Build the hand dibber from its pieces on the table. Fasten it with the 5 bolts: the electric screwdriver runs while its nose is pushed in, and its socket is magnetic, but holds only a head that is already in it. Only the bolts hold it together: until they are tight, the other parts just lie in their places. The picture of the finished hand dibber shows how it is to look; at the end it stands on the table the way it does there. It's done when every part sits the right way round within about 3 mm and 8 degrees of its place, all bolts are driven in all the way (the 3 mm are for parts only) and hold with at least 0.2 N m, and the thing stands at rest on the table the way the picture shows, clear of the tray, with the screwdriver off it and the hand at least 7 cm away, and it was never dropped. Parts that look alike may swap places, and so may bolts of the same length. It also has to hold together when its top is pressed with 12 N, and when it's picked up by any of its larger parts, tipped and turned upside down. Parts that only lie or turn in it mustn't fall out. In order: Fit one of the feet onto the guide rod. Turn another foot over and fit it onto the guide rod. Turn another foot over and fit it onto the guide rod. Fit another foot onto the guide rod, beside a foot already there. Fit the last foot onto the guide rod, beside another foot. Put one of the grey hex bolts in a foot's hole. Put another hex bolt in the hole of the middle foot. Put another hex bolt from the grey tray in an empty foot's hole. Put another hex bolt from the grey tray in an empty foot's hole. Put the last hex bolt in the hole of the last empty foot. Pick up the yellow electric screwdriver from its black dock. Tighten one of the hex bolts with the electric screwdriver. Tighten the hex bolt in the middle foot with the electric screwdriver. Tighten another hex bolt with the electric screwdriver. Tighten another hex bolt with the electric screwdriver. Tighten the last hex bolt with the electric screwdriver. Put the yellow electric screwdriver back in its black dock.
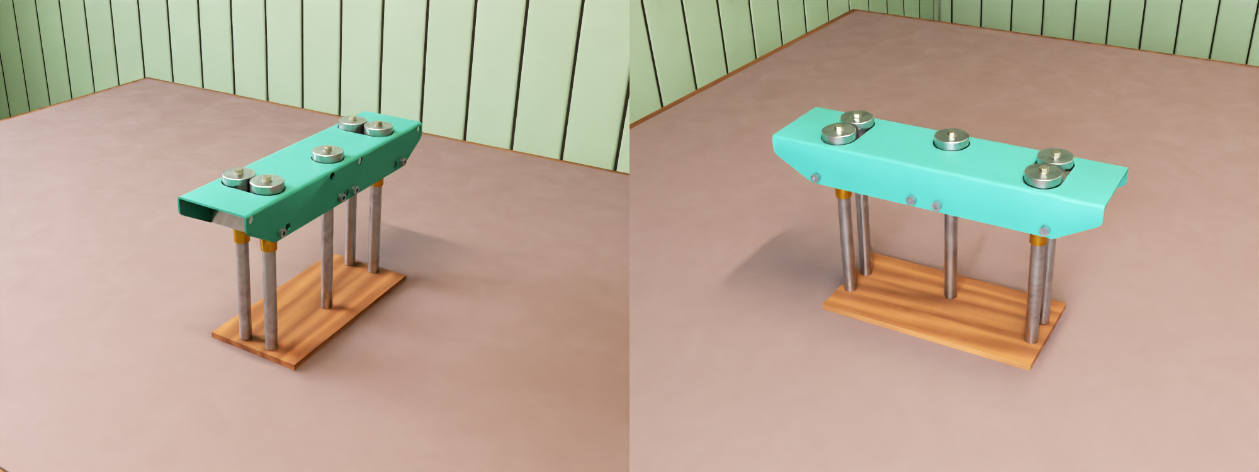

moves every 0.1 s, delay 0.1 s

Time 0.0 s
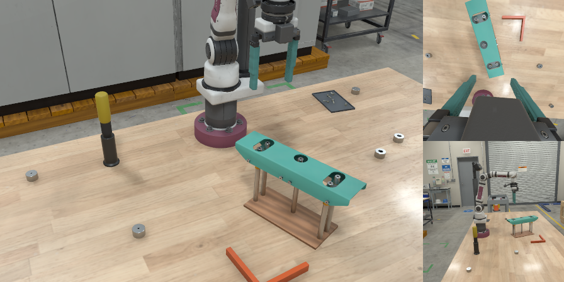C533 R531605467500600500410500456080

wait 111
R496496498
R490491496
R478498492502501501500
R465511487503501502493
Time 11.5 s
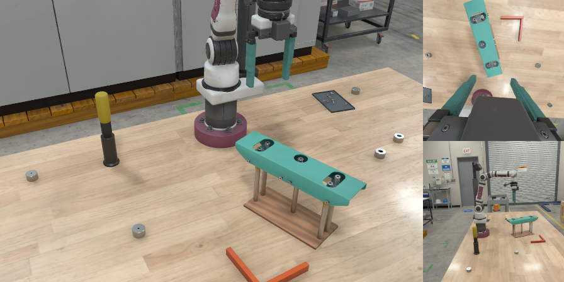C533 R526603466500600500410500457080

R458521485504501502500
R457525484504501503487
R457527484504501503500
R458528484504501503493
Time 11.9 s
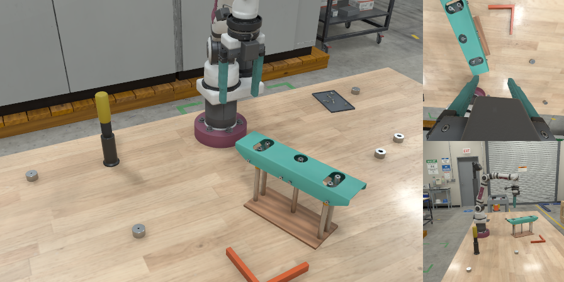C533 R508613459497600507409501458067

R459530484504501503500
R461531484504501503494
R461532484504501503500
R461533484503501503494
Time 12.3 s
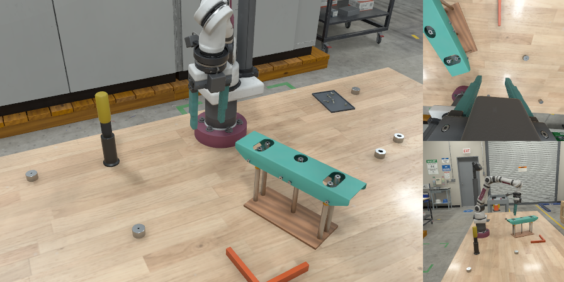C533 R491626453495599514409501459054

R462535485503501503500
R462535485504501503500
R463536485504501503500
R464537485503501503500
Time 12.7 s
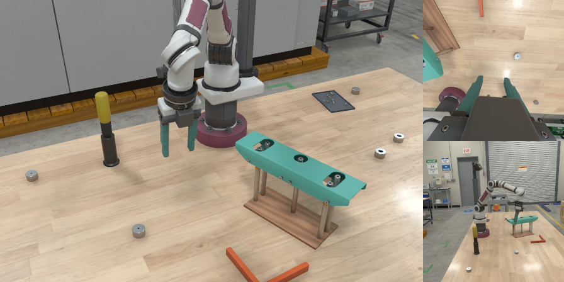C533 R476641446492598521408501461048

R466539486503501503500
R467540487503501503500
R469542487503501503500
R472544488503501503500
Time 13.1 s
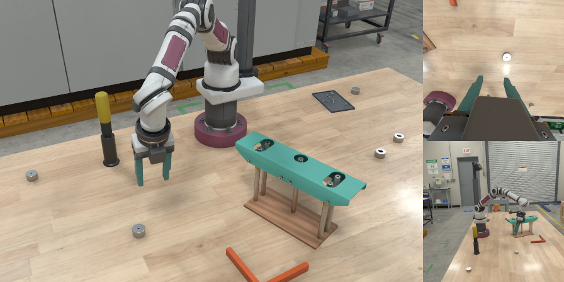C533 R462657441490596527407501463048

R477545491503501502500
R483542493503501502500
R490534495
R495524497501500502500
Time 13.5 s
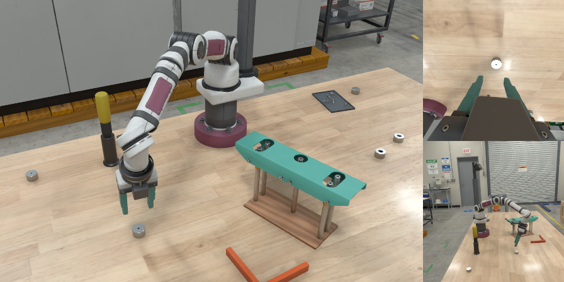C533 R454674438489594532406501465048

R498513498500500501500
hold
hold
hold
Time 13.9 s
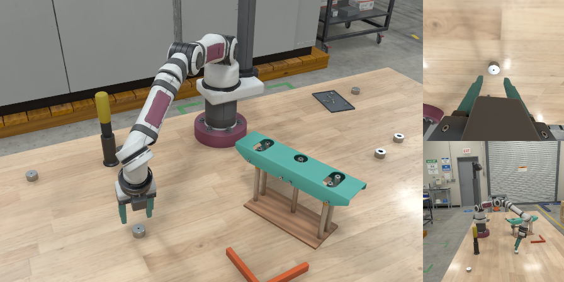C533 R454678438488594532406500465048

hold
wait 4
R501507499
R502516499
R502519499
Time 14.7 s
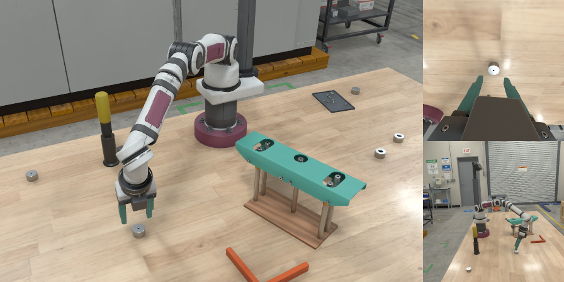C533 R454680438488594532406500465048

R501517499
R500511499
hold
hold
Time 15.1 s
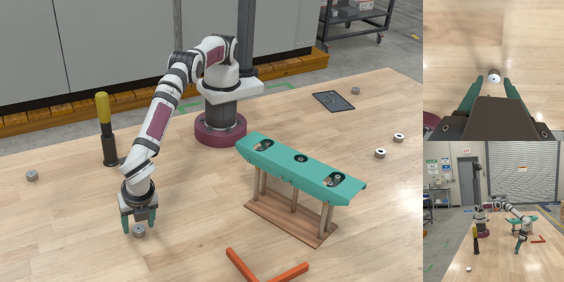C533 R454686437488594532406500465048

R500499499500500500460
R500500500500500500460
R500500500500500500460
R500500500500500500460
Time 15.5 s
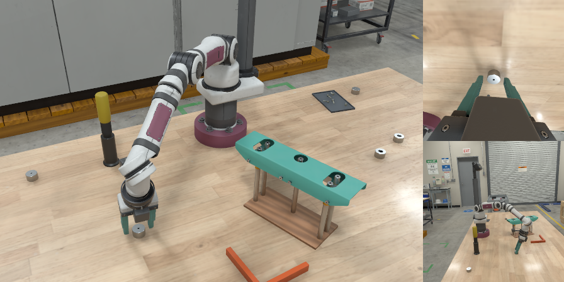C533 R455686437488594532406500465038

R500500500500500500469
hold
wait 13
R501493500
R503482500
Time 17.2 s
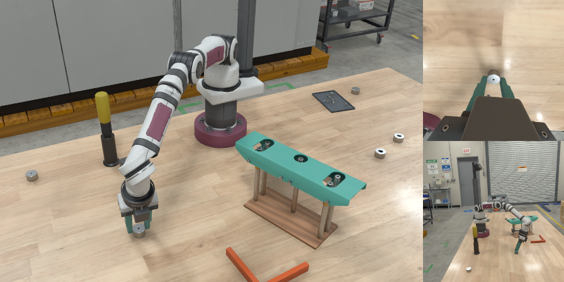C533 R454685437488594532406500465030

R512471501
R523464501500501500500
R533462502
R539464504
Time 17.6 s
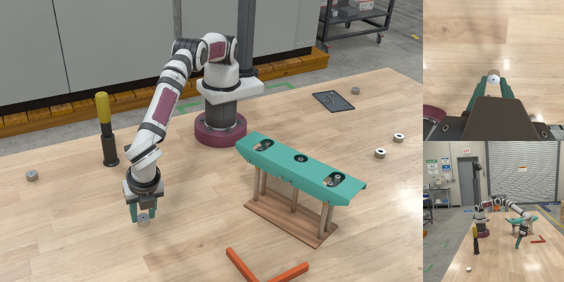C533 R461673437488594531406499465030

R543467506501501500500
R545469508501502499500
R546471511501502499500
R546472513
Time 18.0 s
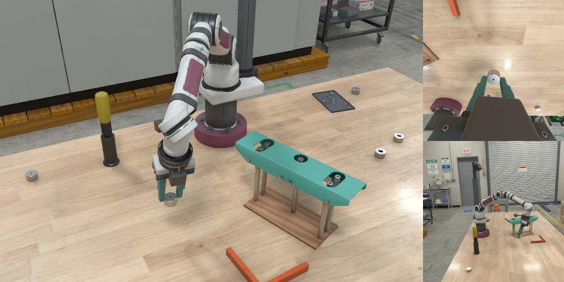C533 R479659440488594531406499467030

R545474515
R545475518501502499500
R545476521
R545477523
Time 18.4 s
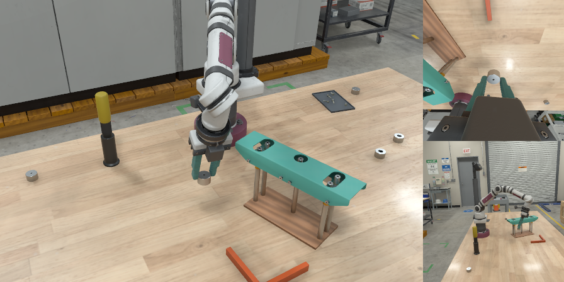C533 R498648447489594531405499468030

R544478526501501500500
R544479529501502500500
R540482530
R536486529
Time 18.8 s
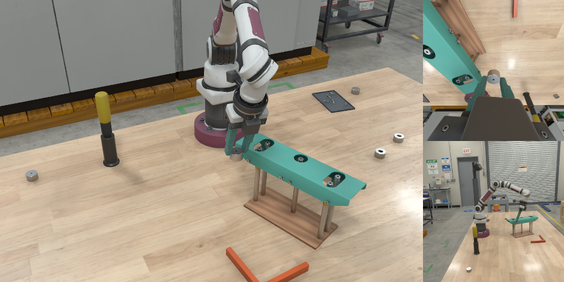C533 R517639458489594531405499469030

R527494524501501499500
R517502516
R508504508
R503502503
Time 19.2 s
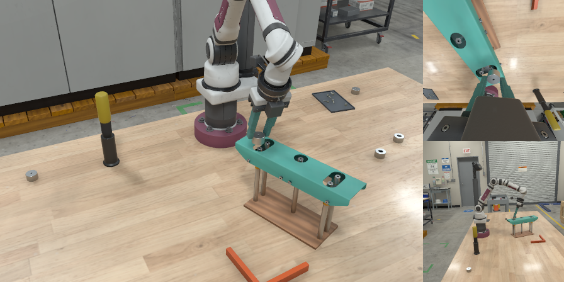C533 R526638467489594532405499470030

hold
R500500500
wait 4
R500500500
R500502499
R500504499
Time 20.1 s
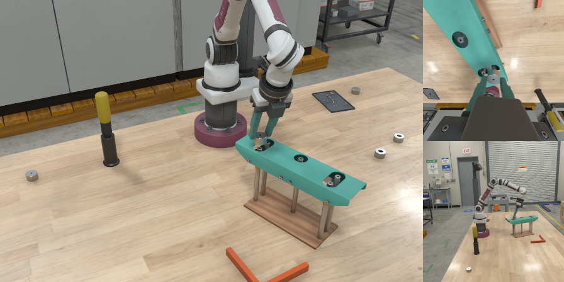C533 R527638467490594532405500470030

R500504500
R500504500
R500504500
R500504501
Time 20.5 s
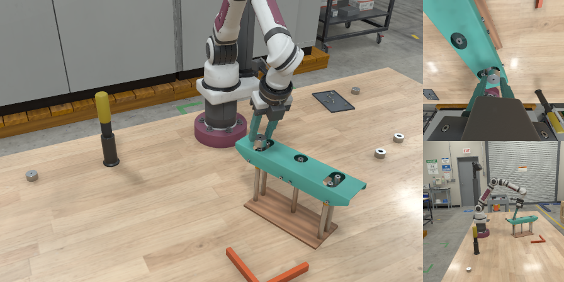C533 R527640467490594532405500470030

R500504501
R500503500
R500502499
R501501499
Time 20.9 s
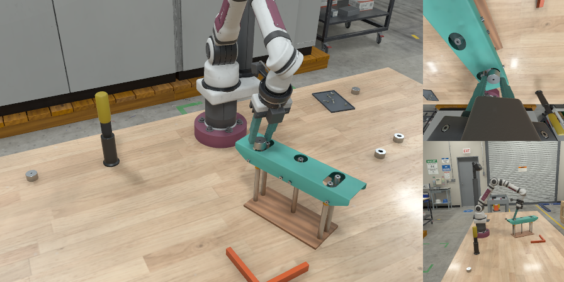C533 R527642467490594532405500470030

R501501500
hold
R500500501
R499500501
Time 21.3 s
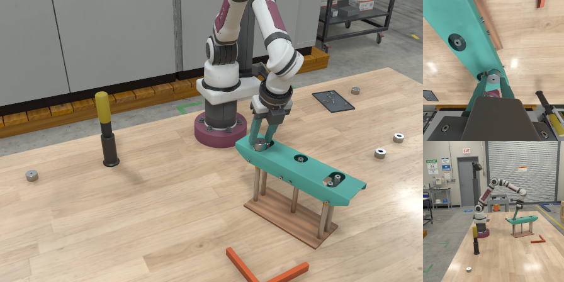C533 R527642467490594532405500470030

R498500500
R499500499
hold
R501500499
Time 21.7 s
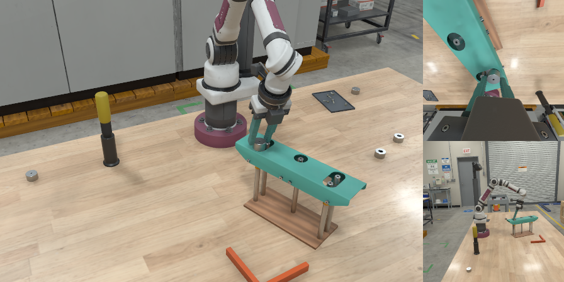C533 R527642467490594532405500470030

R502500499
R501500500
R500500501
R500500502
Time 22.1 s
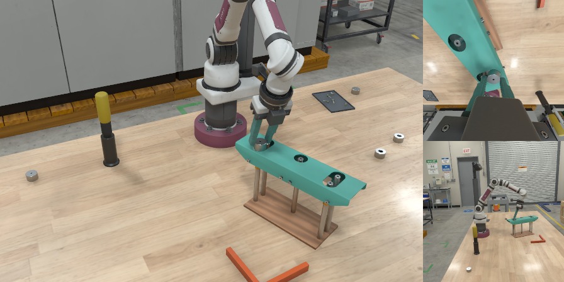C533 R527642467490594532405500470030

R499500501
R499501500
hold
R499502500
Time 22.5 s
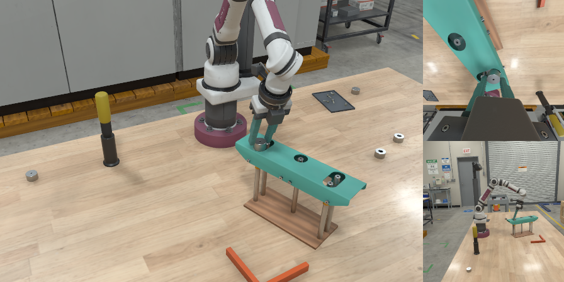C533 R527642467490594532405500470030

R500504500
R500505500
R500504500
R500503500
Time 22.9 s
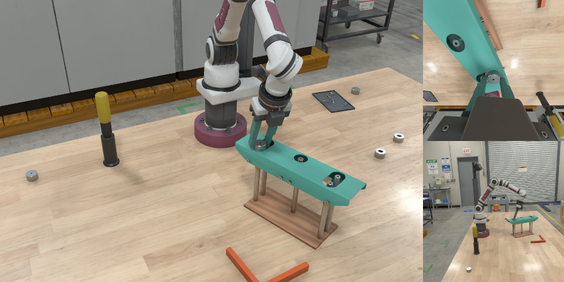C533 R527644467490594532405500470030

R500503500
R500503500
hold
hold
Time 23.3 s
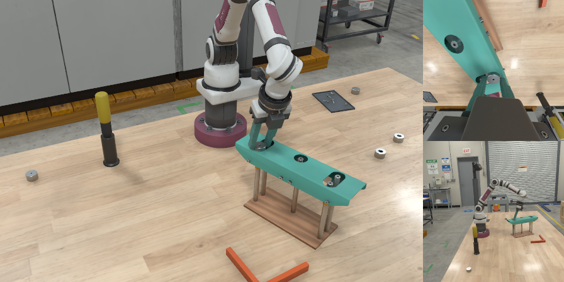C533 R527645467490594532405500470030

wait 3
R500500500500500500515
R500500500500500500508
hold
hold
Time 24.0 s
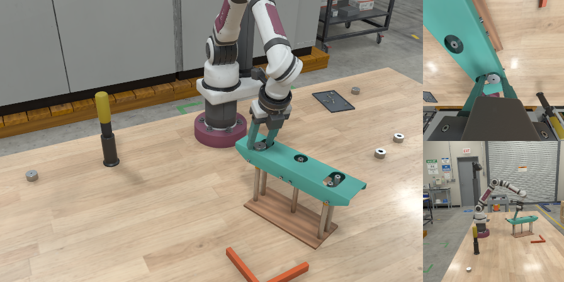C533 R527645467490594532405500470038

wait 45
R501497501
R504489502499501500500
R511483505497502499500
R525484512493504498500
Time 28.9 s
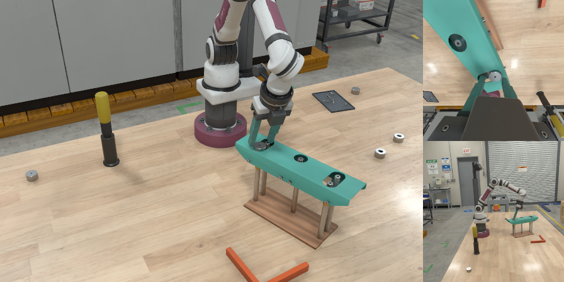C533 R529641468491595530404500471038

R537489519489505497505
R543494523487506496500
R545498525487507496503
R546502525487507496500
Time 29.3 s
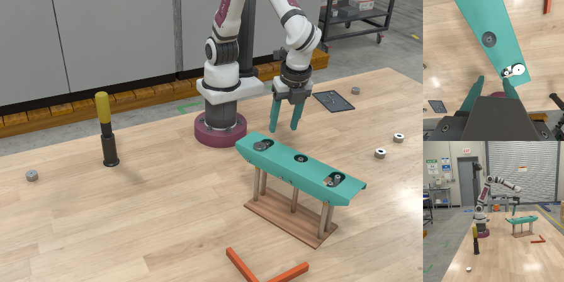C533 R546638477496599513402499480042

R547505524487507497500
R546507523487507497500
R546508524487507497504
R546510524487506497500
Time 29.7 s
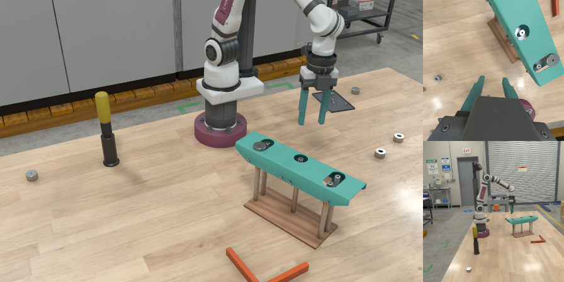C533 R566641487499600493401498490041

R546511524487506497506
R546513524487507497500
R546514524486506498500
R546515524486506499500
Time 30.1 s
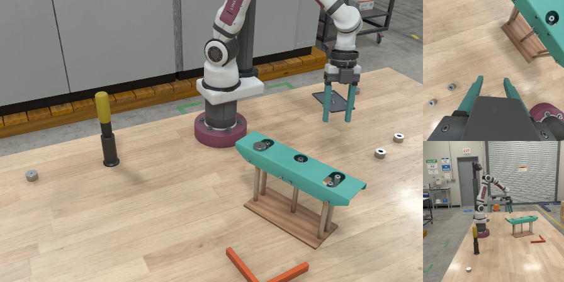C533 R585646497499596473400499500047

R546516523487506499500
R545518523487506499500
R544520523486506499500
R543522522486506500500
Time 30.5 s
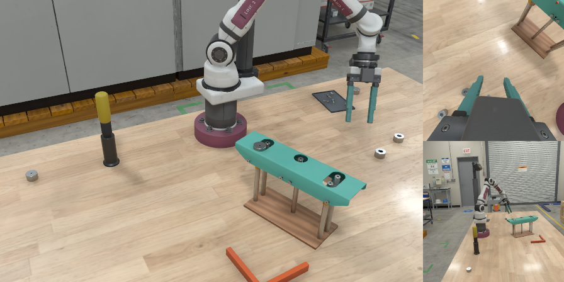C533 R603653507494589455400499510047

R542525521486506500500
R540528520487506500500
R537531519487505501500
R531533515488505502500
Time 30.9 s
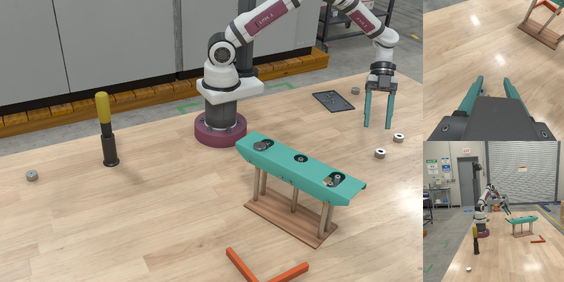C533 R620664516487578439402499519047

R522532511490504501500
R513527506493502500500
R506518502
R502509500
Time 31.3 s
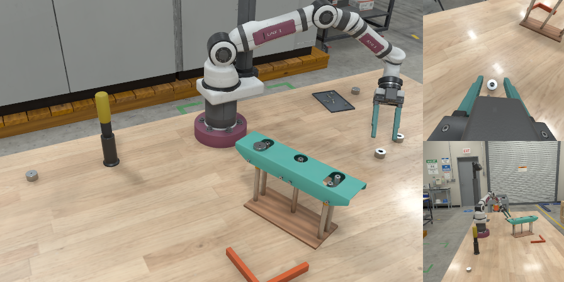C533 R626675519483571432403499524047

hold
hold
hold
hold
hold
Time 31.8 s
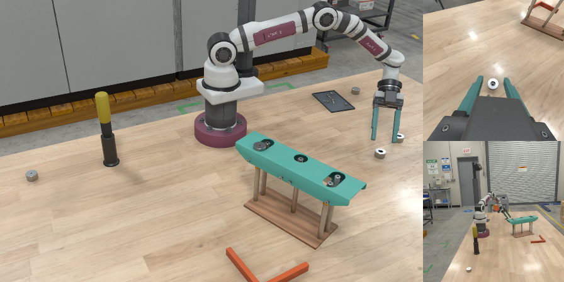C533 R626676519483571432403500523047

hold
R500508500
R499520499
R498526498
R498525499
R499517500500500500500
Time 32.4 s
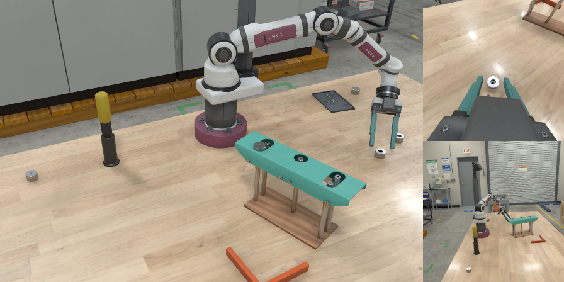C533 R626684518483571432403500524047

R500507500
hold
R500500500500500500460
R500500500500500500460
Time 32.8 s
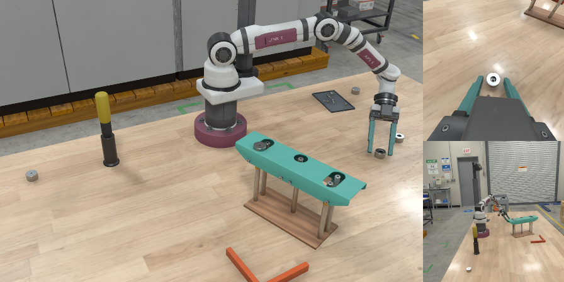C533 R626687518483571432403500524047

R500500500500500500460
R500500500500500500465
hold
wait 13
R500499500501500500500
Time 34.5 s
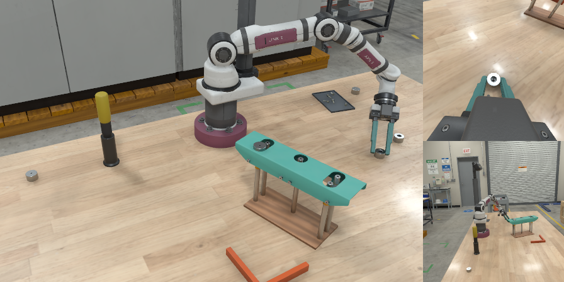C533 R626687518483571432403500524030

R500496500505500498500
R501492500510500497500
R501492500515500497500
R500494500518500496500
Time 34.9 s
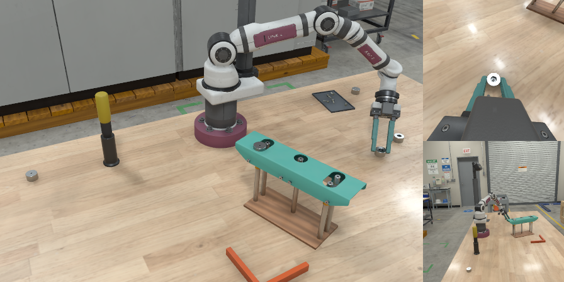C533 R626685518486580442403500523030

R500496500519500495500
R500498500519500495500
R500499499519500496500
R500500499519500496500
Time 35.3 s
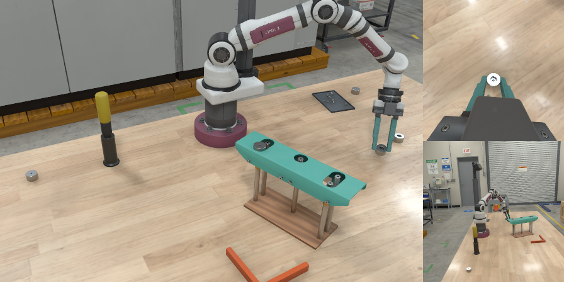C533 R626684518492594466403500523030

R500500500519500496500
R500500500519500495500
R499500500518500495500
R499500500519500496500
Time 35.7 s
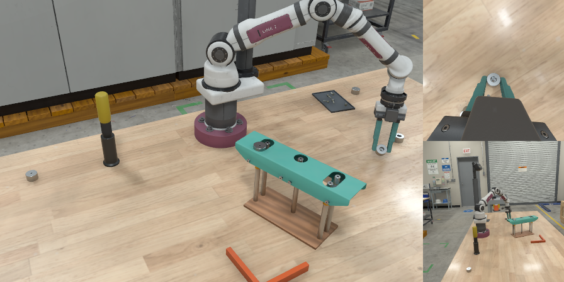C533 R626684518499600492403501523030

R500500500519500496500
R500500500519500495500
R500500501519500495500
R500500501519500496500
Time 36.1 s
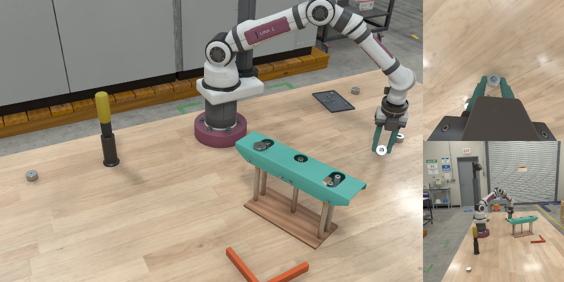C533 R626684518506598520403501524030

R500500500519500496500
R500500500519500495500
R500500500519501495500
R499501500519501496500
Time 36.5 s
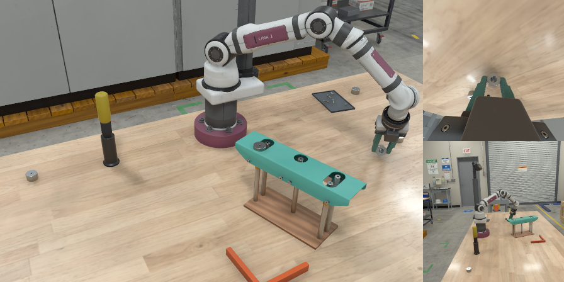C533 R626684518512588546403500524030

R499503500518500496500
R500504500516500495500
R501505500513500496500
R500505501510500497515
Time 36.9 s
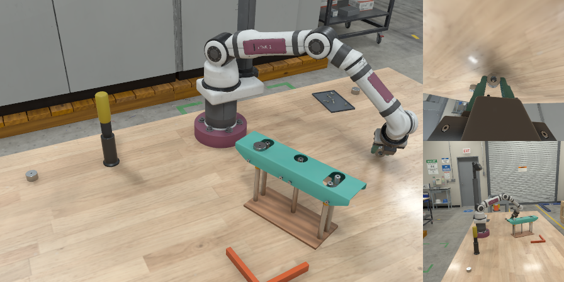C533 R626686518516574565403501524030

R499503500505500499509
hold
hold
R500500500498500500500
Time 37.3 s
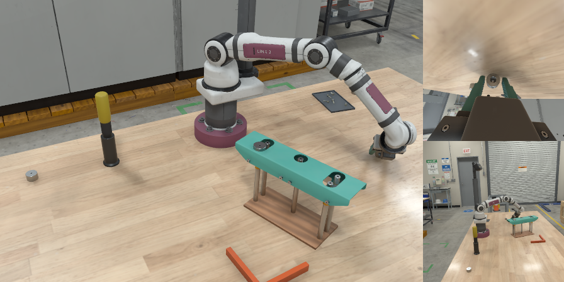C533 R625686518517571569403500524039

R500500500493500502500
R500499500487500504500
R500499500482500504500
R500498500481500504500
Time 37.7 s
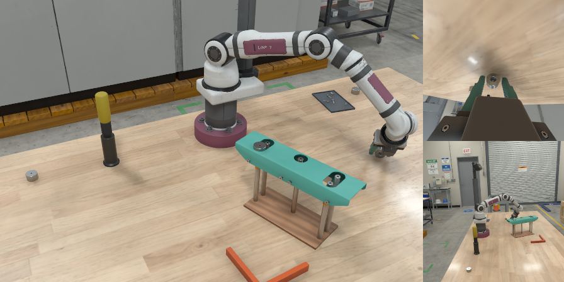C533 R625686518514582556403501524039

R500498499481500505500
R501499499480500505500
R501500500480500505500
R500500501481500505500
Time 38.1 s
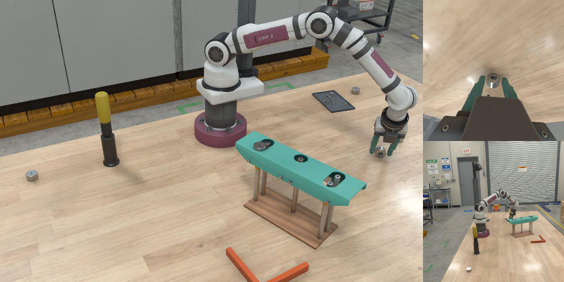C533 R626686518508595531403501524039

R500500501481500505500
R500500501480500505500
R500500502480500505500
R500501502480500505500
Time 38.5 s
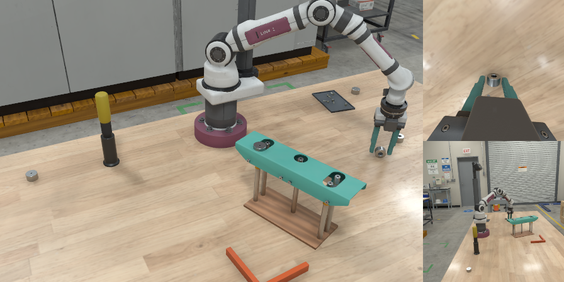C533 R626686519501600503403501524039

R501501501481500505500
R501500501481500505500
R500500501480500505500
R499501502480500505500
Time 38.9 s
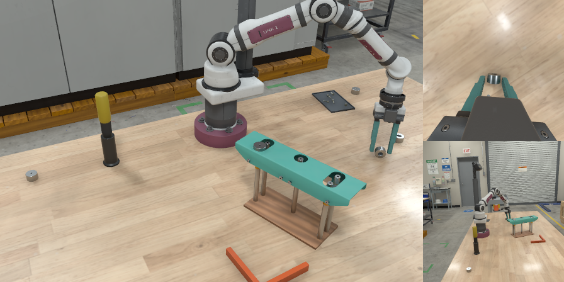C533 R626686520494597475403500523039

R500501502481500505500
R500501501481500505500
R500501501480500505500
R500501501480500504500
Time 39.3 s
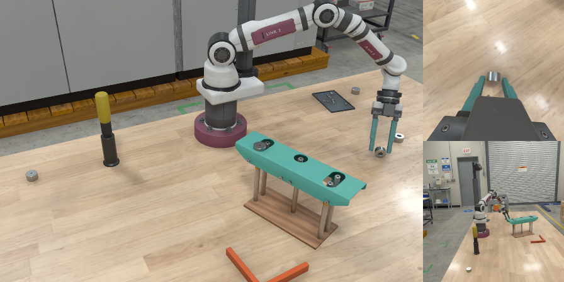C533 R626686520487585449403499523039

R500501501481500504500
R501501501482500504500
R500501501485500504500
R500501501489500503500
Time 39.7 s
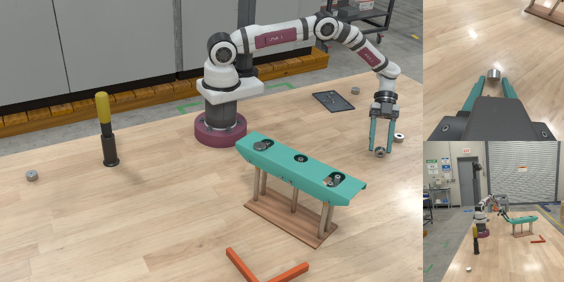C533 R626687521482569429403500524039

R500500501494500501500
hold
hold
hold
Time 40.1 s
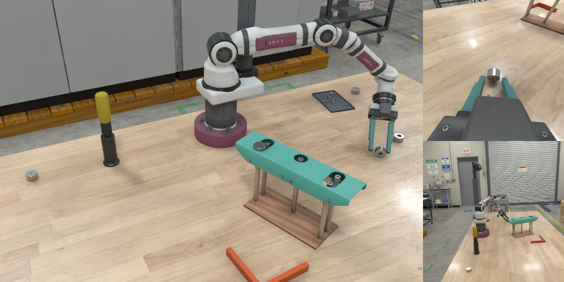C533 R626687521482565426403500524039

hold
hold
hold
R500501499
R500501499500500500461
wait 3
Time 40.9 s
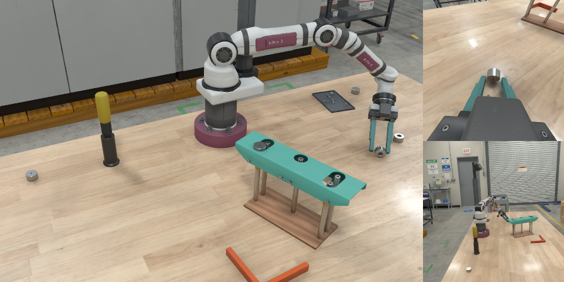C533 R626687521482565426403500524030

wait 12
R500495499
R499485499501500500500
R495475496505501499500
R488467490511502498500
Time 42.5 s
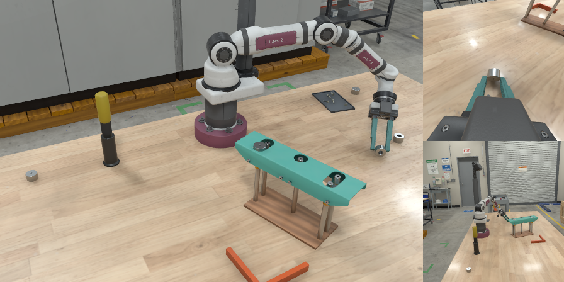C533 R626683520482566427403500524030

R481464484516503496500
R475466480518504496500
R472469478518504496500
R471471476518504495500
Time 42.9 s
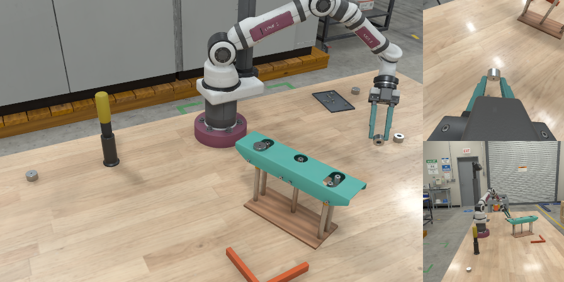C533 R617669513485582445404500527030

R470474475519504495500
R468476473519504495500
R468477472518503495500
R468478472518503495500
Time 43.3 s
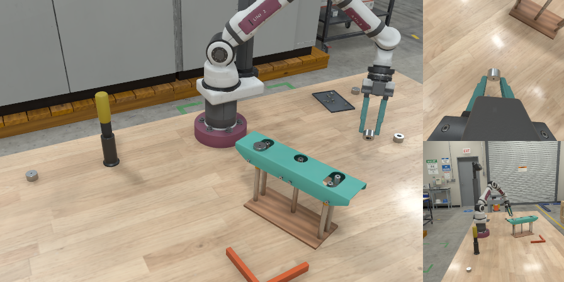C533 R605658503491595470405501532030

R467479471518504494500
R466480471518504494500
R466481470517503494500
R466482470517503494500
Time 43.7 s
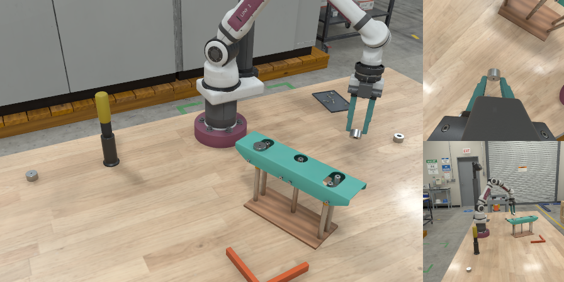C533 R591650491499600496407501536030

R466483470518503494500
R466483470518503493500
R466485469517503493500
R465486469517503493500
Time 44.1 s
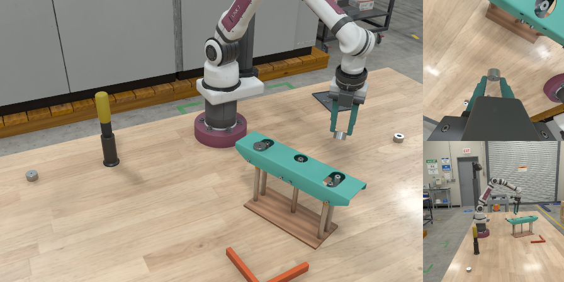C533 R576642478511597522409501541030

R464488469517503493500
R465490469517503492500
R466493470517503492500
R467496472516503492500
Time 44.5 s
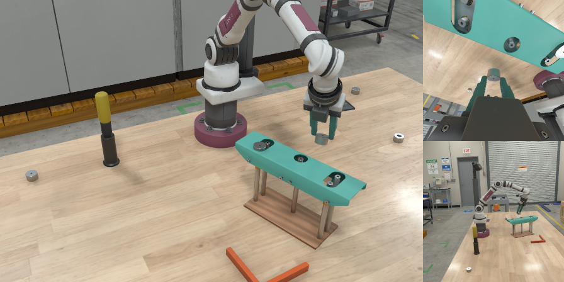C533 R561637465523587544411500545030

R474501477512502494500
R483507485507501496500
R491508492
R496504496501500499500
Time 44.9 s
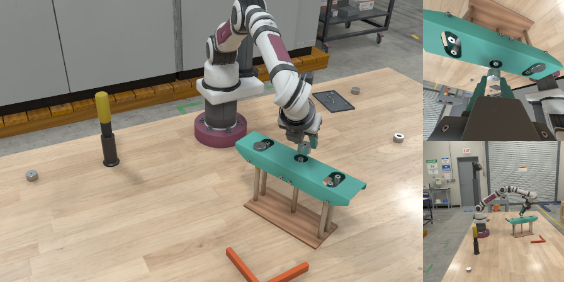C533 R551638457530577556412500547030

hold
hold
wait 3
R500500500
R500502500
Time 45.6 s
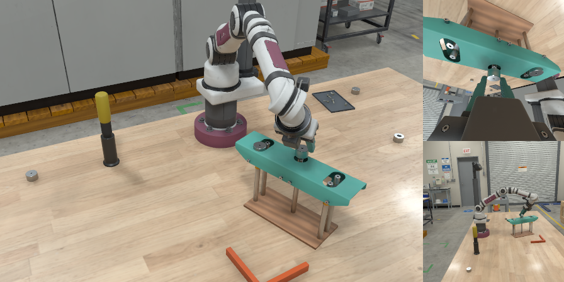C533 R551639457530577556412501547030

R500504500
R500505500
R500504500
R500503499
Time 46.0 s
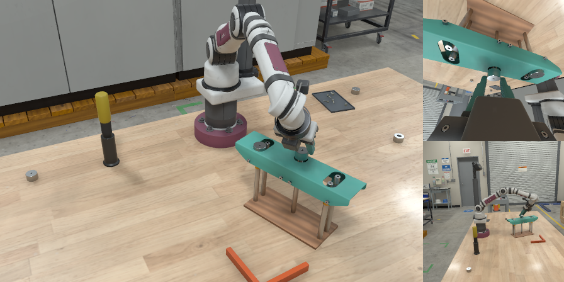C533 R551641457531577557412501547030

R501502499
R501502500
R501501501
R500501502
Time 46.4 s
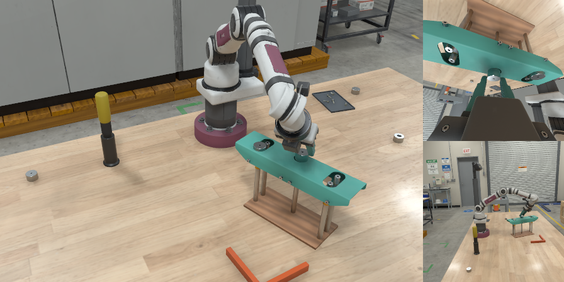C533 R551641456530577556412501547030

R499501502
R499501501
R499501500
R500501499
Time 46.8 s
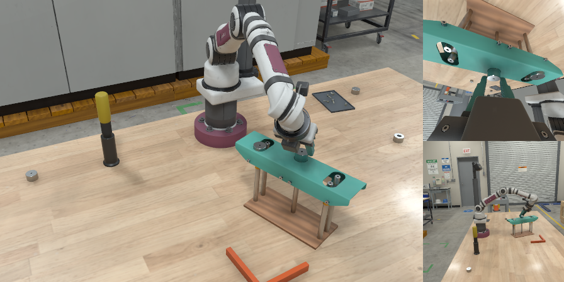C533 R551642457531577556412501547030

R500501499
hold
R501500500
R501500501
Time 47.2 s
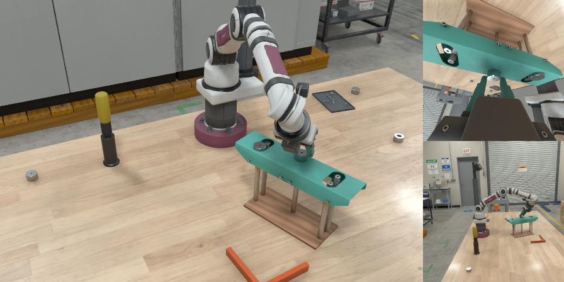C533 R551642456530577557412500547030

hold
R500501501
R499501501
R499501500
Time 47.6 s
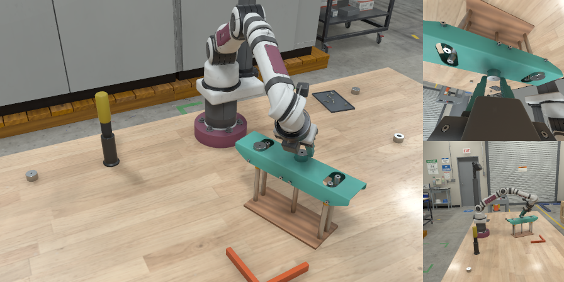C533 R551642457531577556412501547030

R499500499
R500500499
R501500499
R501500500
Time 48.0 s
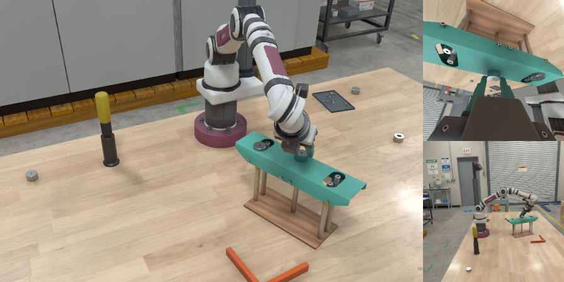C533 R551642457530577557412500547030

R501500500
hold
R500501500500500500500
R500503500
R500503500
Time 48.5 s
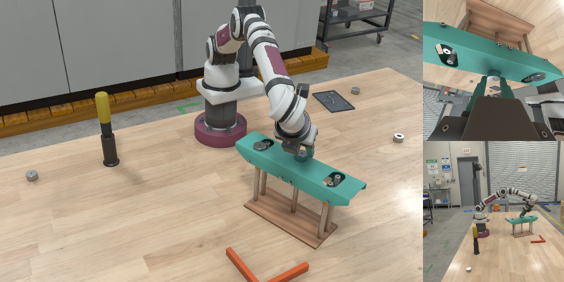C533 R551643457530577557412500547030

R500503500
R500503500
R500503500
R500503500
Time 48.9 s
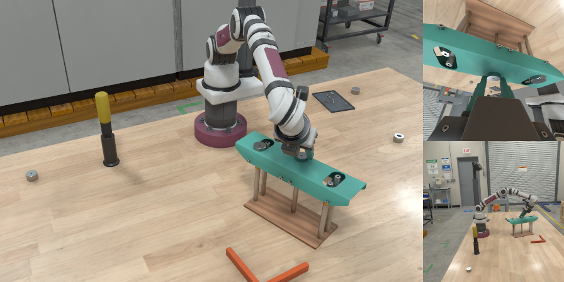C533 R551644457530577557412500547030

R500503500
R500500500
hold
hold
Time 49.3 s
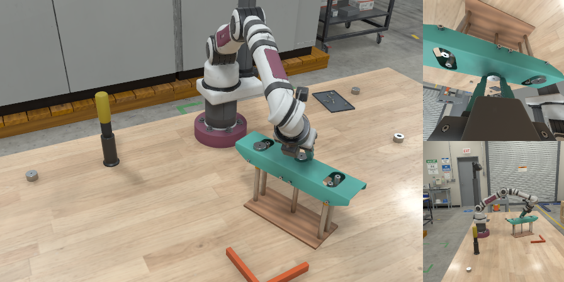C533 R551644456530577557412500547030

hold
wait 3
R500500500500500500515
R500500500500500500508
hold
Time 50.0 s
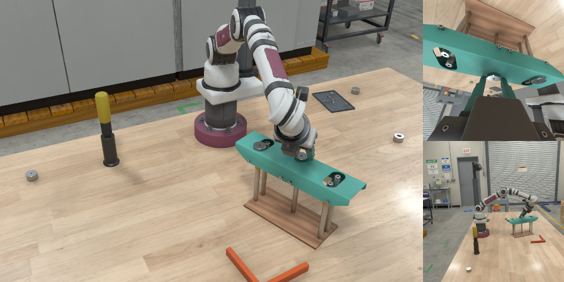C533 R551644456530577557412500547045

hold
hold
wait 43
R501497501
R504491503499498500500
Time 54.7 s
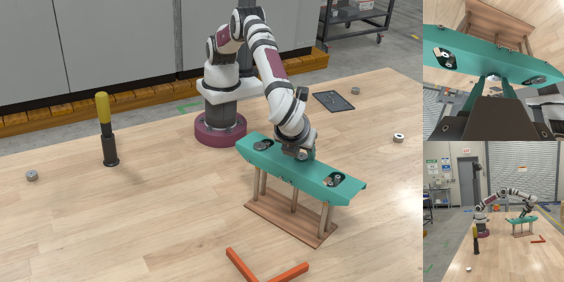C533 R551644457530577556412500547038

R508488507498494501500
R513491512496489502500
R516496515494485503500
R518498516493483503500
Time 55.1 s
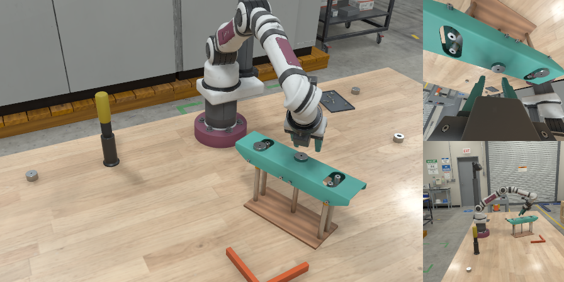C533 R556640461520581555406500533038

R518499516492482502500
R519500517492482501500
R519501517493483501504
R519501516493483500500
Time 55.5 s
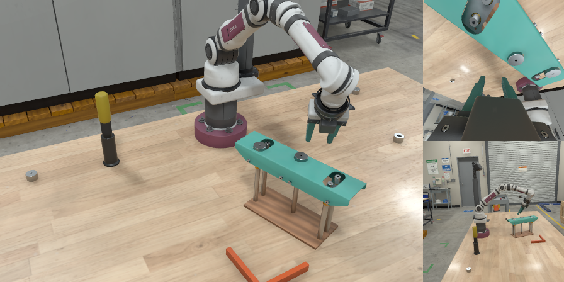C533 R564640468504587549400500508042

R519502516492482500500
R519502516492482499500
R519503516492483499500
R519503516493483498500
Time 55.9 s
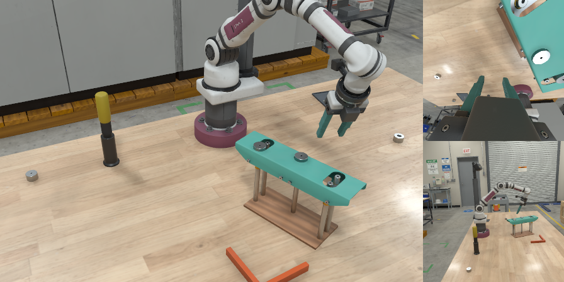C533 R572641475493592537402500481042

R519503516493482497500
R519503516493482497500
R518503517493483497500
R518504516493483496500
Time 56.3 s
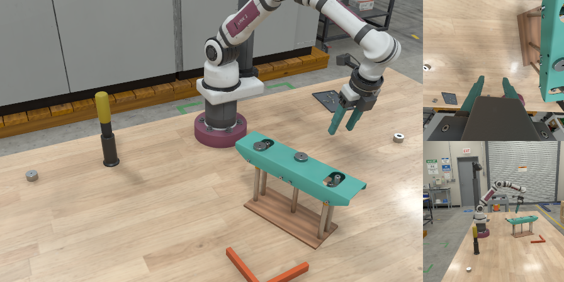C533 R580643482488596525410500456042

R519504516493482495504
R519504516493482495500
R518503516494483495500
R518504517495483495500
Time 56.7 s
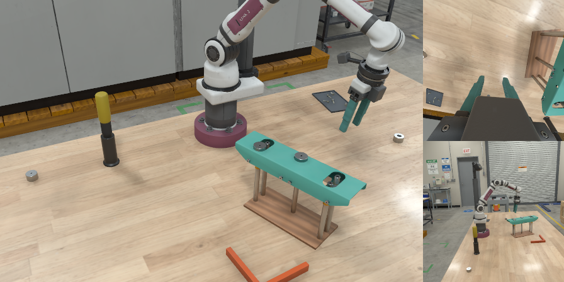C533 R588645489489599512424500434042

R519504517495482494503
R519505517495482493500
R519505516495483493500
R518505516496483493500
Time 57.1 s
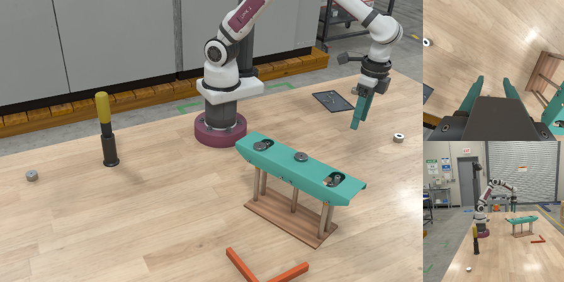C533 R597647496496600502444500417045

R518505516497482493500
R519505516497482492500
R519506516497483492505
R518506517498483492500
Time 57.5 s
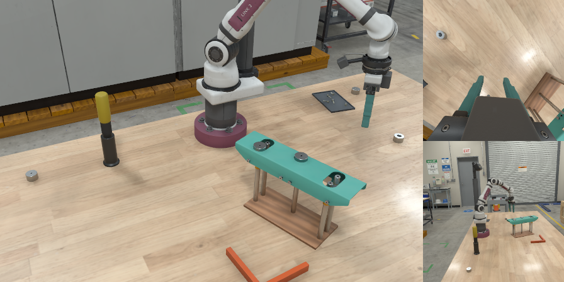C533 R605649503507600497467499405045

R518506516498482492503
R518506516499482492500
R518506515500482492500
R518506516500482492500
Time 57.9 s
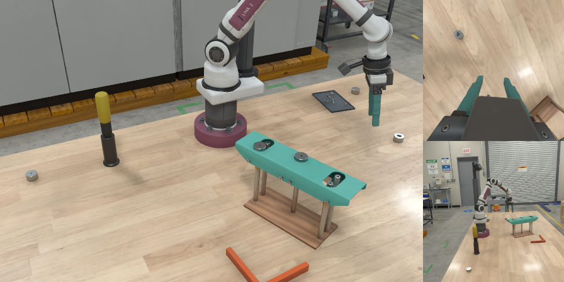C533 R612652509519598498493500400048

R519507516500483491500
R519507516501483491500
R518507516502482492500
R518507515502482492500
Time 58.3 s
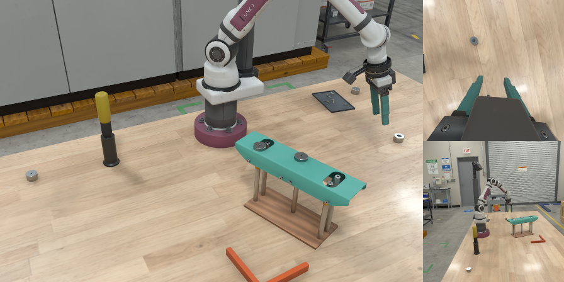C533 R620655516530595505519499402048

R518507515503482491500
R518507515503482491500
R518507516504482492500
R518508516504483493500
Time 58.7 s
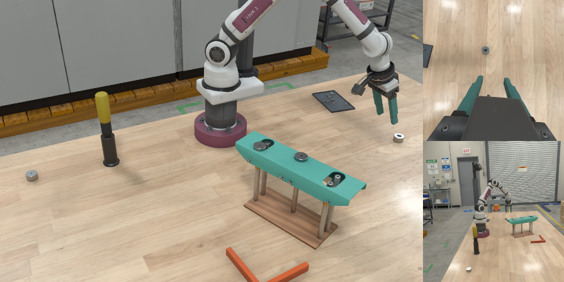C533 R628658523537591518544499410048

R518508516505483493500
R518509516505482492500
R518509515506482493500
R517510515506482493500
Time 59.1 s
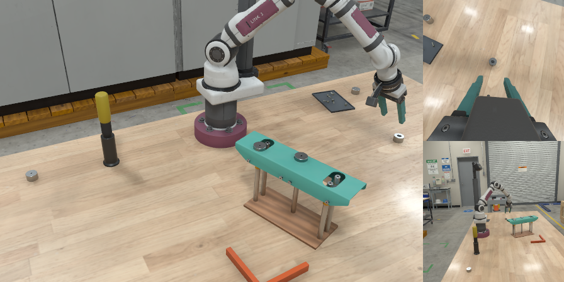C533 R635662529539586533566500425048

R517510514506482494500
R517511514507482494500
R516512514508483494500
R516514513508483495500
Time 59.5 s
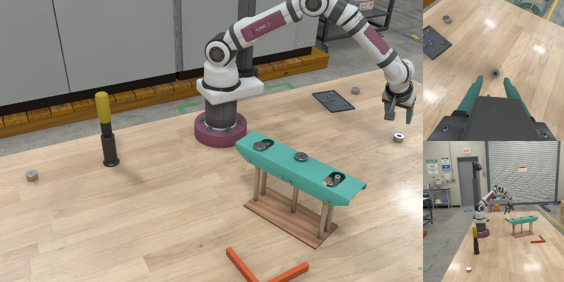C533 R642667536534579551583500445048

R515514512507483496500
R513515511507484496500
R509515508506487497500
R505514505504493498500
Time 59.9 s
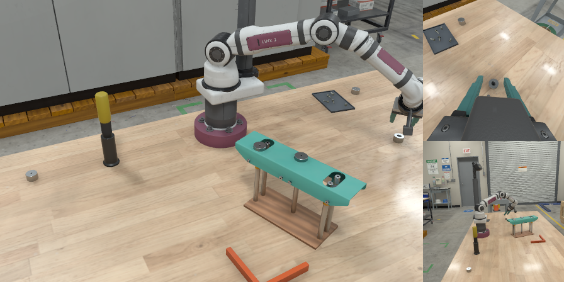C533 R648673540524573564594500465048

R503510502503497498500
R502505500501499499500
hold
R500500500
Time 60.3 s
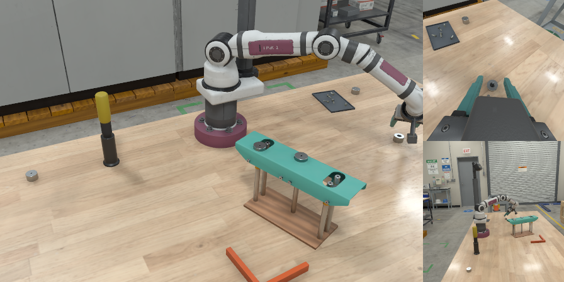C533 R648676541522571566595499468048

hold
hold
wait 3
R500507500
R500519500
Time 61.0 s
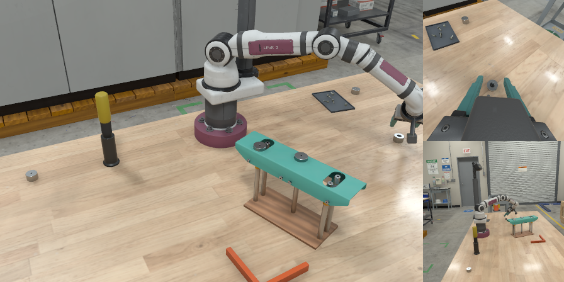C533 R648676541523571566595499468048

R500526500
R500525500
R501518500
hold
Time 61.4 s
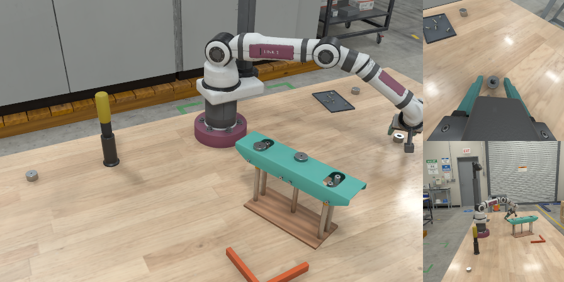C533 R648686541522571567595500468048

R500502500
hold
R500500500500500500460
R500500500500500500460
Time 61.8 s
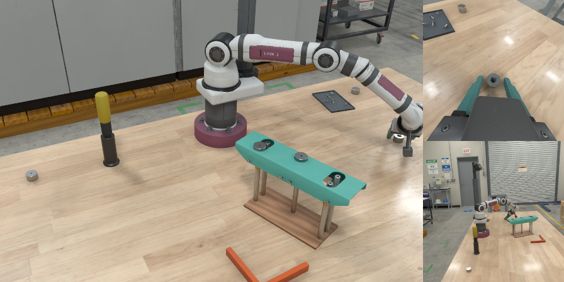C533 R648687541523571566595499468048

R500500500500500500460
R500500500500500500469
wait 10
R500499500
R500495500496500501500
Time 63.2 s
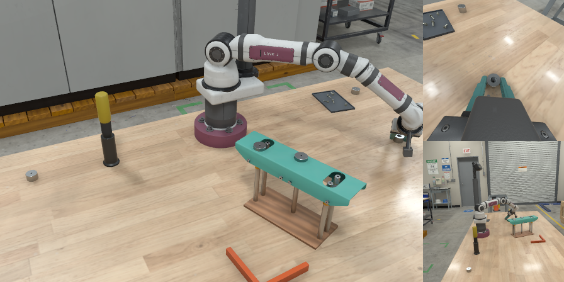C533 R648687541523571566595499468030

R499492500490500503500
R496492500485500505500
R494494500483500506500
R492496500482500506500
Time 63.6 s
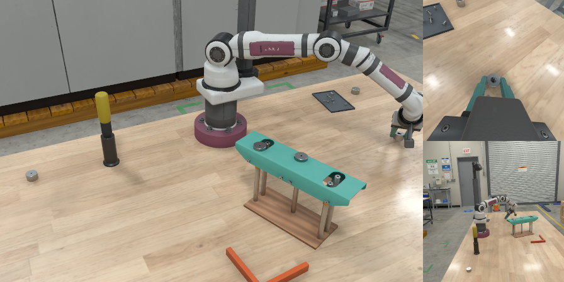C533 R647684541519582554595499468030

R490499500482500507500
R489500500481500507500
R489500500481500507500
R490500500482500507500
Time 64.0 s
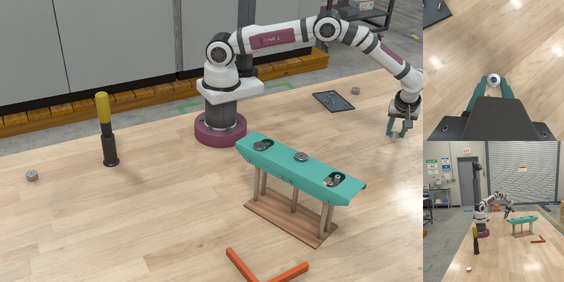C533 R643684541511595531595499468030

R490500500482500507500
R490500500481499506500
R490500500481499506500
R489501501481500507500
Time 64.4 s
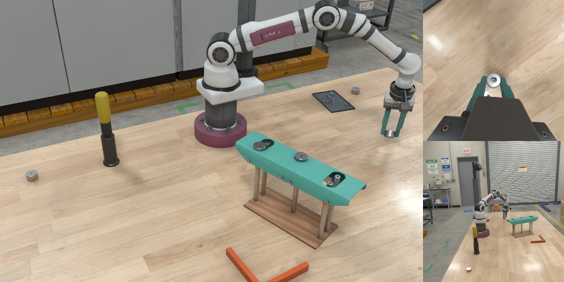C533 R639684541503600505595499469030

R489501501481501507500
R490501500481500507500
R490500500481500507500
R489500500481500506500
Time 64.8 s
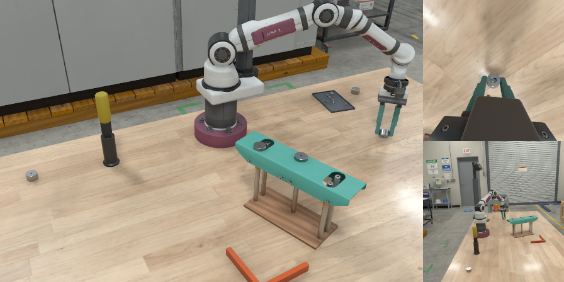C533 R635684541493597478595500469030

R489501500481500506500
R489501500481500507500
R490501501481500507500
R492502501482500506500
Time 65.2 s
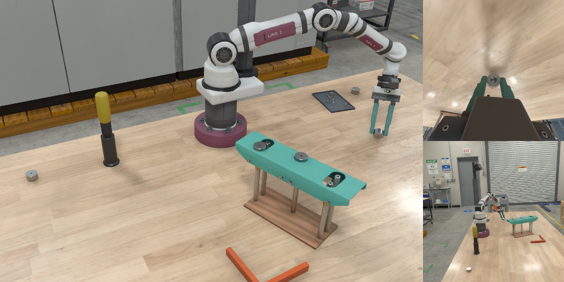C533 R630684541485587452595500469030

R494504500483500505500
R497506500487500504500
R499506500491500503514
R499504500495500502509
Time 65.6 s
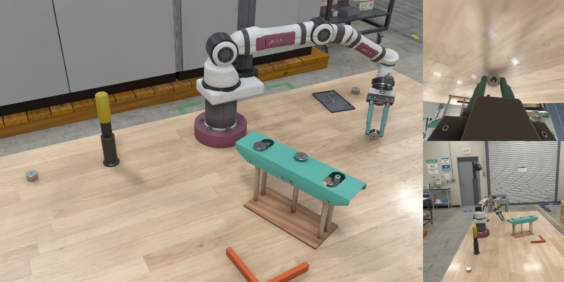C533 R628686542479573435595500469030

hold
hold
R500500500500500500500
hold
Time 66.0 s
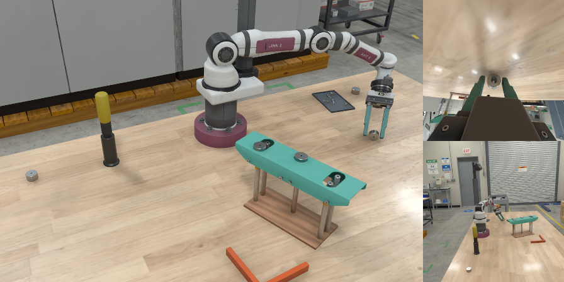C533 R628687542478571433595500469039

R501500499501500500500
R501499499506500498500
R500499500512500496500
R500498501517500494500
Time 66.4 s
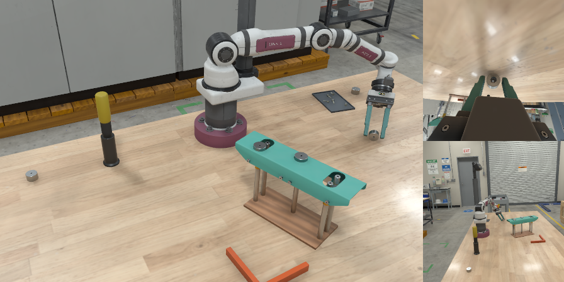C533 R628687541480577439595500469039

R500498502519500494500
R500498501519500494500
R500498501519500494500
R500498500520501493500
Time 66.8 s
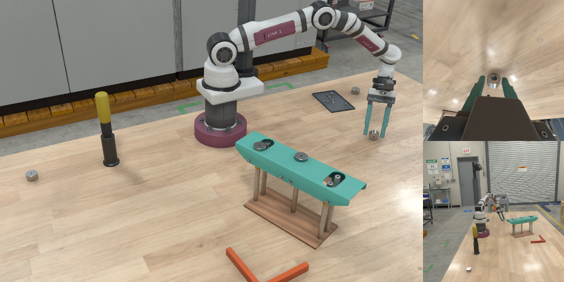C533 R628686542488592462595500469039

R500499500520501493500
R500500500519500494500
R500500499519500494500
R500500499519500494500
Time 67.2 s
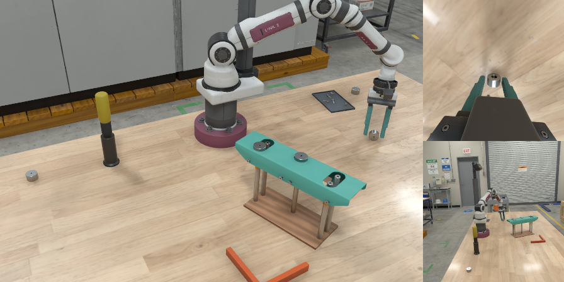C533 R628686542497599489595499468039

R500500499519500494500
R500500498519500494500
R499501498519500494500
R499501499519500494500
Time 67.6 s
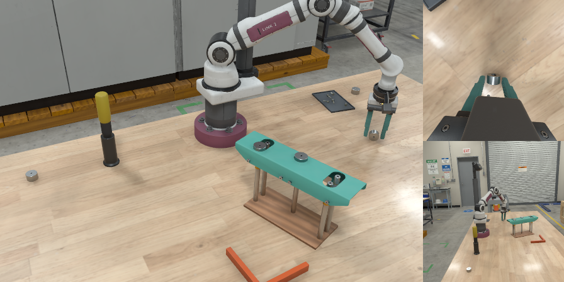C533 R628686541506598517595500468039

R500500499519500494500
R500500499519500494500
R500501499519500493500
R500501499519500493500
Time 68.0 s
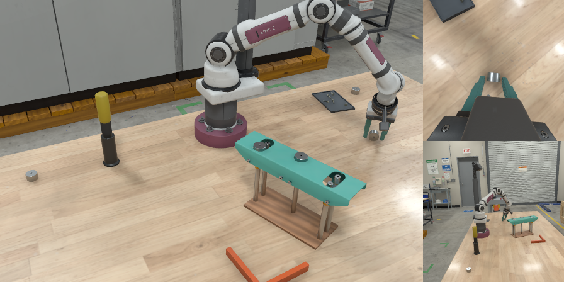C533 R628686540515589543595500468039

R500501499519500493500
R500500499519500494500
R499501499518500494500
R499501499515500495500
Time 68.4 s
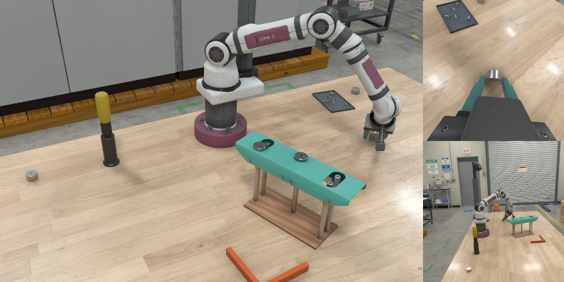C533 R628687540522573565595500468039

R500500499511500496500
R500500499506500498500
R500500500
hold
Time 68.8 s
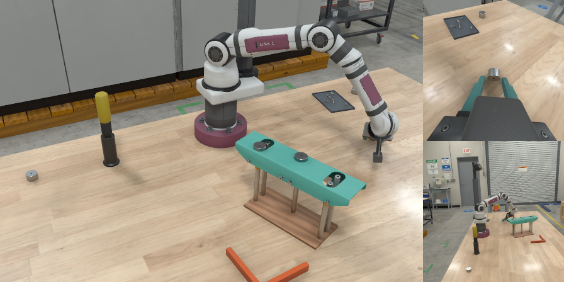C533 R628687540525565572595500468039

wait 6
R501500500500500500461
R501500501
hold
hold
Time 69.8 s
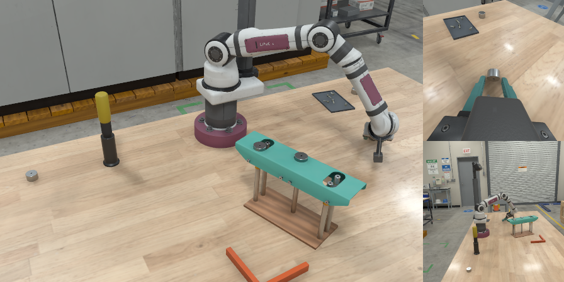C533 R628687540525565572595500468030

hold
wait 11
R499492499
R498481497499500500500
R494470487493499502500
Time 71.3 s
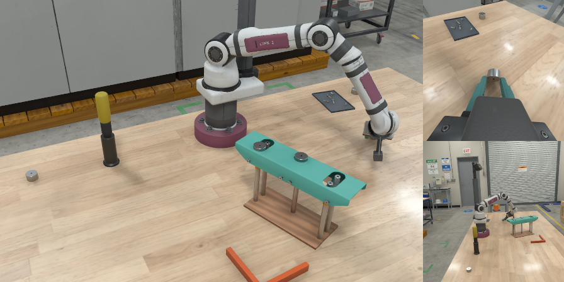C533 R627683539525566571595499468030

R488464476487498505500
R482464467484498506500
R478467462483499506500
R476471459482498507500
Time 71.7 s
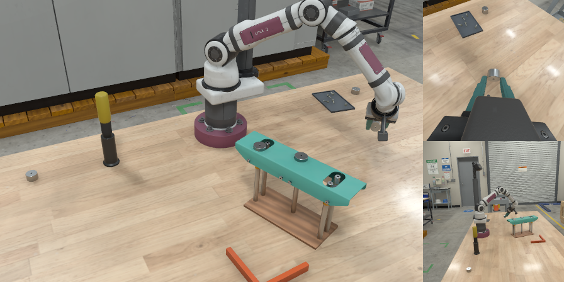C533 R621669527519581556595499469030

R475474457481498507500
R475476456481498507500
R474477455481499506500
R474478455481499506500
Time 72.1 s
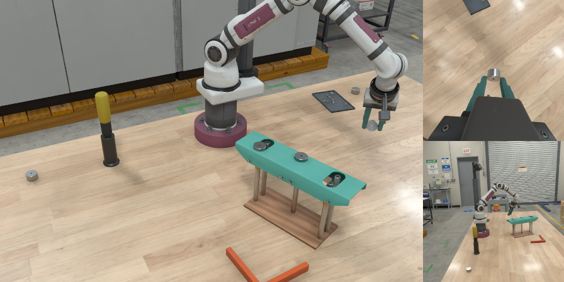C533 R610658508511594532596499471030

R474479455481498507500
R474480454481498507500
R475481454481499506500
R474482454480499506500
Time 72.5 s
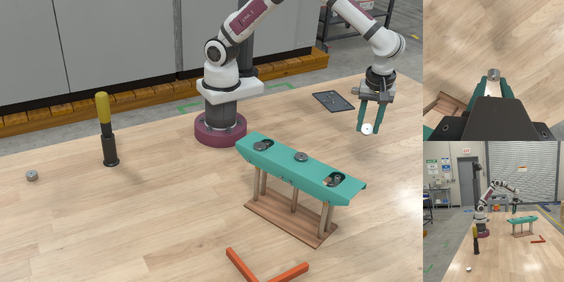C533 R599649489503600506596499473030

R474483454480499506500
R473484455480499506500
R473485454481499506500
R473486454481499506500
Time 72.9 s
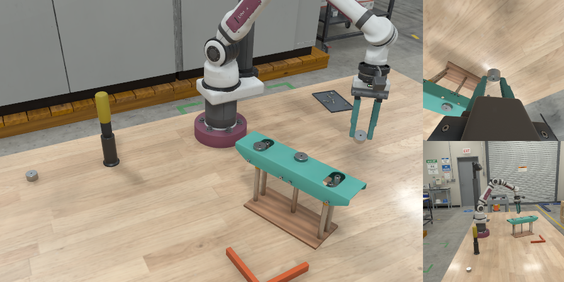C533 R588643470495598479597499475030

R473487454480499506500
R472488453480499505500
R473489453480498505500
R475492456481498505500
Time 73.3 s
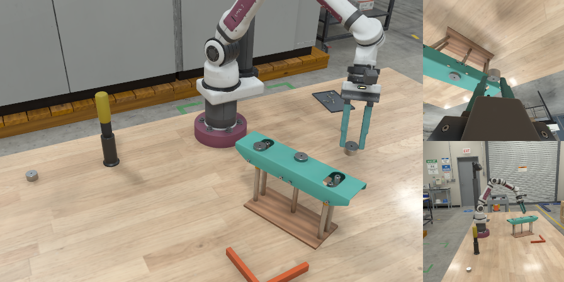C533 R576638451489588454597499477030

R477496460482499505500
R483501470487500503500
R489506481492500502500
R495505491
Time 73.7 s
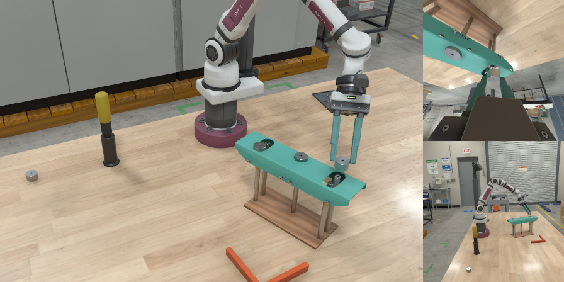C533 R569638438486577438597500478030

hold
hold
R500500500
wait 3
R500500500
hold
hold
R500501500
R499502500
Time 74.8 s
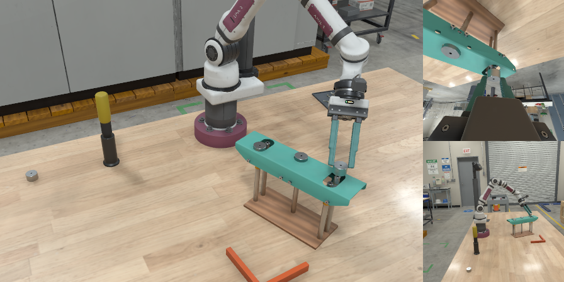C533 R568639437486577437597500478030

R499503500
R499504500
R500504500
R500503500
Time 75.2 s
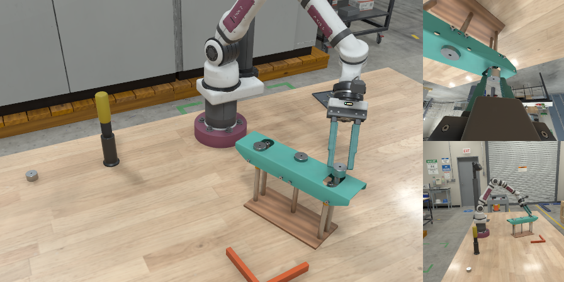C533 R568640437486577437597500478030

R500503500
R500502499
R501501499
R501500501
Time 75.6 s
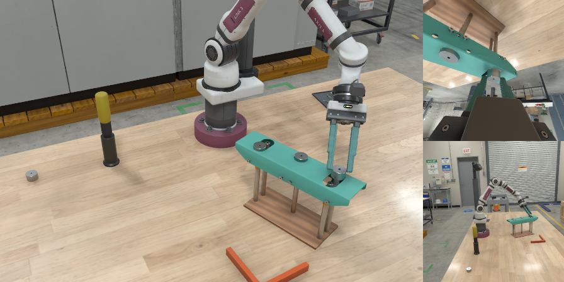C533 R568642437486577437597500478030

hold
R500500501
hold
R499500500
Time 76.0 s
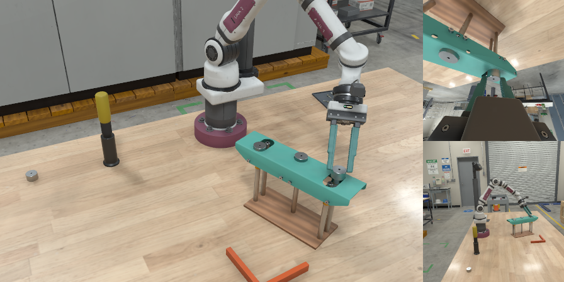C533 R568642437486577437597500478030

hold
R500500499
R501501499
hold
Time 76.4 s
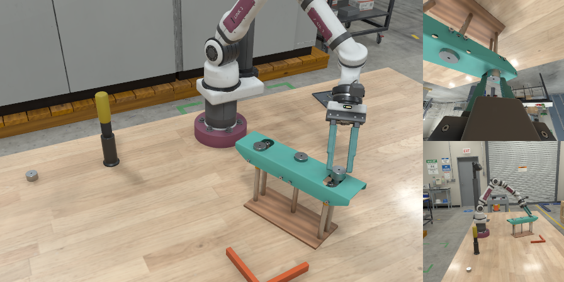C533 R568642437486577437597500478030

R501500500
R501500501
R500500501
hold
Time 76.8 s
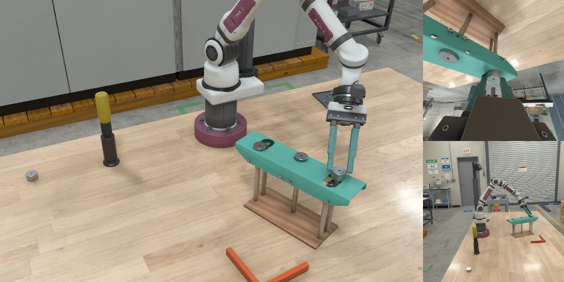C533 R568642437486576437597500478030

R499500501
R499500500
R500501499
hold
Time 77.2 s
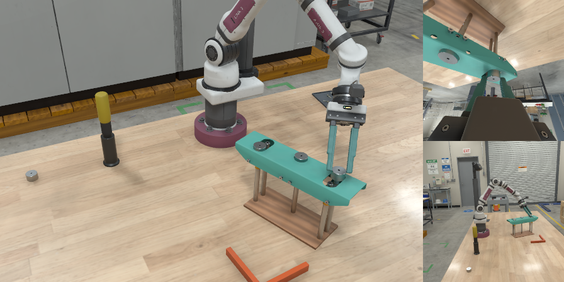C533 R568642437486577437597500478030

R501500500
hold
R501500501
R500501501
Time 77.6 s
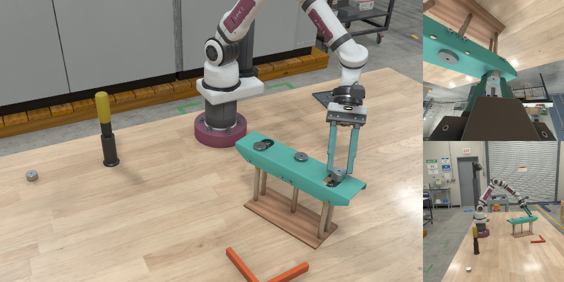C533 R568643437485577437597500478030

R500502500
R500502500
R500503500
R500504500
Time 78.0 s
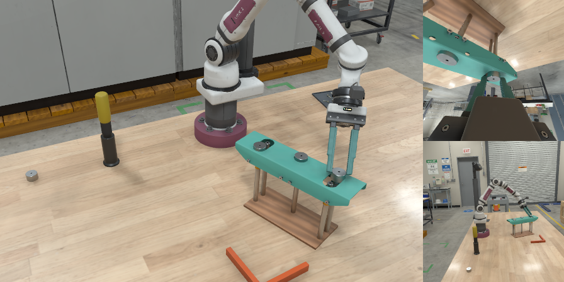C533 R568644437486577437597500478030

R500504500
R500503500
R500503500
hold
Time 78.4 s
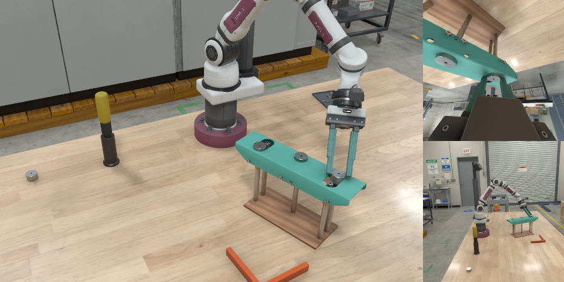C533 R568644437486576437597500478030

R500500500500500500500
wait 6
R500500500500500500515
R500500500500500500508
hold
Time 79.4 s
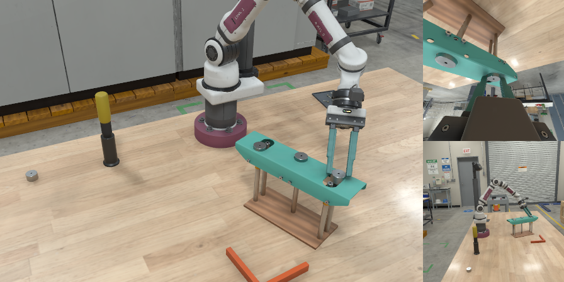C533 R568644437486576437597500478040

hold
hold
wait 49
R499499501
R495492502
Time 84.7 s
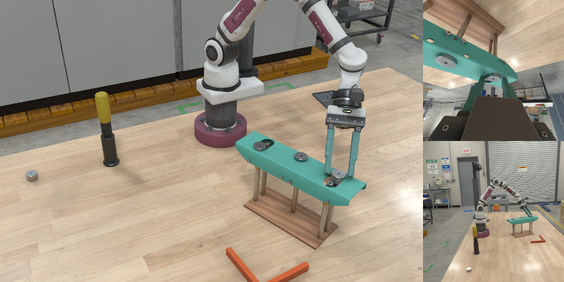C533 R568644437486576437597500478038

R489484503501502500500
R475483506502506500500
R461488510502509500500
R452493513502510499500
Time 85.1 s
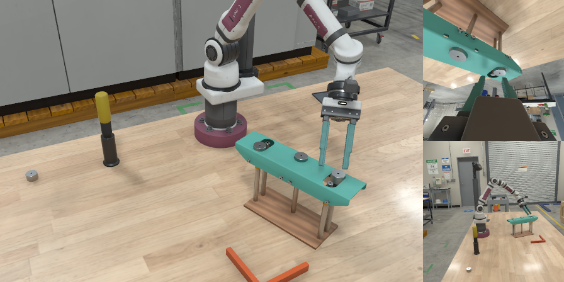C533 R560639439483577439596500473038

R449496514503511499504
R447499515503512500500
R446501514503512500500
R446502514503512500500
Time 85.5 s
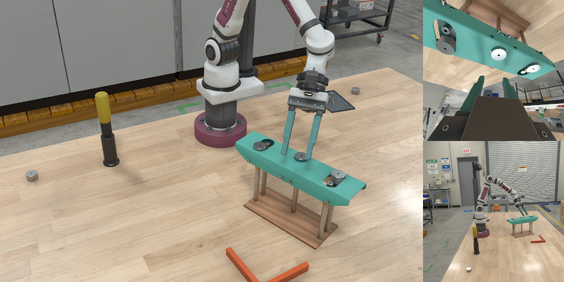C533 R539637445476580445591499458042

R446503515503511500500
R446504515502511500500
R447504514502512499500
R448504514503512499500
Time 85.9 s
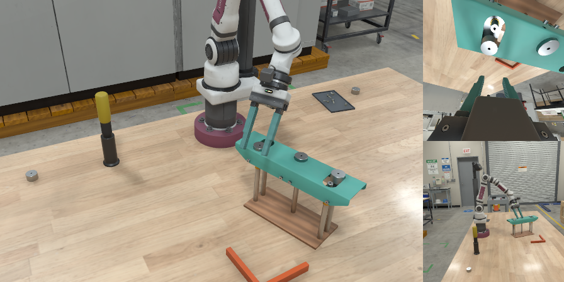C533 R516639451469582452583499445042

R448505515503512500505
R447506515502512500500
R446506514502512500503
R447506514502512499500
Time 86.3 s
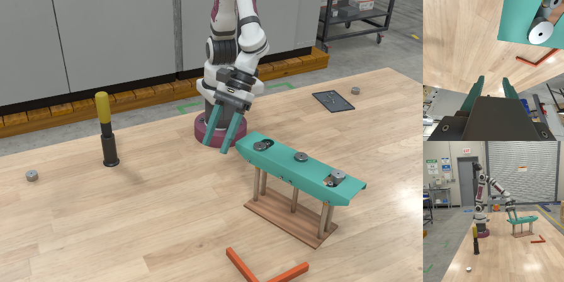C533 R494641457464584460573499432047

R447506515502511499500
R447507515502511499500
R447507514502512500500
R446508514502512500500
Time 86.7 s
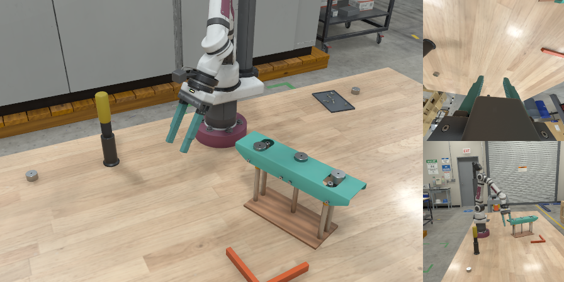C533 R472644463462587468562499421045

R446508515502512499503
R446509515502511499500
R447509515501511499500
R447509515501512499500
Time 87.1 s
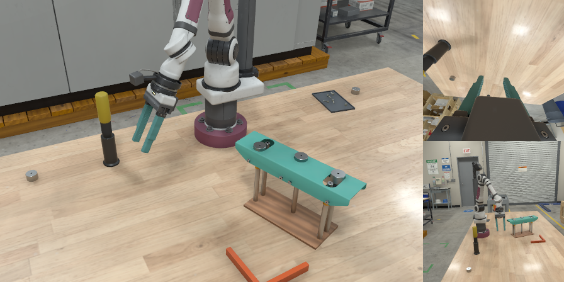C533 R449648469460589477548499412048

R447509514501512500500
R447510514502511500500
R447510513502511499500
R447511513501511499500
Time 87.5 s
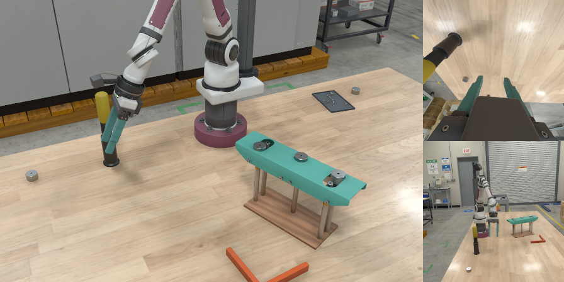C533 R427652475460590485534499406048

R447512514501511499500
R448513514501512499500
R448514514500512499500
R448515514500511499500
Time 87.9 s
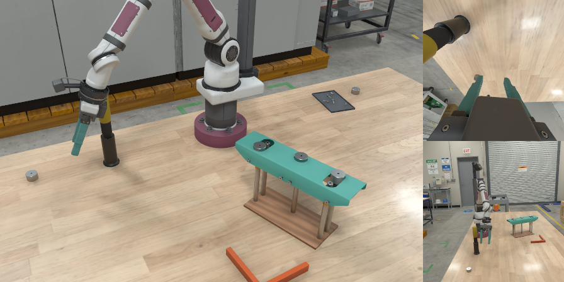C533 R405658481461592493518500402048

R449517514500511499500
R450520514500511499500
R451522513500511499500
R456526512500510499500
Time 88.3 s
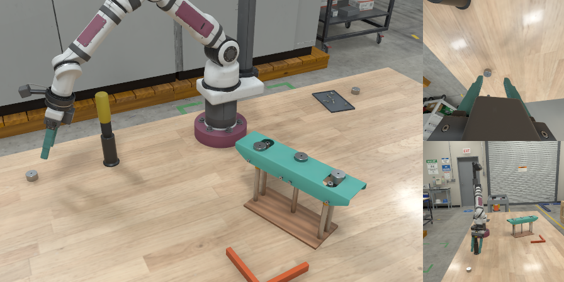C533 R384665487464593499502499400048

R464528510500509500500
R477524507500506501500
R488518503500503501500
R495511501
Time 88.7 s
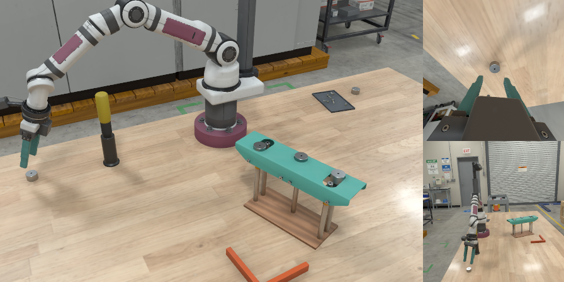C533 R372676490466594503491500400048

R498504500500501501500
hold
hold
hold
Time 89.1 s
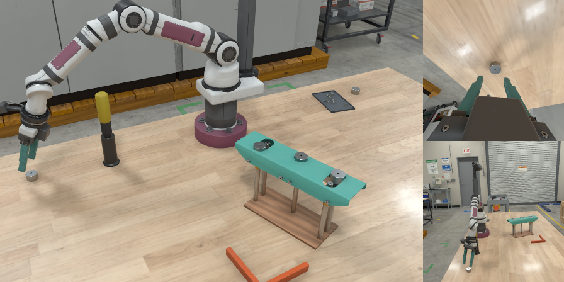C533 R371677490465594503490500401048

hold
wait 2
R500503500
R501511499
R502518497
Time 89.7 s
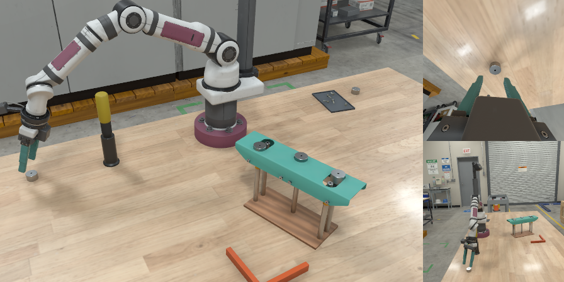C533 R371679490465594503490500401048

R502518498
R501514499
R500508500
hold
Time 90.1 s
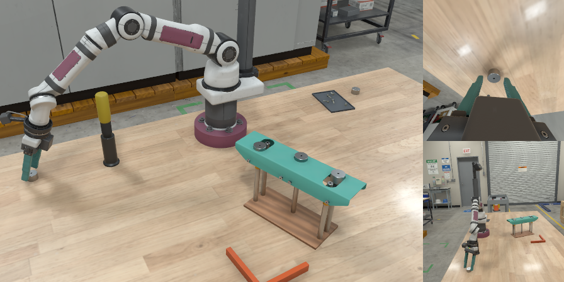C533 R371686490465594503490500401048

R500500500
R500500500500500500460
R500500500500500500460
R500500500500500500460
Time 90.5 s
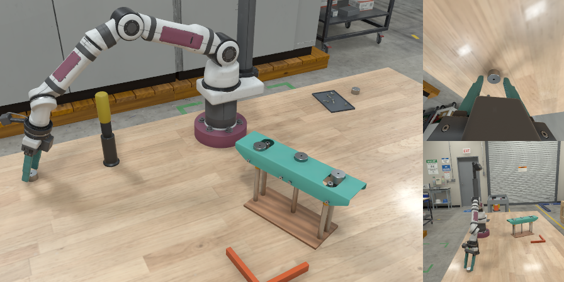C533 R371686490465594503490500401032

R500500500500500500469
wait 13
R501495499
R501485499500499500500
R505474499500498500500
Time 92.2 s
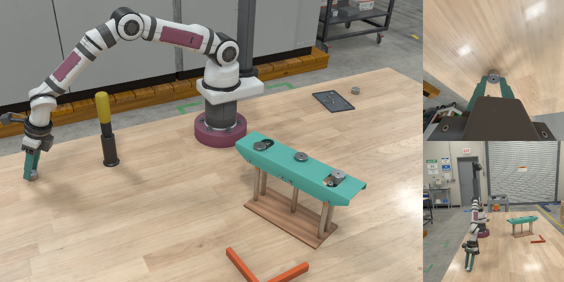C533 R372684489465594503490500401030

R514464498500496499500
R524459497500495499500
R532460496501495499500
R539465496501495499500
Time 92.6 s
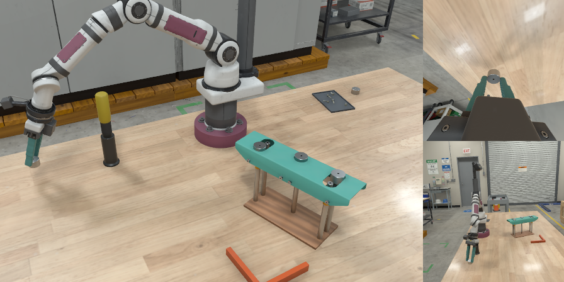C533 R379669488465594501496499400030

R544469495500494499500
R547473495500494499500
R550477495501494499500
R551480494501494499500
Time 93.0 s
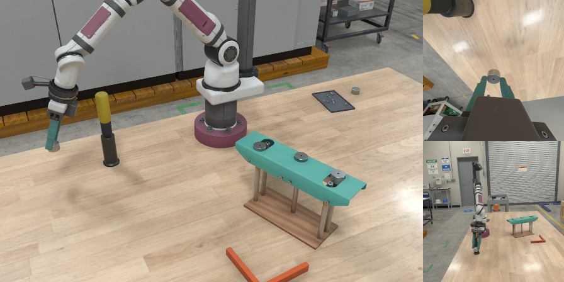C533 R398656486464593498504499400030

R552481494500494498500
R552483494500494498500
R552485494501494499500
R552486495501494499500
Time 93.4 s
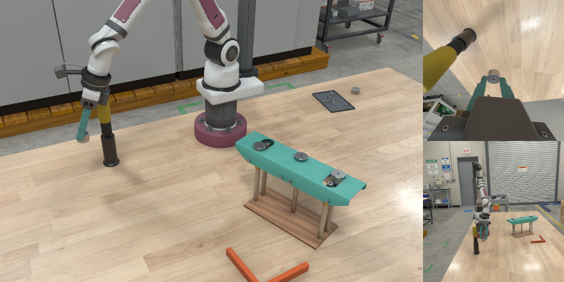C533 R419648484465593495513500401030

R553487494500494498500
R553488494500494498500
R554490494500494498500
R554491494500494498500
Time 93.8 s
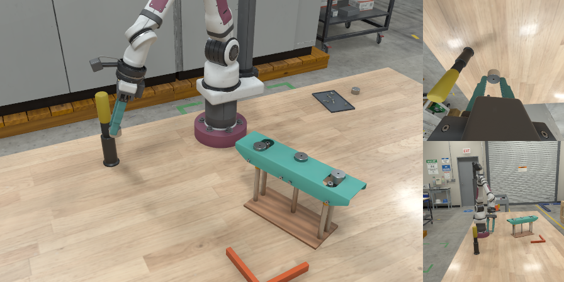C533 R441643481465593492522500402030

R554491494500494499500
R554492494500494499500
R555493494500494498500
R555494494501494498500
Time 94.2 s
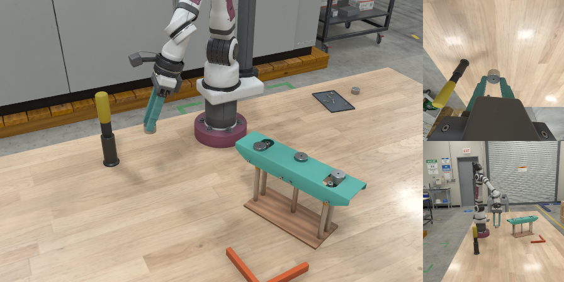C533 R464639479465593489530500405030

R555494494501494498500
R556495494500494498500
R555496494500494498500
R555497494500494498500
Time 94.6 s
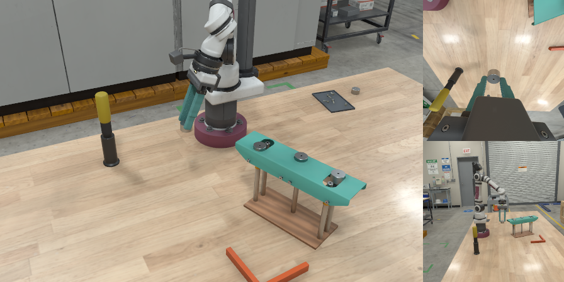C533 R487636476467593487538500407030

R555498493500493498500
R555499493500493498500
R555500494500494498500
R553502494500494498500
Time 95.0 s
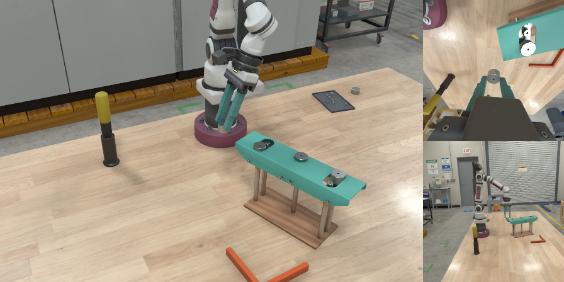C533 R510635473468593484546500411030

R550505494500494498500
R541507495500496498500
R528509496500497499500
R515509498
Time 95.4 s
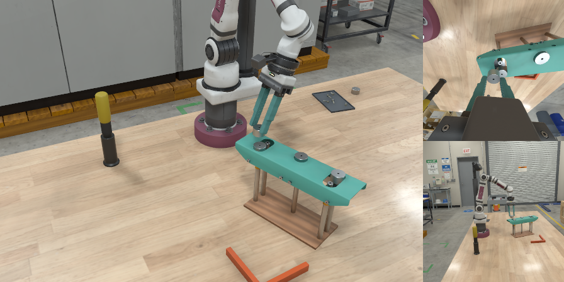C533 R529638471470594482552500415030

R506505499
hold
hold
hold
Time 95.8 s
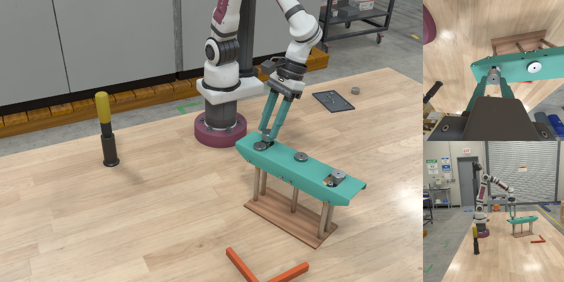C533 R532639471471594481553500415030

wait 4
R501500500
R501502500
R501503500
R500504500
R500504500
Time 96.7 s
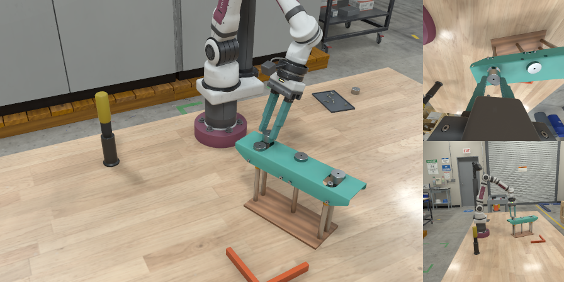C533 R532640471471594481553500415030

R500504500
R500503500
R500502499
R501501499
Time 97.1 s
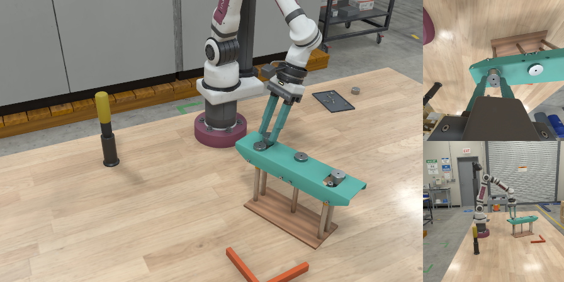C533 R532642471471594481553500415030

R501500500
R500500501
R499500502
R499500501
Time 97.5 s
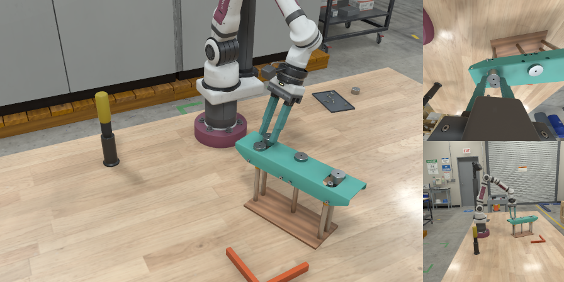C533 R532642471471594481553500415030

R499500500
R499501499
R500501498
R501500499
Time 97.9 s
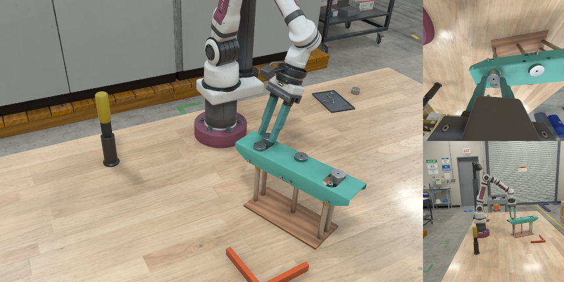C533 R532643471471594481553500415030

R502500500
hold
R501500501
R500500501
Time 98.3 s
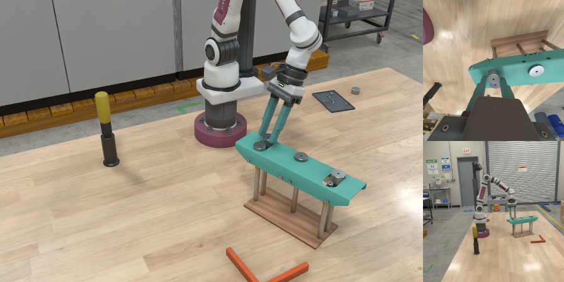C533 R532643471470594481553500415030

hold
R500501500
hold
R500502499
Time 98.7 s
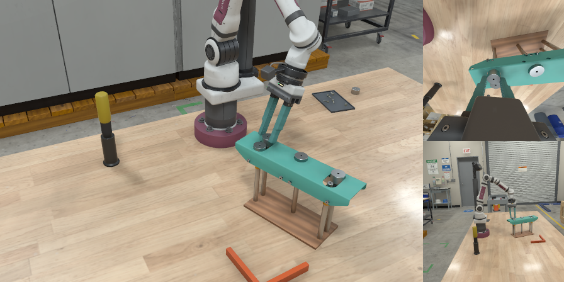C533 R532643471471594481553500415030

R500503500
R501503500
R500503500
R500503500
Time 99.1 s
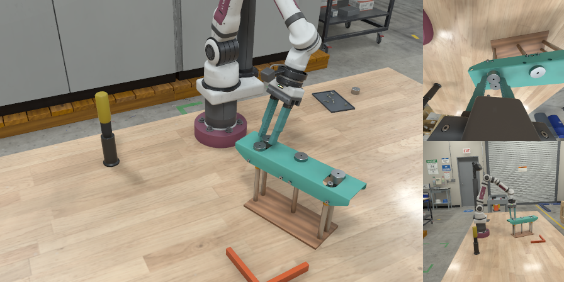C533 R532644471471594481553500415030

R500504500
hold
R500501500
R500500500
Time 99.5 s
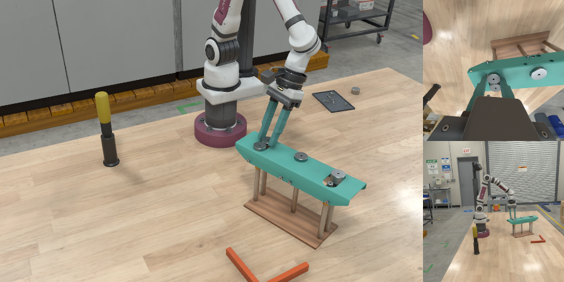C533 R532645471471594481553500415030

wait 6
R500500500500500500514
R500500500500500500508
hold
hold
hold
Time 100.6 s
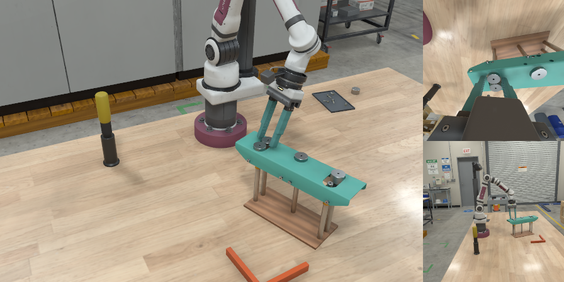C533 R532645471471594481553500415038

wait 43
R501498501
R504492506500502500500
R510488514500505500500
R518490527500510501500
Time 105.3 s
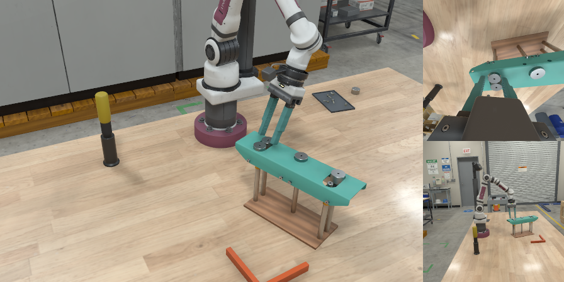C533 R534642474470594482550499414038

R525495538499515502500
R529499544499517503500
R531502546500518503505
R532503546501518502500
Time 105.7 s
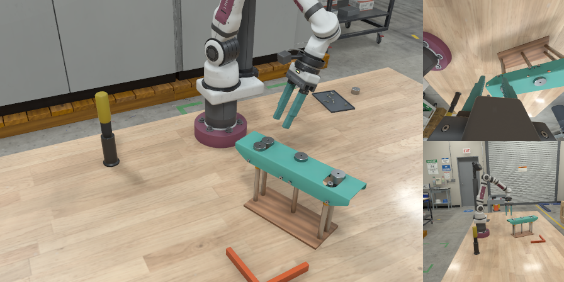C533 R546641491463592487529499404043

R532504546501519502500
R532505547501519502500
R532506547501519502500
R531507546502519502500
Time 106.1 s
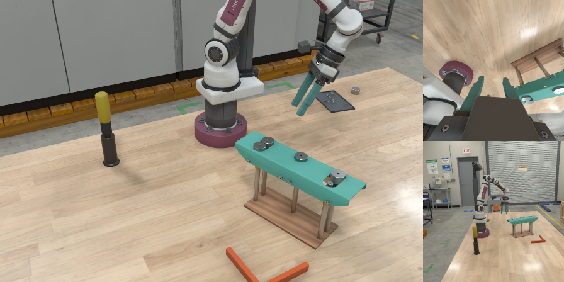C533 R559643510457590497503498400043

R531507546502518502500
R531507546502518502500
R531507546502519502505
R531508546502519502500
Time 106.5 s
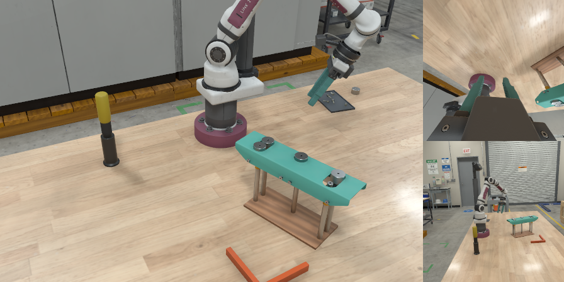C533 R572646529454588509477499403043

R532508547502519501503
R532508547502519501500
R532509546503519501500
R531509545503519502500
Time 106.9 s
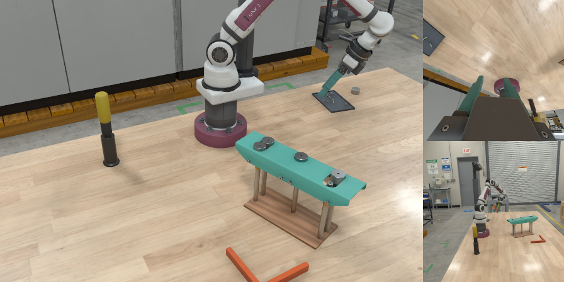C533 R585649549456587523453499412046

R531509545503519501500
R531510545503519501500
R532511546503519501500
R532511546503519501505
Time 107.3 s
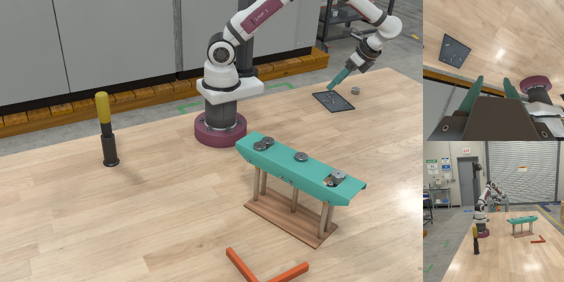C533 R598653568460584536431499427046

R531511546503519500500
R531511545503519500500
R532511545504519500500
R532512546504519500505
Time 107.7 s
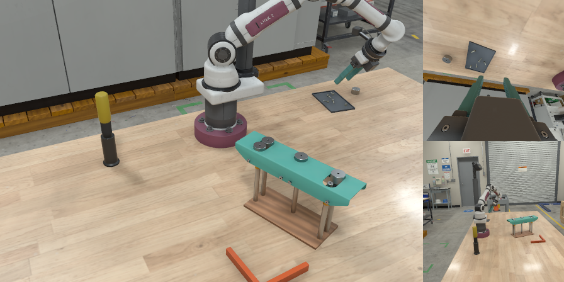C533 R611658587469582548415499447046

R531513546504520500505
R531515545504520500497
R531516544504519499500
R531518544503519499500
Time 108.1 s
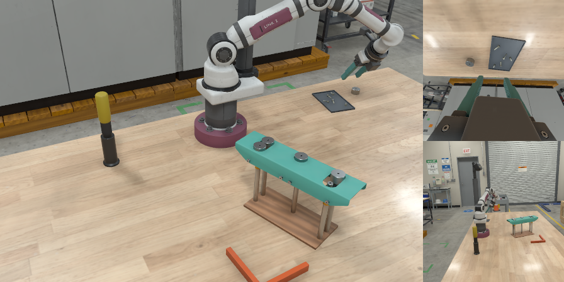C533 R624664606482580558404499472048

R529520542503519499500
R527522538504518499500
R523522531504516499500
R515520520502511499500
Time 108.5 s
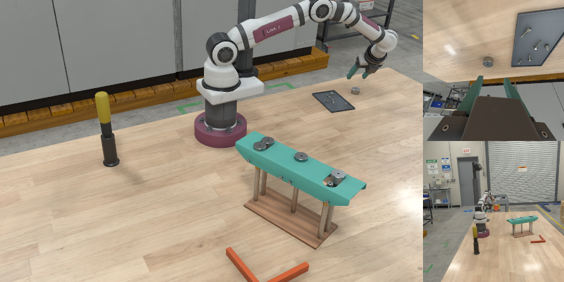C533 R634673622496577563400499495048

R508516510501506498500
R505509504501503498500
hold
hold
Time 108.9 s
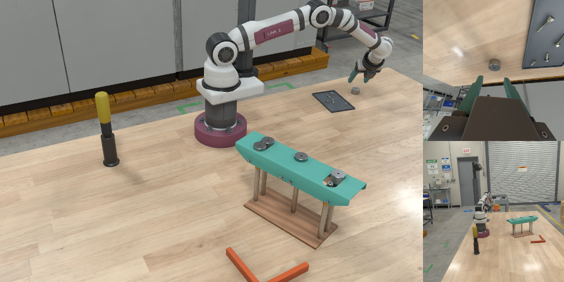C533 R636677624501577564400500500048

hold
hold
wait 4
R500503500
R499511501
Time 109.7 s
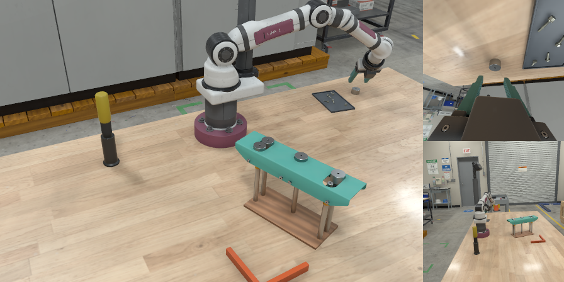C533 R637677624501577564400501501048

R498517502
R499518501
R500514500
R500508500
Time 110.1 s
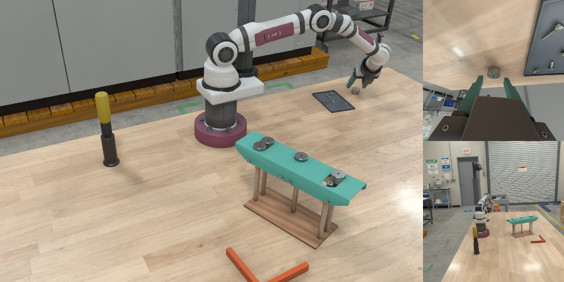C533 R636684625501577564400501501048

hold
hold
R500499500500500500460
R500500500500500500460
R500500500500500500460
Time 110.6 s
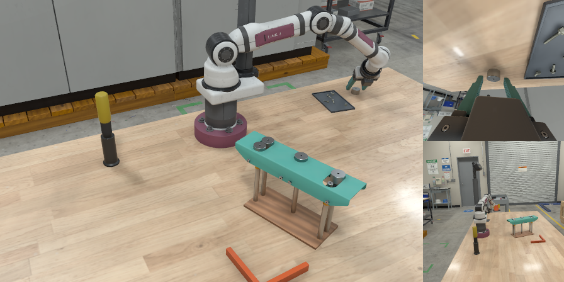C533 R636685625501577564400501501041

R500500500500500500466
hold
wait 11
R500498499
R499489498500501500500
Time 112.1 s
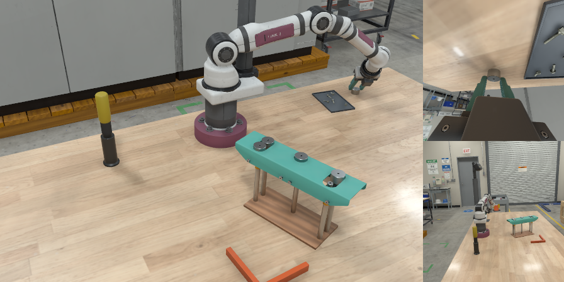C533 R636685625501577564400501501030

R498479494500502500500
R493471482500504501500
R489467470500505501500
R486469461500506501500
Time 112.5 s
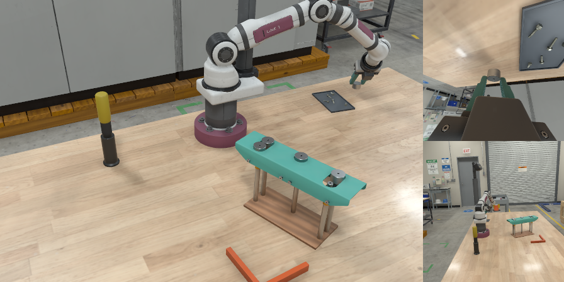C533 R634674618505576564400501507030

R484473457499507501500
R482477454499507501500
R481480453500506501500
R481481452500506501500
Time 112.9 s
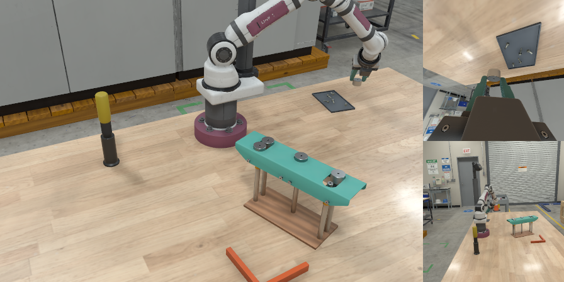C533 R626663598512576563402501518030

R481482451499507501500
R480483450499507501500
R480484450500507501500
R481485450500507501500
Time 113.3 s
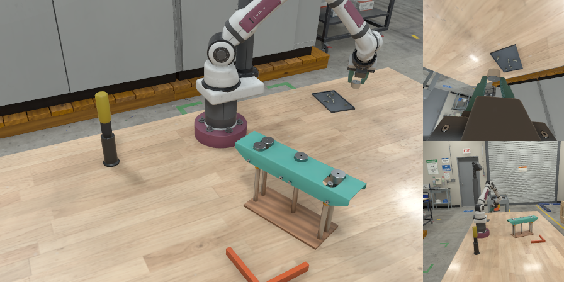C533 R618656578519576562404501528030

R482486449499507501500
R482487450499507501500
R481487450500507501500
R481488449500507501500
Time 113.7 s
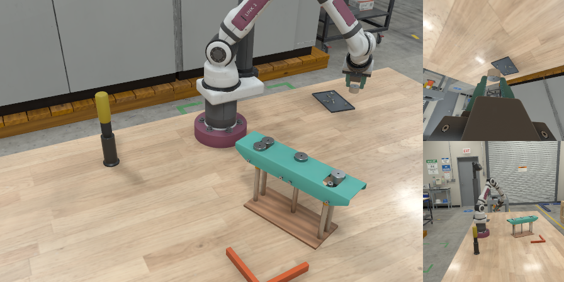C533 R610650556526576560408501539030

R481488449499507501500
R481488448499507501500
R481489448499507501500
R481490448499508501500
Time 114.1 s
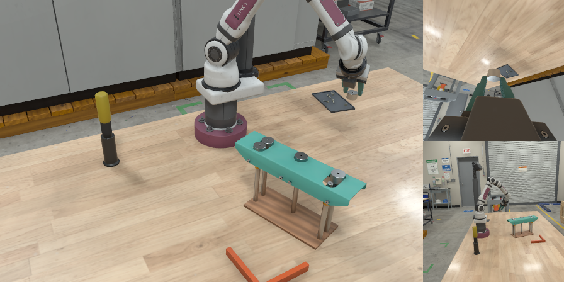C533 R602645535531576556412501548030

R481490449499508501500
R481490448500507500500
R481491448500507500500
R481492448499508501500
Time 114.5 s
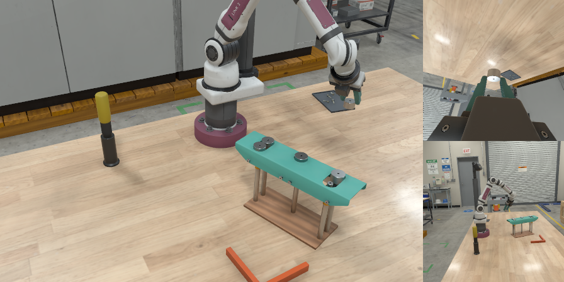C533 R593640513538576553418500558030

R481493447499508501500
R481493447500507500500
R481493447500507500500
R481494447499508500500
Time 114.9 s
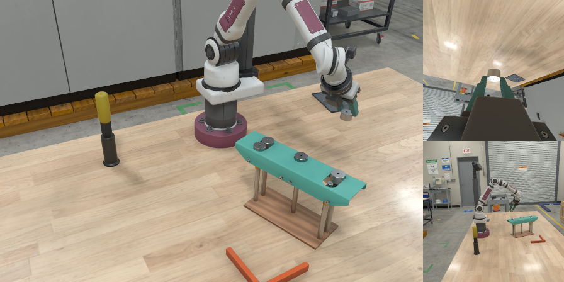C533 R585637491543576549425500566030

R481494448499508500500
R480495447499508500500
R481496447499508501500
R482497447499508500500
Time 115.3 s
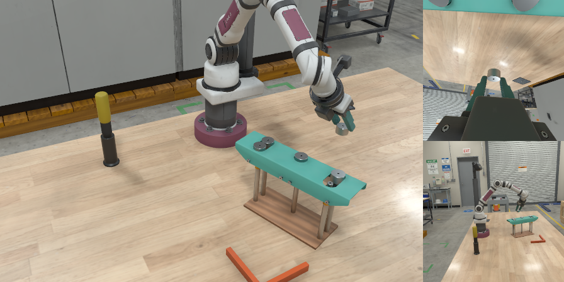C533 R577635469547577544432500574030

R482498447499508500500
R481499446499508500500
R480501447499508500500
R481504450499508500500
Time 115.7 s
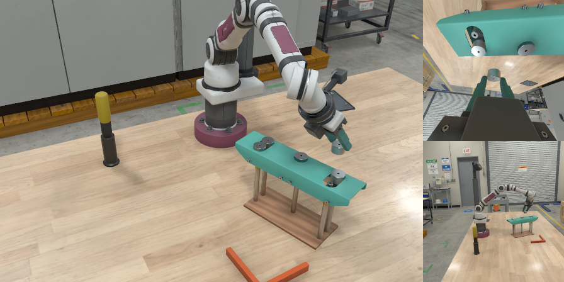C533 R569634448551577538441500580030

R484508456499508500500
R489511469
R493512482500503499500
R497508491
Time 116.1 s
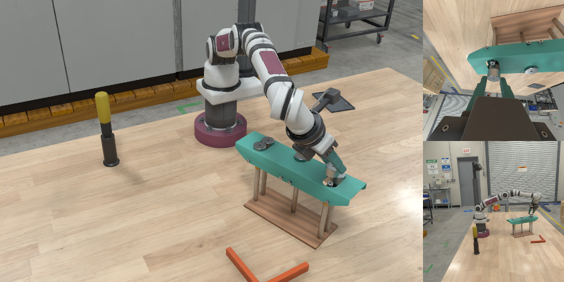C533 R564638434554577534446500584030

hold
R500500499
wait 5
R500500500
R500502500
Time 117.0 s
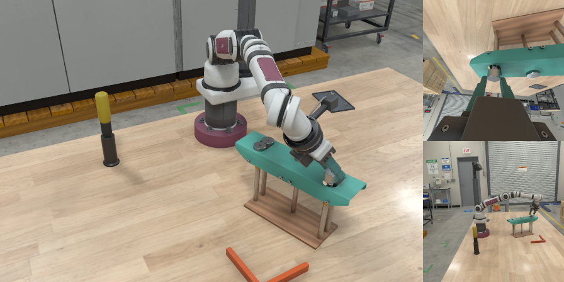C533 R564639433555577534447500585030

R501503501
R501503501
R500503500
R500503500
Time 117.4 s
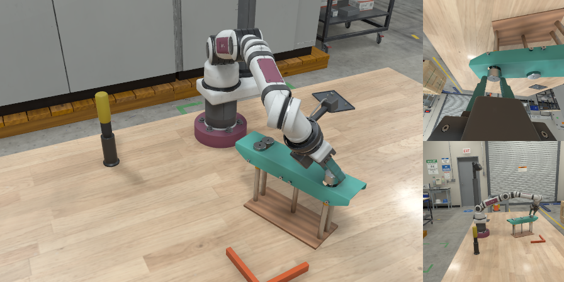C533 R564640434555577534447500585030

R500503500
R500502500
R500502499
R501501500
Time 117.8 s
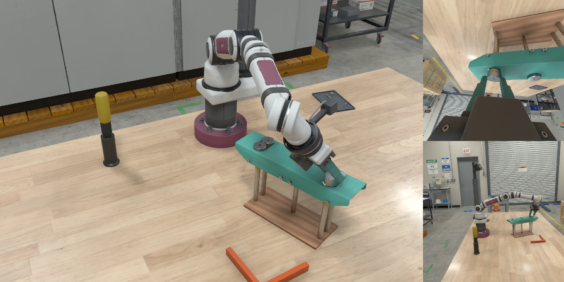C533 R564642434555577534447500585030

hold
R499500501
hold
hold
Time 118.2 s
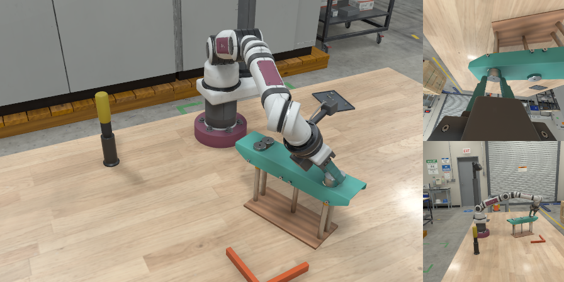C533 R564642434555577534447500585030

R499500500
R500500499
hold
R501501500
hold
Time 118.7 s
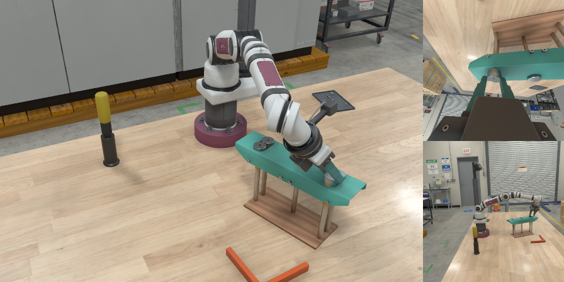C533 R564642434555577534447500585030

R501500501
R500500501
R499500501
R498500500
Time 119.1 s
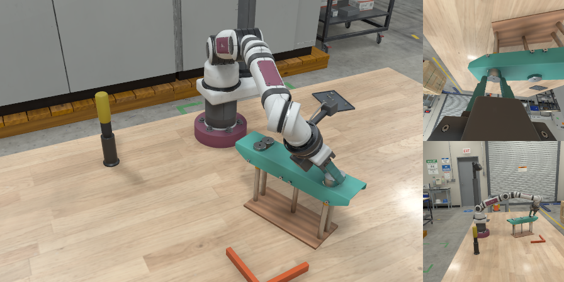C533 R564642434555577534447500585030

R499501500
R500502499
R500503500
R500504500
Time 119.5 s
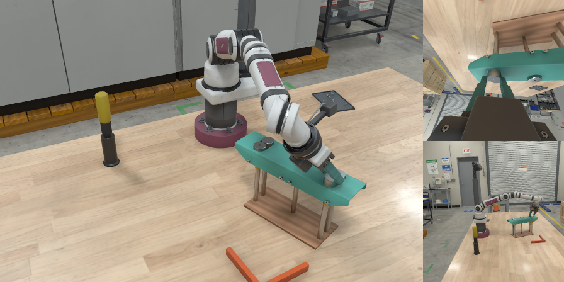C533 R564643434555576534447500585030

R500503500
R500503500
R500503500
R500503500
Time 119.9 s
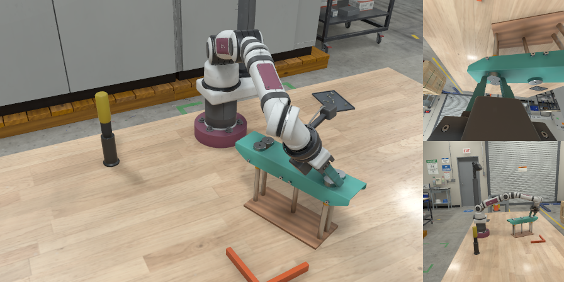C533 R564644434555576534447500585030

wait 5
R500501500500500500514
R500501500500500500508
hold
hold
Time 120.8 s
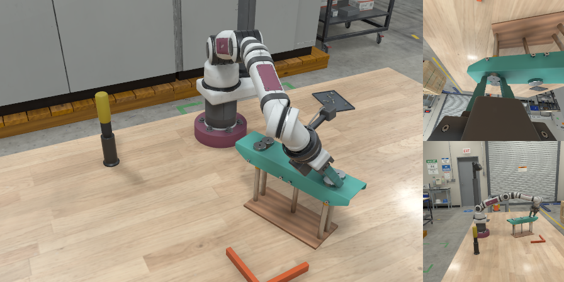C533 R564645434555576534447500585037

hold
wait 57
R500499501
R501492504
R503485510500498500500
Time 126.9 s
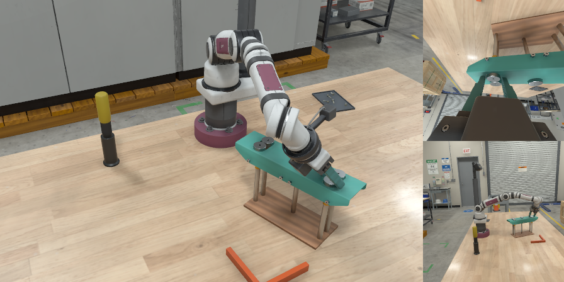C533 R564643434555576534447500585038

R506484524500495499500
R510488539501492499503
R512492549501491499500
R513496552502490499496
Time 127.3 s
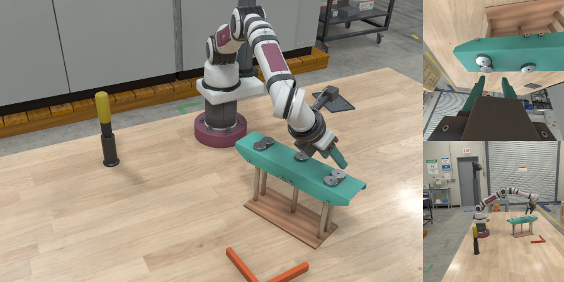C533 R568638449553576539440501580041

R513499553502489499500
R513501553502489499490
R513502553503489499500
R514503553503489499500
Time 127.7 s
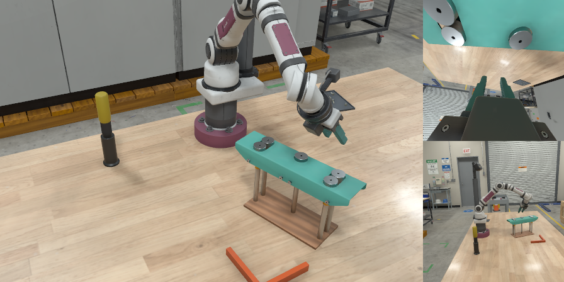C533 R574639471548574548429501570031

R514504553502489498500
R514505553502489498495
R514506553503489499500
R514506552503489499497
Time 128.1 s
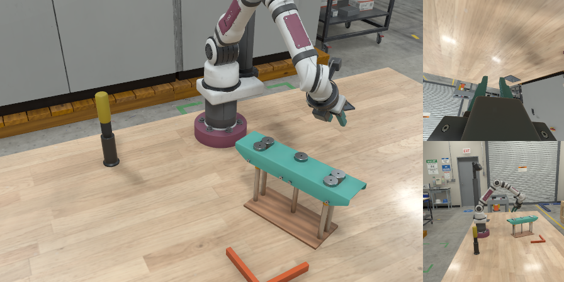C533 R580641493541572556419501559026

R514506552503490499500
R513506552503490499500
R513508552502490499500
R514509552502489499495
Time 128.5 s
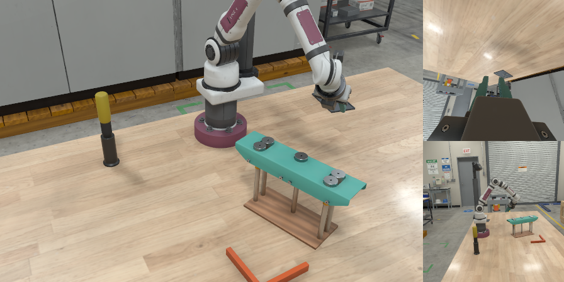C533 R586644515533570563411500546023

R514509552503489499500
R515509552503490499497
R514509552503490499500
R514509552503490499500
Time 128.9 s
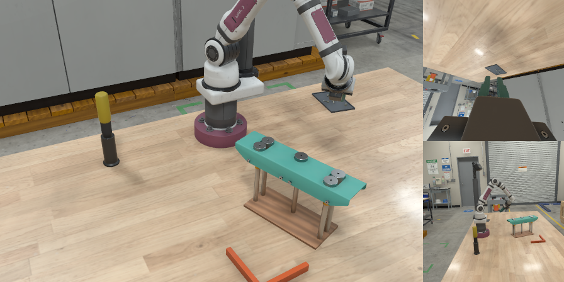C533 R592648537524568570405500532015

R514510552503490499500
R514511552503491499500
R513512552503491499500
R513512551503490499500
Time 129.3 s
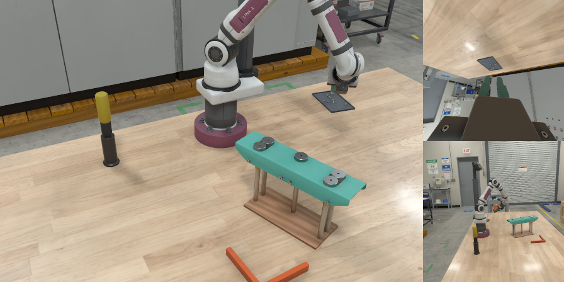C533 R597653560513565575402499518015

R513513551503490499500
R513514551503491499500
R514516551503491499500
R515517550502490499500
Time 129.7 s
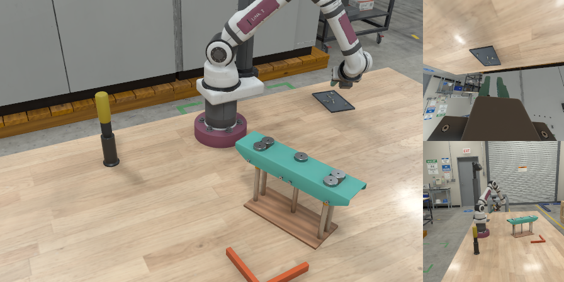C533 R603659581502562578400499503015

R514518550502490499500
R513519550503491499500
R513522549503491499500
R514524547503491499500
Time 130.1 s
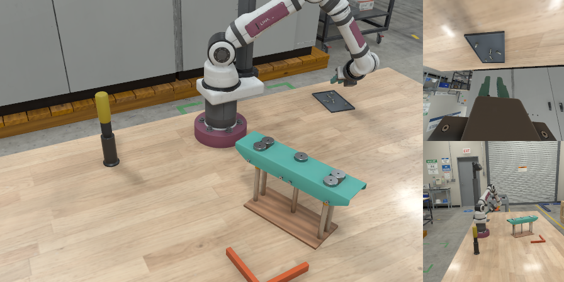C533 R609667602490560579401500488015

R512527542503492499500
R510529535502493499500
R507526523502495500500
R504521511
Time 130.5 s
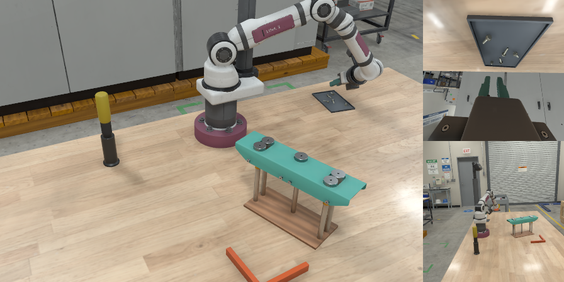C533 R612678617480558579403500476015

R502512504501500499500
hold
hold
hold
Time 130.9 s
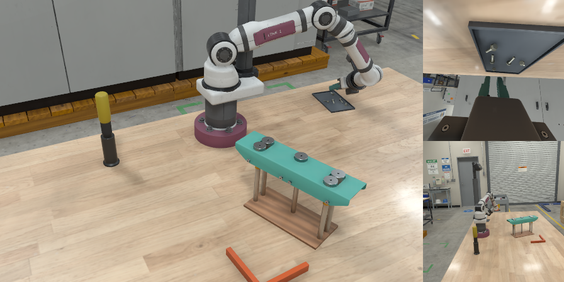C533 R613681618481557580403500476015

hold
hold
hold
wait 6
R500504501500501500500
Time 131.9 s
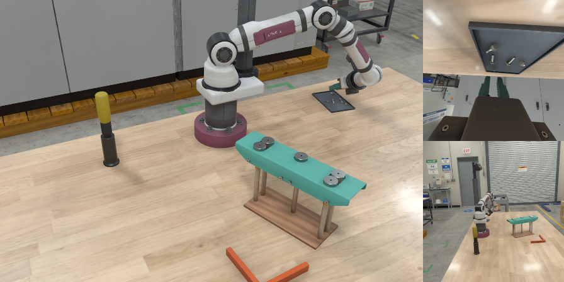C533 R613681618481557580403501476015

R500510502500502500500
R500513501500503500500
R500512500
R501509500
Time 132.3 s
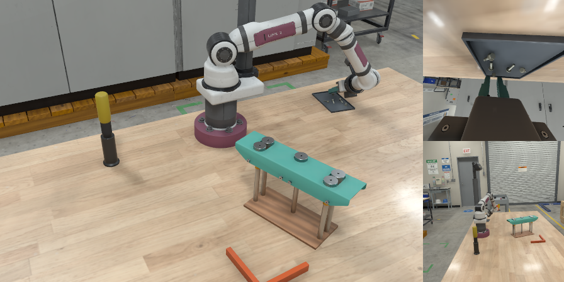C533 R613686618483557580402500479015

hold
hold
R500500500499500500485
hold
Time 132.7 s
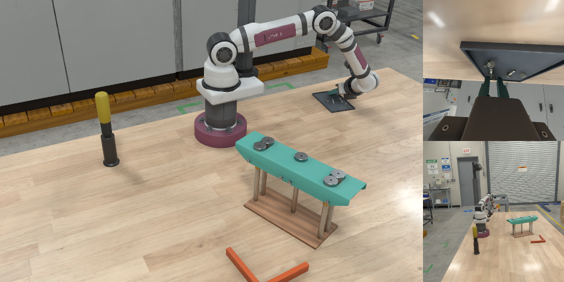C533 R613687618483558580402500479015

hold
hold
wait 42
R499499500
R499490499
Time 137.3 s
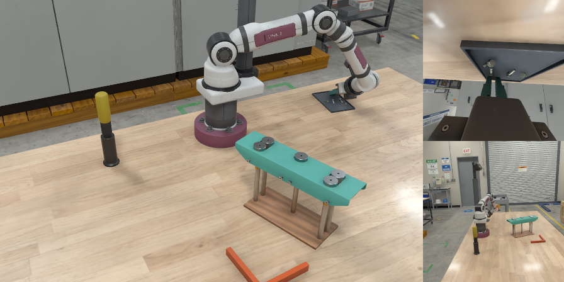C533 R613687618483558580402500479008

R497479495499501500500
R491471484495504499500
R484468473490506499500
R479469464488507499500
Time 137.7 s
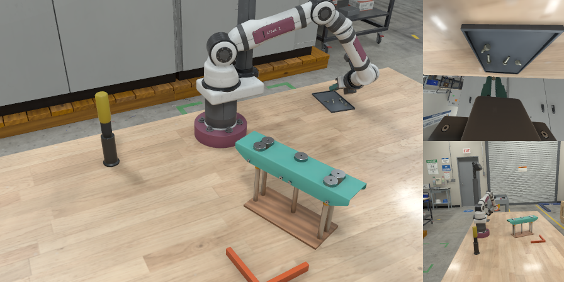C533 R611678613488562578401501484008

R476473460487507499500
R475476457487507500500
R475478456487507501500
R475480455486508501500
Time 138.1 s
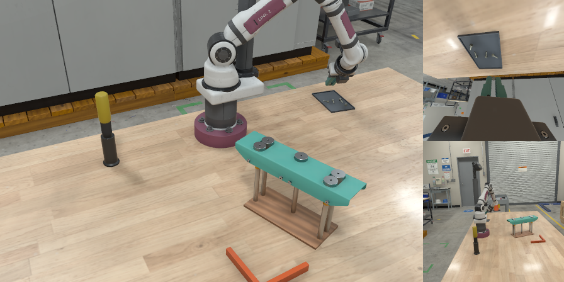C533 R601666596499575566400502496008

R474481455486508501500
R474482454486508502500
R474484453486508503500
R474485453486508503500
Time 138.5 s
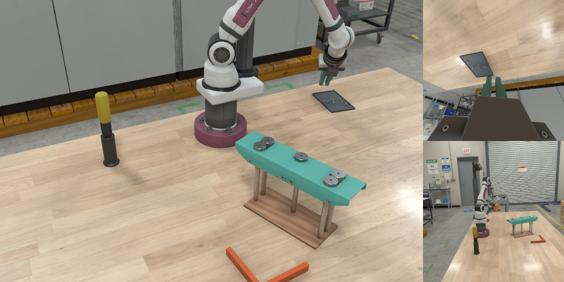C533 R590658577506586551400501509008

R474485453486508503500
R474486453486508503500
R474487454486508504500
R474487454486508505500
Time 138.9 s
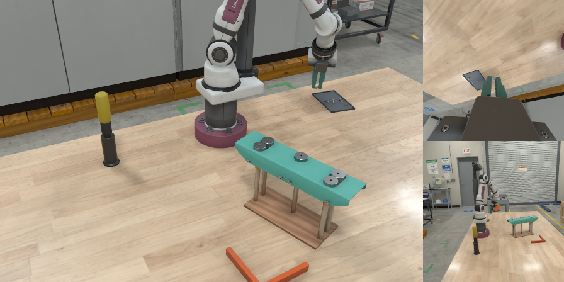C533 R579651557509594534402502521008

R474488453486508505500
R474489452486509505500
R475489453486509505500
R475489453486509506500
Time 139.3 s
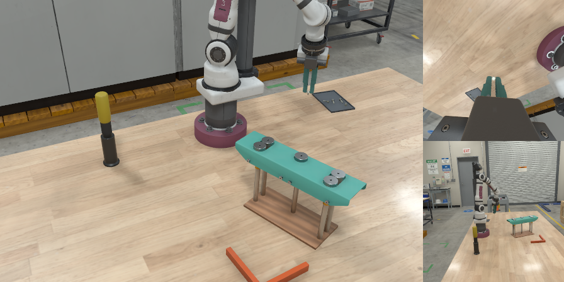C533 R568646538507599516406501533008

R475489453487509507500
R475489452487509507500
R474491452487508507500
R475491452487508507500
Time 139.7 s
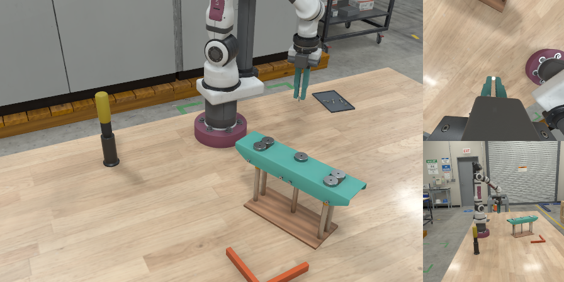C533 R558641519500600499411500545008

R475491452487509508500
R475492452487509508500
R475493452487509508500
R475493452487509509500
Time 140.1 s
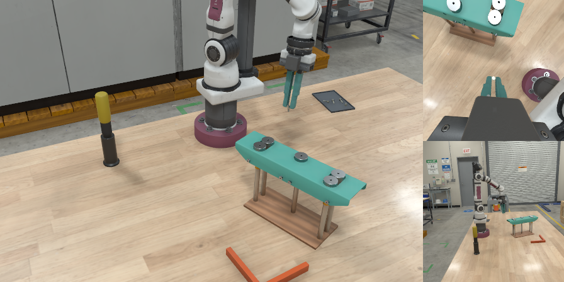C533 R547638499489598483417500555008

R476494452488508509500
R477497454489508509500
R479500459490507508500
R485504470492505505500
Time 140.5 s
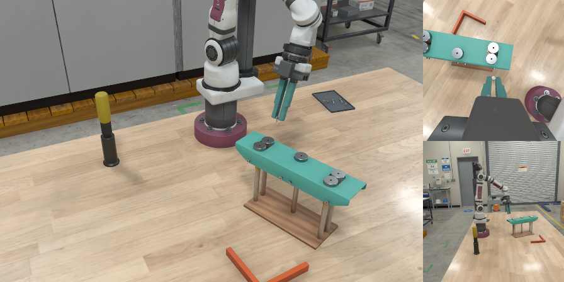C533 R537637480475593472424499565008

R491507482495502503500
R496505491
R498502497499500501500
hold
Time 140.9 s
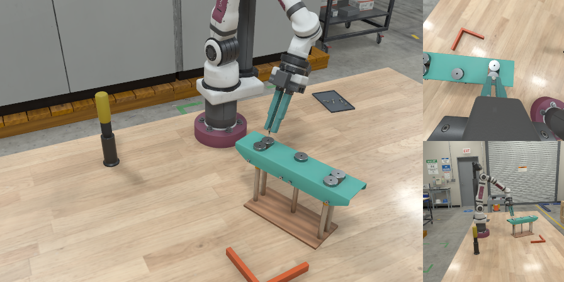C533 R534639473470590468426500568008

hold
hold
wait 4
R500501499
R500502499
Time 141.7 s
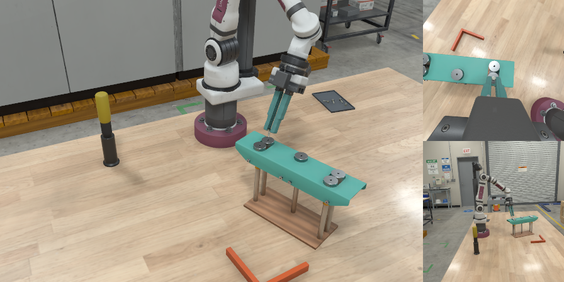C533 R534639473470590467426500568008

R500503499
R500503500
R500503500
hold
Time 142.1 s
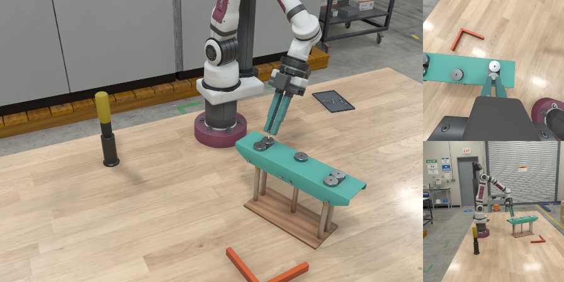C533 R534640473470590467426500568008

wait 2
R500500501
R499501501
hold
R499500499
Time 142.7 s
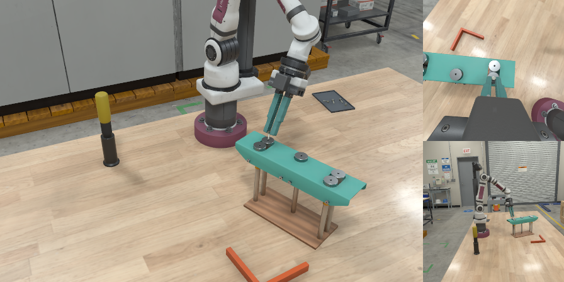C533 R533640473470590467426500568008

R500500499
R501500499
hold
R501500500
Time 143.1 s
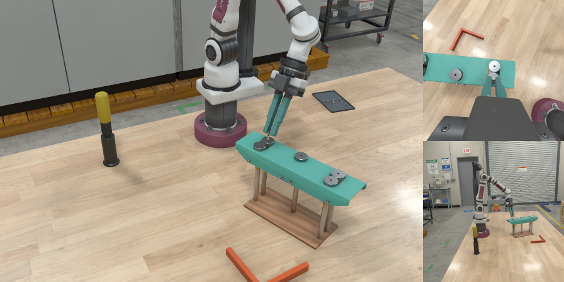C533 R533640472470590467426500568008

R501501501
R500501501
R499500501
R498500500
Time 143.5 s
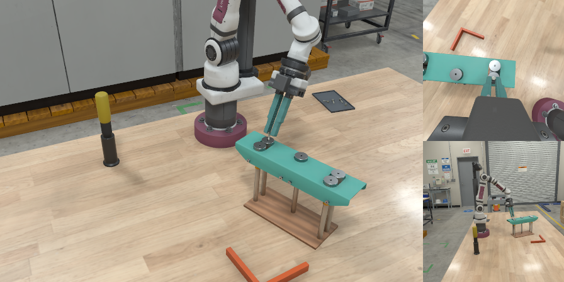C533 R534641473470590467426500568008

R499500499
R501500499
hold
R501501500
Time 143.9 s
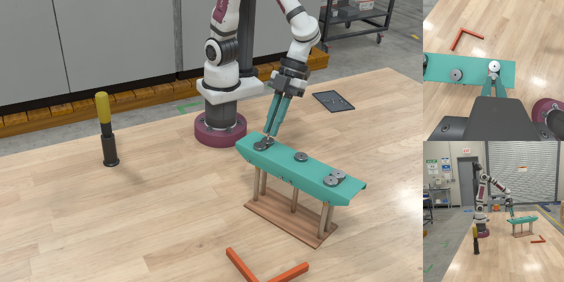C533 R533641472470590467426500568008

R500501501
hold
R499501501
R499501500
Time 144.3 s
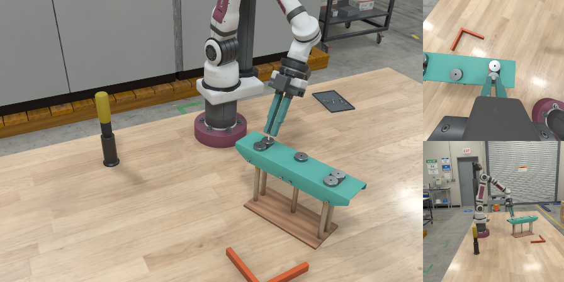C533 R533641473470590467426500568008

R499502500
R500503499
R500505499
R500500500
hold
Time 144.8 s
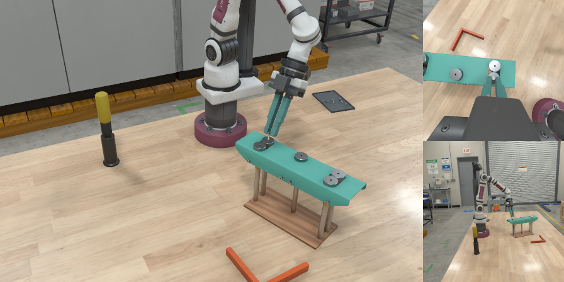C533 R534641472470589467426500568009

hold
hold
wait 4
R500499500
hold
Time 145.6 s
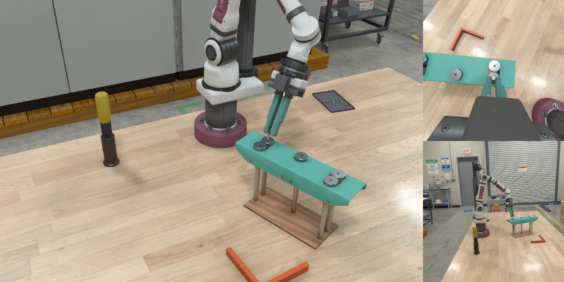C533 R533641473470590467426500568008

R500499500
R501499500
hold
hold
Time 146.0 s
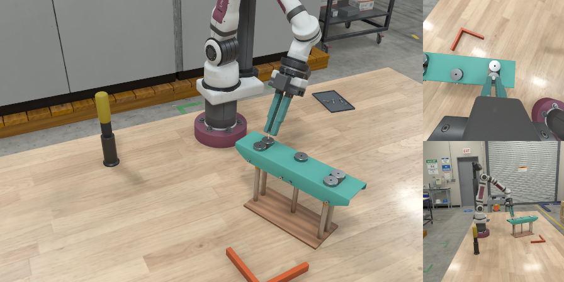C533 R534640473470590467426500568008

R500501500
R500501501
hold
R499500501
R499500500
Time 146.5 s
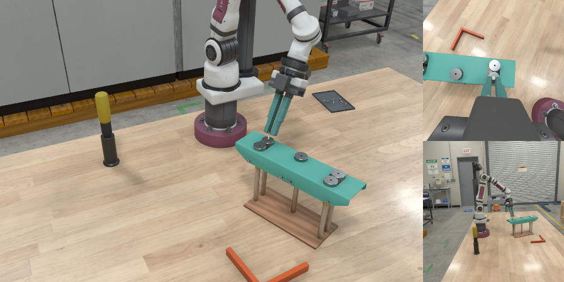C533 R534641473470590467426500568008

R499500499
R500500498
R501501499
hold
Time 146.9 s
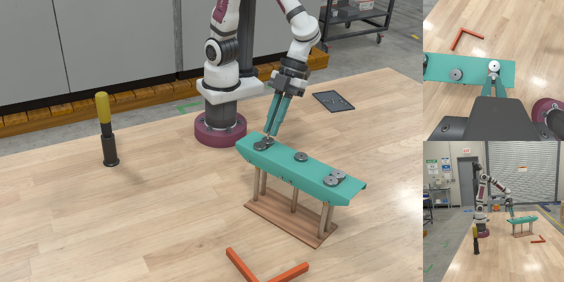C533 R533641472470590467426500568008

R501500501
R500500501
hold
R499500500
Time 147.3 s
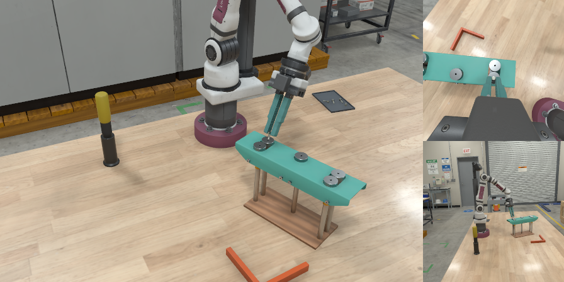C533 R534641473470590467426500568008

R499500500
R500501500
R501502499
R501503500
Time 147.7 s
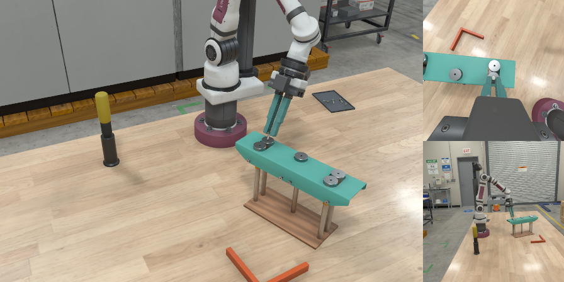C533 R534641473470590467427500568008

R500505500
R500500500500500500500
hold
hold
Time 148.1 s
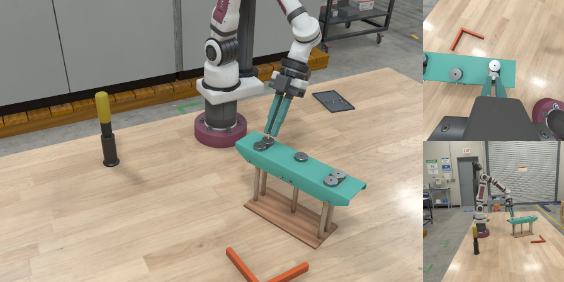C533 R534641473470589467427500568008

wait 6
R500501499
hold
R500500500
hold
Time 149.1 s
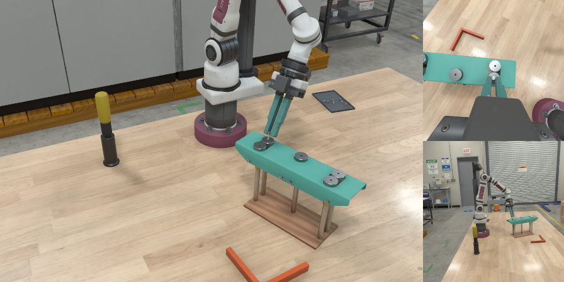C533 R534641472470589467427500568008

R500500501
hold
R499501500
R499501500501500499500
R499501500
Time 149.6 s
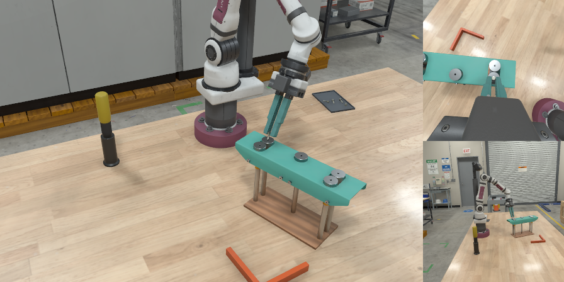C533 R533641473470590467426500568008

R500501499500500500500
hold
hold
R500502500
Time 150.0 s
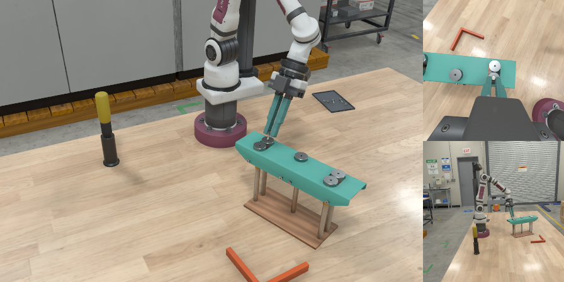C533 R533641472470590467427500568008

R500503501
R500504501
R500500500
hold
hold
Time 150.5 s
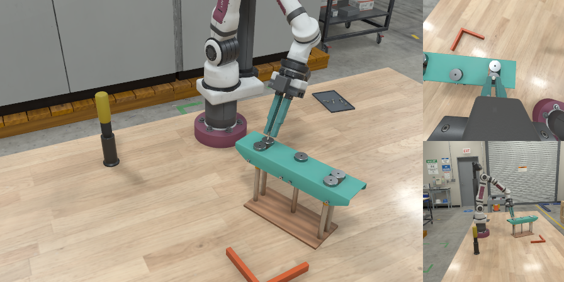C533 R533641472470590467426500568008

hold
hold
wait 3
R500496501
R500491501
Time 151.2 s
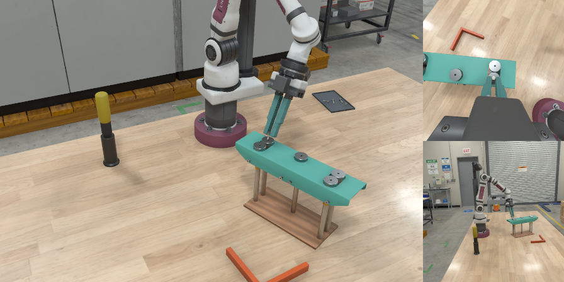C533 R533641473470590467426500568008

R500492501
hold
hold
hold
hold
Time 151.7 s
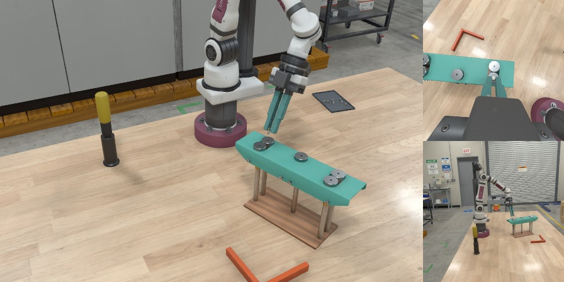C533 R533639473470590467426500568008

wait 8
R502495502
R504487506501500499500
R510487516504498497500
R519493530507495494500
R526501541510493492500
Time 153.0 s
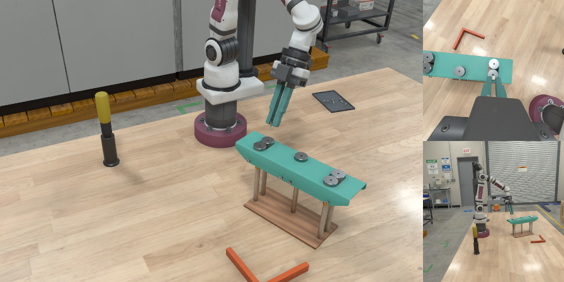C533 R537634478474591470425500566008

R528505545512493491500
R529508546513493491500
R529509546514493491500
R528511546514493491500
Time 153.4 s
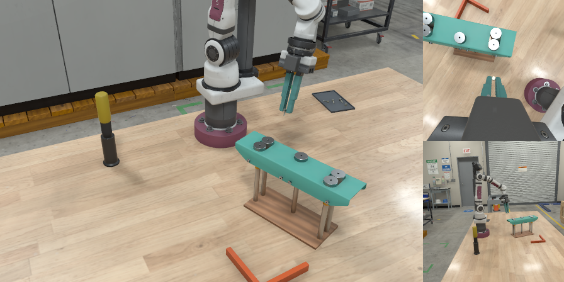C533 R548636496487597481419500558008

R528512546514493491500
R529513545514492491500
R528513546515492491500
R528513545515493492500
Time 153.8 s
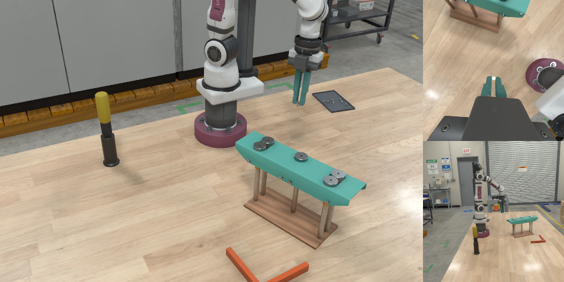C533 R560641515499600499413500549008

R528514545515493492500
R528515545515492493500
R528515545515493493500
R528515544515493493500
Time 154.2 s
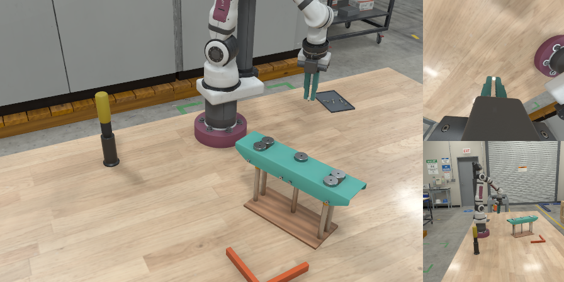C533 R572647534507598519408499539008

R528516544515493493500
R528517544515493494500
R528517544515493494500
R527518543516493495500
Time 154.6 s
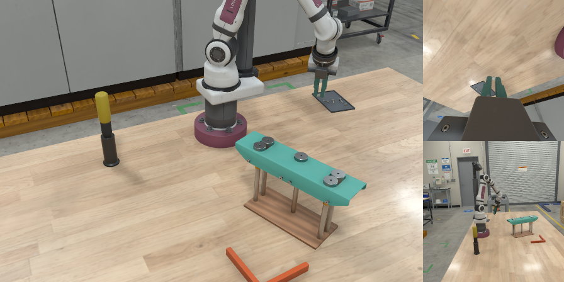C533 R584655553511591539404499529008

R526519542516493495500
R526521542515493495500
R526522542515493496500
R526524541516494497500
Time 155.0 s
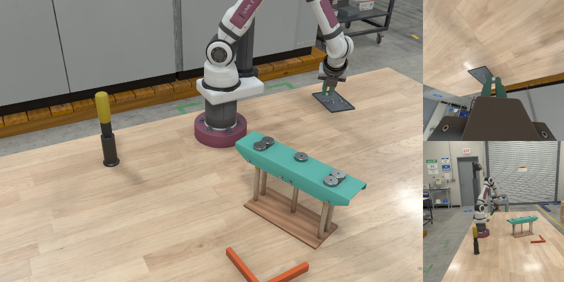C533 R595663571510580559402500518008

R525526539516494497500
R523528536515494497500
R521532532514494497500
R516532524512495498500
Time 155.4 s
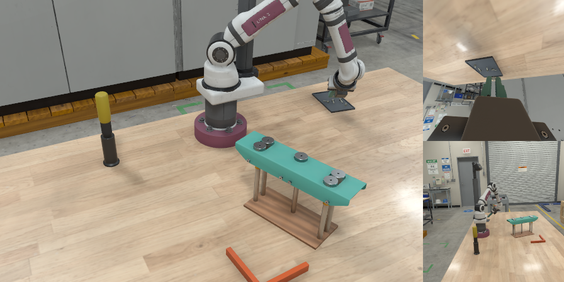C533 R605674587505565575400499507008

R510528514508497499500
R504521506
R501515502501500499514
R501509501500501499507
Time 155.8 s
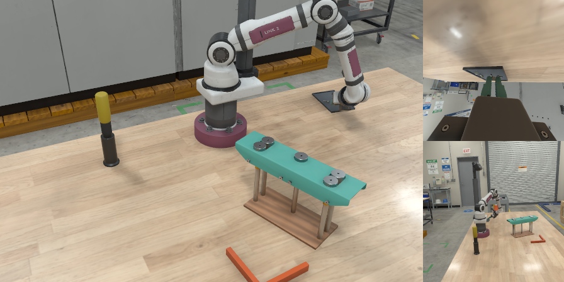C533 R609685592502558582400500503008

hold
hold
hold
hold
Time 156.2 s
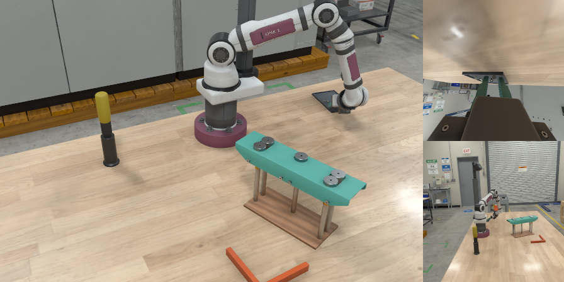C533 R609686593503558582400501503022

hold
hold
hold
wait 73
R500500499500498500500
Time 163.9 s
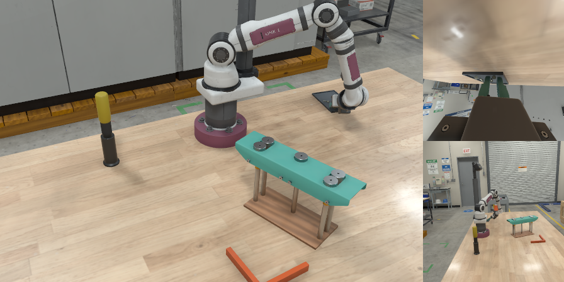C533 R609686592503558582400501503015

R499499498500495500500
R499499497500494500500
R499501497500494500500
R499501498500495500500
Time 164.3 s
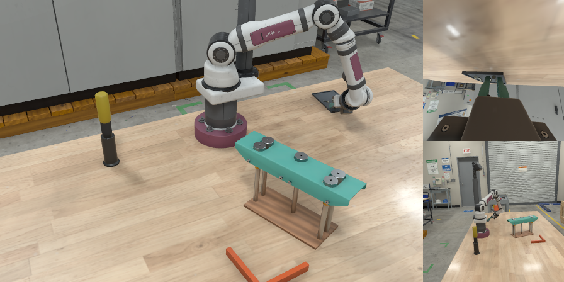C533 R608686591497558582400501496015

R500501499500497500500
R500500500
hold
R500500500500500500485
hold
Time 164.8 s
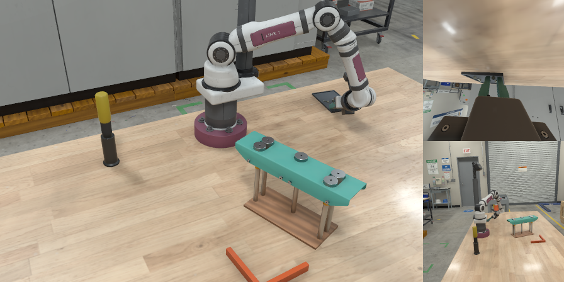C533 R608687591495558582400501493015

hold
hold
hold
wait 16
R500497500
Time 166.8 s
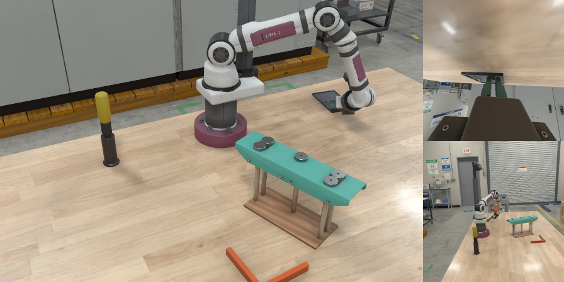C533 R608687591494558582400501493008

R500487499499499500500
R498476496497497500500
R491466487493493500500
R485460476489489499500
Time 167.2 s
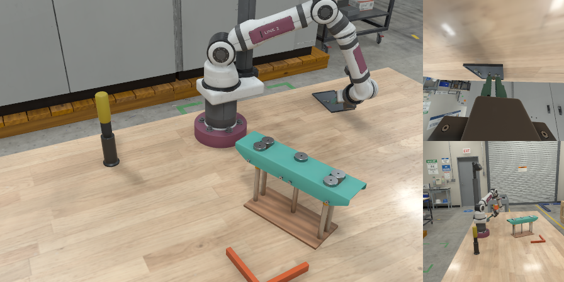C533 R607677589492562578401501489008

R480462467486487498500
R477466462485486498500
R475470460485485498500
R474473458485485497500
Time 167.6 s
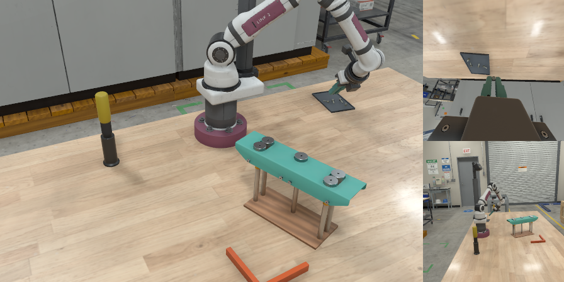C533 R598662574482577561404502471008

R473476456485485496500
R472477456486485495500
R472478456486486495500
R471480455486486494500
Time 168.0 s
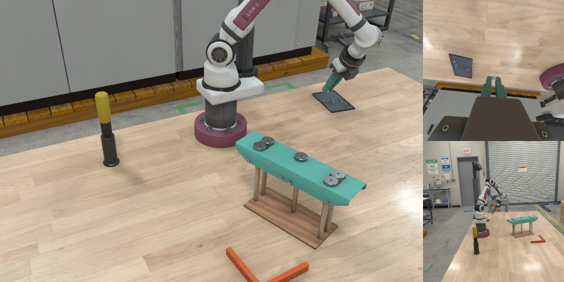C533 R587652555480589541412502452008

R470481454486486494500
R471482454486486493500
R470483454487486492500
R469484454487485492500
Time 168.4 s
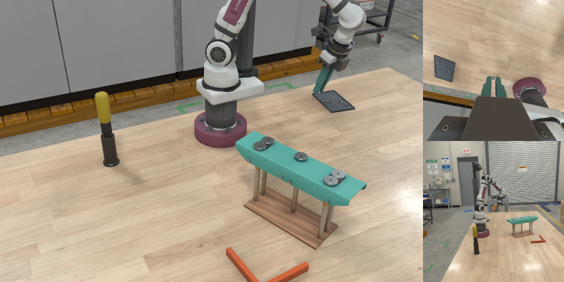C533 R574644536486597520423502436008

R469485454488486492500
R469486453488486491500
R469487453489486490500
R469488453489486490500
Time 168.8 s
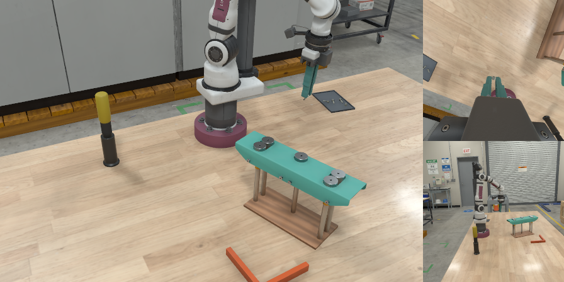C533 R562638517499600504438502421008

R468490452489487489500
R469491452490487489500
R469492453491487489500
R469494454492488490500
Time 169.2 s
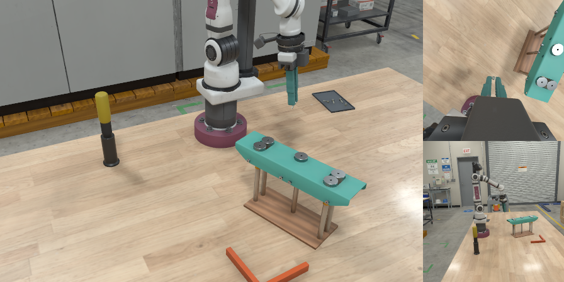C533 R549634497518598493455502411008

R470497456492489490500
R472499458493489490500
R473503459494489489500
R475508463495490490500
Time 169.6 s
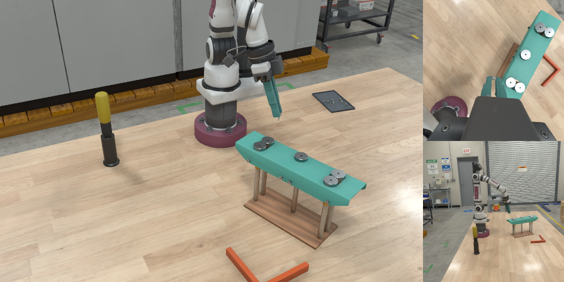C533 R537634479536593490471501404008

R482512473496493493500
R490513484498497497500
R496508493499499499500
R498503498
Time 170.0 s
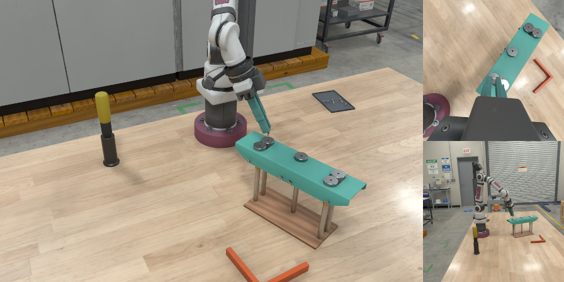C533 R532638472543590490477500403008

hold
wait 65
R501501500
R502502500
R501503500
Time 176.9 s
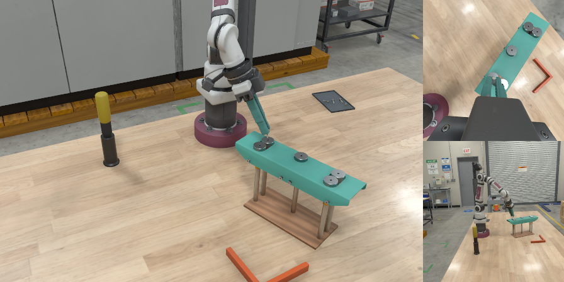C533 R532638472543590490477500403008

R500503500
R500502500
R501502500
hold
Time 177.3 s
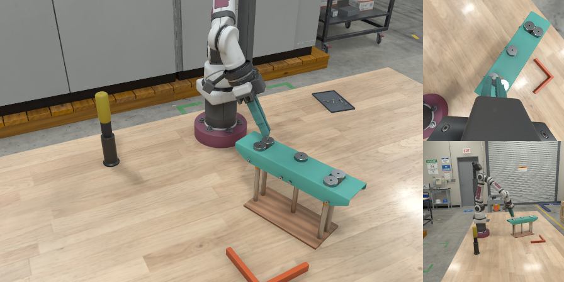C533 R532639472543590490477500403008

R501500501
R500500501
R499500500
hold
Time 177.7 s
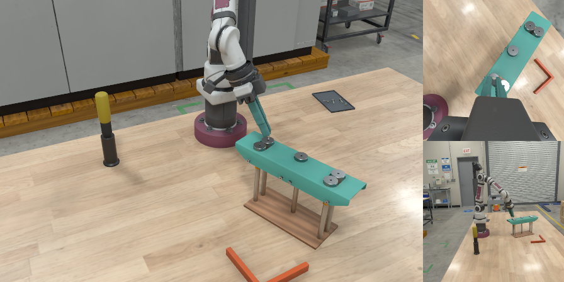C533 R532640472543590490477500403008

R499501499
R500501499
hold
R501500500
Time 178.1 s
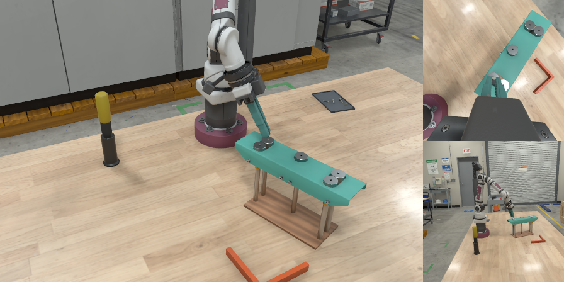C533 R532640472543590490477500403008

R501500501
R500501501
hold
R499501500
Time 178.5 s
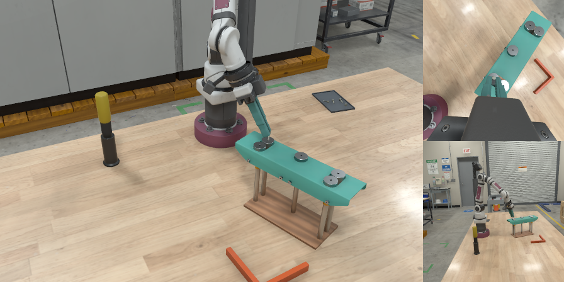C533 R532640472543590489477500403008

R499501499
hold
R501500499
R501500500
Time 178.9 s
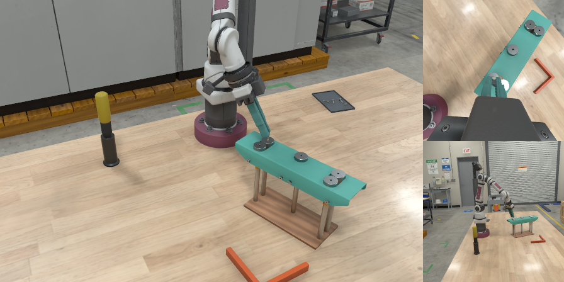C533 R532640472543590490477500403008

R501500501
hold
R500501501
R499501500
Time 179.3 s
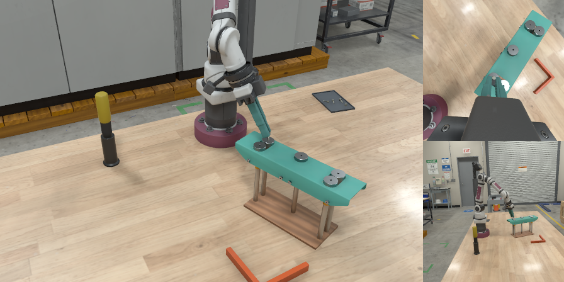C533 R532640472543590489477499403008

hold
hold
R500500499
hold
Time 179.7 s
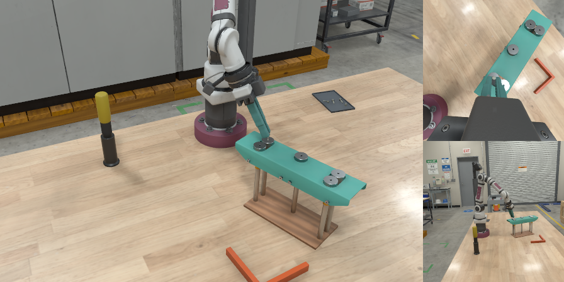C533 R532641472543590490477500403008

R501501500
hold
hold
R500501500
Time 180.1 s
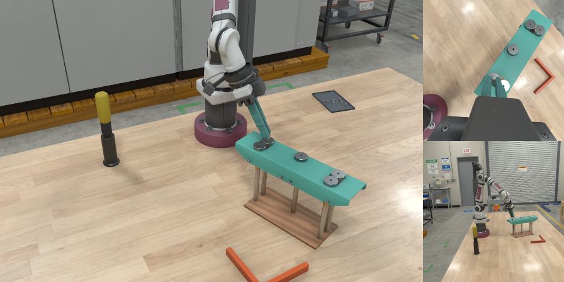C533 R532641472543590490477500403008

R500502500
R500503500
R500503500
R500503500
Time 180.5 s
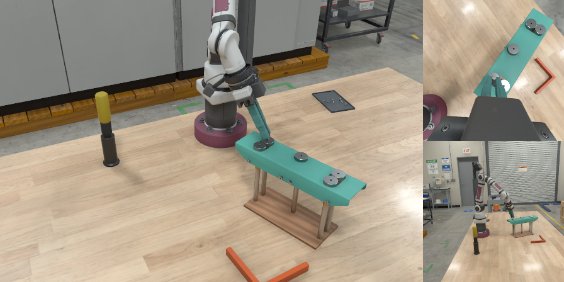C533 R532642472543590490477500403008

R500503500
hold
hold
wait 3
R500500500500500500514
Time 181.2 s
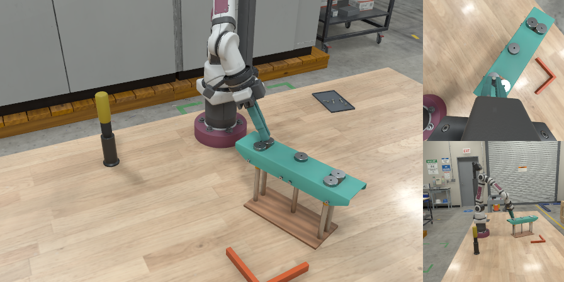C533 R532643472543590490477500403008

R500500500500500500507
hold
hold
hold
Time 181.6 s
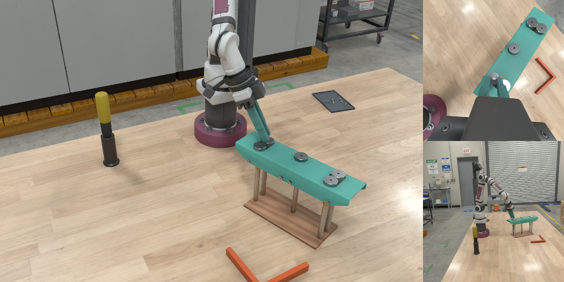C533 R532643472543590490477500403015

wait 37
R501496502
R503488505500498500500
R509483514500495500500
R519485527500491500500
R527491537500488500500
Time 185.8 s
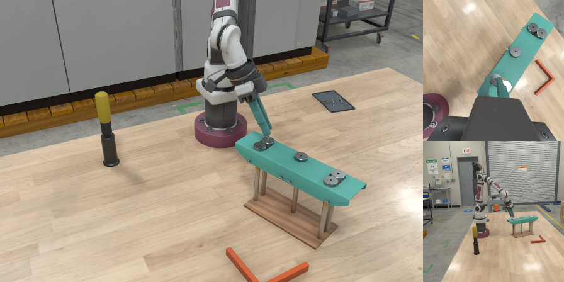C533 R535638476543590491482499402015

R530497542500486499500
R531501544501485498500
R532503545501485498500
R531505545501485498500
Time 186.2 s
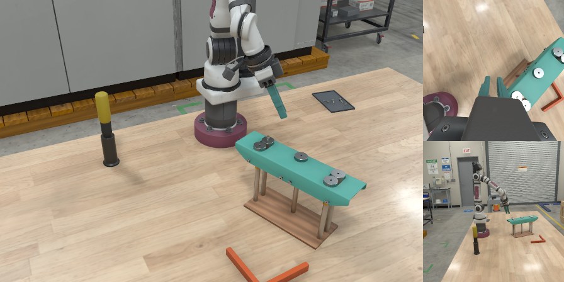C533 R547637493544590499501499400015

R531506545501485498500
R532507545502485498500
R532508545502485498500
R531509545502485498500
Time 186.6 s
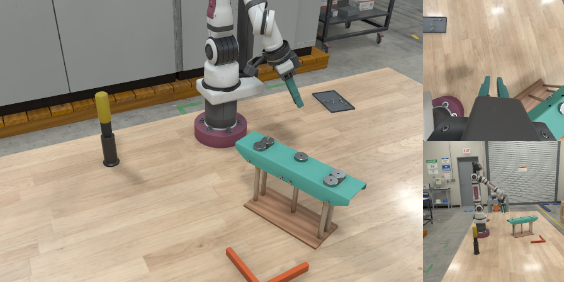C533 R561639512544589509522499402015

R531509545502485497500
R531510545502485497500
R530512545502485497500
R530512545502485497500
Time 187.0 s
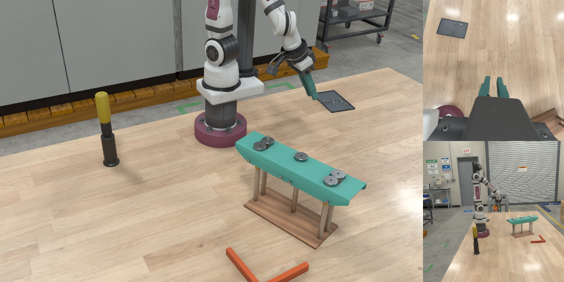C533 R574644531543588519542499409015

R530512545502485497500
R530513544503485496500
R530514543503486496500
R530515543503486497500
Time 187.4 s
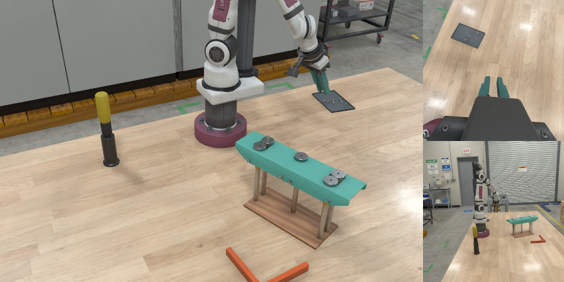C533 R587650549540587530561499420015

R530515543503485497500
R531515543503485497500
R531516543503486497500
R530518542504486497500
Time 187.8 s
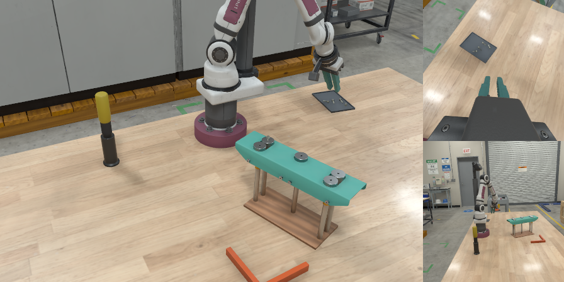C533 R600657567535585540576500435015

R529521541504485497500
R528523541504486497500
R528526540504486497500
R526529536504486497500
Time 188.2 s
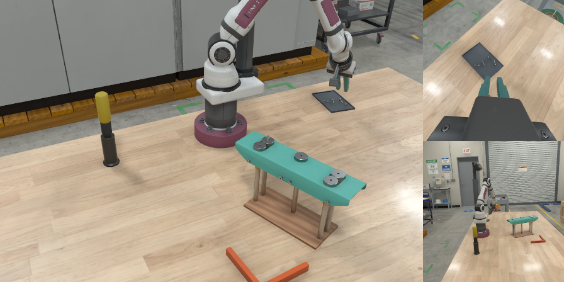C533 R612666585527582551588500452015

R521531529504487497500
R516530521504490498500
R510525512503494498500
R504516505
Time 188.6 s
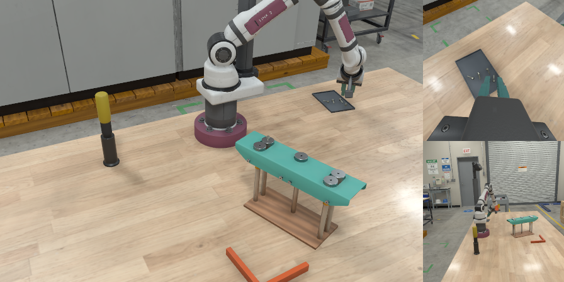C533 R620679596519579559595500468015

R501507502
R500503500500500500500
hold
R501500500
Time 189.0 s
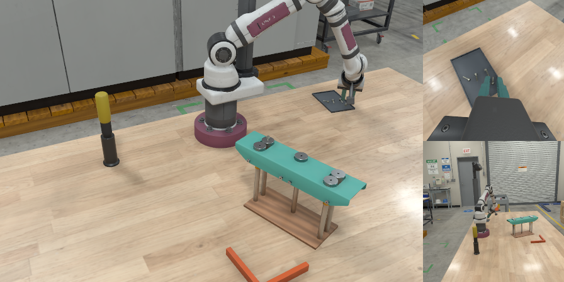C533 R621682597519578559595500470015

hold
hold
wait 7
R500502500
R500507500
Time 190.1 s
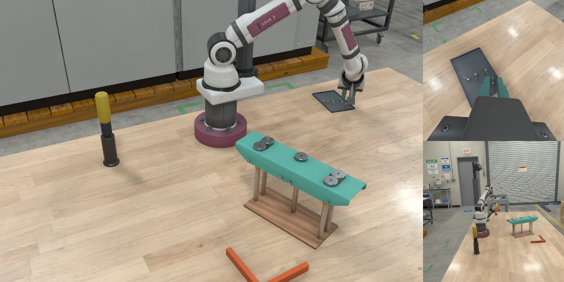C533 R621682597519578559595500469015

R500512501500499500500
R500512501
R499509500
R499505500
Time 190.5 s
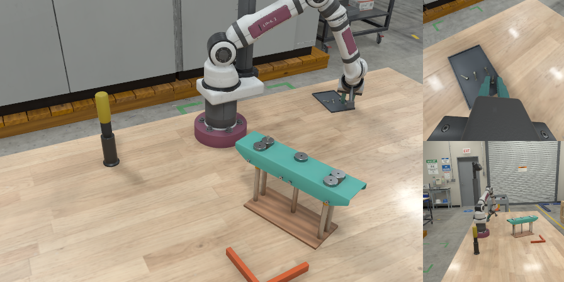C533 R621686597519578560595500470015

hold
hold
R500500500500500500485
hold
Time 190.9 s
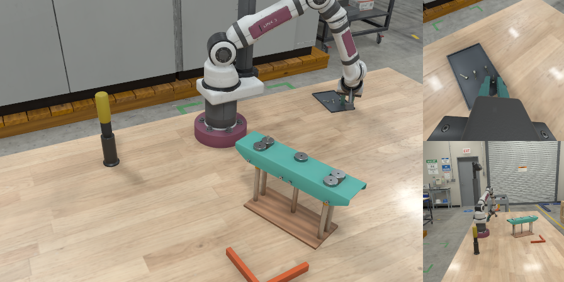C533 R621687597519578560595500470015

hold
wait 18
R500499499
R499490498499500500500
R498479495498500500500
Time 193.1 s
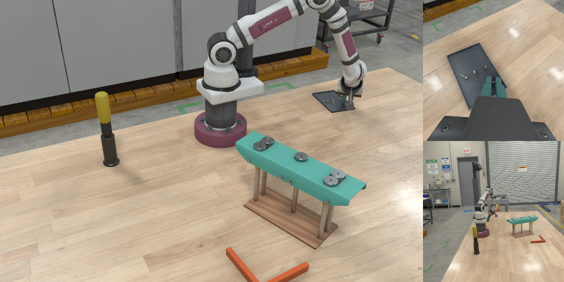C533 R621686597519578560595500470008

R492471485495500502500
R486468472491499503500
R482469462488499504500
R479472458486499505500
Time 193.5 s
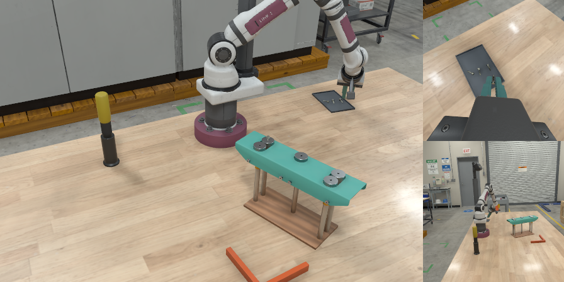C533 R617674589518584552595498470008

R478476456486499505500
R478478454486499505500
R477479453486499505500
R477480452486499506500
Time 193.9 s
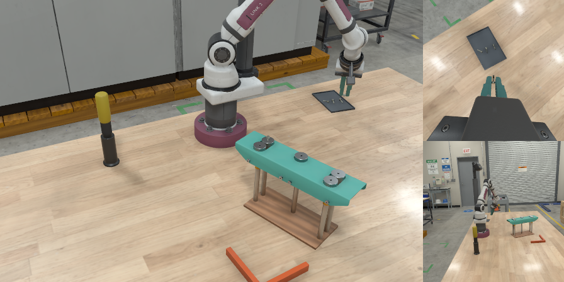C533 R607663570512593536596498471008

R477481452485499506500
R476483452485499505500
R476484452485499505500
R476485452486499505500
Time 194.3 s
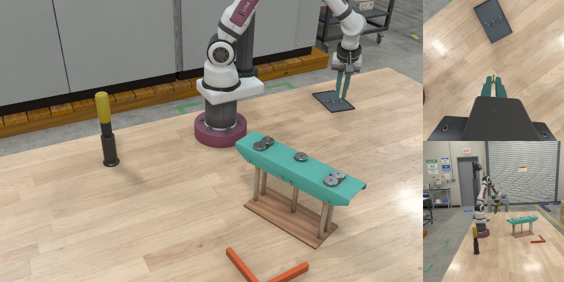C533 R598655550506598517596499473008

R476485451486499505500
R476485450485499505500
R476486451485499505500
R476487450485499505500
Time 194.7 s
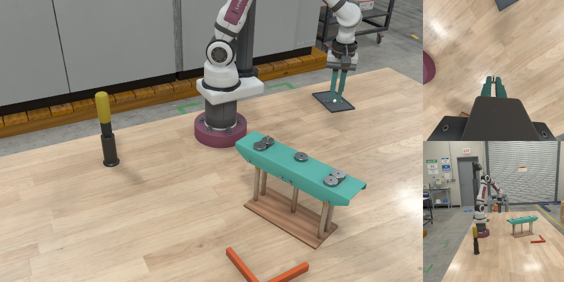C533 R587649530501600499597499474008

R476488450485499504500
R476488451485500504500
R476488451485500505500
R476488450485499505500
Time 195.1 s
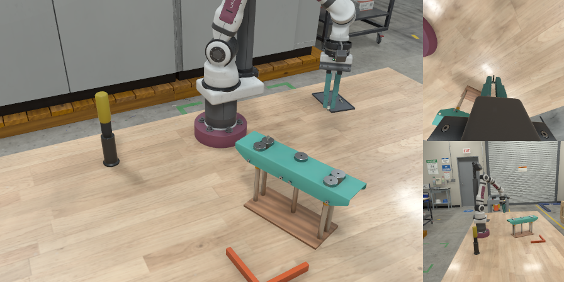C533 R577644509496598479597499475008

R476489450485499504500
R475490450485499504500
R475490451485500504500
R475491451485499504500
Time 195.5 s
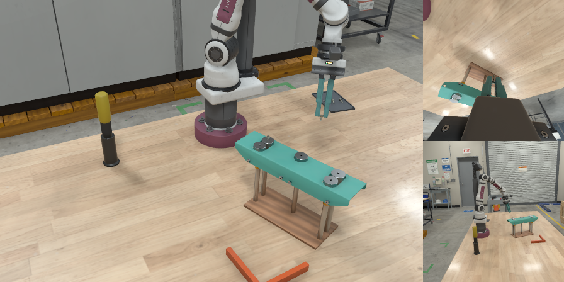C533 R567639488491592461597499477008

R476492451485499504500
R476494451485500504500
R478496453486500504500
R480499457487499503500
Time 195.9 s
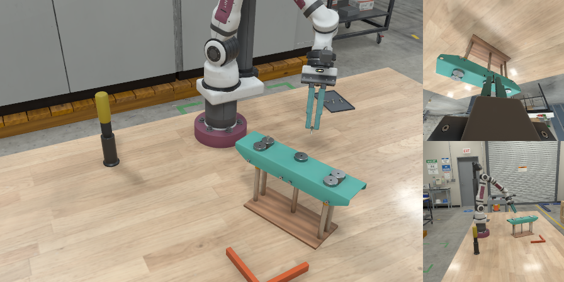C533 R557637468487582444597500477008

R484504468490499503500
R490507481494500502500
R496505490497500501500
R499502496
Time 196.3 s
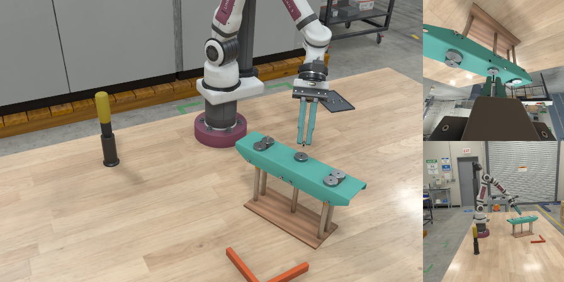C533 R551639456485575435598500478008

hold
hold
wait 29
R499501500
R499502499
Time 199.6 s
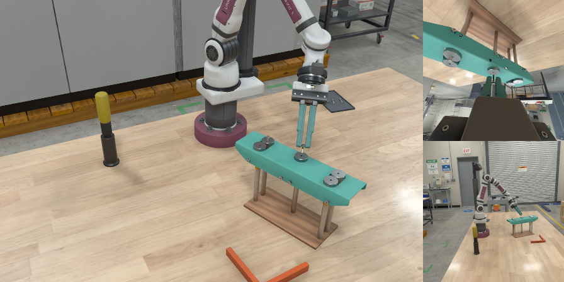C533 R551639456485574435598500478008

R499502498
R499502499
R500502500
R500502500
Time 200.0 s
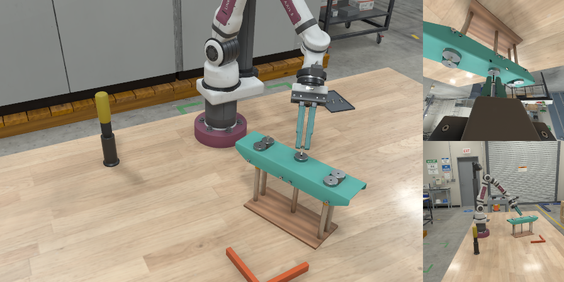C533 R551640456485574435598500478008

hold
R501501501
hold
R499500501
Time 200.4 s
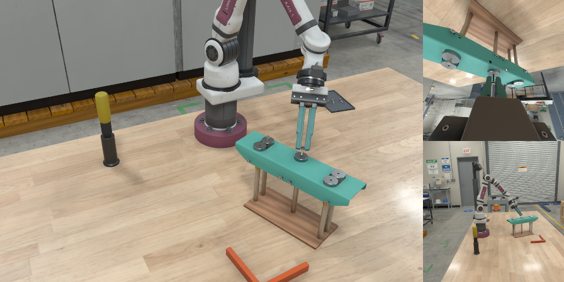C533 R551640456485574435598500478008

R498500500
hold
R500501499
R501501499
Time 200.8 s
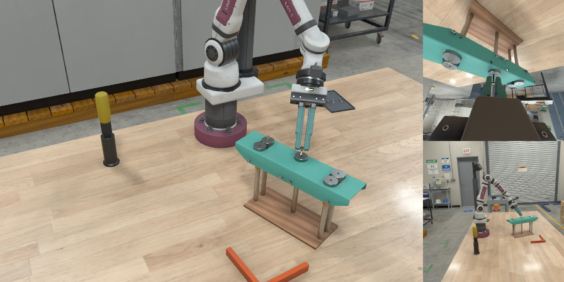C533 R551641456485574435598500478008

hold
R501500500
R501500501
R500500501
hold
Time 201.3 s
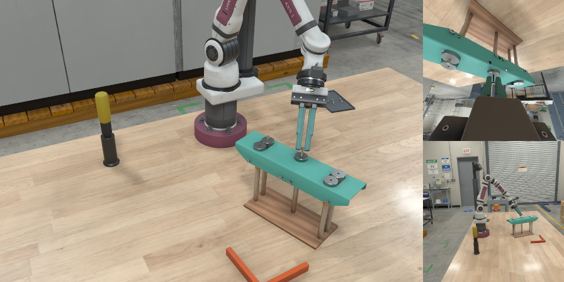C533 R551641456485574435598500478008

R499501500
R499501499
hold
R501500499
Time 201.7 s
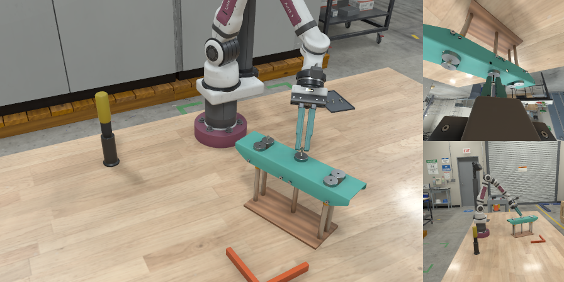C533 R551641456485574435598500478008

hold
R501500501
R500501501
R499501501
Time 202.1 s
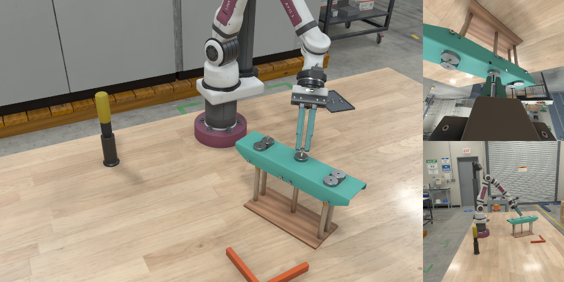C533 R551641456485574435598500478008

R499501500
hold
hold
hold
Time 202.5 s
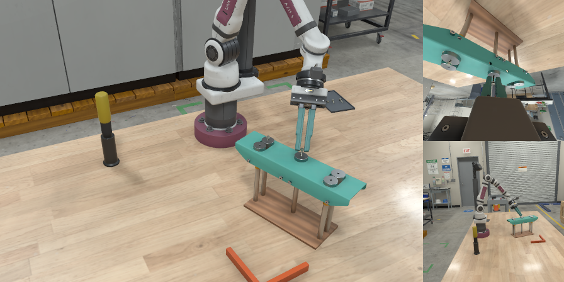C533 R551641456485574435598500478008

hold
R500501500
hold
R500502500
R501504500
hold
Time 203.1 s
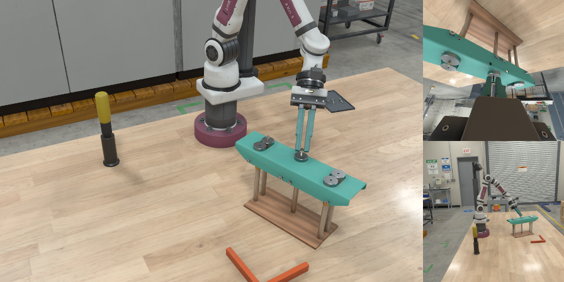C533 R551642456485574435598500478008

R500501500
hold
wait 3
R500500500500500500514
R500500500500500500507
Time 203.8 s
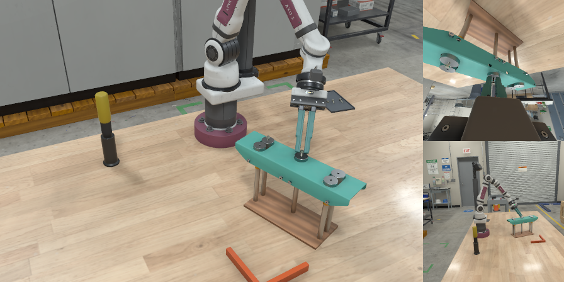C533 R551643456485574435598500478008

hold
hold
hold
hold
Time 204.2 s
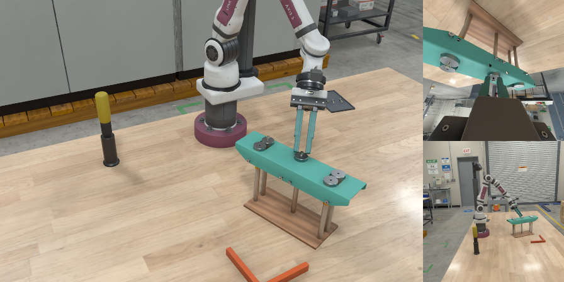C533 R551643456485574435598500478015

hold
hold
hold
hold
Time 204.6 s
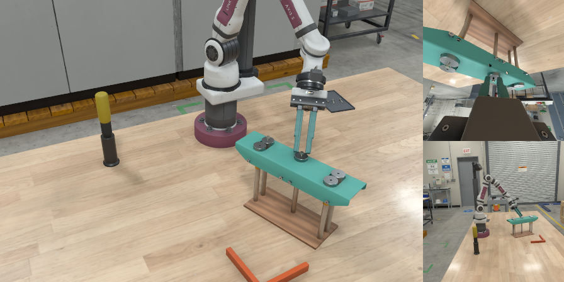C533 R551643456485574435598500478015

hold
hold
hold
hold
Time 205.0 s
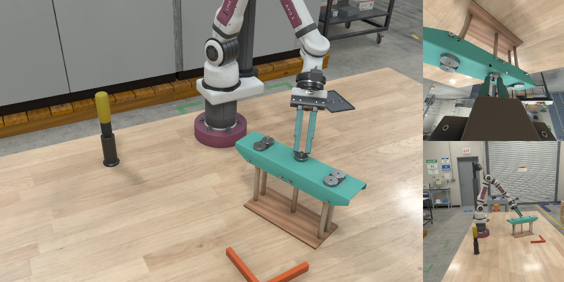C533 R551643456485574435598500478015

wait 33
R501496503500501500500
R503490508500503500500
R507489516500507500500
R511493525501513500500
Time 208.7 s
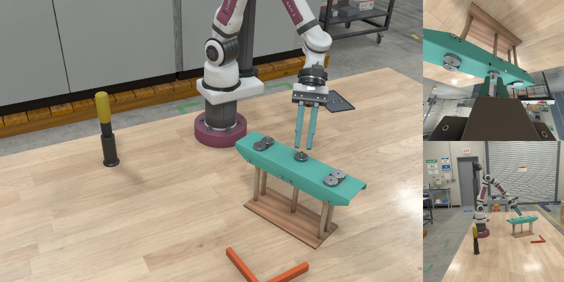C533 R552639459482574435596500474015

R513497532501517499500
R513500535502519499500
R514503537502520500500
R514504538502520500500
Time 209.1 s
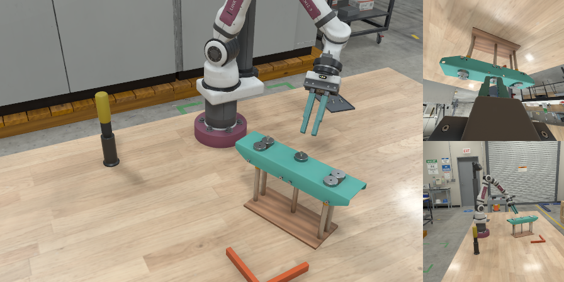C533 R558639473467575443586500449015

R514505537502520499500
R514506537502520499500
R514506537502520499500
R514506537502520499500
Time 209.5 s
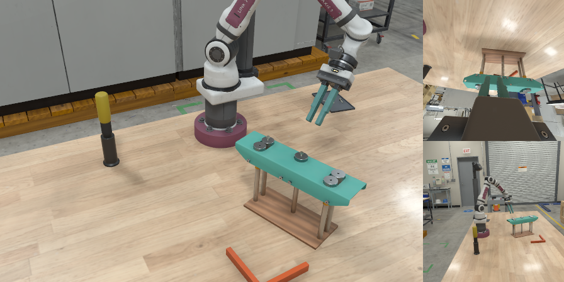C533 R564641489453576456568500427015

R514507537501520499500
R514508537501521499500
R515508536502520498500
R515507535502520498500
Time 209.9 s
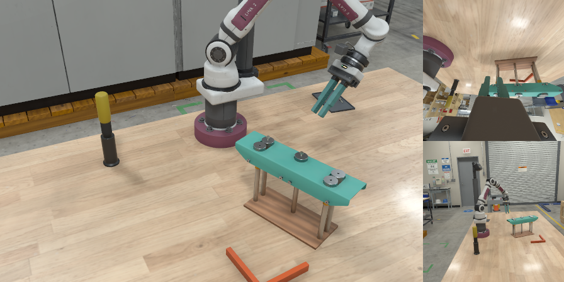C533 R570643504444578472545500411015

R515508535501520498500
R514509536501520499500
R514509536501520499500
R514509537501520498503
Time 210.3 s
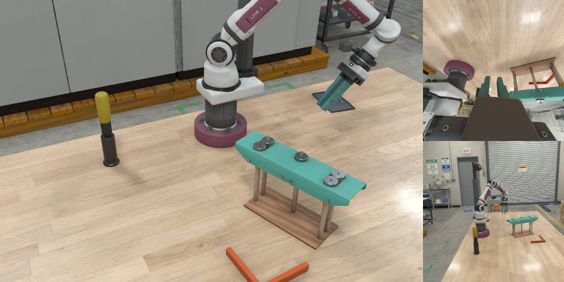C533 R576647519439579489518500402015

R514509537501521498500
R514509536501521498500
R514509536500520498496
R514509536500520498500
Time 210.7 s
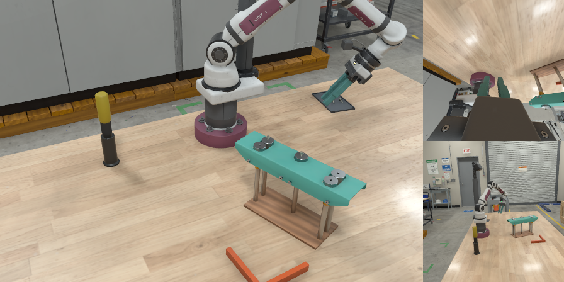C533 R582650535441580506489499401018

R514510536501521498500
R514510536501520498506
R514510536500520498514
R514510536500521498500
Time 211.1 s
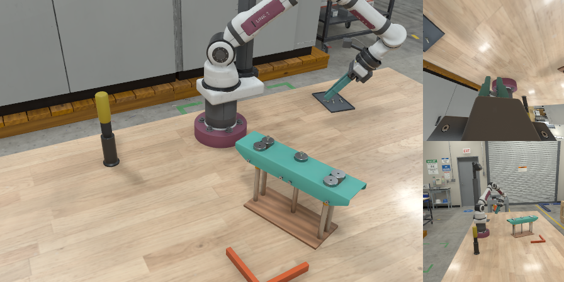C533 R588654550446582522462499408014

R514510536500521498500
R514510535500520498492
R514511536500520498500
R514512535500521498500
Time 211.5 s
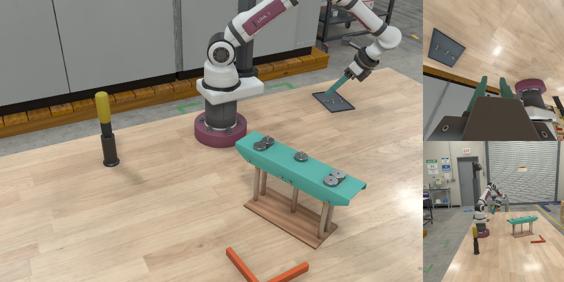C533 R594659565456583535437499422023

R515512535500521499500
R515512534500521499500
R515513534499520498500
R514514534499521498500
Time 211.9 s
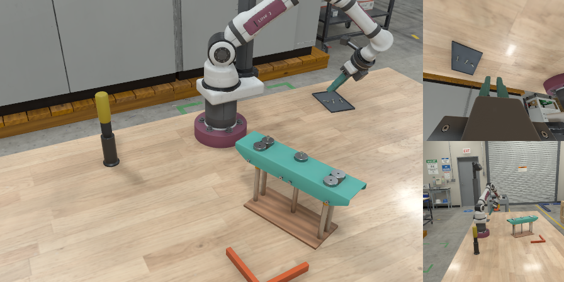C533 R600664580469584545417499444014

R514515534499521499500
R514515534499521499500
R514517533499520498500
R514518532500520498500
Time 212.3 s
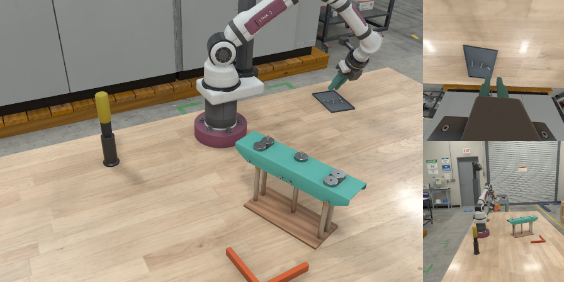C533 R605670594484585550405499470014

R512520529500520499500
R510521524499519499500
R507520517499514499500
R504518510500509499500
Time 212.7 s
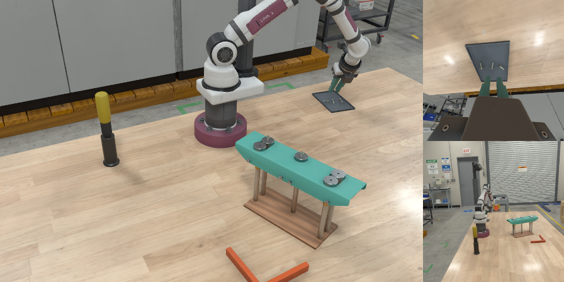C533 R609679605497586551400500494014

R502512504
R501505501
hold
hold
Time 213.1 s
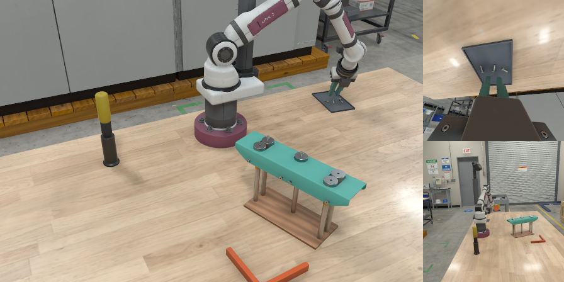C533 R610682606499586552400500498014

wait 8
R500501500
R500505500
R501511500
R501513500
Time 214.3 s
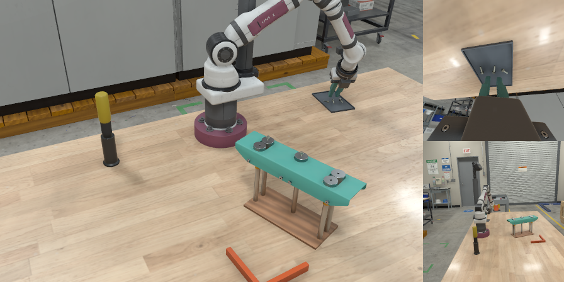C533 R610684606499586552400500498014

R500511500
R500506500
hold
hold
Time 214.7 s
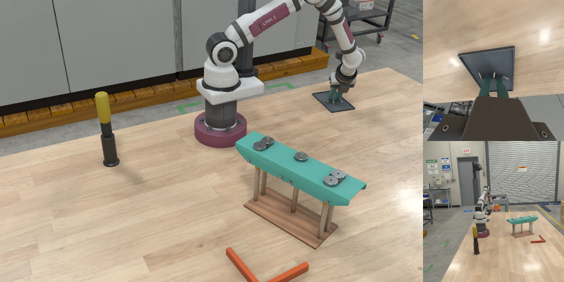C533 R610687606499586552400500498014

R500500500499500500486
hold
R500500500500500500500
hold
hold
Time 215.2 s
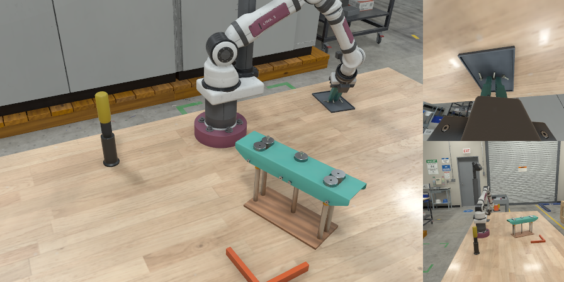C533 R610687606499586551400500498008

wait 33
R500497499
R500488496
R500482488500501500500
R500482472500502500500
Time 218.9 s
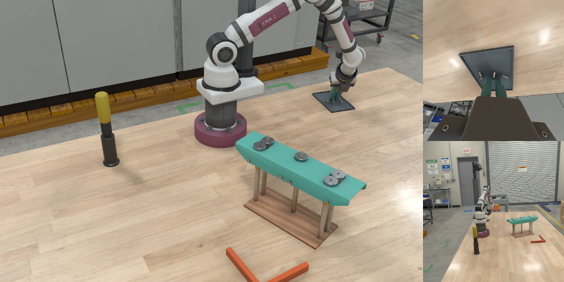C533 R610684605500586551400501498008

R500486458500503500500
R500491450500504501500
R499495447499504501500
R500498446499503501500
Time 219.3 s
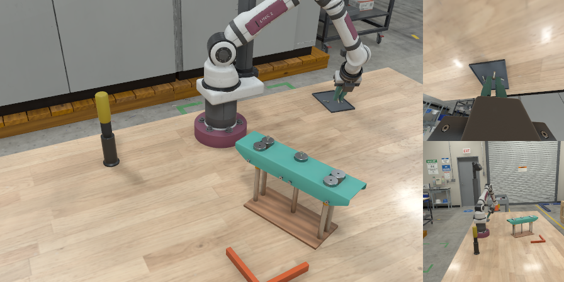C533 R610679587502585552400501503008

R500500446499503501500
R500502446499504500500
R500503446499504500500
R500505446499504500500
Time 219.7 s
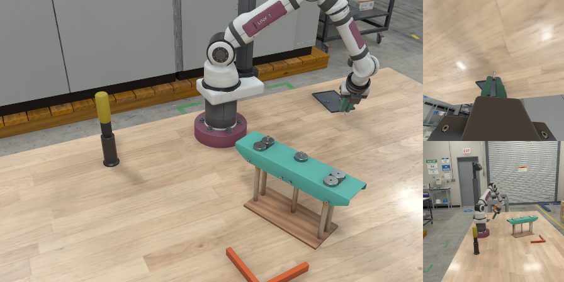C533 R610678564505585552400501508008

R500507447499504501500
R500510450499504501500
R500513457499503500500
R500515469499502500500
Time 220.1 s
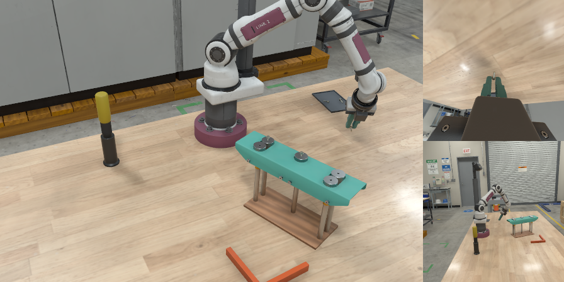C533 R610682543507585552401500514008

R499516482499502500500
R499514492
R500509498499500500514
R500504500499500500507
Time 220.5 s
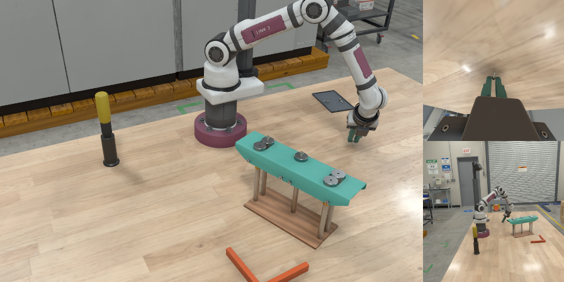C533 R610687536508586551401500516008

hold
hold
hold
hold
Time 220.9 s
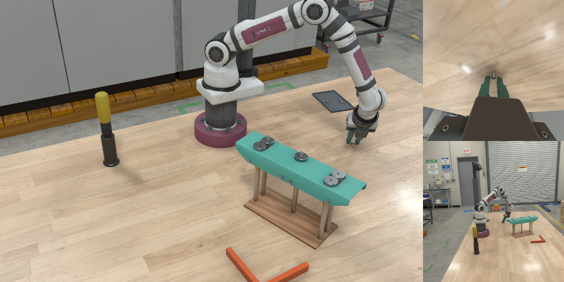C533 R610688536508586550401500516015

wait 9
R500497500
R500490500499500500500
R500487500495500501500
R500491500488499502500
R500496499484500503500
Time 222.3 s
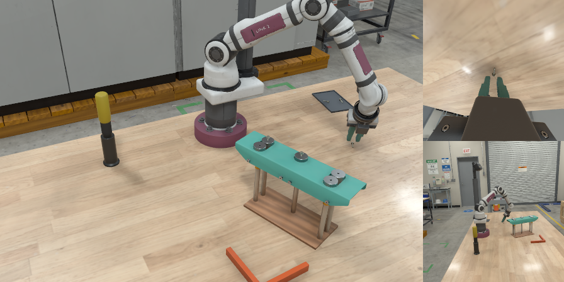C533 R610684536508589546401500516015

R499498499481500503500
R499499499480500503500
R500499499480500504500
R500499498480500504500
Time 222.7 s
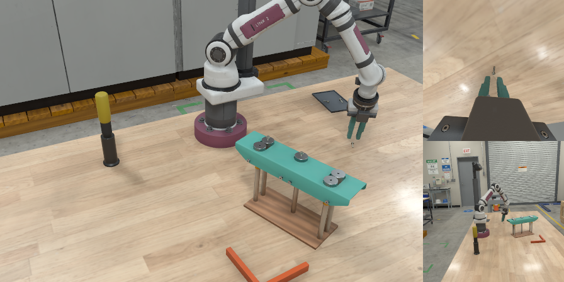C533 R610683536504598520401501516015

R500499498480500503500
R500499499480500503500
R500499499480500503500
R500500498480500503500
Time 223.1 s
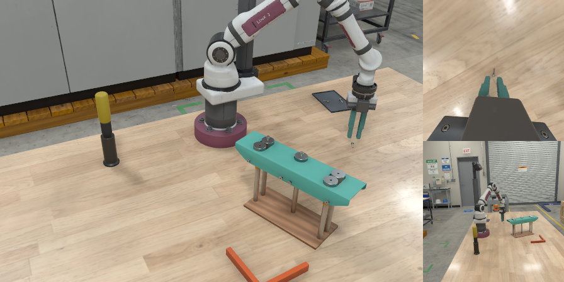C533 R610683535499600491401500515015

R500500497480500503500
R500500498480500503500
R500501498480500503500
R500501498480500503500
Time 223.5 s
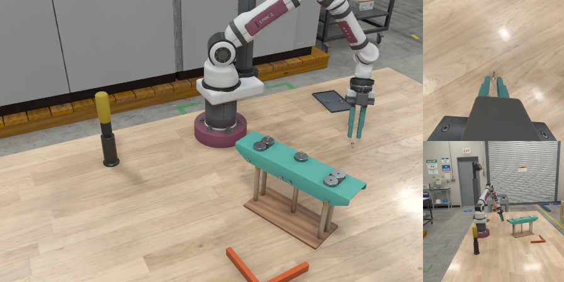C533 R610683534494593463401500515015

R499501499481500503500
R499501499484500502500
R500502499489500501500
R500503499494500501500
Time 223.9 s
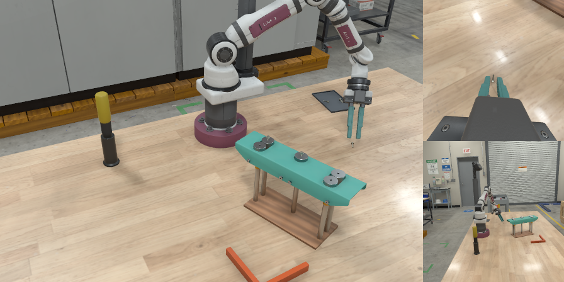C533 R609683534491580441401500515015

R500502500
R500500500499500500500
R500500500
hold
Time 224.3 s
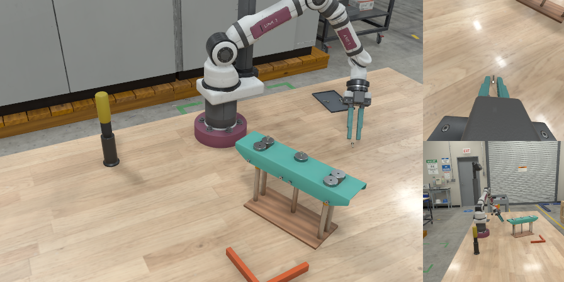C533 R609684534490578438401500516015

hold
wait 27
R500502500
R499507500500502500500
R499511500500503500500
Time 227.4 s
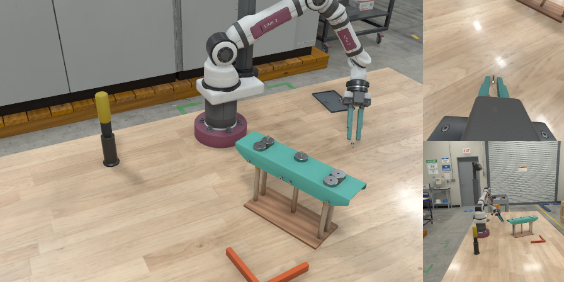C533 R609685534490578438401500516015

R499508500
hold
hold
R500500500500500500485
hold
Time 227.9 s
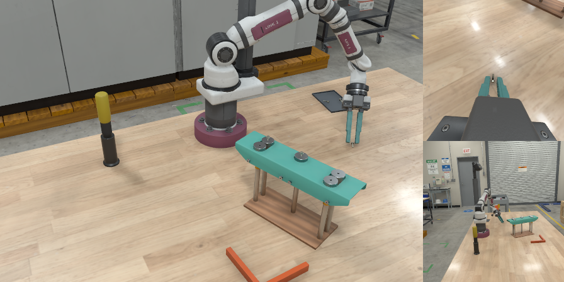C533 R609687534489578438402500518015

hold
hold
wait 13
R500500500
R500494500
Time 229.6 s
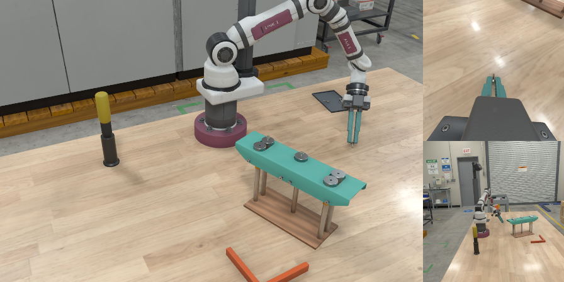C533 R609687534489578438402500518007

R499484499501500500500
R495472495505500499500
R489463490511500498500
R481460485515501498500
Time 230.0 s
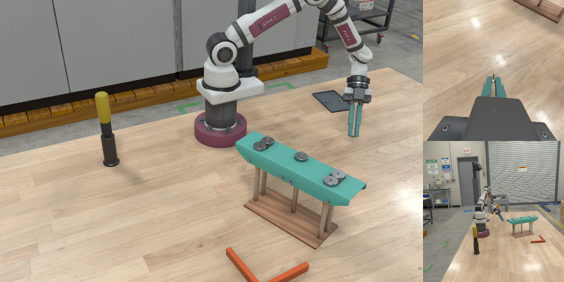C533 R607677532491583445402501517007

R474461479516502498500
R470464475517501498500
R467466473517501498500
R465469472517501498500
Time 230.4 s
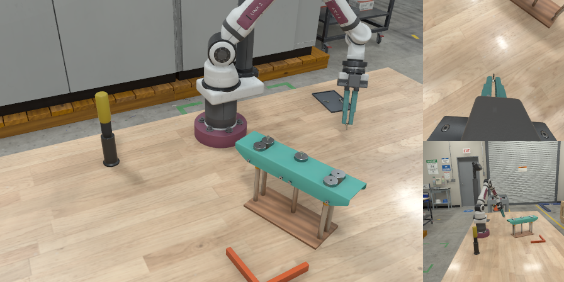C533 R595661522495594468402501519007

R464472471517501498500
R463474470516501498500
R463476469516501498500
R462477469517501498500
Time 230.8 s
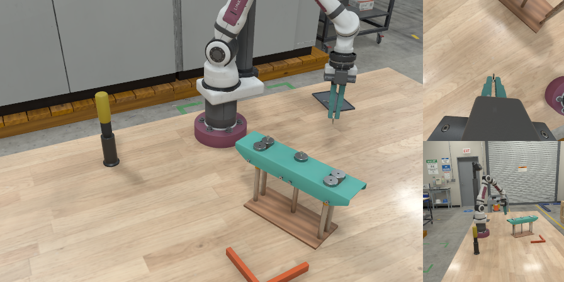C533 R580650509500600492402501520007

R463478469517501498500
R462480468516500498500
R462482467516500498500
R461484466517500498500
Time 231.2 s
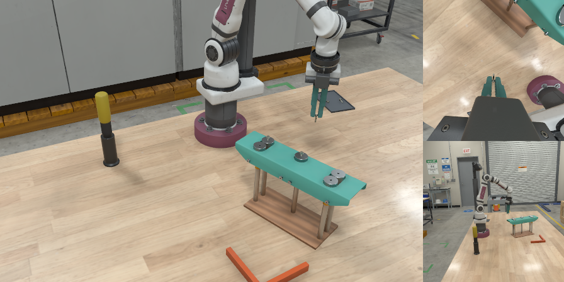C533 R563641496505598517402501521007

R460486466517501498500
R459487466517501497500
R459489466517500497500
R458492465517500498500
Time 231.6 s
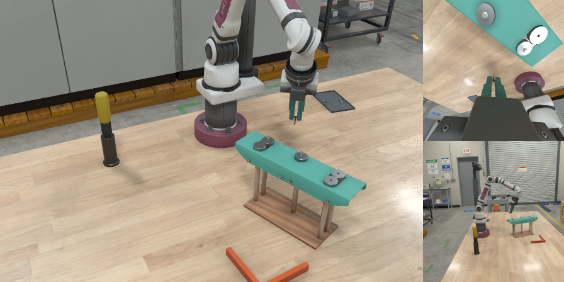C533 R546635481511591541402501522007

R459495466517500498500
R461501468516500497500
R465507472514500497500
R475511480510500498500
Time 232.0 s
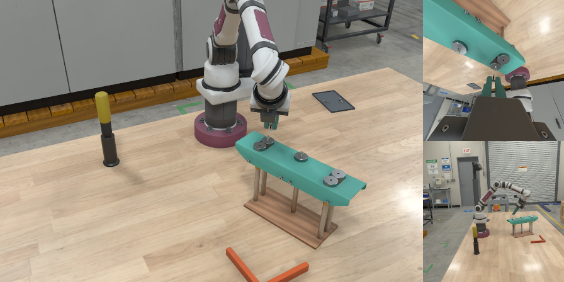C533 R530635468515578561403501523007

R487514489506500499500
R495511495
hold
R501497501
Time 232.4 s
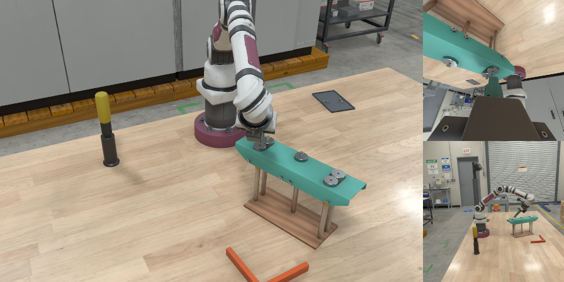C533 R526639465515574565403500523000

hold
hold
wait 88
R500497502499500500500
R501493506497500501500
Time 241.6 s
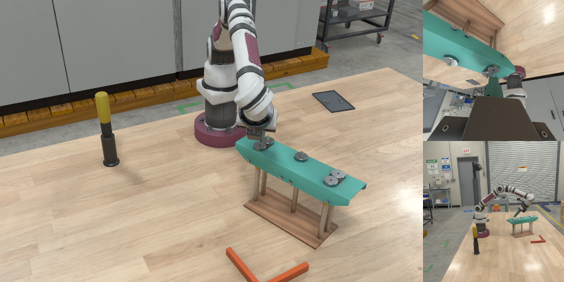C533 R527638466515575565403500523000

R502494507493501502500
R501498506487501503514
R501500505483501504507
R501500505482502505508
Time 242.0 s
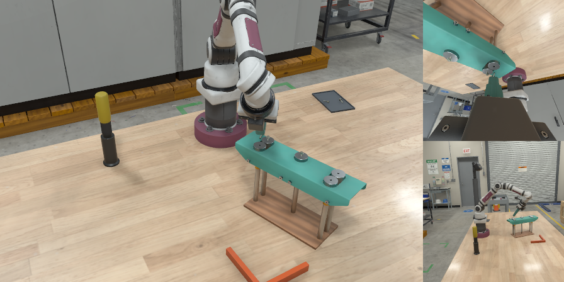C533 R527636468513583553403500524006

R501500505482502505500
R501501506482501505504
R501501506482501505500
R501501505482501505503
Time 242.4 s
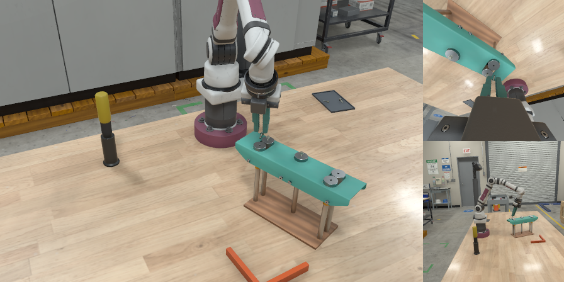C533 R528636471508595529403500526010

R501501505482501505500
R501501505482502505500
R501501505482502505500
R501501505482501505500
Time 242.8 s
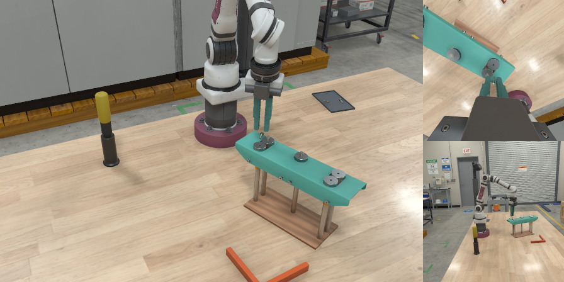C533 R528637473501600502404500529013

R501502506482501506500
R501502506482502506504
R501502506482502506500
R501502505483501506500
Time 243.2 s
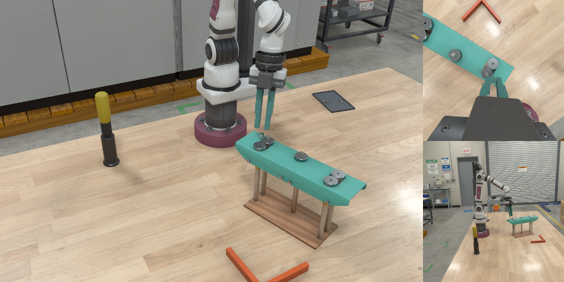C533 R529638476492597475405500531016

R501503505484501505500
R501503505485502504500
R501504504489501503500
R501506504494501501500
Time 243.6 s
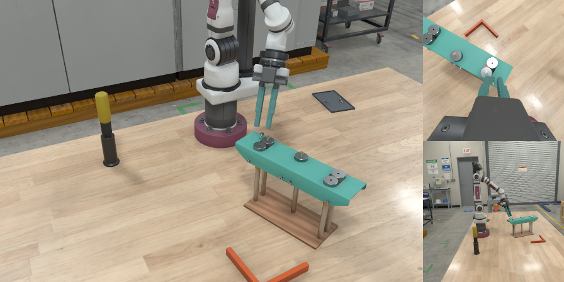C533 R530639478485587454405500532017

R501505503498501500503
R501502501500500500500
hold
R500500500500500500494
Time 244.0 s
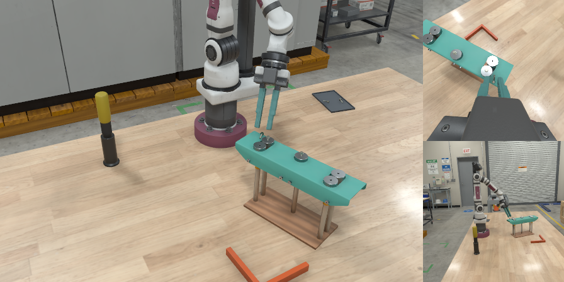C533 R530641479484586451405500532020

hold
hold
hold
hold
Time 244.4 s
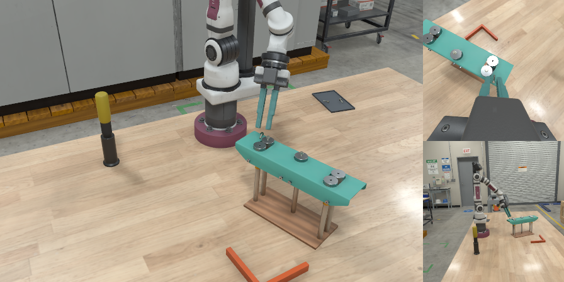C533 R530641479484586451405501532014

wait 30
R499503501
R498508501
R499510501
R500509500501501500500
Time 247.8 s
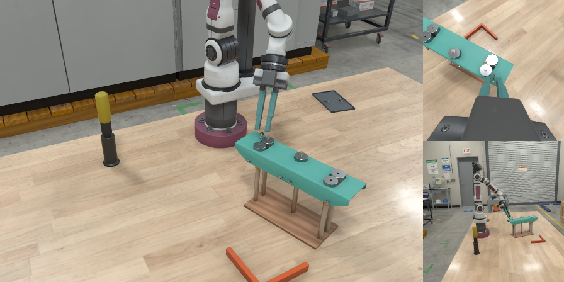C533 R529643479484586451405500532014

R500505500
R499502500500500500500
hold
hold
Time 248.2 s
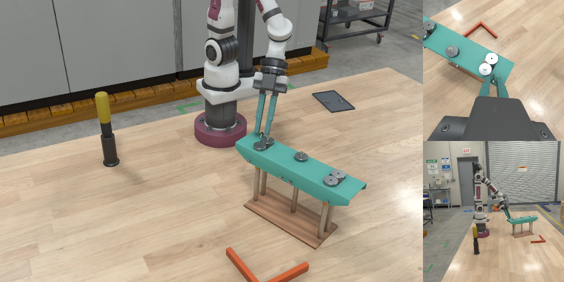C533 R529645479484586452405500533014

R500500500500500500486
hold
hold
hold
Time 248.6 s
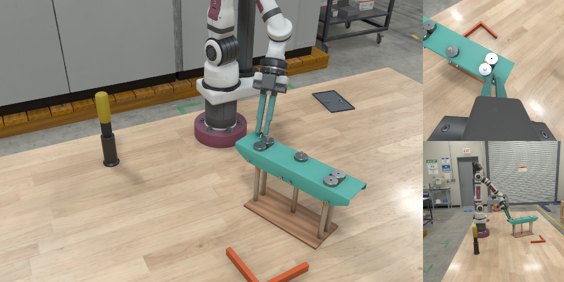C533 R529645479484586452405500533008

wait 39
R500498500
R500491500501500500500
R500484500503501499500
R500485498509501497500
R499490497514502495500
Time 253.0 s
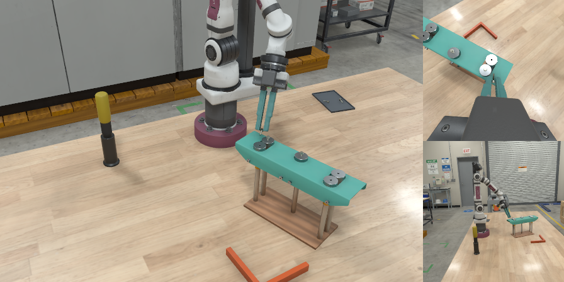C533 R529640479484588455406500533008

R499492496516502494500
R500492496517502494500
R500493495518502494500
R499493494517502493500
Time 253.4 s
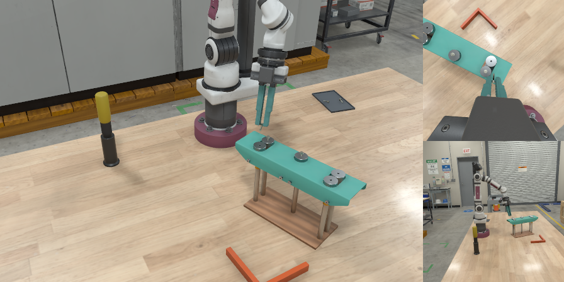C533 R529636477492597478407500536008

R499494494517501493500
R499496493517501493500
R499497493517502493500
R499498492517502493500
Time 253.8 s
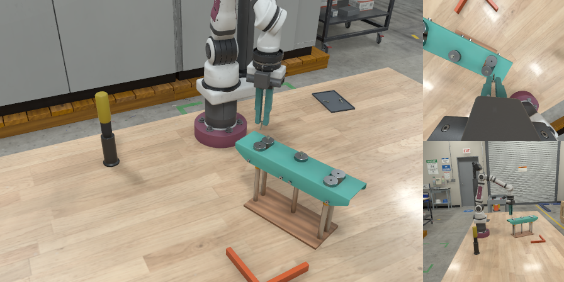C533 R528634474502600504408501539008

R498499492517502493500
R498500492517502492500
R498501492517502492500
R499502492517502492500
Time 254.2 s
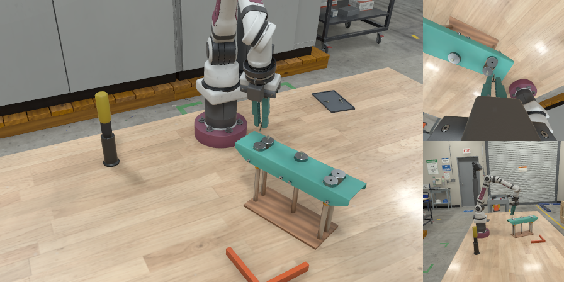C533 R528633471514595529409501542008

R499504493517502492500
R498505493517502492500
R498505494517502492500
R499506495516502492500
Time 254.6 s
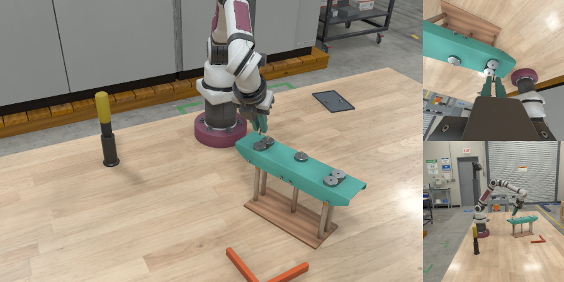C533 R527635468526582551410501544008

R499506496515502492500
R498506497514502493500
R499508498509502495500
R499508499505501498500
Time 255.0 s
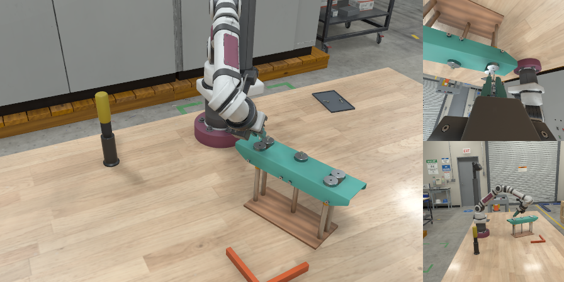C533 R526637466536566566412500547008

R500505500
hold
hold
hold
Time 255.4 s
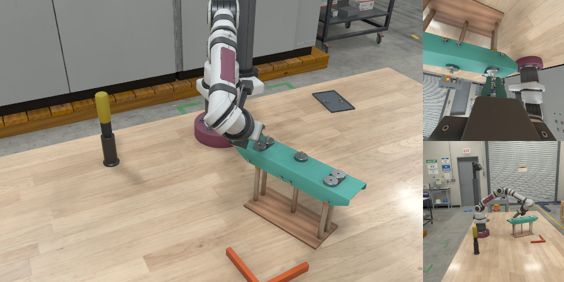C533 R526639466537564568412500548008

hold
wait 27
R501502499
R502504498
R502504498
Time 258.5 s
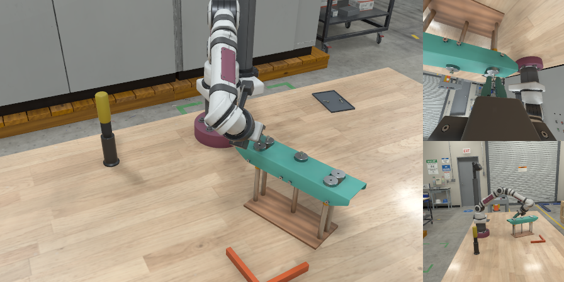C533 R527640466536564568412500547008

hold
R501501500
R501500501
R500500502
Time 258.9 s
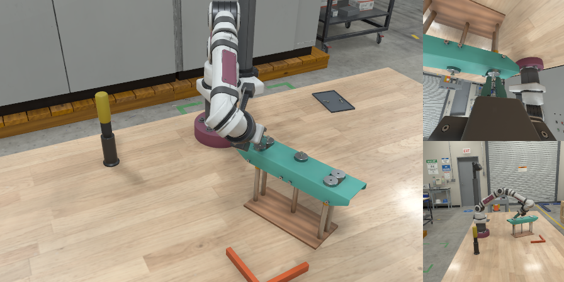C533 R527641466536564568412500547008

R499501501
hold
R499500500
R500500499
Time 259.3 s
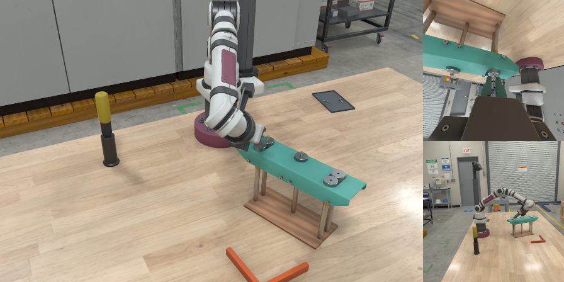C533 R527641466537564568412500548008

R501501499
R501501500
R501501501
R500500501
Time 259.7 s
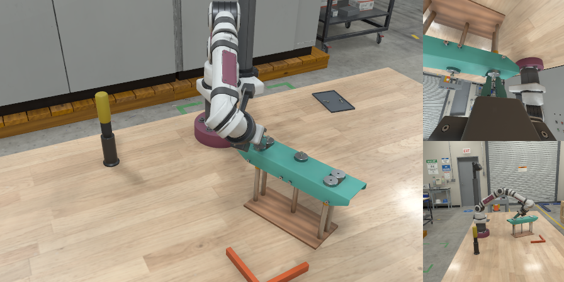C533 R527641466536564568412500547008

R499500501
hold
R499500500
hold
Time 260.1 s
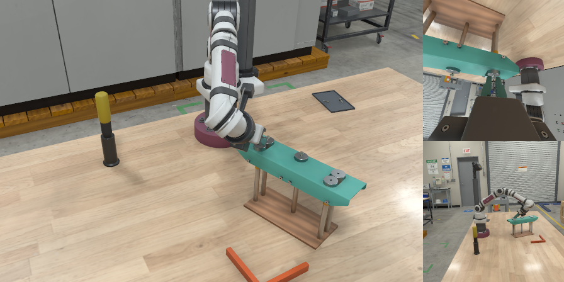C533 R527641466537564568412500548008

R500501499
R501501500
hold
hold
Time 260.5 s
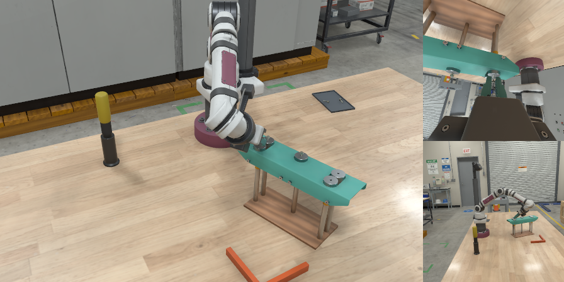C533 R527641466536564568412500547008

R500500501
hold
R500501500
hold
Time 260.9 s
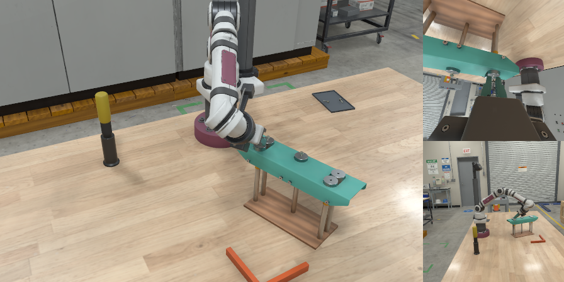C533 R527641466537564568412500548008

hold
R500501500
hold
R500502500
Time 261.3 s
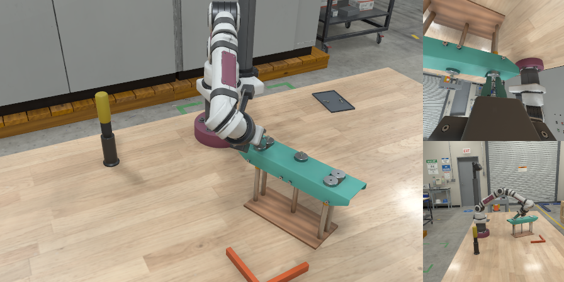C533 R527642466537564568412500547008

R500502500
R500502500
hold
hold
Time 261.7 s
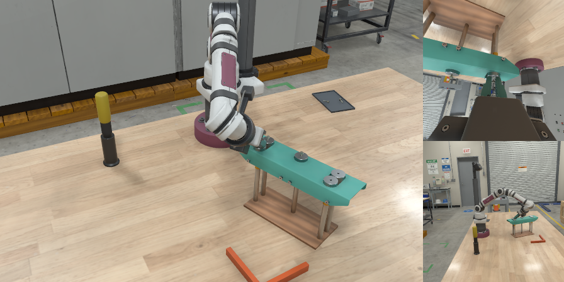C533 R527643466537564568412500548008

hold
hold
hold
R500500500500500500515
R500500500500500500507
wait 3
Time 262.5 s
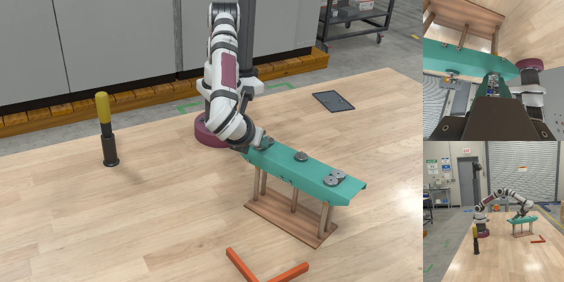C533 R527643466537564568412500548015

hold
hold
hold
hold
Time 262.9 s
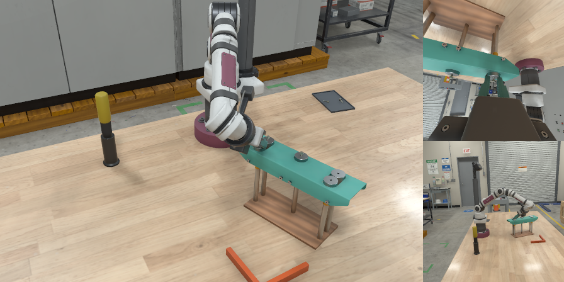C533 R527643466537564568412500547015

hold
hold
hold
hold
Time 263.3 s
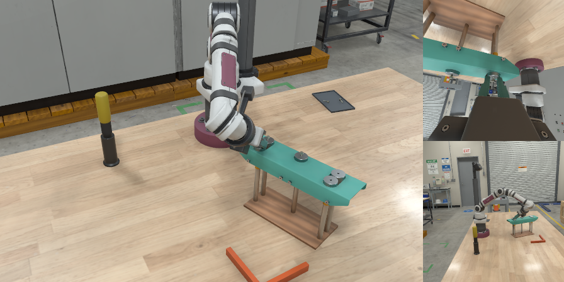C533 R527643466537564568412500547015

hold
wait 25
R500498500
R500490500
R501481501
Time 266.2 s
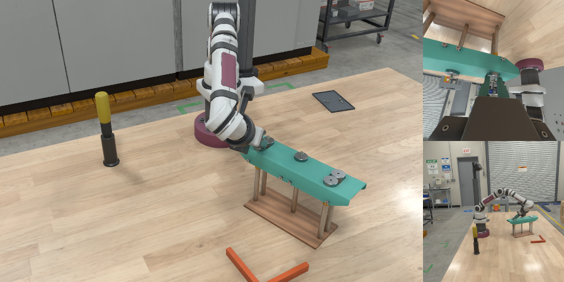C533 R527642466537564568412500547015

R506478510500498500500
R512480521500495499500
R518489533500491500500
R523498542501488500500
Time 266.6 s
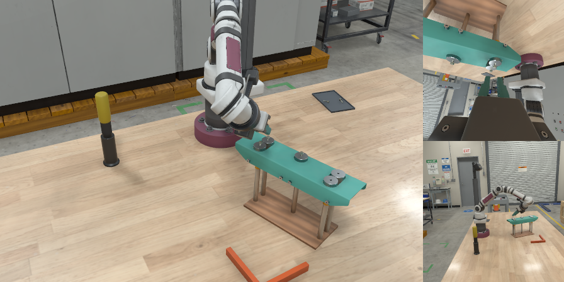C533 R530633472534564569410501543015

R526504547501487500500
R526506547501487500500
R526508547501487500500
R526508547501487500500
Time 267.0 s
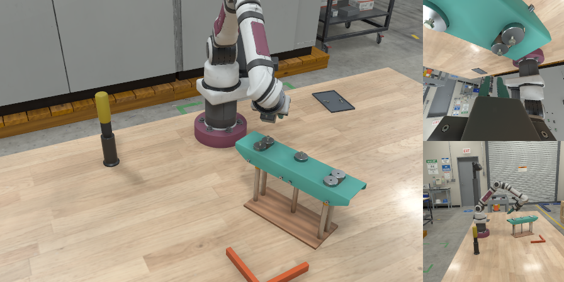C533 R541635491520564574403500526015

R526509546500487499500
R526509546500487499500
R526510546500488500500
R526511546500488500500
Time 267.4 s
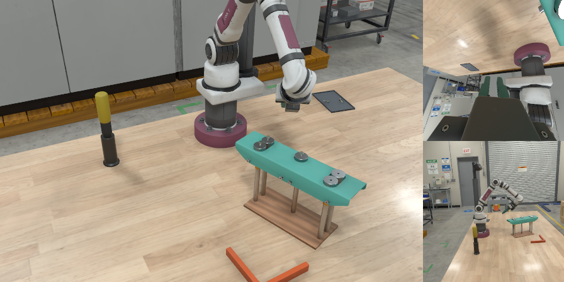C533 R552639510505564576400500507015

R525512547501488499500
R525513546501488499503
R526514546500488500500
R526514546500488499496
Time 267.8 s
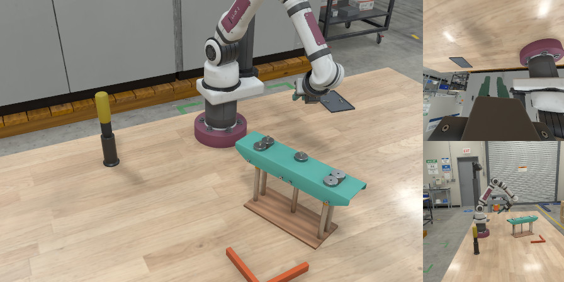C533 R563645530491564576401500488018

R526514547501488499500
R526514547501488499500
R526514546500488499506
R526515545500489499500
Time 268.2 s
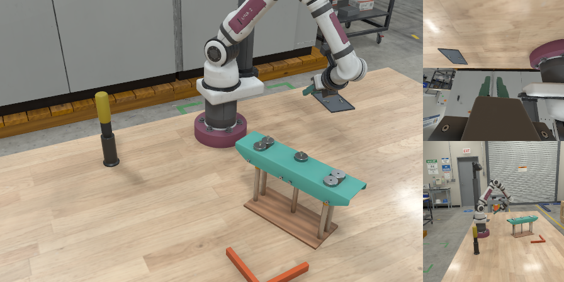C533 R574651550476564573405499469014

R526516545501489499500
R526517546501488499500
R525518546501488499500
R525519546500489499500
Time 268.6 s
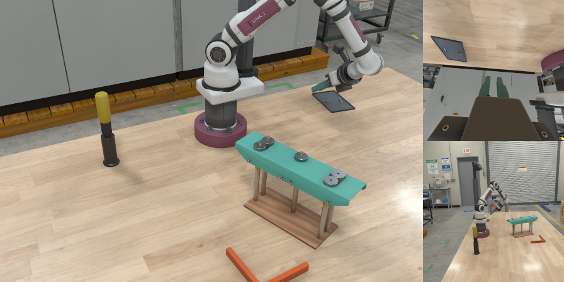C533 R585657569462564567413499451014

R525520545500489498500
R525522545501488499500
R524525544501488499500
R523527542501489499500
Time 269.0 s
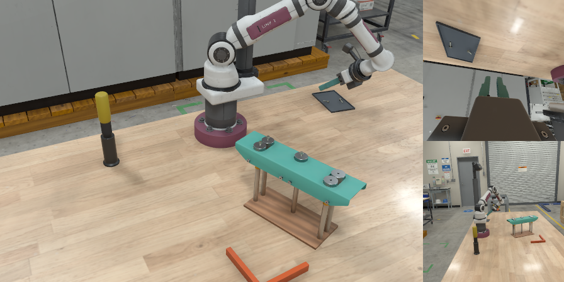C533 R595666587450564559423499436014

R520529537500490498500
R517529530500491498500
R511525520501494499500
R506520510501497499500
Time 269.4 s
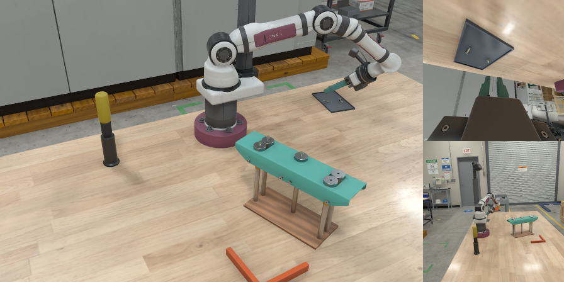C533 R603677601442564550435499424014

R503512504
hold
hold
hold
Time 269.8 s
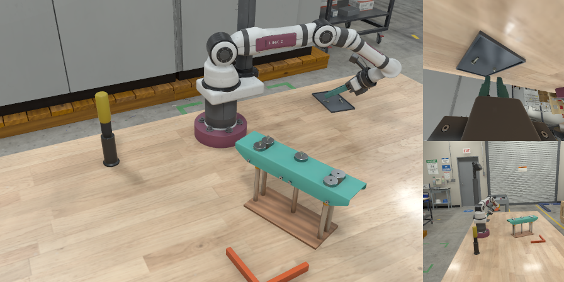C533 R604681603441564549436500423014

hold
hold
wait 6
R500501500
R500507500
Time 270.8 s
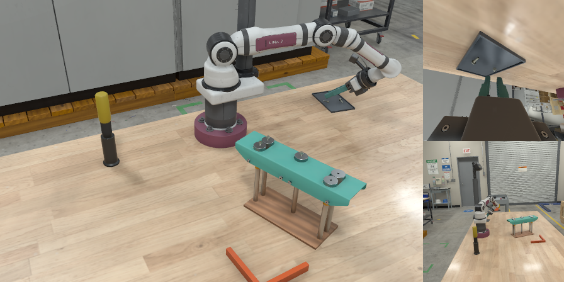C533 R604682603442564550435500424014

R500512499
R500513499
R501510500
R501506500
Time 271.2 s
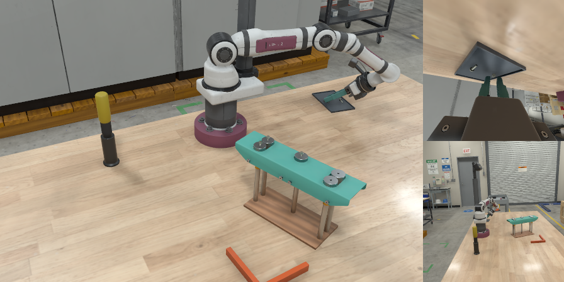C533 R604686603442564550435500424014

hold
hold
R500500500500500500486
hold
hold
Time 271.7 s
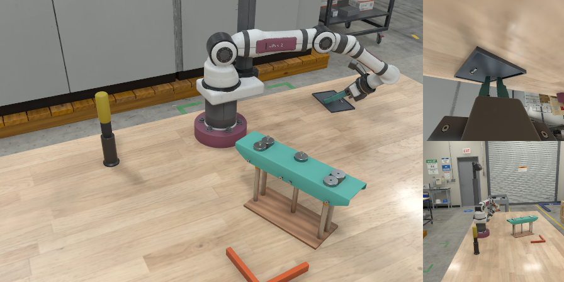C533 R604687603442564550435500424011

hold
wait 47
R500498500
R500489498
R499478494499500498500
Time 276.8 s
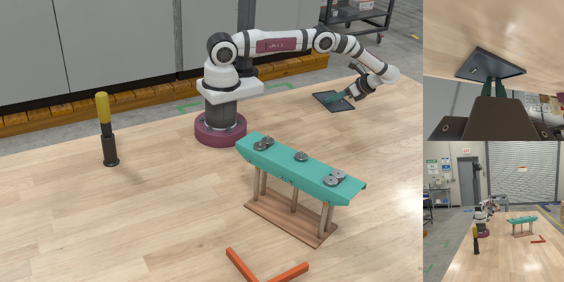C533 R604686603442564550435500424008

R496471481496499495500
R493468468493498493500
R491469458492498492500
R490472453491497491500
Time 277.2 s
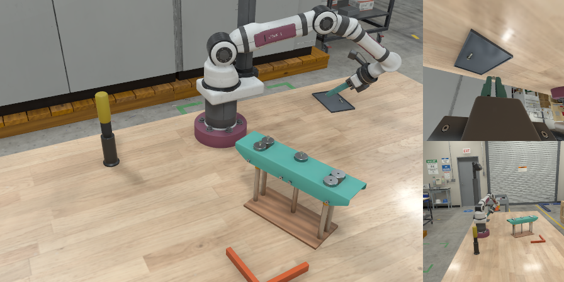C533 R603674593448572545436502424008

R489476450491496491500
R488479449491496492500
R488480449491497492500
R488481449491497491500
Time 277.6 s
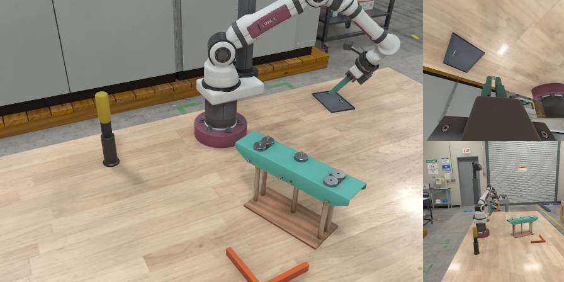C533 R598664572458584535438502421008

R488482448491497490500
R488483448491497491500
R488484447491498491500
R488485447491498491500
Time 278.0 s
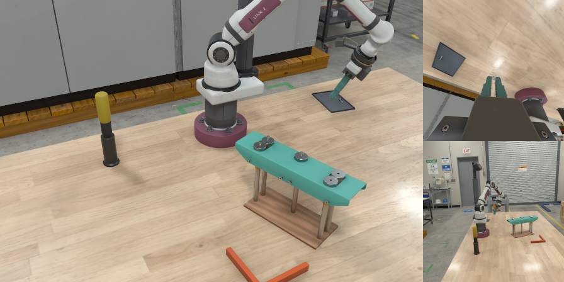C533 R593656551470592524441502420008

R488485447491497491500
R488486446491497490500
R488486446492498490500
R488486446492498490500
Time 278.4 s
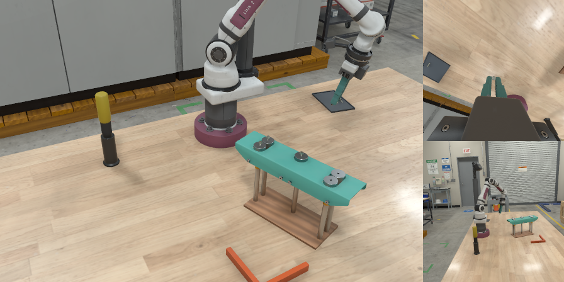C533 R588650528485598513443502418008

R488487447491498491500
R488487447491498490500
R488488447491498490500
R488488447492498490500
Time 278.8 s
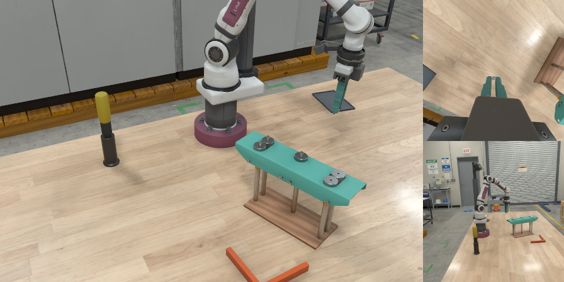C533 R583645506500600502446502416008

R489489447492498490500
R488490446491498490500
R488490446491498490500
R488491446492498489500
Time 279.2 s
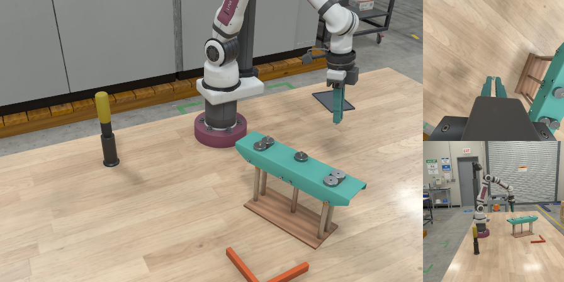C533 R578640484515599492448501414008

R488492445492498489500
R488493445492499489500
R487495446492499489500
R487496446492499489500
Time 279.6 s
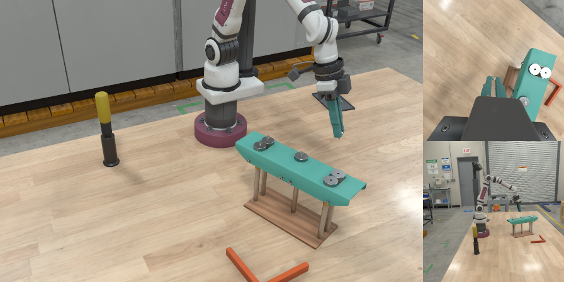C533 R573637462531594484451501413008

R488499448493498490500
R490501454494499491500
R492505467495500494500
R495507480496500497500
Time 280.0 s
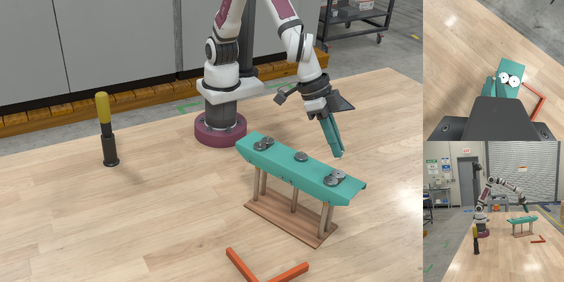C533 R568637442544587477453501412008

R498505491
R499502497
hold
hold
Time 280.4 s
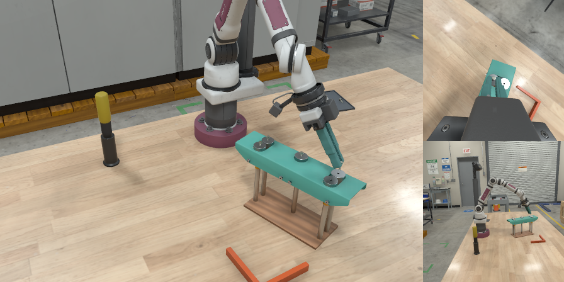C533 R567639439545586475453499412008

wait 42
R500502500
R500503501
R500504501
R501504500
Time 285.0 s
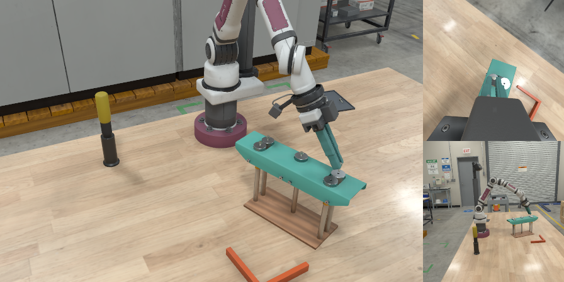C533 R567640439545586475453499412008

hold
R500501499
R500501500
R500501501
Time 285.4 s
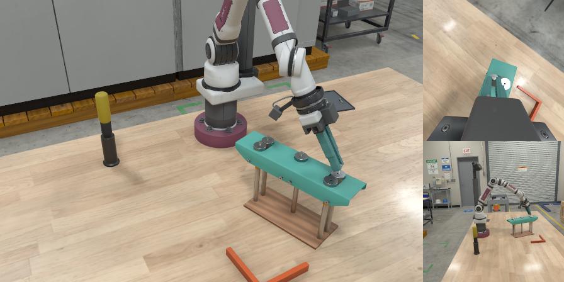C533 R568641439545586475453499412008

hold
R499500501
R499501500
R499501499
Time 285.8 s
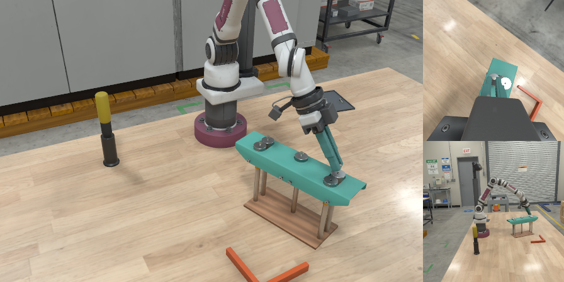C533 R567641439545586475453499412008

hold
R501500499
hold
R501500500
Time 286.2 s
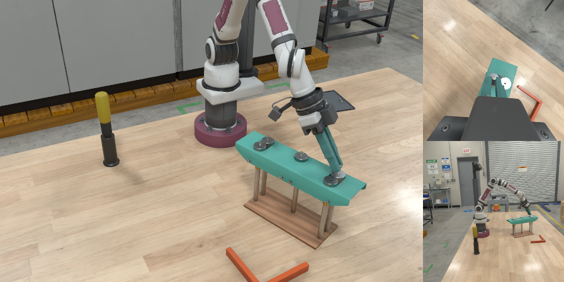C533 R567641439545586475453499412008

R501501501
R500501501
hold
R499500500
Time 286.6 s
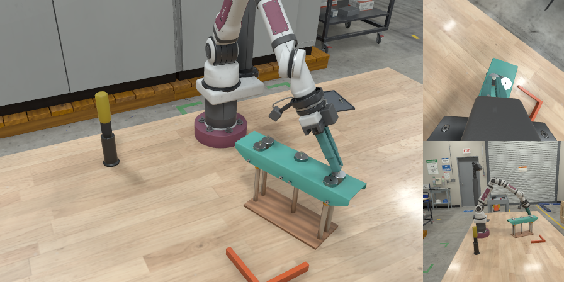C533 R567641439545586475453499412008

R499500499
R500500499
R501501499
R501501500
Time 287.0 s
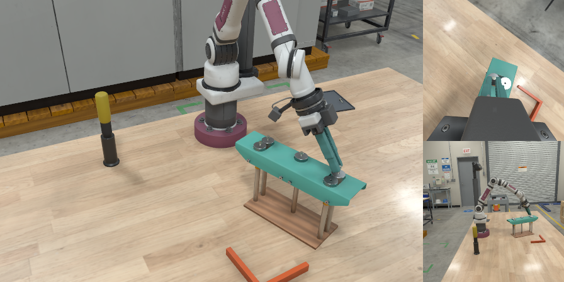C533 R567641439545586475453499412008

hold
R500500501
hold
R499500500
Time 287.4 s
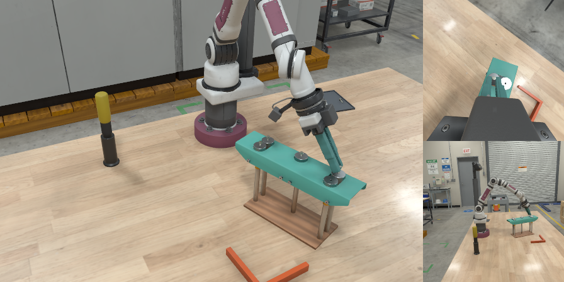C533 R567642439545586475453499412008

hold
R500501499
hold
hold
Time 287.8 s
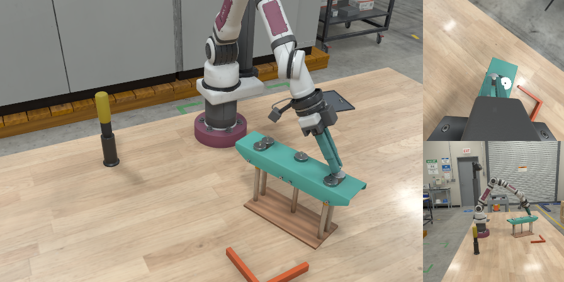C533 R567642439545586475453499412008

R500501500
hold
R500502500
R500503500
R500503500
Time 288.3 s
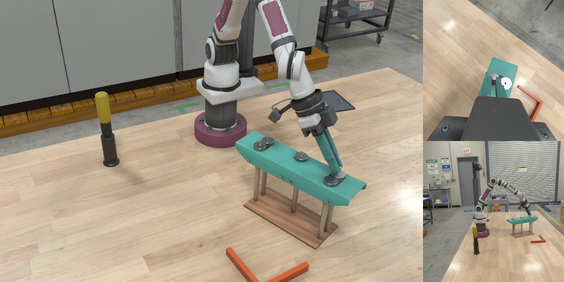C533 R567642439545586475453499412008

hold
hold
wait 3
R500500500500500500514
R500500500500500500507
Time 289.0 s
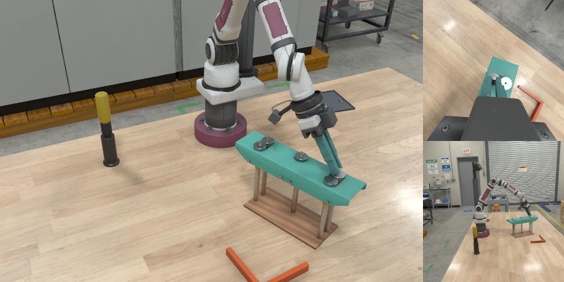C533 R567643439545586475453499412008

hold
hold
hold
hold
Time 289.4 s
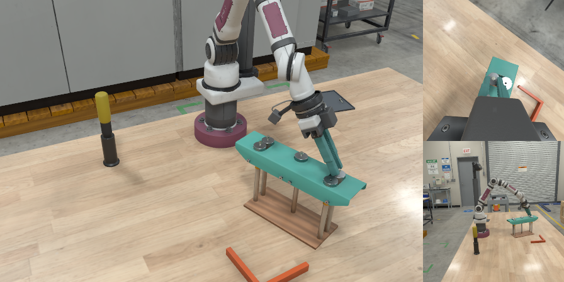C533 R567643439545586475453499412015

hold
hold
hold
hold
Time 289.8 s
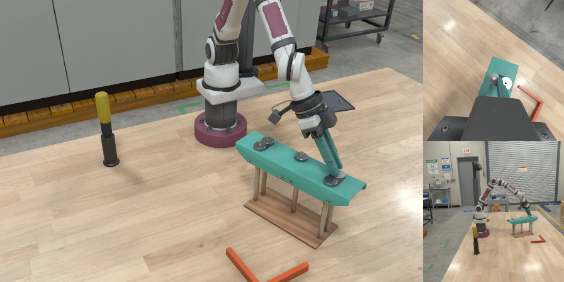C533 R567643439545586475453499412015

hold
hold
hold
hold
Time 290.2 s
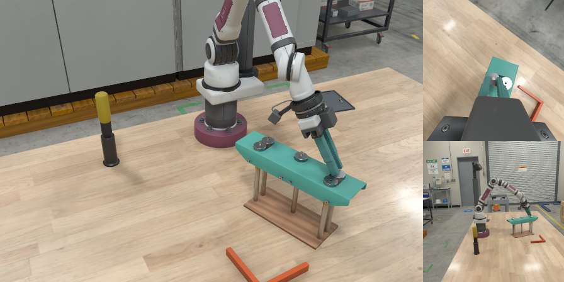C533 R567643439545586475453499412015

hold
hold
hold
hold
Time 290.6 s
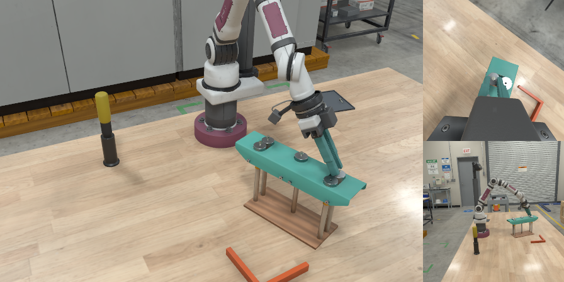C533 R567643439545586475453499412015

hold
hold
hold
hold
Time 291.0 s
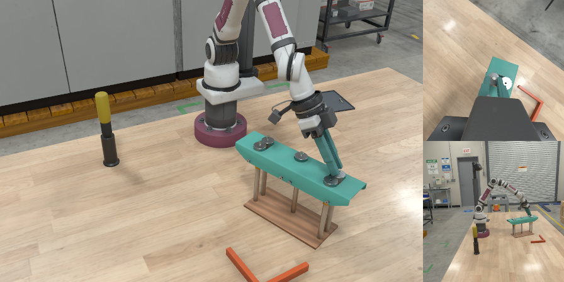C533 R567643439545586475453499412015

hold
hold
hold
hold
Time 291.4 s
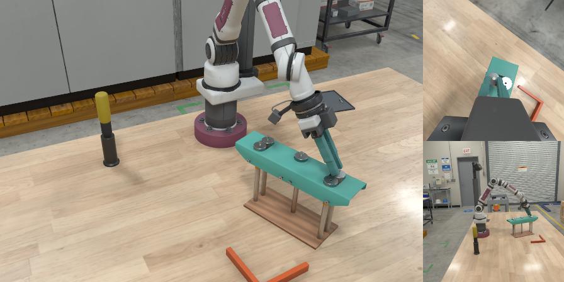C533 R567643439545586475453499412015

hold
hold
hold
hold
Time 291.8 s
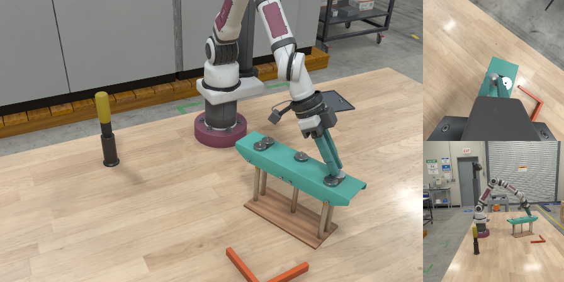C533 R567643439545586475453499412015

hold
hold
hold
hold
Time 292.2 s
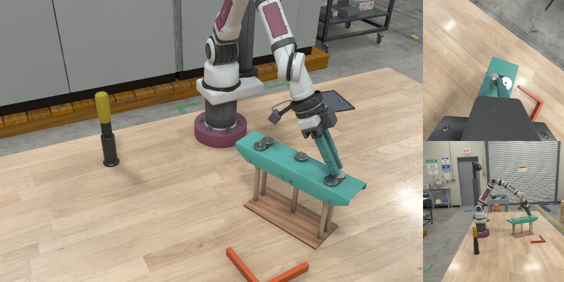C533 R567643439545586475453499412015

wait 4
R502495505
R504489511501501501500
R507489525503503504500
R512494540504506506500
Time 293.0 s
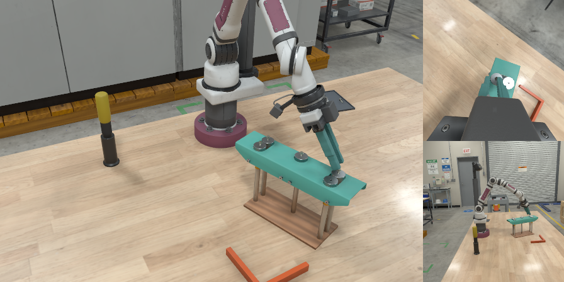C533 R569640444542587476451499413015

R515499549505507507500
R515502553506507508500
R516504554506507508500
R516506554506507508500
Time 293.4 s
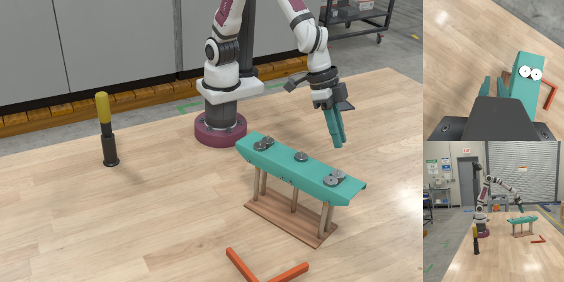C533 R576640466530593477442499419015

R516507555507507508500
R515508555508507508503
R516508555508508507500
R516508555508508507500
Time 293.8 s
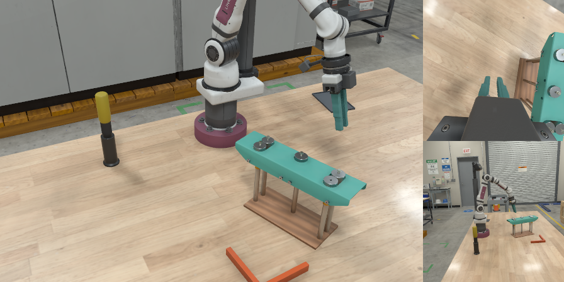C533 R582643488517597483433499426018

R516509555508507507496
R516510554509507506500
R516510554509507506500
R515511555509507506505
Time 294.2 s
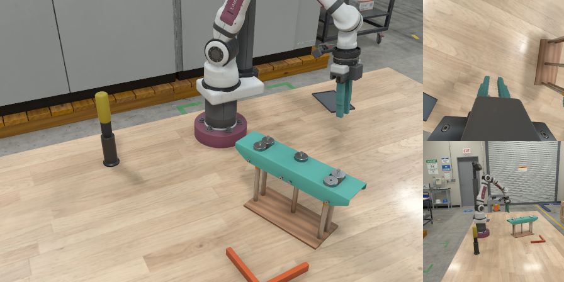C533 R589647511506599492425499434014

R515512555509508506500
R516512555509508505500
R516512555510508505500
R516513554510507505500
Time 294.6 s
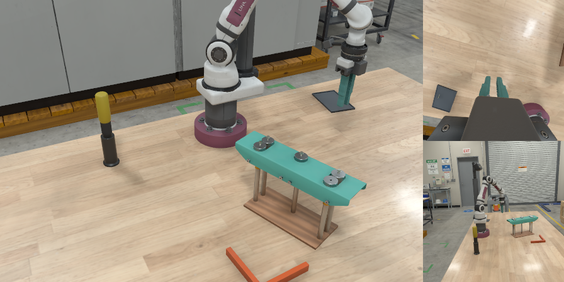C533 R596652534497600503418499443013

R517514554510507505500
R517514553510508504500
R516514553510508504500
R516514553510508503500
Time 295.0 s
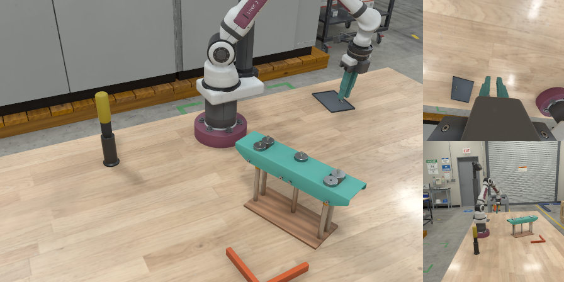C533 R602658556490598515412499452013

R516515553511508503500
R516516552511508503500
R516518552511508503500
R516519552510508503500
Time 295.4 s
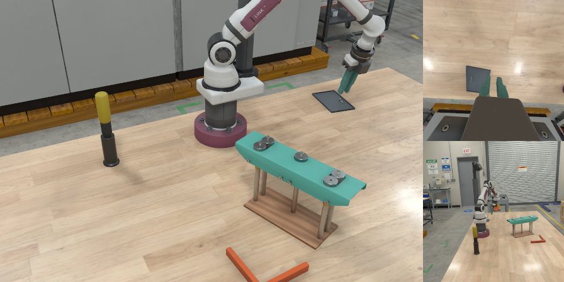C533 R609665578487595529407499462013

R517520551510508502500
R516521550511508502500
R514523546511508501500
R513526542510508501500
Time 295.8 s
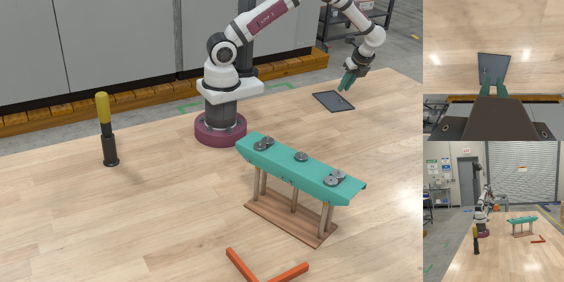C533 R615674599487589543404499472013

R509525530508506500500
R505521517505504500500
R503513507
hold
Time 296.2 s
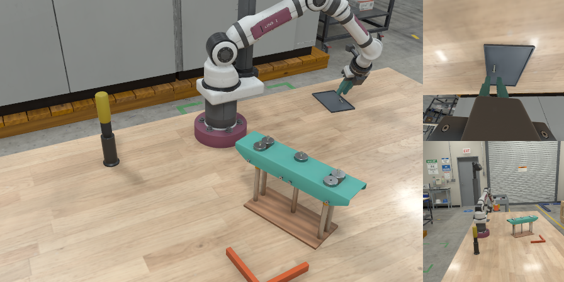C533 R617682607488586550402499478013

R501500501501500499500
hold
hold
hold
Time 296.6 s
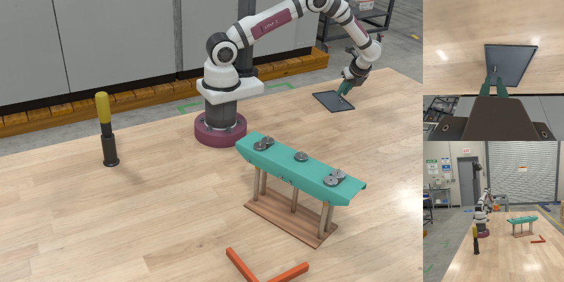C533 R618682608489586550402500478013

hold
hold
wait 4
R500501500
R499506500
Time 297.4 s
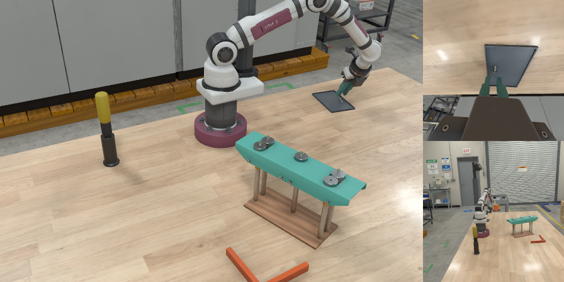C533 R618682608489586550402501478013

R499511499
R499512499
R499510500
R500505500
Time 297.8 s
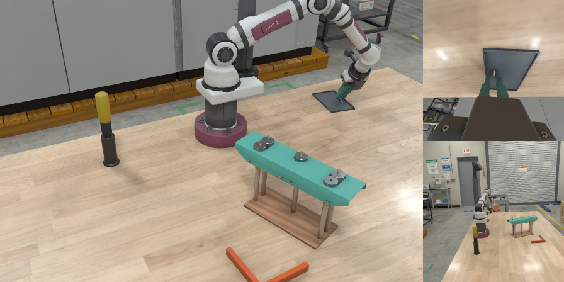C533 R617686607489586550402500478013

R500502500
hold
R500501500500500500487
hold
hold
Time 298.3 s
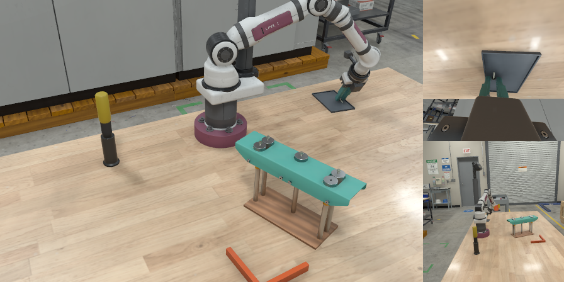C533 R617687607489586551402500478013

hold
hold
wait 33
R500495499
R500486496
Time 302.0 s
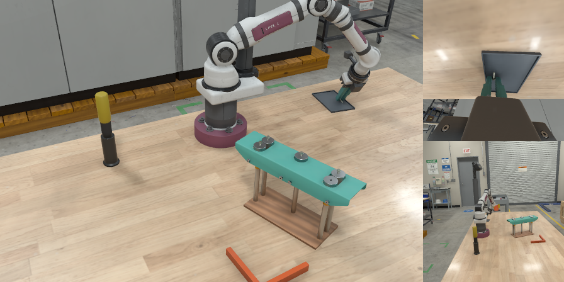C533 R617687607489586551402501478008

R498481484500503500500
R496483468500506500500
R494487456500508500500
R494491449499509501500
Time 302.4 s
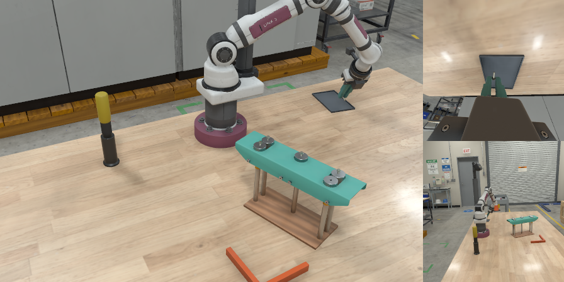C533 R616680595494585552401502486008

R494495446499510501500
R495497445499510501500
R495499446499510501500
R495501445499510501500
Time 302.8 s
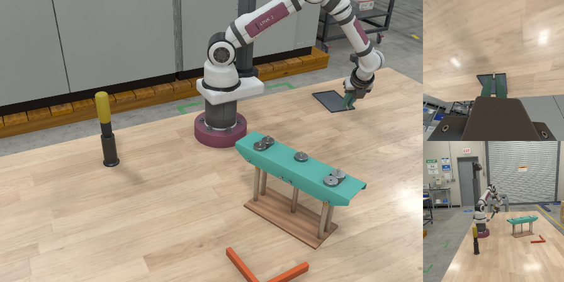C533 R613678572501585552400501501008

R494503445499510501500
R494505446499510500500
R495508447499510500500
R496511448499510500500
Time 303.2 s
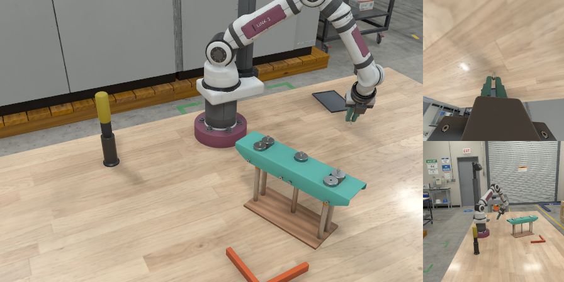C533 R611680550509585551401501516008

R496514456499508500500
R497517470499505500500
R499516484499503500500
R500513493
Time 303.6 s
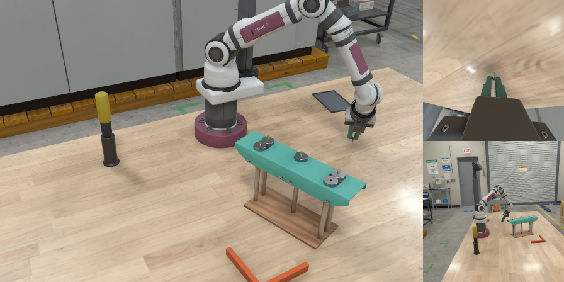C533 R610686536513585550403501524008

R500509498499500500515
R500504500500500500507
hold
hold
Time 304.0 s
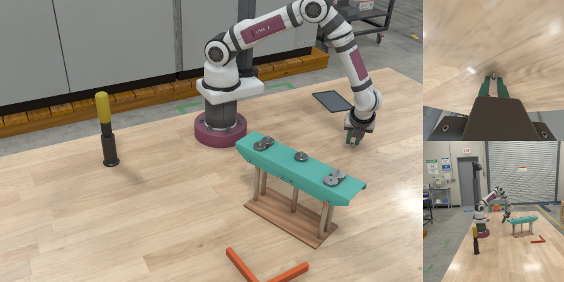C533 R610688536513586550403501524015

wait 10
R500495500499500501500
R500487500498500501500
R500487500493500502500
R500493500487500503500
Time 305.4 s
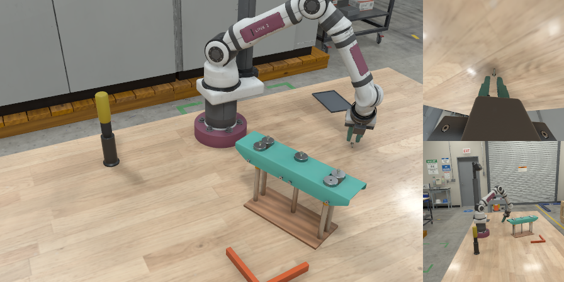C533 R610684536512588546403500524015

R500498500483500504500
R500499500481500505500
R499498499481500505500
R500498499481500505500
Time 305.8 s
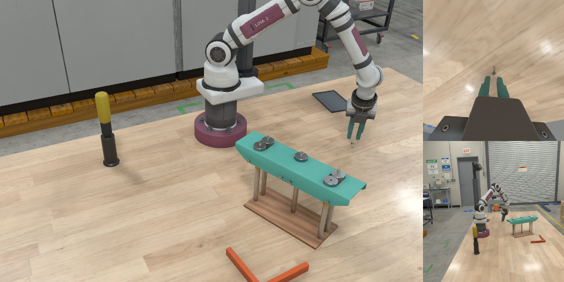C533 R610683536506598521403501524015

R500499499481500505500
R500499498481500505500
R499499498481500505500
R499500498481500505500
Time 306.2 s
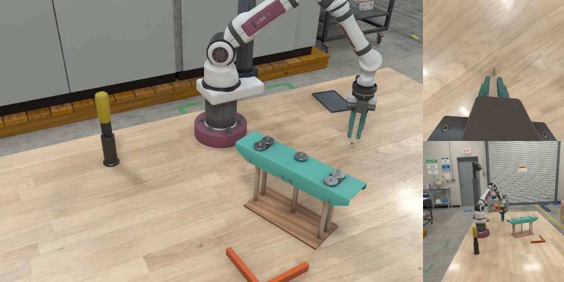C533 R609683535499600494403500524015

R499500498481500505500
R500500498481500504500
R500500498480500504500
R500500498480500504500
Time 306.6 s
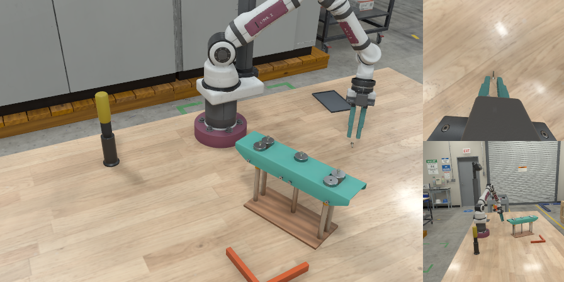C533 R609683534492594467403500524015

R500500498481500505500
R499501498481500505500
R499501499482500504500
R500501499483500504500
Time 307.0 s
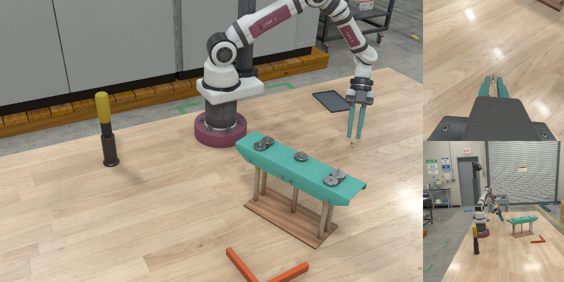C533 R609683534486581443403500524015

R500502499487500503500
R500503499491500502500
hold
R500501500
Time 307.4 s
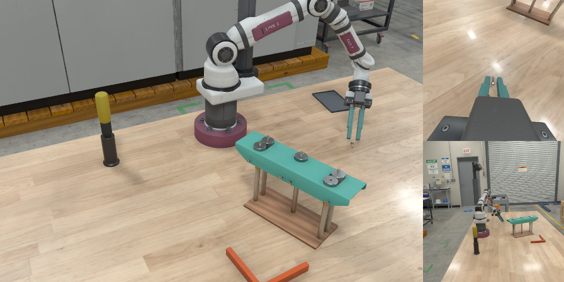C533 R609684533483571432403500524015

hold
hold
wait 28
R500505500499499500500
R500511499499497500485
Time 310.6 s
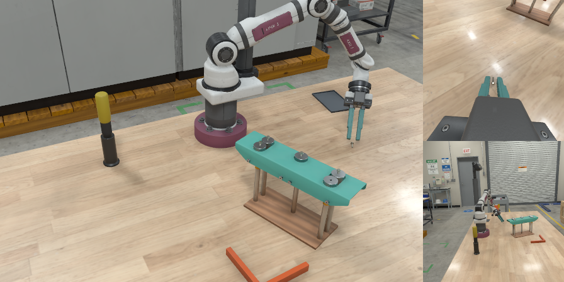C533 R609685533483571432403500524015

R500511499
hold
hold
hold
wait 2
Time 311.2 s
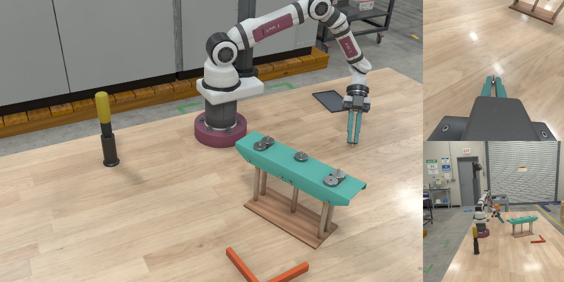C533 R609687533485571431402500522008

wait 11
R500497500
R500487500
R498476496503502500500
R495466489508505499500
R493462481513508497500
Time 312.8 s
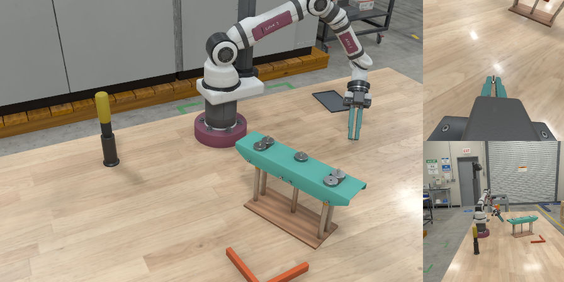C533 R608680532484573434403500523008

R489462474515509496500
R486464468515509496500
R484467465514509495500
R483470462514510495500
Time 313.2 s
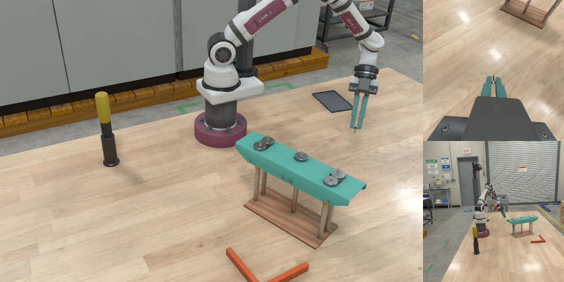C533 R604665521483587454406500535008

R482473460514510494500
R482475459514509494500
R481476458514509493500
R481478458513509493500
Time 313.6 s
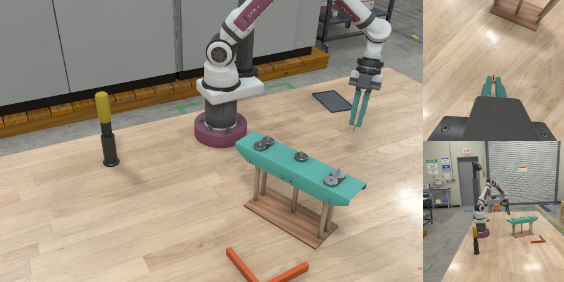C533 R596653504487596476412500547008

R480479457513509492500
R480481456513509492500
R481482456512509491500
R481484456512509491500
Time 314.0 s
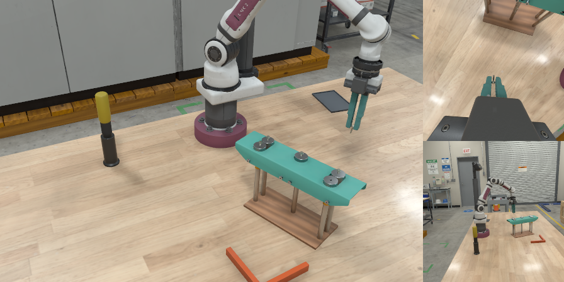C533 R588645486498600497419500559008

R480485456512509490500
R479487456511509490500
R479488456510509490500
R479489456510509489500
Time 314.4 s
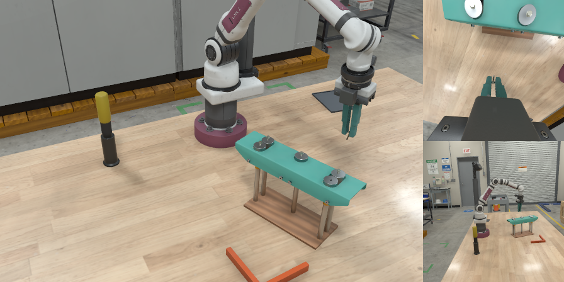C533 R579638467514598514428500569008

R479491455510509488500
R479494455510509488500
R478496455510509488500
R479500457509509488500
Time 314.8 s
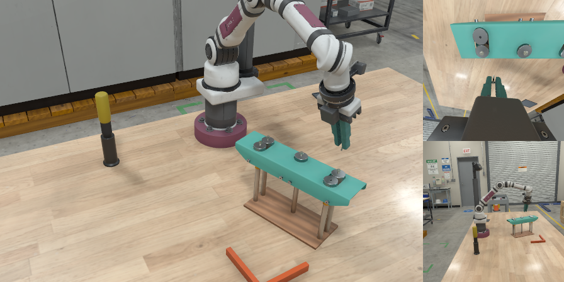C533 R570634448533591526437500578008

R481506460508509488500
R485511469506507490500
R491513481503504494500
R497512491501502498500
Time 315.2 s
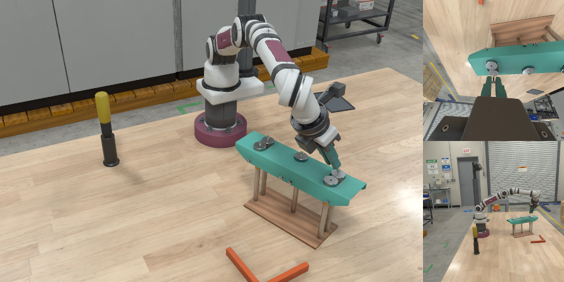C533 R562637434549581531446501584008

R499507497
hold
R500500500
hold
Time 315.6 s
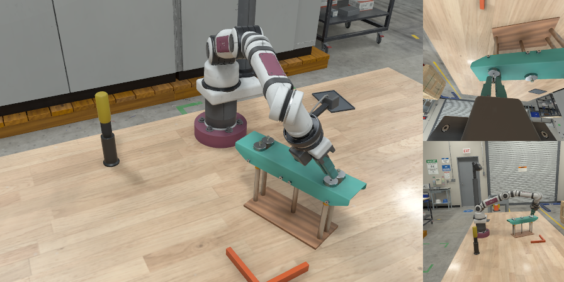C533 R562639432550581531447501585008

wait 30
R500501500
R500502500
R500503500
R500503500
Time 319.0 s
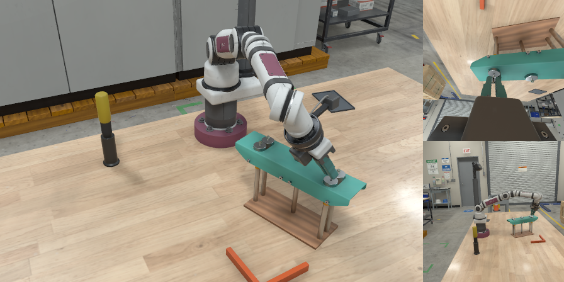C533 R562640432550581531447501585008

hold
R500501499
R501501500
R501501501
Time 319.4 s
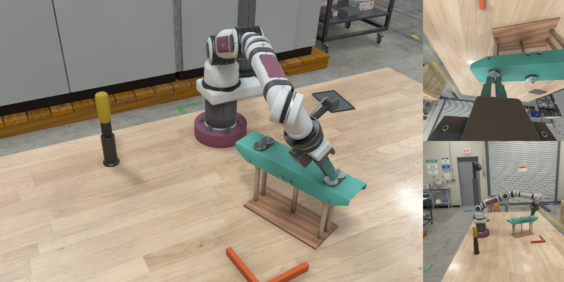C533 R562641432550581531447501585008

R500501501
R499501501
hold
R499501500
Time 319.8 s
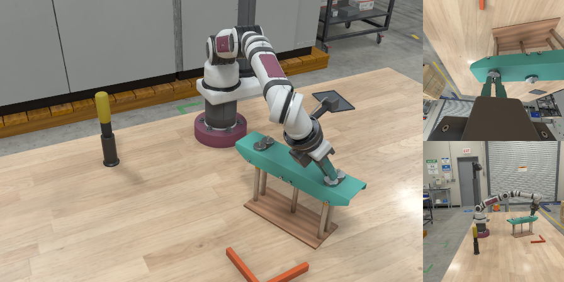C533 R562641432550581531447501585008

R500501499
R501501499
R501501500
R501501501
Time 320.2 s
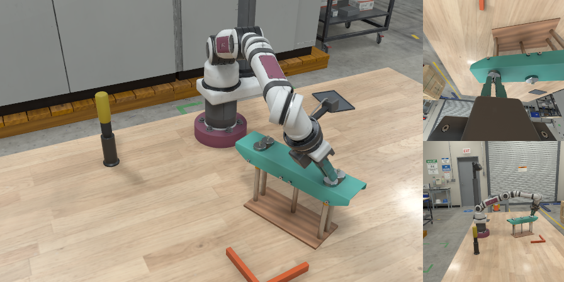C533 R562641432550581531447501585008

R500500501
hold
R499500500
hold
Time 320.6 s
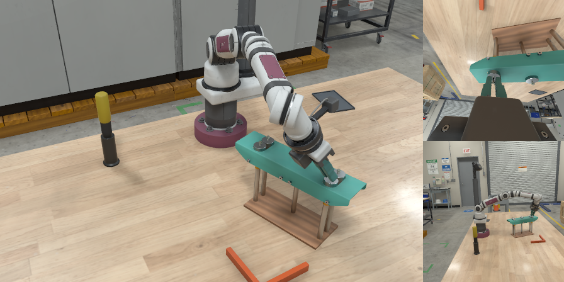C533 R562641432550581531447501585008

R500500499
hold
R501501500
R501501501
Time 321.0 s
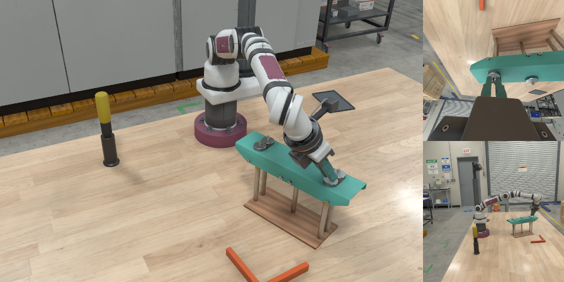C533 R562641432550581531447501585008

hold
R500500501
hold
R499500500
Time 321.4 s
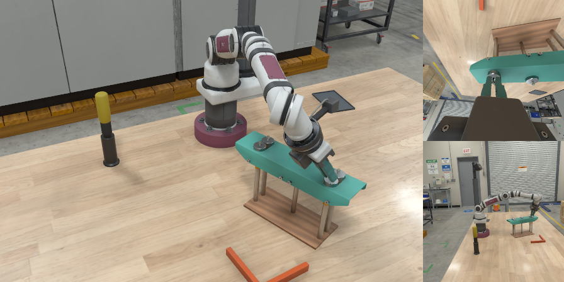C533 R562642432550581531447501585008

hold
R500501499
hold
R500501501
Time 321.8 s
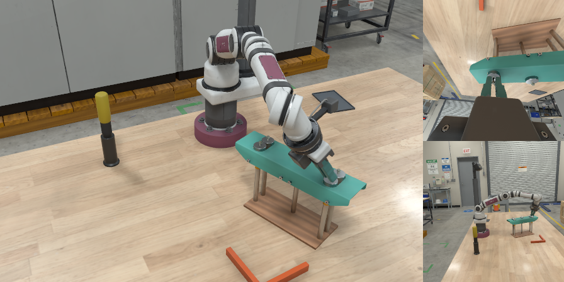C533 R562642432550581531447501585008

R500501501
R500501500
R500502500
R500503500
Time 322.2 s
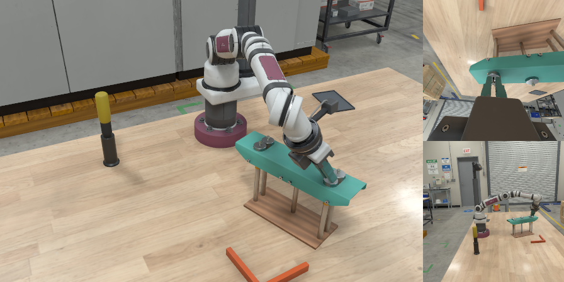C533 R562642432550581531447501585008

hold
hold
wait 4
R500500500500500500514
R500500500500500500507
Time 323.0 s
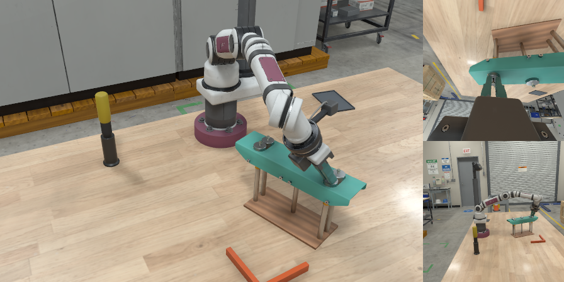C533 R562643432550581531447501585008

hold
hold
hold
hold
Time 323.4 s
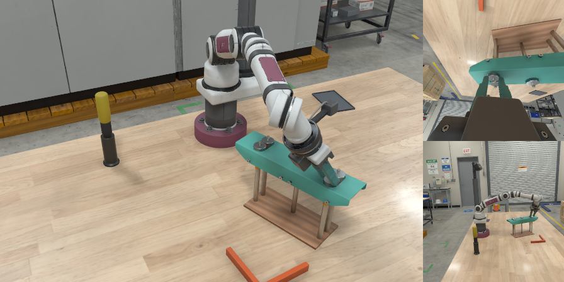C533 R562643432550581531447501585022

hold
hold
hold
hold
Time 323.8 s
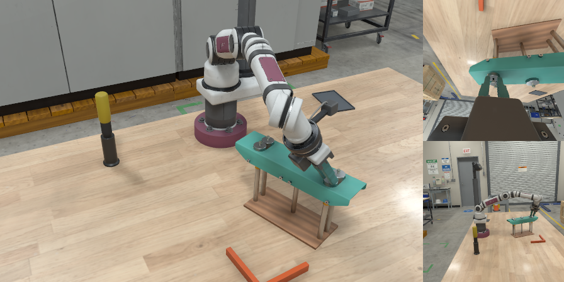C533 R562643432550581531447501585015

hold
hold
hold
hold
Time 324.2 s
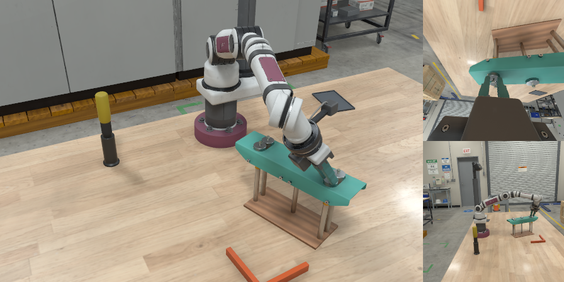C533 R562643432550581531447501585015

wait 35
R499498501
R497489502
R492480505500498500500
R479476512500496501500
R466478520499494501504
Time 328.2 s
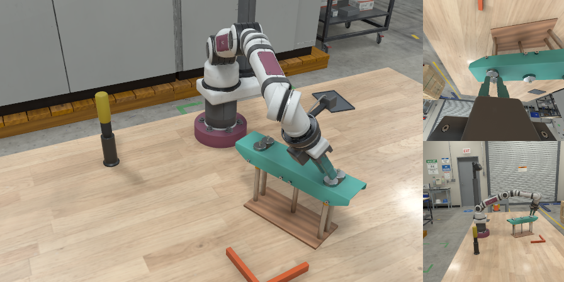C533 R559637434549581531445501584015

R458481525499493502500
R455484528499492503508
R454487529499491504500
R454489529498491505506
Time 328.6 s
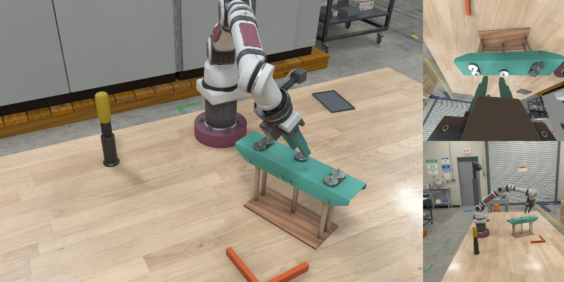C533 R541629444544583533438502578025

R453490529497492505500
R452491530497492506505
R453493530497491506500
R453495530496491507506
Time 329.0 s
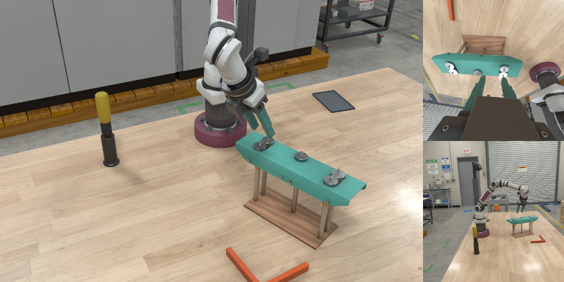C533 R522625457535588533430502571037

R453496530495492507500
R453495530494492507506
R453496529493491507500
R452497529493491508506
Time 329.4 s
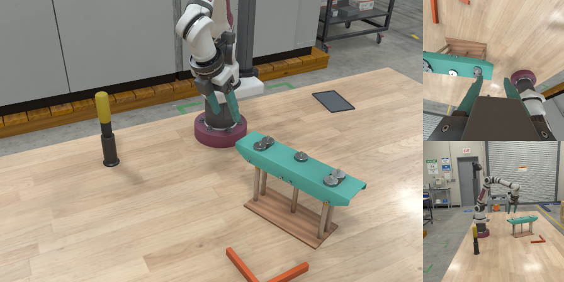C533 R502623469524593527422502563049

R452498529492492509500
R452498529491492508500
R452499529491492508500
R453499529490492509500
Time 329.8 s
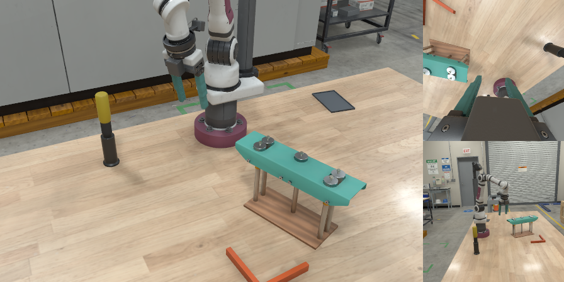C533 R482622481513598516415502553055

R453500529489492509500
R452500529488492509505
R452501529487492508500
R452503529486493508500
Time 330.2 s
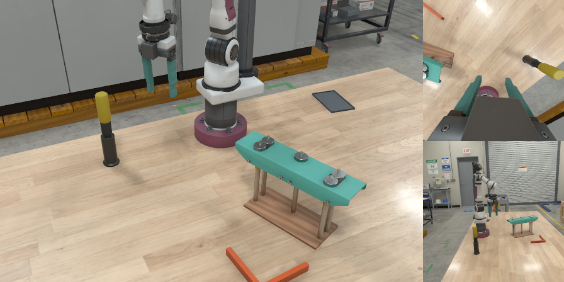C533 R462622493501600498410502543058

R452504530485493509497
R453506530485493509500
R454507529484493508500
R456510528484493507500
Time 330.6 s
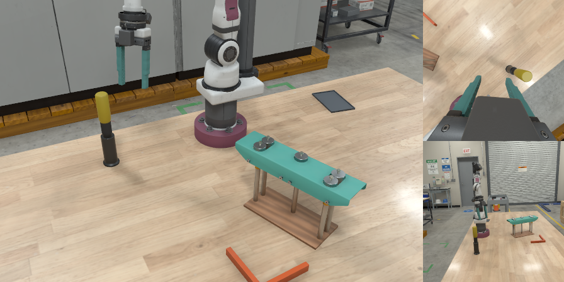C533 R443624506493596475406502533057

R460512525485494507500
R466515521487496506500
R476515514492497505500
R487513508496499503500
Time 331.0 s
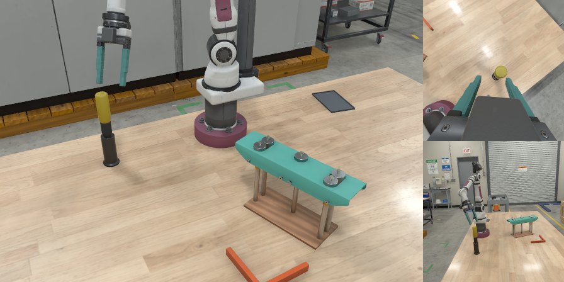C533 R427630515489588454403501525057

R495508503499500502500
hold
hold
hold
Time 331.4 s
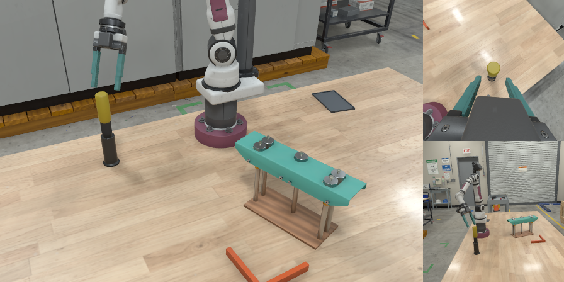C533 R425633516488587452403500524057

hold
hold
R500500501500500500497
R499505498
R499512493500500500493
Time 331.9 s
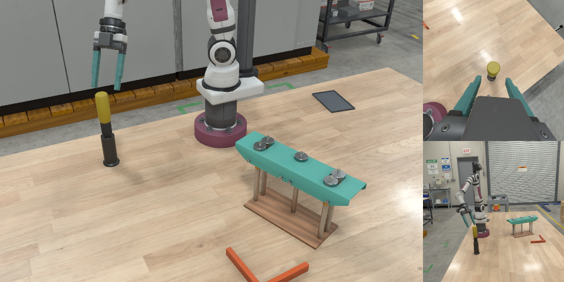C533 R425633516488587452403500524054

R498520487
R497526483500500500497
R497528482
R497526485
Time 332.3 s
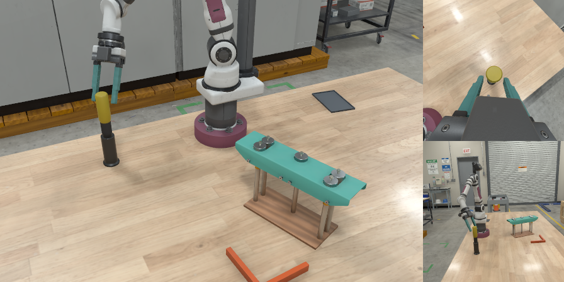C533 R424644510488587452403500524046

R497521488
R498516491
R499510495
R499504498500500500503
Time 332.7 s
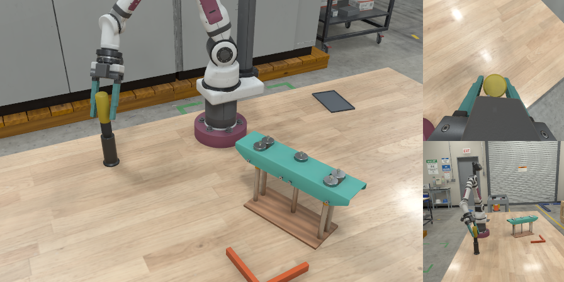C533 R423651506488587452403500524046

hold
R500500500500500500460
R500500500500501501460
R500500500500501501460
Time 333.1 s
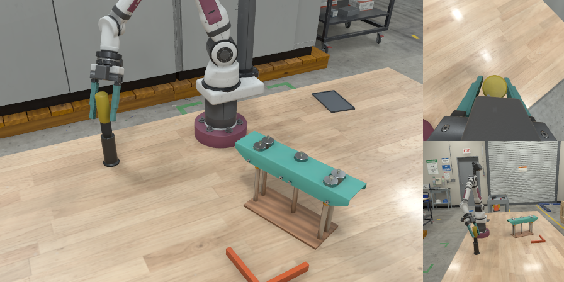C533 R423651506488587453403500524042

R500499500499500500460
R500500501500500500490
R500500500500500500490
R500500500500500500490
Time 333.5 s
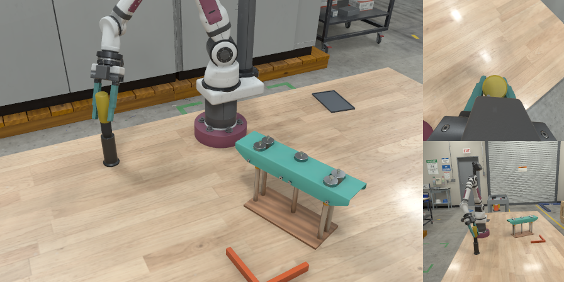C533 R423651506487587452403499524034

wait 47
R500498500
R500489500
R500479501
R500471501
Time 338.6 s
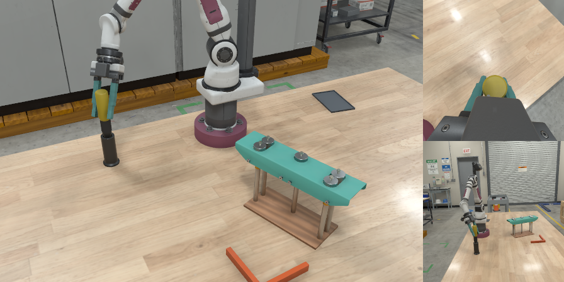C533 R423647506487587452403499525034

R500467500
R499465500
R500465500
R501465498500498500500
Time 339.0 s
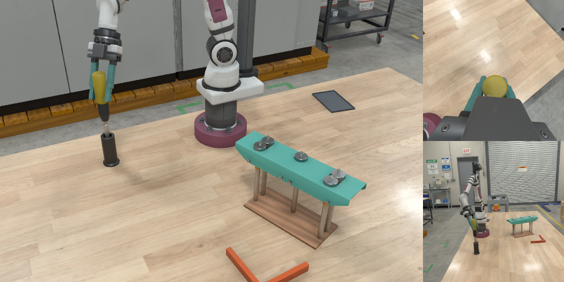C533 R423632506487587452403499525034

R504464493500496500500
R513466481499491500500
R523469468499486500500
R531474461499483500500
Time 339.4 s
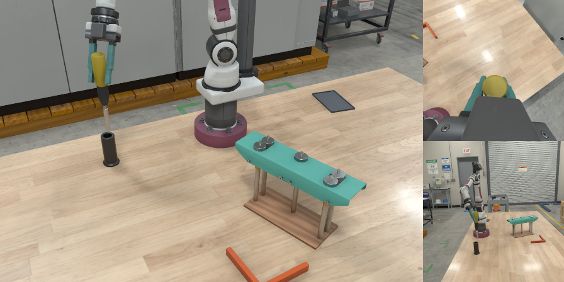C533 R428618499493587452401499513034

R535479460499482499500
R538482462499481499500
R541483464499481499500
R543485466498482499500
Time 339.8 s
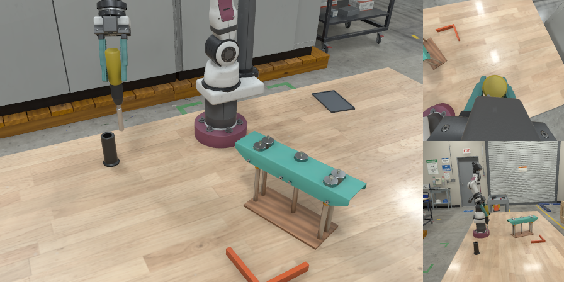C533 R444611482506587452401499487034

R545486469498482499500
R548487472499482500500
R549488475499481500500
R551489478499481499500
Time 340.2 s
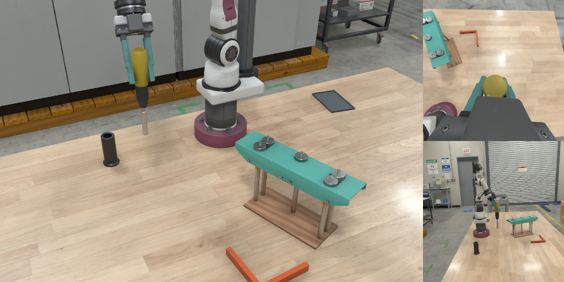C533 R464606470518587455408499462034

R552489482499482498500
R554489485499482499500
R555490488499482499500
R556491491500482499500
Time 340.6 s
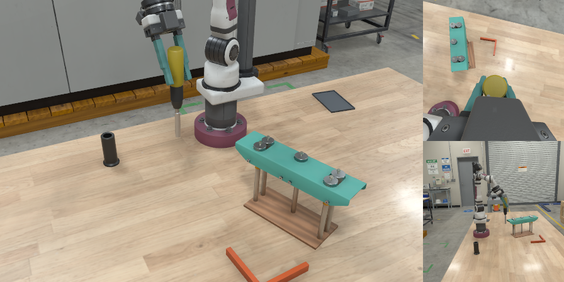C533 R486602464529587461421499439034

R556492495500481498500
R557493500499481498500
R557493504499482499500
R556495508500482499500
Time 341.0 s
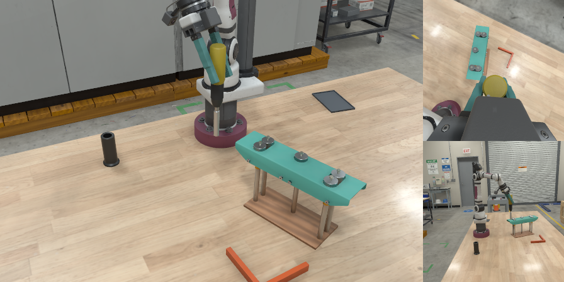C533 R510599463538587469439499421034

R554497511500481499500
R551500514500482498500
R545503515500485498500
R531507512500489499500
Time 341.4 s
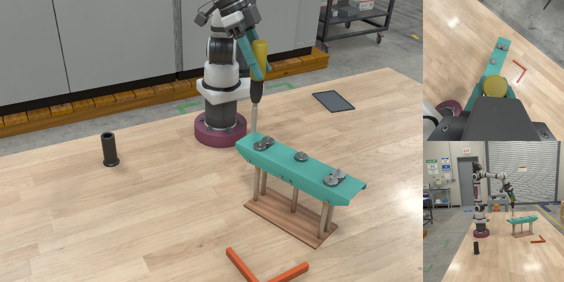C533 R531599468545587480460499409034

R519508508500494499500
R509505504500497499500
hold
hold
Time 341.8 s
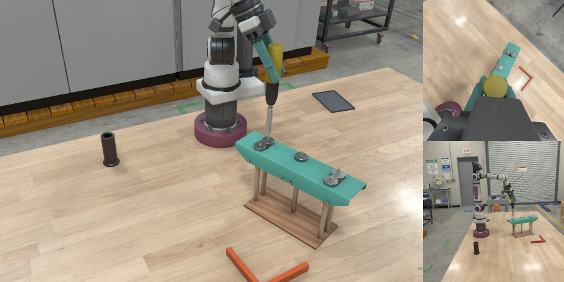C533 R536602470546587482465500406034

R500500500
hold
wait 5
R500501500
R499503501
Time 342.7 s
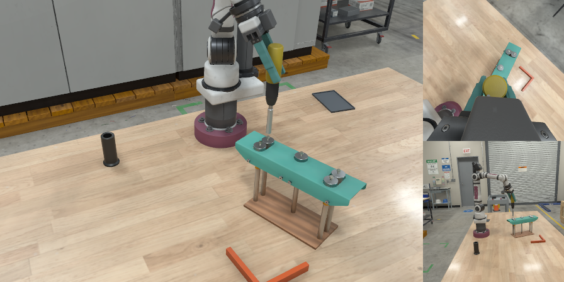C533 R536602470547587482465500406034

R499504501
R500504500
R500505500
R500505500
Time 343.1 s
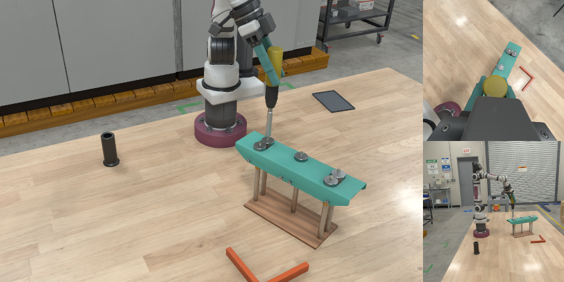C533 R536604470547587482465500406034

R500503500
R500503500
R501502500
R501502501
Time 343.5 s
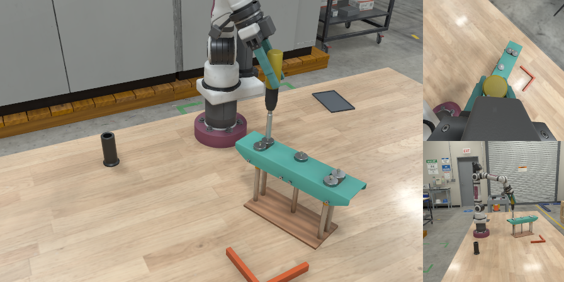C533 R536605470546587482465500406034

R500502501
R499502501
R499503500
R499503499
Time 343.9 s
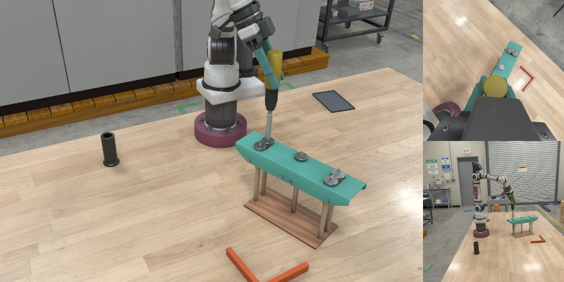C533 R536606471547587482465499406034

R500503499
hold
R501503500
hold
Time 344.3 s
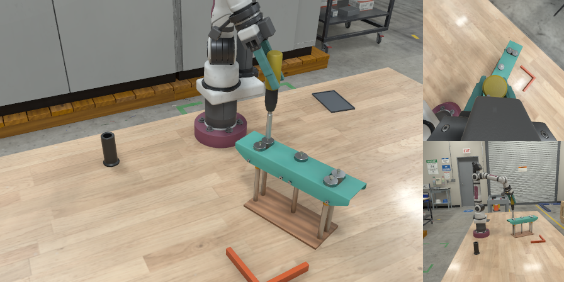C533 R536606470547587482465500406034

R500504500
hold
hold
R500503500
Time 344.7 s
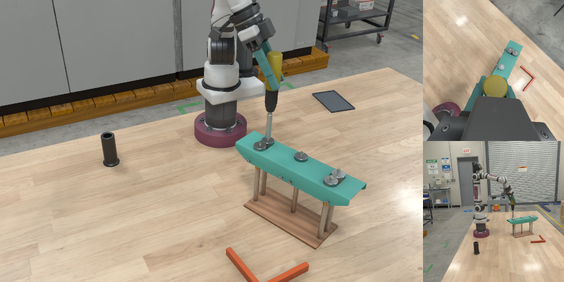C533 R536606470547587482465500406034

hold
hold
R500503500
hold
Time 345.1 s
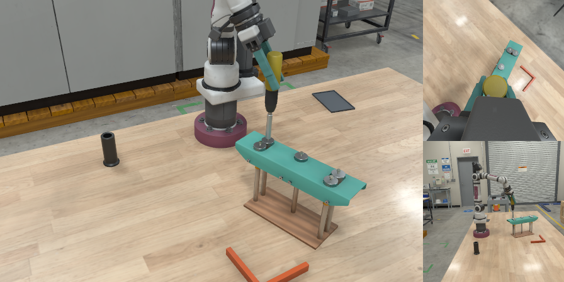C533 R536607470547587482465500406034

hold
R500504500
hold
hold
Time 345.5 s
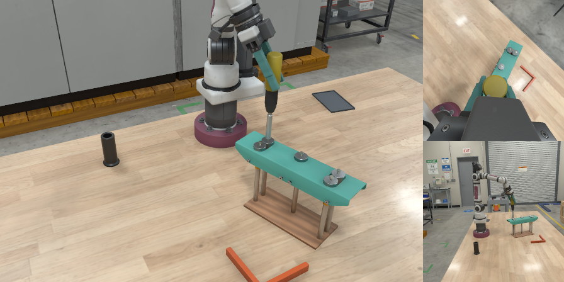C533 R536607470547587482465500406034

hold
hold
hold
hold
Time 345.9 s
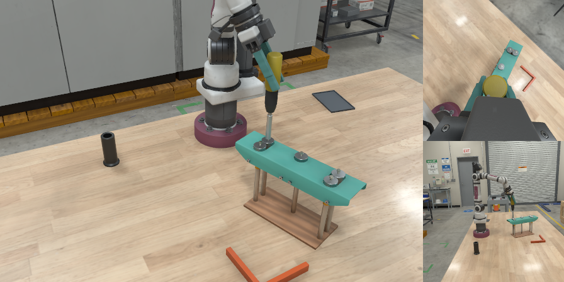C533 R536607470547587482465500406034

R500503500
hold
R500504500
hold
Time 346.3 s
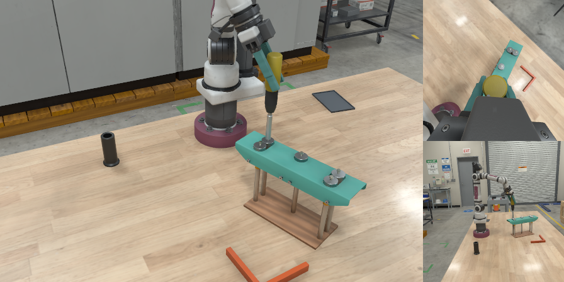C533 R536607470547587482465500406034

hold
hold
hold
hold
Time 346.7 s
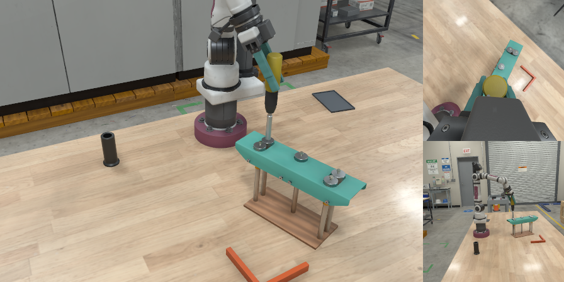C533 R536607470547587482465500406034

R500503500
hold
R500504500
hold
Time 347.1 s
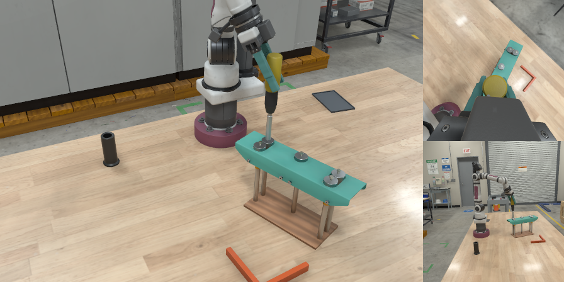C533 R536608470547587482465500406034

hold
hold
hold
hold
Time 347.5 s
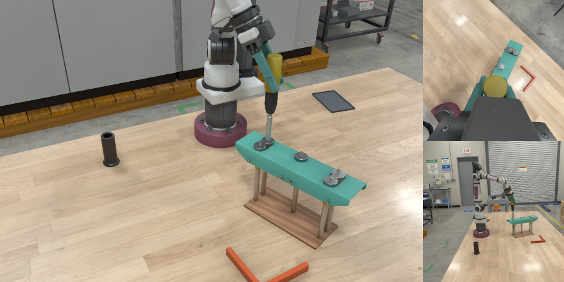C533 R536608470547587482465500406034

R500503500
hold
R500504500
hold
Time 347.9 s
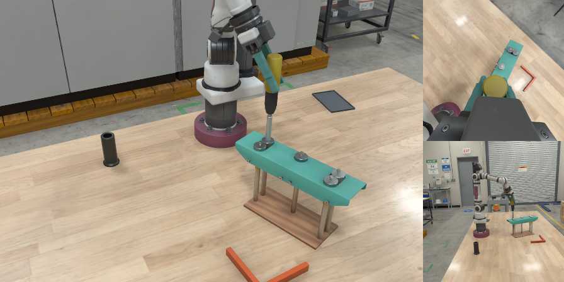C533 R536608470547587482465500406034

hold
hold
hold
hold
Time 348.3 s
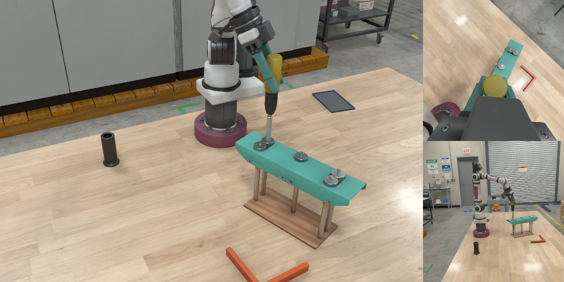C533 R536608470547587482465500406034

hold
hold
hold
hold
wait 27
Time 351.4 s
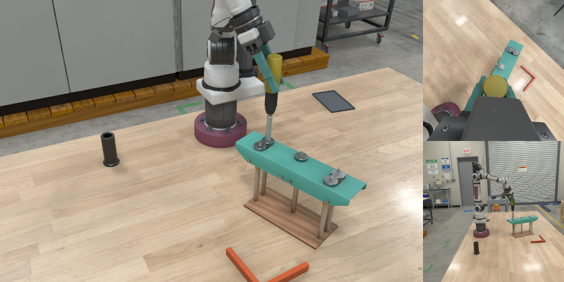C533 R536608470547587482465500406034

hold
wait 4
R500499499
R501490499
R508484493500501500500
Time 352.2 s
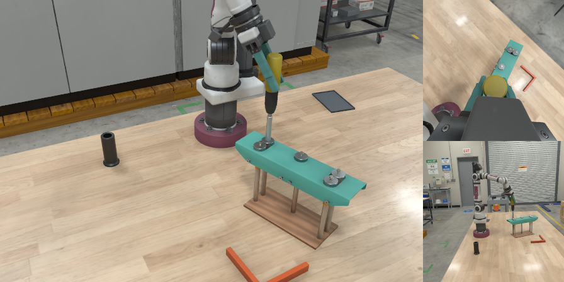C533 R536606470546587483465500406034

R521481481499503500500
R531485471500503500500
R535491468499504499500
R531496472499504499500
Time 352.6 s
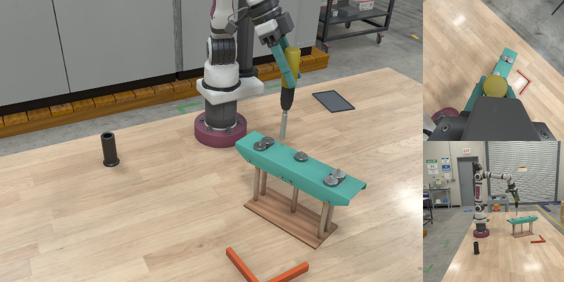C533 R547601460545587481461500408034

R522501480
R512503488
R505502494
hold
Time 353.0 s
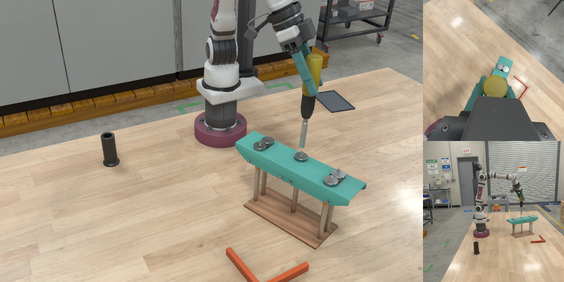C533 R554602454545587480459500409034

hold
hold
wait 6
R500501500
R500503500
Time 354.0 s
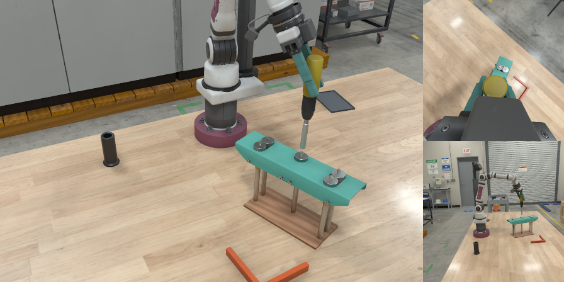C533 R554602454545587479459499409034

R500504500
R499504500
R499504500
R500504500
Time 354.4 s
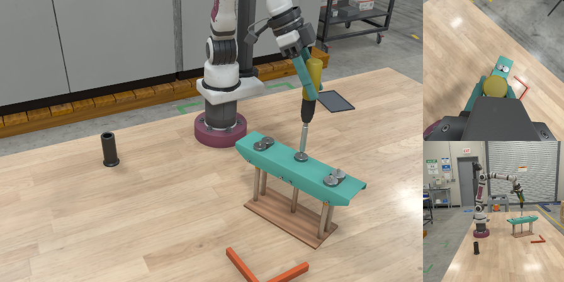C533 R554604454545587479459499409034

R500504500
R500503500
R501503500
hold
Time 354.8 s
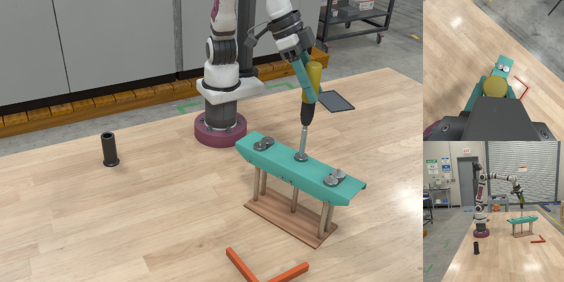C533 R554605454545587480459499409034

R500502501
R499502501
R499503500
R499503499
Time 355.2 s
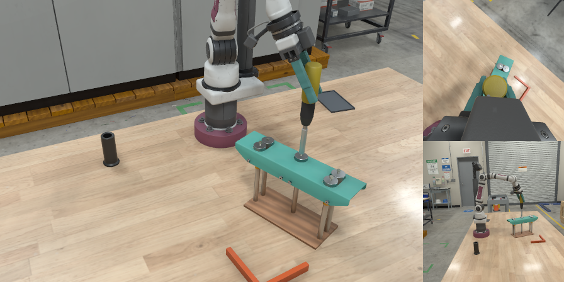C533 R554606454545587479459499409034

hold
R500503499
R501504500
hold
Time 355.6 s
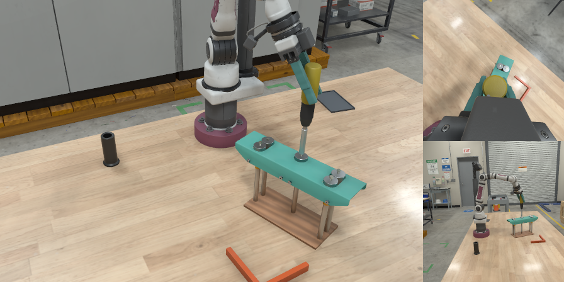C533 R553606454545587480459500409034

R500504500
hold
hold
hold
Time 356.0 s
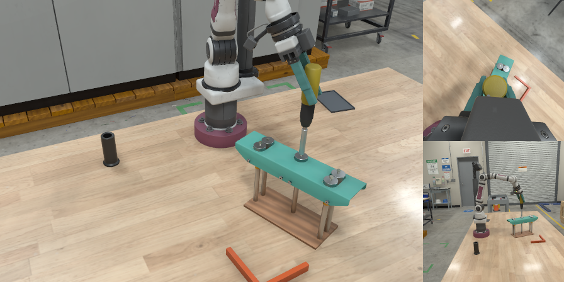C533 R553606454545587480459500409034

R500504500
hold
hold
hold
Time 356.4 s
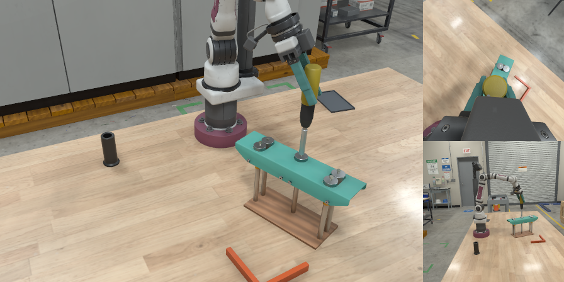C533 R553607454545587480459500409034

hold
hold
hold
R500504500
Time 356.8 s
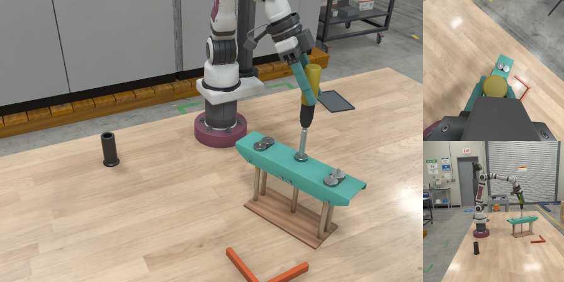C533 R553607454545587480459500409034

hold
hold
hold
hold
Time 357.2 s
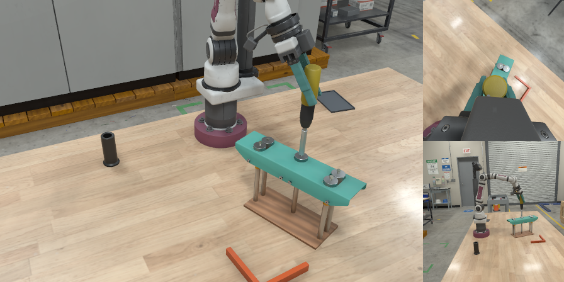C533 R553607454545587480459500409034

R500504500
hold
hold
hold
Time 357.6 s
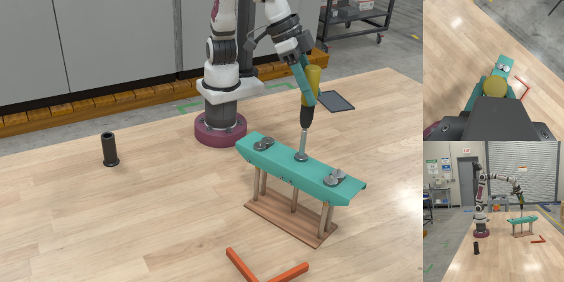C533 R553607454545587479459500409034

hold
R500504500
hold
hold
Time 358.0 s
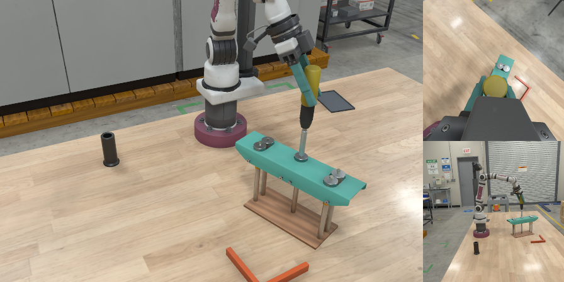C533 R553607454545587479459500409034

hold
hold
hold
hold
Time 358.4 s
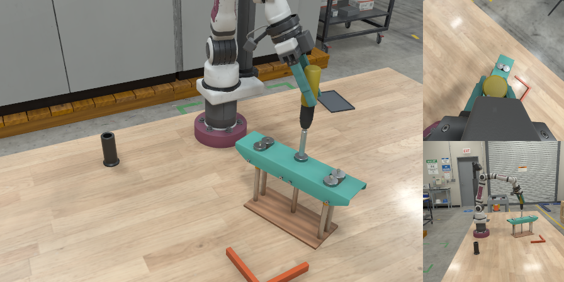C533 R553607454545587479459500409034

R500504500
hold
hold
hold
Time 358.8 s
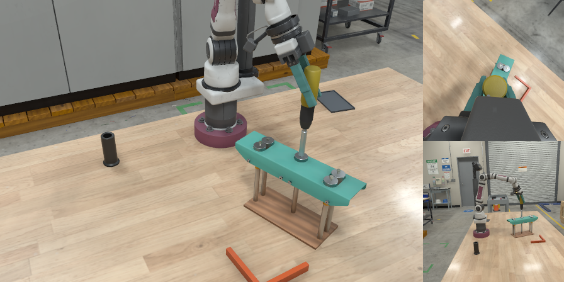C533 R553608454545587479459500409034

hold
R501504500
hold
hold
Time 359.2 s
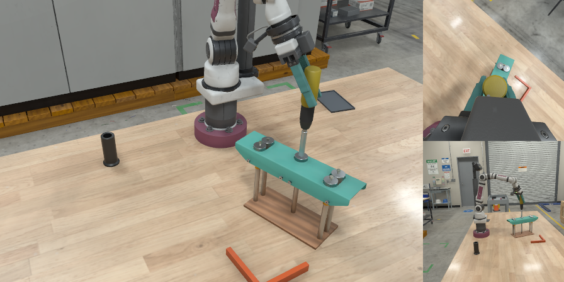C533 R554608454545587479459499409034

hold
hold
hold
hold
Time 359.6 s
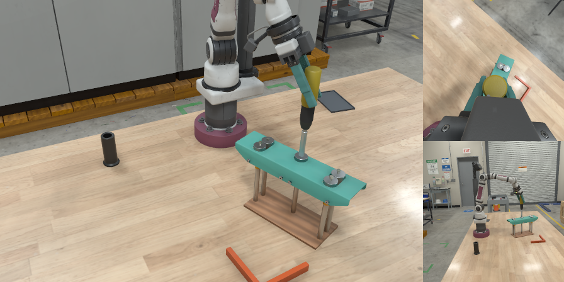C533 R554608454545587479459499409034

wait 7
R500503500
R501495499
R503486497
R514483487500499499500
R526484476499498499500
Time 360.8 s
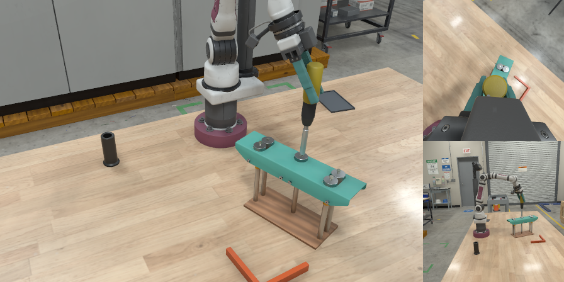C533 R556603451545587480460500408034

R533490469499496499500
R533495469499496499500
R526499475499497499500
R518503484
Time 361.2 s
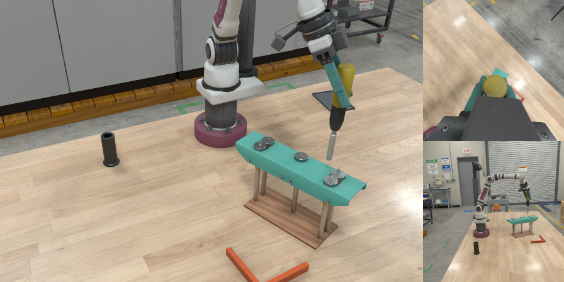C533 R569601440546587483465500406034

R509503492
R503501497
hold
hold
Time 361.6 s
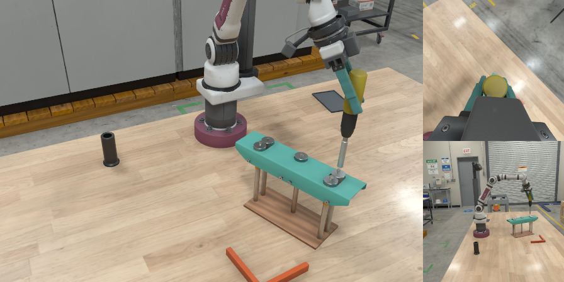C533 R571602437546587482465499406034

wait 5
R500501500
R500503500
R500504501
R500504501
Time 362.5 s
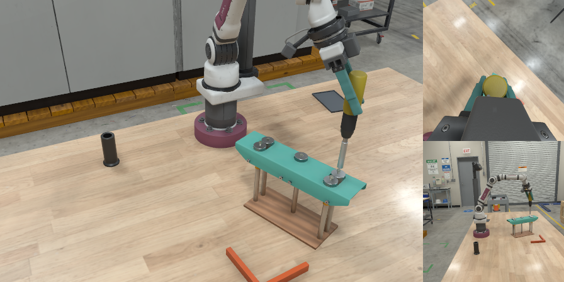C533 R571603437546587482465499406034

R500504500
R500504500
R500504500
R500505499
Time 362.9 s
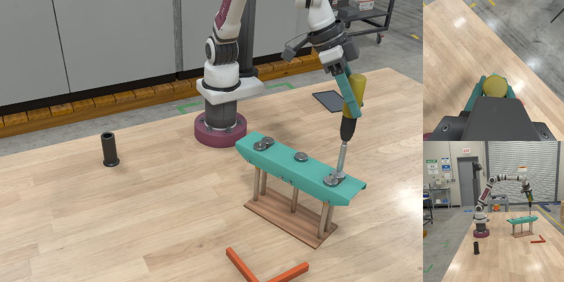C533 R571605438546587482465499406034

R501504500
R501504501
R500504501
hold
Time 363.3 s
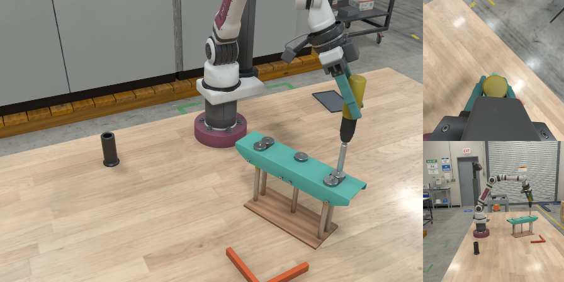C533 R571605437546587481465498406034

R500504500
hold
R499505499
R500504499
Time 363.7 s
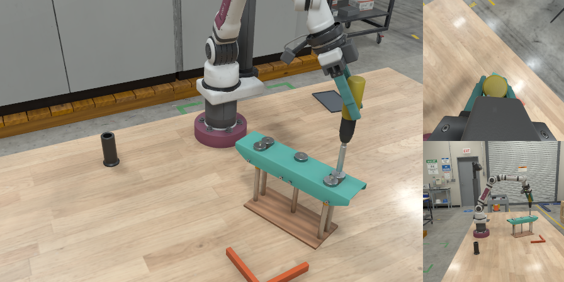C533 R571606438547587482465499406034

hold
R500504500
hold
R500504500
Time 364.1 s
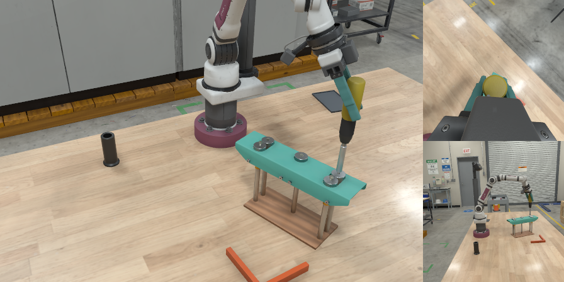C533 R571606437547587482465499406034

hold
R501504500
hold
hold
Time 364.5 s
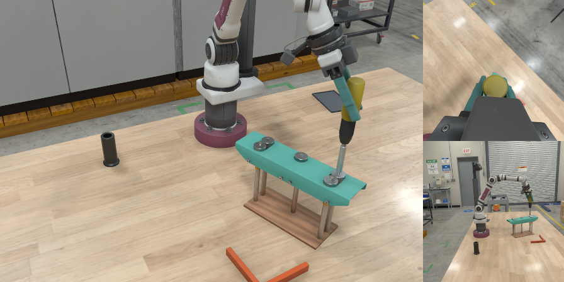C533 R571607438546587482465499406034

R500504500
hold
R500504500
hold
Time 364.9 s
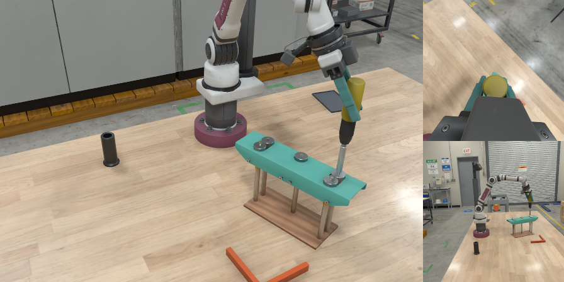C533 R571607438546587482465499406034

hold
R501504500
hold
hold
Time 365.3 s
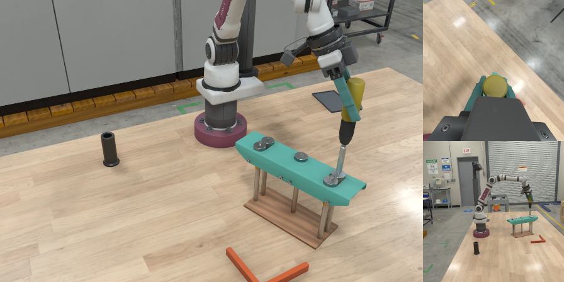C533 R571607438546587482465499406034

R500504500
hold
R500504500
hold
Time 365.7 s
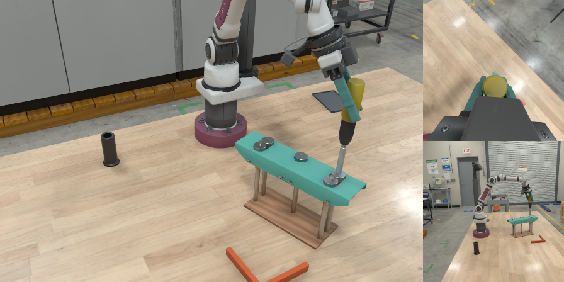C533 R571607438546587482465499406034

hold
hold
R501504500
hold
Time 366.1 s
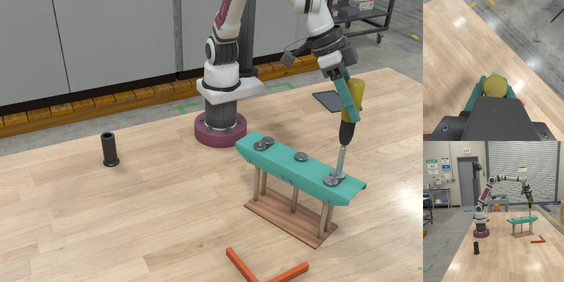C533 R571607438546587482465499406034

hold
R500504500
hold
hold
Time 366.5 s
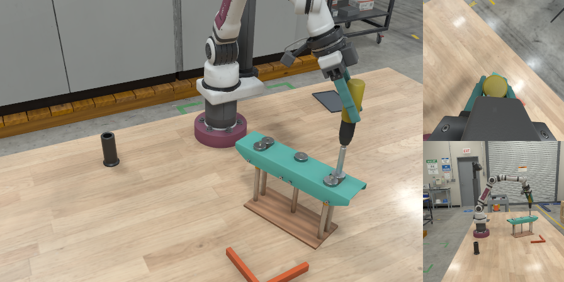C533 R571607438546587482465499406034

hold
hold
R501504500
hold
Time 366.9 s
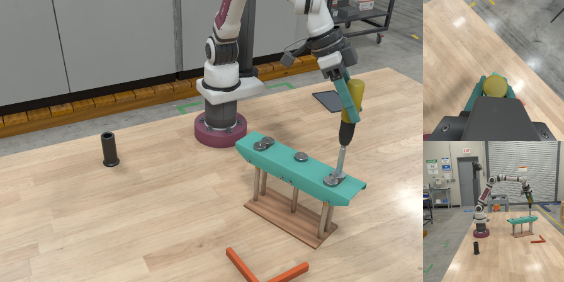C533 R571607438546587482465499406034

R500504500
R500504500
hold
hold
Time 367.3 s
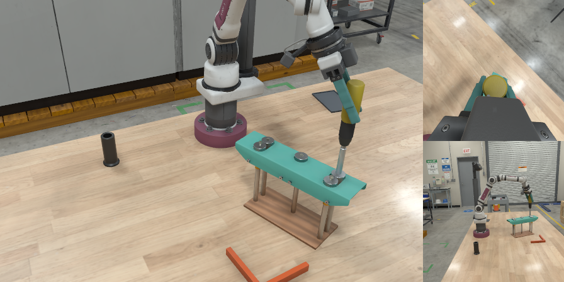C533 R571608438546587482465499406034

hold
R500504500
hold
hold
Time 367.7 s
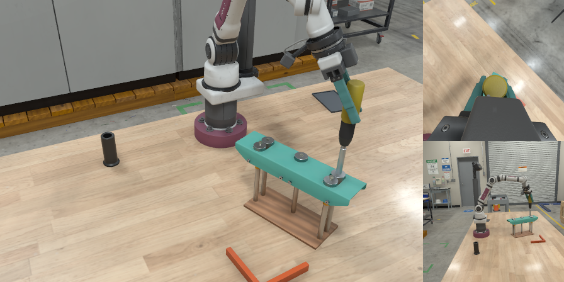C533 R571608438547587482465499406034

hold
hold
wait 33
R500499500
R500491500
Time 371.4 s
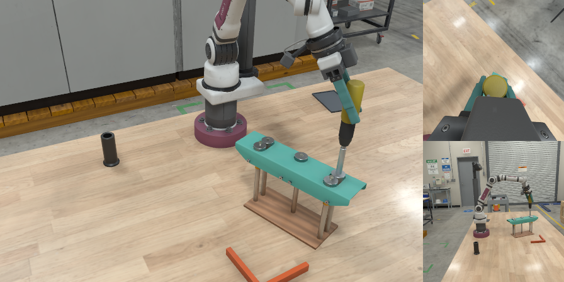C533 R571608438547587482465499406034

R495485495501501500500
R488481487500504500500
R486487484500505499500
R489496487500504500500
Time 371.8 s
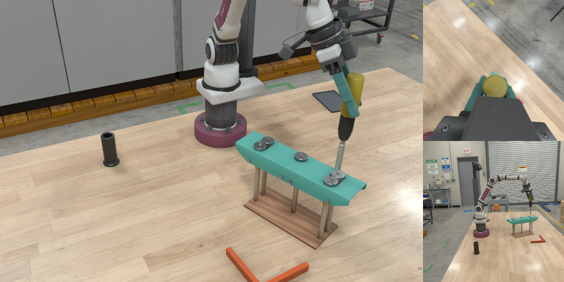C533 R568602434546587481462500407034

R493500492
R497500497
hold
hold
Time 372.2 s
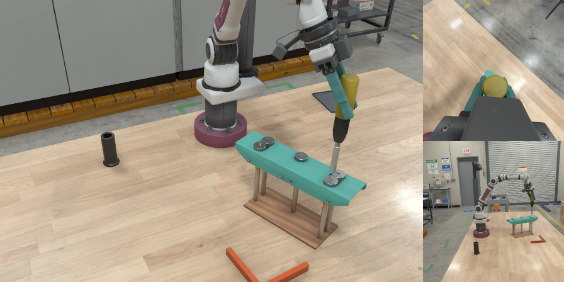C533 R565602431545587480460500408034

R500499500
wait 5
R500500500
R500502500
R500504500
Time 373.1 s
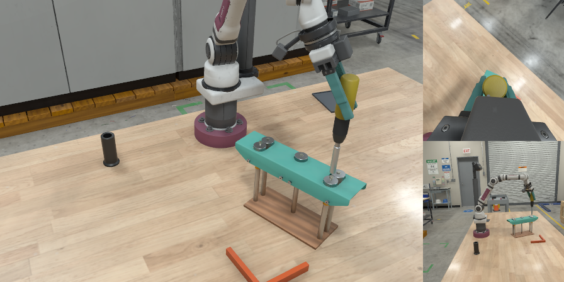C533 R566602431545587480460500408034

R500505500
R500505500
R500504500
R500503500
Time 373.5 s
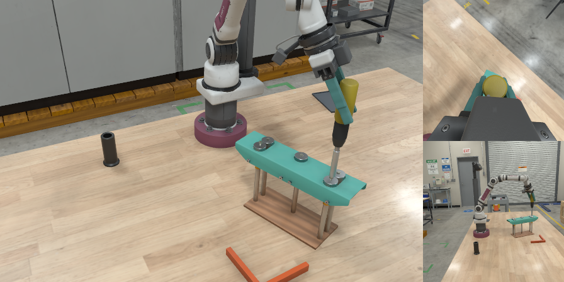C533 R566605431545587480460500408034

R500504499
R501504500
R501504501
hold
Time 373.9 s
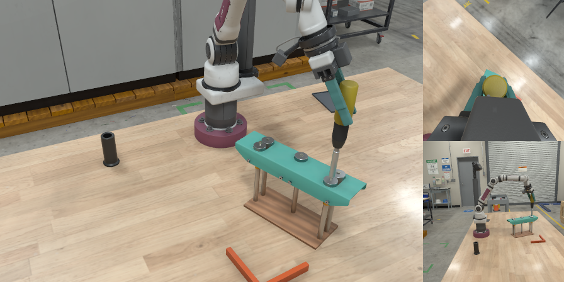C533 R566605431545587480460499408034

R500503501
R499504500
R499503499
hold
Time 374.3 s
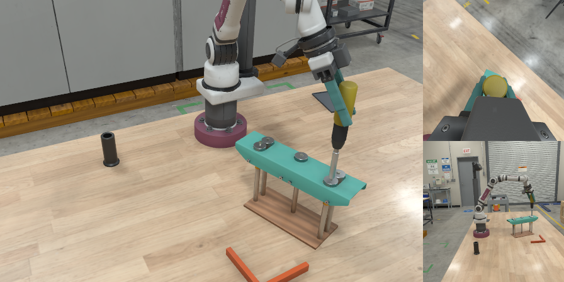C533 R565606431545587480460500408034

R501503499
hold
R501504500
hold
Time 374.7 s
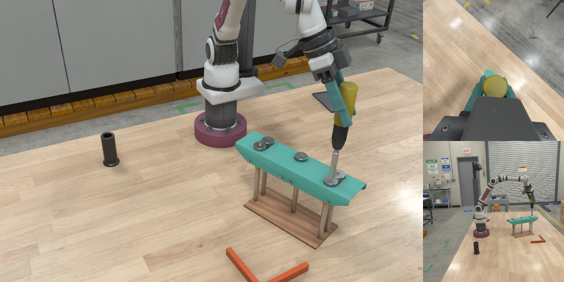C533 R566606431545587480460500408034

R500504500
hold
R500504500
hold
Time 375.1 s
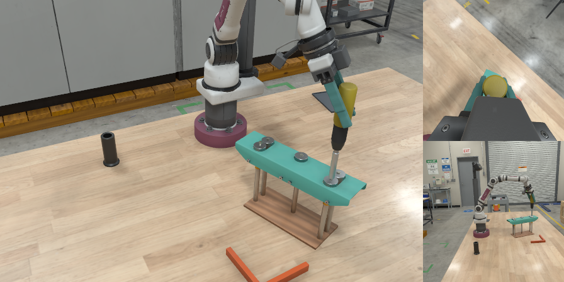C533 R566607431545587480460500408034

hold
R501504500500500500500
hold
hold
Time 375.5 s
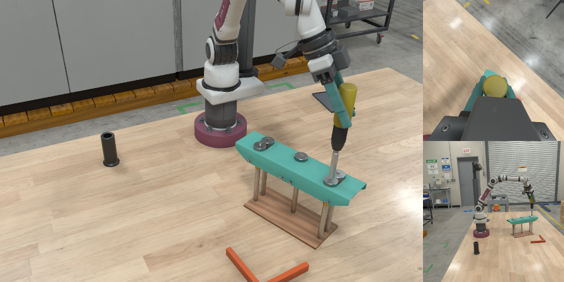C533 R566607431545587480460499408034

hold
hold
R500504500
hold
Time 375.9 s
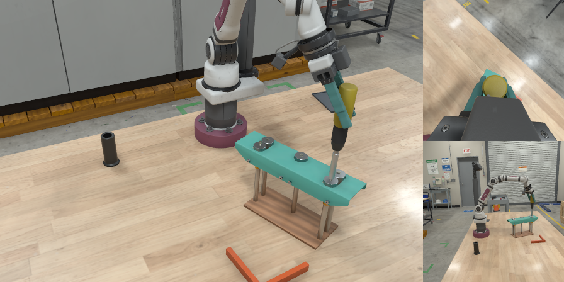C533 R566607431545587480460499408034

hold
hold
R501504500
hold
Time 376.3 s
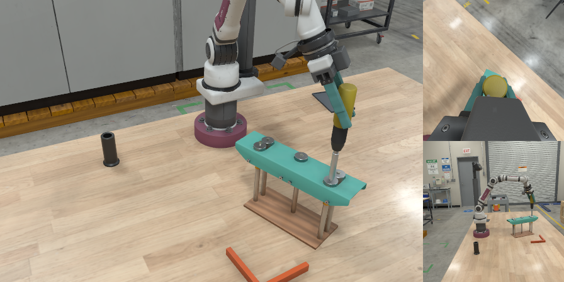C533 R566607431545587480460499408034

hold
hold
R500504499
hold
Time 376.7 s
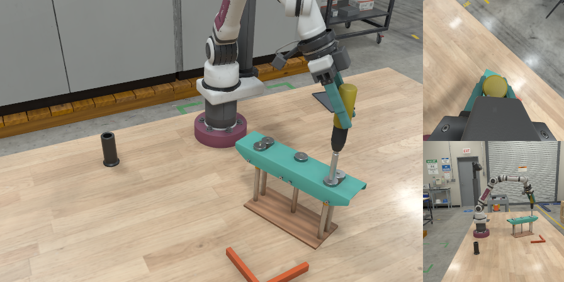C533 R566607431545587480460500408034

hold
hold
hold
R500504500
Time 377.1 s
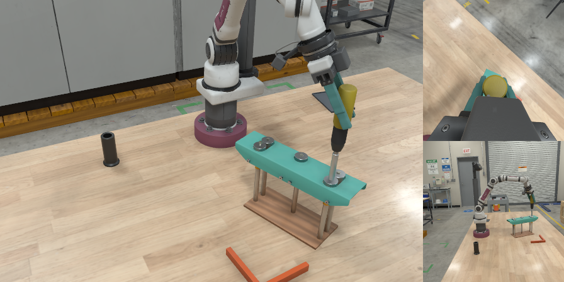C533 R566607431545587480460500408034

hold
R501504500
hold
hold
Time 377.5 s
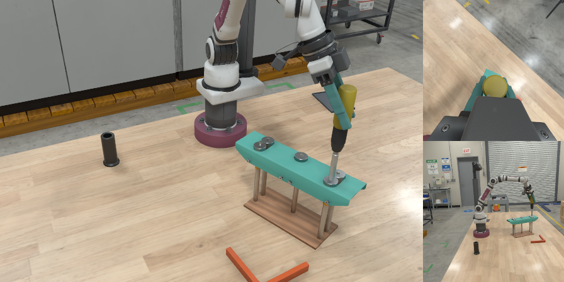C533 R566608431545587480460499408034

hold
hold
R500504500
hold
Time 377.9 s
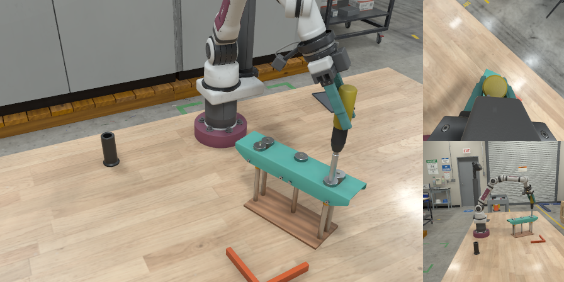C533 R566608431545587480460499408034

hold
hold
hold
R501504500
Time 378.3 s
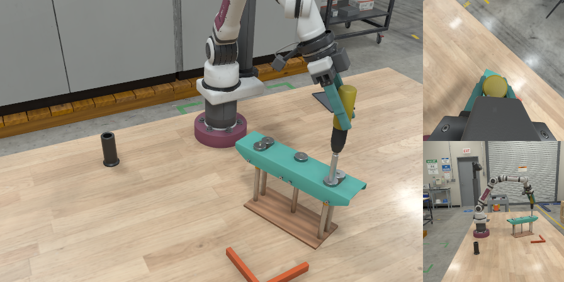C533 R566608431545587480460499408034

hold
hold
R500504500
hold
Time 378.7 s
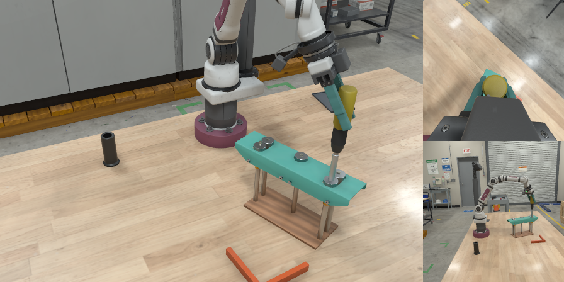C533 R566608431545587480460499408034

hold
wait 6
R500496501
R498486502
R488481512
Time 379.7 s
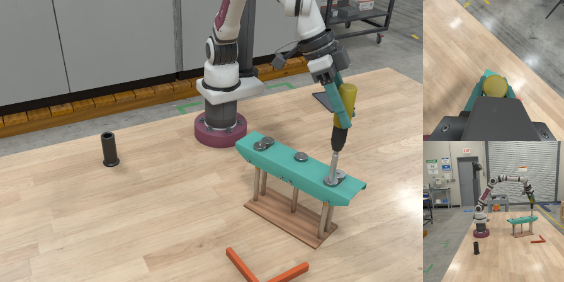C533 R565606432545587479460499408034

R474478525
R464483533500501500500
R459489537
R458494539
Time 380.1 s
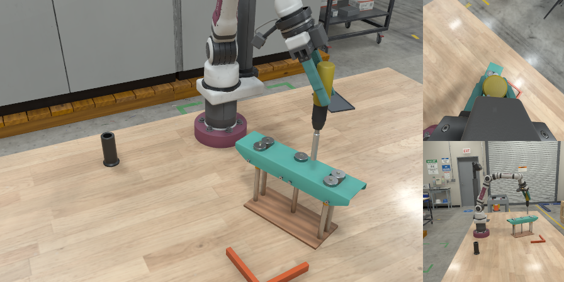C533 R552599444546586478458499409034

R458497540501501501500
R459500538
R462504535
R471507528
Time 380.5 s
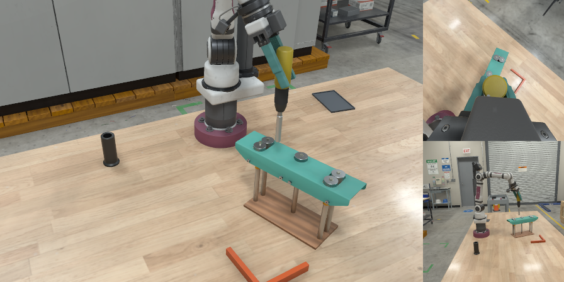C533 R535599460546586477457499410034

R482509518
R491507509501500501500
hold
R499500501
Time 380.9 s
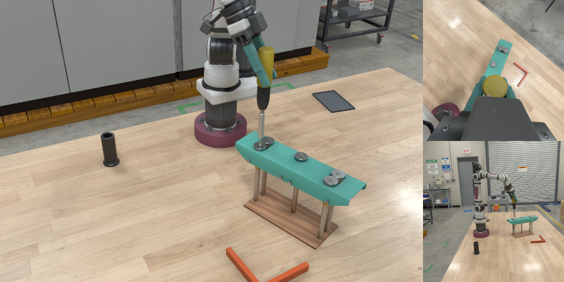C533 R530602465545587478457499410034

hold
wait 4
R501501500
R501503499
R501504499
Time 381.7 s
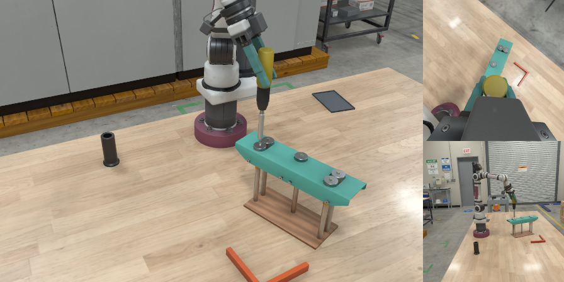C533 R530603465545587478457499410034

R500504500
R500505501
R500504500
R500503499
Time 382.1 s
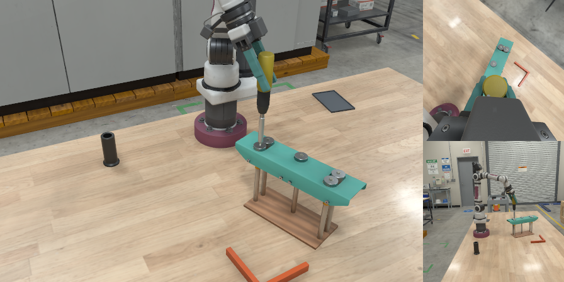C533 R530605465545587478457499410034

R500503499
R501502500
R501502501
R500502501
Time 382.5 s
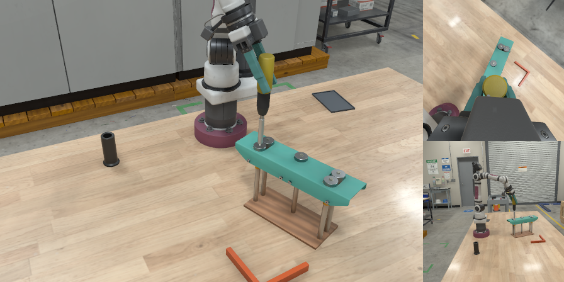C533 R530606465544587478457499410034

R499502501
R499502500
R499503499
R500503499
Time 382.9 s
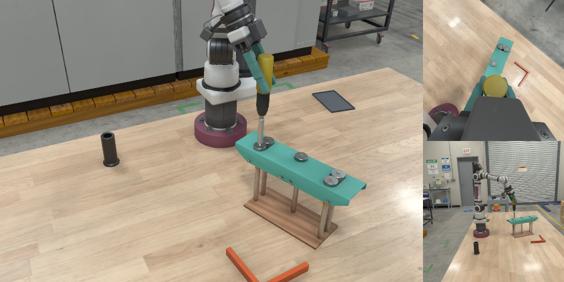C533 R530606465545587478457499410034

R501503499
hold
R501503500
R500504500
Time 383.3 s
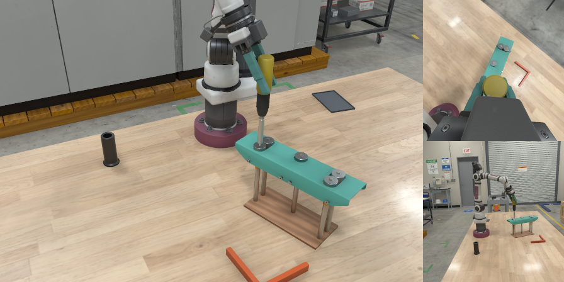C533 R530606465544587479457500410034

hold
hold
R501503500
hold
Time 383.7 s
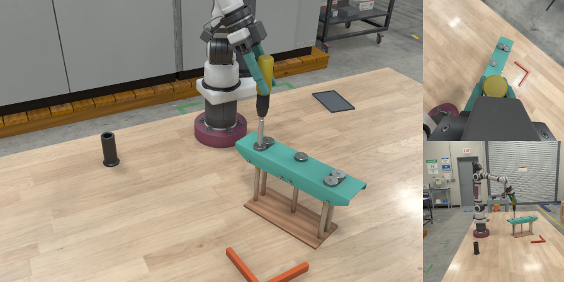C533 R530606465545587478457499410034

hold
R500503500
hold
R500504500
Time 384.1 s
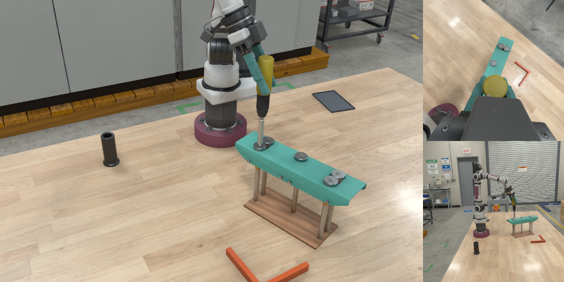C533 R530607465545587478457499410034

hold
hold
hold
hold
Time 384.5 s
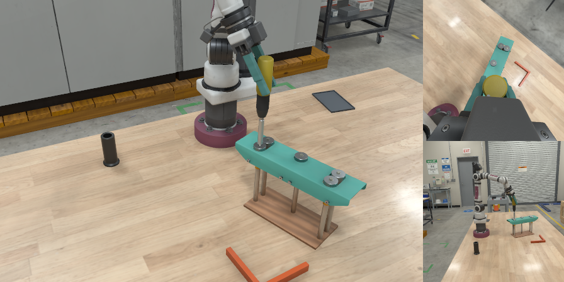C533 R530607465545587478457499410034

hold
hold
hold
hold
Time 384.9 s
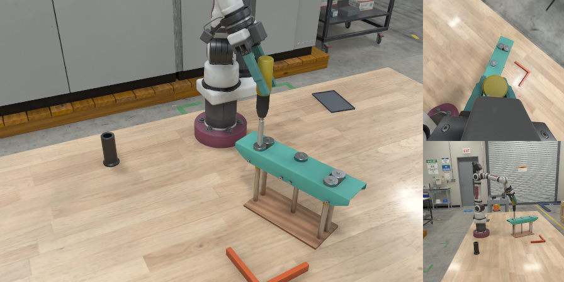C533 R530607465545587478457499410034

R500504500
hold
hold
hold
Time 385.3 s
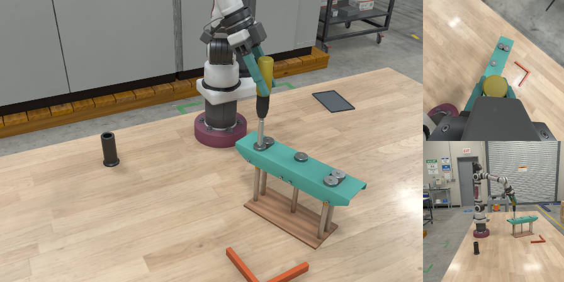C533 R530607465545587478457499410034

hold
hold
hold
R501503499
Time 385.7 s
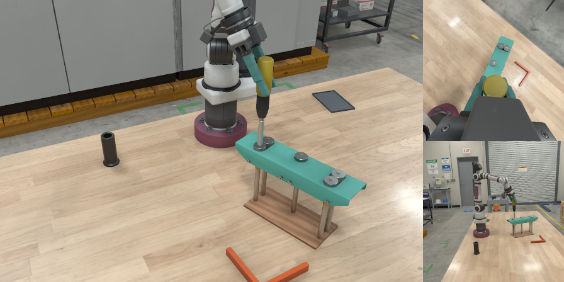C533 R530607465545587478457499410034

hold
R500503500
R500503500
hold
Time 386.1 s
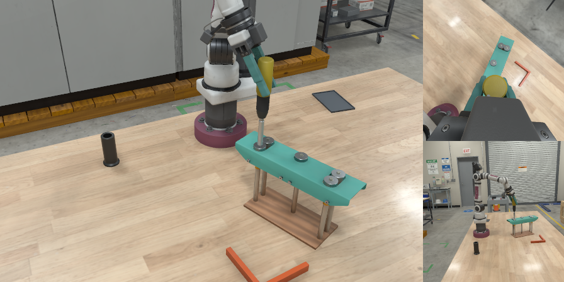C533 R530607465545587478457499410034

hold
R500503500
R500504500
hold
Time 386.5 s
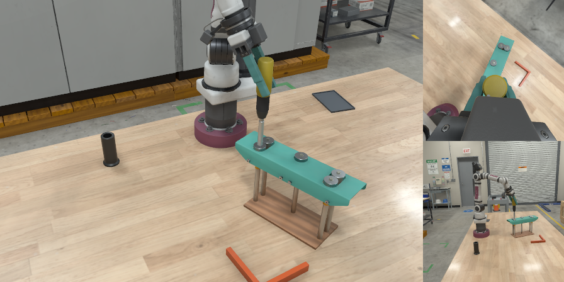C533 R530608465545587478457499410034

hold
hold
hold
hold
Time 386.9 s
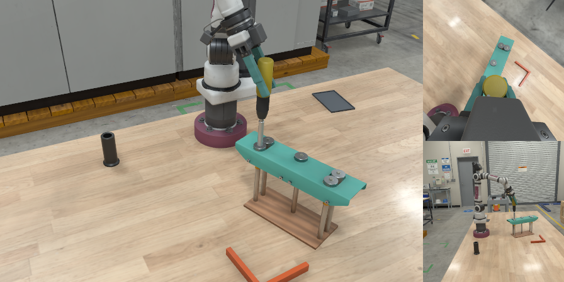C533 R530608465545587478457499410034

hold
R500504500
hold
hold
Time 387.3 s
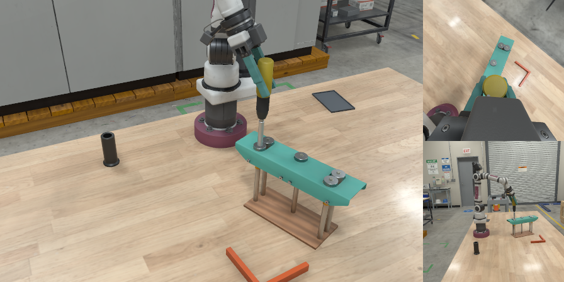C533 R530608465545587478457499410034

hold
hold
hold
hold
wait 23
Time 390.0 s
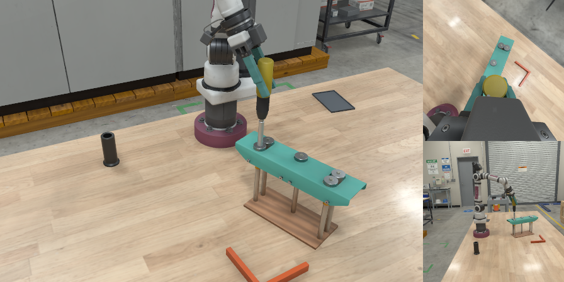C533 R530608465545587478457499410034

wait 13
R500500500
R499492500
R494484500500501500500
R477482501500504500500
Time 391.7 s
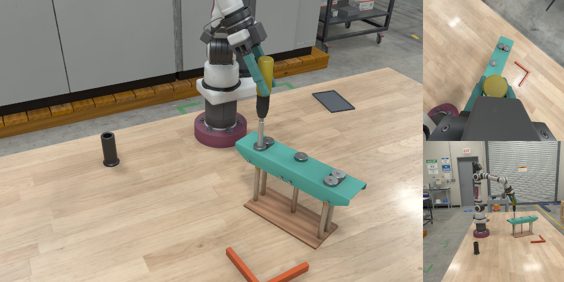C533 R530606465545587478457500410034

R460487503500506500500
R450493504500508500500
R446498506500509501500
R445502508501509501500
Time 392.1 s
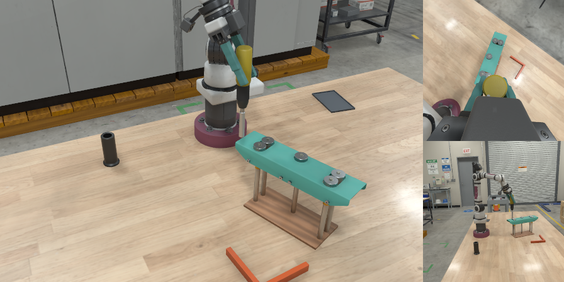C533 R513601466543586474449500414034

R446504510501509501500
R447505512501509502500
R447506514500509502500
R447507516500509501500
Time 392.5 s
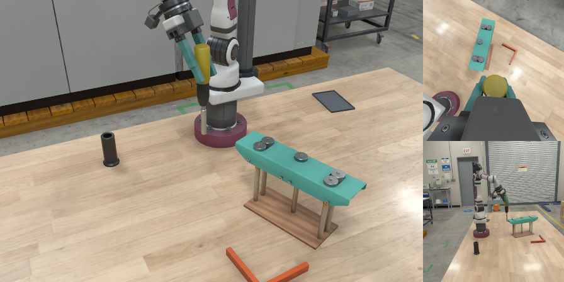C533 R490603471539587469438500421034

R447508518501509501500
R448508520501510501500
R450509521501510501500
R451511523501509501500
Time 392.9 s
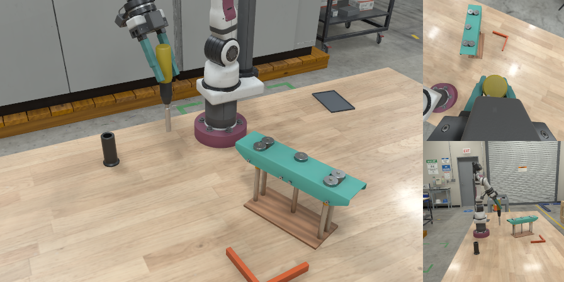C533 R468606479535587464428500430034

R453512525501509501500
R453513527501509501500
R453514528501509501500
R455516529501509501500
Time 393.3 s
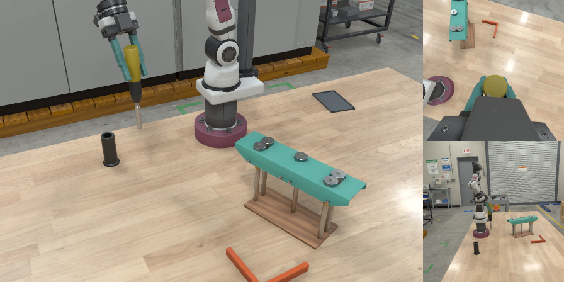C533 R448612489530587460420500440034

R457518530501509501500
R460521530501509501500
R465524527501509501500
R476526519501507501500
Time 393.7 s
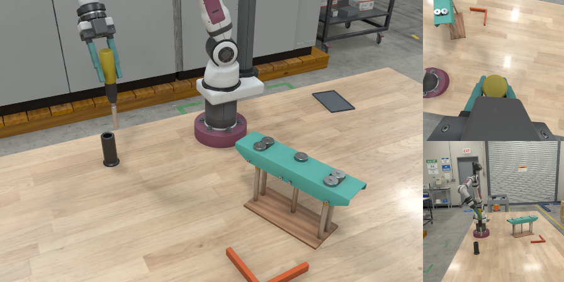C533 R431620502525587457413500451034

R487526511
R495524505
R498522502500501501500
R499524501
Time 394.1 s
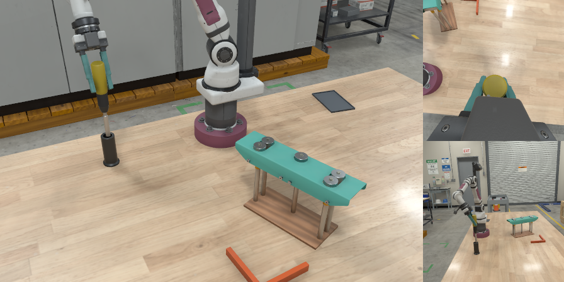C533 R426631506522587457411500455034

R500527501
R501526500
R500521500
R499515501
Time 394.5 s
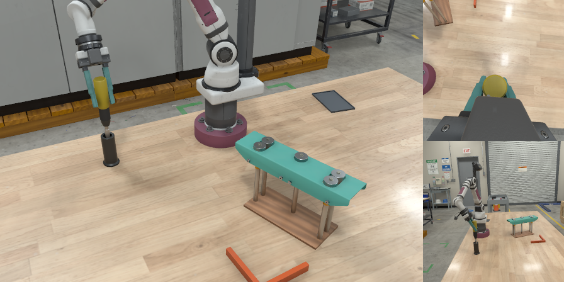C533 R426642506521587456411499455034

R500509501
R500503500
hold
hold
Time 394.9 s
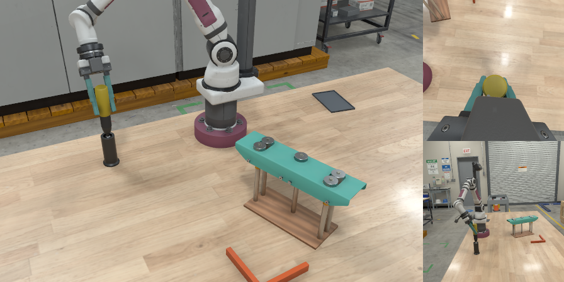C533 R426646506521588457411500455034

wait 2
R500500500
R500502500
R500504500
R500505501
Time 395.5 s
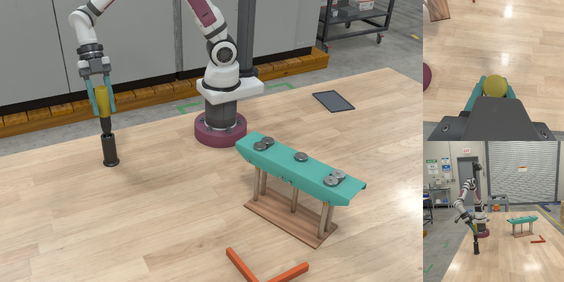C533 R426647506521588456411500455034

R500505501
R500504500
R500504500
R500504500
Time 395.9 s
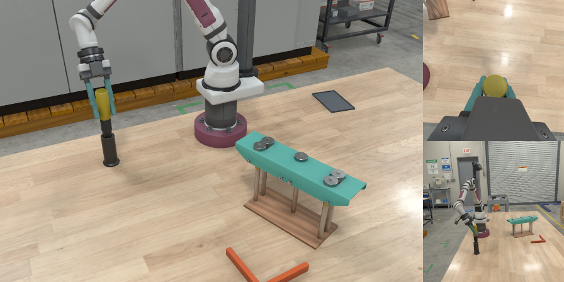C533 R426649506521588457411499455034

R500504500
R500504501
R500504501
hold
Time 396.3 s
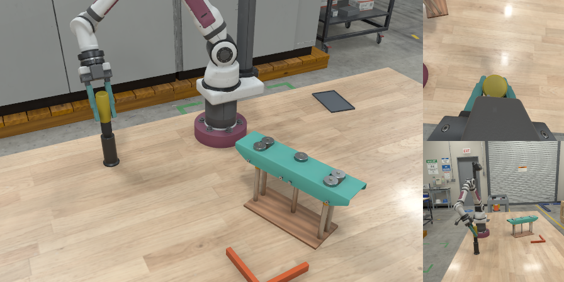C533 R426651506521588457411499455034

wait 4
R501501499500500499514
R501501499500500499510
hold
hold
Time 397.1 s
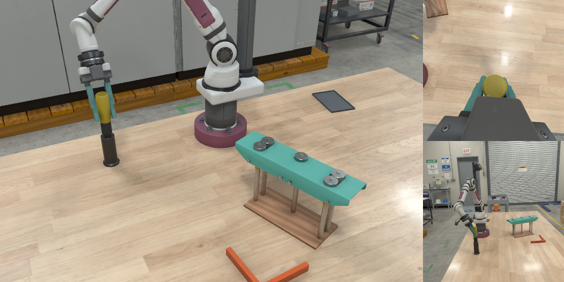C533 R426651506521588457410500455041

R500500500500500500503
R498492505
R495482510500500500506
R492471514
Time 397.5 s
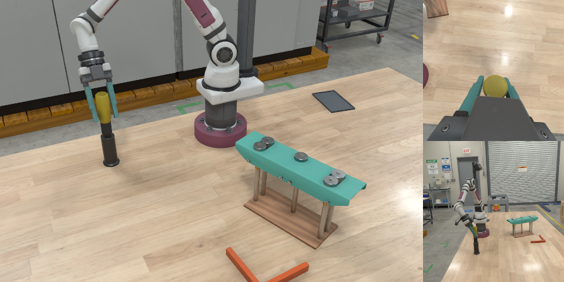C533 R425649507521588457410499455050

R492463515
R493466513
R495476509
R498488505
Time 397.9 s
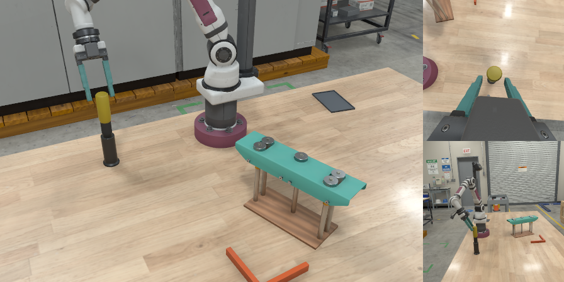C533 R422635513521588457410499456050

hold
R500499500
hold
hold
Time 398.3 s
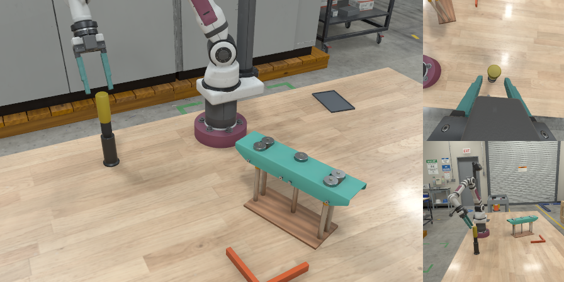C533 R422633514521588457410500455050

hold
hold
hold
hold
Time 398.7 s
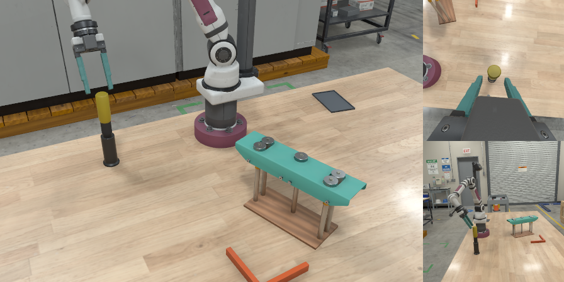C533 R422633514521588457411500455050

hold
hold
hold
hold
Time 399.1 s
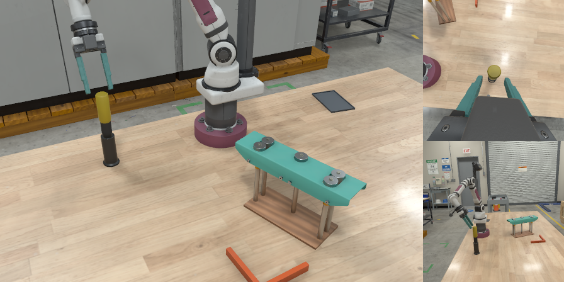C533 R422633514521588457411500455050

done
